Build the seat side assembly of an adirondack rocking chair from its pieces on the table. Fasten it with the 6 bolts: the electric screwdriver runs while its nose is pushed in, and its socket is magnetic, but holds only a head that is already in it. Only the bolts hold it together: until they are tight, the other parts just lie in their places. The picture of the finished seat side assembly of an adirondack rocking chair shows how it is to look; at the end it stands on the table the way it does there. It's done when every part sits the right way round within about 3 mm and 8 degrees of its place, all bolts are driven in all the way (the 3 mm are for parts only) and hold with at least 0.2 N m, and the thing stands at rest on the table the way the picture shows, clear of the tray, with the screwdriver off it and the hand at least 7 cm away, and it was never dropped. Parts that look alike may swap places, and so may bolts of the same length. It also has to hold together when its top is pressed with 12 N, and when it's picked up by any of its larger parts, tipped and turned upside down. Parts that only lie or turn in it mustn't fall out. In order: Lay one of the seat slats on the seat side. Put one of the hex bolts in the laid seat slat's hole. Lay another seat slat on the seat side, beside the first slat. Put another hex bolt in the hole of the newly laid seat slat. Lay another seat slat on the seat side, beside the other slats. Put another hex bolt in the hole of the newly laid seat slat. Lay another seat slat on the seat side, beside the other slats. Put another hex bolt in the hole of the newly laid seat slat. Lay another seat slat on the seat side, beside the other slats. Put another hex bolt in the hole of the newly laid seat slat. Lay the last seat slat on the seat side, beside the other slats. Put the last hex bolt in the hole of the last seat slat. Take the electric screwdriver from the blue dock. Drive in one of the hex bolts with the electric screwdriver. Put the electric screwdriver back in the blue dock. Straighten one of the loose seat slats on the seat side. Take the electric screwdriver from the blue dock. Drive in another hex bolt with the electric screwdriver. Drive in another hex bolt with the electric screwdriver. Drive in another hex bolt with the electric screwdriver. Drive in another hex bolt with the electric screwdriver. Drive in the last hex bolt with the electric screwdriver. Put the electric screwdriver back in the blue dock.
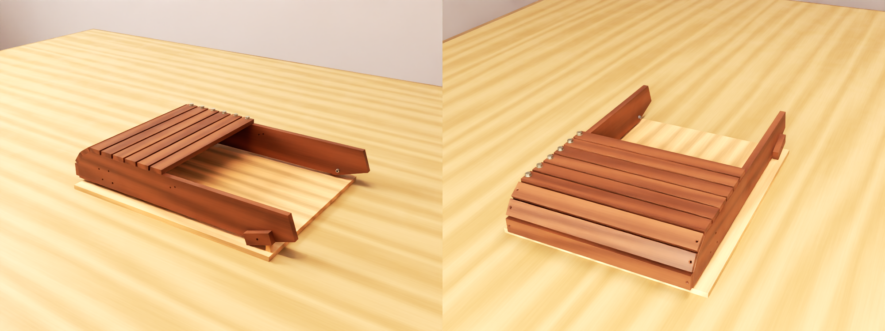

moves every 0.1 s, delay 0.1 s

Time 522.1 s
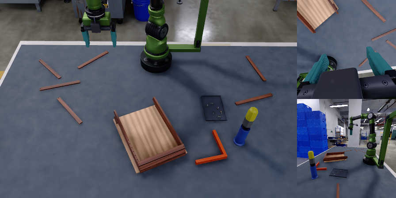C549 R450666468501600500400501502094e500616527

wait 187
R499503499500503500500
R496506497500506500460
R492512495500512500460
R488519494500518500460
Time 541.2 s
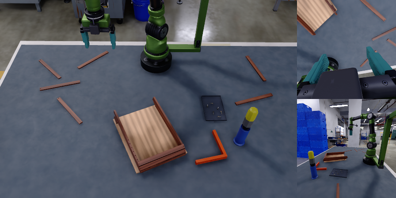C549 R448668467501600500400501509094e500616526

R484526492500525500500
R481530490500530500460
R480533489500533500460
R479534488500535501469
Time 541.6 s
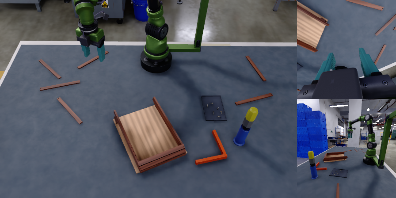C549 R441680463501600501412501547054e495618521

R480534487499536501500
R480534487499536501500
R480534487500535500500
R479533488500535500500
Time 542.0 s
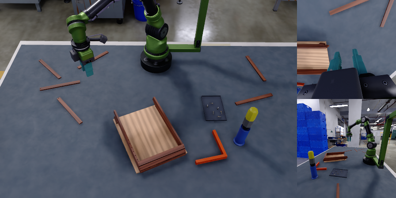C549 R432695458501600501450500586029e487621512

R480534489499535501500
R480535488499535501500
R480535489499535500500
R481535489499535500500
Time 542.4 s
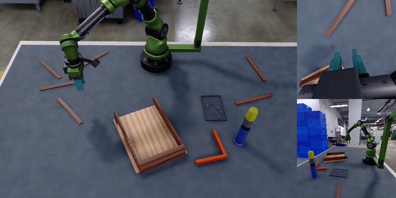C549 R423711452501600501501499600029e480628501

R481534489500535501500
R480533489500535501500
R481532490499532501500
R484529491499527501500
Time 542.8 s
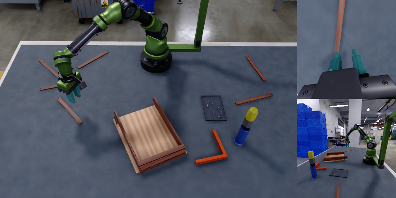C549 R414726448501600501552499585029e473638491

R488524492500520500500
R492519494500514500500
R495512497499508500500
R497507498
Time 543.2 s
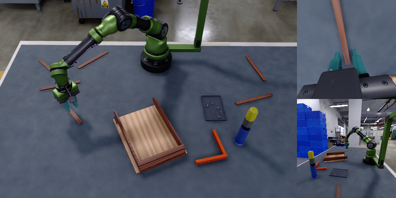C549 R409736445501600501574499567029e469647484

hold
hold
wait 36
R500501500
R500502500
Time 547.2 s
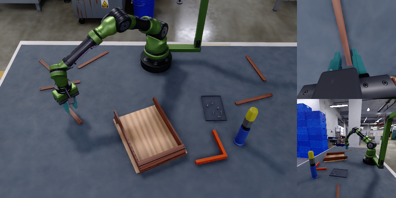C549 R409737444501600500574500567029e468648484

R500504500
R500508500
R500513500
R501514499
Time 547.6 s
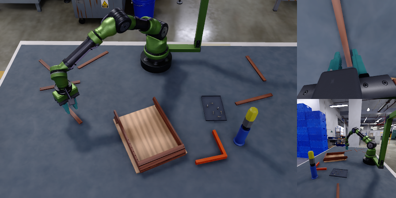C549 R409739444501600500574500567029e468649483

R500513499
R500512499
R499509500
R498506500
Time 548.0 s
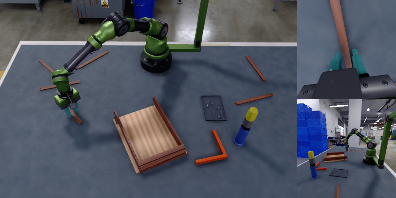C549 R409745444501600500574499567029e466651482

hold
R500501500
R500501500501500501471
hold
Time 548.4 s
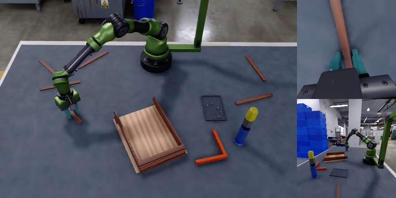C549 R408747444501600500574500567029e466652482

R500500500500500500500
hold
hold
hold
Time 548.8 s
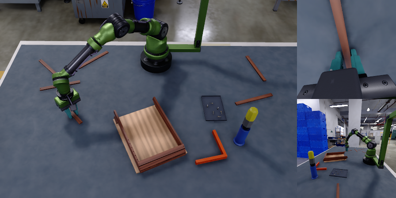C549 R408747444500600500574500567016e466652481

hold
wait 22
R500499500
R500497500
R500494500
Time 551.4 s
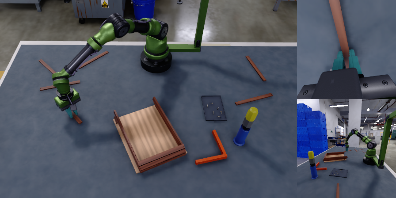C549 R408747444500600500574500567015e466652481

R500489499
R502485497500499500500
R506483492499497501500
R512483486498494502500
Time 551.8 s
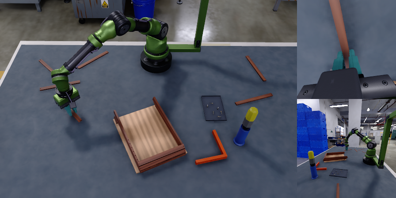C549 R409741443500600500573500568015e467650482

R519484479498490502500
R526487472497487502500
R534491466496486503500
R540494463496484503500e518491498
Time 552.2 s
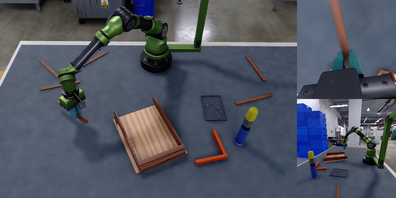C549 R419735433497600495561506579015e473646482

R541494463496483503500
R540494465495484502500
R542494468494484502500
R543494470494484502500
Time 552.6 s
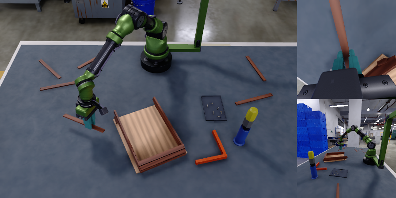C549 R437732417494599487539514591015e481642481

R545493472495484501500
R548494474495484501500
R549495475495484501500
R550495477495484500500
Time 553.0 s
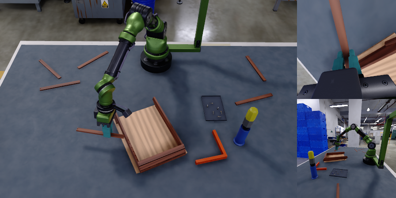C549 R457730404496597478515522596015e489640480

R551495481495484500500
R552495485495484500500
R554494487495485499500
R555494489495485499500
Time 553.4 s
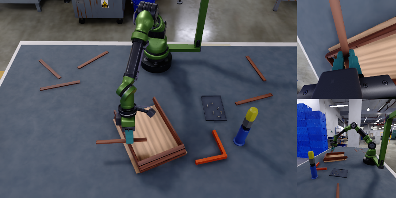C549 R480728396503596470492530595015e495638481

R555496493495485499500
R552498495495486499500
R545499498496487498500
R537501500497490498500
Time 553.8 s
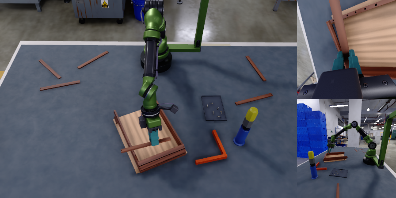C549 R504726393511593465472537589015e501636482

R526505500497493499500
R517508500498495500500
R508509501
R502509501
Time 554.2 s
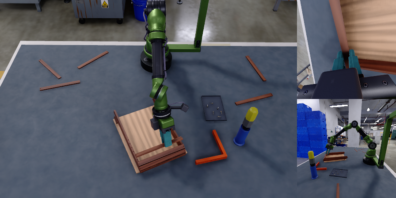C549 R514728393516592463463540584015e503636482

R500507500
R500503500
R500501500
hold
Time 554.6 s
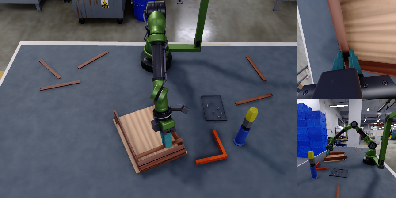C549 R515731393516592463463540584015e503637481

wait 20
R499500500
R499501499
R500503499
R500505499
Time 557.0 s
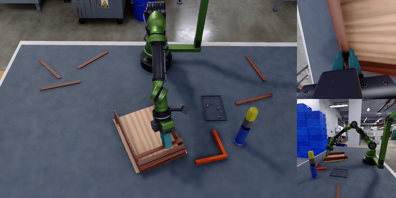C549 R514731393516592463463540584015e503637480

R500505499
R500503500
R500502500
R499501500500500500514
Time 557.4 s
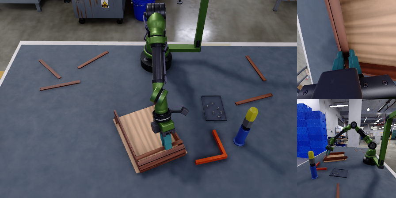C549 R514733393516592463463540584015e503638479

R499500500500500500508
hold
hold
hold
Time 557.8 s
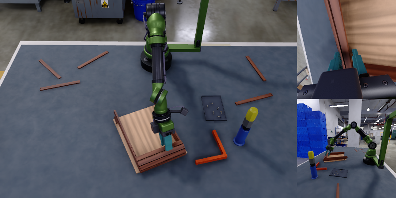C549 R514733393516592463463540584029e503638479

hold
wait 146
R500499500
R500497501
R499494502
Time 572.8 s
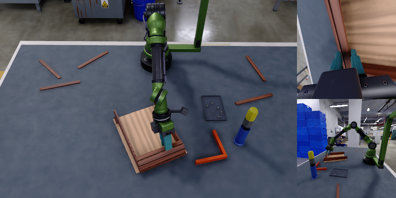C549 R514733393516592463463540584023e503638479

R499490504
R501487507501501499491
R505485511502502498500
R511487516504505497500
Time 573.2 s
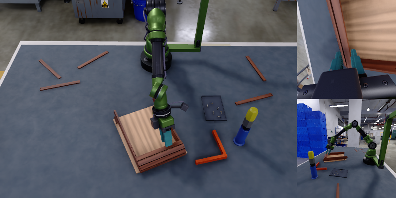C549 R514728395516592464465540585023e503635482

R519490520506508495500
R528495525509510493500
R536500530511512491500
R539503533512513491500
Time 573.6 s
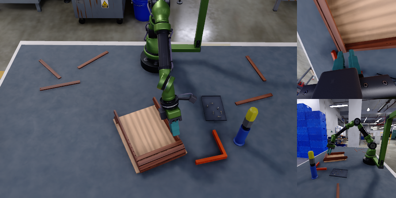C549 R524724405520594471479533592014e507631488

R539503533513514491500
R539503533513514492500e508496507
R538503533513513492500
R534504530512512493500
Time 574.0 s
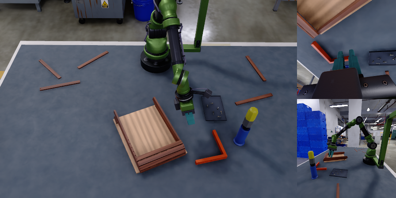C549 R540726418527595483501518598014e512628492

R528504525510510495500
R520503518507507497500
R513501510505504497500
R507501505503502498500
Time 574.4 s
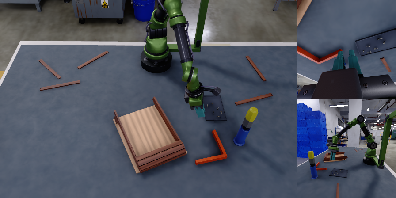C549 R553727430533594493518501598014e515627494

hold
hold
hold
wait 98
R501500501500499500500
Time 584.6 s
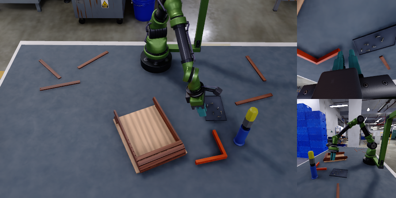C549 R554727430534594494519499598014e515627494

R503501503502496499500
R507502506504491498500
R511503509505486496500
R515505514507479493514
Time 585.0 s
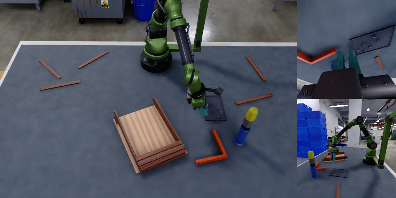C549 R556728432536593501509495600014e515628492

R518506518510474490500
R521506520511471487500
R522506520510470484500
R522506520510471481500
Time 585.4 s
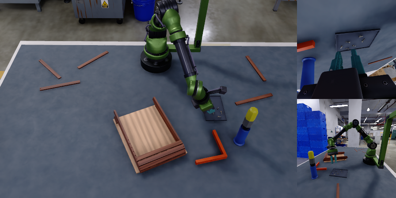C549 R565730440545584531467484593028e513635482

R521507520509472479500
R519507519508475478500
R517507516507480479500
R513507513506485483500
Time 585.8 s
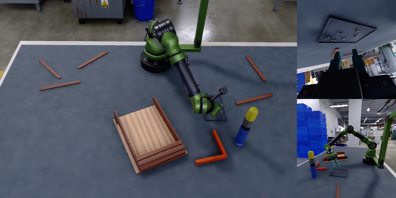C549 R574733449551562560429490570028e511650469

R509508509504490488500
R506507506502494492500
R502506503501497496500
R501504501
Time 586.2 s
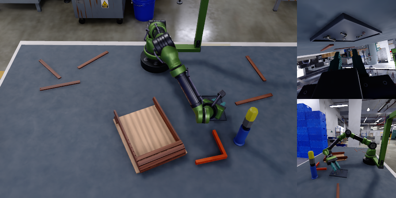C549 R577736452551550570419500559028e511661463

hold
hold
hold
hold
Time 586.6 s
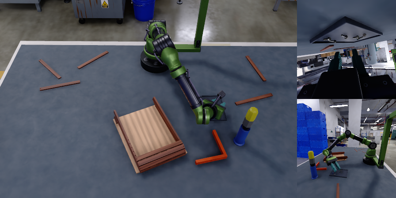C549 R577737452551550570419500559028e511662463

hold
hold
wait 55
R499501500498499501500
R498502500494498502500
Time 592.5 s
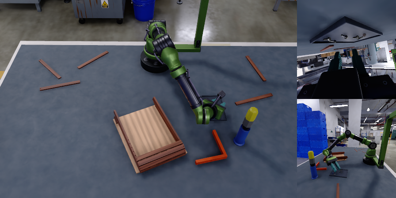C549 R577737452551550570419500559028e511662463

R498503500488497503500
R497504499483495505500
R496504498478493507500
R495505497473490509500
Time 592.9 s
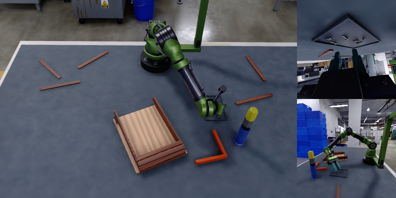C549 R576739452543567561415506553028e513656466

R494505496470488511500
R494504496470487513500
R494503495472487513500
R494503495474488513486
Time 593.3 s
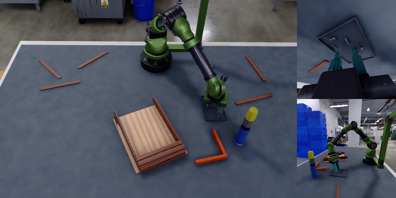C549 R574741451520593530406509532028e520641478

R494503496479490511500
R495504497484492509500
R497505498490495506500
R499506499495497504500
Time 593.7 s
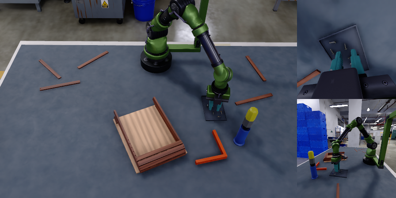C549 R571743449502600503401501516016e528634488

R499507500
R500507501
R500506501
R500505501
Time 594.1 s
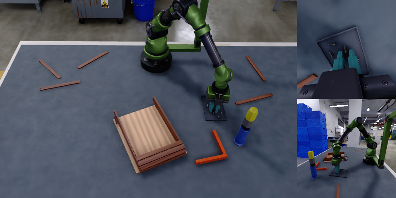C549 R571746449499600501401499515014e530635489

R500503500
R500502500500500500486
hold
R500500500
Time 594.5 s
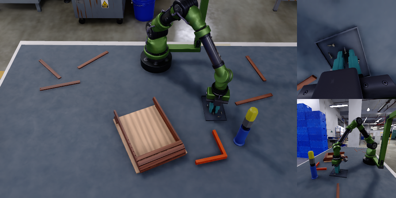C549 R571747449499600501401499515014e531635488

hold
hold
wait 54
R500499500
R500497500
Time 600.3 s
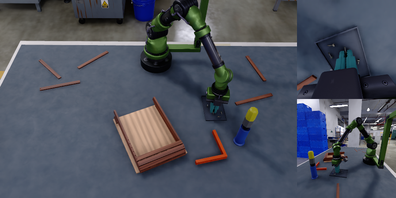C549 R571747449499600501401499515006e531635488

R501495500
R501491500
R499487499501501500500
R495484499503505499500
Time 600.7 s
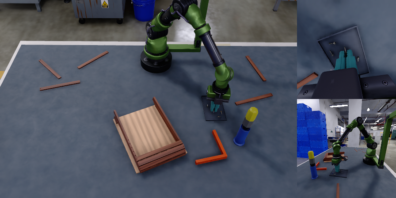C549 R571743449499600501401499515006e530634489

R491483498506509498500
R487485495510514497500
R484489492513519496500e481503488
R480492489515524494500
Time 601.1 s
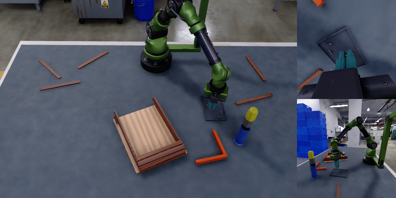C549 R567737447504599512405500532006e525632489

R479493487517528492500
R480494484517529490500
R482493480515528488500
R482492475513528486500
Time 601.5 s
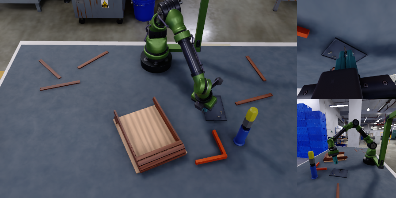C549 R558733441527592530427499568006e515636482

R481492469512528485500
R480492464511528484500
R478492460508528484500
R473492459506527484500
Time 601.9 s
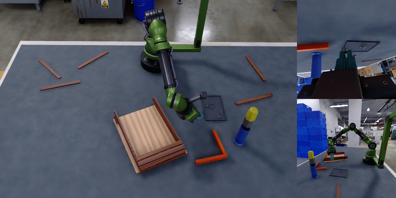C549 R549729426560576526462498592006e503642476

R469492459504525483500
R465493460502524484500
R463493461501523485500
R462494463500521486500
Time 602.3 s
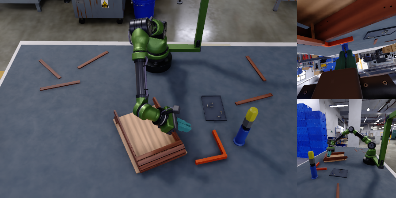C549 R535726408582557503499497600006e489649472

R460495466499520487500
R458495469498519488500
R458494471497518488500
R457494473496518489500
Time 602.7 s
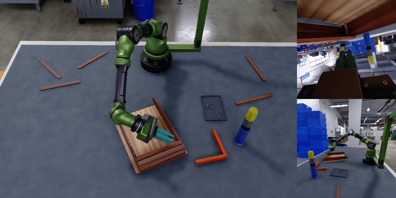C549 R516723393589539476528496596006e477657472

R455494475495517490500
R455494478495516491500
R457495481496514492500e478516506
R464499486497511493500
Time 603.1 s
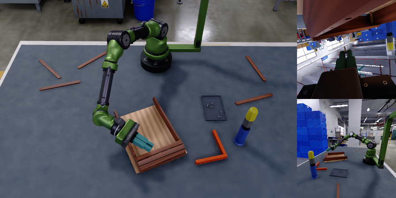C549 R496721383584524452550497586006e467664474

R473503490497509495500
R483507494498506497500
R491510497
R497510499500501500500
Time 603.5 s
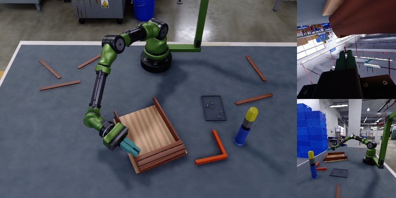C549 R486722379580516442560496580006e461670475

R500509501
R500507501
R500504500
hold
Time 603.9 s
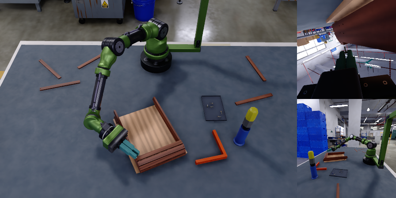C549 R485726379579516441560496580006e460673475

hold
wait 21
R499501499
R499503499
R500503499
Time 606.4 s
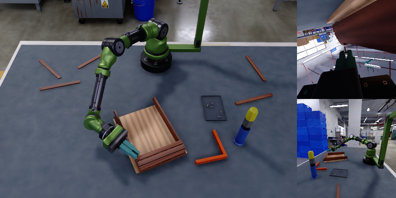C549 R485726379579516441560496580006e460673474

R500503499
hold
R500502500
R500503500
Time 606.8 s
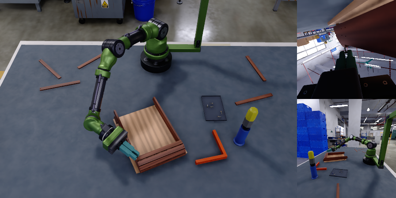C549 R485727379579516441560496580006e460674474

hold
hold
hold
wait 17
R501502501
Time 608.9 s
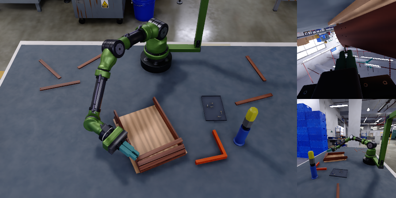C549 R485727379579516441560496580006e460675474

hold
R501502500
hold
R501503499
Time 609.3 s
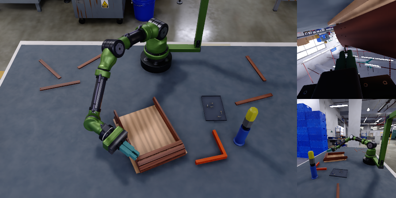C549 R485727379579516441560496580006e460675474

hold
R501502501
hold
R500502502
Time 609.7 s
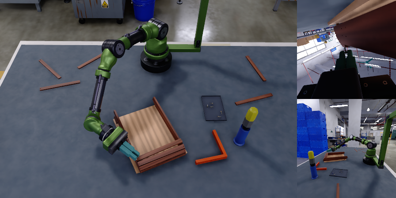C549 R485727378579516441560496580006e460675474

hold
hold
hold
R499500500
R499500499
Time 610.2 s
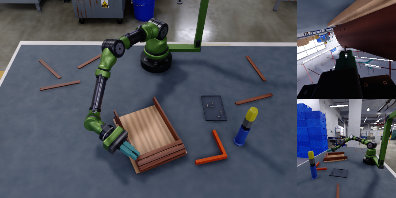C549 R485728379579516441560496580006e460674474

hold
R500501499
R499501499
R500500499
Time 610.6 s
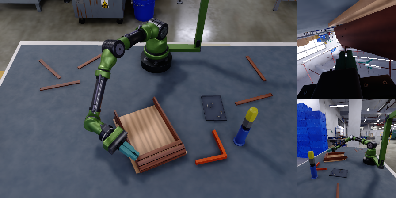C549 R485728379579516441560496580006e460675474

hold
R501500500
hold
R500500501
hold
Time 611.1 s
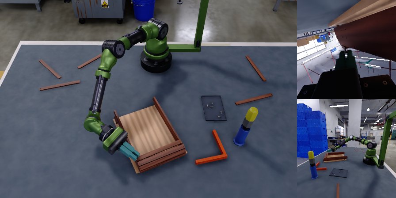C549 R485728378579516441560496580006e460675474

hold
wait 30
R500501500
hold
R501502501500500501500
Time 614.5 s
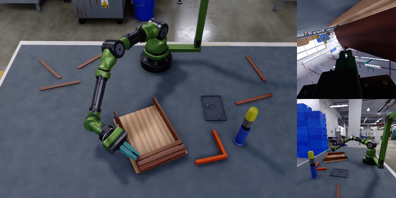C549 R485728379579516441560496580006e460675474

R501503501
hold
R501502500
hold
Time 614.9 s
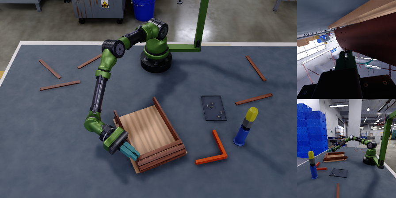C549 R485729379579517441560496580006e460675474

R501502499
R501502500
R501502501
hold
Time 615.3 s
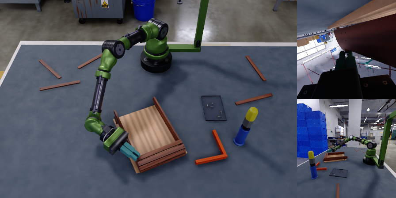C549 R486729379579517441560497580006e460675474

R500502501
R499502501
R499502500
R500502499
R501502499
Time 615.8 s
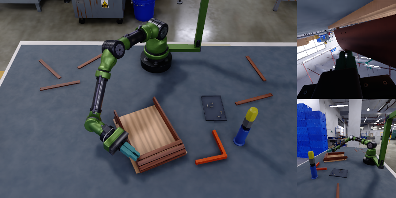C549 R486729379579516441560496580006e460676474

hold
R500502500
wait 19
R500502500500500501514
R500502500500500501506
hold
hold
hold
hold
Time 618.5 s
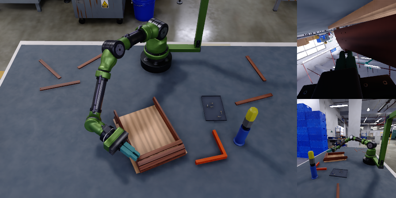C549 R486729379579517441560497580006e460675474

hold
hold
hold
R500499500
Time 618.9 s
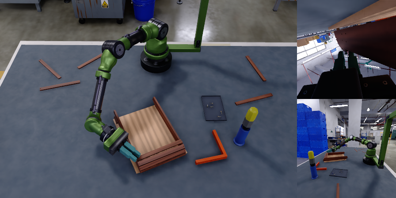C549 R486730379579517441560497580012e460676474

R500497500
R500493501
R500490501500500500516
R500487500
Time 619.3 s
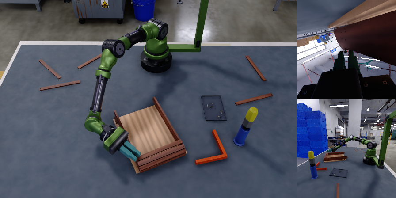C549 R486728379579517441560497580012e460674474

R499487500
R499490500
R500493500
hold
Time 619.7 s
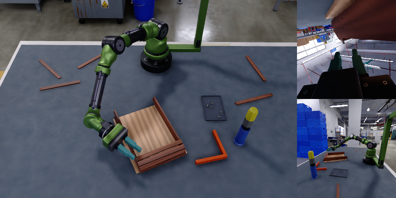C549 R485723379579517441560497580028e461671475

hold
R500500500
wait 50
R501500500
R503500500500500502500
R506500501499499506500
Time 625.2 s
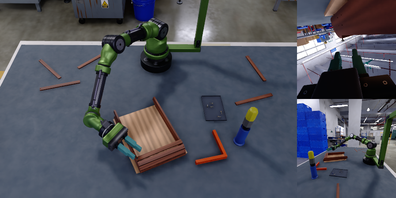C549 R486722379579517441560497580028e461670475

R510501504498498512500
R514502507497497517495
R519504509496496523500
R522505511496495527500
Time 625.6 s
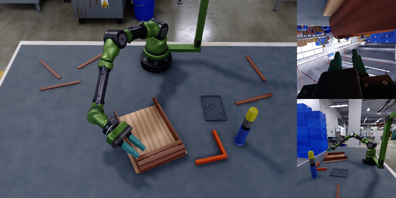C549 R490723381577529443557509581028e464663476

R525504512496493530505
R526503512497491531500
R526502512498489531500
R525502513499487531500
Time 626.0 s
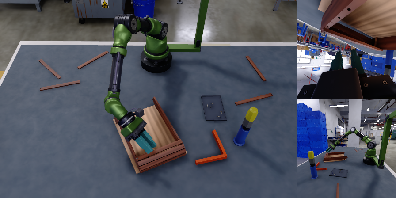C549 R501724386563557447538536585023e476647479

R524502513500486530500
R523502513501486529500
R523501512502485528500
R523500511503485526500
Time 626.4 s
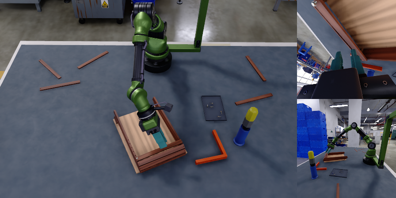C549 R512726391540581458500546589023e495637481

R519502510504487522500
R514506509503490517500
R509508506502493512500
R506508504502496507500
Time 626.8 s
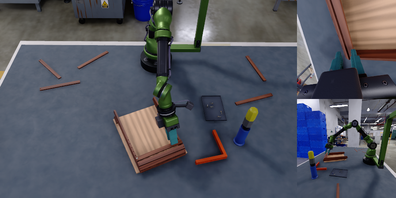C549 R520727396518593468468536588023e510635482

R503506502501498503500
R501505500
R500503500
hold
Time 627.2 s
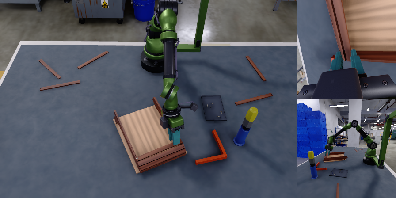C549 R522730397513595470462533587023e513636482

hold
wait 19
R500501500
R500502500
R500504500
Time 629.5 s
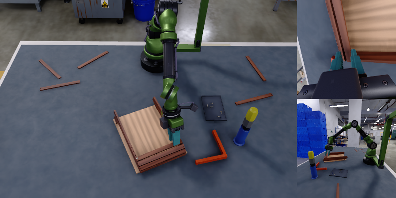C549 R522730397513595470462533587023e513636482

R500506499
R500506498
R500504497
R500502497
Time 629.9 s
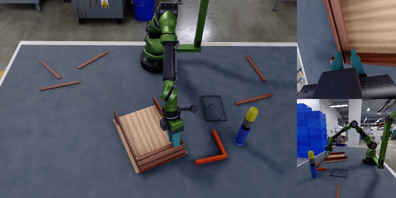C549 R522732396513595470462533587023e513637480

R501501497
R501500497
R501500498
R501500499
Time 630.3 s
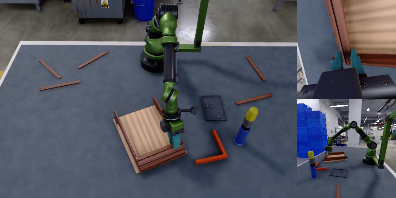C549 R522733395513595470462533587023e514638479

hold
hold
hold
hold
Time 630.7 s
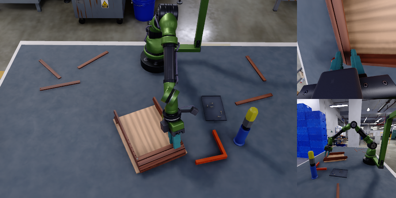C549 R522733395513595470462533587023e514638479

hold
hold
hold
hold
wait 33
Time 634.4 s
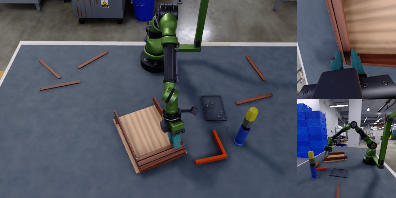C549 R522733395513595470462533587023e514638479

hold
hold
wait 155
R500499500
R499497501
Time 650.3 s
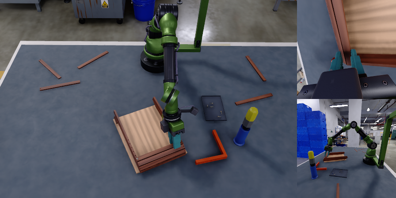C549 R522733395513595470462533587023e514638479

R499494503
R499489504
R502485505501498500506
R506483508500494502500
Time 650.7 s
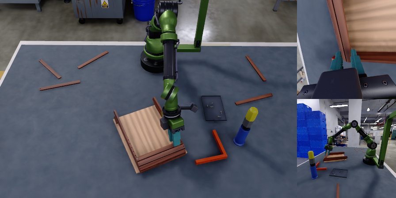C549 R522729396513595470462532587023e514637481

R511485511500488504500
R518490516500482506500
R526496521500477508500
R532503524499471510500
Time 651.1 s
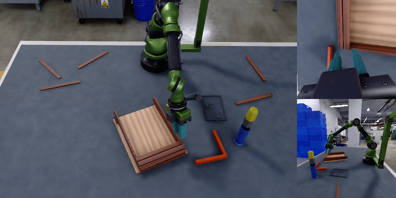C549 R528723402512595473442529576029e515633486

R536507526499467510500
R537506527500466510500
R537504527500466510500
R538505528501466509500
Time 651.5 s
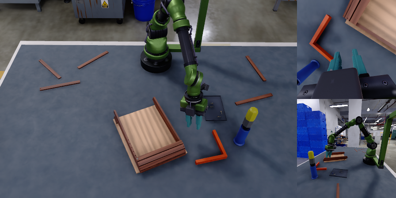C549 R544726414510597477409518537029e519630490

R538506528501466509500
R538505526501466509500
R538504525501466508500
R538504524501466507500
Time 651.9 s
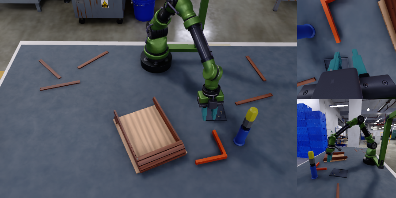C549 R561728426507598483401505485029e524630493

R538505525501466506500
R539506528501466506500
R540506530502465506500
R541503530502465506500
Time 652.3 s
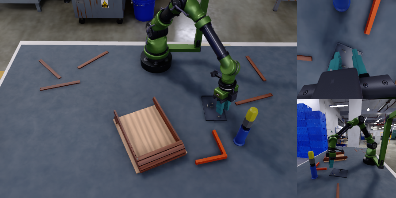C549 R578730438505599488423496437029e529632493

R541501528502465505500
R539503528502465504500
R537506528502465504500
R537506528503465503500
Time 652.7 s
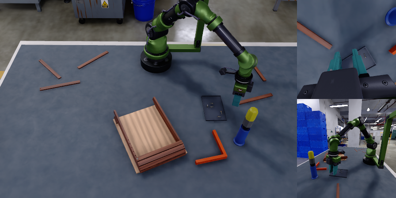C549 R596732450502600493467495406029e537636492

R535506526503467503500
R531507523502471502500
R527508520502476501500
R520508514502482501500
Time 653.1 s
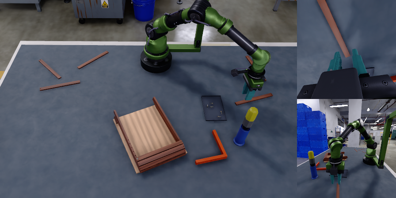C549 R611735461500600498515498401029e545642490

R513507508501488501500
R507505505
R502503502500498499500
R500501500
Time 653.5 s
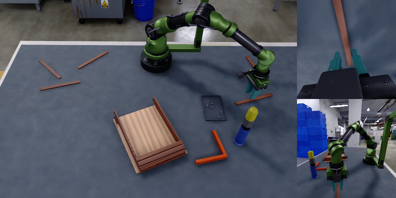C549 R616737465499600500530500404029e550647490

R500500499500500500500
hold
hold
R500500500
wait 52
R502501501
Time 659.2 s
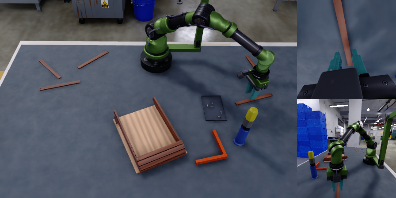C549 R616737465500600500530500405029e550647489

R505502502
R508505503
R511508504
R512510503
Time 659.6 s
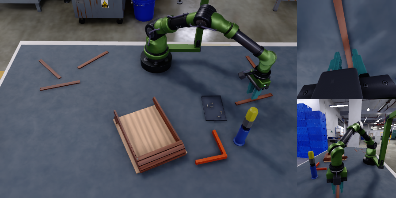C549 R618739466500600500530500405029e552648490

R512511503
R509512503
R505511501
R502509500
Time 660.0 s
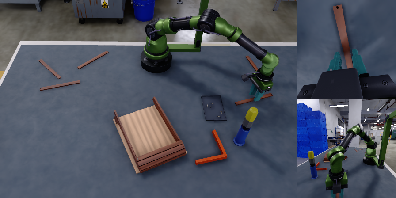C549 R623744467499600500530500405029e556653490

R500508500
R500506500
R500503500
R501501500
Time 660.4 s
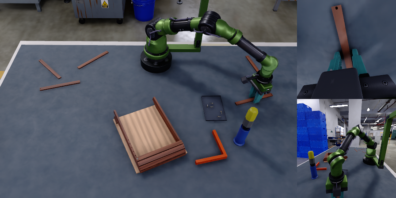C549 R623747467500600500530500405029e557655489

hold
hold
R500500500500500500471
hold
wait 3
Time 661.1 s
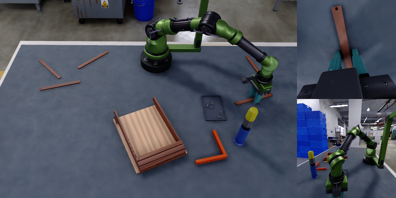C549 R623747467500600500530500405025e557655489

hold
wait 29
R500498499
R500494499
R501489499500501500500
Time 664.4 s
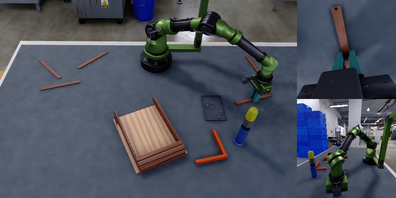C549 R623747467500600500530500405015e557655489

R500485499501502500500
R494481498502504500500
R486478496504509501500
R478479492507515501500
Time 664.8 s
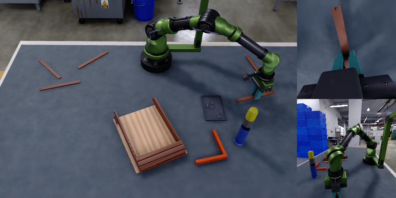C549 R622741466500600501527501404015e555652490

R471482488510520501500
R464484486513526500500
R459485485514530499500
R458487485515531498500
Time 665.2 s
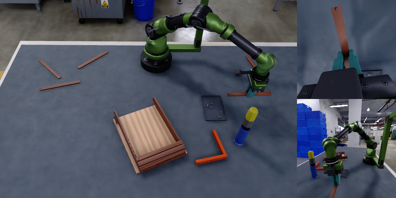C549 R610732461502599516496516401015e545646486

R460489485515531496500
R464490484514531494500
R466490483513531493500
R468491480512531492500
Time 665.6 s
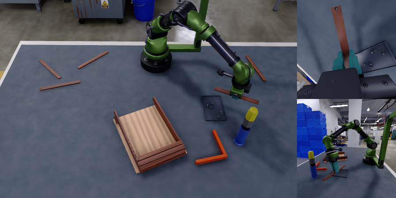C549 R593727455520593532454538420015e528639482

R470493477511531490500
R471494476509531488500
R471494474508532488500
R470494472506532487500
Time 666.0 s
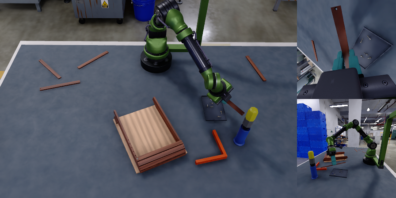C549 R579723445550582530431558457015e512636482

R467496470504531486500
R466496468502531485500
R466497467501531485500e462502506
R462498465499531486500
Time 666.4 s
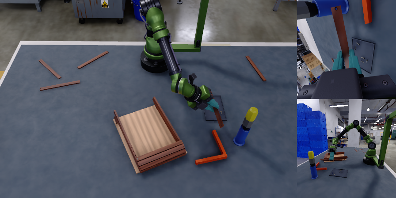C549 R565721431575566504434575495015e497634485

R458499464497530486500
R455501466496529487500
R453502468495529488500
R451501470494528489500
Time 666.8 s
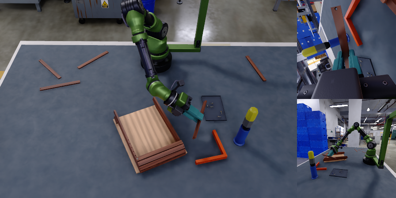C549 R546720416580549465455587519015e479637487

R449500472493527489500
R448501474491527490500
R448503477491526492500
R452507482492522494500
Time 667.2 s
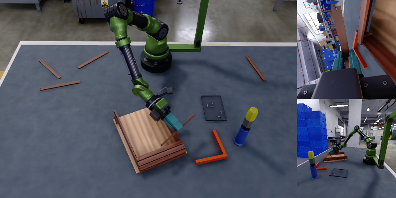C549 R523721403564531430479595523015e464645490

R460509486493518496500
R471511492495514497500
R481512497497509498500
R491512500498505500500
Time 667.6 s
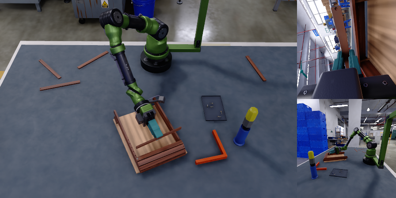C549 R505725398543519412492598517015e459651489

R498510500
R500508501
R500504501
hold
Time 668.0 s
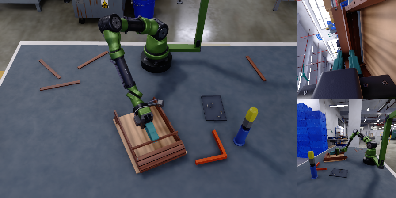C549 R503730398539518410493598516015e458655487

hold
R500500500
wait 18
R500501500
R500502501500500499500
R501503502
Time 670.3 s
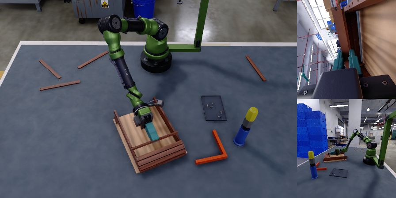C549 R503730398539518410493598516015e458655486

R501503502
R501504501
R500505500
R499503500
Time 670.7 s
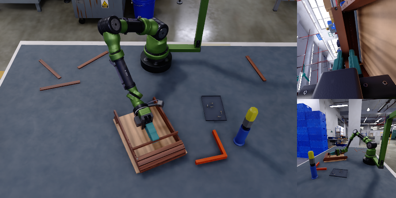C549 R503732399539517410494598516015e457657486

R499501501500499500514
R499501501500499500509
hold
hold
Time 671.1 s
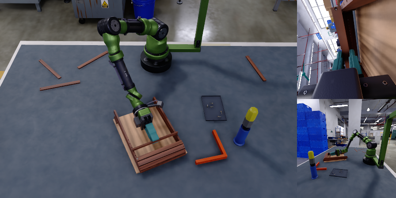C549 R503733399540517410493599516024e457657486

hold
hold
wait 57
R499499502
R498499504e497499504
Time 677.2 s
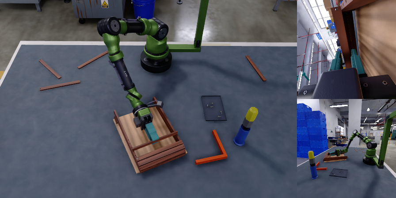C549 R503733399540517410493599516024e457657486

R497497505
R498495505
R497492505501501500500
R497488504503501501495
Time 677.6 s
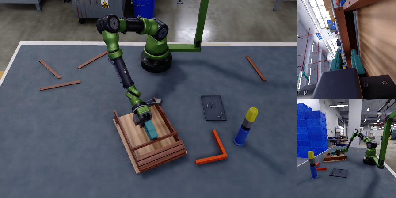C549 R502731401540517410493598516024e456656488

R497483499507500503500
R496480494511499506500e520466515
R495480491517499508500
R493483492520500509500
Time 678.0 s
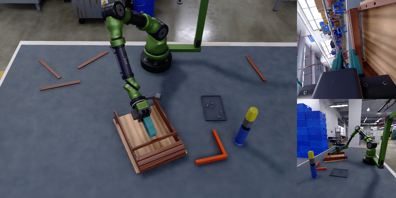C549 R500723400539532414487595529019e462645493

R494489494515500507500
R495497497510501505500e496498507
R497502498509500503500
R496501497508500503500e486508504
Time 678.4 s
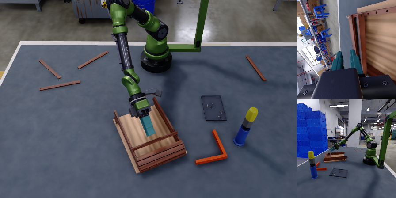C549 R498719398535553423479585549019e466637499

R494500495506501504500e511494496
R496499497506501503500
R497499498507500503500
R496500498508500503500
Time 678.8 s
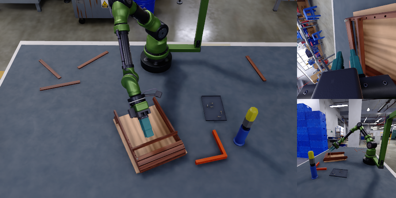C549 R496720396532563429475578557019e469635498

R495503497512500504500
R492508496516500507500e541497481
R491511496518500509500
R491516498516501508500
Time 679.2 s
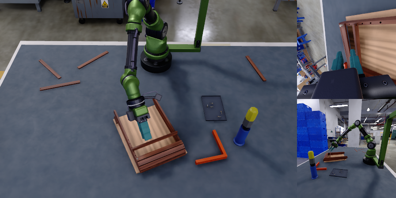C549 R494722395527578443468563571019e487631491

R493518499513501506500
R495517499508501504500
R498513499503500502500
R499510499
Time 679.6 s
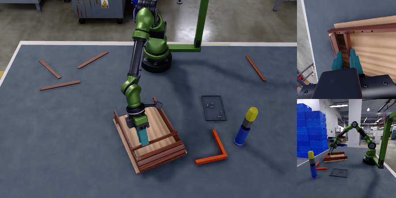C549 R491729394520588457464547581019e495635483

R499507499
R499504500
R499502501500500500481
hold
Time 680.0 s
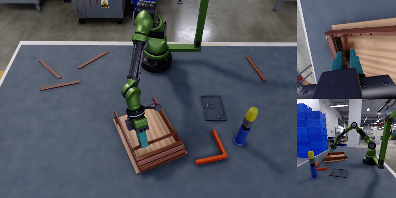C549 R491732394520588457464547581019e495637482

R500501500
hold
hold
hold
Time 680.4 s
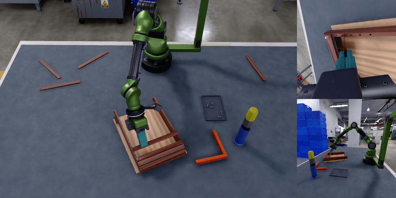C549 R491732394520588457464547581005e494637482

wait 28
R500500500
R500498500
R500495501
R500491503499500500500
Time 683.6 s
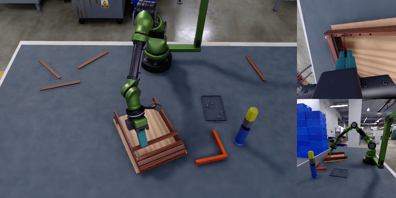C549 R491731394520588458464547581005e495637482

R502487506497500499500
R505483511493501497500
R509483514489500495500
R510488512486499493500
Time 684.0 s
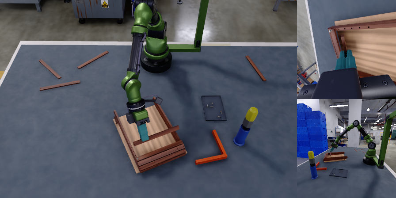C549 R493725398522584450466554577005e494632487

R509492508485499492500
R507493506485500493500
R504497501488500495500e456511514
R502499497491500496500e463516507
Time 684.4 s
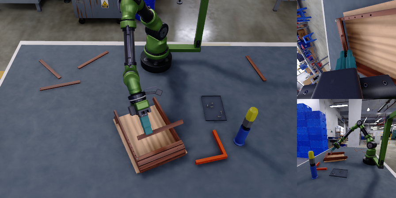C549 R496722401530568433472573562005e478630498

R502501495492500496500e468518503
R501502495493500496500e481513499
R500503495492500496500
R500502494492500497500
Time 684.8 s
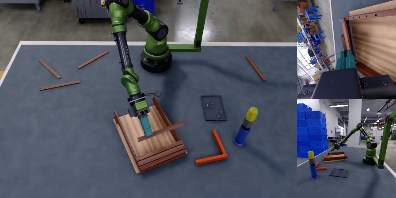C549 R496722399533558426478582553005e465637499

R498502492491500497500
R496509484488500495500
R494516478486500494500
R494517481489500495500
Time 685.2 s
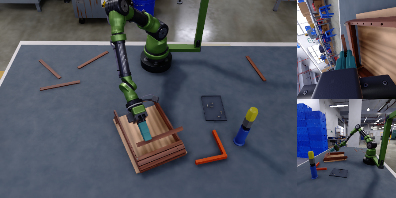C549 R495725394536543417483590539005e466641493

R495513488494500497500
R498508495
R500504499e496505499
R500502500
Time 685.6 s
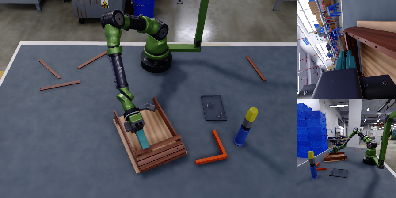C549 R493730389538535414487594532005e461651487

hold
hold
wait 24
R499501500499500500500
R499503500
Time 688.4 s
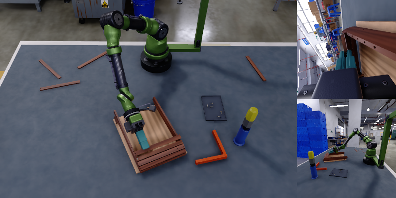C549 R493731389538535414487594532005e460651487

R499505500
R500504500
R500503499
R500502499
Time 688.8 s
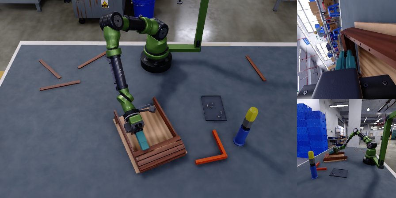C549 R493732389538534414486594531005e460653487

R500501500500500500517
R500501500
hold
hold
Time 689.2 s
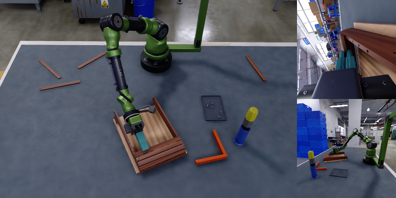C549 R493733389538534414486594531005e459653486

hold
hold
hold
R499499502
R499499505
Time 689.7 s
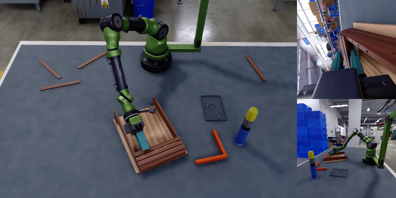C549 R493733389538534414486594531022e459653486

R502499507
R506499509
R511499509
R515499509
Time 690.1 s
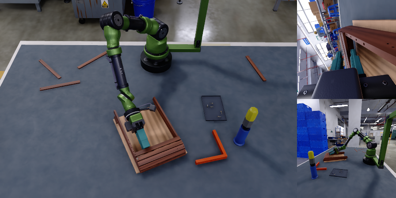C549 R494733392538534414486594531022e460651487

R516498508
R516497507
R514497505
R511498502e505497499
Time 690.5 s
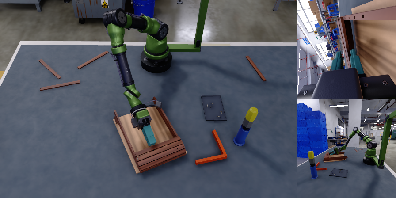C549 R501732395537534414486594531022e464648487

R507499498
R505500496
hold
R501500499
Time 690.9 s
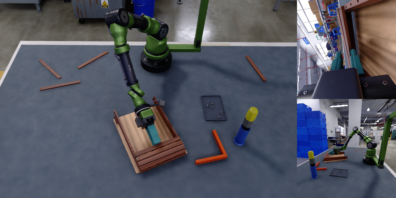C549 R504731395537534414486594531022e466648486

R500499499
hold
hold
hold
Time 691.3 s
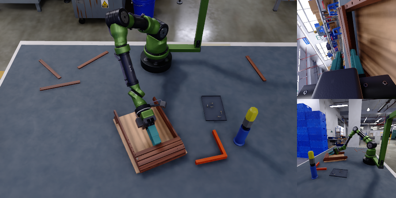C549 R505731395538534414486594531022e466648486

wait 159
R499498501
R499495502
R500491503
R501488504500500500492
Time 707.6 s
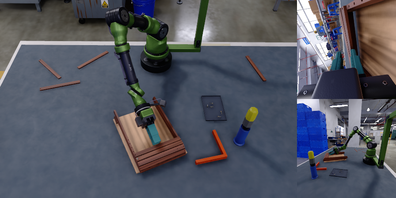C549 R504729395537534414486594531022e466647486

R503484508502500500500e504485513
R506481513505499499500
R511483519508498498500
R517486525511498498500
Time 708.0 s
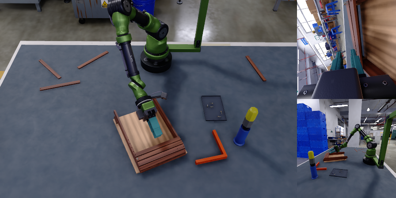C549 R506722400539538416487592536016e468640492

R523490533515497497500
R526493538517496496500
R524496536516497497500
R522498533515497497500e502490520
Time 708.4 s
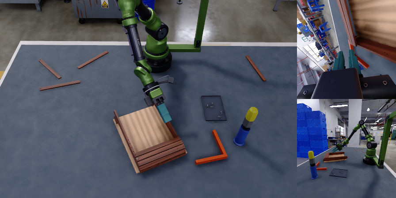C549 R517718415545553428490583555014e474629503

R520499530515497497500e499494517
R516500525513498497500e505493512
R514501522512498497500
R514502522513498497500
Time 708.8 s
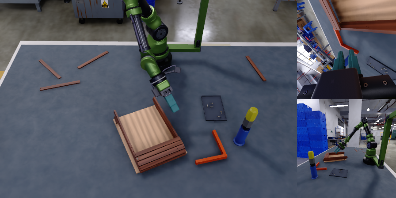C549 R525717427550565443490570571014e476625511

R514503522515497497500
R520505527521496495500
R527508531527496495500
R530512529530496495500
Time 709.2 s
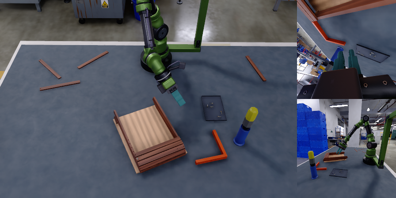C549 R533719438557575465490548587014e488621512

R531514525530496496500
R527513519525496497500
R521511513520497497500
R514508508514498498500
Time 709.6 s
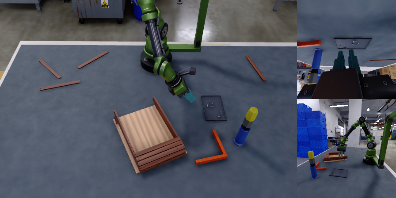C549 R546725448562578501485510598014e491624502

R509505504508499499500
hold
R501501500
hold
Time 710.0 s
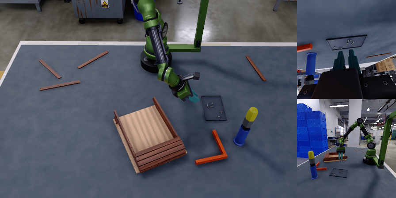C549 R549727450563577510484500599014e491628495

R500500500
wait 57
R501500500
R504502501501502502500
R510504503501504506497
R516508506502507511507
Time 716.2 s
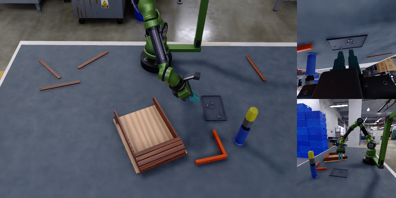C549 R550727450562577510485499599014e492627495

R521512508502511515500
R525516510502513518500
R528518510502514519500
R528517510501515519500
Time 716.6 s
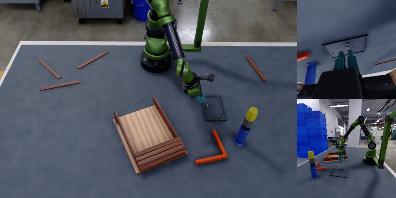C549 R559733454545589505501494600011e505625497

R527515510500515518500
R524513509499514516500
R520512506499512513500
R514510504499508509500e524508501
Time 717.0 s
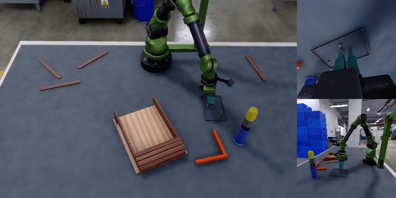C549 R570740458519598499523496597011e525626499

R508509502499505505500
R504507501
R501507500
R500506500
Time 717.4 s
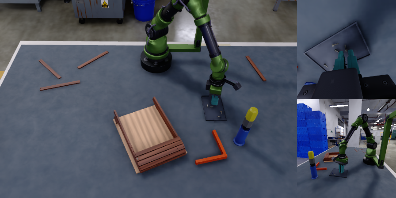C549 R574744459510599497532500595011e533629499

R500505500
R500503500
hold
R501500500500500500489
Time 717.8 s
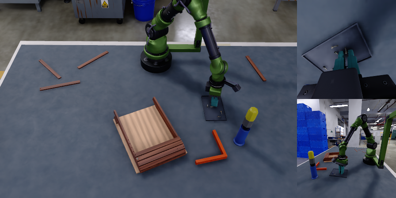C549 R574746459510599497532500595011e534630498

hold
R500501500
hold
hold
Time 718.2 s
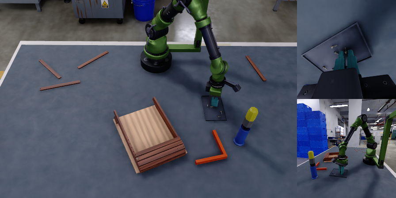C549 R574746459510599497532500595007e534630498

hold
R500500500
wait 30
R500498500
R499495500
R499490500
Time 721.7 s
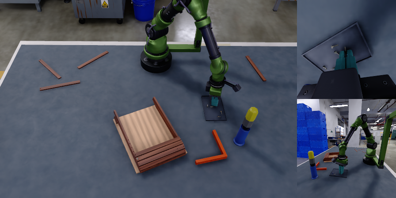C549 R574745459510599497532500595006e534630498

R498486499
R494482493500500499500
R489479487500500498500
R484479479500500497500
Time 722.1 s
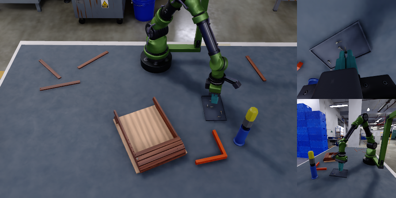C549 R572739456511599496532500595006e530627501

R479482471499500496500
R475484464498501494500
R472486460497501492500
R470487458496500490500
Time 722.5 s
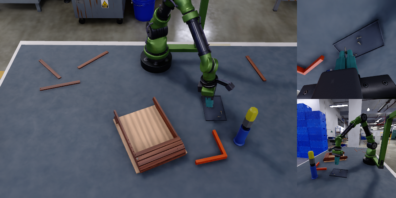C549 R562730443519598494532499595006e522625499

R469488458496500489500
R470489458496501487500
R471490458495501485500
R471492458494500484500
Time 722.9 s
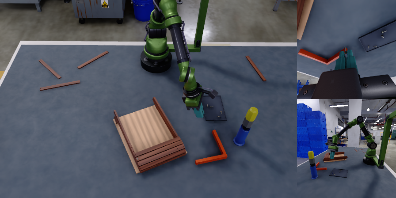C549 R549725424537592488533499594006e511627493

R469494458494500483500e459518478
R467495459493501482500
R465495460493501481500
R464495462493501480500
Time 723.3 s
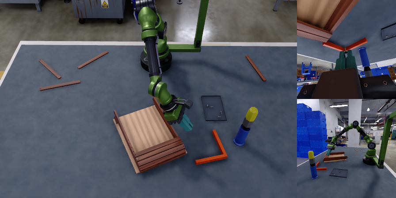C549 R535722406560577479534499594006e494635484

R462495465493501480500
R459496470492501480500
R456497476492501479500
R453498480492501479500
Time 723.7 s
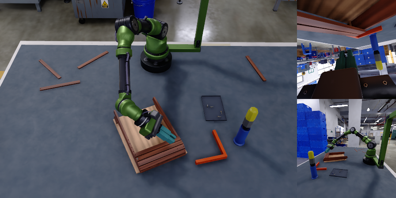C549 R517720391580552471534499594006e475650477

R450498483493501480500
R451499487493501481500
R454501490493501482500
R462504494494501485500
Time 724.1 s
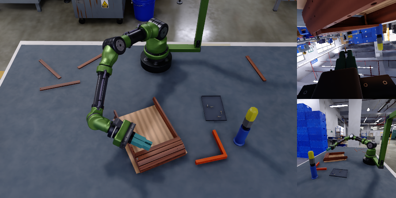C549 R495719385591523466535499594006e461672474

R471506497496501489500
R481508498498501493500
R491510499499500496500
R497510500
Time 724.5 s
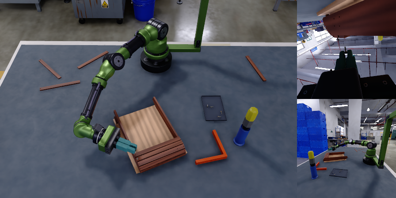C549 R483722383593507464536499593006e459691472

R499509501
R500507500
R500504500
R500502500
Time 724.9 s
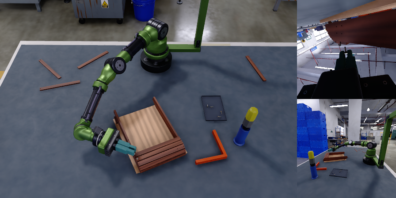C549 R483726384593506464536499593006e460696471

hold
hold
hold
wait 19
R501500500
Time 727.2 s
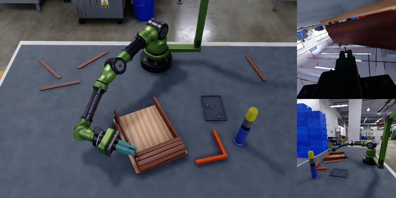C549 R483726384593506464536499593006e460697471

R501501500
R501502501500501501500
R501503501
R500502500500500501500
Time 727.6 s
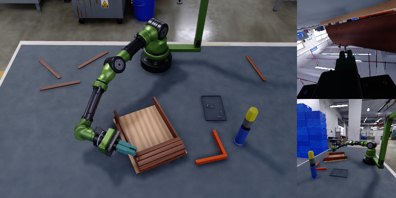C549 R483727384593507463537499593006e459695472

R501502500
hold
R500501500
hold
hold
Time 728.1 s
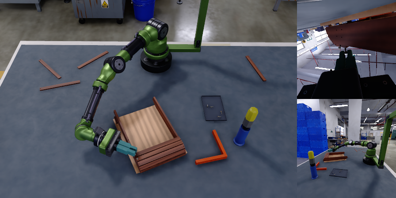C549 R484727384593507463537499593006e459695472

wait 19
R500501499
hold
R501501499
hold
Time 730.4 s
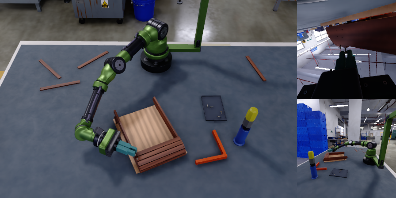C549 R484727384593507463537499593006e460696471

R501499500
R500499501
R500499501
R499499501
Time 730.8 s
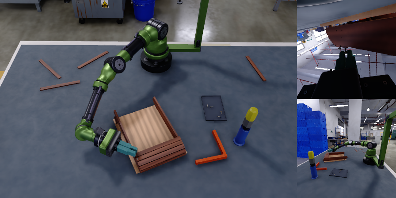C549 R484728384593508463537499593006e460695471

hold
R499500501
hold
R499501500
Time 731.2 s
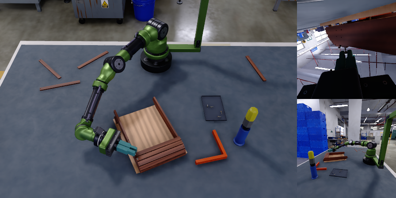C549 R484727384593507463537499593006e459695472

R499500499
R500500499
hold
R501501499
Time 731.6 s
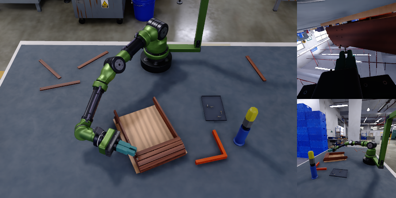C549 R483727384593507463537499593006e460696472

R501500500
R501500501
hold
R500501500
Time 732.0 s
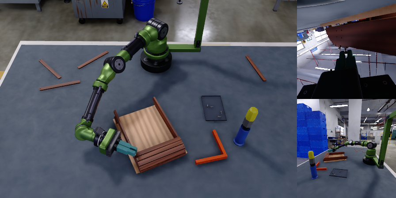C549 R484728384593508463537499593006e459695472

hold
hold
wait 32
R499500500500500499500
R499501500
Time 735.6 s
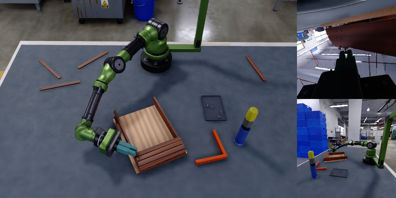C549 R484728384593507463537499593006e459695472

R500503499499500499500
R500503499
hold
R500501500
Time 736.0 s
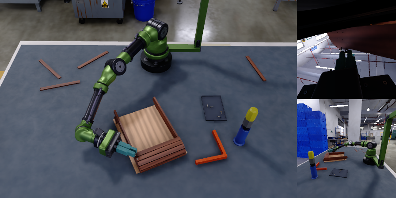C549 R483729384593506463537500593006e460698471

R501502499
R501501500
R501500502
R499500502
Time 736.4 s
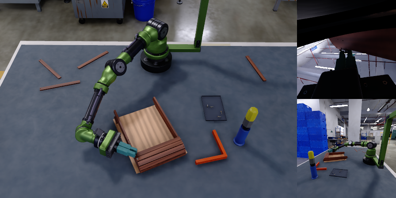C549 R484729384593506463537500593006e460698471

R498501501
R498501499
R499501498
R501500499
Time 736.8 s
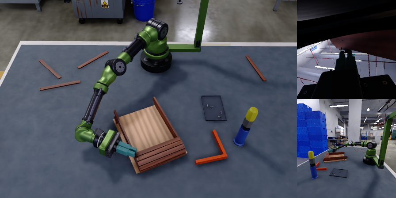C549 R483729384593505463537500593006e460698471

R501501499
hold
R500501500
hold
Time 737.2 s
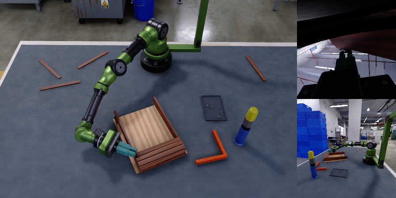C549 R483729384593506464537499593006e461699471

R500500500
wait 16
R500500500500500500514
R500500500500500500506
hold
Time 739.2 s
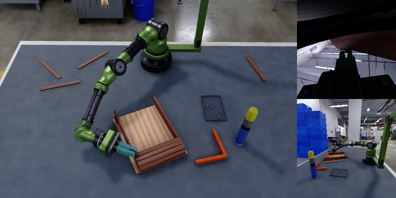C549 R483729384593506463537500593006e460698471

hold
hold
R500499500
R500498500
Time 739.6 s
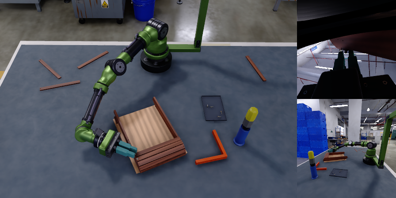C549 R483729384593506463537500593012e460698471

R500495500
R500490500500500500516
R500487500
R500486500
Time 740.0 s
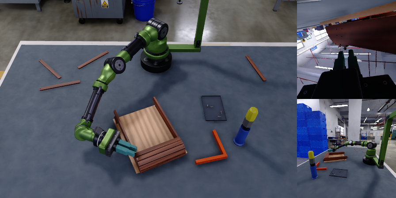C549 R483726384593506463537500593012e460696471

R500489499
R500492499
R500495500
hold
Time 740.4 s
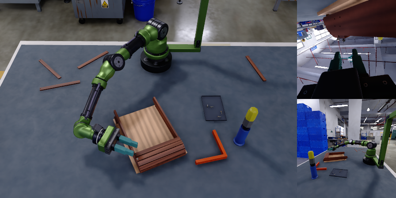C549 R483722383593506463537500593028e459692472

hold
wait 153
R499500502500500501500
R496501505500500502500
R490502511500500504500
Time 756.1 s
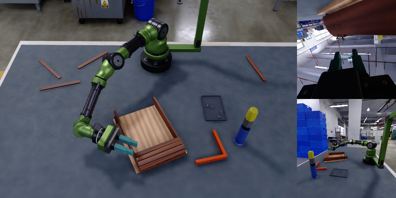C549 R483721384593507463537500593028e458691472

R484503517500500508500
R477504524500499511500
R470504532500498514500e482472523
R466504537500498517500
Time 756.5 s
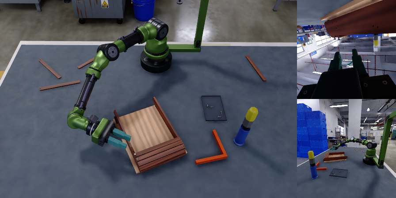C549 R475723393591519464536505593028e453683478

R465504539500498518500
R464505540500497518500
R463506540500496518500e498473517
R462507539501496518500e505473510
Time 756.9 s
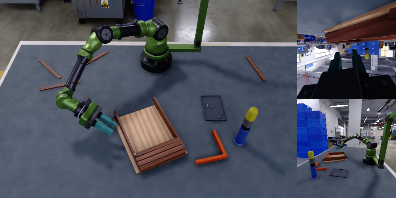C549 R459725410584543466530515594028e447669489

R462506538501496518500e509475506
R463505538501495517500e509478505
R462505540501494517500e508481506
R461506541501494518500e508483505
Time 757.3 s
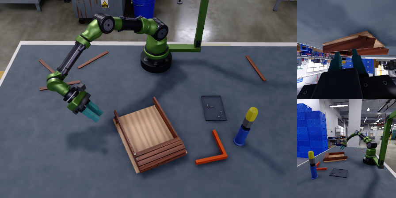C549 R442728428571564472520520596028e450657494

R462506540502495517500
R463506540502494517500e507487505
R463505542502494517500
R463504541503494517500e506488506
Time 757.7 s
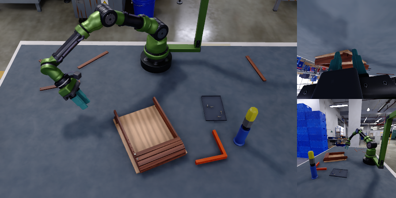C549 R425730446554582478506522597028e453650497

R462504541504493517500e506491503
R462503540504493517500
R461502541504494516500e503493505
R460501542504493516500
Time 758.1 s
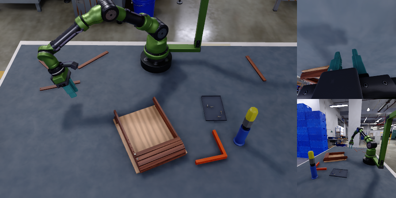C549 R409732465533594487492516598028e455646499

R460501542505493516500e501496504
R462503540505494516500e501499499
R467505534504494513500
R473506526504495511500
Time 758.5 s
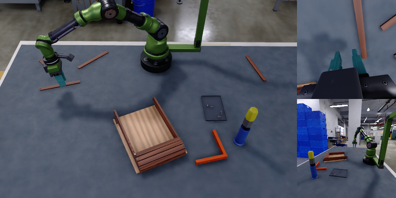C549 R392733483511599496479506598028e455645501

R479507519503496508500
R487507512502498505500
R494506506
R499504501
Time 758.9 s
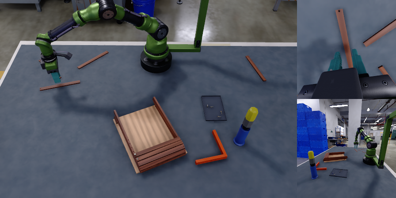C549 R384736490501600500474500597028e454646502

hold
hold
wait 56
R500501500
R500503500e501502496
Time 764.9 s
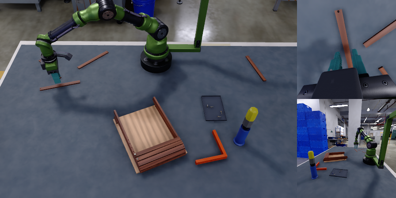C549 R384737490501600500474500597028e453646502

R500506501
R500510501e500505494
R500512501
R500514500
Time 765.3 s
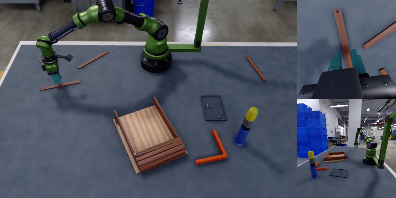C549 R384739490500600500474500597028e453648500

R501515500
R501512500
R500509500
R500506500
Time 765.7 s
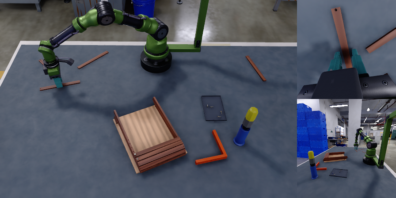C549 R384745490501600500474500597028e452650499

R500503500
R500501500
hold
R500500500500500500472
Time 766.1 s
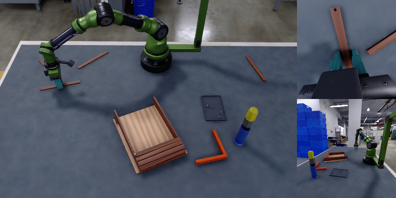C549 R384747490501600500474500597028e451651499

hold
hold
hold
hold
hold
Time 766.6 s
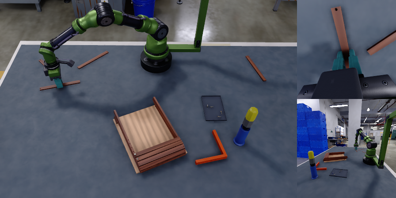C549 R384747490501600500474500597015e451651499

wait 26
R500498499
R500494499
R500488500
R503484498499499500500
R509484494497499499500
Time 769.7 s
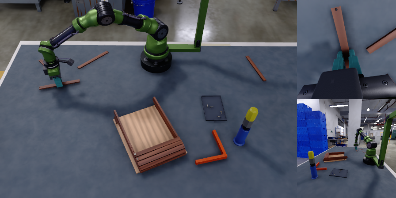C549 R384744490500600500474500597015e452650499

R517485488494499498500
R525487483491499497500
R533490478489499497500
R541493474487499496500
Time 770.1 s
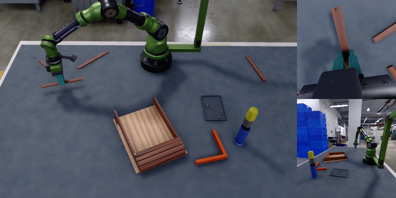C549 R391738485503600491473509596015e457643502

R545495471485498495500e518480509
R545496471484498494500
R545496470484498494500
R545496471484498494500e514489506
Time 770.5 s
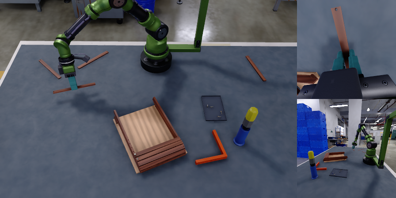C549 R410735473509595470472532591015e465634506

R545495471484498494500
R546495470484498494500
R547496470484498494500
R547495471484498494500
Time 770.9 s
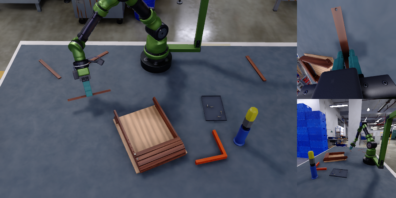C549 R430733459518583448473555579015e471629509

R546495472485498494500e506497498
R545495470485498494500e506500491
R544494469484498494500
R545493470484498494500
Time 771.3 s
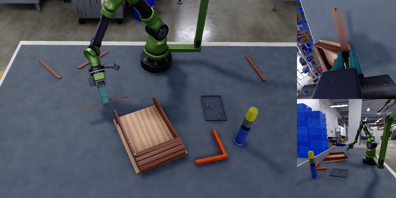C549 R451731446526567431477574563015e473628508

R546492471485498494500
R546492472485498493500
R545492473484498493500
R545492473484498494500
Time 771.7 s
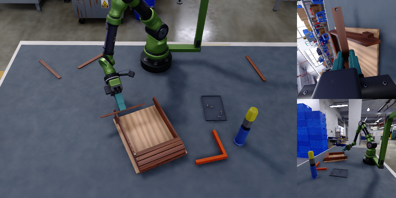C549 R471727433534546418483589543015e473630504

R541493475486499494500
R535497480489499495500
R528502485491499496500
R519506489493499497500
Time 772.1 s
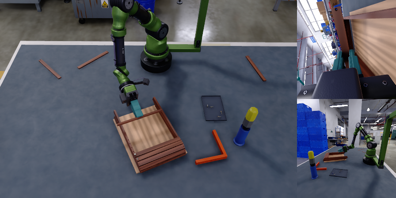C549 R489725422538525411490597523015e470636495

R511508494496499498500
R504509498
R501508499
R500506500
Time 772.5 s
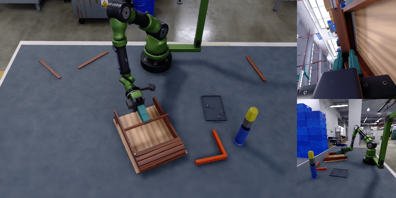C549 R494728419540517410493598516015e467643490

R499503500
hold
R500501500
hold
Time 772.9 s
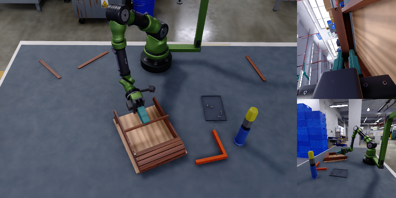C549 R494730419540518410493598516015e466644489

hold
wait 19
R500501500
R500502500
R499503500
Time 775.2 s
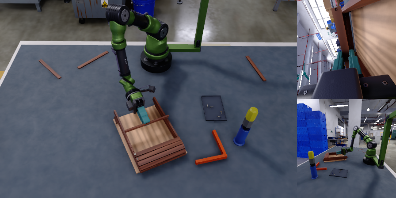C549 R494730419540518410493598516015e466644488

R499504500
R499504499
R500503499
R501502500
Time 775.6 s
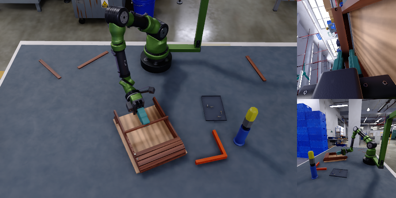C549 R494732418540518410493598516015e466646488

R500502500500500500514
R500501500500499500509
hold
R500500500500500500500
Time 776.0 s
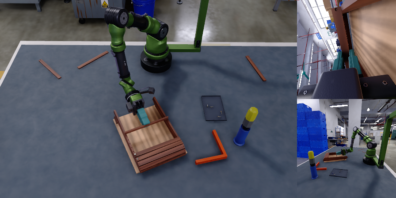C549 R494732419540518410493598516015e465647487

hold
hold
hold
hold
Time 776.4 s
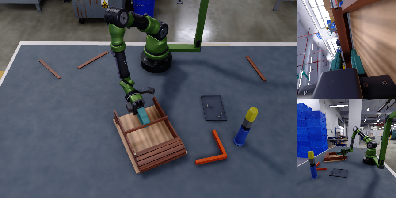C549 R494732418540518410493598516024e465647487

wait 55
R499500501
R499500502
R498498504
R497496506
R497494506500500500495
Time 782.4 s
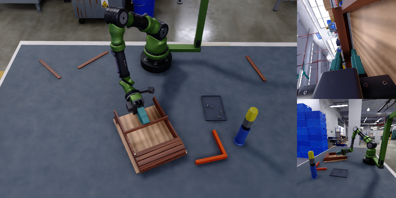C549 R494732419540518410493598516024e465646488

R497491506502500501500
R498490504507500504500
R500491500513500506500
R502493497519500508500
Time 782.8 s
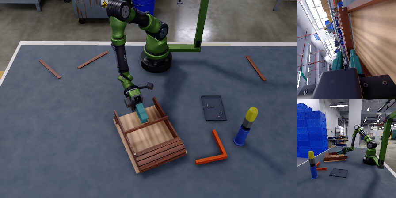C549 R492729422540523411490597521019e469640492

R502496496525500511500
R502498496526500512500
R500500497522501511500
R500501498519501509500
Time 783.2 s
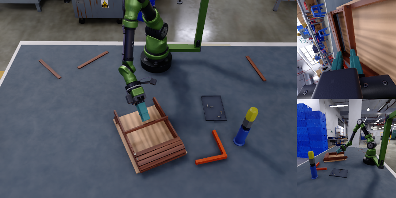C549 R494726420535557425477582552019e486626500

R501500499517501507500
R500501499517501507500
R499502498517501508500e526500491
R499505499514501507500
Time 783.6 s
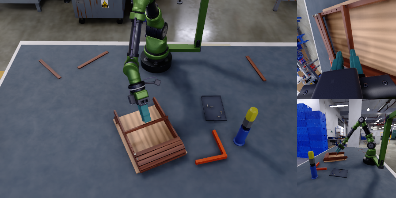C549 R494727420526579444468562572019e493624502

R500509500510501504500
R499510500505501502500
R500508500502500501500
R500506500
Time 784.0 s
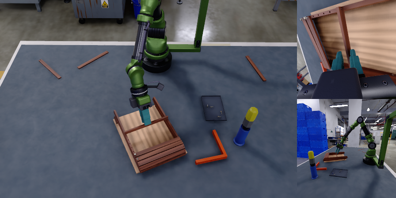C549 R494730419519588457464547581019e500625498

R500504500500500500481
R500503500
hold
R500500500
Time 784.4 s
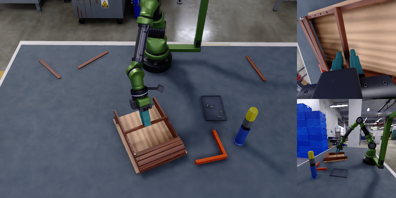C549 R494732419519589457464547581019e499626496

hold
hold
hold
hold
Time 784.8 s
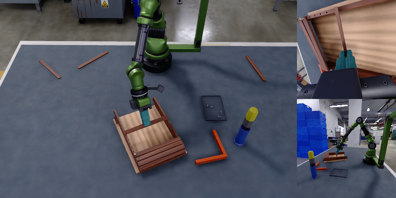C549 R494732419519589457464547581005e499626496

hold
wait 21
R500498500
R500496501
R501493500499500500500
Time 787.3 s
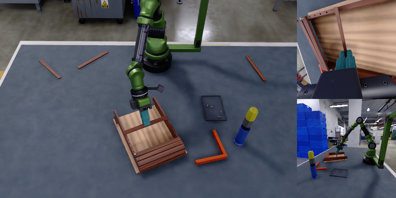C549 R494732419519588457464547581005e500626496

R502492497497500499500
R504492492493500496500
R505494488489500494500
R507496485486500494500
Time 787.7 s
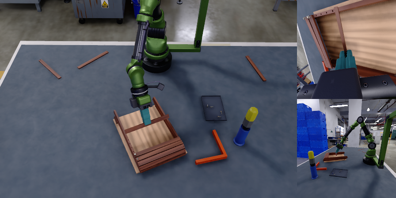C549 R495728418521585453466552578005e498625498

R508498483485500493500e471506499
R509498483484499492500
R509499482483499492500e487510488
R509499481481500492500
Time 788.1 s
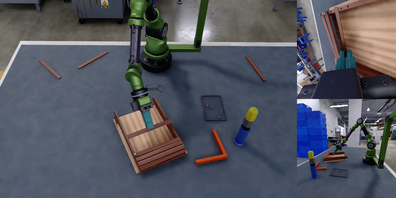C549 R498727410530570435472572564005e487627498

R508500481481501492500
R507503481482501493500
R506505484484500494500
R504506490489500496500
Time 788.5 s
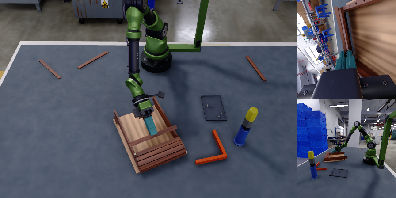C549 R502727402536545418482589542005e484634488

R502505495494500498500
R502504498
R501503500
hold
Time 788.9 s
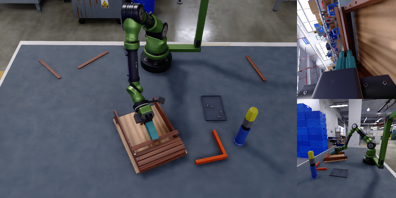C549 R503730399537534414486594532005e481640483

hold
hold
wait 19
R500501500
R500501500500500499500
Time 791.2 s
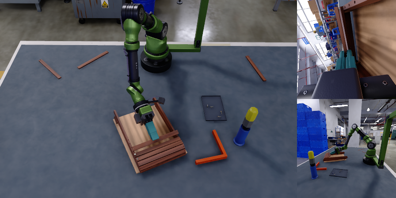C549 R503730399537535414486594532005e481640483

R500503499
R499505499
R499505499
R500504499
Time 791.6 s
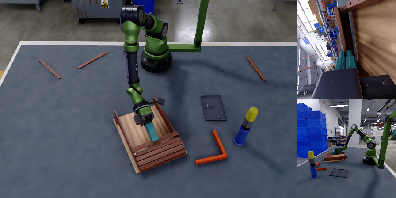C549 R503732399538534414487594532005e481641482

R501503499
R500503500499500500517
hold
hold
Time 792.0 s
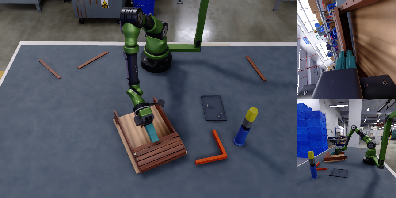C549 R503733399538534414487594531005e480643481

hold
hold
hold
hold
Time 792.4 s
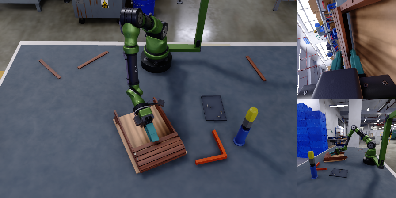C549 R503733399538534414487594531022e480643481

R500500501
R499499502
R498498504
R497498505
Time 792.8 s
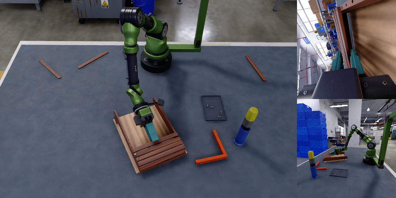C549 R502733399538534414487594531022e480643481

R498497503
R500495500
R501496498
R501498497
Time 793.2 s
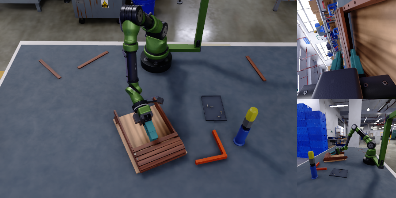C549 R502731400538534414487594531022e480641482

R501500497
hold
hold
hold
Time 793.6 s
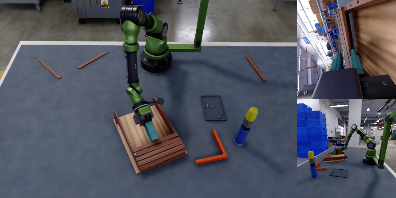C549 R502731399538534414487594531022e481641482

hold
hold
hold
hold
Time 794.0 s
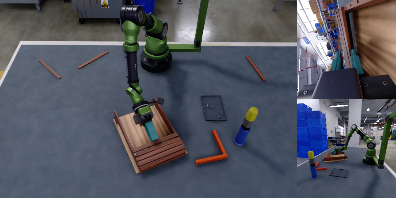C549 R502731399538534414487594531022e481641482

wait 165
R500498500
R499496500
R499492502
R500487503501500500506
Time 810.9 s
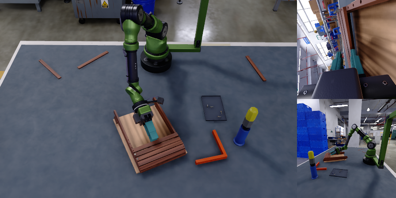C549 R502730399538534414487594531022e481641482

R505482506504499499500
R512480510507498498500
R522483514512497498500
R532486518516496497500
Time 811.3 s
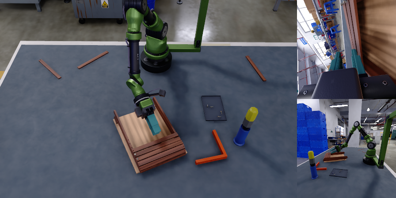C549 R506722403540540418488592538028e484634489

R539493523520495495500
R543499527523494494500
R545502530525494495500
R546504532525494495500
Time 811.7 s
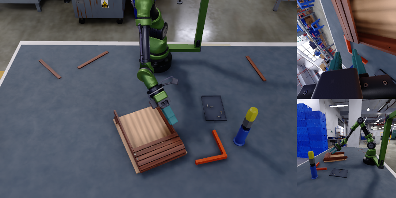C549 R524720414551560438489576564028e492626498

R546506533525495495500
R546509534525495495500
R545512536524495494500
R542515537524495494500
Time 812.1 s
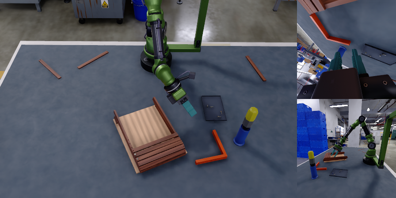C549 R545723429560574468487548587028e499624500

R541517537523495495500
R542519537523495495500
R538519535520495496500
R530518531517496497500
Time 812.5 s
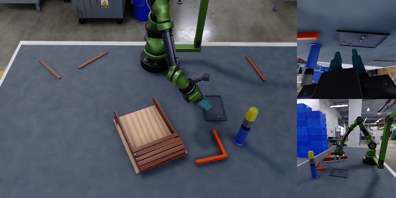C549 R563731445567574499483516597028e505627493

R521516523513497497500
R514514515508498498500
R508510508504499499500
R502505502
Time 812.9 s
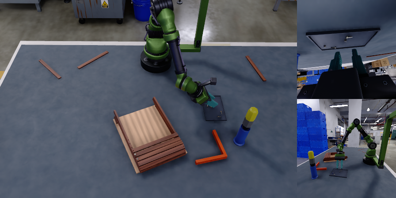C549 R572738454569571515479500598028e508633485

hold
hold
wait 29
R500501500500500500486
R500503500
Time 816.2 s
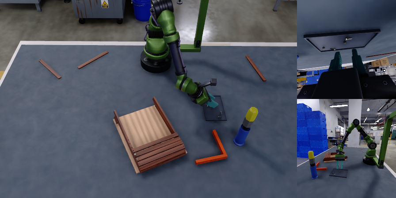C549 R572738454569571515479500598028e509634484

R500505500
R500507500
R500509501
R499509501
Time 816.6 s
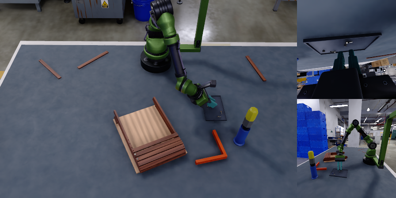C549 R572741454569571515479500598014e509635482

R499507500
R500505500
R500503500
hold
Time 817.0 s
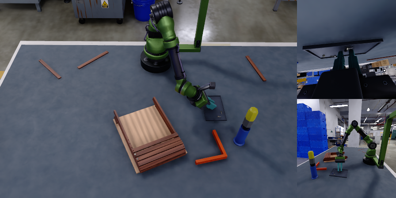C549 R572744454569571515479500598014e508637480

hold
R500500500500500500486
hold
hold
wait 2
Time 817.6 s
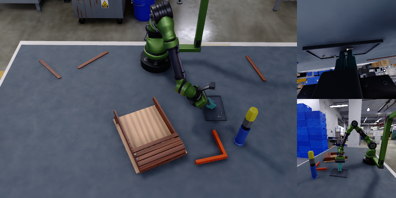C549 R571744454569571515479500598006e508637480

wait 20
R499499500
R499497500
R500493499
R501491498
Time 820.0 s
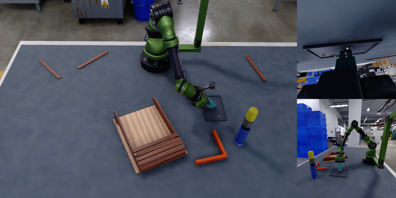C549 R571743454569571515479500598006e508637480

R501490493500502500500
R500490488500504500500
R501493485500505500500
R502497484500506500500
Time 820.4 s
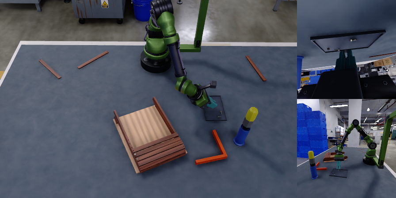C549 R571739451570571512483500599006e509635483

R501501485500506500500
R500504487500505500500
R500506492500503500500
R500507498
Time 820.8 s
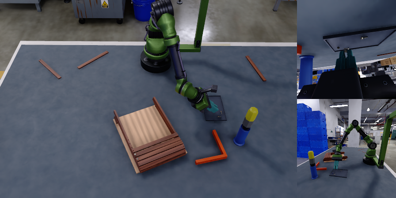C549 R572740444570571507491500600006e509636482

R500508500499501500500
R499508500
R499506500500500500500
R500504500
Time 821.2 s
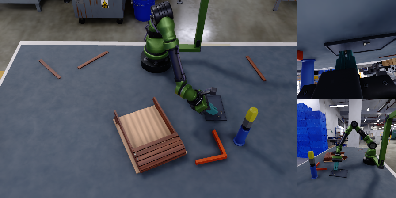C549 R572743444570571506492500600006e509638479

R500503500
R500502500500500500515
R500501500500500500507
hold
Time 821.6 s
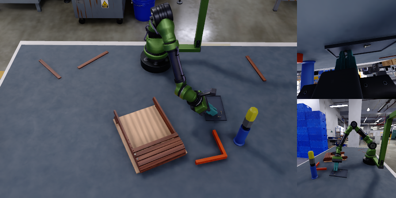C549 R572744444570571506491500600006e508639478

hold
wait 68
R500500500500500500515
R500499500
R500498500
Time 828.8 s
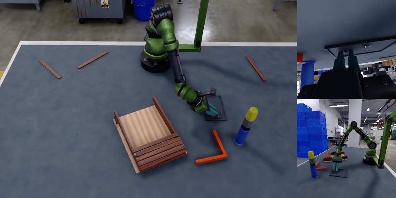C549 R572744444570571506491500600013e508639478

R500495501500500499500
R500492501500500498500
R500490500501500495500
R500490500501500491500e483504496
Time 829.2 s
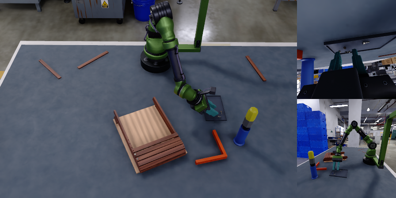C549 R572741445572569506491500600028e508638479

R499491500501500488500
R498493499502500487500
R499495499502499489500
R500497500501499491500
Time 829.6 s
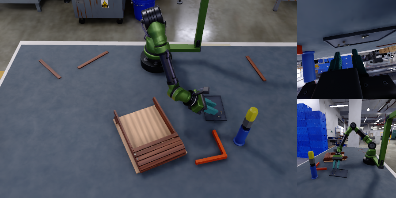C549 R571738444583555507492500600028e500641477

R500498500500500495500
hold
hold
hold
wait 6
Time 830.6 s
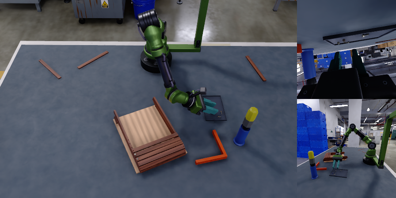C549 R571737444586550508491500600028e497643475

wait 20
R500501500500500500486
R500503500
R500506500
R500510500
R500512501
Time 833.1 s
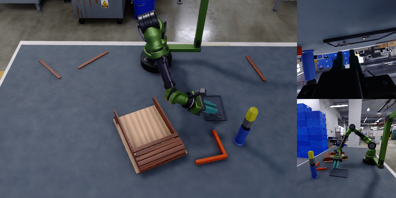C549 R571739444586550508491500600014e497644474

R500510501
R500508500
R500505499
R501503499
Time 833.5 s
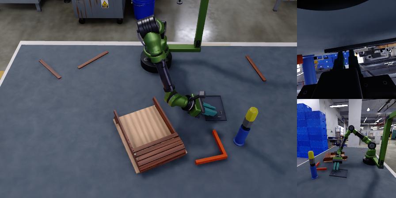C549 R571743444586550508491500600014e496648472

hold
hold
R500500500500501500486
hold
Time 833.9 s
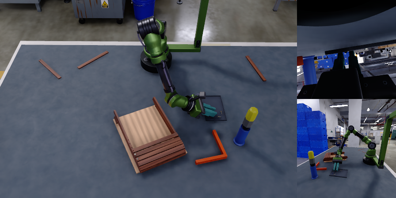C549 R571744444586550507491500600014e496648471

hold
hold
hold
hold
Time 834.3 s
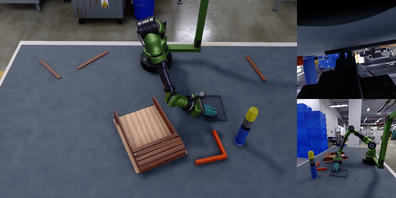C549 R571744444586550507492500600006e496648471

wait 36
R500499500
R499497500
R498493500
R498488500500499500500
R496483498498498500500
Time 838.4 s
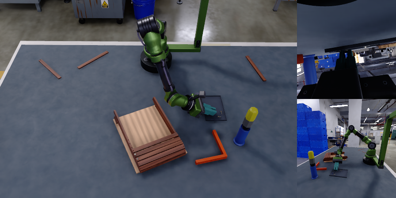C549 R571742444586550507492500600006e496647472

R492480494494497502500
R486478489489495504500
R478478482482491506500
R470480477477487507500
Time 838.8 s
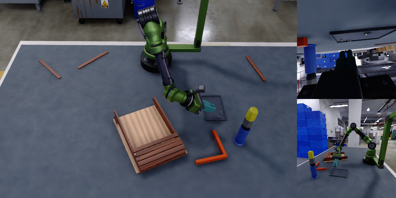C549 R567733442584554506487509599006e496640478

R465483473474484509500
R461486470473483511500
R458487470472481512500
R456488470473480512500
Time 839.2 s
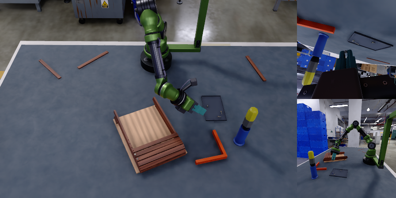C549 R552726430575566501462541583006e494634485

R455490471474479513500
R453492471475479514500
R450494472476478514500
R450496472477477515500
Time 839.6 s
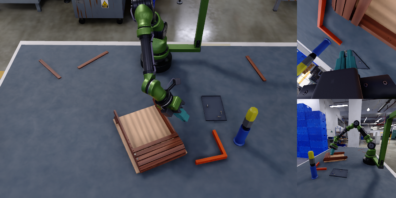C549 R531721417561579493431557544006e491633487

R452497473479476516500
R453498474480475516500
R453501475481475517500
R452504474482475517500
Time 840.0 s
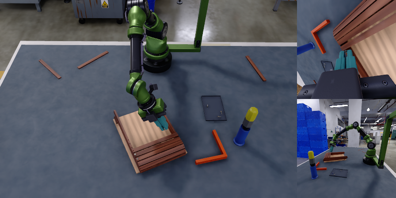C549 R509720405545588485411545496006e486637485

R451506475484475517500
R452507478486477517500
R461509482489482514500
R471511486492486511500
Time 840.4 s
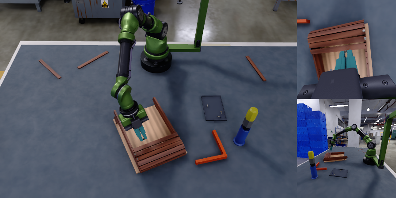C549 R488722395529593477413516454006e480642481

R483513491495491507500
R492513495497495503500
R497511498
R499509499
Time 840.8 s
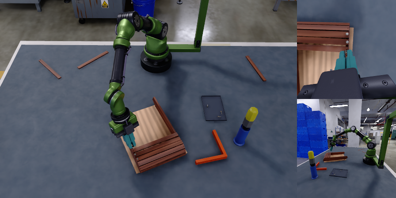C549 R479728391522594473420502440006e477647479

R501506500
R501503500
R501501500500500501500
hold
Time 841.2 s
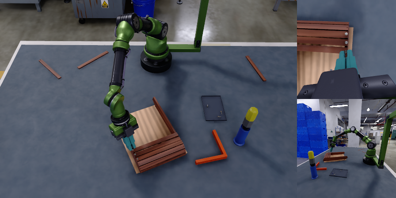C549 R479730390523593472420502440006e477648478

hold
hold
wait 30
R499501501500500499500
R499502501
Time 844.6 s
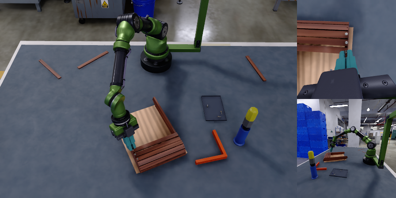C549 R479730390522594472420501440006e477648478

R500503501
hold
R500502500
hold
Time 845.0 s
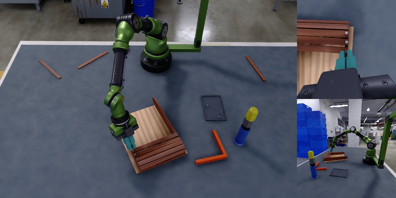C549 R479731391523593472420502440006e476648478

R500501501
hold
hold
hold
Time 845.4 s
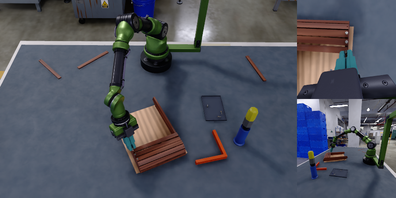C549 R479731391523593472420502440006e476648478

hold
hold
hold
hold
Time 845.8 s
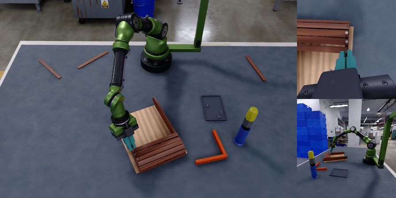C549 R479731391523593472420502440006e476648478

hold
hold
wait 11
R500501499
hold
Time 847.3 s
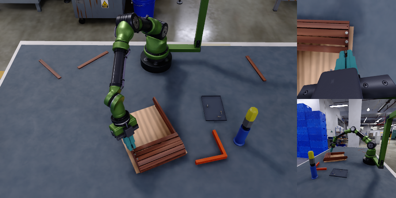C549 R479731391523593472420502440006e476648478

R501501499
hold
hold
R500501500
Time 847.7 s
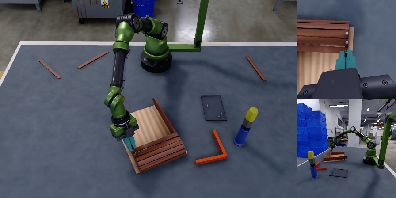C549 R479732391523593473420502440006e476648478

R500500501
hold
hold
hold
hold
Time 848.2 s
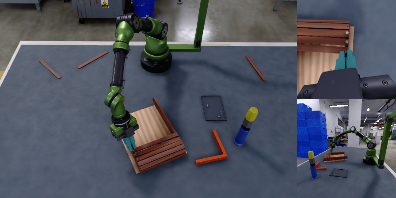C549 R479732391522593472420502440006e476648478

R499499500
hold
R499499499
hold
R500501499
hold
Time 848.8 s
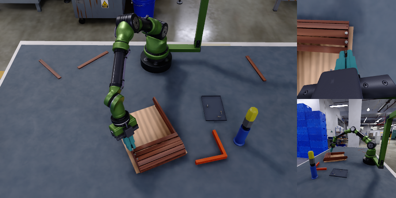C549 R479731391522593472420502440006e476648478

R501500500
hold
hold
R500501500
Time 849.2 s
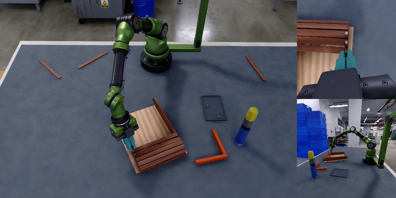C549 R479732391522593472420502440006e476648478

hold
hold
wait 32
R501501500
R501502500
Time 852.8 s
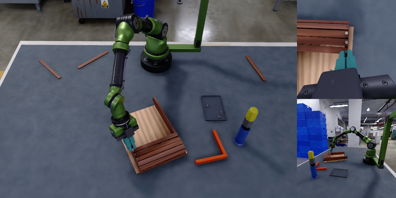C549 R479732391522593472420502440006e476648478

R501502500499500500500
hold
hold
R500501500
hold
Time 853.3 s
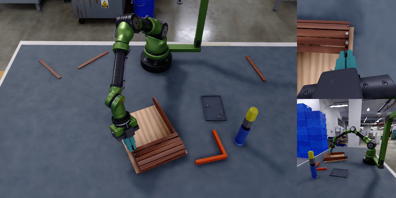C549 R479733391522593471420501440006e476648478

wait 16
R500500500500500500515
R500500500500500500506
hold
hold
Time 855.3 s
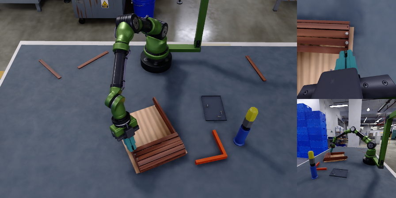C549 R479733390522593471420501440011e476648478

hold
hold
R500499500
hold
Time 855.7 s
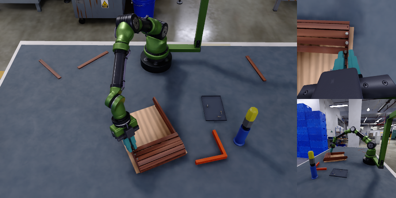C549 R479733390522593471420501440012e476648478

R499497500
R499493500
R499490500500500500516
R500488500
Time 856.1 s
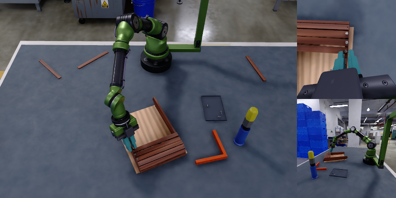C549 R479731391522593472420501440012e476648478

R500487501
R500490500
R500494500
hold
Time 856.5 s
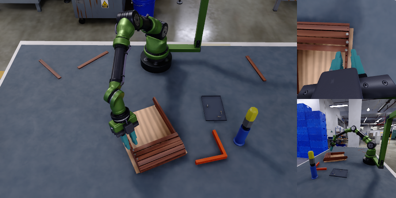C549 R479726391522593471420501440028e477646480

hold
hold
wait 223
R499500501500501500500
R498500504501504499500
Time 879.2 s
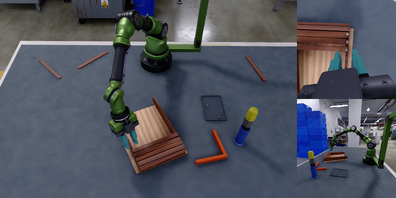C549 R479726391522593471420501440028e477646480

R496500509503508498500
R493501516504514496500
R490502523506520495500
R487502529508526494500
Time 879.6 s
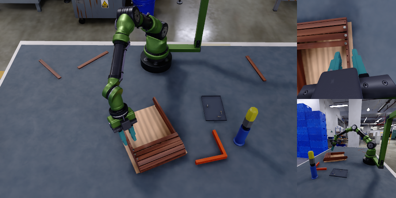C549 R477726396522594472411507455028e477643482

R484502535509530493500
R483503538509532493500
R484503539509533493500
R484503539509533493500
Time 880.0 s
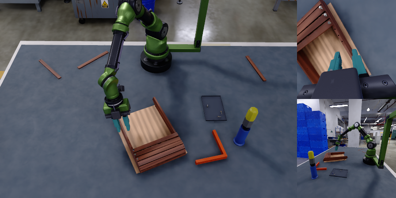C549 R470727412519595475402520501028e479635490

R483502539509534493500
R482501539509534494500
R481501539509533494500
R481502538508533494500
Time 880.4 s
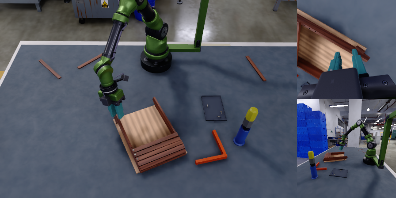C549 R462728429516596478419526553028e482629498

R481502538508534494500
R481503538508534495500
R481504538508534495500
R483503538507534496500
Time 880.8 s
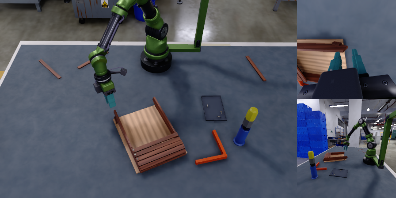C549 R454729446514597482459522589028e484625504

R484502538507534496500
R483501537507534496500
R482502537507535496500
R483503537506535497500
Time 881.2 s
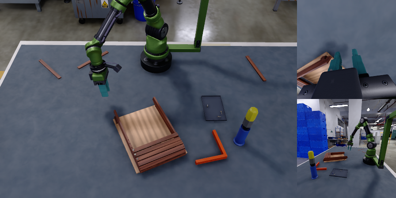C549 R446730463512598485512513598028e486623508

R483503538506534498500
R483503538506534498500
R483503538506535497500
R482504538505535498500
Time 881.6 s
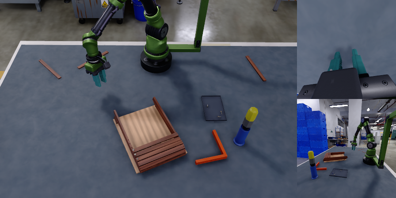C549 R439731480509599488561504579028e486622511

R482504538505535499500e494500505
R481502537505535499500
R481500537505535499500
R482500537504534499500
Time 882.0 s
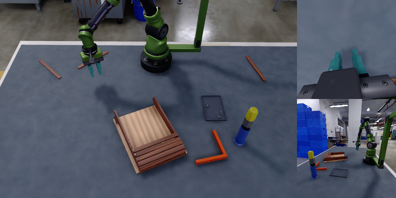C549 R430732497506599492593497536028e484622513

R483502537504534499500
R484503539504535500500
R483503540504535501500
R482503539503535501500
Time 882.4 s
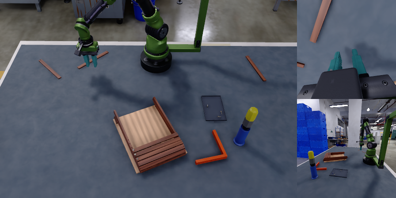C549 R423733514504600495598496482028e480623513

R482503536503533501500
R484505532503529501500
R488507526502524501500
R492507519502518501500
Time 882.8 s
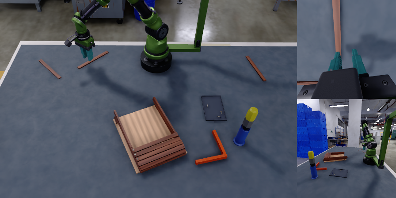C549 R416735529501600498579498438028e473627511

R495506513501512501500
R497505507
R499504502500501500500
R500502500
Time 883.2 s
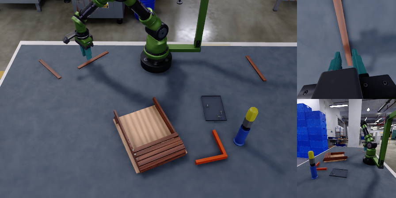C549 R414737534500600499569499427028e469630510

hold
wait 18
R500502500
R500504500
R500509499500501500500
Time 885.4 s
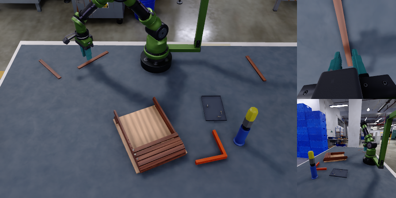C549 R414738534500600499569499427028e468630509

R499515499
R500517499
R500515500
R500510500
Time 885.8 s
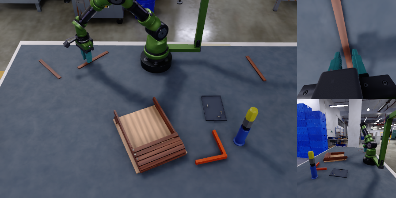C549 R414744534500600499568499427028e464633508

R500506500
R500503500
hold
hold
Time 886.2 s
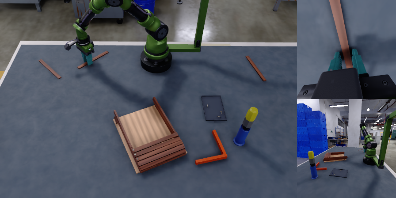C549 R414747534500600499568499427028e462634508

R500500500500500500472
hold
hold
hold
hold
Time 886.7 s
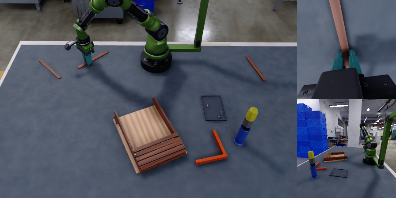C549 R414747534500600499568499427015e462634508

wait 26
R500498500
R500496500
R500491499
R500486499500499500500
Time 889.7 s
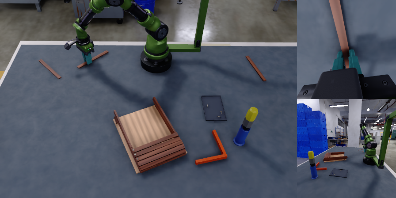C549 R414746534500600499568499427015e463634508

R503484495501497501500
R508483490501493501500
R514484482501488501500e525484505
R518486473501483501500
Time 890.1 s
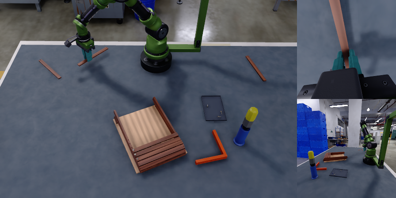C549 R416738530499600500574501433015e469630508

R523490465502478502500
R529494459502475503500
R532495458501473503500
R533493459501473502500
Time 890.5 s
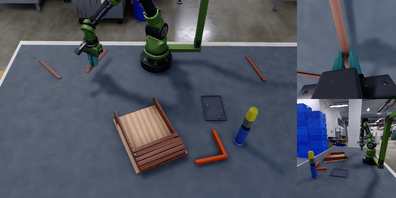C549 R427734514494600502592506462015e484623510

R532493459500473503500
R531496459500472503500
R531497458500472503500
R531495456499473503500
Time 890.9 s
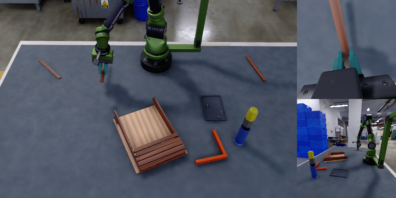C549 R441732496489599500599511504015e496618517

R532495456499473503500
R533496455499473503500
R533497454498473503500
R532495454497472503500
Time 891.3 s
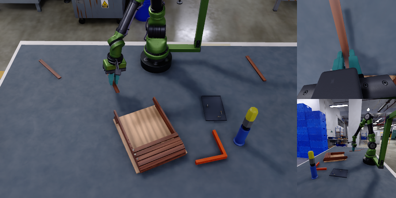C549 R456730476485599493588517544015e501617519

R532494455497472502500
R532494456497473502500
R532495456497473502500
R532497456497473502500
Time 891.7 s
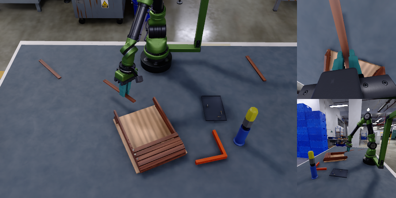C549 R470728456486598483561522576015e504618516

R532499456497472501500
R532499455496472501500
R533497455496473501500
R534496455496473500500
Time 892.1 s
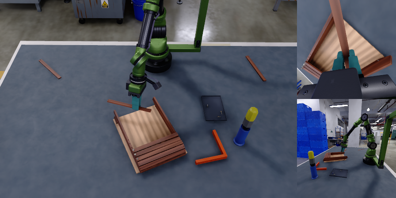C549 R484727436493596474524527593015e506620508

R534496456496472500500
R534496458496473500500
R533498462496475499500
R528500468497478499500
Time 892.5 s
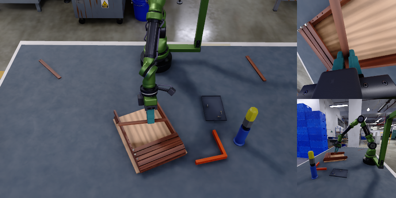C549 R500725417506595468484532593015e505624498

R521503476498484499500
R514507483498489499500
R508509490498493500500
R503510496
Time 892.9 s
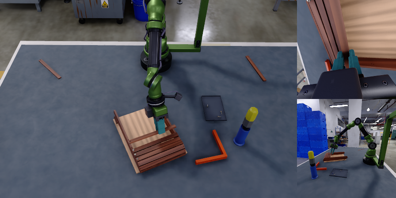C549 R508728407514594468464535586015e503629490

R500509499
R499506500
R499503500
hold
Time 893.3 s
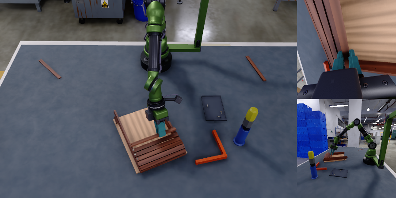C549 R508731406514593467463536586015e503631488

hold
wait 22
R500501500
R500502500
R500503501
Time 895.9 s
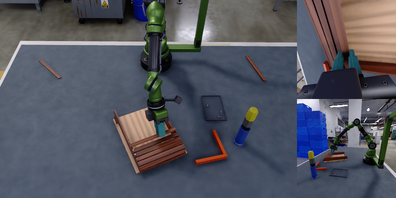C549 R508731406514593467463536586015e503631488

R500504501
R500504500
R500503499
R500502499500500500514
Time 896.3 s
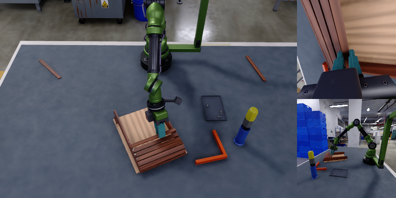C549 R508733406514593467463536586015e503631487

R500501500500500500508
hold
hold
hold
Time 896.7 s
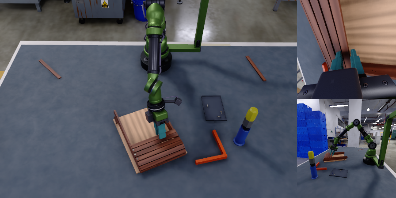C549 R508733406514593467463536586025e503632487

hold
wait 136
R500498501
R499495502
R498491503
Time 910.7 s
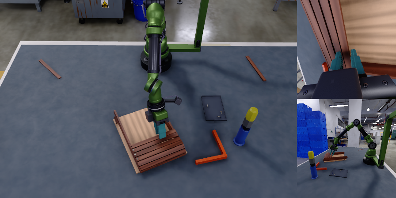C549 R508733407514593467463536586023e503631487

R498487505501499500505
R504486509503497500500
R510487514506496501500
R520491520510493501500
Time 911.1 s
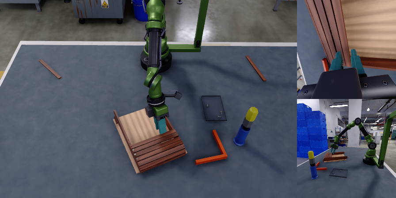C549 R509727410515594471460533586023e503629490

R528496525514489501500
R536504530517486500500
R540509534520484499500
R543510535521483499500
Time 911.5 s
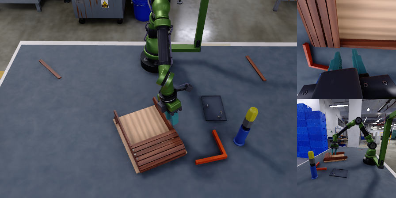C549 R523727422518598495445514582028e507628491

R545508534521483497500e509514482
R546507535521484495500
R546507537521484494500
R546507537520484493500
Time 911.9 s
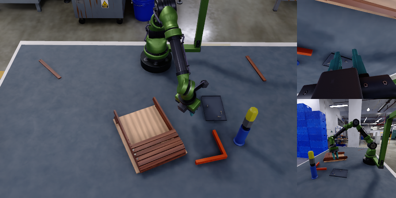C549 R543730437519593531425493566028e512634484

R543507534520486492500
R538508529518488492500
R533508525515490492500
R524507518511492494500
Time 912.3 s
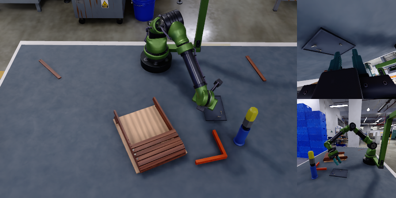C549 R561733452520577560412487546028e518644475

R515507512507495496500
R507507507504498498500
R502505503
hold
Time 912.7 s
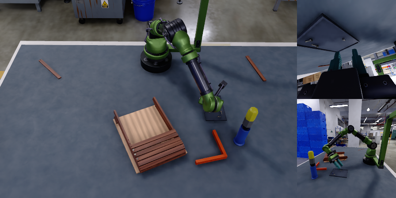C549 R567736456519570569409487539028e521651471

R500501500
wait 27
R500500500500500500482
R500502500
R500506500
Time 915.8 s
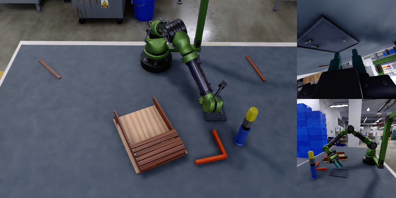C549 R567737456520570568409487539027e521651470

R499510500
R499513500
R499512500
R498509500
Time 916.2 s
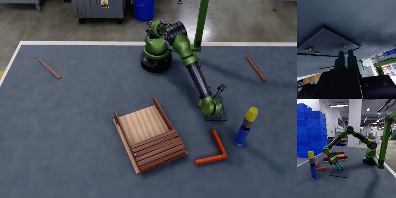C549 R567741456520570569409487539010e522653469

R498506501
R499504501
R500502500
hold
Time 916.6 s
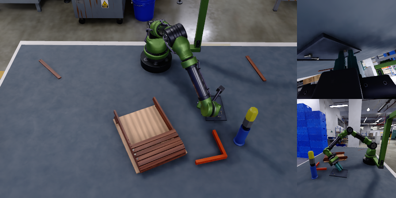C549 R566744457520570569409487539010e522654468

R500501500500500499490
hold
hold
R500500500
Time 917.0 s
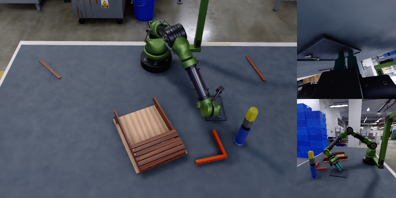C549 R566744457520570569409488539010e521655468

hold
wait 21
R499499500
R499498500
R500495500
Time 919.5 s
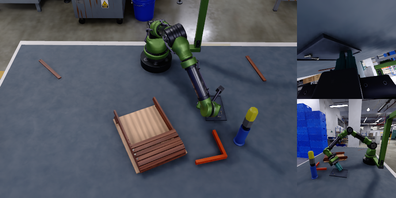C549 R566744457520570569409488539006e521654468

R500491500500500501500
R501489499499503501500
R502488497498508501500
R503490494498514501500
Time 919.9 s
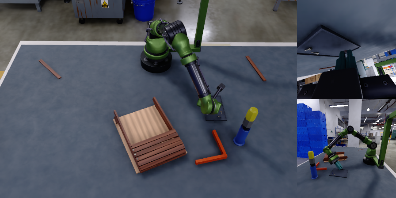C549 R566740456522571567410488543006e521652470

R505493491498520501500
R507496487498526500500
R508499485499531499500
R507501484500531499500
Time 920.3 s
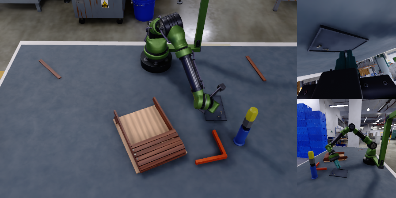C549 R568737452538573557426488566006e518646473

R506502485501527498500
R504503489501521497500
R502504492501516498500
R502506495501509499500
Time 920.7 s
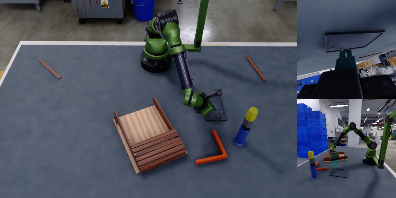C549 R571738446561571536461488591006e513642475

R501508497500503499500
R500509499
R500508501500500500500
R500507501
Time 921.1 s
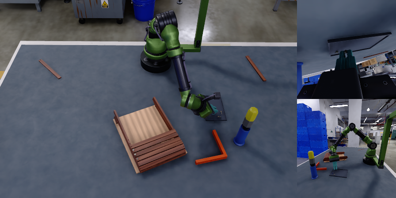C549 R571742445564570532466488593006e513644474

R500506500
R500504500
R500502500500500500514
R501501500500500500507
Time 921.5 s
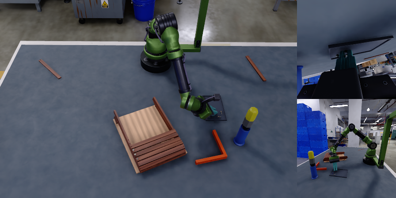C549 R571744445564570532466488593006e513645473

hold
hold
hold
hold
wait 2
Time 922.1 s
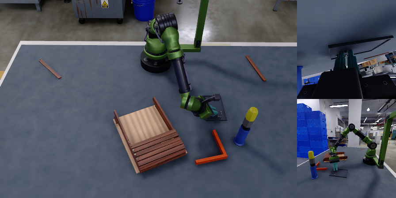C549 R571744445564570533466488593012e513645473

hold
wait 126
R499500500500500500515
R499498501
R500496501
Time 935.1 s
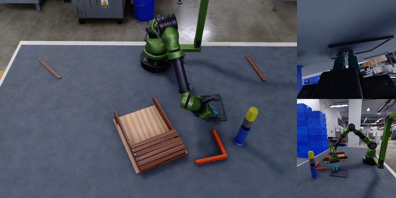C549 R571744445564570532466488593013e513645473

R501493501500500499500
R500490501500498496500
R499489500500496492500
R499490500500494488500
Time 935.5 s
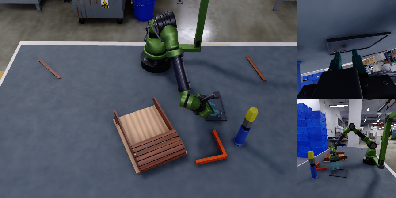C549 R571740445566567534463490592028e512644474

R500493500501493486500
R499495499501494486500
R499497500500495490500
R499499500499497494500
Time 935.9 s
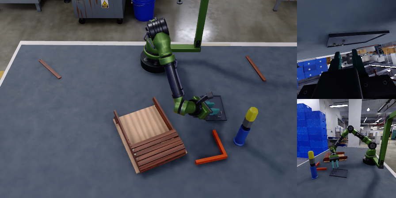C549 R571737445575553540454498589028e505649470

R499500500500499497500
hold
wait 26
R500501500500500500486
R501505500500499500500
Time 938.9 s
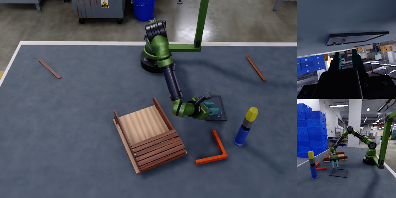C549 R571737445576550541452500588028e503651469

R500508500e497508495
R499511500500499500500
R499511500500499500500
R500509500
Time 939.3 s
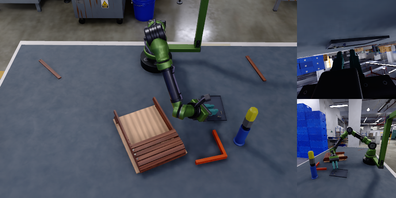C549 R571740445576550543451500587013e503654467

R501507500
R500504500
R499502500
hold
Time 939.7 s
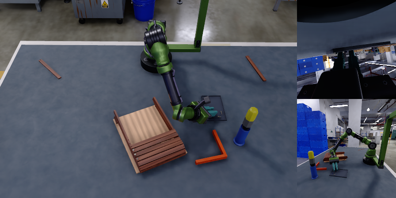C549 R571743445575550543450500587014e503656466

R500501500
R500500500500500500486
hold
hold
hold
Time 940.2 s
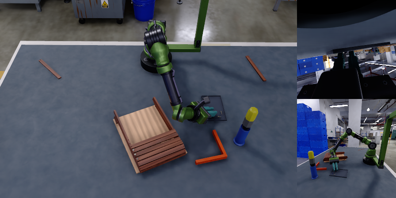C549 R571744445575550543450500587012e503656465

hold
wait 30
R500498500
R500494500
R500489500
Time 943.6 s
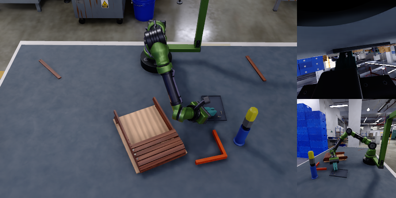C549 R571743445575550543450500587006e503656466

R498485499499499500500
R493480496495498500500
R487476492490496499500
R478477486484492498500
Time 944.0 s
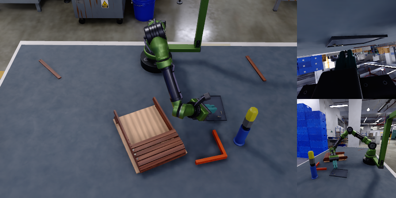C549 R569737444575551542449503586006e502651469

R470480482479489498500
R462482477475486499500
R456484472471484499500
R455486471470482500500
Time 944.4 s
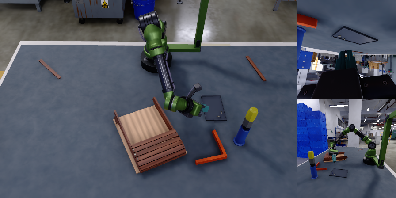C549 R556727436570562536437529572006e497644475

R455488471470481501500
R454491473471480502500
R453493474471479503500
R453494475472478504500
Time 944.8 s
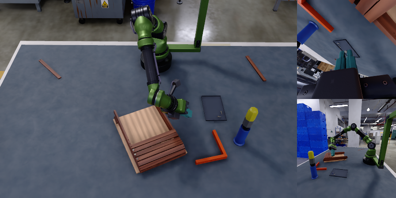C549 R536722424561576522421553531006e489641479

R453495475473477505500
R453498474474476506500
R452501474475476508500
R451501474476476509500
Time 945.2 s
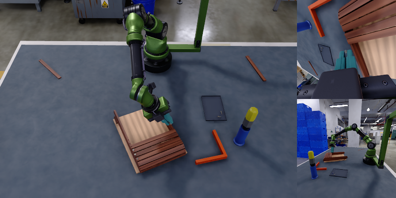C549 R514720413549587507416550479006e483641481

R449501474477475509500
R450503476478475510500
R452506479480477511500
R460508483483481510500
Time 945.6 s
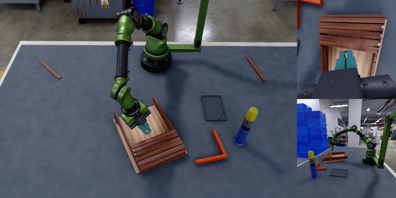C549 R492721402537592491427523435006e476645481

R470511486487485508500
R481512490491490506500
R490512494495494503500
R496510497
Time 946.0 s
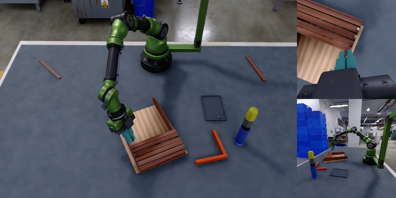C549 R478726395529594480443500418006e471649481

R499508499500500501500
R500505499
R501503500
R500501500
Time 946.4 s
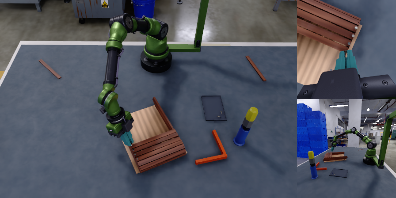C549 R477729395528594479445498416006e470650480

R500500500
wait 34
R500501500
R500502500
R500503500
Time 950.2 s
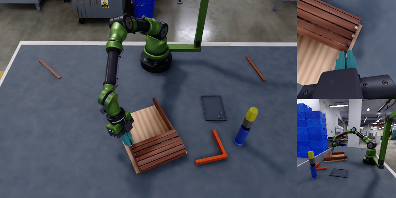C549 R477730395528594479445498416006e470651480

R500503500
R500503501
hold
R500501500
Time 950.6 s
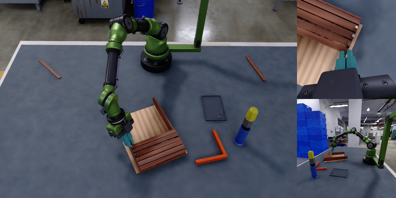C549 R477731395528594479445498416006e470651480

R500502499
hold
R500501500
hold
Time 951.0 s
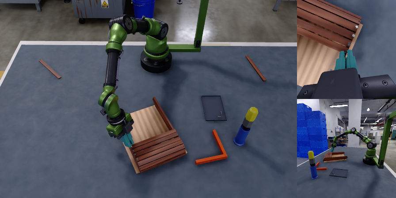C549 R477731395528594479445498416006e470651480

hold
hold
hold
hold
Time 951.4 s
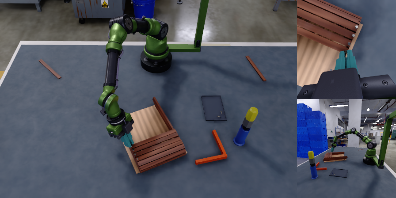C549 R477731395528594479445498416006e470651480

hold
hold
hold
hold
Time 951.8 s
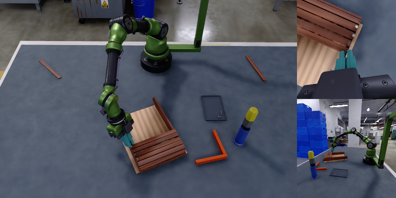C549 R477731395528594479445498416006e470651480

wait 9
R500501499499500499500
R500502499
R500503499
R500503499
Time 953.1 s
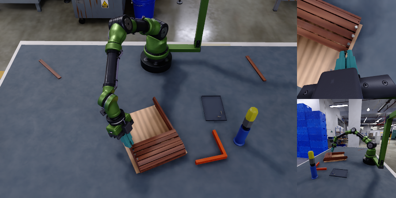C549 R477732394529593478445497417006e469652480

R500502500
R500502500
hold
R501502500
hold
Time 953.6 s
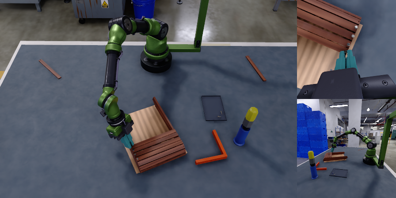C549 R477733394529593478445497417006e469652479

R500502501
R499502501
R498502501
R499502500
R499502499
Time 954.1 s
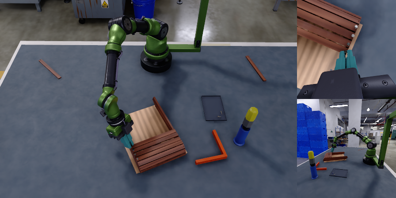C549 R477733394529593478445497417006e469652480

R500502499
R501502499
R501502500
R500502500
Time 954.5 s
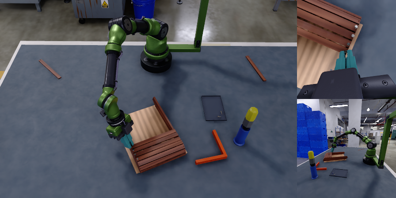C549 R477733394529593478445498416006e469652479

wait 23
R500502500500500500515
R500502500500500500506
hold
hold
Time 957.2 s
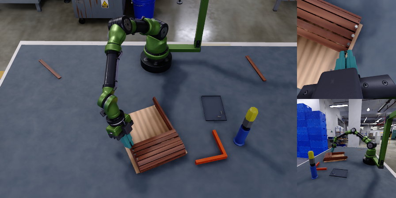C549 R477733394529593478445497417006e469652479

hold
hold
R500500500
R501499500
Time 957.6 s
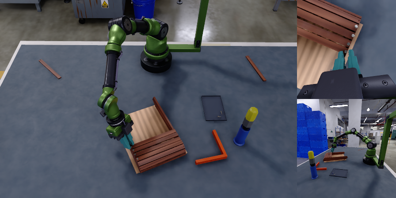C549 R477733394529593478445498416012e469652479

R501498500
R500494500
R499490500500500500516
R499488500
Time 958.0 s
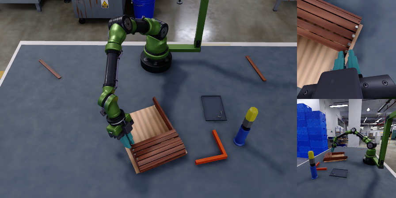C549 R477731394529593478445497417012e469652480

R501487500
R501489500
R500492501
R499496501
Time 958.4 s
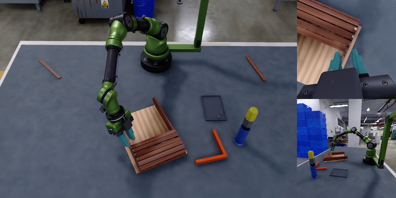C549 R477726394529593478445497416028e470650481

R500499500
hold
hold
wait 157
R497499503501502500500
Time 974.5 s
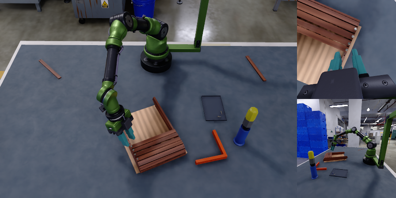C549 R477726395529593478445497416028e470649481

R494499506502505500500
R488501513504511499500
R482503521506516498500
R474503529508522497500
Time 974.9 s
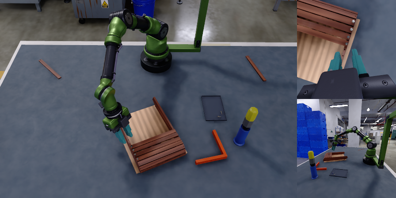C549 R473726399527594479435502424028e470647483

R469503535509528496500e493486521
R466503539510531496500
R465504541511531497500
R463504541511532497500
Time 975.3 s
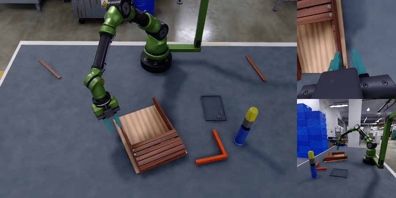C549 R459727415524595481410515459028e467641492

R463503541510532497500
R463504540509532497500
R463504540509532498500
R464504541509532498500
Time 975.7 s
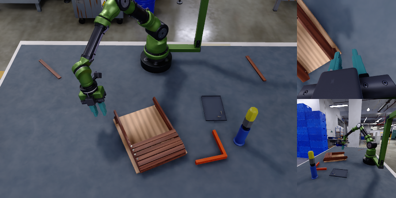C549 R443729433520597485403521510028e467636499

R465504542508533498500
R465502541508533499500e502496506
R464500541508532499500
R464500541507532499500
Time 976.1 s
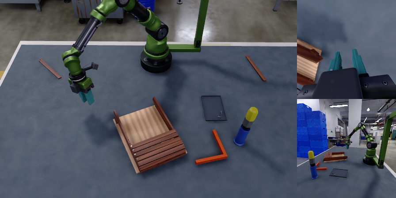C549 R427730451515598488421519558028e467633504

R462500541507533500500e498502500
R462502540507533500500
R463504538506533500500
R462504541505533500500e490509497
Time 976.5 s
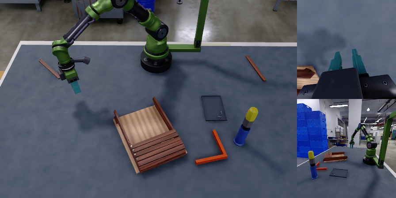C549 R410731469511599492461512591028e465634505

R462502543505533501500
R463501541505533502500e488511497
R464501540505533502500e487514494
R465501539504533502500e485518494
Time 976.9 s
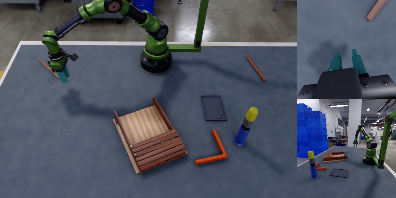C549 R394732488506600495511504599028e460639504

R464503541503533502500e482521495
R466506539503531502500e480525495
R470508532503527502500
R476508524502520502500e484522498
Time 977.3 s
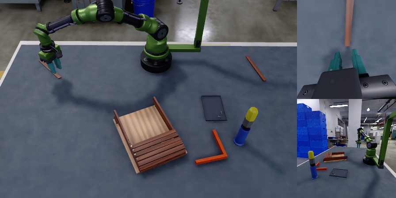C549 R379734505502600498556500583028e452648501

R483508518501514502500e489520496
R490507510501508501500
R496505505
R499502501500501501500
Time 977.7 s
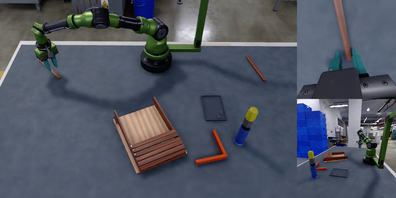C549 R372737512501600500571499571028e446657501

hold
hold
hold
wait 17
R500502500
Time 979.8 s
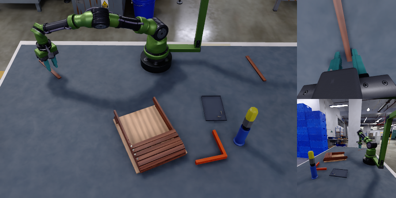C549 R372737512500600500571500570028e446657501

R500505501
R501510501
R501513501
R501515500
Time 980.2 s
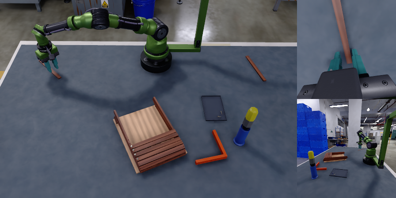C549 R372740512500600500571500570028e446658501

R500514500
R500512501
R500509501e498508495
R500506501
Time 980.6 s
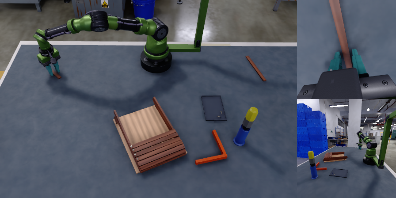C549 R373746512500600500571500570028e444660500

R500503500e500506495
R500502500
hold
hold
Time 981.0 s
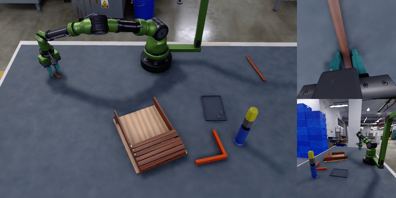C549 R372747512500600500571500570028e444663498

R500499500500500500472
hold
R500500500
hold
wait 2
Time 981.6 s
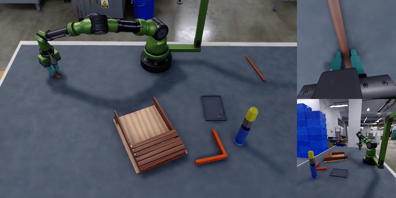C549 R372747512500600500571500570016e444663498

hold
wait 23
R500498500
R500496500
R501491500
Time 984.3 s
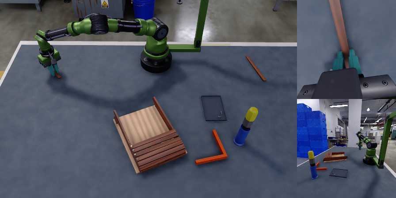C549 R372747512500600500571500570015e444663498

R502486499
R506483495500498500500
R511482491499497500500
R519484485499495501500
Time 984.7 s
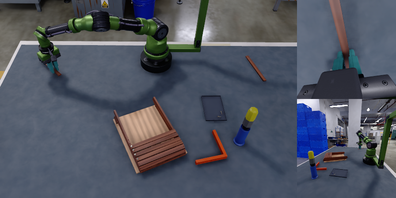C549 R374740511500600500570501572015e447659498

R527488479499493501500
R535491473498491501500
R540492469497490501500
R543494468497489502500
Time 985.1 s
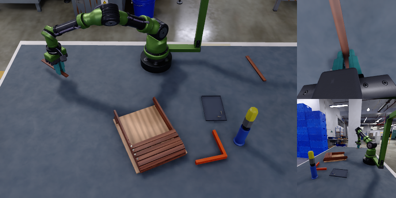C549 R387735501497600496561504579015e458648493

R545496469498489502500
R545498469498489501500
R543498469497489500500
R542496469497489500500
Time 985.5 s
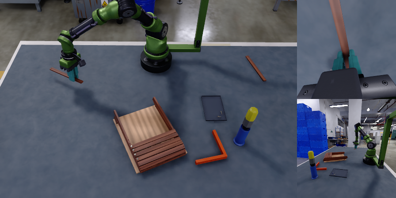C549 R407733487495600492547509588015e475636491

R543495469497489501500
R544495468497489501500
R544495468497489501500e530487508
R544497467497489500500
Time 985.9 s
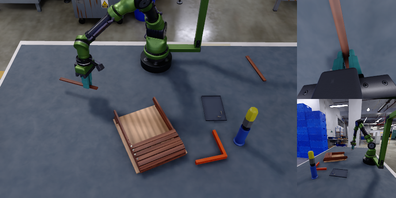C549 R426731473495599487531514594015e488629494

R544499465496489500500
R544498466496489500500
R544495468497489500500
R543495468497489500500
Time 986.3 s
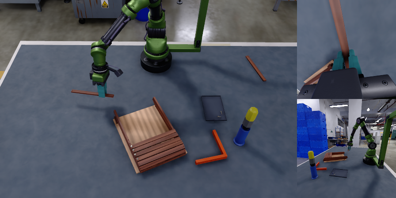C549 R446730458497598481514519597015e499625498

R543496468496489500500
R542496469496489500500
R542496469497489500500
R543496468497489500500
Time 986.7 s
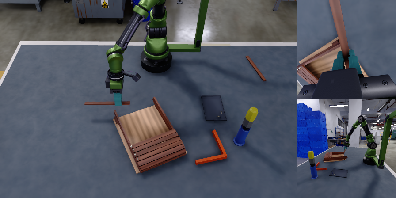C549 R465728444501597476498524597015e506623501

R545497468496489499500
R545496469496489499500
R544495470496489499500
R544495470497489499500
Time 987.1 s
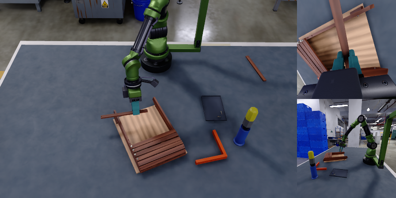C549 R485727429506596471481529594015e511624500

R544497469497489499500
R541499472497490499500
R535501477497492499500e512508490
R526504482497494499500
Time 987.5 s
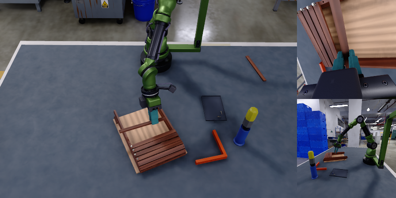C549 R503726417512594469467533589015e516626496

R518507488498495499500
R509509493
R503510497
R500508500
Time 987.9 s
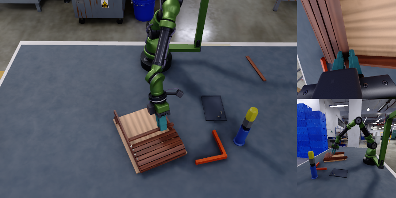C549 R510729412514594468463535586015e519629492

R499505500
R500502500
hold
hold
hold
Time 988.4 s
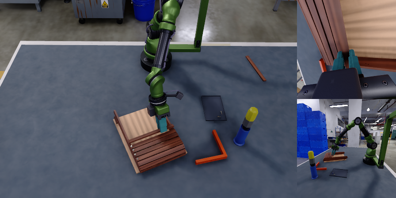C549 R510731412514593467463536586015e519630490

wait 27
R500501500500499501500
R500502501
R500504501
R500505501
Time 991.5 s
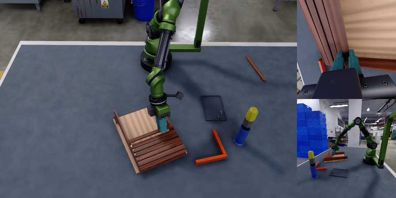C549 R510732412514594468462535585015e519630490

R500505501
R500504501
R500503500
R500501500500500500514
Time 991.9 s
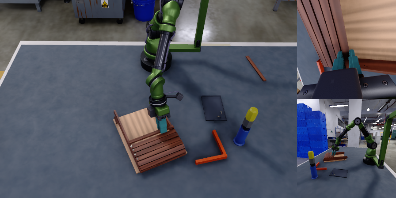C549 R510734413514594468462535585015e519631490

R500501500499500500508
hold
R500501500500500500500
hold
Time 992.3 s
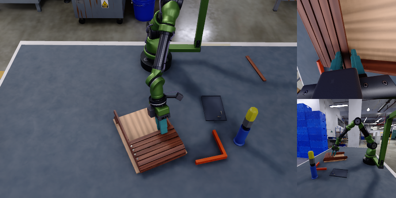C549 R510734413514593467462536585023e519631490

hold
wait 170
R499498500
R499496501
R499492502
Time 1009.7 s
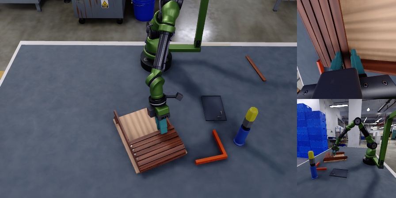C549 R510733413514593467462536585023e519631490

R499488504500500500505
R503486507501501499500
R510486510501503496500
R519489512501505493500
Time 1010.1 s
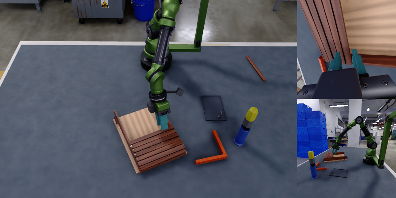C549 R511728415515593468463536586028e519628493

R529494514501507490500
R539500517502510487500
R547504518503512484500
R552506518504512483500
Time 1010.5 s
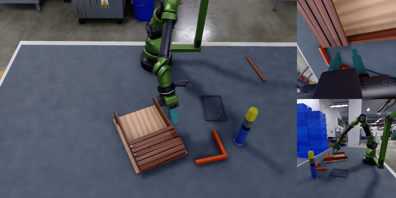C549 R525726422527590467481539590028e519625500

R553507518505512483500
R552507518505511483500
R551508518506511483500
R551509519507511483500e511504497
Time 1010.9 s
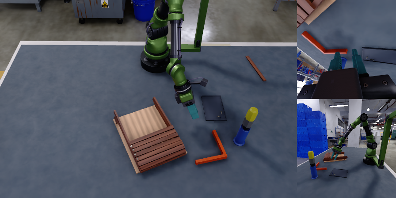C549 R549729429544584467508533594028e520624502

R552509519507511483500
R547510516506510484500
R538510512505508486500
R528509509504506489500
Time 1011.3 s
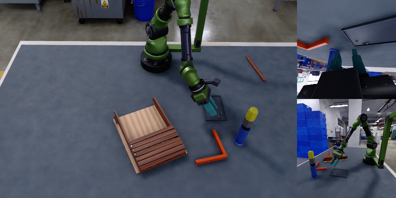C549 R570734437558575467529519594028e526626500

R519508507503504493500
R512506505502502496500
R505505503
hold
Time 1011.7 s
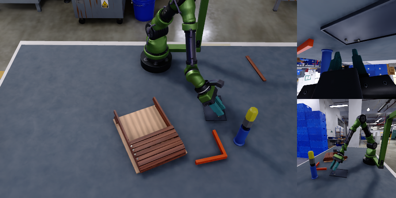C549 R578737439563570466536512592028e530629497

hold
hold
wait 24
R500502500500500500482
R500505500
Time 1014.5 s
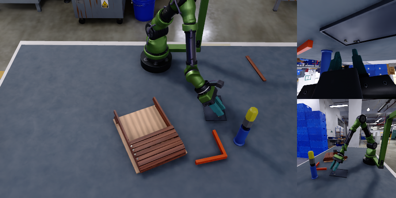C549 R578737440563570466536512592028e530630496

R500507499
R500509499500501500500
R500510500
R500509500
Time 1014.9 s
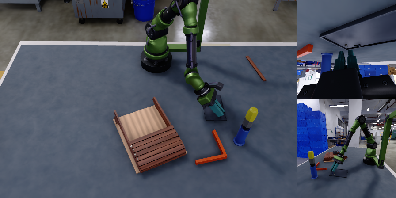C549 R578741439563570466537512592010e532631495

R500506500
R500504500
R500503501
hold
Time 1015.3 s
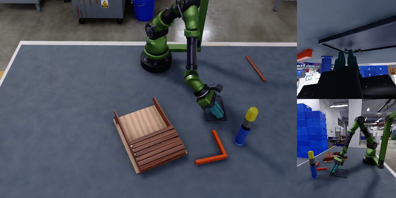C549 R578743439563570466537513592010e534633493

hold
hold
R500500500500500500490
hold
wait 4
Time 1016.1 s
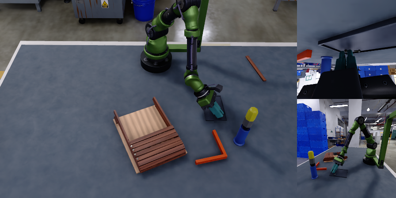C549 R578744440563570466537513592006e534633493

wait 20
R500499500
R500497500
R500494500
R499491501
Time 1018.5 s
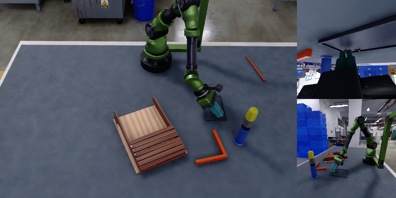C549 R578743440563570466537513592006e534633493

R498489505500497500500
R496489510500492500500
R492492516500487500500
R488494523501484500500
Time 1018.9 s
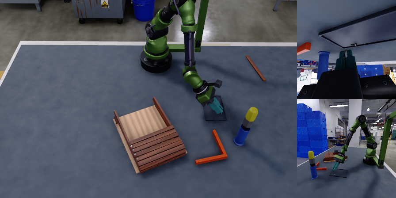C549 R576738443565570471529513595006e530630496

R487498525501484500500
R489503521500485500500
R493506515500489500500
R497508508500494500500
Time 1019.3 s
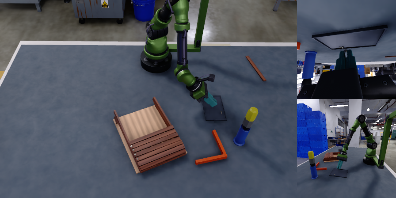C549 R571738452570570486507513599006e525628496

R499509502
R500509499
R501508499
R501506499
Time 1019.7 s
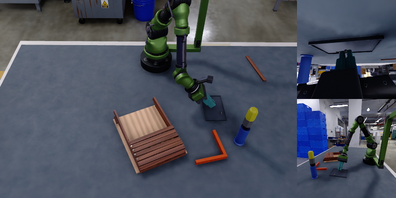C549 R571742454570570489503513599006e525630492

R501505500
R501503500500500500514
R500501500500500500507
hold
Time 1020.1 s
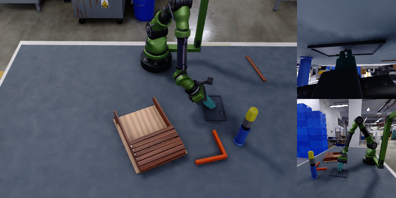C549 R571744453570570489503513599006e526632491

hold
hold
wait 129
R500499500500500500515
R501498500
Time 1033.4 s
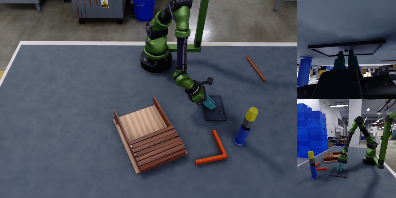C549 R571744453570570489503513599013e526632491

R501496500500500499500
R500493500501499498500
R499491500502497496500
R499489499504494493500
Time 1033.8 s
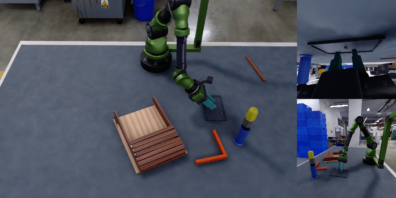C549 R571741453572569490502512599028e525631491

R499490500507491489500
R499493500508490487500
R499496500506492488500
R498498500505494491500
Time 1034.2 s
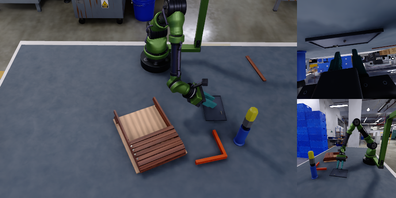C549 R571737453583556506491503600028e521634485

R498499501503496495500
hold
R500500500500500499500
hold
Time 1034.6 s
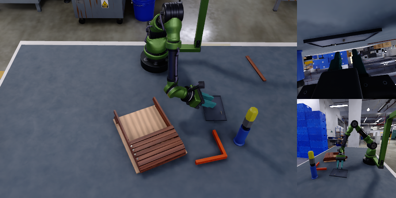C549 R570737454586550512486500599028e518638481

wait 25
R501500500500500500486
R501503500
R501507500
R501510500
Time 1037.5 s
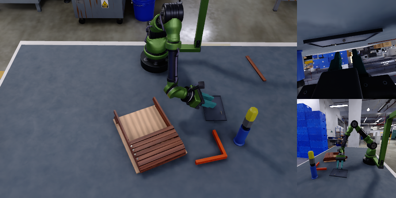C549 R570738454586550512487500599028e518638480

R501512500
R501510500
R500508500
R500505500
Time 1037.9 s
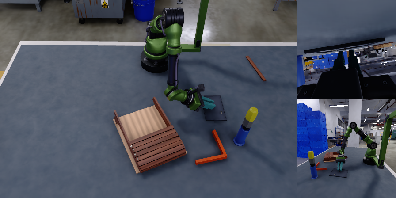C549 R571742454586550512486500599014e519642477

R500502500
R500501500
R500501500500500500486
R500500500
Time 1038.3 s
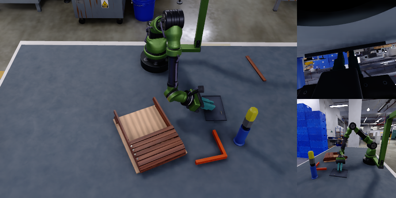C549 R571744454586550512487500599014e519643476

hold
hold
hold
hold
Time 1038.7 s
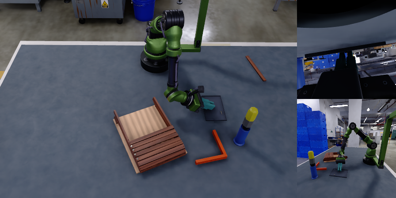C549 R571744453586550512487500599006e519643476

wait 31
R500497500
R500494500
R499489500
R498484499498499501500
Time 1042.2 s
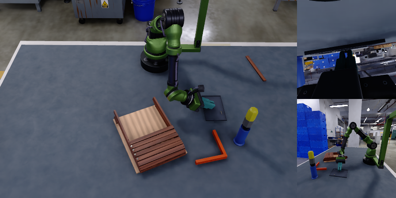C549 R571742454586550512487500599006e519642477

R494480495494496501500
R488478490489493501500
R482478483483489502500
R477480479478486503500
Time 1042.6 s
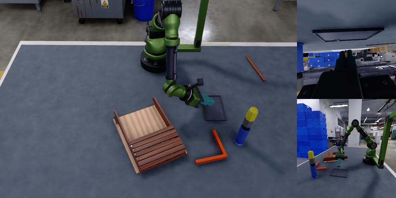C549 R567733450584553512479513597006e517636483

R471483477474483504500
R467486475471481504500
R465488474471479504500
R464489474472478505500
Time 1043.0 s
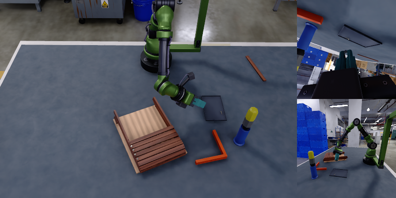C549 R553725440578562510453547575006e511632487

R462491474473478506500
R461492475474477506500
R461494475474476505500e489504495
R461495476475475505500
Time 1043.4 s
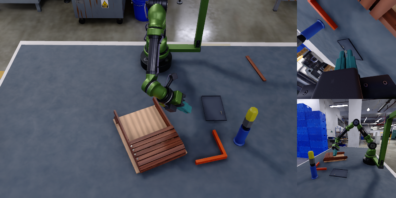C549 R536721429569572507429564530006e505632486

R460496477476475506500
R459497478476474507500
R459496479477473507500
R458496478478473507500
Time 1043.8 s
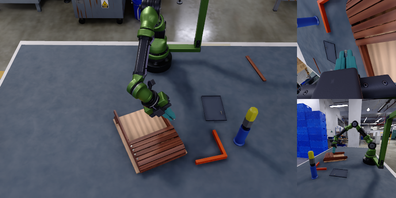C549 R518720419559581504422558476006e499635483

R458499478479472507500
R458503478480471508500
R457503478481471508500
R456503478482471508500
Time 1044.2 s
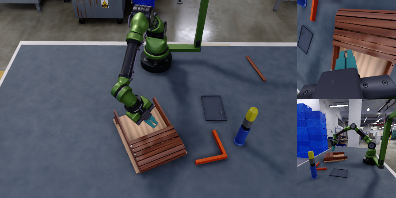C549 R499720409548588501438535429006e491640479

R457505479483471508500
R460507481485473508500
R468510484488478506500
R476512488491483505500
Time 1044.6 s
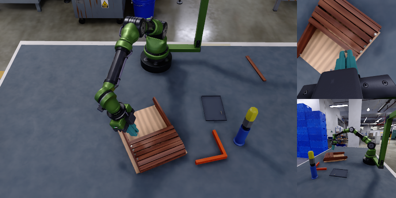C549 R481722400538592498472509405006e483649474

R485512492494489504500
R492512496497495502500
R497511499499498501500
R499509500
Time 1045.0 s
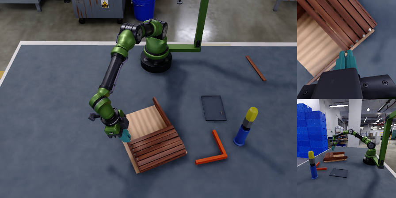C549 R475728398535594496485501401006e479655472

R500506500
R500503501
hold
R500500500
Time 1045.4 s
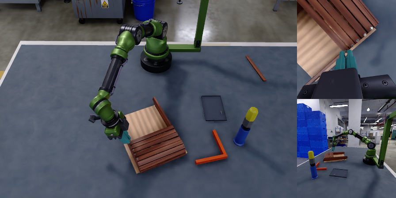C549 R475730398534594496486501401006e479656471

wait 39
R500501500
R500502500500500499500
R500503500
R500503500
R501503500
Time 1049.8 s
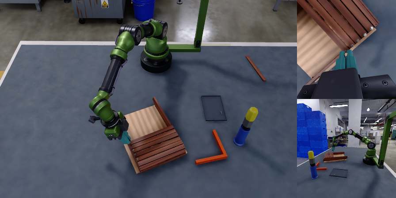C549 R475731398535594496486501401006e479656471

R501503500
R500502500
R499501500
hold
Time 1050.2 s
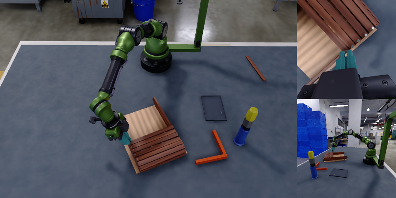C549 R475732398535594496486501401006e479657471

hold
hold
hold
hold
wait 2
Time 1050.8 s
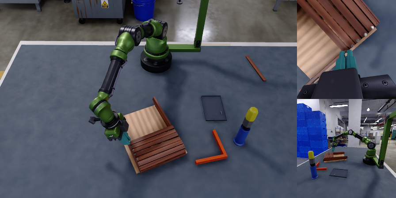C549 R474732398535594496486501401006e479657471

hold
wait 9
R500501500
R500502500499500501500
R500502500
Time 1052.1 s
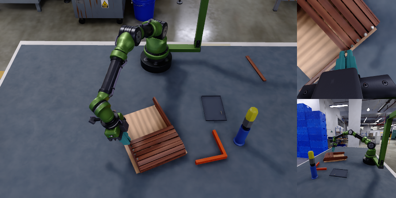C549 R474732398535594496486501401006e478657471

R500501500
R500502500500501501500
R500503500
R501502500
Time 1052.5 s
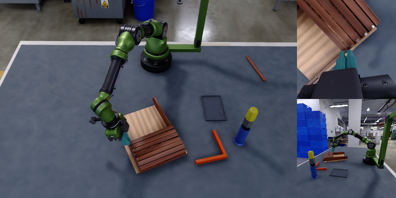C549 R474733398534594495485500401006e479656471

R501501499
R501501500
hold
R500502501
R499501501
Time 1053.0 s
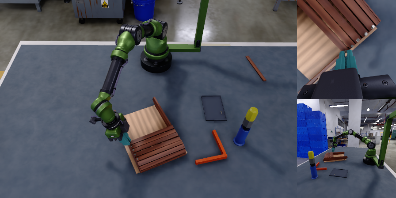C549 R474733398533594495485500401006e479656471

hold
R499502500
R500502499
hold
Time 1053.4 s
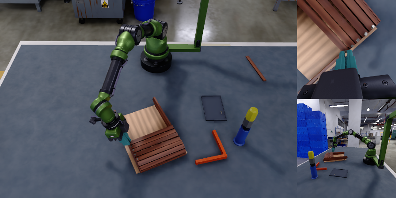C549 R474733398534594495485500401006e479656471

R501502499
R501502500
hold
R500502500
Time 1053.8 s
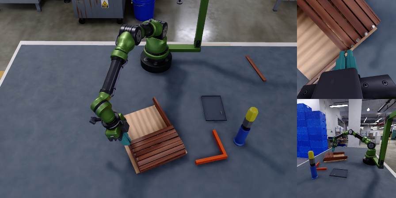C549 R474733398533594495485500401006e479656471

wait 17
R500502500500500500515
R500502500500500500506
hold
hold
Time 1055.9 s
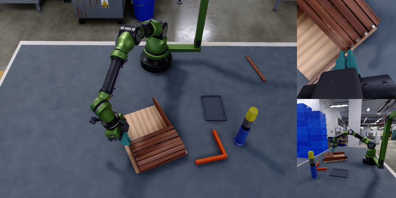C549 R474733398534594495485500401014e479656471

hold
hold
hold
hold
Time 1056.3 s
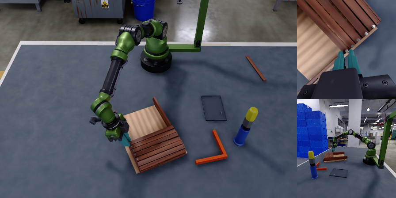C549 R474734398534594495485500401012e479656471

R500499500
R500498500
R500496500
R500492500
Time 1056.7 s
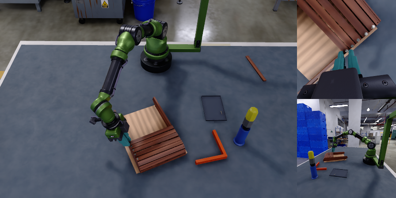C549 R474733398534594495485500401012e479656471

R500489500500500500516
R500487500
R500488500
R500491500
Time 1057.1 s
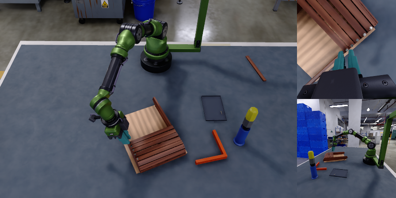C549 R474729398534594495485500401016e479654472

R500494500
hold
hold
hold
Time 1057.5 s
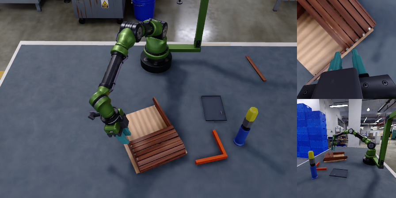C549 R474726398534594495485500401028e479654473

hold
hold
hold
hold
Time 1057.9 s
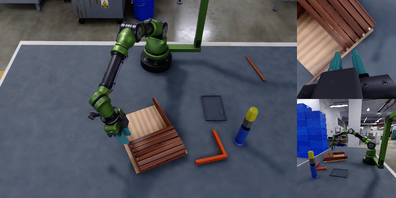C549 R474726398534594495485500401028e479654473

hold
hold
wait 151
R502500502500499500500
R506501505499498501500
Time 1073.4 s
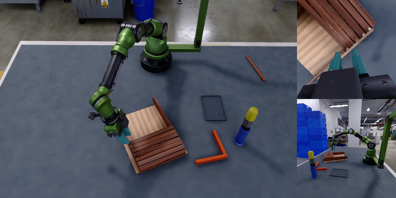C549 R474726398534594495485500401028e479654473

R513501509498496501500
R520502515498493501500
R528502521498490502500
R536501526497489503500e519471518
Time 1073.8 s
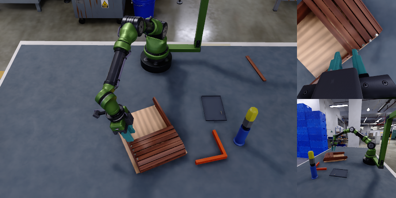C549 R480727402533594495491498400028e482648476

R541501530496487503500
R541502533496487503500
R541502534497487503500
R542501534497486503500
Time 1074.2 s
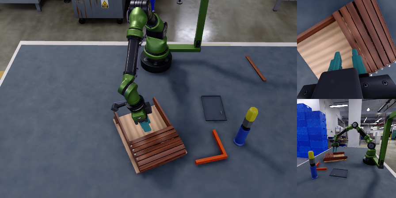C549 R497727415529595495510492401028e490635485

R541501533497486503500
R541502531497486503500
R540502530498486503500
R540502530498486503500
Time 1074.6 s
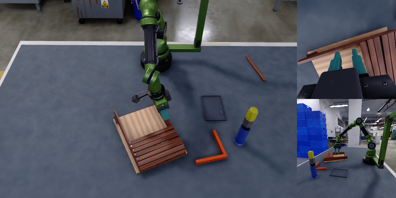C549 R516728429525597496531487406028e497627495

R541502531497486502500
R540502532497487502500
R540501532498487503500
R540500532498486503500
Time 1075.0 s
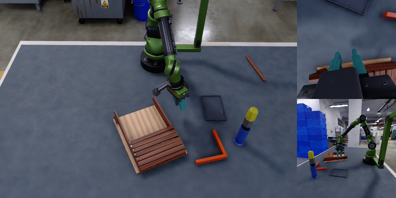C549 R534729443522597496551485415028e504622502

R541500532498486503500
R541500530498486503500
R541500530498486502500
R541501531498486502500
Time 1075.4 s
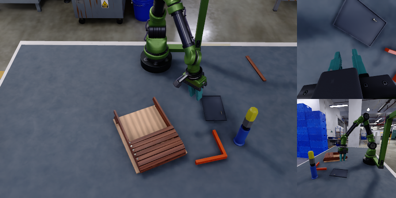C549 R552729457518598497569486429028e510620507

R542502533499486503500
R542502533499486503500
R542502532499486502500
R542501532499486502500
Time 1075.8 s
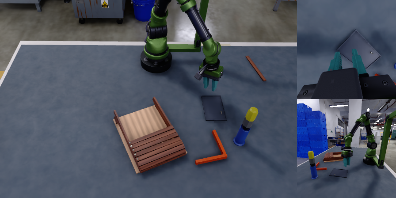C549 R570730471514599498583488446028e517621508

R541501532499486502500
R542501532499486502500
R543501531499486502500
R543502530499486502500
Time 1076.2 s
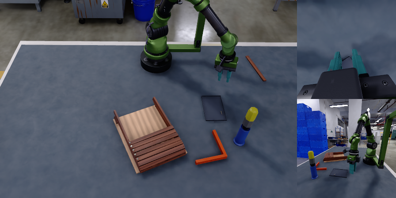C549 R589730485510599499593490465028e527624506

R542503530499486502500
R542503531499486502500e533515503
R542503532499486502500
R543504532500486502500
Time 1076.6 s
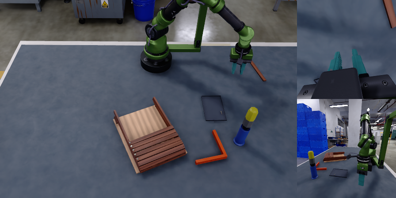C549 R608732499506600499599494486028e541630506

R542504531500486502500e534527495
R541503530500486502500e532531492
R537504526500487502500e530532494
R533505523500489501500e528532498
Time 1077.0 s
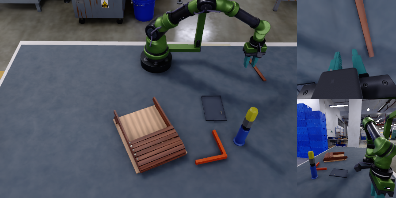C549 R627733513502600500600498508028e556641505

R526507518500492501500e522528500
R519508512500494500500e517523500
R511507507500496500500
R504504503e504508497
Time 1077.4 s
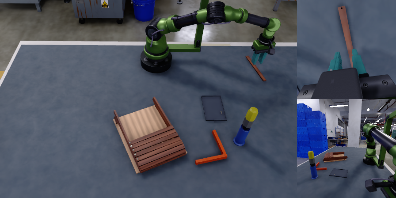C549 R638736521500600500598500522028e567654504

R501502501
hold
hold
hold
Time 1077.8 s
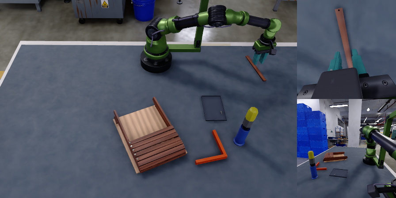C549 R639737522500600500597500523028e568656504

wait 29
R500502500
R499505500e501505495
R500509500
R501512500e503510494
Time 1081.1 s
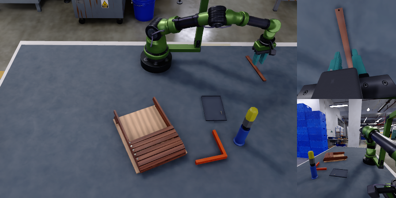C549 R639738522500600500597500523028e568657503

R501514500e503512492
R500515500e502513492
R500512501
R500508500
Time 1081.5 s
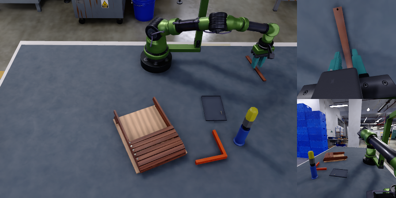C549 R639744522500600500597500523028e569662500

R500505500
R501503500
hold
R500500500
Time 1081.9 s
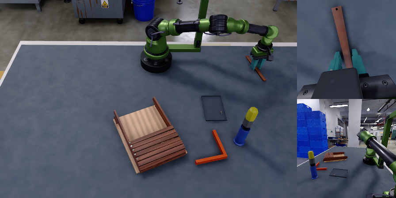C549 R640747522500600500597500523028e570664500

R500500500500500500472
hold
hold
hold
hold
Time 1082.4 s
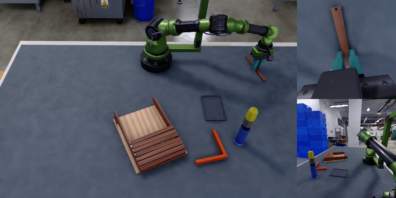C549 R640747522500600500597500523016e570664500

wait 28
R500499500
R500497501
R500493500
R499488499500501500500
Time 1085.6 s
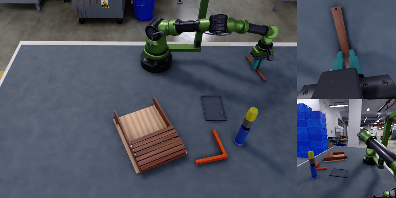C549 R640746522500600500597500523015e570663500

R496484496500504500500
R489483492500508501500
R482484487500514501500
R476486481500522502500e479483484
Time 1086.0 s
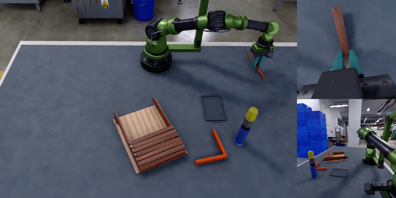C549 R636739519499600500599501514015e567659499

R469490475500528503500
R464493473501532503500
R461495473502535503500
R460497474502536503500
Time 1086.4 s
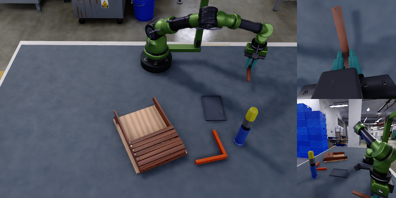C549 R622735509497600502595504469015e555650492

R460497473501536503500
R459498471502536503500
R459498470503537503500
R460496470503536502500e463486493
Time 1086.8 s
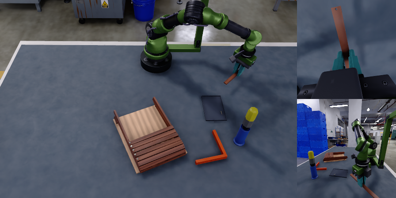C549 R604734496495600507564509424015e540642487

R461496470503536502500
R461497471503536502500
R463498472503536501500
R464497471503536500500
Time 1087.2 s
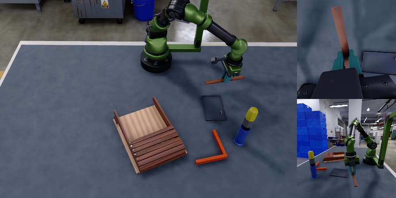C549 R586732483498599514513514402015e524635485

R464496471503536500500
R464496471503536500500
R463496471503535499500
R463496472502535499500
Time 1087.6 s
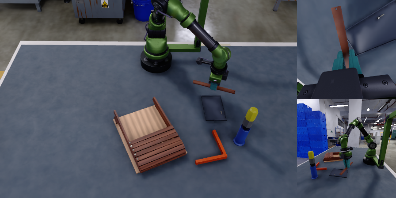C549 R570730470508598517459518411015e510630489

R463496471502536499500e476493511
R461496469502536498500
R461496468502535497500
R461497468501535498500
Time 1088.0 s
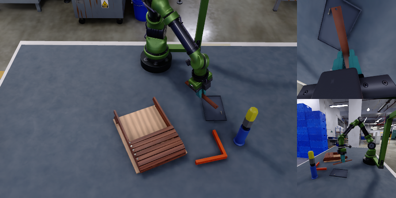C549 R553729457519597512419523446015e500627494

R462497467501536498500
R463497466500536497500
R463497466500536497500
R462496467500536497500
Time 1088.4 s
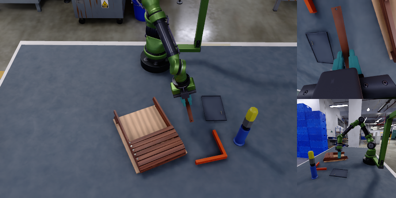C549 R536727442527596501404527497015e494625498

R461495467499536497500
R460496469498536498500
R458497468498536498500
R458495467498535498500
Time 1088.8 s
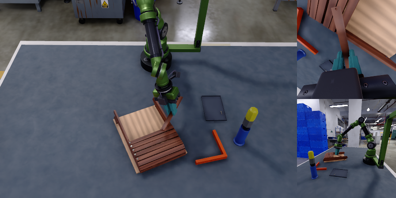C549 R519725428527595484418531549015e491625499

R460495468498533498500
R465498472498530498500
R472503479498524499500
R480509486498517500500
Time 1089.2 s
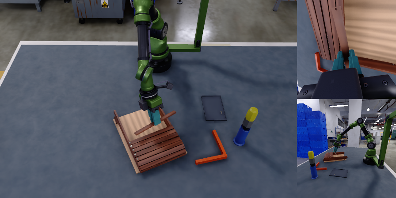C549 R502724415518594471451534580015e491627497

R488512491499510500500
R495512496499504500500
R499511499
R500507500500500500500
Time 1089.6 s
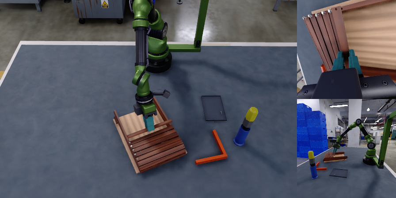C549 R497729412514593467462536585015e490629493

R500504501
hold
hold
hold
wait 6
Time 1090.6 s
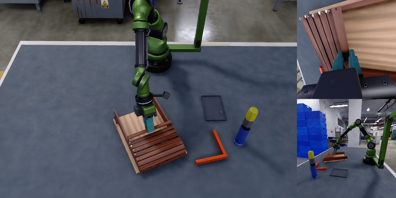C549 R497731412514593467462536585015e490630492

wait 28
R500501499
R500502499
R500503500
R499504500
R499505501
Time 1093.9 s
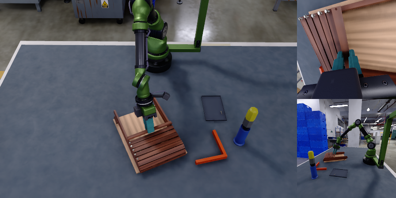C549 R497732412514593467462536585015e490630492

R499504501500501501500
hold
R500501500500500500514
R499501500500500500508
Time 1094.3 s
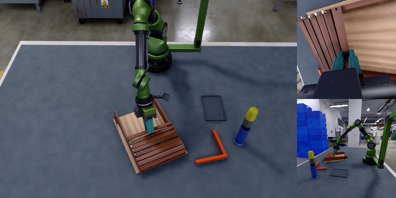C549 R497733412514594467463535586015e490630491

hold
hold
hold
hold
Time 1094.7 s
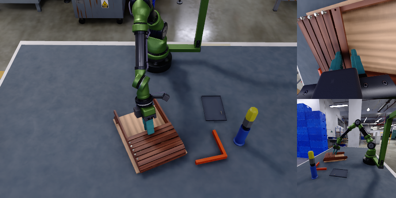C549 R497734412514594467463535586023e490630491

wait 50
R500499500
R500498501
R499494502
R498489503
R498485503500500500523
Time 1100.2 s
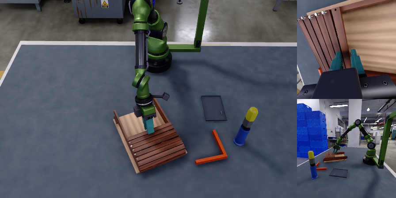C549 R496732412514594467463535586023e490630492

R499482505
R499482505e499493513
R499487504
R499493502500500500500
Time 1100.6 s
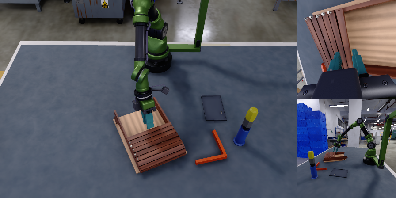C549 R496725414514593467462536586036e491627497

hold
hold
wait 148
R501500500
R504500501
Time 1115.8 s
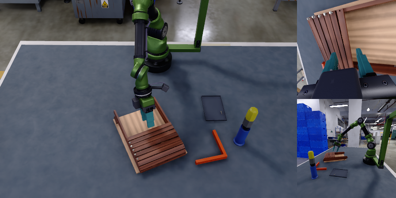C549 R496723415514593467462536586046e491626498

R509501503501501500479
R517503506503502500500
R526505510504503500500
R536506515505504501500
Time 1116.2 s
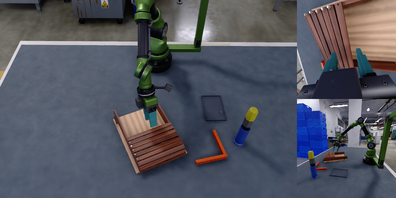C549 R500724416513594469464534587046e493625498

R543507518505504501500
R548507519506504501500
R549507520506505501500
R549507519506505501500
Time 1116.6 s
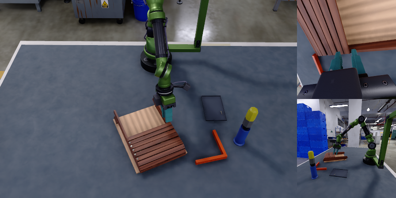C549 R518727423510597476469526591025e502624499

R549508519506505501500
R549508518506505501500
R549508517506505501500
R549506516506505501500
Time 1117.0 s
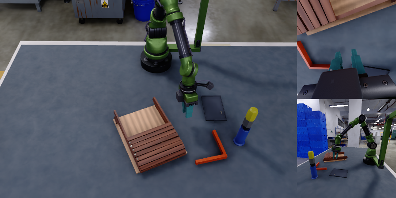C549 R540730432506599484476517596025e513625497

R549506517506505502500
R548509518506505502500
R545512518506504501500e522513489
R540512516505504501500
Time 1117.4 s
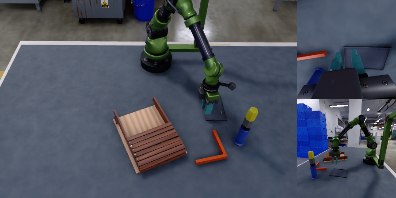C549 R562733439502600493483507598025e525629494

R533511513504503501500
R523510508503502501500
R514508504
R507506502
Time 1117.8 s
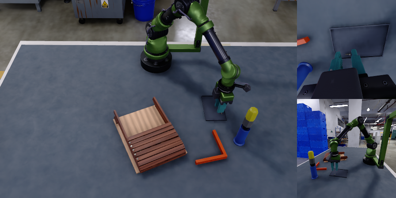C549 R576738445500600500488500599025e533635490

R502505501500500499500
hold
hold
hold
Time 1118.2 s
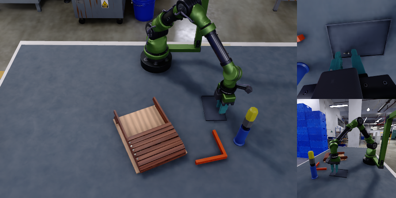C549 R578740446500600500488500599025e534636490

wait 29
R500503500
R500506499
R500509499
R500511499500501500500
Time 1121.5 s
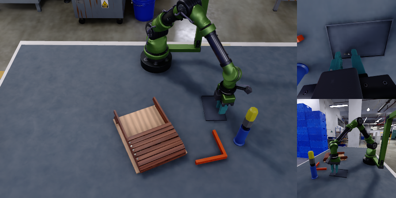C549 R578742446500600500488500599025e535636489

R499510499
R500508499
R500505500
R500503501
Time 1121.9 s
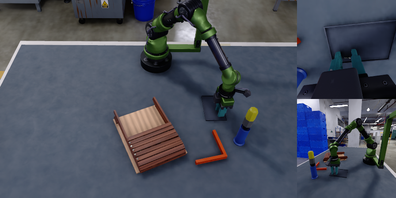C549 R578746445500600500489500599025e536638487

hold
hold
R500500500500500500475
hold
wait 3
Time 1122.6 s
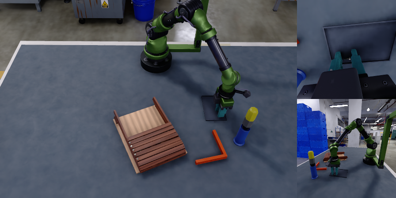C549 R578747445500600500489500599025e536639487

hold
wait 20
R500499499
R501497499
R501494500
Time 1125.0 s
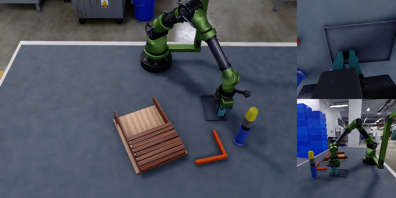C549 R578747445500600500489500599015e536639487

R500491500
R497489499
R494490497500499500500
R492493497
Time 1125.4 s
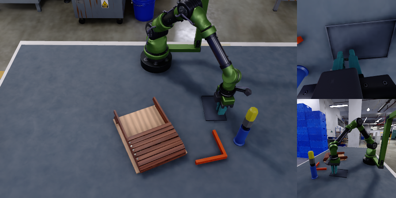C549 R578743445500600500489500599015e535637489

R492496497500499500500
R493501497
R494505497
R496507499
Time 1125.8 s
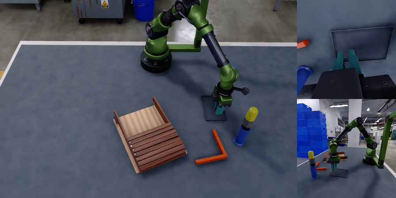C549 R574741443500600500487500599015e533636489

R499508500
R500509500
R500508500
R500506500
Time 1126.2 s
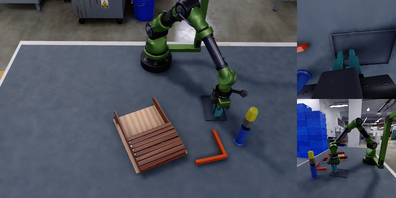C549 R573745443500600500487500599015e533637487

R500504500
R500502500
R500501499500500500514
R500501499500500500508
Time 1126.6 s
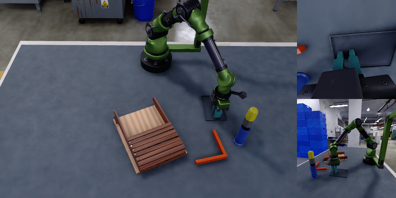C549 R573747443500600500487500599015e534638487

hold
hold
hold
hold
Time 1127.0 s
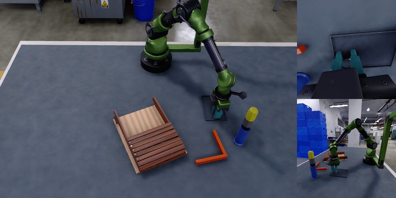C549 R573747443500600500487500599023e534638487

hold
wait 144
R500499500
R499498500
R500494500500499500500
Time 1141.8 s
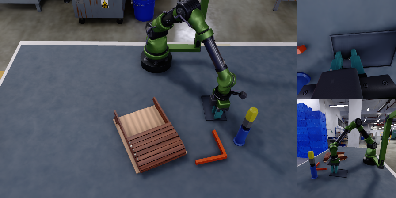C549 R573746443500600500487500599023e534638487

R500491500500498500500
R501490500500493500500
R501490501500488500505
R501492501500482500500
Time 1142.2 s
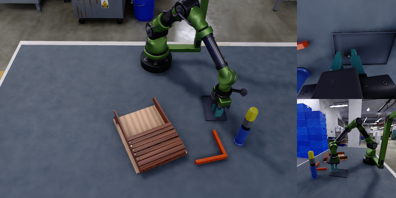C549 R573743443500600500480500598023e533637488

R501495502500476500500
R501497502500470500500e492500495
R502499503500467501500
R502500503500466501500
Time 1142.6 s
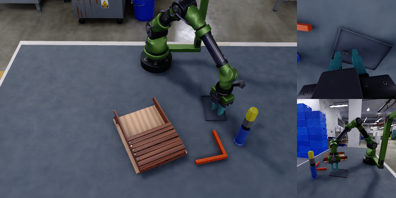C549 R574741444500600500443500582028e530636487

R501500503500466500500
R500500503500466500500
R501499504500466500500
R502499504500467501500
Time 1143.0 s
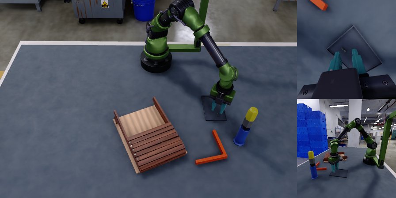C549 R574741445500600500409500543028e527636486

R501499503500468501500
R501500502500473500500
R501501502500479500500e494502495
R500500502500485500500
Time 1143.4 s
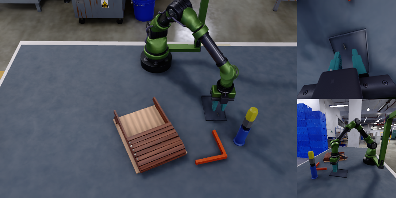C549 R575740447500600500400500499028e525636485

R500500501500491500500
R500500500500496500500
hold
hold
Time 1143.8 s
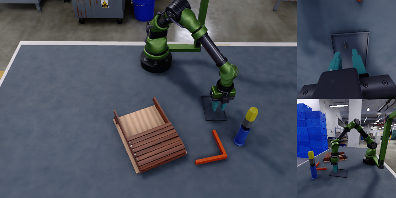C549 R575740447500600500401500487028e524637483

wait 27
R500500500500500500486
R500503500
R501506500500501500500
R501509501500502500500
R501511501
R500510501
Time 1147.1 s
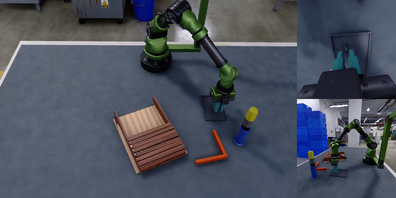C549 R575743447500600500401500489014e525638483

R500507500
R500505500
R500503500
hold
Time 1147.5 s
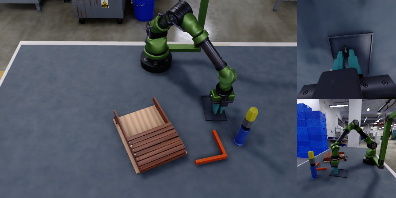C549 R575746447500600500401500489014e526639481

hold
R500500500500500500486
hold
hold
hold
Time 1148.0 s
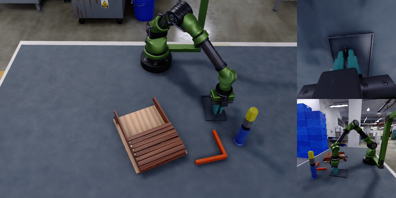C549 R575747447500600500401500489007e526639481

hold
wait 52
R500498499
R499494499
R498489500500501500500
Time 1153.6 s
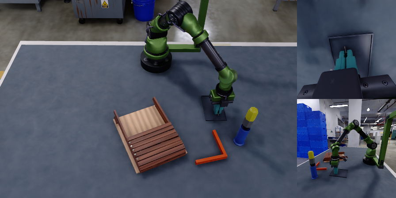C549 R575746447500600500401500489006e526639481

R496485500501502500500
R490480498504505500500
R483476495507510500500
R473477492511516500500
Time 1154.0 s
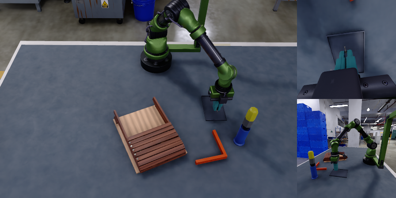C549 R572738447500600504400500495006e523636484

R465479490514521499500
R460481488517525497500
R458481485519527495500
R458484483520528492500
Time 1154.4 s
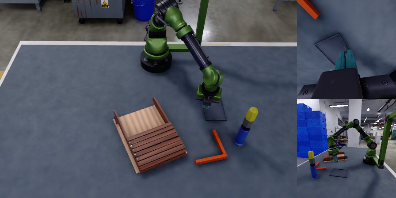C549 R556728442509596525404501529006e513635483

R460486482519529490500e464513487
R460487482517529489500
R459488481516529487500
R458490478514529485500
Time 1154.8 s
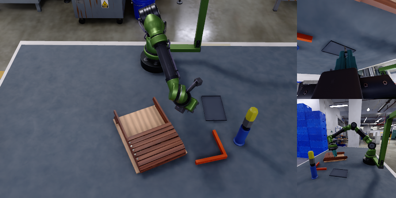C549 R538722434539583540427502568006e498640478

R458493474512529484500
R457494473510528484500
R456495473508527483500
R456496472505527482500
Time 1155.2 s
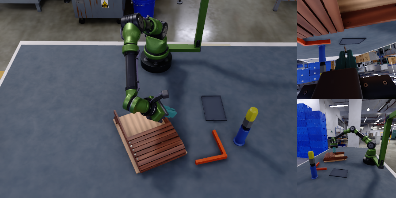C549 R519718422573562528463501593006e481647476

R456497471504526483500
R455499472502525483500
R453502475500524484500
R453503478499522485500
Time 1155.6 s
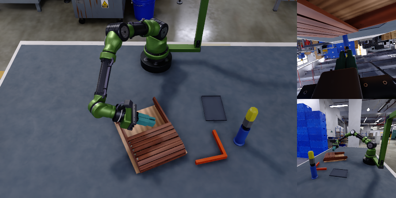C549 R499717410592539498502501600006e466658478

R455504481498520486500
R463507486497517489500e477522510
R471509490498513492500
R480510494499509495500
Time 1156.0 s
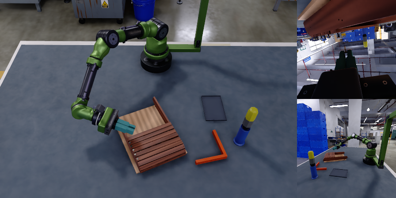C549 R480720403593520470530501595006e454668482

R489511497499505497500
R496511500
R500509501
R500507501
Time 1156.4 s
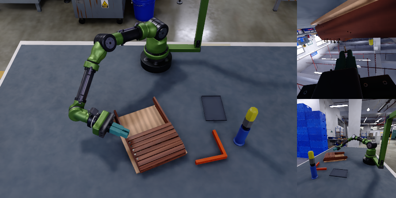C549 R476724402592516464536501593006e451674483

R500505500
hold
hold
hold
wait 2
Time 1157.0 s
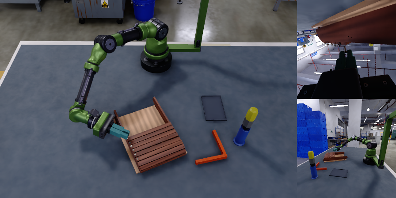C549 R476726402592516464536501593006e451675482

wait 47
R500501500
hold
R500502500500500499500
R501503499
hold
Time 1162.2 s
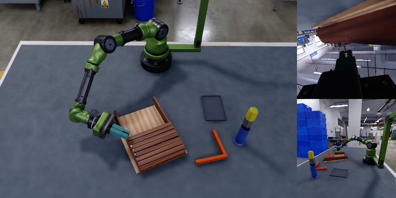C549 R476726402592516464536501593006e451676482

R501501500
R500501500
R500501500
hold
hold
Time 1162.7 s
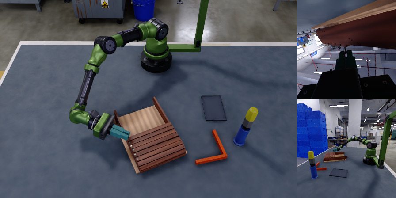C549 R476727401592515464536500593006e451677482

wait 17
R500501500
hold
R501502500500500501500
R501503499
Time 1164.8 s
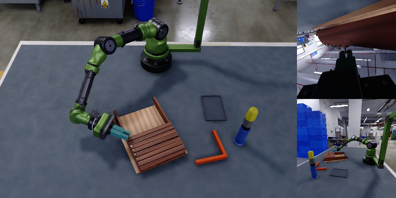C549 R476728401592515464536501593006e451677482

hold
R500502500
R500502500
hold
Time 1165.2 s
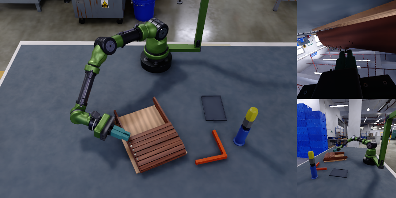C549 R476729401592516464536501593006e451677482

R500501499
R501501499
R501501501
R500501502
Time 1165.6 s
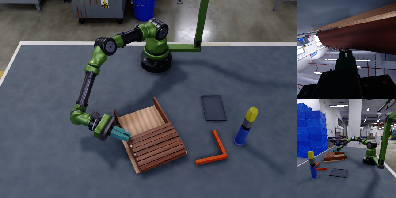C549 R477729401592516464536501593006e451678481

R498501502
R498501501
R499501499
hold
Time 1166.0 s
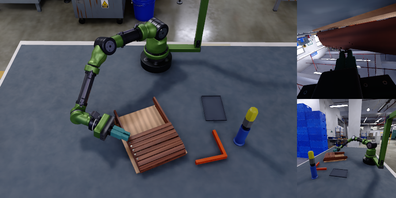C549 R476729401592516464536501593006e451677482

R501501498
R502501498
R502501499
hold
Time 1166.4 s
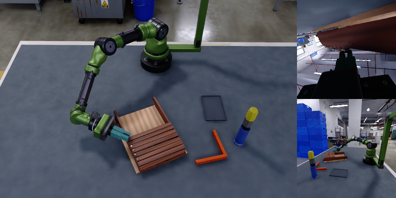C549 R476729401592516464536500593006e451678481

R501501500
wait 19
R501500499500500500515
R501500499500500500506
hold
hold
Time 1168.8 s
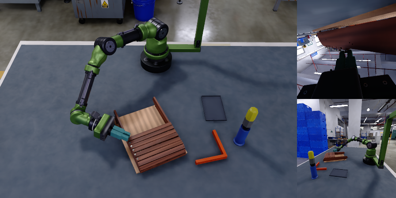C549 R476729401592516464536501593011e451678482

R500500500
hold
hold
R500498500
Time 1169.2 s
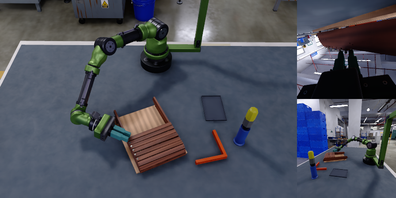C549 R476729401592516464536501593012e451678481

R500496500
R500492500
R500489500500500500516
R500487500
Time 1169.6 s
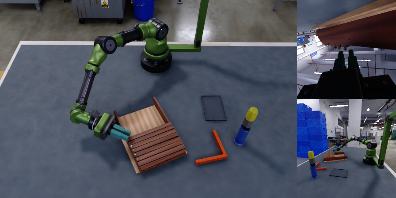C549 R476727401592516464536501593012e451676482

R500487500
R500491501
R500495501
hold
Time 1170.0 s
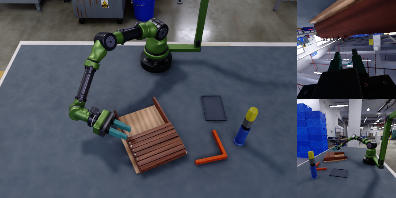C549 R476722401592516464536501593028e451672483

R500499500
hold
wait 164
R503499500499500502500
R508498500496499504540
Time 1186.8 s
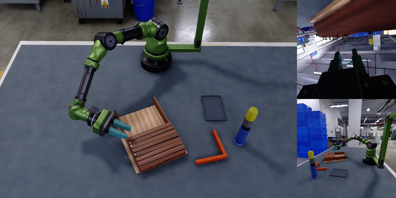C549 R476722402592516464536501593028e451672483

R516495501491497508540
R525492501487496512540
R534488502482495517540
R541485503478493521535
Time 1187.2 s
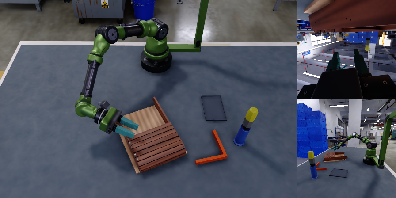C549 R485719402590524465530521593042e454665484

R544484504477490523500
R545485505477489524500
R547485505477487524500
R549485504477486524500e526471510
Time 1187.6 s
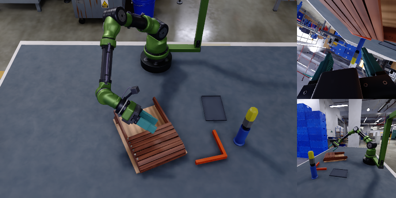C549 R505712404583543466503559581070e463647488

R548487504478484523500
R545488504479483523500
R546488504480482523500
R546487505481481523500
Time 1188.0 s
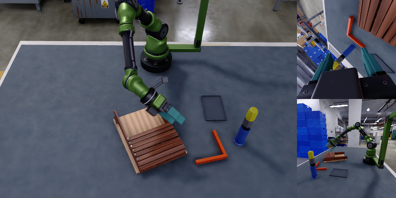C549 R527706405573561468460575552070e476636492

R546485506482479523500
R546483505483478523500
R546483506485477522500
R547484507486477522500
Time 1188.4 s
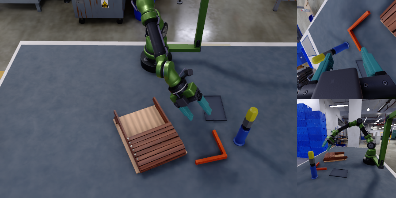C549 R547700408558576471424563513070e491628494

R548484507487476522500
R547483506488474521500
R545483505490474521500
R544484506491473521500
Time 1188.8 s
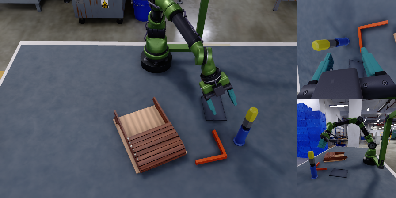C549 R568692410541587474411533470070e506627493

R540488505493475519500
R535493502494479516500
R527498500496483512500
R518501499497488508500
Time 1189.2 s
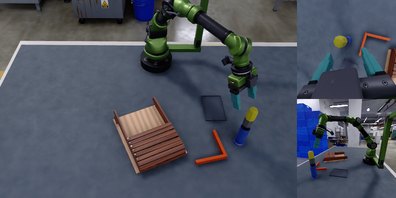C549 R585688412525594477422505438070e520633487

R510502499498493504500
R505503499
R501503499
hold
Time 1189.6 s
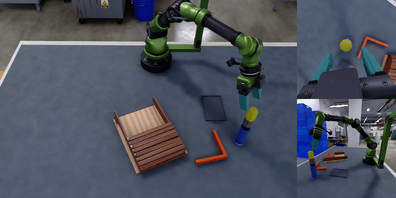C549 R589689412522595477428500431070e526637484

hold
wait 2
R500500500500500501500
hold
hold
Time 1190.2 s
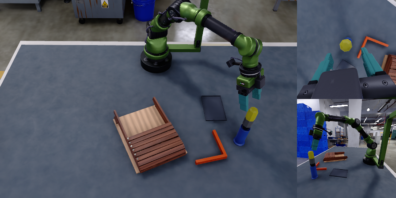C549 R589689412521595477428500431070e526637484

hold
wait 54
R501501499
R502505498
R502509498
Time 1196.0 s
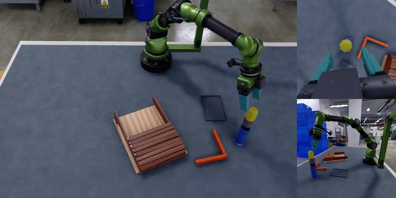C549 R589690411521595477428499431070e527637484

R503514498
R504518497
R504521496
R503521496
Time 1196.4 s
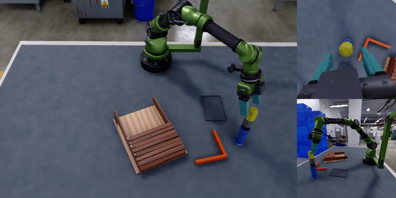C549 R591696410521595477428499431070e527639482

R503522497
R504521497
R503517496
R502513497
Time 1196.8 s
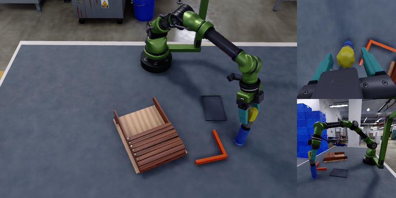C549 R592706409521595477428499431070e528642480

R501508498
R501504499
hold
hold
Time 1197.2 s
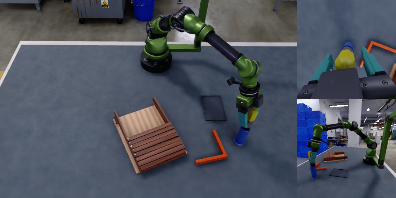C549 R593709408521595477428499431070e529644478

R500500500500500500460
R500500500500500500460
R500500500500500500460
hold
R500500500500500500460
R500500500500500500460
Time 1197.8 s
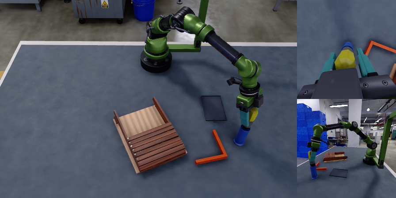C549 R593709408521595477428499431043e529644478

R500500500500500500490
R500500500500500500490
R500500500500500500490
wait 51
R499498500
R499496500
R499490500
R499483500
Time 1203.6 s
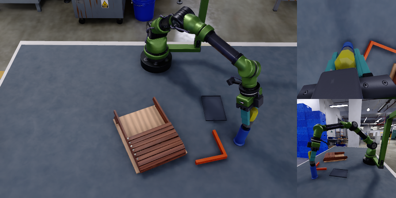C549 R593709408521595477428500431038e529644478

R500475500
R500470500
R501467500
R501468500
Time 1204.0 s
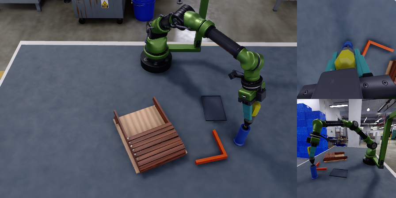C549 R592699408521595478428499431038e530642480

R499469500
R496470499
R489474497500502500500
R481481496500504500500
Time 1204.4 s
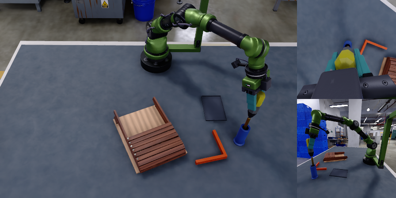C549 R592685408521595477428499431038e532642481

R471488494500506500500
R461494493500508500500
R453498491500509500500
R449501490500510500500e470487506
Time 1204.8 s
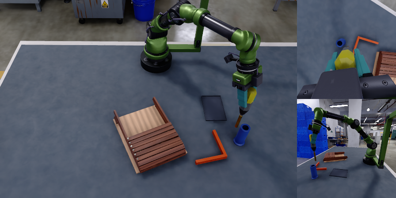C549 R579680405519595476422499438038e525638483

R448502490500511500500
R449502491500510500500
R449503491500510500500
R448504491500510500500
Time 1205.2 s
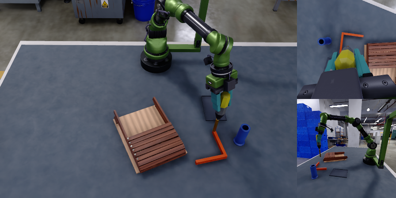C549 R557681401515595473413500451038e513632486

R447503491500510500500
R447502490500511500500
R447501489500511500500
R448500490500510500500
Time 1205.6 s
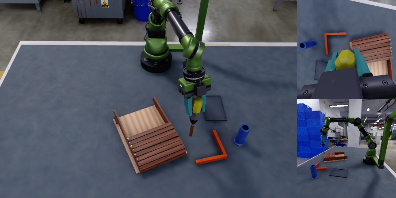C549 R533683397511595471406500465038e506630489

R448500491500510501500
R448501491500510501500
R448502492500510500500
R450503492500510500500
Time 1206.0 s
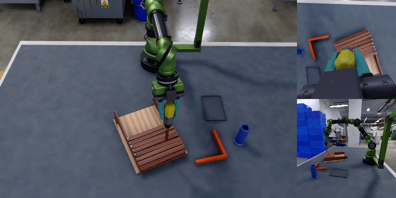C549 R510683393506595470402500480038e499631488

R452503491500510500500
R455505490500509500500
R461507491499508500500
R471508494499506501500
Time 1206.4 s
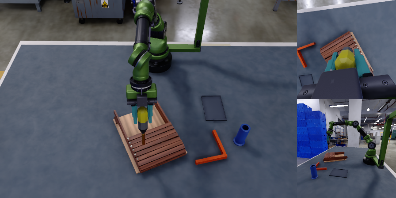C549 R488685389502595470400500495038e493635484

R481509496500504501500
R490509498500502500500
R496508500
R500504500
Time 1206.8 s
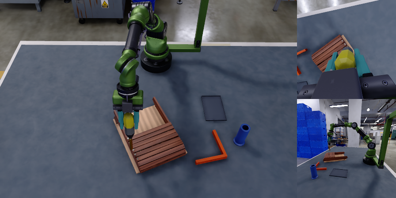C549 R479690387499595469400500502038e490638482

hold
hold
hold
R500499500
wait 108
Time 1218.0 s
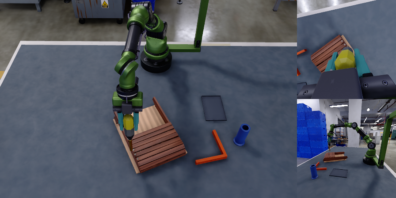C549 R479691387499595469400500502038e490638482

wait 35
R503500496
R507502492
R509503492
R507502495
R504501497
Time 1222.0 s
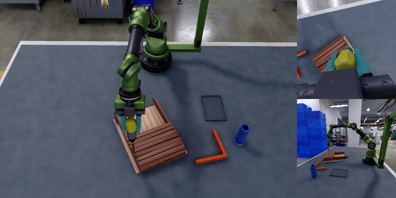C549 R481693384499595469400500502038e491640479

R502502499
R500501500
R500500500
R500501500
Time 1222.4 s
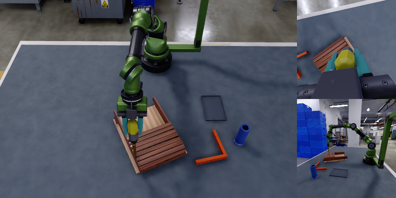C549 R482693383499595469400500502038e491641479

hold
R500500501
hold
R501499501
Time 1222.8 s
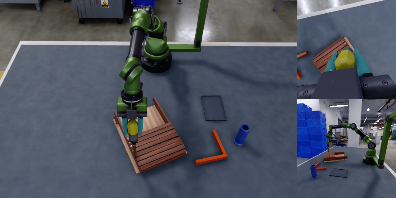C549 R483694383499595469400500502038e491640479

hold
R501500501
hold
R500499502
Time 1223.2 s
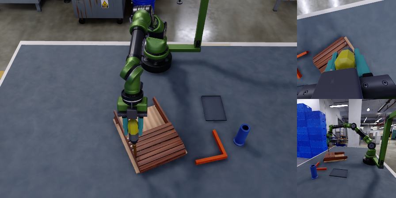C549 R483694384499595469400500502038e491640479

hold
R501499501
hold
R500499499
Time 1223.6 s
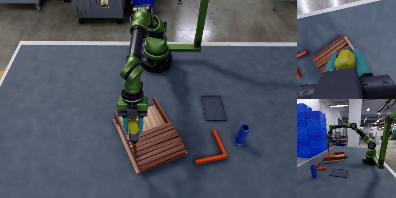C549 R483694384499595469400500502038e491640480

R499499499
R499499499
R499499500
hold
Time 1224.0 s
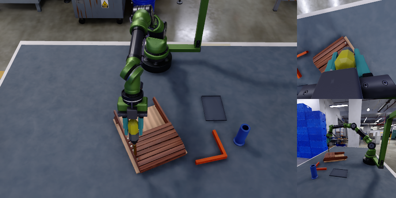C549 R483694384499595469400500502038e491640479

hold
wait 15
R499499500
hold
hold
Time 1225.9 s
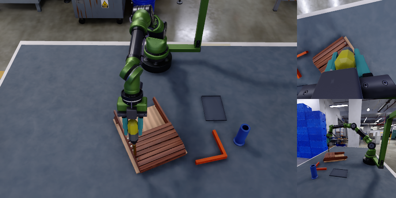C549 R482694384499595469400500502038e491640479

hold
R500500500
hold
R501501500
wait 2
R500502500
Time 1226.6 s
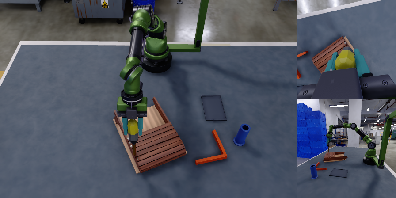C549 R483694384499595469400500502038e491640479

hold
hold
R500501500
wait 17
R500501500
R499500500
R499499500
R500498500
hold
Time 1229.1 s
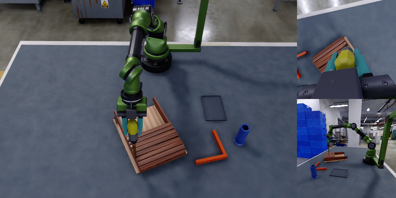C549 R482694384500595469400500502038e491640479

hold
hold
hold
hold
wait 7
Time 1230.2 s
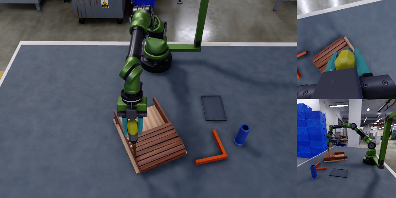C549 R482694384499595469400500502038e491640479

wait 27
R501498501
R501499500
hold
R500500500
R500500500
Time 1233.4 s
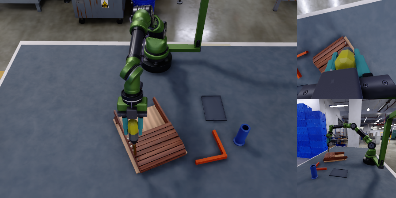C549 R483694384499595469400500502038e491640479

R500500500
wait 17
R500500500
hold
R500502500
R500504500
R500505500
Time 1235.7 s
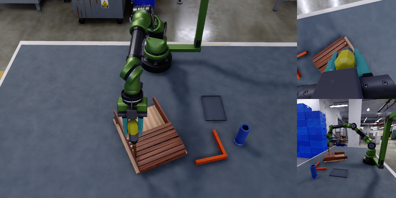C549 R483695384499595469400500502038e491640479

R500505500
R500506500
hold
hold
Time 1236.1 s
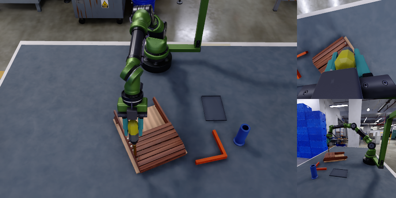C549 R483695384499595469400500502038e491640479

hold
R501505500
hold
hold
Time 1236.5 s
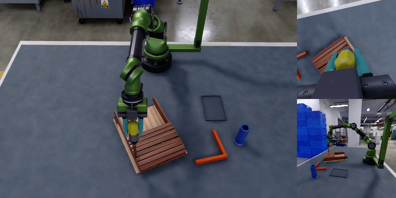C549 R483696384499595469400500502038e491640479

hold
R500504500
hold
hold
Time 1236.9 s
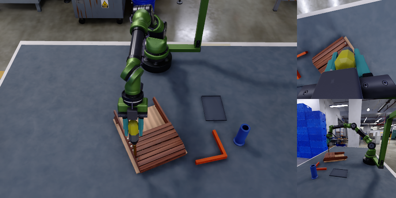C549 R483696384499595469400500502038e491640479

R500505500
hold
hold
hold
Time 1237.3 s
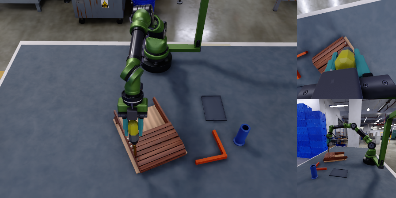C549 R483696384499595469400500502038e491640479

hold
hold
hold
hold
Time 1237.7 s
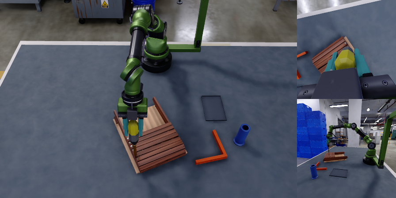C549 R483696384499595469400500502038e491640479

hold
hold
hold
R500505500
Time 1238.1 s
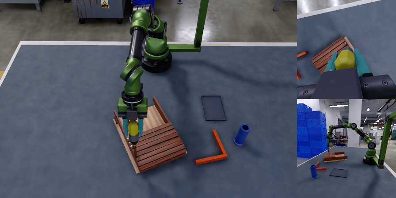C549 R483696384499595469400500502038e491640479

hold
hold
hold
hold
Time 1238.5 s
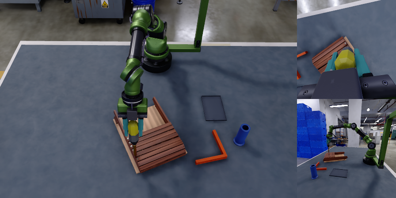C549 R483696384499595469400500502038e491640479

hold
R500505501
hold
hold
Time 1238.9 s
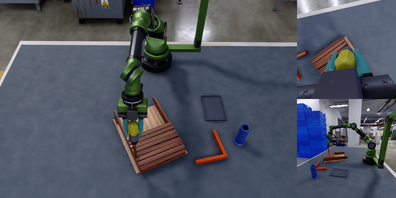C549 R483696384499595469400500502038e491640480

hold
R500505500
hold
hold
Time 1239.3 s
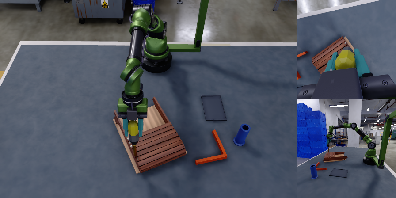C549 R483696384499595469400500502038e491640480

hold
hold
R500505499
hold
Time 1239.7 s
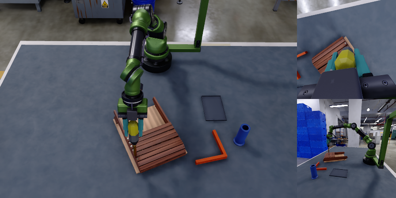C549 R483696384499595469400500502038e491640480

R500505500
hold
hold
hold
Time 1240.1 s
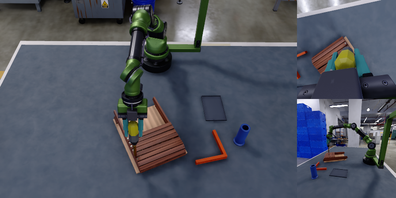C549 R483697384499595469400500501038e491640479

R500505500
hold
R500506500
hold
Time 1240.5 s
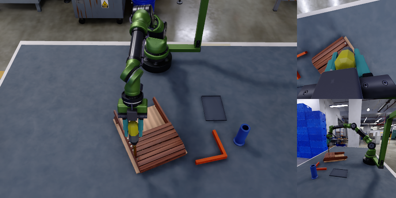C549 R483697384499595469400500502038e491640479

hold
hold
hold
hold
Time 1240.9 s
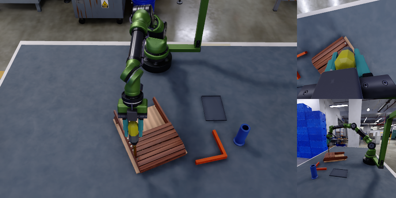C549 R483697384499595469400500502038e491640479

hold
hold
hold
hold
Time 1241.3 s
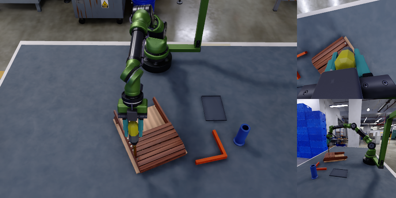C549 R483697384499595469400500502038e491640479

hold
hold
hold
hold
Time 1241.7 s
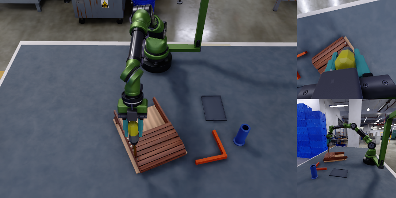C549 R483697384499595469400500502038e491640479

hold
hold
hold
hold
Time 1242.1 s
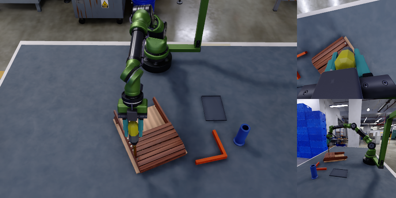C549 R483697384499595469400500502038e491640479

hold
hold
hold
hold
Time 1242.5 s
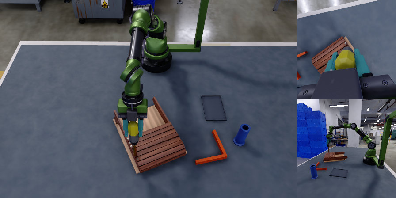C549 R483697384499595469400500502038e491640479

hold
hold
hold
R500504500
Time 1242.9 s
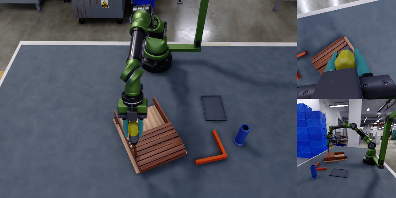C549 R483697384499595469400500502038e491640479

R499502501
R499500501
R499499501
R498499502499500500500
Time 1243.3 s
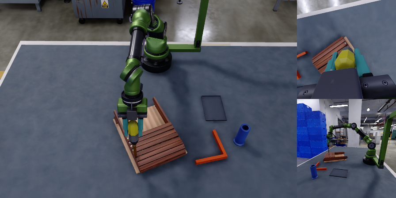C549 R483696384500595469400500502038e491640480

R497498505497500499500
R496499507495500498500
R495499509494500497500
R495499510493500497500
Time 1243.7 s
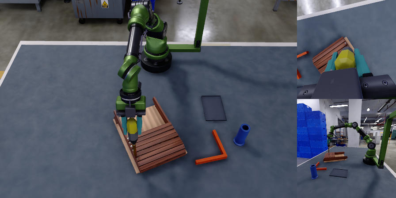C549 R482696386502593464400503501038e489636484

R495499510493500498500e491488520
R495499510493500498500
R495499509494500498500
R496500509494500498500
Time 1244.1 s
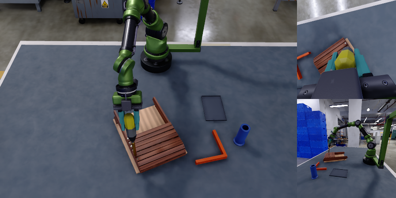C549 R480696390507588453400508501038e485630493

R496500509493500497500
R496501510493500496500
R496501510493500497500
R496501509493500497500
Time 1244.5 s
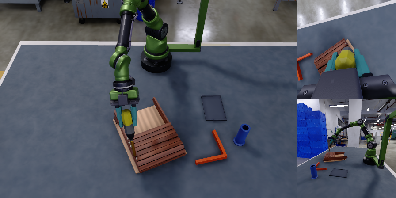C549 R478697394511582444401513500038e483627500

R496501509494500497500
R497501509494500497500
R497499508494500497500
R498495506496499498500
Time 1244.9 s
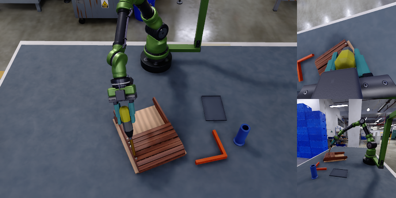C549 R476698398514575435401517499038e480626506

R500492503
R501489499502500500500e512496498
R500488495506500502500
R502488491512500505500
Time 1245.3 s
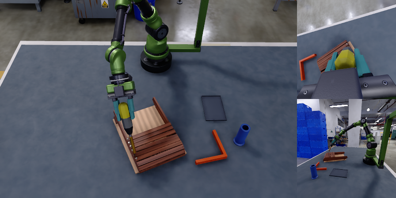C549 R476695399515573434402518498038e480625509

R502489488517500508500
R502493487520500510500
R501497487519501509500
R501499489514501507500
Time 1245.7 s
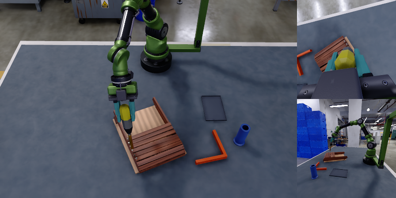C549 R476691395507589455400507500038e486628497

R501499493509501504500
R501499497504500502500
R500499499
hold
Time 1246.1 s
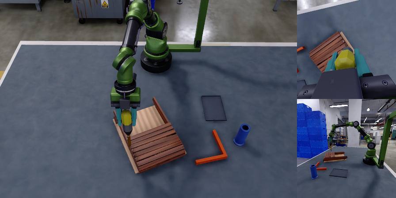C549 R477691391499595469400500502038e489634486

hold
hold
hold
hold
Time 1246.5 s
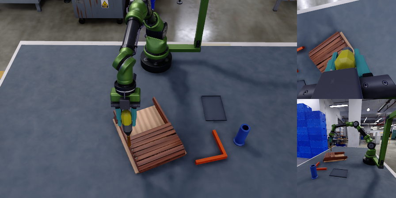C549 R477691391500595469400500501038e489634486

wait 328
R500498500
R500497500
R500495500
R502492501
R506489502500499500500
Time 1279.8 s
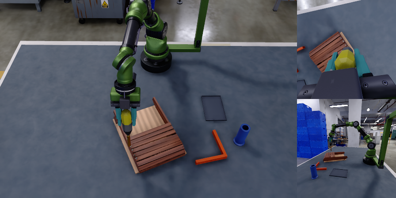C549 R477691391500595469400500501038e489634486

R515487502500497500500
R526487503500495500500
R537489504500493500500
R545492505500491500500
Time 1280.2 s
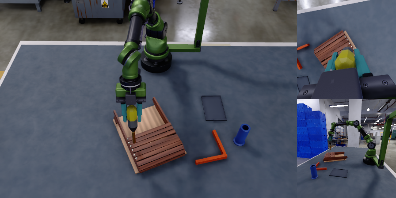C549 R484686392501595469400500497038e491633488

R550494507500490500500
R553494508499490500500
R554494508500490500500
R555495508500490499500
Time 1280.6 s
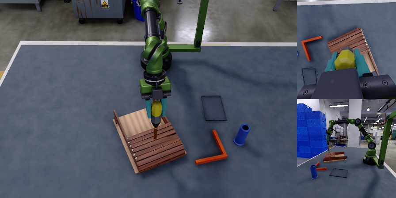C549 R505683395505595469402499483038e498629491

R553495507500490499500
R551494507500490500500
R552493508500489500500
R554493509500489500500
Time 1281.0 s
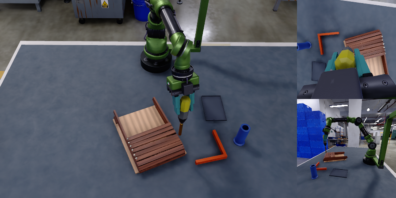C549 R529681398510595471405500468038e505629491

R555493509500490500500
R556494510500490499500
R553494509499490499500
R551494508499490500500
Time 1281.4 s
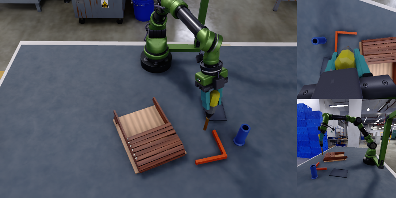C549 R553678402515595473412500453038e513630488

R551495507500490500500
R552497506500490500500
R548499506500490499500
R542500507500491499500
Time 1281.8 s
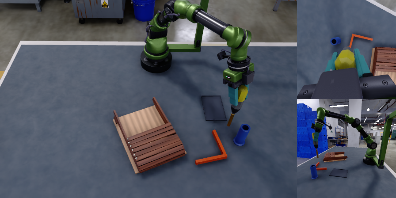C549 R576677405518595475420500440038e524637484

R532500506499494500500
R522500504499496500500
R512501501
R505502500500499500500
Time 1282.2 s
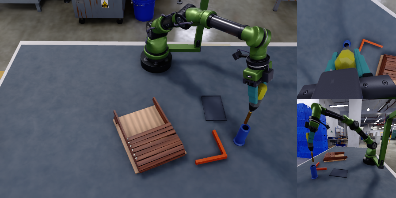C549 R591677408521595477427500432038e534643481

hold
hold
R500499500
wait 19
R500501500
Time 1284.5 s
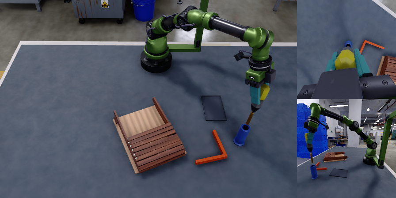C549 R593678408521595477427500431038e535644481

R500505501
R500512501
R501520500
R501523500e491499497
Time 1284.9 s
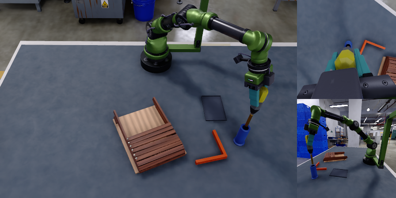C549 R593682408521595477427500431038e533643481

R500524500
R499524499
R499524499
R499524500
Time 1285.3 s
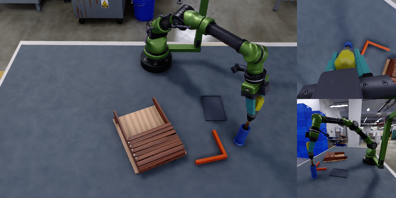C549 R593694407521595477427499431038e530643480

R499524500
R499521500
R499518500
R499512500
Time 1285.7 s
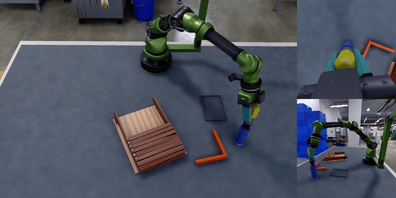C549 R592704407521595477427499431038e528643479

R500506500
hold
hold
R500499500
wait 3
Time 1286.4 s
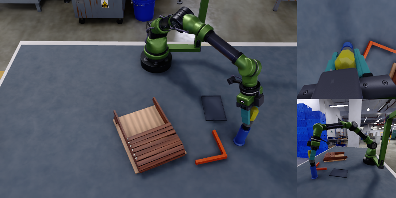C549 R592707407521595477427500431038e528644478

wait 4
R500500501
R500502501
R501502500
R501502500
R500502500500499500532
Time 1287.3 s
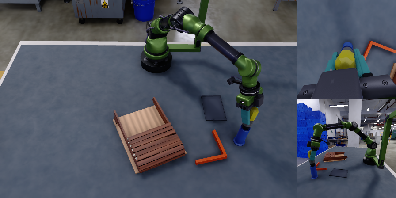C549 R593708408521595477427499431038e528644478

R500501500
R500500500500500500500
hold
hold
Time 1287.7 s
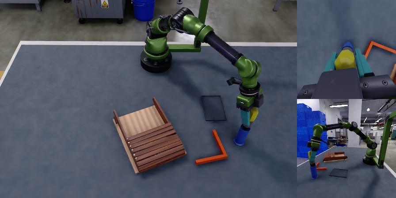C549 R593709408521595477428500431042e528644478

hold
R500500500
R500497500
R499494501
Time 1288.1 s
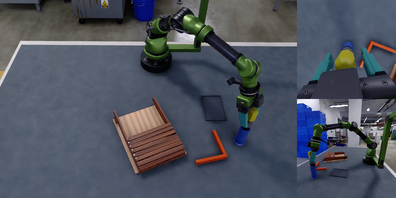C549 R593708408521595477428500431070e528644478

R498489502
R498484503
R497478504
R496475505
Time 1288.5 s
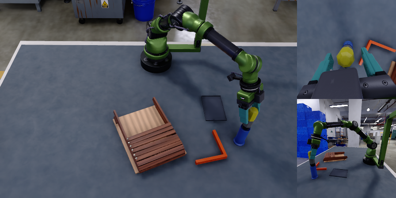C549 R592702409521595477428500431070e528642479

R494475505
R494476503
R495480503
R496484503
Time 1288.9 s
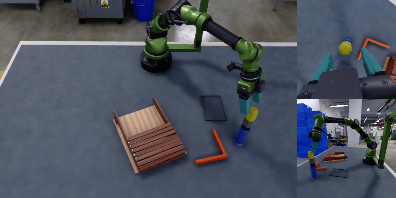C549 R590692410521595477428500431070e527639482

R498488502
R499492501
R500497501
hold
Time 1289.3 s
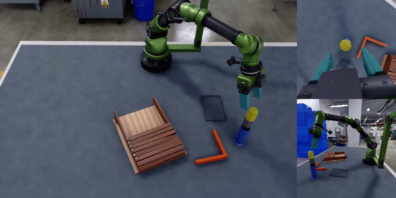C549 R589687411521595477428500431070e526637484

hold
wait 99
R498500500
R493501502500501500500
R486502503500502500460
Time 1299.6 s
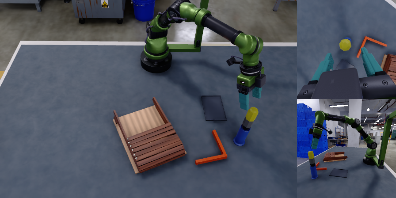C549 R588687411521595477428500431070e526637484

R478503505499503499460
R469503506499504499460
R461504507500505500460
R455509508500506500460
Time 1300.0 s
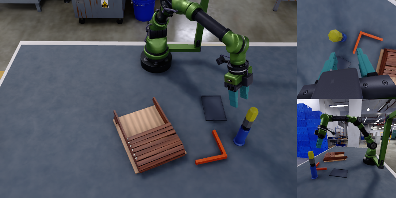C549 R577688414521595475424500435043e519631489

R452514509499506499464
R452518506499507499500
R454522501499507499500
R456524497498508499500
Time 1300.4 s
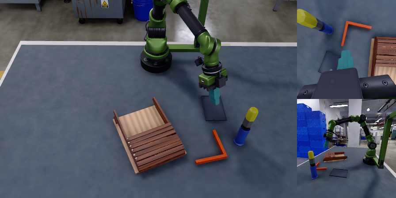C549 R556695417520594471418500443000e509624499

R457525494498508499500
R460528489499508499500
R464531484499507499500e486508485
R467532480499506499500
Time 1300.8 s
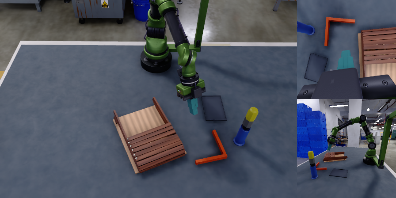C549 R540705414518593467412500452000e504623501

R470531478498506499500
R475529479498506499500
R479527482499505499500
R485522487
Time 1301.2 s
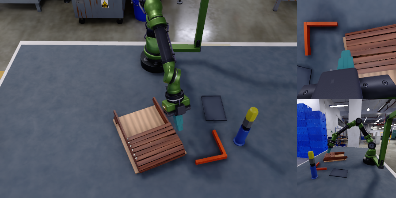C549 R525721404516592463408501461000e498629491

R491516493500502500500
R496510497
R499506499
R500503500
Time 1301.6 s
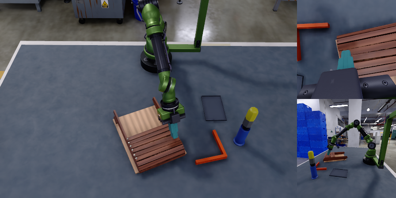C549 R521727401516592463407501464000e496633486

R500501500
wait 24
R500501500
R500503500
R501505500
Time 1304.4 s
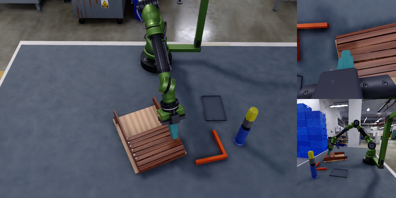C549 R521728401516592463407501464000e496633486

R501506501
R500507501499500500500
R500506501
R501504500
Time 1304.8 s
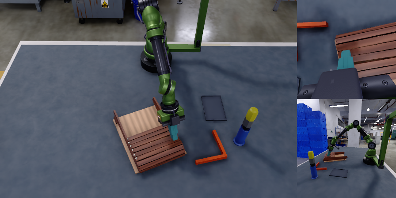C549 R522731401516591462407501464000e496634485

R501503500
R500503500
R500503501
hold
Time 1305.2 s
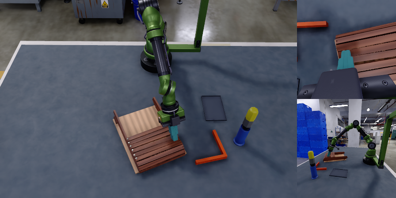C549 R522732401516591462407501464000e497634484

R500503502
R499503503
R499503503
R499503503
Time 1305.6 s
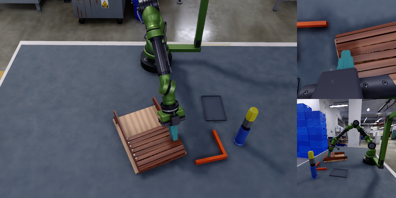C549 R522732402516591462407501464000e497634485

hold
hold
R500503501
hold
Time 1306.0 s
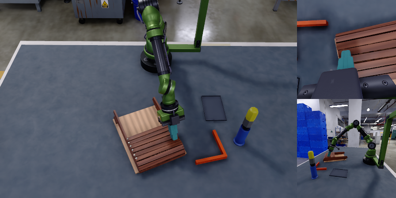C549 R522732402516591462407501464000e496634485

hold
hold
hold
hold
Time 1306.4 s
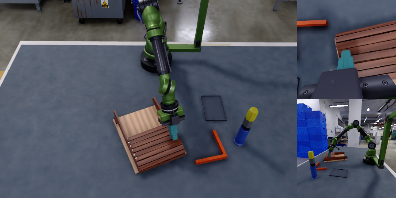C549 R522732402516591462407501464000e496634485

hold
hold
hold
hold
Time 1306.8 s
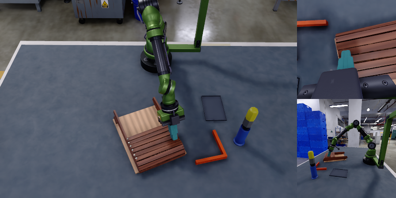C549 R522732402516591462407501464000e497634485

hold
hold
hold
hold
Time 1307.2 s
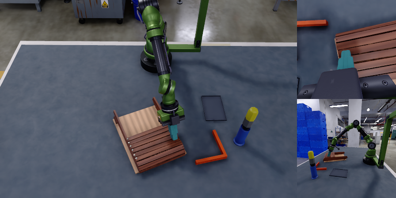C549 R522732402516591462407501464000e497634485

hold
hold
hold
hold
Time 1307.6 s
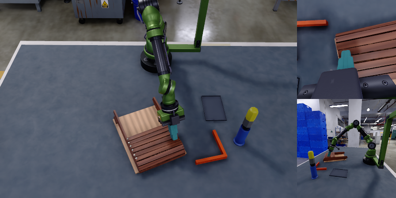C549 R522732402516591462407501464000e497634485

hold
hold
hold
hold
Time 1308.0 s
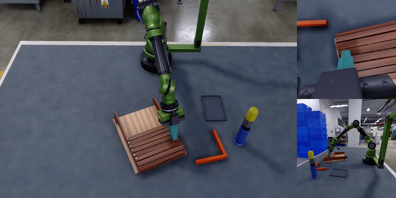C549 R522732402516591462407501464000e497634485

hold
hold
hold
hold
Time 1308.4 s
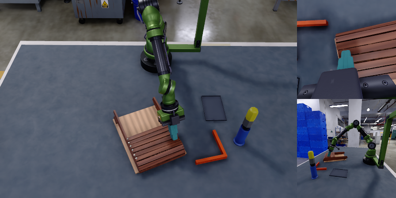C549 R522732402516591462407501464000e497634485

hold
hold
hold
hold
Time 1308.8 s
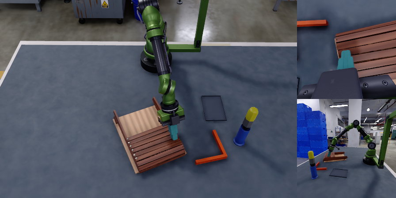C549 R522732402516591462407501464000e497634485

hold
R500503502
hold
R499503502
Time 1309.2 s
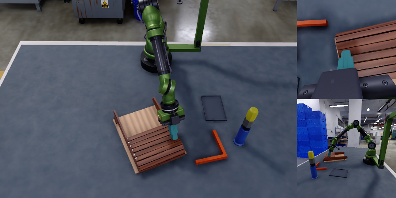C549 R522732402515591462407500464000e497633485

hold
hold
hold
hold
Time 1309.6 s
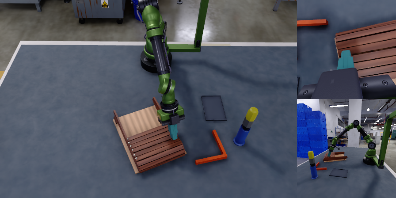C549 R522732403516591462407501464000e496633485

hold
hold
hold
hold
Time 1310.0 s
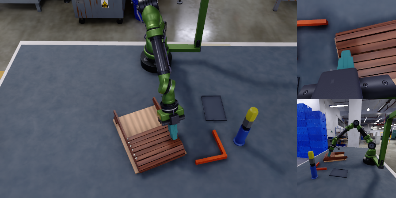C549 R522732403516591462407501464000e496633485

hold
hold
hold
hold
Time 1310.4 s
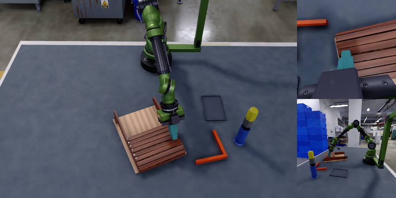C549 R522732403516591462407501464000e496633485

hold
hold
hold
hold
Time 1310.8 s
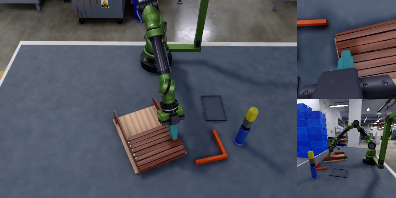C549 R522732403516591462407501464000e496633485

hold
hold
hold
hold
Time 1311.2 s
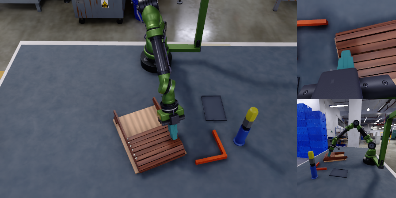C549 R522732403516591462407501464000e496633485

hold
hold
hold
hold
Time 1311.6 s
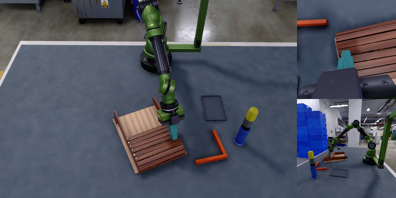C549 R522732403516591462407501464000e496633485

hold
hold
hold
hold
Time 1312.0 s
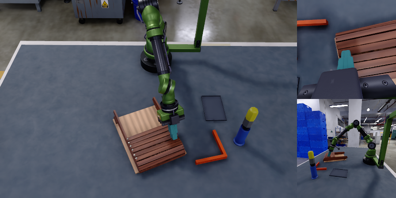C549 R522732403516591462407501464000e496633485

hold
hold
hold
hold
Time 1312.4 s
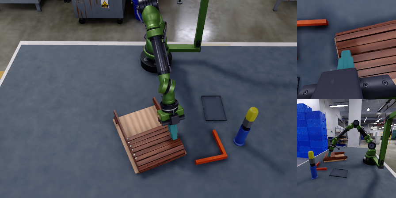C549 R522732403516591462407501464000e496633485

hold
hold
hold
hold
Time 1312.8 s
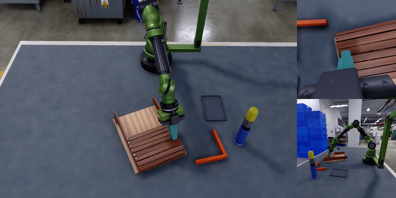C549 R522732403516591462407501464000e496633485

hold
hold
hold
hold
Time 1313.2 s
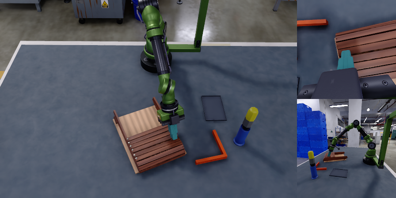C549 R522732403516591462407501464000e496633485

hold
hold
hold
hold
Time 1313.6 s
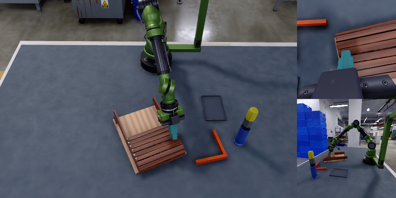C549 R522732403516591462407501464000e496633485

hold
hold
hold
hold
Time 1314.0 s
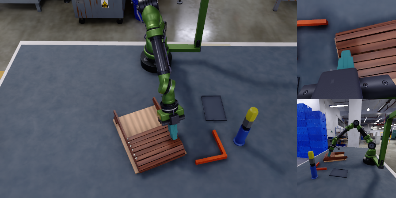C549 R522732403516591462407501464000e496633485

hold
hold
hold
hold
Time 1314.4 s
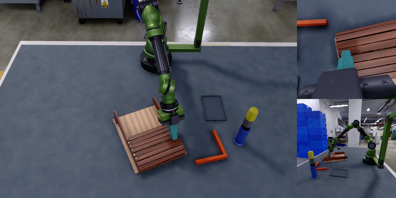C549 R522732403516591462407501464000e496633485

hold
hold
hold
hold
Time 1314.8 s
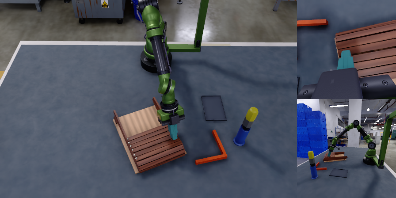C549 R522732403516591462407501464000e496633485

hold
hold
hold
hold
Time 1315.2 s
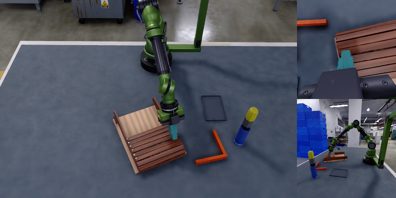C549 R522732403516591462407501464000e496633485

hold
hold
hold
hold
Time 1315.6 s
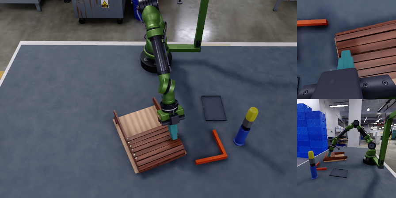C549 R522732403516591462407501464000e496633485

hold
hold
hold
hold
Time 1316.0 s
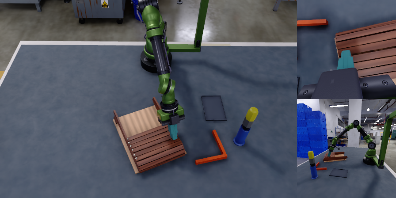C549 R522732403516591462407501464000e496633485

hold
hold
hold
hold
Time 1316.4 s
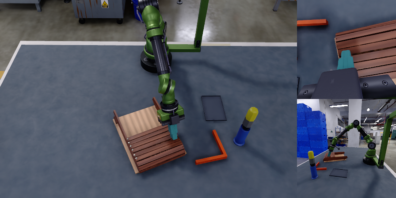C549 R522732403516591462407501464000e496633485

hold
hold
hold
hold
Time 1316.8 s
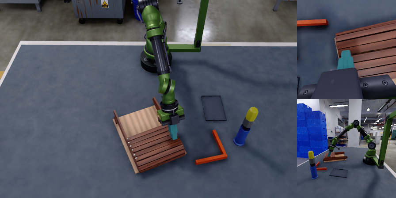C549 R522732403516591462407501464000e496633485

hold
hold
hold
hold
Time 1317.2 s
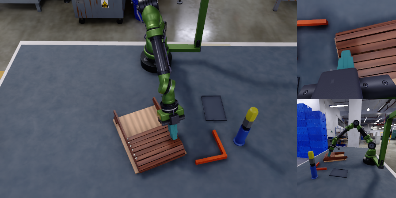C549 R522732403516591462407501464000e496633485

hold
hold
hold
hold
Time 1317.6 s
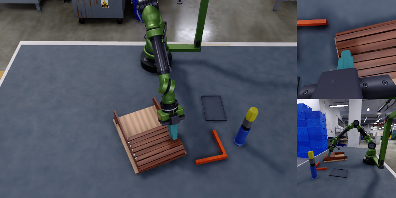C549 R522732403516591462407501464000e496633485

hold
hold
hold
hold
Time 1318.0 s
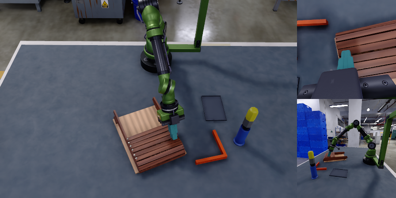C549 R522732403516591462407501464000e496633485

hold
hold
hold
hold
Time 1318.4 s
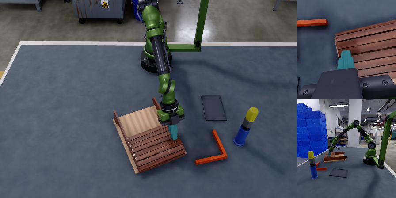C549 R522732403516591462407501464000e496633485

hold
hold
hold
hold
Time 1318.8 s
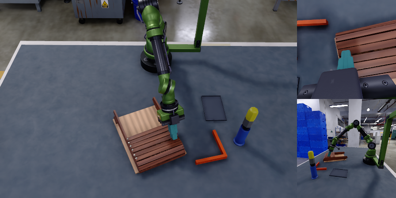C549 R522732403516591462407501464000e496633485

hold
hold
hold
hold
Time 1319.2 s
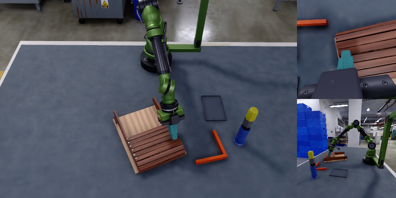C549 R522732403516591462407501464000e496633485

hold
hold
hold
hold
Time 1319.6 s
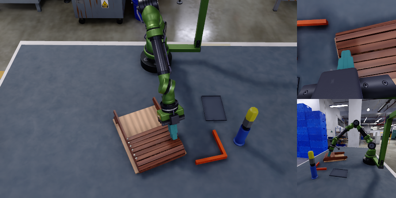C549 R522732403516591462407501464000e496633485

hold
hold
hold
hold
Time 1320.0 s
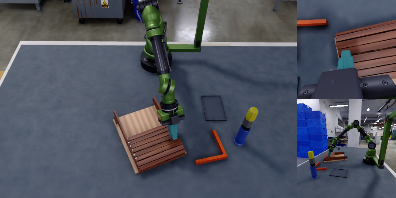C549 R522732403516591462407501464000e496633485

hold
hold
hold
hold
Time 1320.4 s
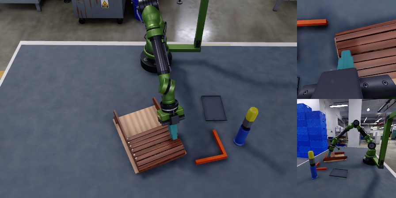C549 R522732403516591462407501464000e496633485

hold
hold
hold
hold
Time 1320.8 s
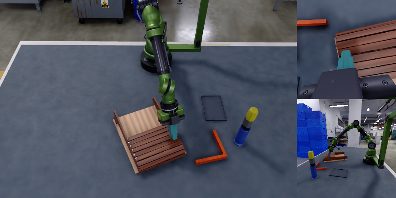C549 R522732403516591462407501464000e496633485

hold
hold
hold
hold
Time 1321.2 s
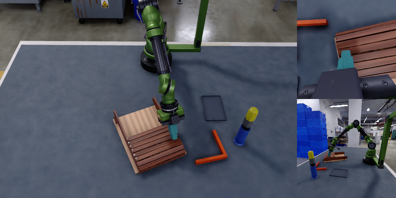C549 R522732403516591462407501464000e496633485

hold
hold
hold
hold
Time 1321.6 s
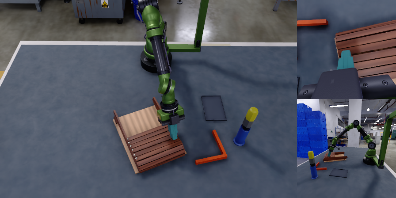C549 R522732403516591462407501464000e496633485

hold
hold
hold
hold
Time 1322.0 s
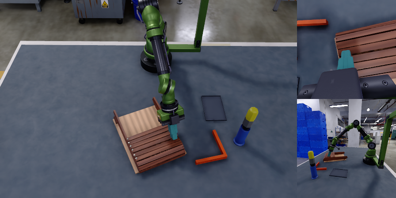C549 R522732403516591462407501464000e496633485

hold
hold
hold
hold
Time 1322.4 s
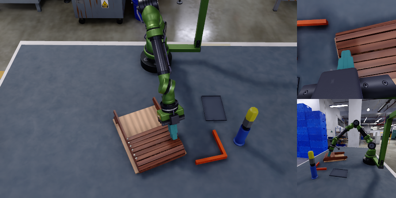C549 R522732403516591462407501464000e496633485

hold
hold
hold
hold
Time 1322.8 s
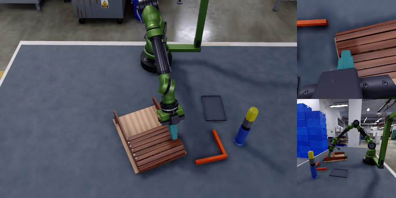C549 R522732403516591462407501464000e496633485

hold
hold
hold
hold
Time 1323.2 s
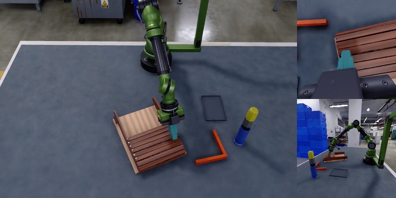C549 R522732403516591462407501464000e496633485

hold
hold
hold
hold
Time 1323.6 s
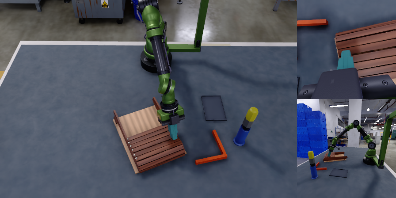C549 R522732403516591462407501464000e496633485

hold
hold
hold
hold
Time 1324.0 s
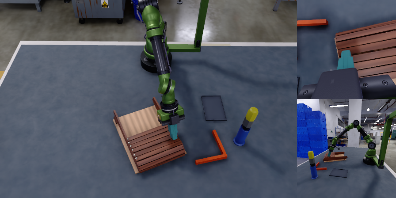C549 R522732403516591462407501464000e496633485

hold
hold
hold
hold
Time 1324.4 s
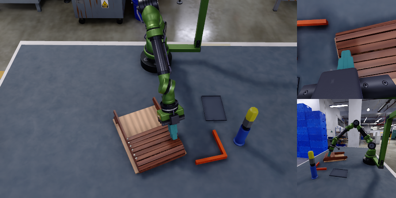C549 R522732403516591462407501464000e496633485

hold
hold
hold
hold
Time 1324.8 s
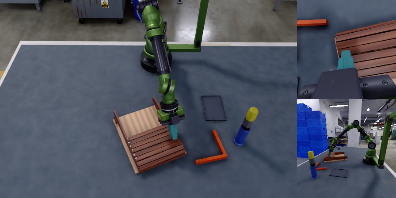C549 R522732403516591462407501464000e496633485

hold
hold
hold
hold
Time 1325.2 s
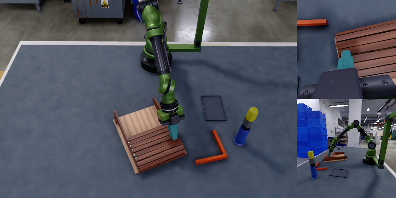C549 R522732403516591462407501464000e496633485

hold
hold
hold
hold
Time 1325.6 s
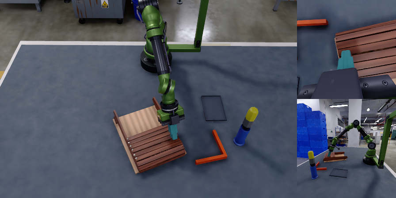C549 R522732403516591462407501464000e496633485

hold
hold
hold
hold
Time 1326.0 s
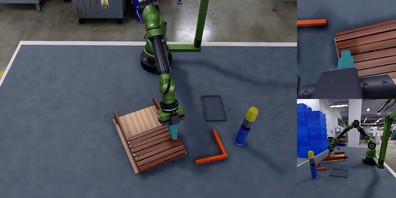C549 R522732403516591462407501464000e496633485

hold
hold
hold
hold
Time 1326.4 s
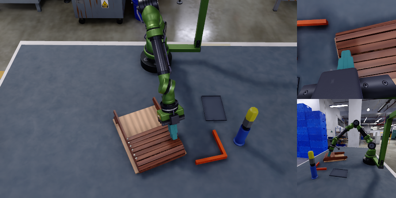C549 R522732403516591462407501464000e496633485

hold
hold
hold
hold
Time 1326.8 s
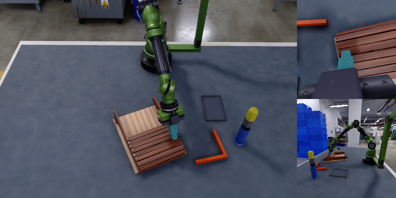C549 R522732403516591462407501464000e496633485

hold
hold
hold
hold
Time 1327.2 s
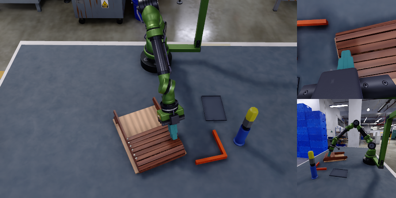C549 R522732403516591462407501464000e496633485

hold
hold
hold
hold
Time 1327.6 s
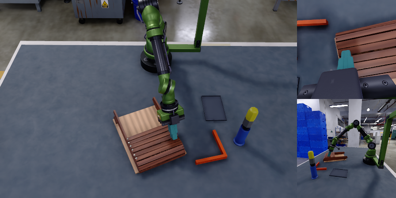C549 R522732403516591462407501464000e496633485

hold
hold
hold
hold
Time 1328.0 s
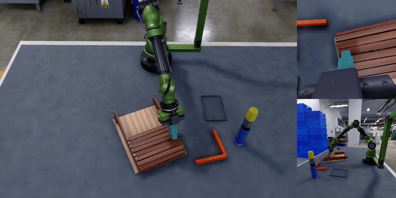C549 R522732403516591462407501464000e496633485

R500502501
R500500501
R500497501501500500540
R502489500501499500540
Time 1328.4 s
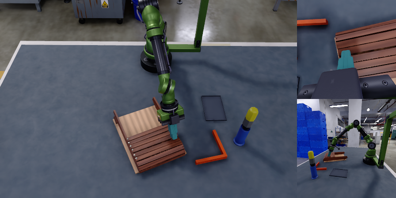C549 R521732403516591462407501464000e496633485

R506481498500499500540
R512473500500498501540
R520468502501497501540
R527465502501496501540
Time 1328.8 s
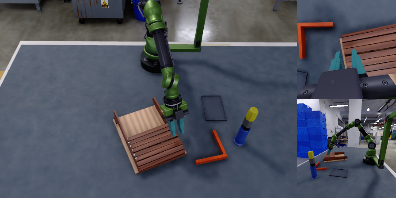C549 R526722403516592463408500461032e498631488

R534464503501494501531
R538464504502493501500
R539464503502493502500
R541467503502493502500
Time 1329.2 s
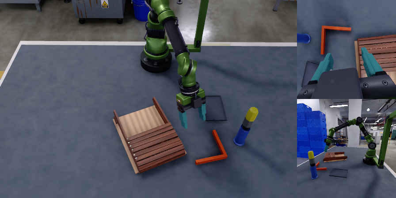C549 R541706404518593467412500453070e503628492

R543471503501493501500
R544475505501492501500
R546477507502492501500
R549480508502492501500
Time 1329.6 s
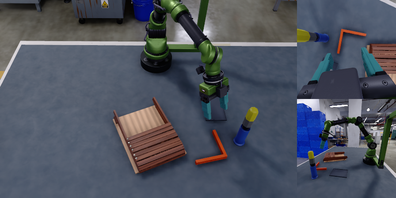C549 R560693406519594471418499443070e511629491

R551484509501492501500
R548490509501492501500
R541497508501493500500
R530501506501495500500
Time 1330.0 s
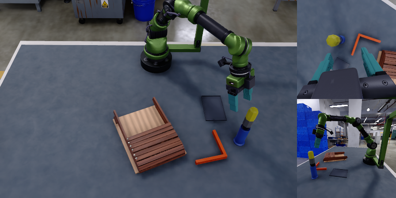C549 R582687410520595476425499433070e521634486

R519502504
R509504502500499500500
R503504500
R500503500
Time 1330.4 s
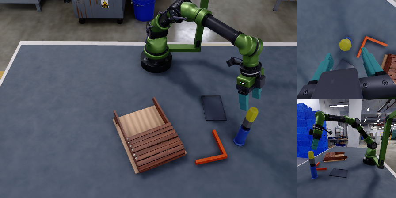C549 R589689412521595478428499431070e527637484

hold
hold
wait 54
R500500499
R501501499
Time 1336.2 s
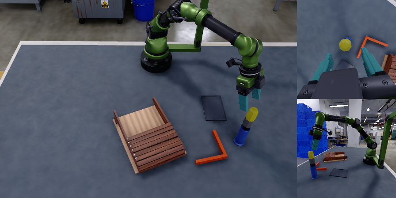C549 R589689412521595478428500431070e527637484

R502505499
R503510498
R503515497500499500500
R504518497
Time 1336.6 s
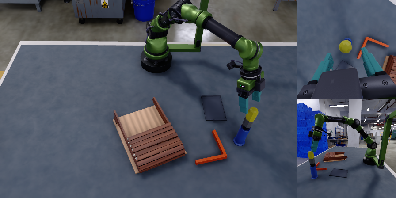C549 R590692411521595478428500431070e527638484

R504520497
R504521496
R503521496
R503520496
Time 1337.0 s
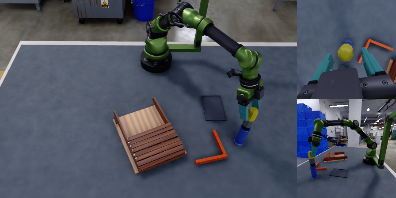C549 R591701409521595478428500430070e528640481

R503516497
R502512498e498505494
R501508498
R501504499
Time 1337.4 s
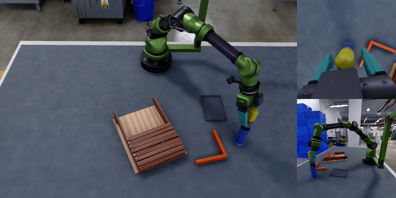C549 R592708408521595478428500430070e529643479

R501501500
hold
R500500500500500500460
R500500500500500500460
R500500500500500500460
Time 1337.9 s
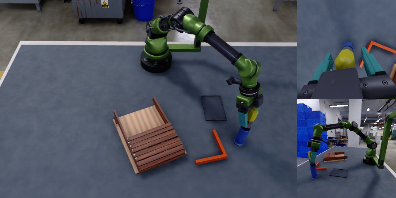C549 R593709408521595478428499430070e529644478

R500500500500500500460
R500500500500500500460
R500500500500500500461
hold
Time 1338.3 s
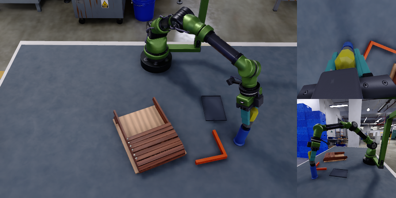C549 R593708408521595478428500430038e529644478

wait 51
R500498500
R500496500
R500490500
R500483500
R500475500
R501469499
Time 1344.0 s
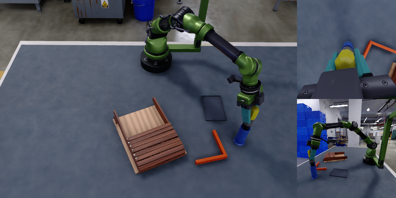C549 R592705408521595478428500430038e529643479

R501466500
R500467501
R498468501
R495470499500501500500
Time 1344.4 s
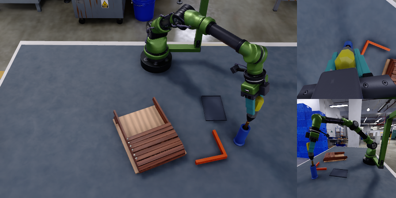C549 R593691408521595478428500430038e531642480

R486476497500503500500
R477483495500505500500
R467490495500507500500
R458496495500508500500
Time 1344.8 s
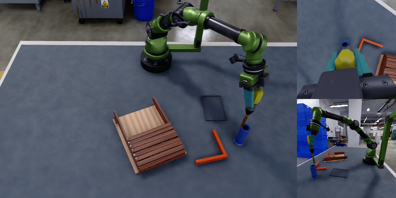C549 R587681407520595477426500433038e529641482

R452500494500509500500
R449502492500510500500
R447503491500510500500
R446503491500510500500
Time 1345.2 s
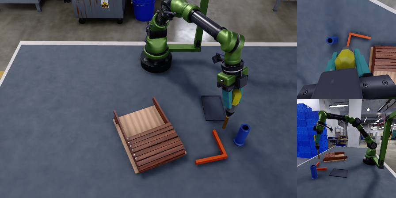C549 R566681404517595474417500444038e518633486

R447502492500510500500
R448501493500510500500
R448500494500511500500
R448500494500511500500
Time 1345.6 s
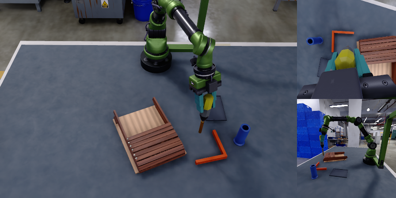C549 R543682400513595472409500458038e509629490

R448500493500510500500
R448501493500510501500
R448502493500510501500
R448502492500510500500e483503497
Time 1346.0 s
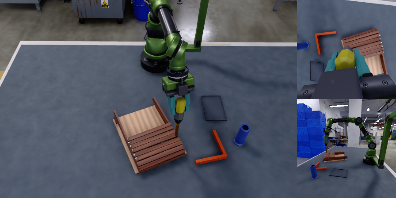C549 R519683398508595470404500473038e502628492

R447503492500511500500
R448503492499510500500
R451504493499509500500
R454504495500509500500
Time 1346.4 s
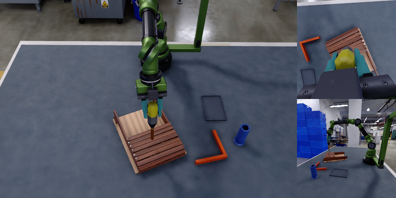C549 R496684394504595469401500488038e495630490

R462506496500508500500
R470507496500506501500
R481508497500504501500
R491509498
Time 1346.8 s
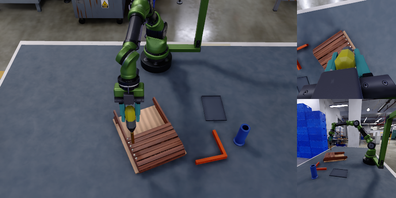C549 R479687392500595469400500500038e490633487

R497508499
R499505500
hold
R501499500
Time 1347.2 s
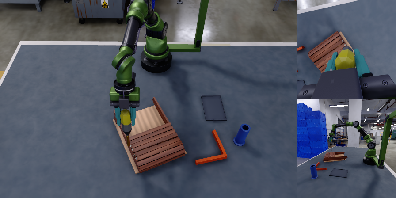C549 R476691392499595469400500501038e489634486

hold
hold
hold
hold
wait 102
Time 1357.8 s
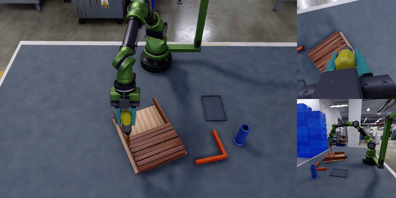C549 R477691392499595469400499501038e489634486

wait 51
R503500498
R507502496
R508503495
R507502495
R504502497
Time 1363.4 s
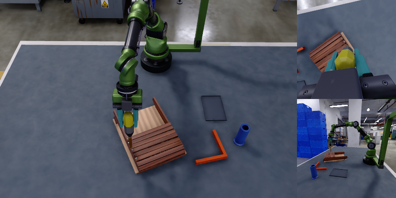C549 R479692390499595469400499502038e490635485

hold
R500501500
R500501500
R500501500
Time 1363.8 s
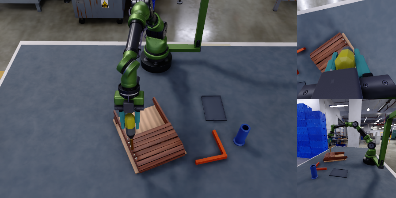C549 R480693389499595469400499501038e491635484

R500501500
hold
R500501499
hold
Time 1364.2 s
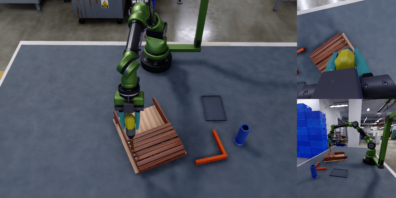C549 R480693389499595469400499501038e491635484

hold
R501501499
hold
R500501499
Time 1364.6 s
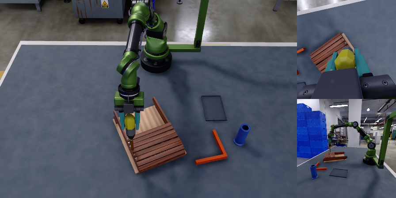C549 R480694389499595469400499501038e491636484

R500501499500500499500
R501501498
hold
hold
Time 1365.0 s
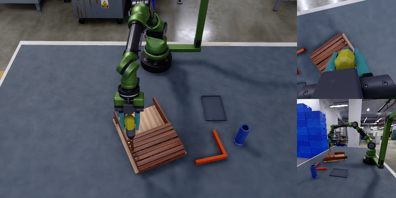C549 R480694388499595469400500502038e490636483

R501500499
hold
hold
R500500500
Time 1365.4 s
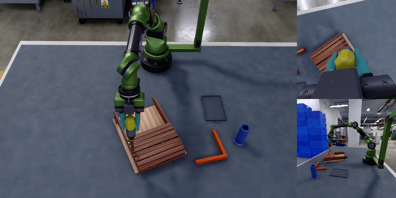C549 R480694388499595470400499502038e491636483

hold
hold
hold
hold
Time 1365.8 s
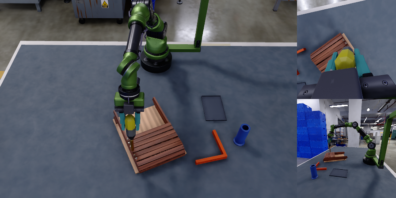C549 R480694388499595469400500502038e491636483

hold
hold
hold
hold
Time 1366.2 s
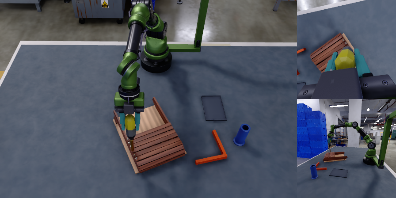C549 R480694388499595469400500502038e491636483

hold
hold
hold
hold
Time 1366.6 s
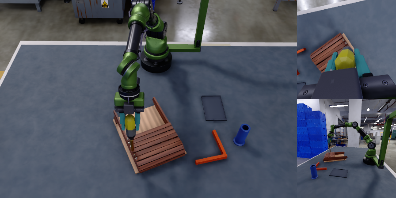C549 R480694388499595469400500502038e491636483

hold
hold
hold
hold
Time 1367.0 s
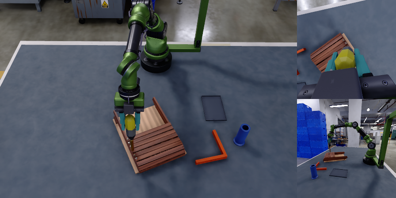C549 R480694388499595469400500502038e491636483

hold
hold
hold
hold
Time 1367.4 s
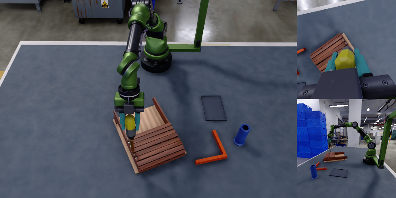C549 R480694388499595469400500502038e491636483

R500501499
hold
hold
hold
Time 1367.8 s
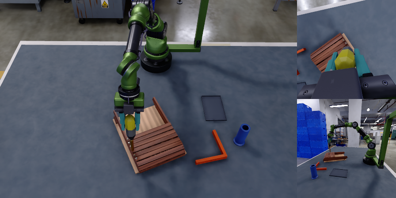C549 R480694388499595470400500502038e491636483

hold
hold
hold
hold
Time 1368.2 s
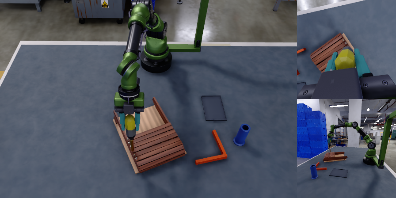C549 R480694388499595470400500502038e491636483

hold
hold
hold
hold
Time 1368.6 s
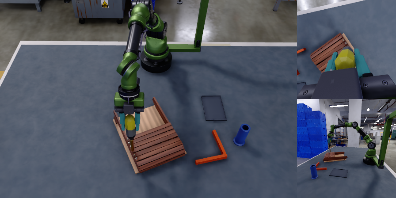C549 R480694388499595470400500502038e491636483

hold
hold
hold
hold
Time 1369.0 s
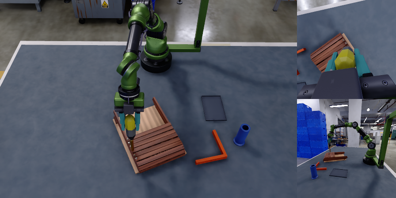C549 R480694388499595470400500502038e491636483

hold
hold
hold
hold
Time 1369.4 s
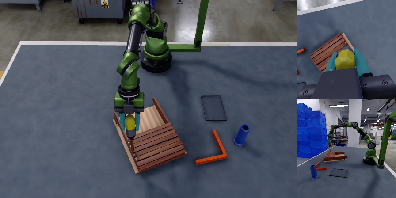C549 R480694388499595470400500502038e491636483

hold
hold
hold
hold
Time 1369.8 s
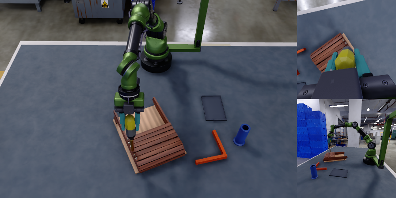C549 R480694388499595470400500502038e491636483

R500500499
R501500498
hold
hold
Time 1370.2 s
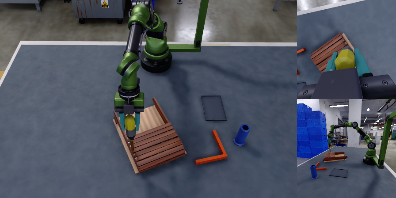C549 R480694388499595470400500502038e491637483

R500499500
hold
hold
hold
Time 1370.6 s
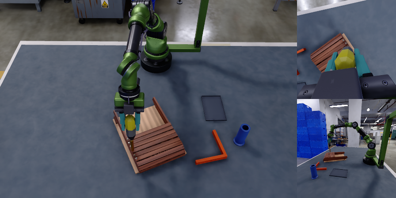C549 R480694388499595469400500502038e491637483

hold
hold
hold
hold
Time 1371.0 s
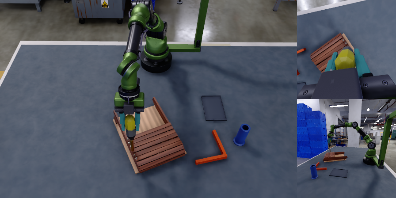C549 R480694388499595470400500502038e491637483

hold
hold
hold
hold
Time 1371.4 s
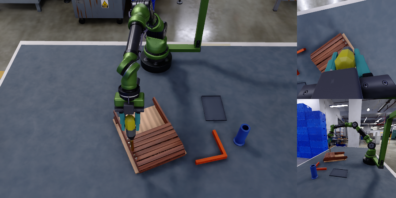C549 R480694388499595470400500502038e491637483

hold
hold
hold
hold
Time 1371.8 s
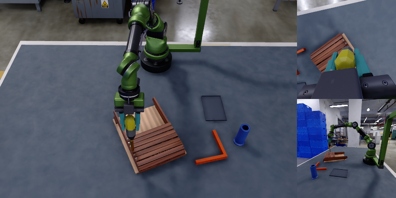C549 R480694388499595470400500502038e491637483

hold
hold
hold
hold
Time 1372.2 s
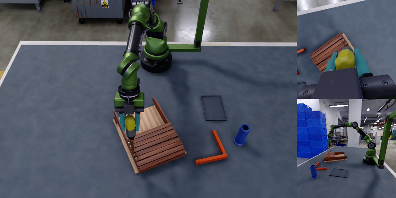C549 R480694388499595470400500502038e491637483

hold
hold
R500500500
hold
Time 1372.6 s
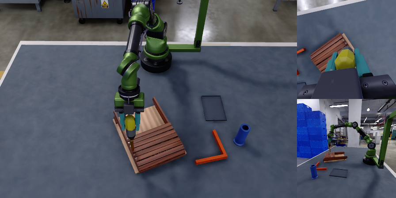C549 R480694388499595470400500502038e491637483

R500501500
hold
hold
hold
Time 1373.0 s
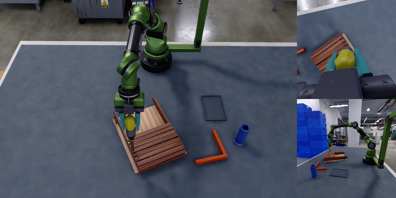C549 R480694388499595469400500501038e491636483

hold
hold
hold
hold
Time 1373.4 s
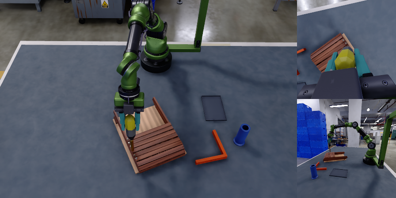C549 R480694388499595469400500502038e491636483

hold
hold
hold
hold
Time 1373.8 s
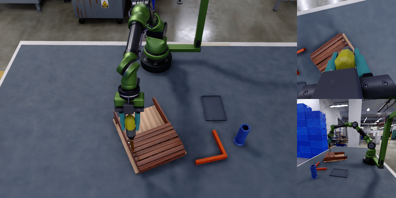C549 R480694388499595469400500502038e491636483

hold
hold
hold
hold
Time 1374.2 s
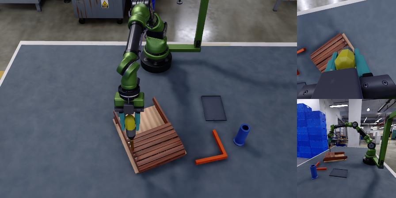C549 R480694388499595469400500502038e491636483

hold
hold
hold
hold
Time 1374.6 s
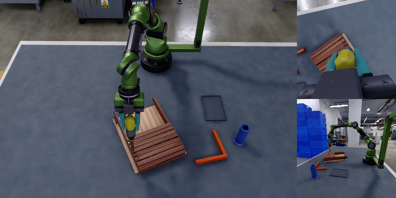C549 R480694388499595469400500502038e491636483

hold
R500502500
R500504500
R500504499
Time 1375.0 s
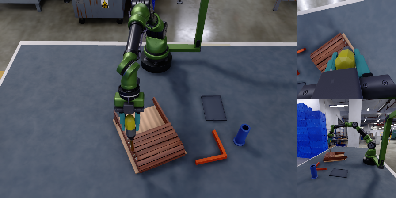C549 R480694388499595469400500501038e491636483

R500505499
R500505500
hold
R500504500
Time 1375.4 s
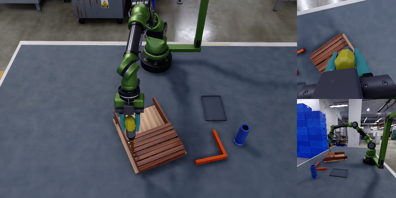C549 R480695388499595469400500501038e490636483

hold
hold
hold
hold
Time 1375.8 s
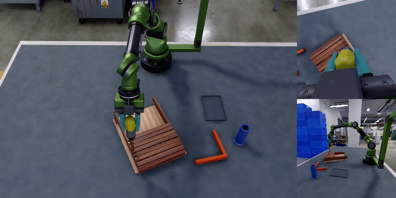C549 R480695388499595469400500501038e490636483

hold
R499504499
hold
R500504500
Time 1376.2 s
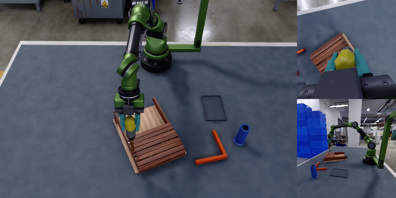C549 R480695388499595469400500501038e490636483

R500504500
R500505500
hold
R500504500
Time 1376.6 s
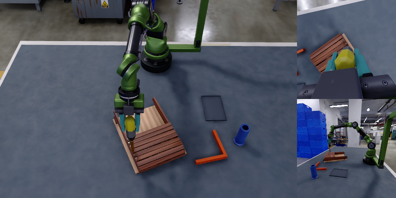C549 R480695388499595469400500501038e490636483

hold
hold
hold
hold
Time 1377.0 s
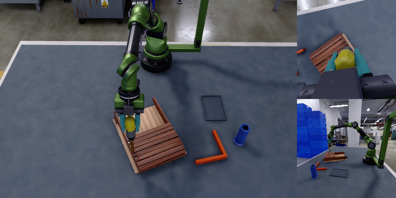C549 R480695388499595469400500501038e490636483

hold
hold
hold
R499503500
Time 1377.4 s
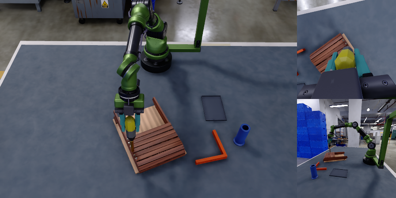C549 R480695388499595469400500501038e490636483

R499504500
hold
hold
R499504501
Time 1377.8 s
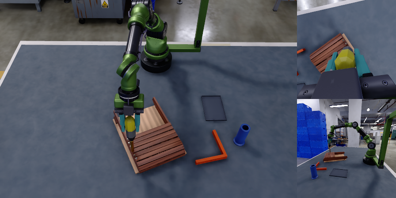C549 R480696388500595469400500501038e490636483

hold
hold
R499504500
hold
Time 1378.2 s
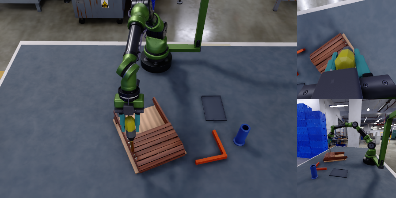C549 R480696388500595468400500501038e490636484

R500504500
hold
R500504500
R500504500
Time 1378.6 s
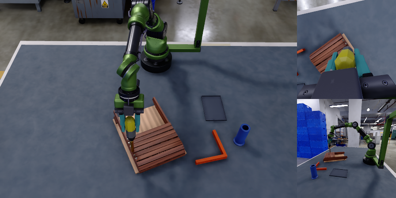C549 R480696388499595469400500501038e490636484

hold
R500504500
hold
R500505500
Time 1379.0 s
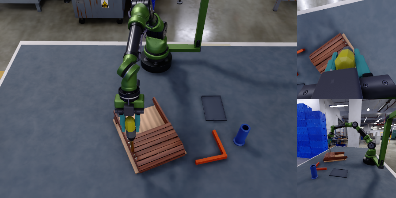C549 R480696388499595469400500501038e490636483

hold
hold
R499504500
hold
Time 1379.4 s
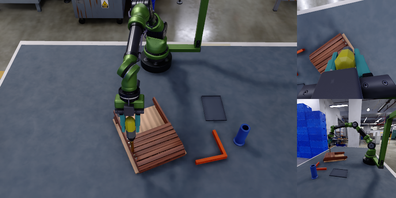C549 R480696388499595469400500501038e490636483

hold
hold
hold
hold
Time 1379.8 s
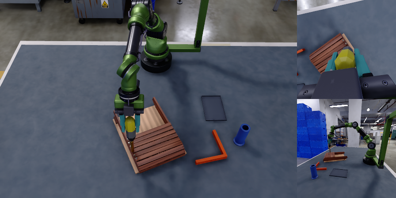C549 R480696388500595469400500501038e490636483

R499505500
hold
R500505500
R500505499
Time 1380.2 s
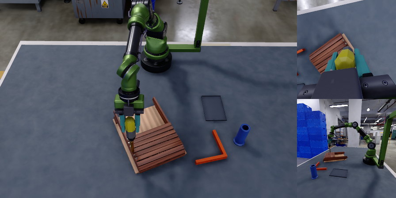C549 R480696388500595469400500501038e490636483

hold
hold
hold
hold
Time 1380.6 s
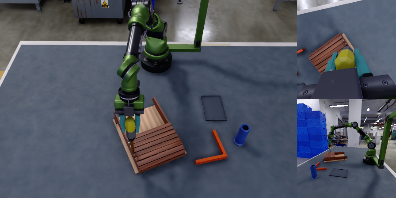C549 R480696388499595469400500501038e490637483

hold
hold
hold
hold
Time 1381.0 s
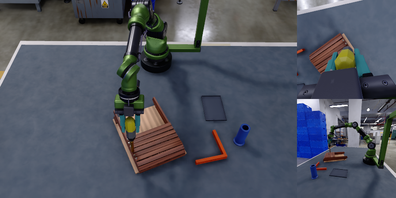C549 R480696388499595469400500501038e490637483

hold
hold
hold
hold
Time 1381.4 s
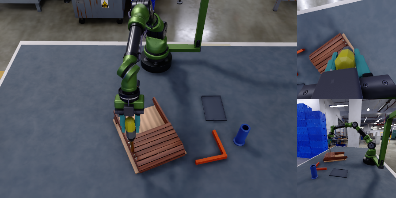C549 R480696388499595469400500501038e490637483

hold
hold
hold
hold
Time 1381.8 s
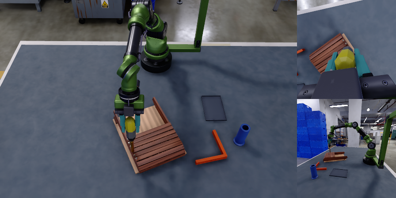C549 R480696388499595469400500501038e490637483

hold
hold
hold
hold
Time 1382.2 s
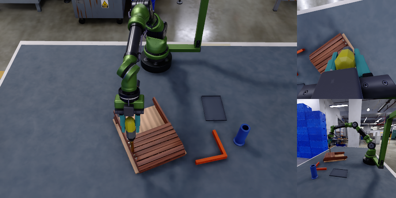C549 R480696388499595469400500501038e490637483

hold
hold
hold
hold
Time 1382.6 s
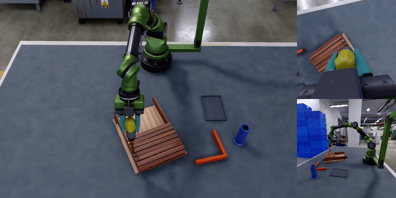C549 R480696388499595469400500501038e490637483

hold
hold
hold
hold
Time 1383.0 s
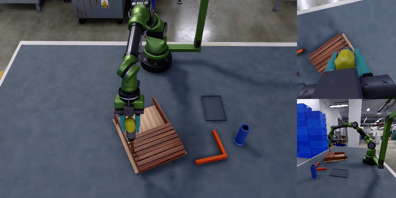C549 R480696388499595469400500501038e490637483

hold
hold
hold
hold
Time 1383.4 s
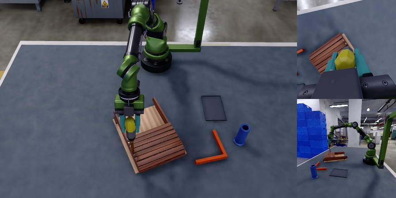C549 R480696388499595469400500501038e490637483

hold
hold
hold
hold
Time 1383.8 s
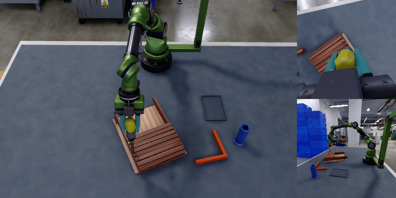C549 R480696388499595469400500501038e490637483

hold
hold
hold
hold
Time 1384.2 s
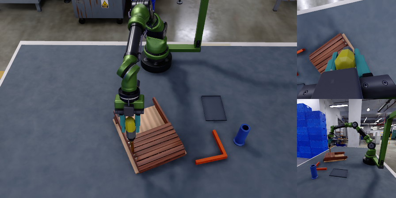C549 R480696388499595469400500501038e490637483

hold
hold
hold
hold
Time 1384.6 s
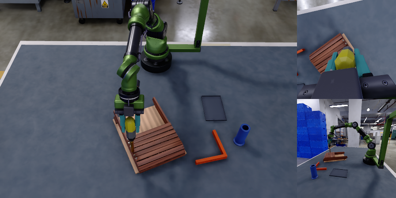C549 R480696388499595469400500502038e490637483

hold
hold
hold
hold
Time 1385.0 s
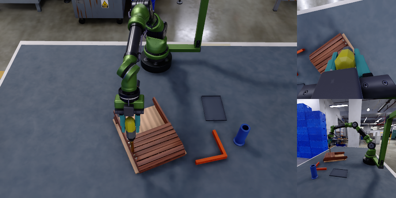C549 R480696388499595469400500502038e490637483

hold
hold
hold
hold
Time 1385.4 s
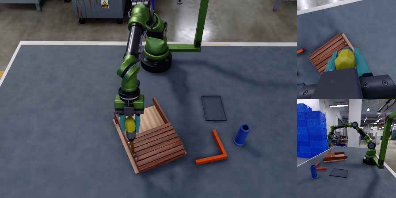C549 R480696388499595469400500502038e490637483

hold
hold
hold
hold
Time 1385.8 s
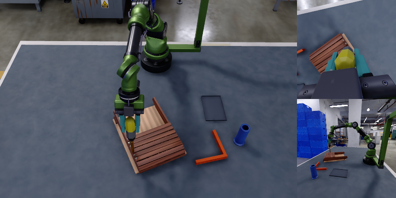C549 R480696388499595469400500502038e490637483

hold
hold
hold
hold
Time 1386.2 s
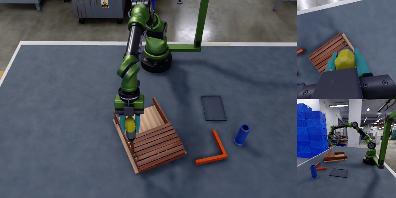C549 R480696388499595469400500502038e490637483

hold
hold
hold
hold
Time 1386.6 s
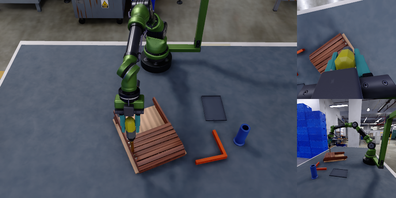C549 R480696388499595469400500502038e490637483

hold
hold
hold
hold
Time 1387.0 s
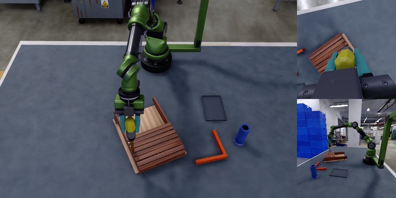C549 R480696388499595469400500502038e490637483

hold
hold
hold
hold
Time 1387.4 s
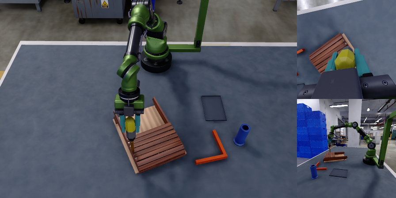C549 R480696388499595469400500502038e490637483

hold
hold
hold
hold
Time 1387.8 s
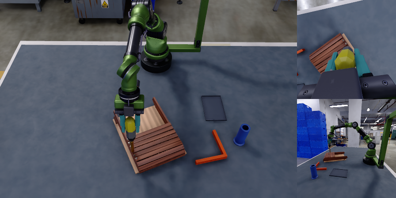C549 R480696388499595469400500502038e490637483

hold
hold
hold
hold
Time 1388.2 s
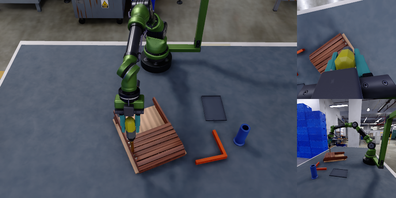C549 R480696388499595469400500502038e490637483

hold
hold
hold
hold
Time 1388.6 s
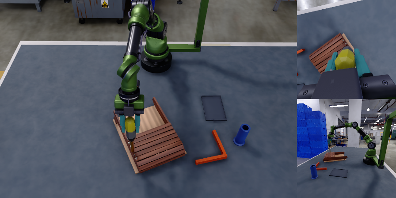C549 R480696388499595469400500502038e490637483

R500504500
R500502500
R500499500
R500499501499500500500
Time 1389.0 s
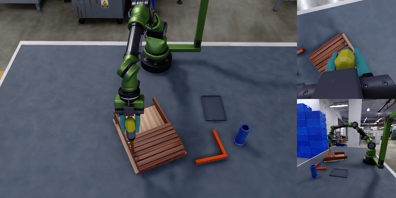C549 R480696388499595469400500502038e490636483

R499499502498500499500
R498498504496500498500
R497498507494500497500
R496498509493500497500
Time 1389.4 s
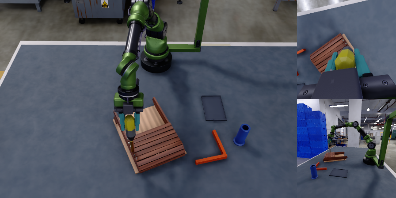C549 R480695389501594466400501502038e490634486

R496498509493500497500
R496498509494500497500
R497498508494500497500
R497499509493500497500
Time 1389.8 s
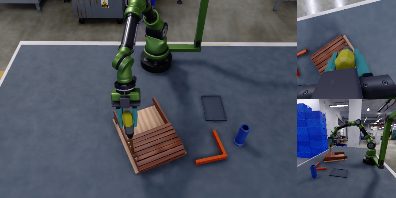C549 R478696393505590456400506501038e488629494

R496499509493500497500
R495500510493500497500
R495500510493500497500
R496501510493500497500
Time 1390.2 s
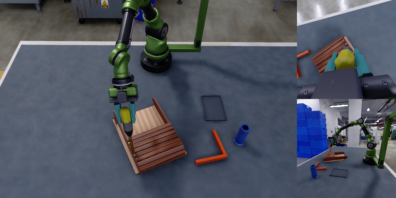C549 R476696397509584446401511500038e486626501

R496501510493499497500
R496502510493499497500
R496504509494500497500
R496505509494500496500
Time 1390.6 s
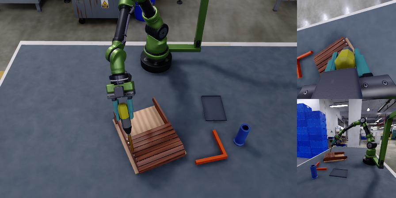C549 R474697401513577437401515498038e483624508

R496504509493500496500
R497503507494500497500
R498501505496500499500e496500506
R499500503
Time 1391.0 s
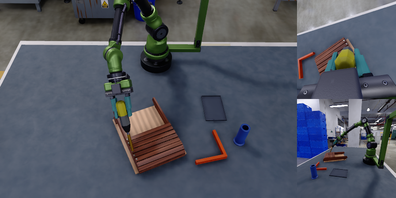C549 R473699405516569430402520497038e478624513

R499500501499500500500
hold
R500499500
hold
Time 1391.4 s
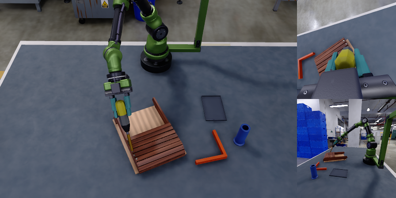C549 R472699405517568429402520496038e477624514

hold
hold
hold
hold
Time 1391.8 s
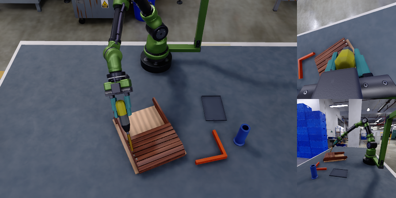C549 R472699405517568429402520496038e478624514

hold
hold
hold
hold
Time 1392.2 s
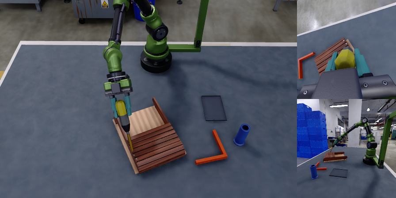C549 R472699405517568429402520496038e478624514

hold
hold
hold
hold
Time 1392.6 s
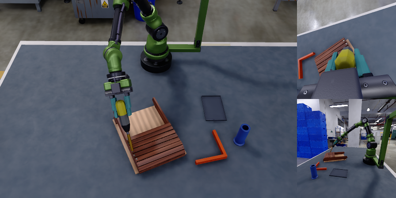C549 R472699405517568429402520496038e478624514

hold
hold
hold
hold
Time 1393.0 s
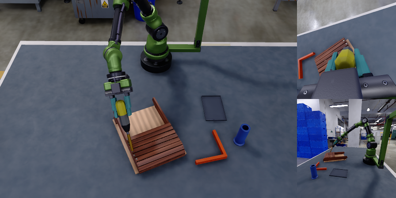C549 R472699405517568429402520496038e478624514

hold
hold
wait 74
R500498500
R501496501
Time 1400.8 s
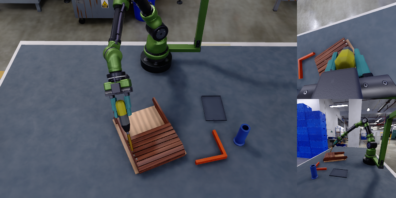C549 R473699405517568429402520496038e478624514

R501493501e509497500
R500490500
R501487497503500501500
R502485494509500504500
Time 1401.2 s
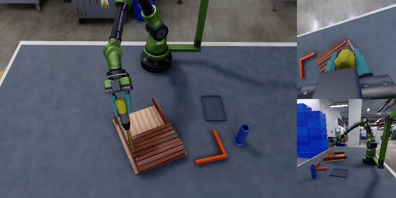C549 R473696405516569429402520496038e480623514

R503485490514500506500
R502488487518500508500
R502493485520501509500
R502496485519501510500
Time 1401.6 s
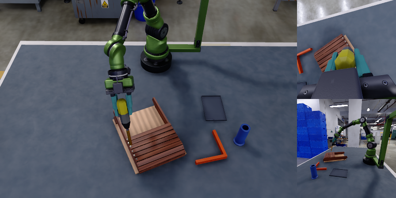C549 R474691401509585449401510500038e487623506

R502498488515501508500
R501499492510500505500
R500500495505500503500
hold
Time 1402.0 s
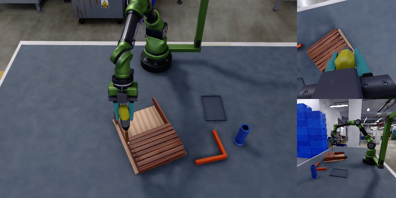C549 R475691396499595468400500502038e489630492

R500498500500500500500
hold
hold
hold
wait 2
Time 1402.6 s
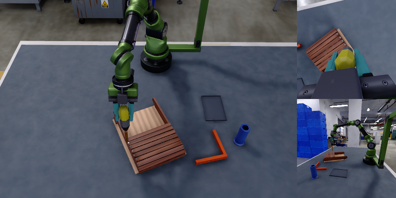C549 R475691396499595469400499502038e490631491

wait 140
R501500498
R505502494
R507503493
R507502493
R505501495
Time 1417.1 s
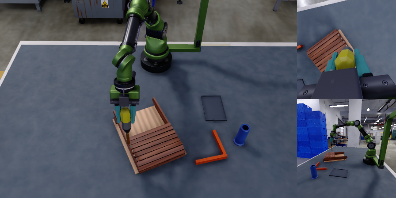C549 R476692394499595469400499502038e490632489

R503502498
R501502500
R501501500
R500500500
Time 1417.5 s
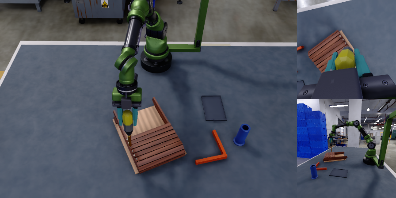C549 R478693393499595469400499502038e490633488

R500501500
R500501500
hold
R500500499
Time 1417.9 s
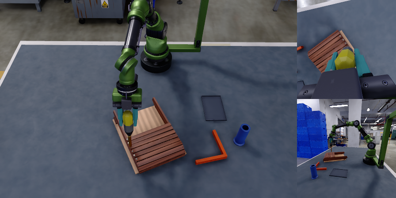C549 R478694393499595469400499502038e490633488

R501500499
R501500498
R501500498
R501500498
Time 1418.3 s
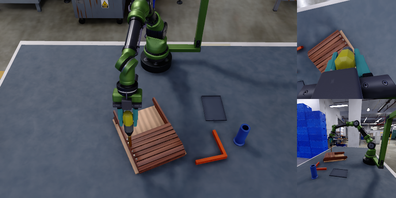C549 R478694392498595469400499502038e491633487

R502500498
hold
hold
hold
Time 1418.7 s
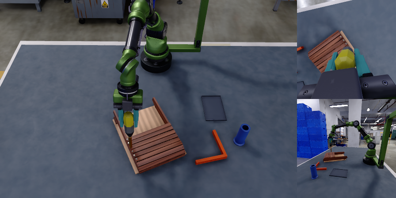C549 R479694392498595469400499502038e491633487

hold
R499499500
hold
hold
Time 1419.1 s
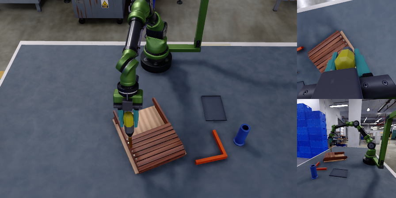C549 R478694392498595469400499502038e491633487

hold
hold
hold
hold
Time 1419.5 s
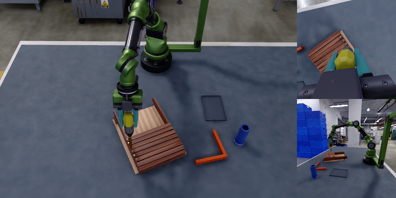C549 R478694392499595469400499502038e490633487

hold
hold
hold
hold
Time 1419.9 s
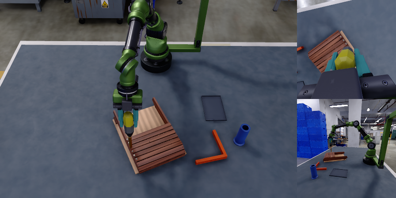C549 R478694392499595469400499502038e490633487

hold
hold
hold
hold
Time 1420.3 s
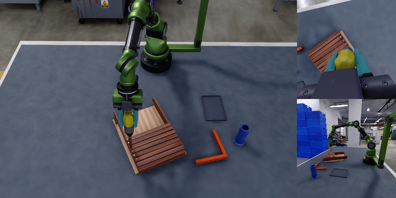C549 R478694392499595469400499502038e490633487

hold
hold
hold
hold
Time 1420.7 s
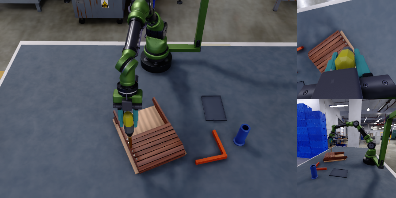C549 R478694392499595469400499502038e490633487

R500500500
hold
R499500500
hold
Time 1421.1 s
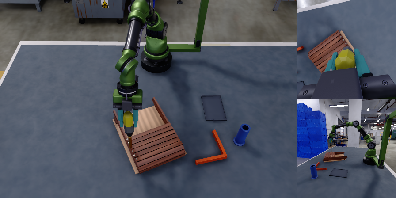C549 R478694392499595469400499502038e490633487

hold
R500500500
hold
hold
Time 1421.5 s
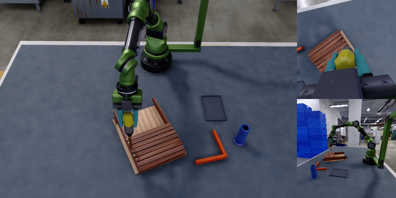C549 R478694392499595469400500502038e490633487

hold
hold
hold
hold
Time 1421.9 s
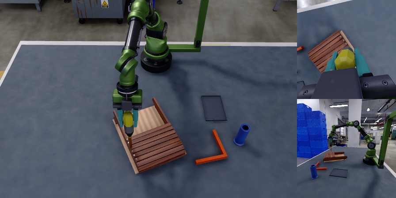C549 R478694392499595469400499502038e490633487

hold
hold
hold
hold
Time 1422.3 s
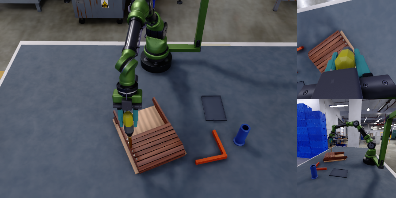C549 R478694392499595469400499502038e490633487

hold
hold
hold
hold
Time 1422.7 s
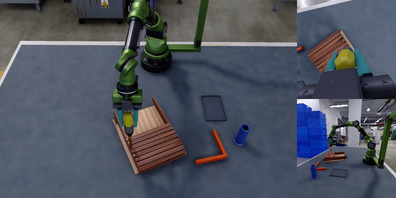C549 R478694392499595469400499502038e490633487

hold
hold
R500501500
R500503500
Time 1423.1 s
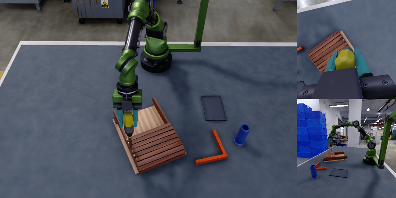C549 R478694392499595469400499502038e490633487

R500504500
R500505500
R500505501
R500505501
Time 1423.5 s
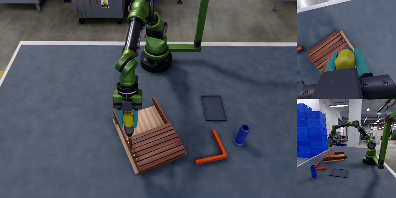C549 R478695392499595469400499502038e490633487

R500505500
hold
R500505499
hold
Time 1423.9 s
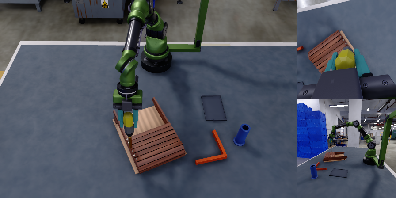C549 R478695392499595468400499502038e490633487

R500505500
hold
R500505500
hold
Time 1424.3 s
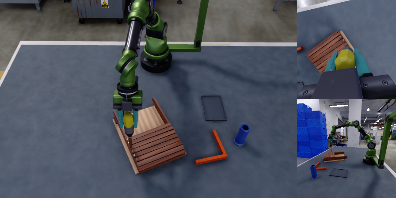C549 R478695392499595468400499502038e490633487

hold
hold
hold
hold
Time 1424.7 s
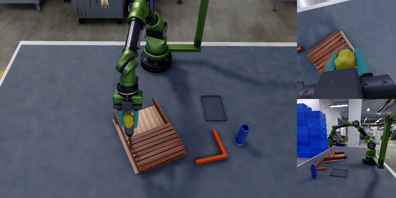C549 R478695392499595468400499502038e490633487

hold
hold
hold
hold
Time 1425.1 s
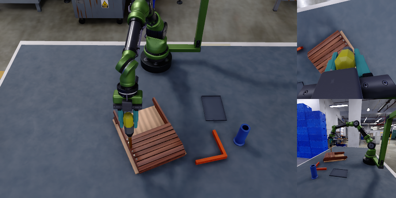C549 R478695392499595468400499502038e490633487

R500505499
R499505499
hold
hold
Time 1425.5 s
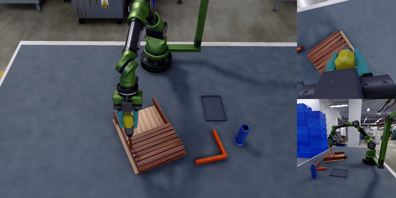C549 R478696392499595469400499502038e490633487

hold
R500505500
hold
R500504499
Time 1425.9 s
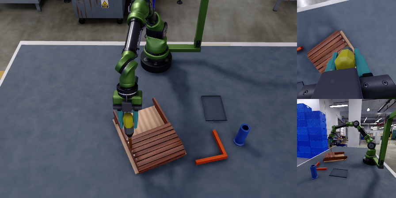C549 R478696392499595469400499502038e490633487

hold
hold
hold
R499505500
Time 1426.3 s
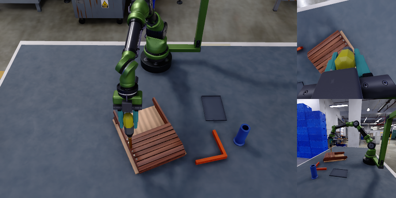C549 R478696392499595469400499502038e490634487

hold
R500504500
hold
hold
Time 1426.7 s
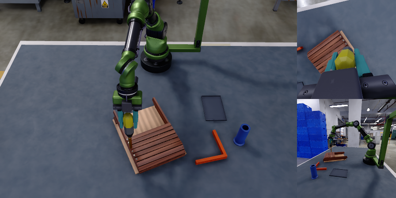C549 R478696392499595469400500502038e490633487

hold
hold
hold
R500505500
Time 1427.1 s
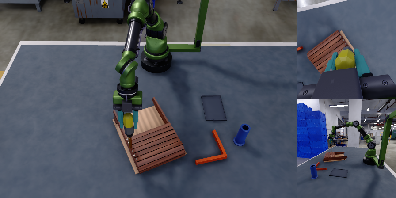C549 R478696392499595469400499502038e490633487

hold
hold
hold
hold
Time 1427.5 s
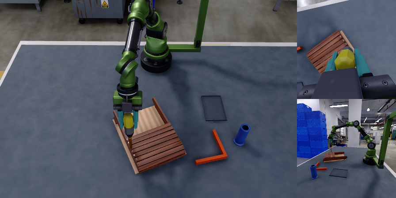C549 R478696392499595468400499501038e490633487

hold
hold
R500505499
hold
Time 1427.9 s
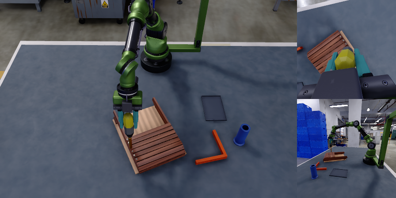C549 R478696392499595468400499502038e490633487

R500505500
hold
R500505500
hold
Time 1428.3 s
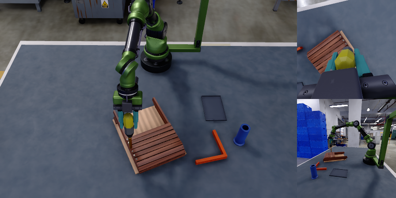C549 R478696392499595468400499502038e490633487

hold
hold
hold
hold
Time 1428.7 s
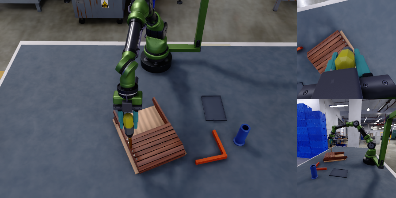C549 R478696392499595468400499502038e490633487

hold
hold
hold
hold
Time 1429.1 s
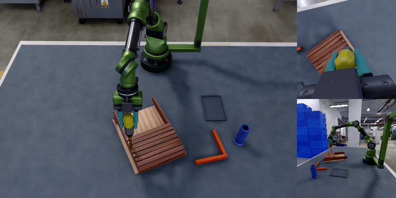C549 R478696392499595468400499502038e490633487

hold
hold
hold
hold
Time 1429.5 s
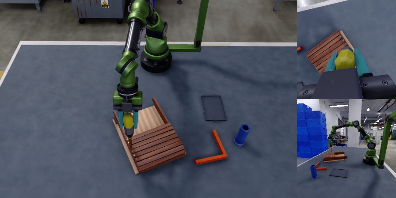C549 R478696392499595468400499502038e490633487

hold
hold
hold
hold
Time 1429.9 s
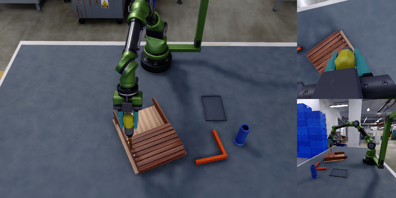C549 R478696392499595468400499502038e490633487

hold
hold
hold
hold
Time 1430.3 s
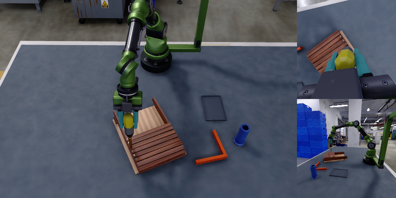C549 R478696392499595468400499502038e490633487

hold
R500504500
R499503500
R499500501
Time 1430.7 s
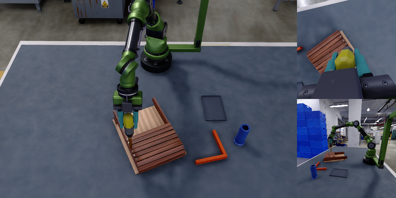C549 R478696392499595468400499502038e490633487

R499499501499500500500
R498499504498500499500
R497499506496500498500
R496500508494500498500
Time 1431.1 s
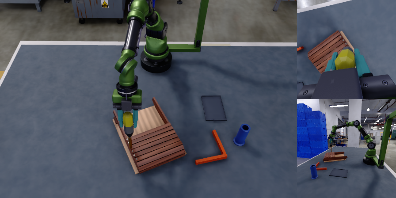C549 R478695393500594466400501502038e490632489

R496500508493500498500
R495500508493500497500
R495501508493500497500
R495501509493500498500
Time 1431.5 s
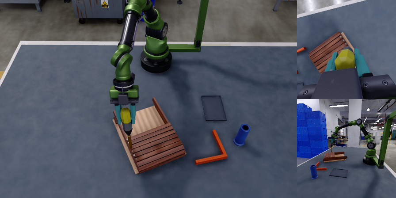C549 R476696397504590457400506502038e488628496

R496502510492500498500
R496502510492500497500
R496502509493500497500
R497503509494500498500
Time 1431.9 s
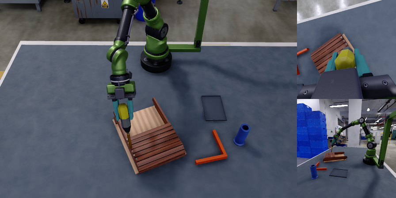C549 R474696401509584446401511500038e486624504

R497503509493500497500
R497505509493500497500
R498505509494500497500
R498505509494500497500
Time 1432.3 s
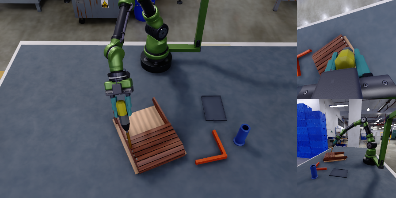C549 R473698405513576436401515499038e484623510

R498504508494499497500
R498501507495499497500e495500507
R498497505497500498500
R500492502
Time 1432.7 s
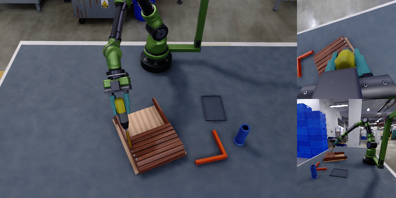C549 R471699408516569429402519497038e480622515

R501488499501500500500
R505486494506499502500
R509486490512499505500
R513487487517500508500
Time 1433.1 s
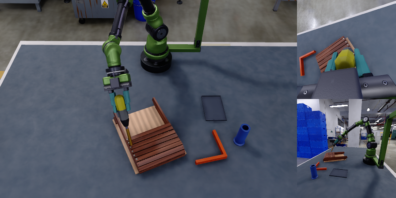C549 R472695408516571432402519497038e484621515

R513489485520501510500
R511493485519501509500
R509497486516501508500
R507498490511500506500
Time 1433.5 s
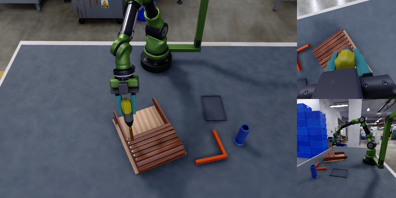C549 R478691402505590456400506501038e490624502

R506498495506500503500
R503499498503500501500
hold
hold
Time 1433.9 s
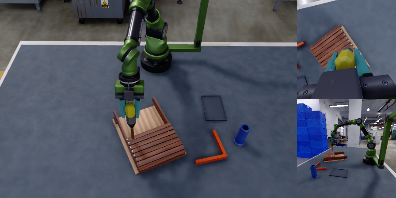C549 R480691399499595468400500502038e491628495

hold
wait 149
R497500498
R493502496
R492502495
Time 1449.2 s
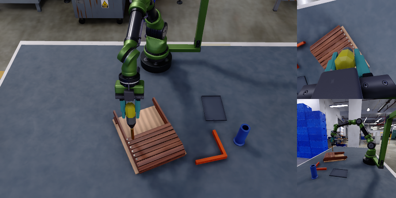C549 R480691399500595468400500502038e491628494

R493501495
R495501496
R496502497
R498501498
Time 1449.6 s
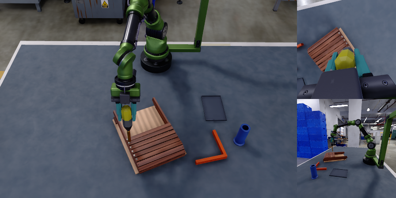C549 R477692397500595468400500502038e490630492

R499501500
R500501501
R500501500
R500501500
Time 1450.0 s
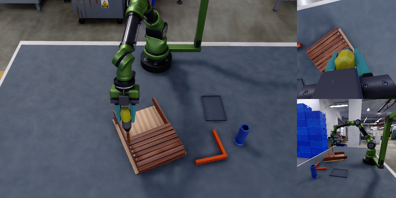C549 R476693396500595468400500502038e489630492

R500501500
R500501500
R501501500
R502501500
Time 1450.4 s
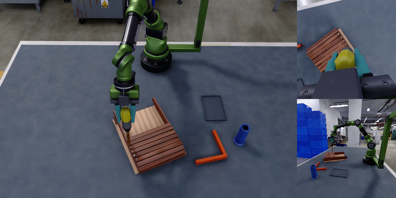C549 R476694396500595467400500502038e489630492

hold
hold
hold
R500501500
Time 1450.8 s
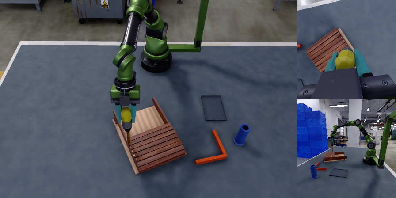C549 R476694396499595467400500502038e490630492

hold
hold
hold
hold
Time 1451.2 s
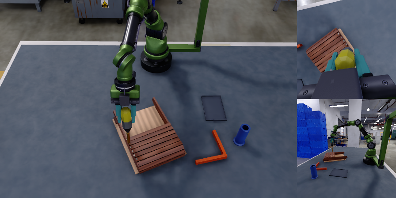C549 R476694396499595467400500502038e489630492

hold
hold
hold
hold
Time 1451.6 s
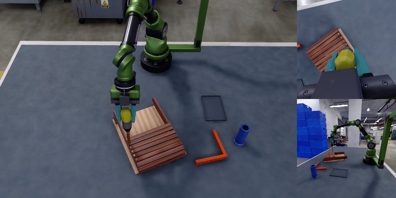C549 R476694396499595467400500502038e489630492

hold
hold
hold
hold
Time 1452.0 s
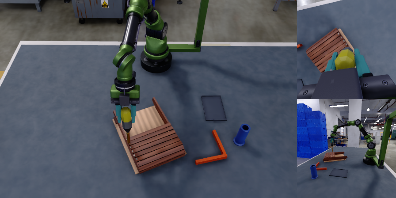C549 R476694396499595467400500502038e489630492

hold
hold
hold
hold
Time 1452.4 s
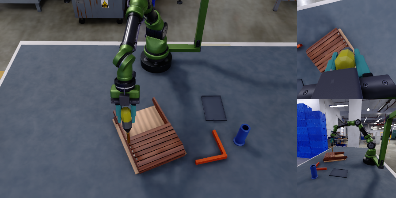C549 R476694396499595467400500502038e489630492

hold
R500501500
hold
R500502499
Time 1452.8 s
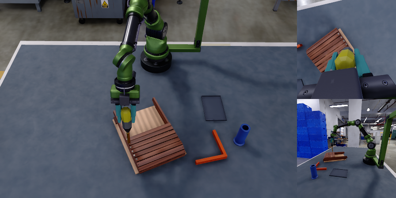C549 R476694396499595467400500502038e489630492

hold
R500501499
hold
hold
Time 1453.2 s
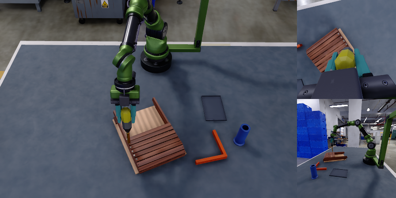C549 R476694396499595468400500502038e489631491

hold
hold
hold
hold
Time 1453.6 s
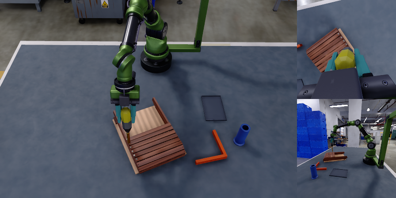C549 R476694396499595468400500502038e489631491

hold
hold
hold
hold
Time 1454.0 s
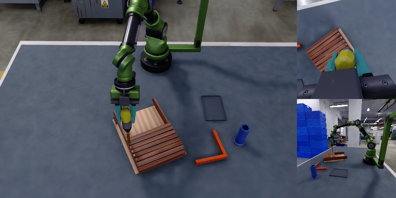C549 R476694396499595468400500502038e489631491

hold
hold
hold
hold
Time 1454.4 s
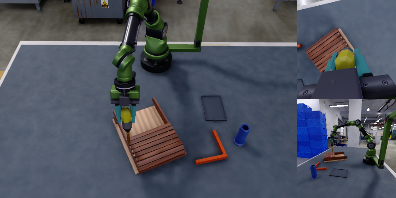C549 R476694396499595468400500502038e489631491

hold
hold
hold
hold
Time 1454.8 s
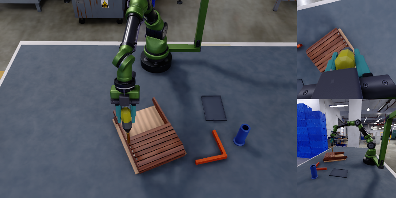C549 R476694396499595468400500502038e489631491

R499502500
R499504500
R500505500
R501506500
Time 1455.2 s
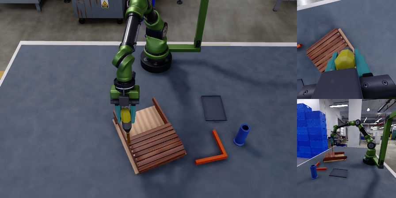C549 R476694396500595468400500502038e489631491

R500506500
hold
R500506500501500500500
hold
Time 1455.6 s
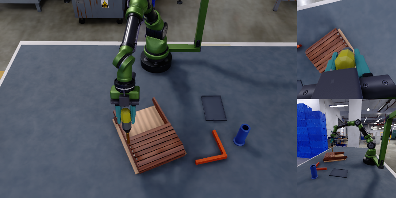C549 R476695396499595467400499502038e489630491

hold
hold
hold
hold
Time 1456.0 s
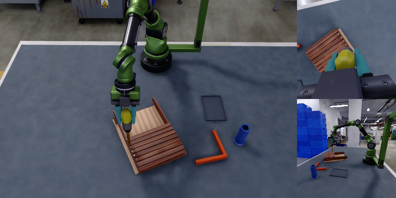C549 R476695396499594467400500502038e489631491

hold
hold
hold
R499504501
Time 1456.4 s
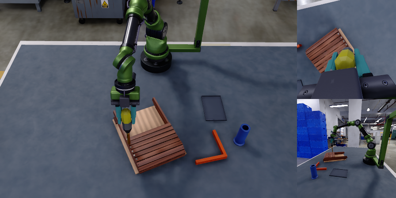C549 R476695396499595467400500502038e489631491

hold
hold
R500504500
hold
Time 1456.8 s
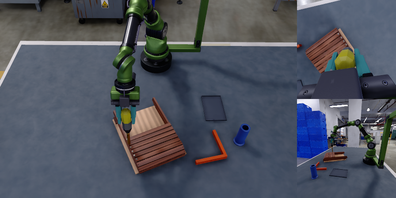C549 R476695396499594467400500502038e489630491

hold
hold
hold
hold
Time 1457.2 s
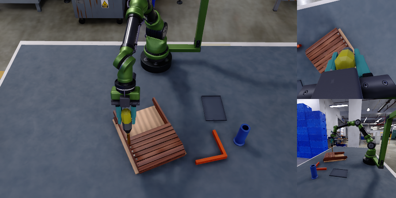C549 R476695396499594467400500502038e489630491

hold
R499504500
hold
hold
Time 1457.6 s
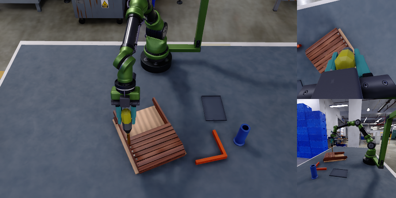C549 R476696396499594467400500502038e489630491

hold
hold
hold
hold
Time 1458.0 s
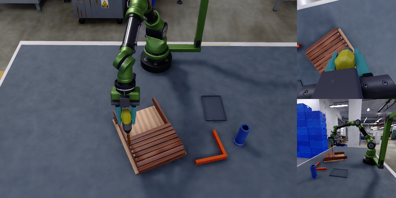C549 R476696396499594467400500502038e489631491

R500504500
hold
hold
hold
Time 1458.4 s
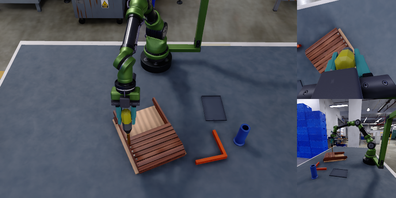C549 R476696396499594467400500502038e489631491

hold
hold
hold
hold
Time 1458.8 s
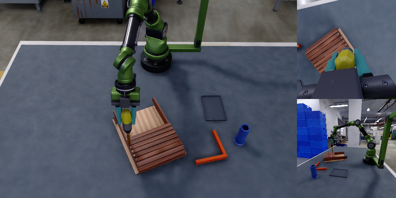C549 R476696396499594467400500502038e489631491

hold
hold
hold
hold
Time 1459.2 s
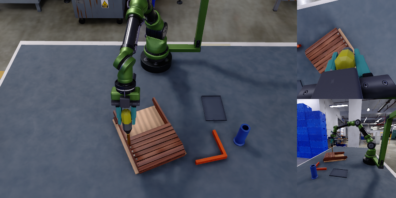C549 R476696396499594467400500502038e489631491

R499504500
hold
hold
hold
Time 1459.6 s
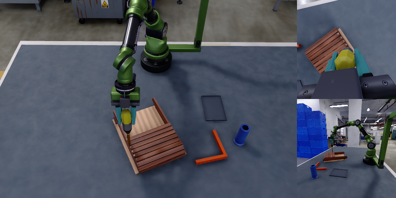C549 R476696396499594467400500502038e489631491

hold
R500504500
hold
hold
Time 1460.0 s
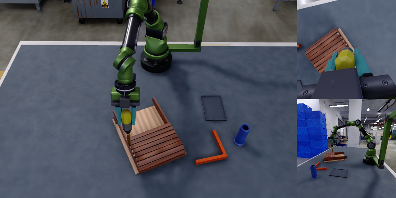C549 R476696396499594467400500502038e489631491

hold
R500505500
hold
hold
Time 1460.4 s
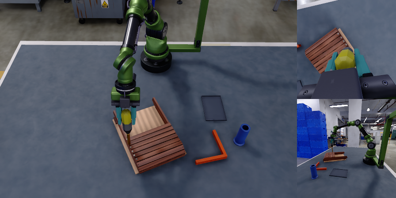C549 R476696396499594467400500502038e489631491

hold
hold
hold
hold
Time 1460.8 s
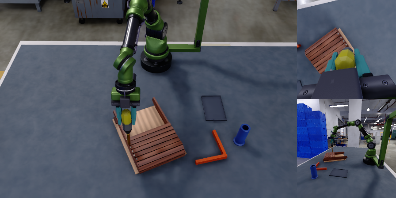C549 R476696396499594467400499502038e489631491

hold
hold
hold
hold
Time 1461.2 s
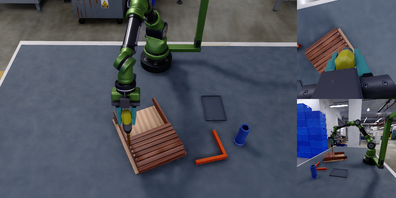C549 R476696396499594467400499502038e489631491

hold
hold
hold
hold
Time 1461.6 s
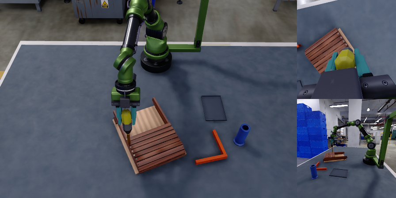C549 R476696396499594467400499502038e489631491

hold
hold
hold
hold
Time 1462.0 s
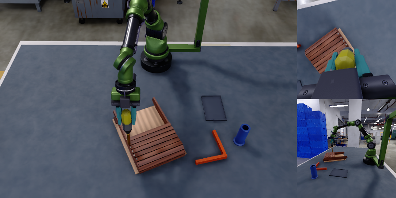C549 R476696396499594467400499502038e489631491

hold
hold
hold
hold
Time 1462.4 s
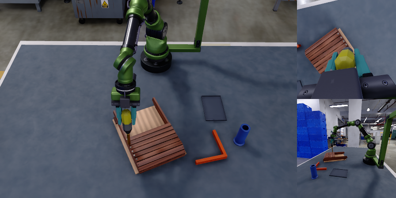C549 R476696396499594467400499502038e489631491

hold
hold
hold
R500504501
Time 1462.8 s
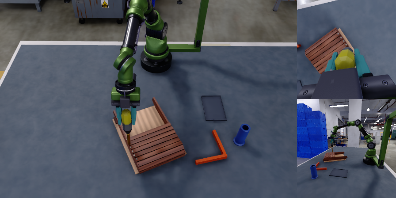C549 R476696396499594467400499502038e489631491

R500502501
R500501501
R499499501
R498499503499500499500
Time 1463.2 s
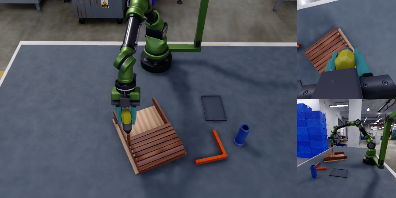C549 R476696396499594467400499502038e489630492

R496499506496500498500
R496499508494500497500
R495499509494500497500
R496499509494500497500
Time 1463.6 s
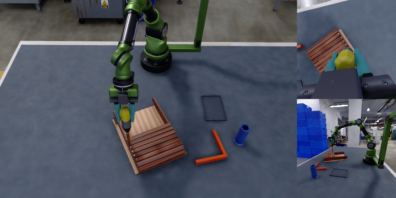C549 R475695398502592461400503502038e488628496

R496499510493500497500
R497500510494500497500
R497501509494500497500
R497502509494500497500
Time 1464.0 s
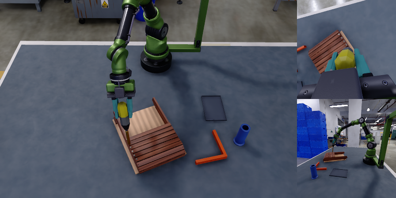C549 R473696403507587451400508501038e487624504

R496502509493500497500
R496503509493499496500
R496504509493500496500
R497504509494500497500
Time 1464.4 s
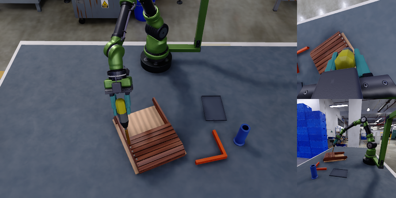C549 R471697406511580441401513499038e486622510

R497504509494500497500
R496505509493500497500e494499510
R496505509494500497500
R496502508495500497500
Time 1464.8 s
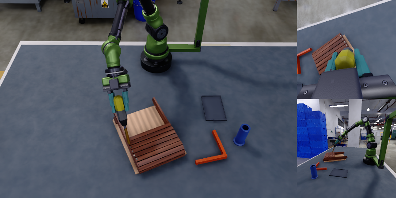C549 R470698410515572432402518498038e483621516

R496499507497500498500
R498492504e510496501
R500487500
R504486495504500502500e515497496
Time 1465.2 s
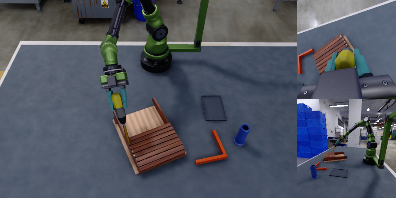C549 R468698413517568428402521497038e484621518

R508486492510500505500
R513486488514499507500
R514488486517500508500
R514492486518501509500
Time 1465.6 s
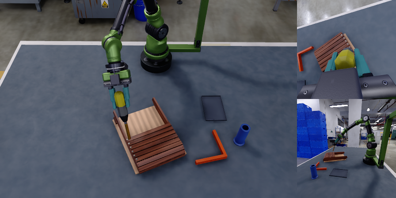C549 R472692410513578439401514498038e490620514

R512496487517501509500
R509499489513501507500
R506500493508500504500
R503500496504500502500
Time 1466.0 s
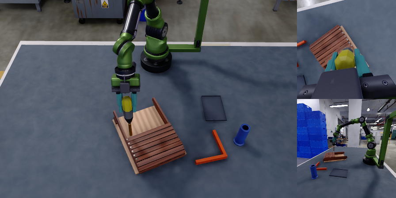C549 R477690405501592462400502502038e492624502

hold
hold
hold
hold
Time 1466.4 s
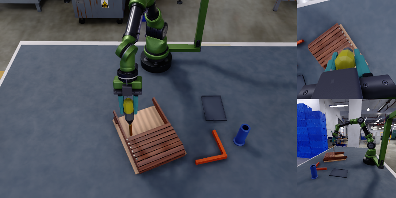C549 R478691403499594465400500502038e492625500

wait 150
R499500499
R497501497
R494502494
R493502493
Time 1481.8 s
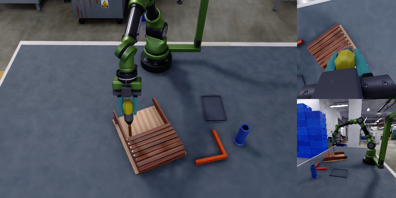C549 R477691403500594465400500502038e492625499

R494502494
R495501495
R496501496
R498501498
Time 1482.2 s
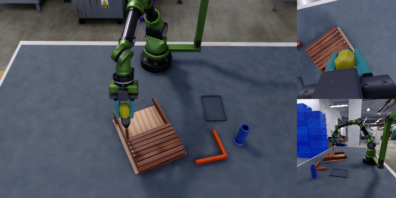C549 R475693400500594465400500502038e490627496

R499501499
R500501500
hold
R500500500
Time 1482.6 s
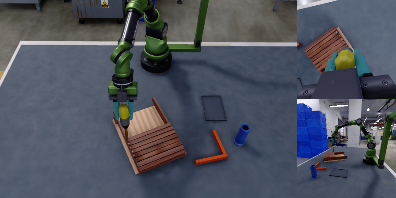C549 R474693400500594465400500502038e490628495

R500501501
hold
hold
R501501501
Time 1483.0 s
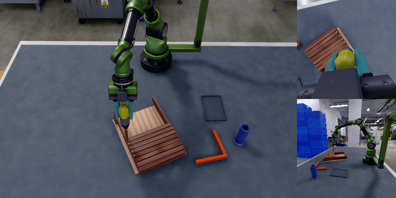C549 R474693400500594465400500502038e490628496

R501501502
R501501502
R501501502
R501501502
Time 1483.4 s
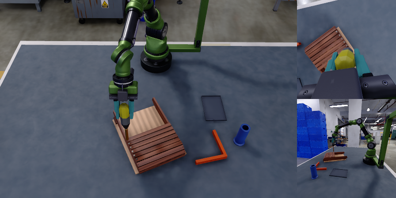C549 R474694400499593465400500502038e490627496

R501500502
R501500502
R500500502
hold
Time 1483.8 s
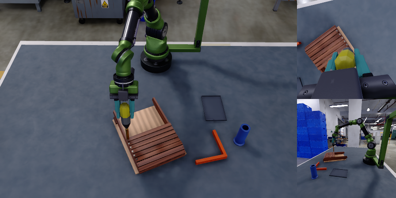C549 R475694401500594465400500502038e490627497

hold
R499500499
R499500498
hold
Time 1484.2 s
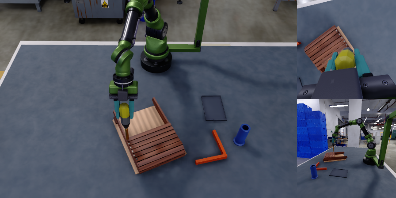C549 R474694401500594465400500502038e490627497

hold
hold
hold
hold
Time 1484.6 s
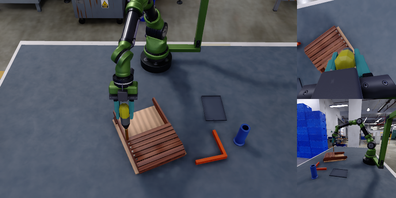C549 R474694401499594465400500502038e490627496

hold
hold
hold
hold
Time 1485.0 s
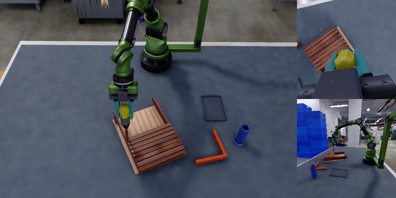C549 R474694401499594465400500502038e490627496

hold
hold
hold
hold
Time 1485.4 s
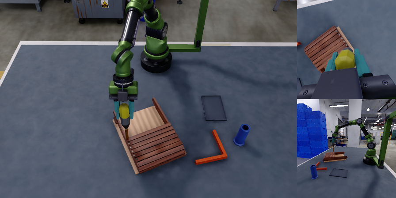C549 R474694401499594465400500502038e490627496

hold
hold
hold
hold
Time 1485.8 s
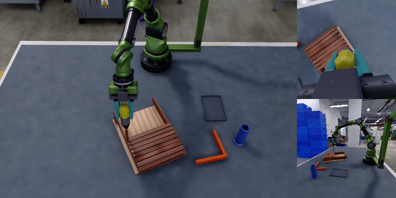C549 R474694401499594465400500502038e490627496

hold
R500500500
R499501500
hold
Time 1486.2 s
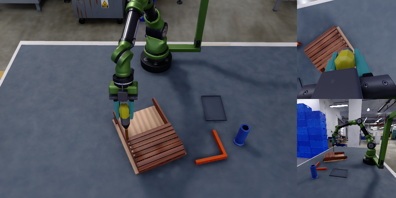C549 R474694401499594465400500502038e490627496

hold
hold
hold
hold
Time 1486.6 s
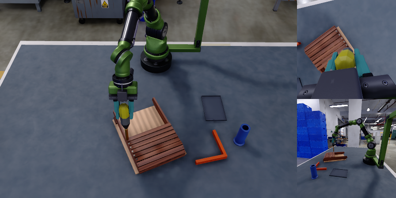C549 R474694401500594465400500502038e490627496

hold
hold
hold
hold
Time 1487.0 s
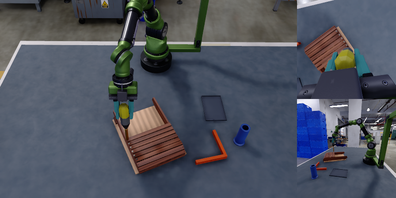C549 R474694401500594465400500502038e490627496

hold
hold
hold
hold
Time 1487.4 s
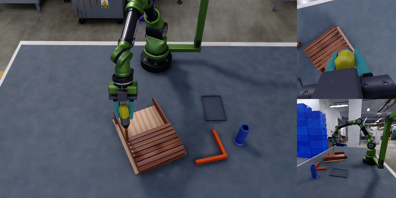C549 R474694401500594465400500502038e490627496

hold
hold
hold
hold
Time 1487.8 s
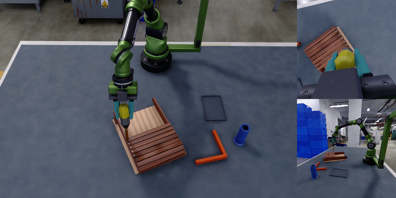C549 R474694401500594465400500502038e490627496

hold
hold
hold
hold
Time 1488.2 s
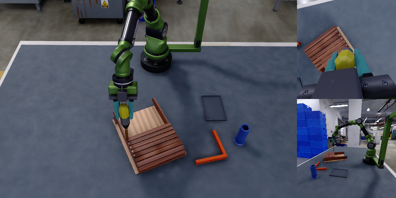C549 R474694401500594465400500502038e490627496

R500502500
R500503500
R500504500
R500505500
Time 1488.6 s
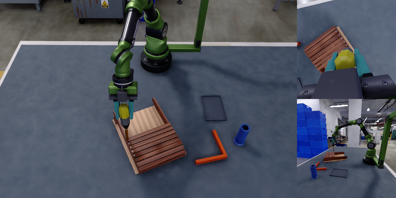C549 R474694401500594465400500502038e490627496

R501506500
hold
R501505500
hold
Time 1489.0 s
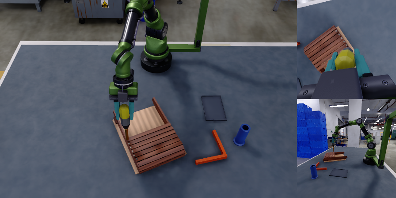C549 R474695401499594465400500502038e490627496

hold
R500504500
hold
hold
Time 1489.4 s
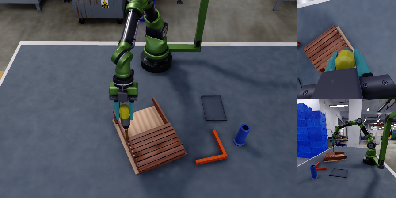C549 R474695401499594465400500502038e490627496

hold
hold
R500504500
hold
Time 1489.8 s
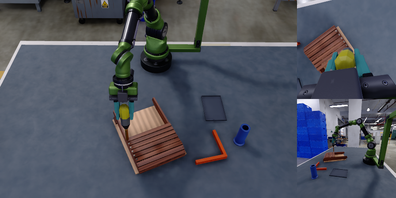C549 R474695401500594465400500502038e490627496

hold
R500504500
R500505500
hold
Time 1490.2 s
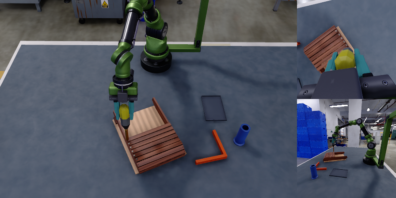C549 R474695401500594465400500502038e490627496

hold
hold
hold
hold
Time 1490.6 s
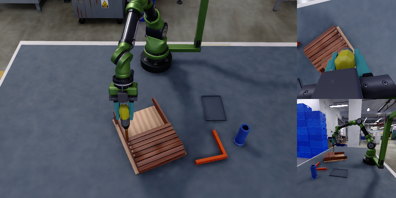C549 R474696401500594465400500502038e490627496

hold
R500504501
hold
R500504500
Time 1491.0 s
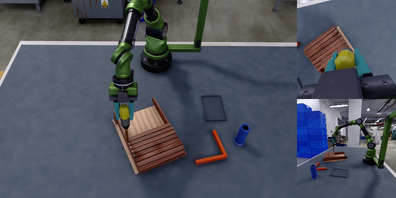C549 R474696401500593464400500502038e490627496

hold
hold
R500504500
R500505500
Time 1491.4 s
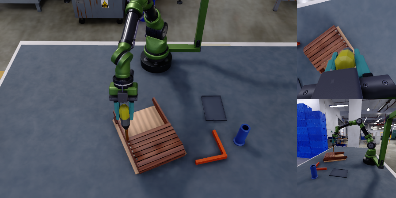C549 R474696401500594465400500502038e490627496

hold
hold
hold
hold
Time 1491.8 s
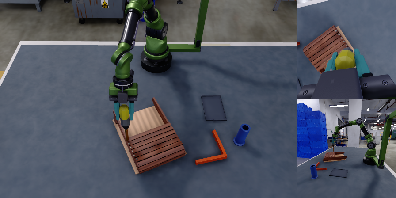C549 R474696401500594465400500502038e490627496

R499504500
hold
R500504499
hold
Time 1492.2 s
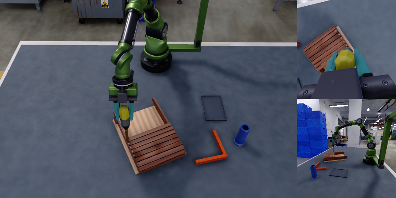C549 R474696401500594465400500502038e490627496

hold
hold
hold
R499504500
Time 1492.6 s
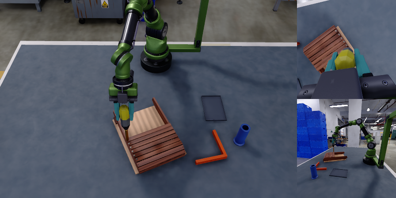C549 R474696401500594465400500501038e490628496

R499504500
hold
hold
hold
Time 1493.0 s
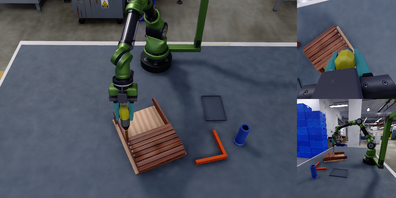C549 R474696401500594465400500501038e490628496

hold
R499505500
hold
hold
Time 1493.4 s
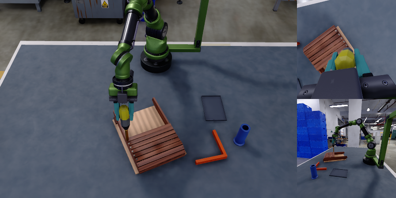C549 R474696401500594465400500501038e490628496

R500505500
hold
hold
hold
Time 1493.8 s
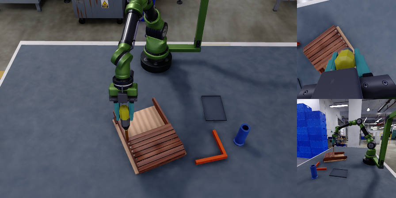C549 R474696401500594465400500502038e490627496

hold
hold
hold
hold
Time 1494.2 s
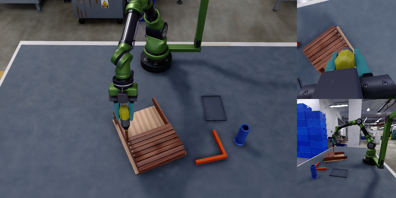C549 R474696401500594465400500502038e490627496

hold
hold
hold
hold
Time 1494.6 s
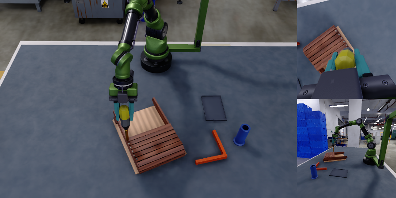C549 R474696401500594465400500502038e490627496

hold
hold
hold
hold
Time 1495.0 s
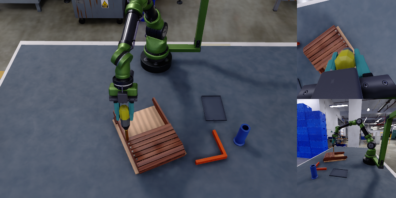C549 R474696401500594465400500502038e490627496

hold
hold
hold
hold
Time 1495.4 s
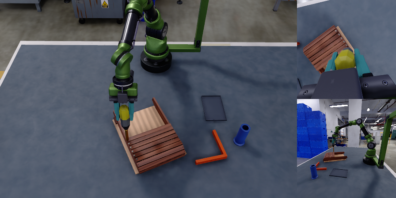C549 R474696401500594465400500502038e490627496

hold
hold
hold
hold
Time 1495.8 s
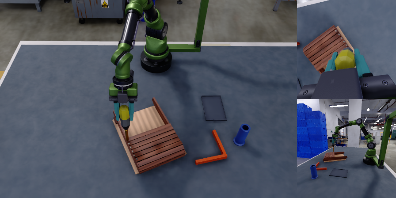C549 R474696401500594465400500502038e490627496

hold
R499504500
R499502500
R499500500
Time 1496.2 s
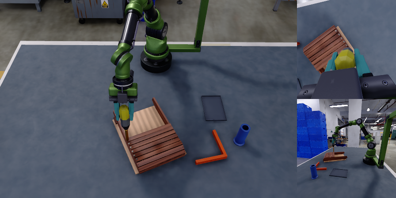C549 R474696401500594465400500502038e490627496

R499499501500500500500
R498499504498500499500
R497500507496500499500
R496500508495500498500
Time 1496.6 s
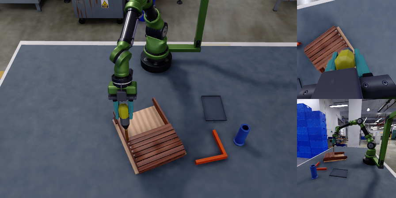C549 R474695402501592462400502501038e489627497

R495500509494500498500
R495501509494500497500
R495501509494500498500
R496501509493500498500
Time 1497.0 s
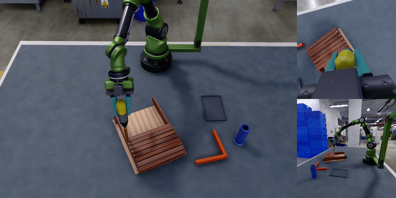C549 R472696406506588453400507501038e488624504

R496502509493500498500
R496502509494500498500
R496502509494500497500
R496503509493500497500
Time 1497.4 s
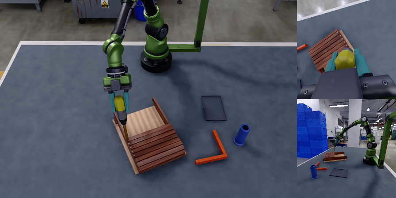C549 R470696410510582443401512499038e488621511

R497503509493500498500
R497502509494500497500
R497503509494500497500
R497503509494500497500e498499507
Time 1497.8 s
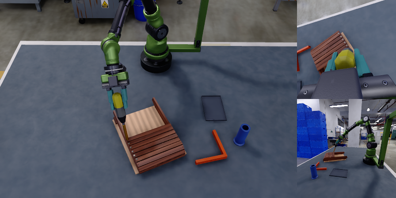C549 R468698413514574434401516498038e486620516

R496503509495500497500
R497502508495500497500
R498499507496500498500
R499493504497500499500
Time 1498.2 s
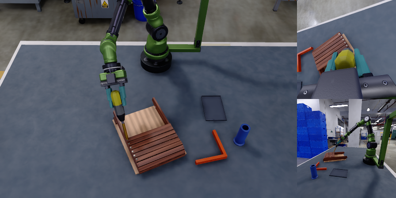C549 R467699417516567427402520496038e485620519

R500490500e510497500
R503488495501500501500
R508488488504500502500
R514488477507500503500
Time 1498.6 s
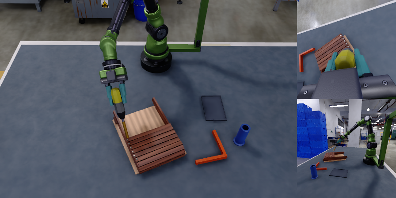C549 R468695416516567428402519496038e489619520

R518489468510500504500
R518490465511501505500
R517492466511501506500
R517495468511501506500
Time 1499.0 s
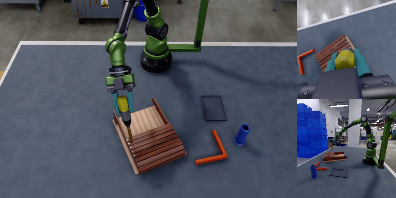C549 R475691403511580440401513499038e490621510

R516497472510501505500
R513498477507500504500
R510498480505500503500
R508499482505500502500
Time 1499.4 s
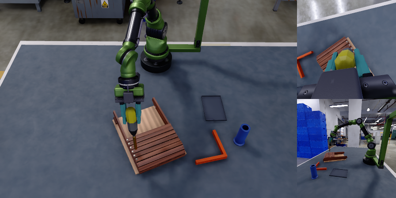C549 R482690391504588453400505501038e492627496

R508499484505500502500
R509500485504500503500
R509500486504500503500
R507500489503500502500
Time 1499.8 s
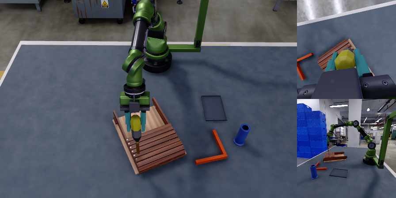C549 R486691384501592460400501502038e494634486

R504500493502500501500
R502499497
hold
hold
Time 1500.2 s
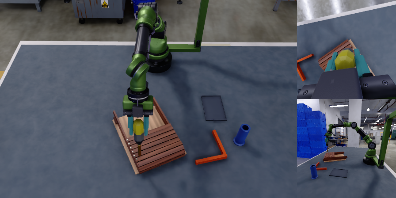C549 R487691381499593463400500502038e496638480

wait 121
R499500499
R496501496
R493503494
R494503493
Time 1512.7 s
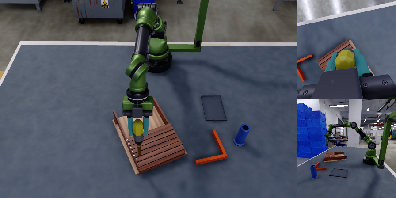C549 R487692381500593463400500502038e496639480

R496503495
R498501497
hold
R500500500
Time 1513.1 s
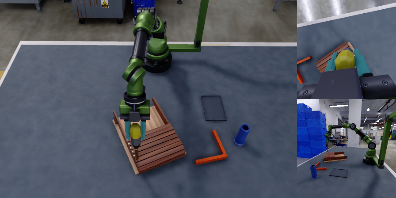C549 R485693378499593463400500502038e495641477

R500501500
R500501500
R500501500
hold
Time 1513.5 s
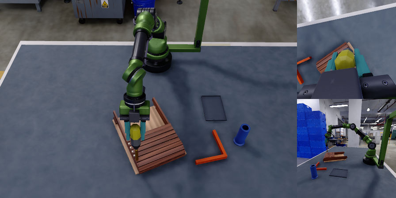C549 R485694378499593463400500502038e495641477

R500501501
R500500501
R499500501
hold
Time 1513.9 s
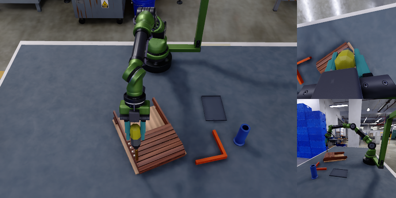C549 R485694378499593462400500502038e495641478

R499500501501500500500
hold
hold
R499500500
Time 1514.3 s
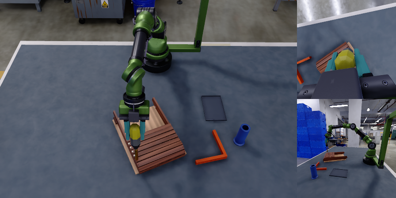C549 R484694378500593463400500502038e494641477

hold
hold
R500500500
hold
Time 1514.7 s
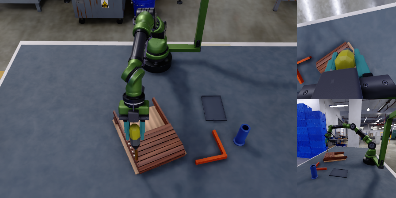C549 R484694379500593463400500502038e494641477

hold
hold
hold
hold
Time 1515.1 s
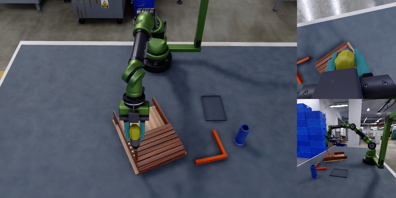C549 R484694378499593463400500502038e494642477

hold
hold
hold
hold
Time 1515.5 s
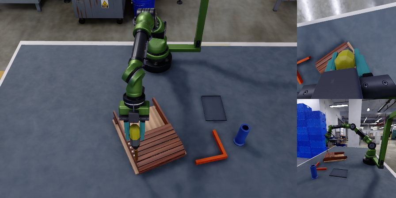C549 R484694378499593463400500502038e494642477

hold
hold
hold
hold
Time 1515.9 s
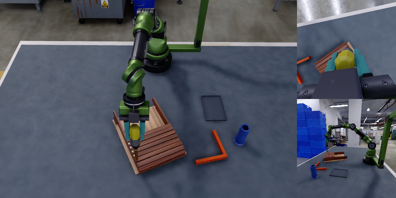C549 R484694378499593463400500502038e494642477

hold
hold
hold
hold
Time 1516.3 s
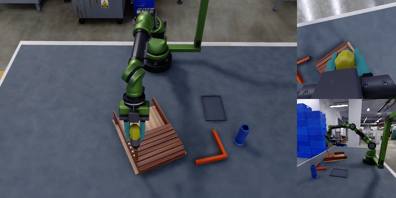C549 R484694378500593463400500502038e494642477

hold
hold
hold
hold
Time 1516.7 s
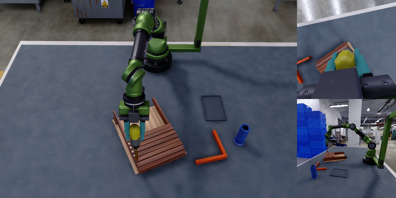C549 R484694378500593463400500502038e494642477

hold
hold
hold
hold
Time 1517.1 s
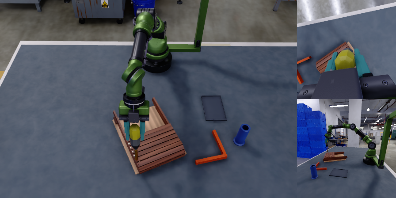C549 R484694378500593463400500502038e494642477

hold
R499499500
hold
hold
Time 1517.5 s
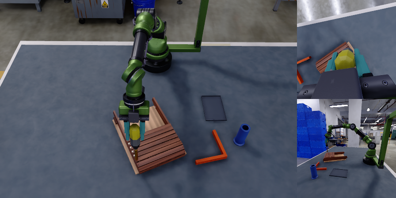C549 R484694378500593463400500502038e494642477

hold
hold
hold
R501500500
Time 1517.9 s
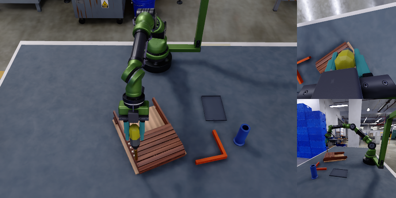C549 R484694378500593463400500502038e494642477

hold
hold
hold
hold
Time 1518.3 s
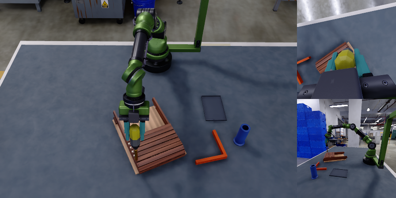C549 R484694378499593463400500502038e494642477

hold
hold
hold
hold
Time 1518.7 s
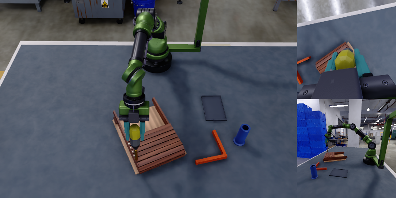C549 R484694378499593463400500502038e494642477

hold
hold
hold
hold
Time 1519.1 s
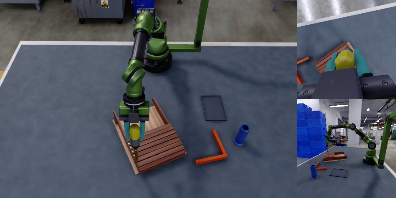C549 R484694378499593463400500502038e494642477

hold
hold
hold
hold
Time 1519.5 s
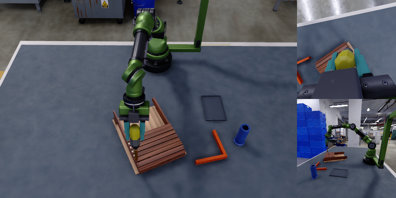C549 R484694378499593463400500502038e494642477

hold
hold
R500500500
R500501501
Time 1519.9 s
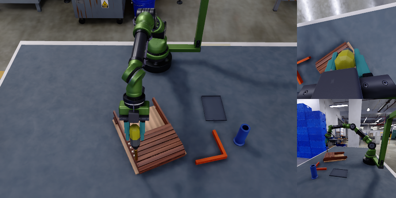C549 R484694378499593463400500502038e494642477

R500502501
R500503500
R500505500
R500506500
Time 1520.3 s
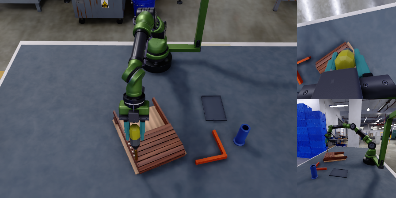C549 R484694378499593463400500502038e494641477

hold
R500505501
hold
R501505500
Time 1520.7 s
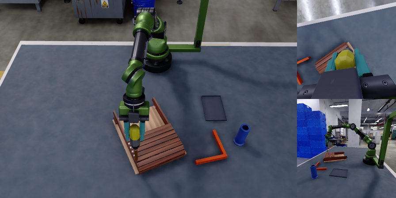C549 R484695379499593463400500502038e494641477

hold
R500506500
hold
R500505500
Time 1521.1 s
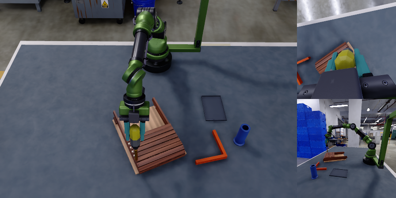C549 R484695379499593463400500502038e494641477

hold
R501506500
hold
R500505499
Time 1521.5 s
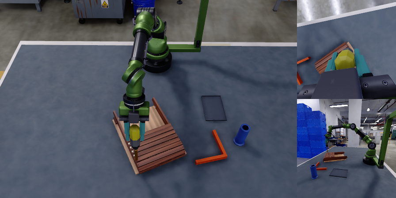C549 R484695378499593463400500502038e494641477

R500505499
hold
hold
R500505500
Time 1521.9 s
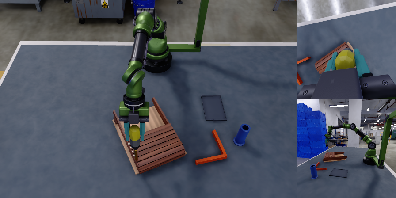C549 R484695378499593463400500502038e494641477

hold
R500505500
hold
R500505500
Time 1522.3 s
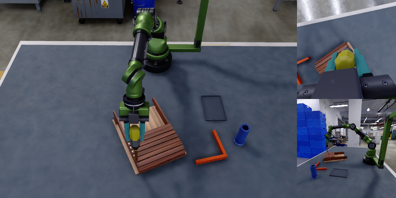C549 R484695378499593463400500502038e494641477

hold
R500505500
hold
R500505500
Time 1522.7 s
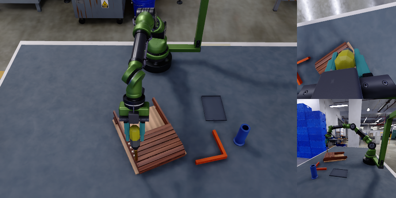C549 R484695378499593463400500502038e494641477

hold
R500505500
hold
hold
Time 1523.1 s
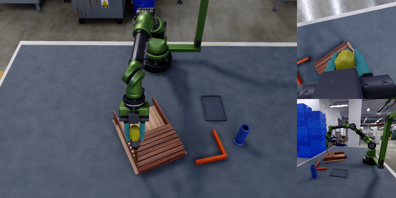C549 R484696378499593463400500502038e494641477

R500505499
hold
hold
hold
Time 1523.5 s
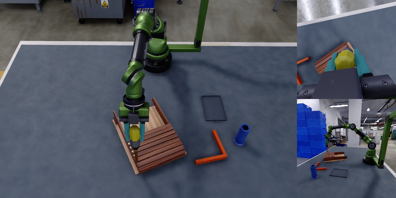C549 R484696378499593463400500502038e494642477

hold
hold
hold
hold
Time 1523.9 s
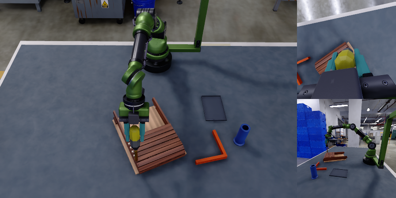C549 R484696378499593463400500502038e494642477

hold
R500505501
hold
hold
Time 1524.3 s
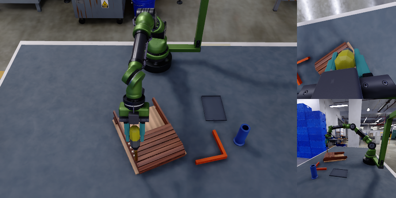C549 R484696378499593463400500501038e494641477

hold
hold
hold
R500506500
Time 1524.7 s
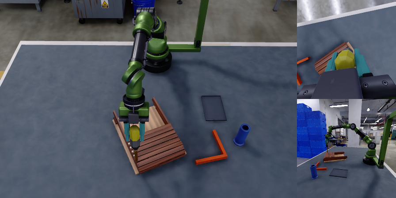C549 R484696379499593463400500502038e494641477

hold
hold
hold
hold
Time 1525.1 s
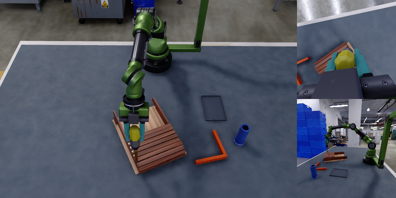C549 R484696379500593463400500502038e494641477

hold
hold
hold
hold
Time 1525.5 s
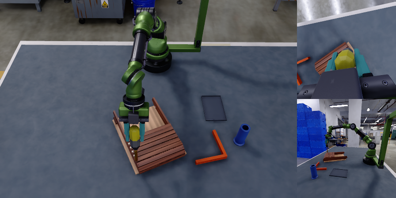C549 R484696379500593463400500502038e494641477

hold
hold
hold
hold
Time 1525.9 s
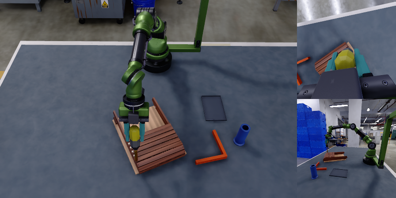C549 R484696379500593463400500502038e494641477

hold
hold
hold
hold
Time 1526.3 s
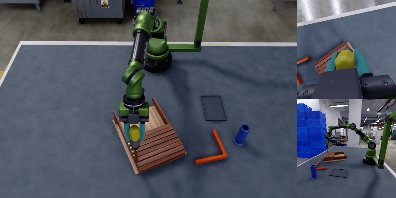C549 R484696379500593463400500502038e494641477

hold
hold
hold
hold
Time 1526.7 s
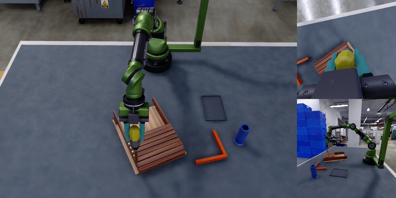C549 R484696379500593463400500502038e494641477

hold
hold
hold
hold
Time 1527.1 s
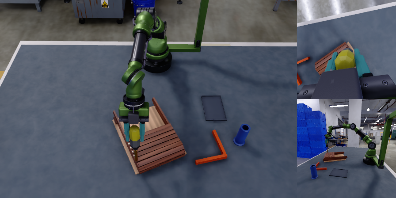C549 R484696379500593463400500502038e494641477

hold
hold
hold
hold
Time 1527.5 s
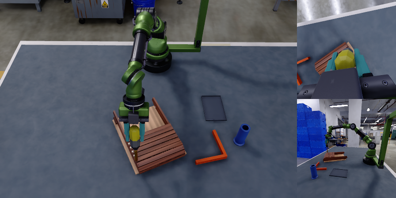C549 R484696378500593463400500502038e494641477

hold
hold
hold
hold
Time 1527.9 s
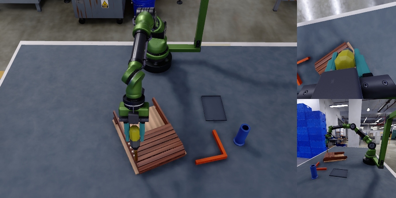C549 R484696378500593463400500502038e494641477

hold
hold
hold
hold
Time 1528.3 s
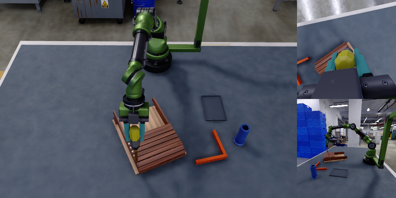C549 R484696378500593463400500502038e494641477

hold
hold
hold
hold
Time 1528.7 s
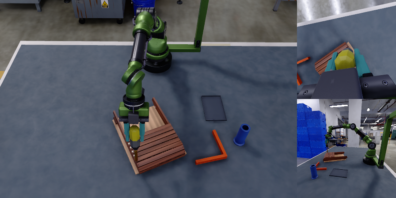C549 R484696378500593463400500502038e494641477

hold
hold
hold
hold
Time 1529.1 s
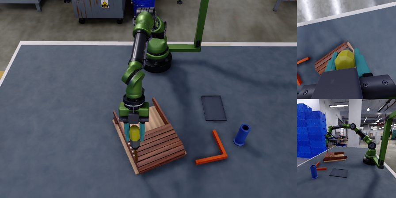C549 R484696378500593463400500502038e494641477

hold
hold
hold
hold
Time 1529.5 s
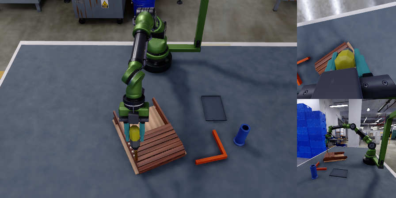C549 R484696378500593463400500502038e494641477

hold
hold
hold
hold
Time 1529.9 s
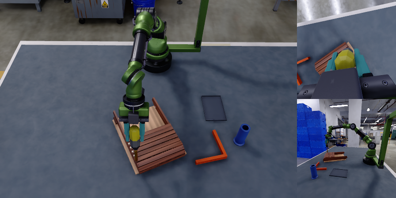C549 R484696378500593463400500502038e494641477

hold
hold
hold
hold
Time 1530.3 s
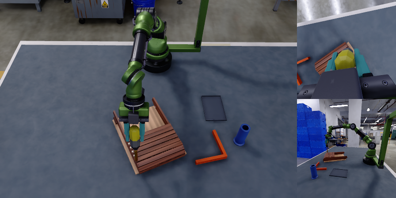C549 R484696378500593463400500502038e494641477

hold
hold
hold
hold
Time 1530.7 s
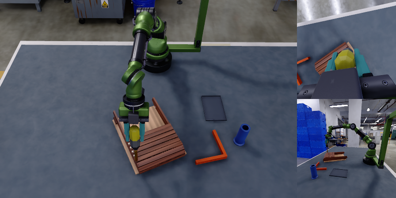C549 R484696378500593463400500502038e494641477

hold
hold
hold
hold
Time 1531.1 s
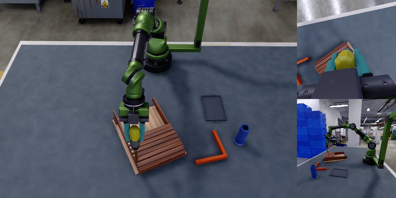C549 R484696378500593463400500502038e494641477

hold
hold
hold
hold
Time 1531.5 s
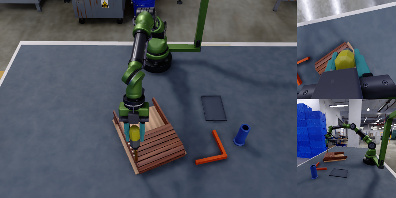C549 R484696378500593463400500502038e494641477

hold
hold
hold
hold
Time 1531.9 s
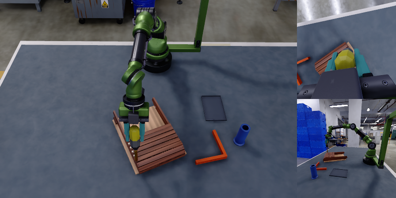C549 R484696378500593463400500502038e494641477

hold
hold
hold
hold
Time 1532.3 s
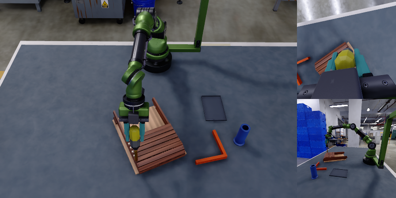C549 R484696378500593463400500502038e494641477

hold
hold
hold
hold
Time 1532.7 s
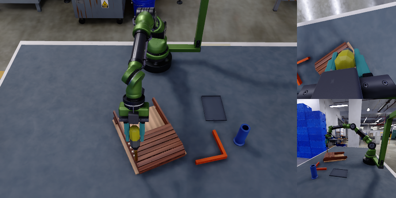C549 R484696378500593463400500502038e494641477

hold
hold
hold
hold
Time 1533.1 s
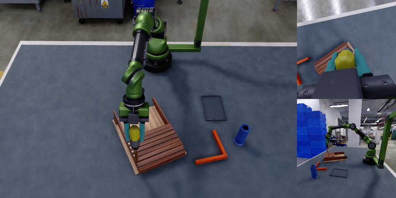C549 R484696378500593463400500502038e494641477

hold
hold
R500504500
R500503500
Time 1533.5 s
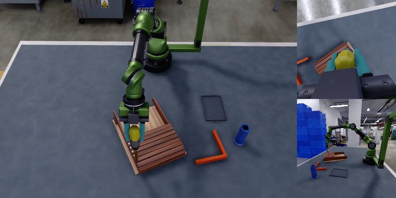C549 R484696378500593463400500502038e494641477

R500502500
R499500500500499500500
R499499502498499499500
R498499506496500498500
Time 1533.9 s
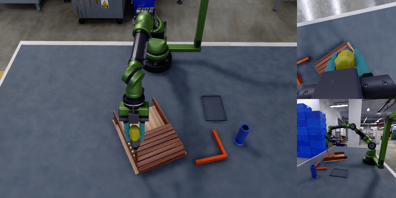C549 R484695379500593463400500501038e494641477

R497500508494500497500
R495500509493500497500
R496500510493500497500
R496500510493500497500
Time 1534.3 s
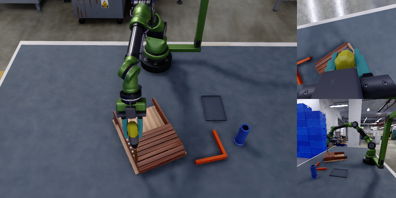C549 R482695382504589454400504501038e492635485

R496500510494500497500
R496501510494500497500
R496502510494500497500
R495502510494500497500
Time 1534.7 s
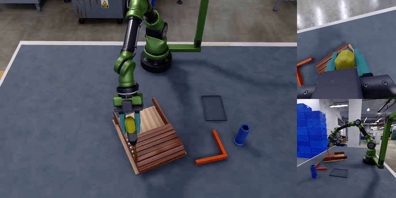C549 R481696386508583444400510500038e489630493

R495503510494500497500
R496503510494500497500
R496504510494500497500
R496504509495500497500
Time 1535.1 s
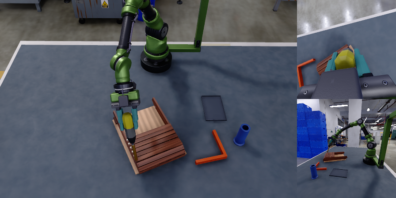C549 R479697390512575435401515499038e485627500

R497505509495499497500
R497505509494500497500
R498503508495500498500e488501510
R498499506497500498500
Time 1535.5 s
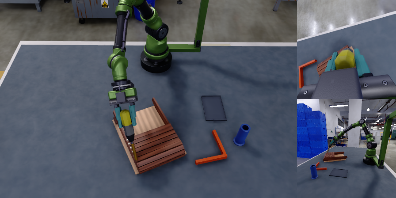C549 R477699394515566427402519497038e478627506

R499493504e501498505
R501489502499499500500e508495504
R507486506501497502500
R513486513504495503500
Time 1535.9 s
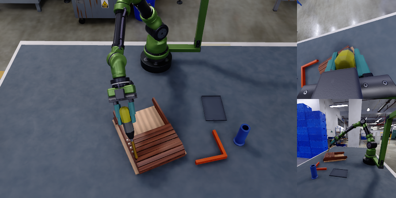C549 R477697396517564425402521496038e478626508

R523487519506492505500
R530488523507490507500
R533487525508489507500
R533487527509489507500
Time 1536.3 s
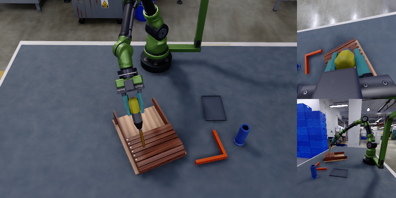C549 R486691404520572433402514486038e488621513

R534488528509489507500
R535489529509489507500
R535490529509489507500
R535491528509489507500
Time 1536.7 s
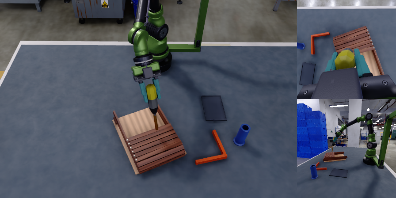C549 R502686416522582447405506471038e499617521

R535492528509489507500
R535493526508489506500
R528494520506491505500
R519496514504494503500
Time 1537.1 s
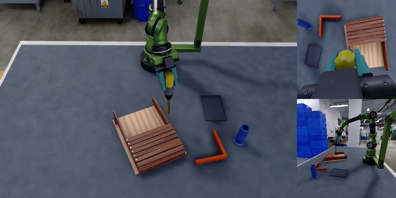C549 R517683428520591463410502456038e506616527

R510498507
hold
R500499500500500500500
hold
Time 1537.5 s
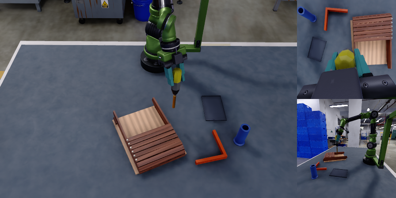C549 R522682432519592467413501451038e508616528

hold
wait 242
R503498499
R508497497500499500500
R516496494500498500500
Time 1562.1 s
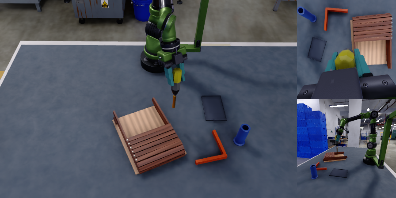C549 R523682432519592467413501451038e508616528

R524496492500497500500
R533495489500496500500
R540495487500496500500
R545496485499496500500
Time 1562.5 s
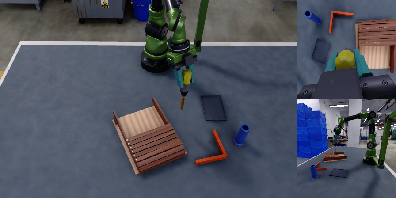C549 R533680428520593468415501447038e505617522

R546497483499495499500
R546496482500495499500
R547495483500495499500
R548495485499495500500
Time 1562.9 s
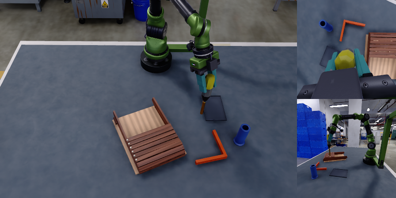C549 R553679421522593470419501442038e503621506

R548495486499495500500
R548494486500494499500
R546493485500495499500
R542496486499496499500
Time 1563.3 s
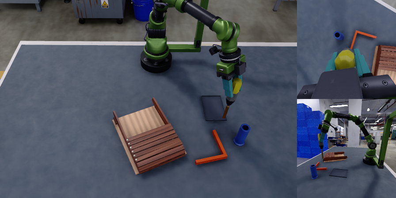C549 R574677414524593472424501435038e512629491

R536499488499496500500
R527499489499497500500
R519499491499498499500
R510500494
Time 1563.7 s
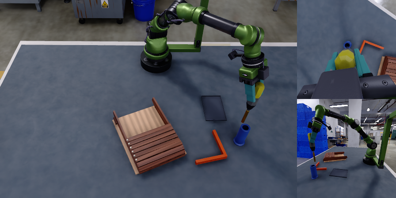C549 R590677409526593473428500431038e525639482

R504500498500499500500
R502499499
hold
hold
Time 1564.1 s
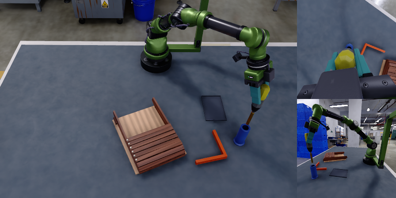C549 R593678407526593474429500430038e529642480

hold
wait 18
R500502500
R500506501
R499512500
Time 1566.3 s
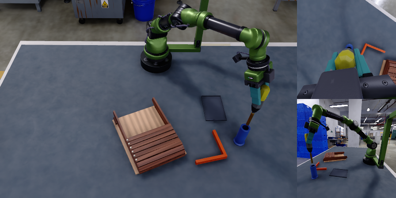C549 R593679407526593474429500430038e528642480

R498519499
R499523500e490500496
R501524501
R501525501
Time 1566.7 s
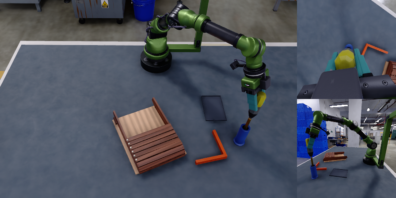C549 R593688407526593473429500430038e525641479

R501526500
R500525500
R499523500
R499520500
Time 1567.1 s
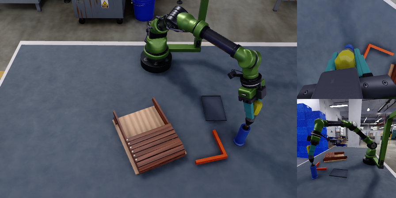C549 R593699407526593473428500430038e523642477

R500517500
R500512500
R499506501
R499501500
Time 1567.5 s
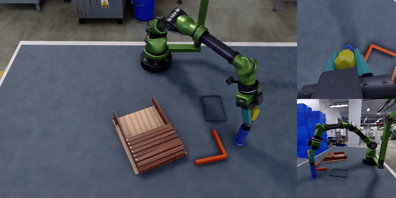C549 R593706407526593474429500430038e523644476

R500499500
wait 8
R500500500
R500501500
R500502501
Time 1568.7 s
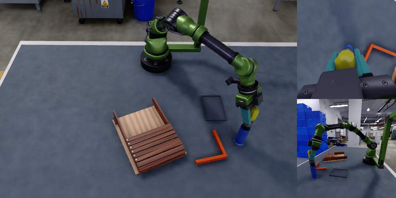C549 R593707407526593473428500430038e522644476

R501502501
R501502500500500499532
hold
hold
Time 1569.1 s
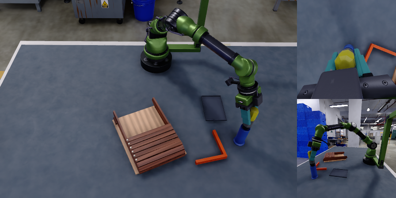C549 R593708407526593474428501430038e522644476

hold
hold
hold
hold
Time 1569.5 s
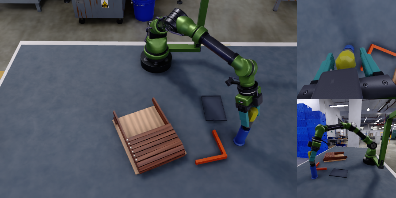C549 R593708407527593474428501430070e522644476

R500499501
R499496501
R498491502
R496486504
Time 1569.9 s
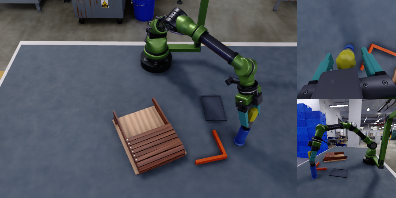C549 R593707408527593474428501430070e522644476

R496481505
R496477505
R496476505
R495475506
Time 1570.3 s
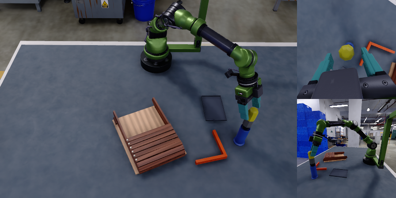C549 R591698410527593474428501430070e521640479

R496478506
R496482504
R497487502
R497491502
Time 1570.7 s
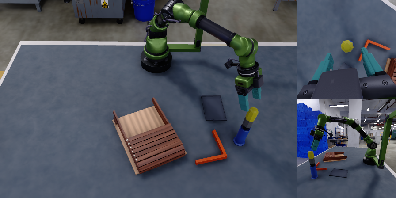C549 R589689412527593474429501430070e519636482

hold
hold
R500500500
hold
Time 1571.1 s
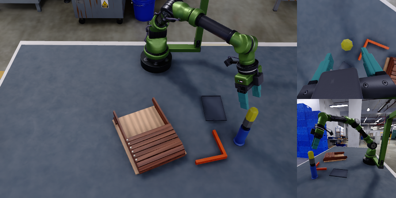C549 R589687412527593474429501430070e519636483

hold
hold
hold
hold
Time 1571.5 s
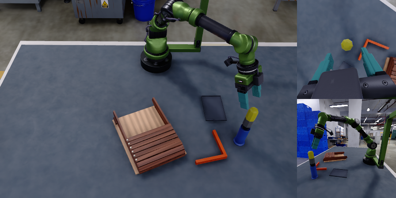C549 R589687412527593474429501430070e519636483

hold
hold
hold
hold
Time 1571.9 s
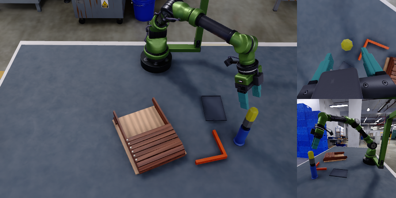C549 R589687412527593474429501430070e519636483

done
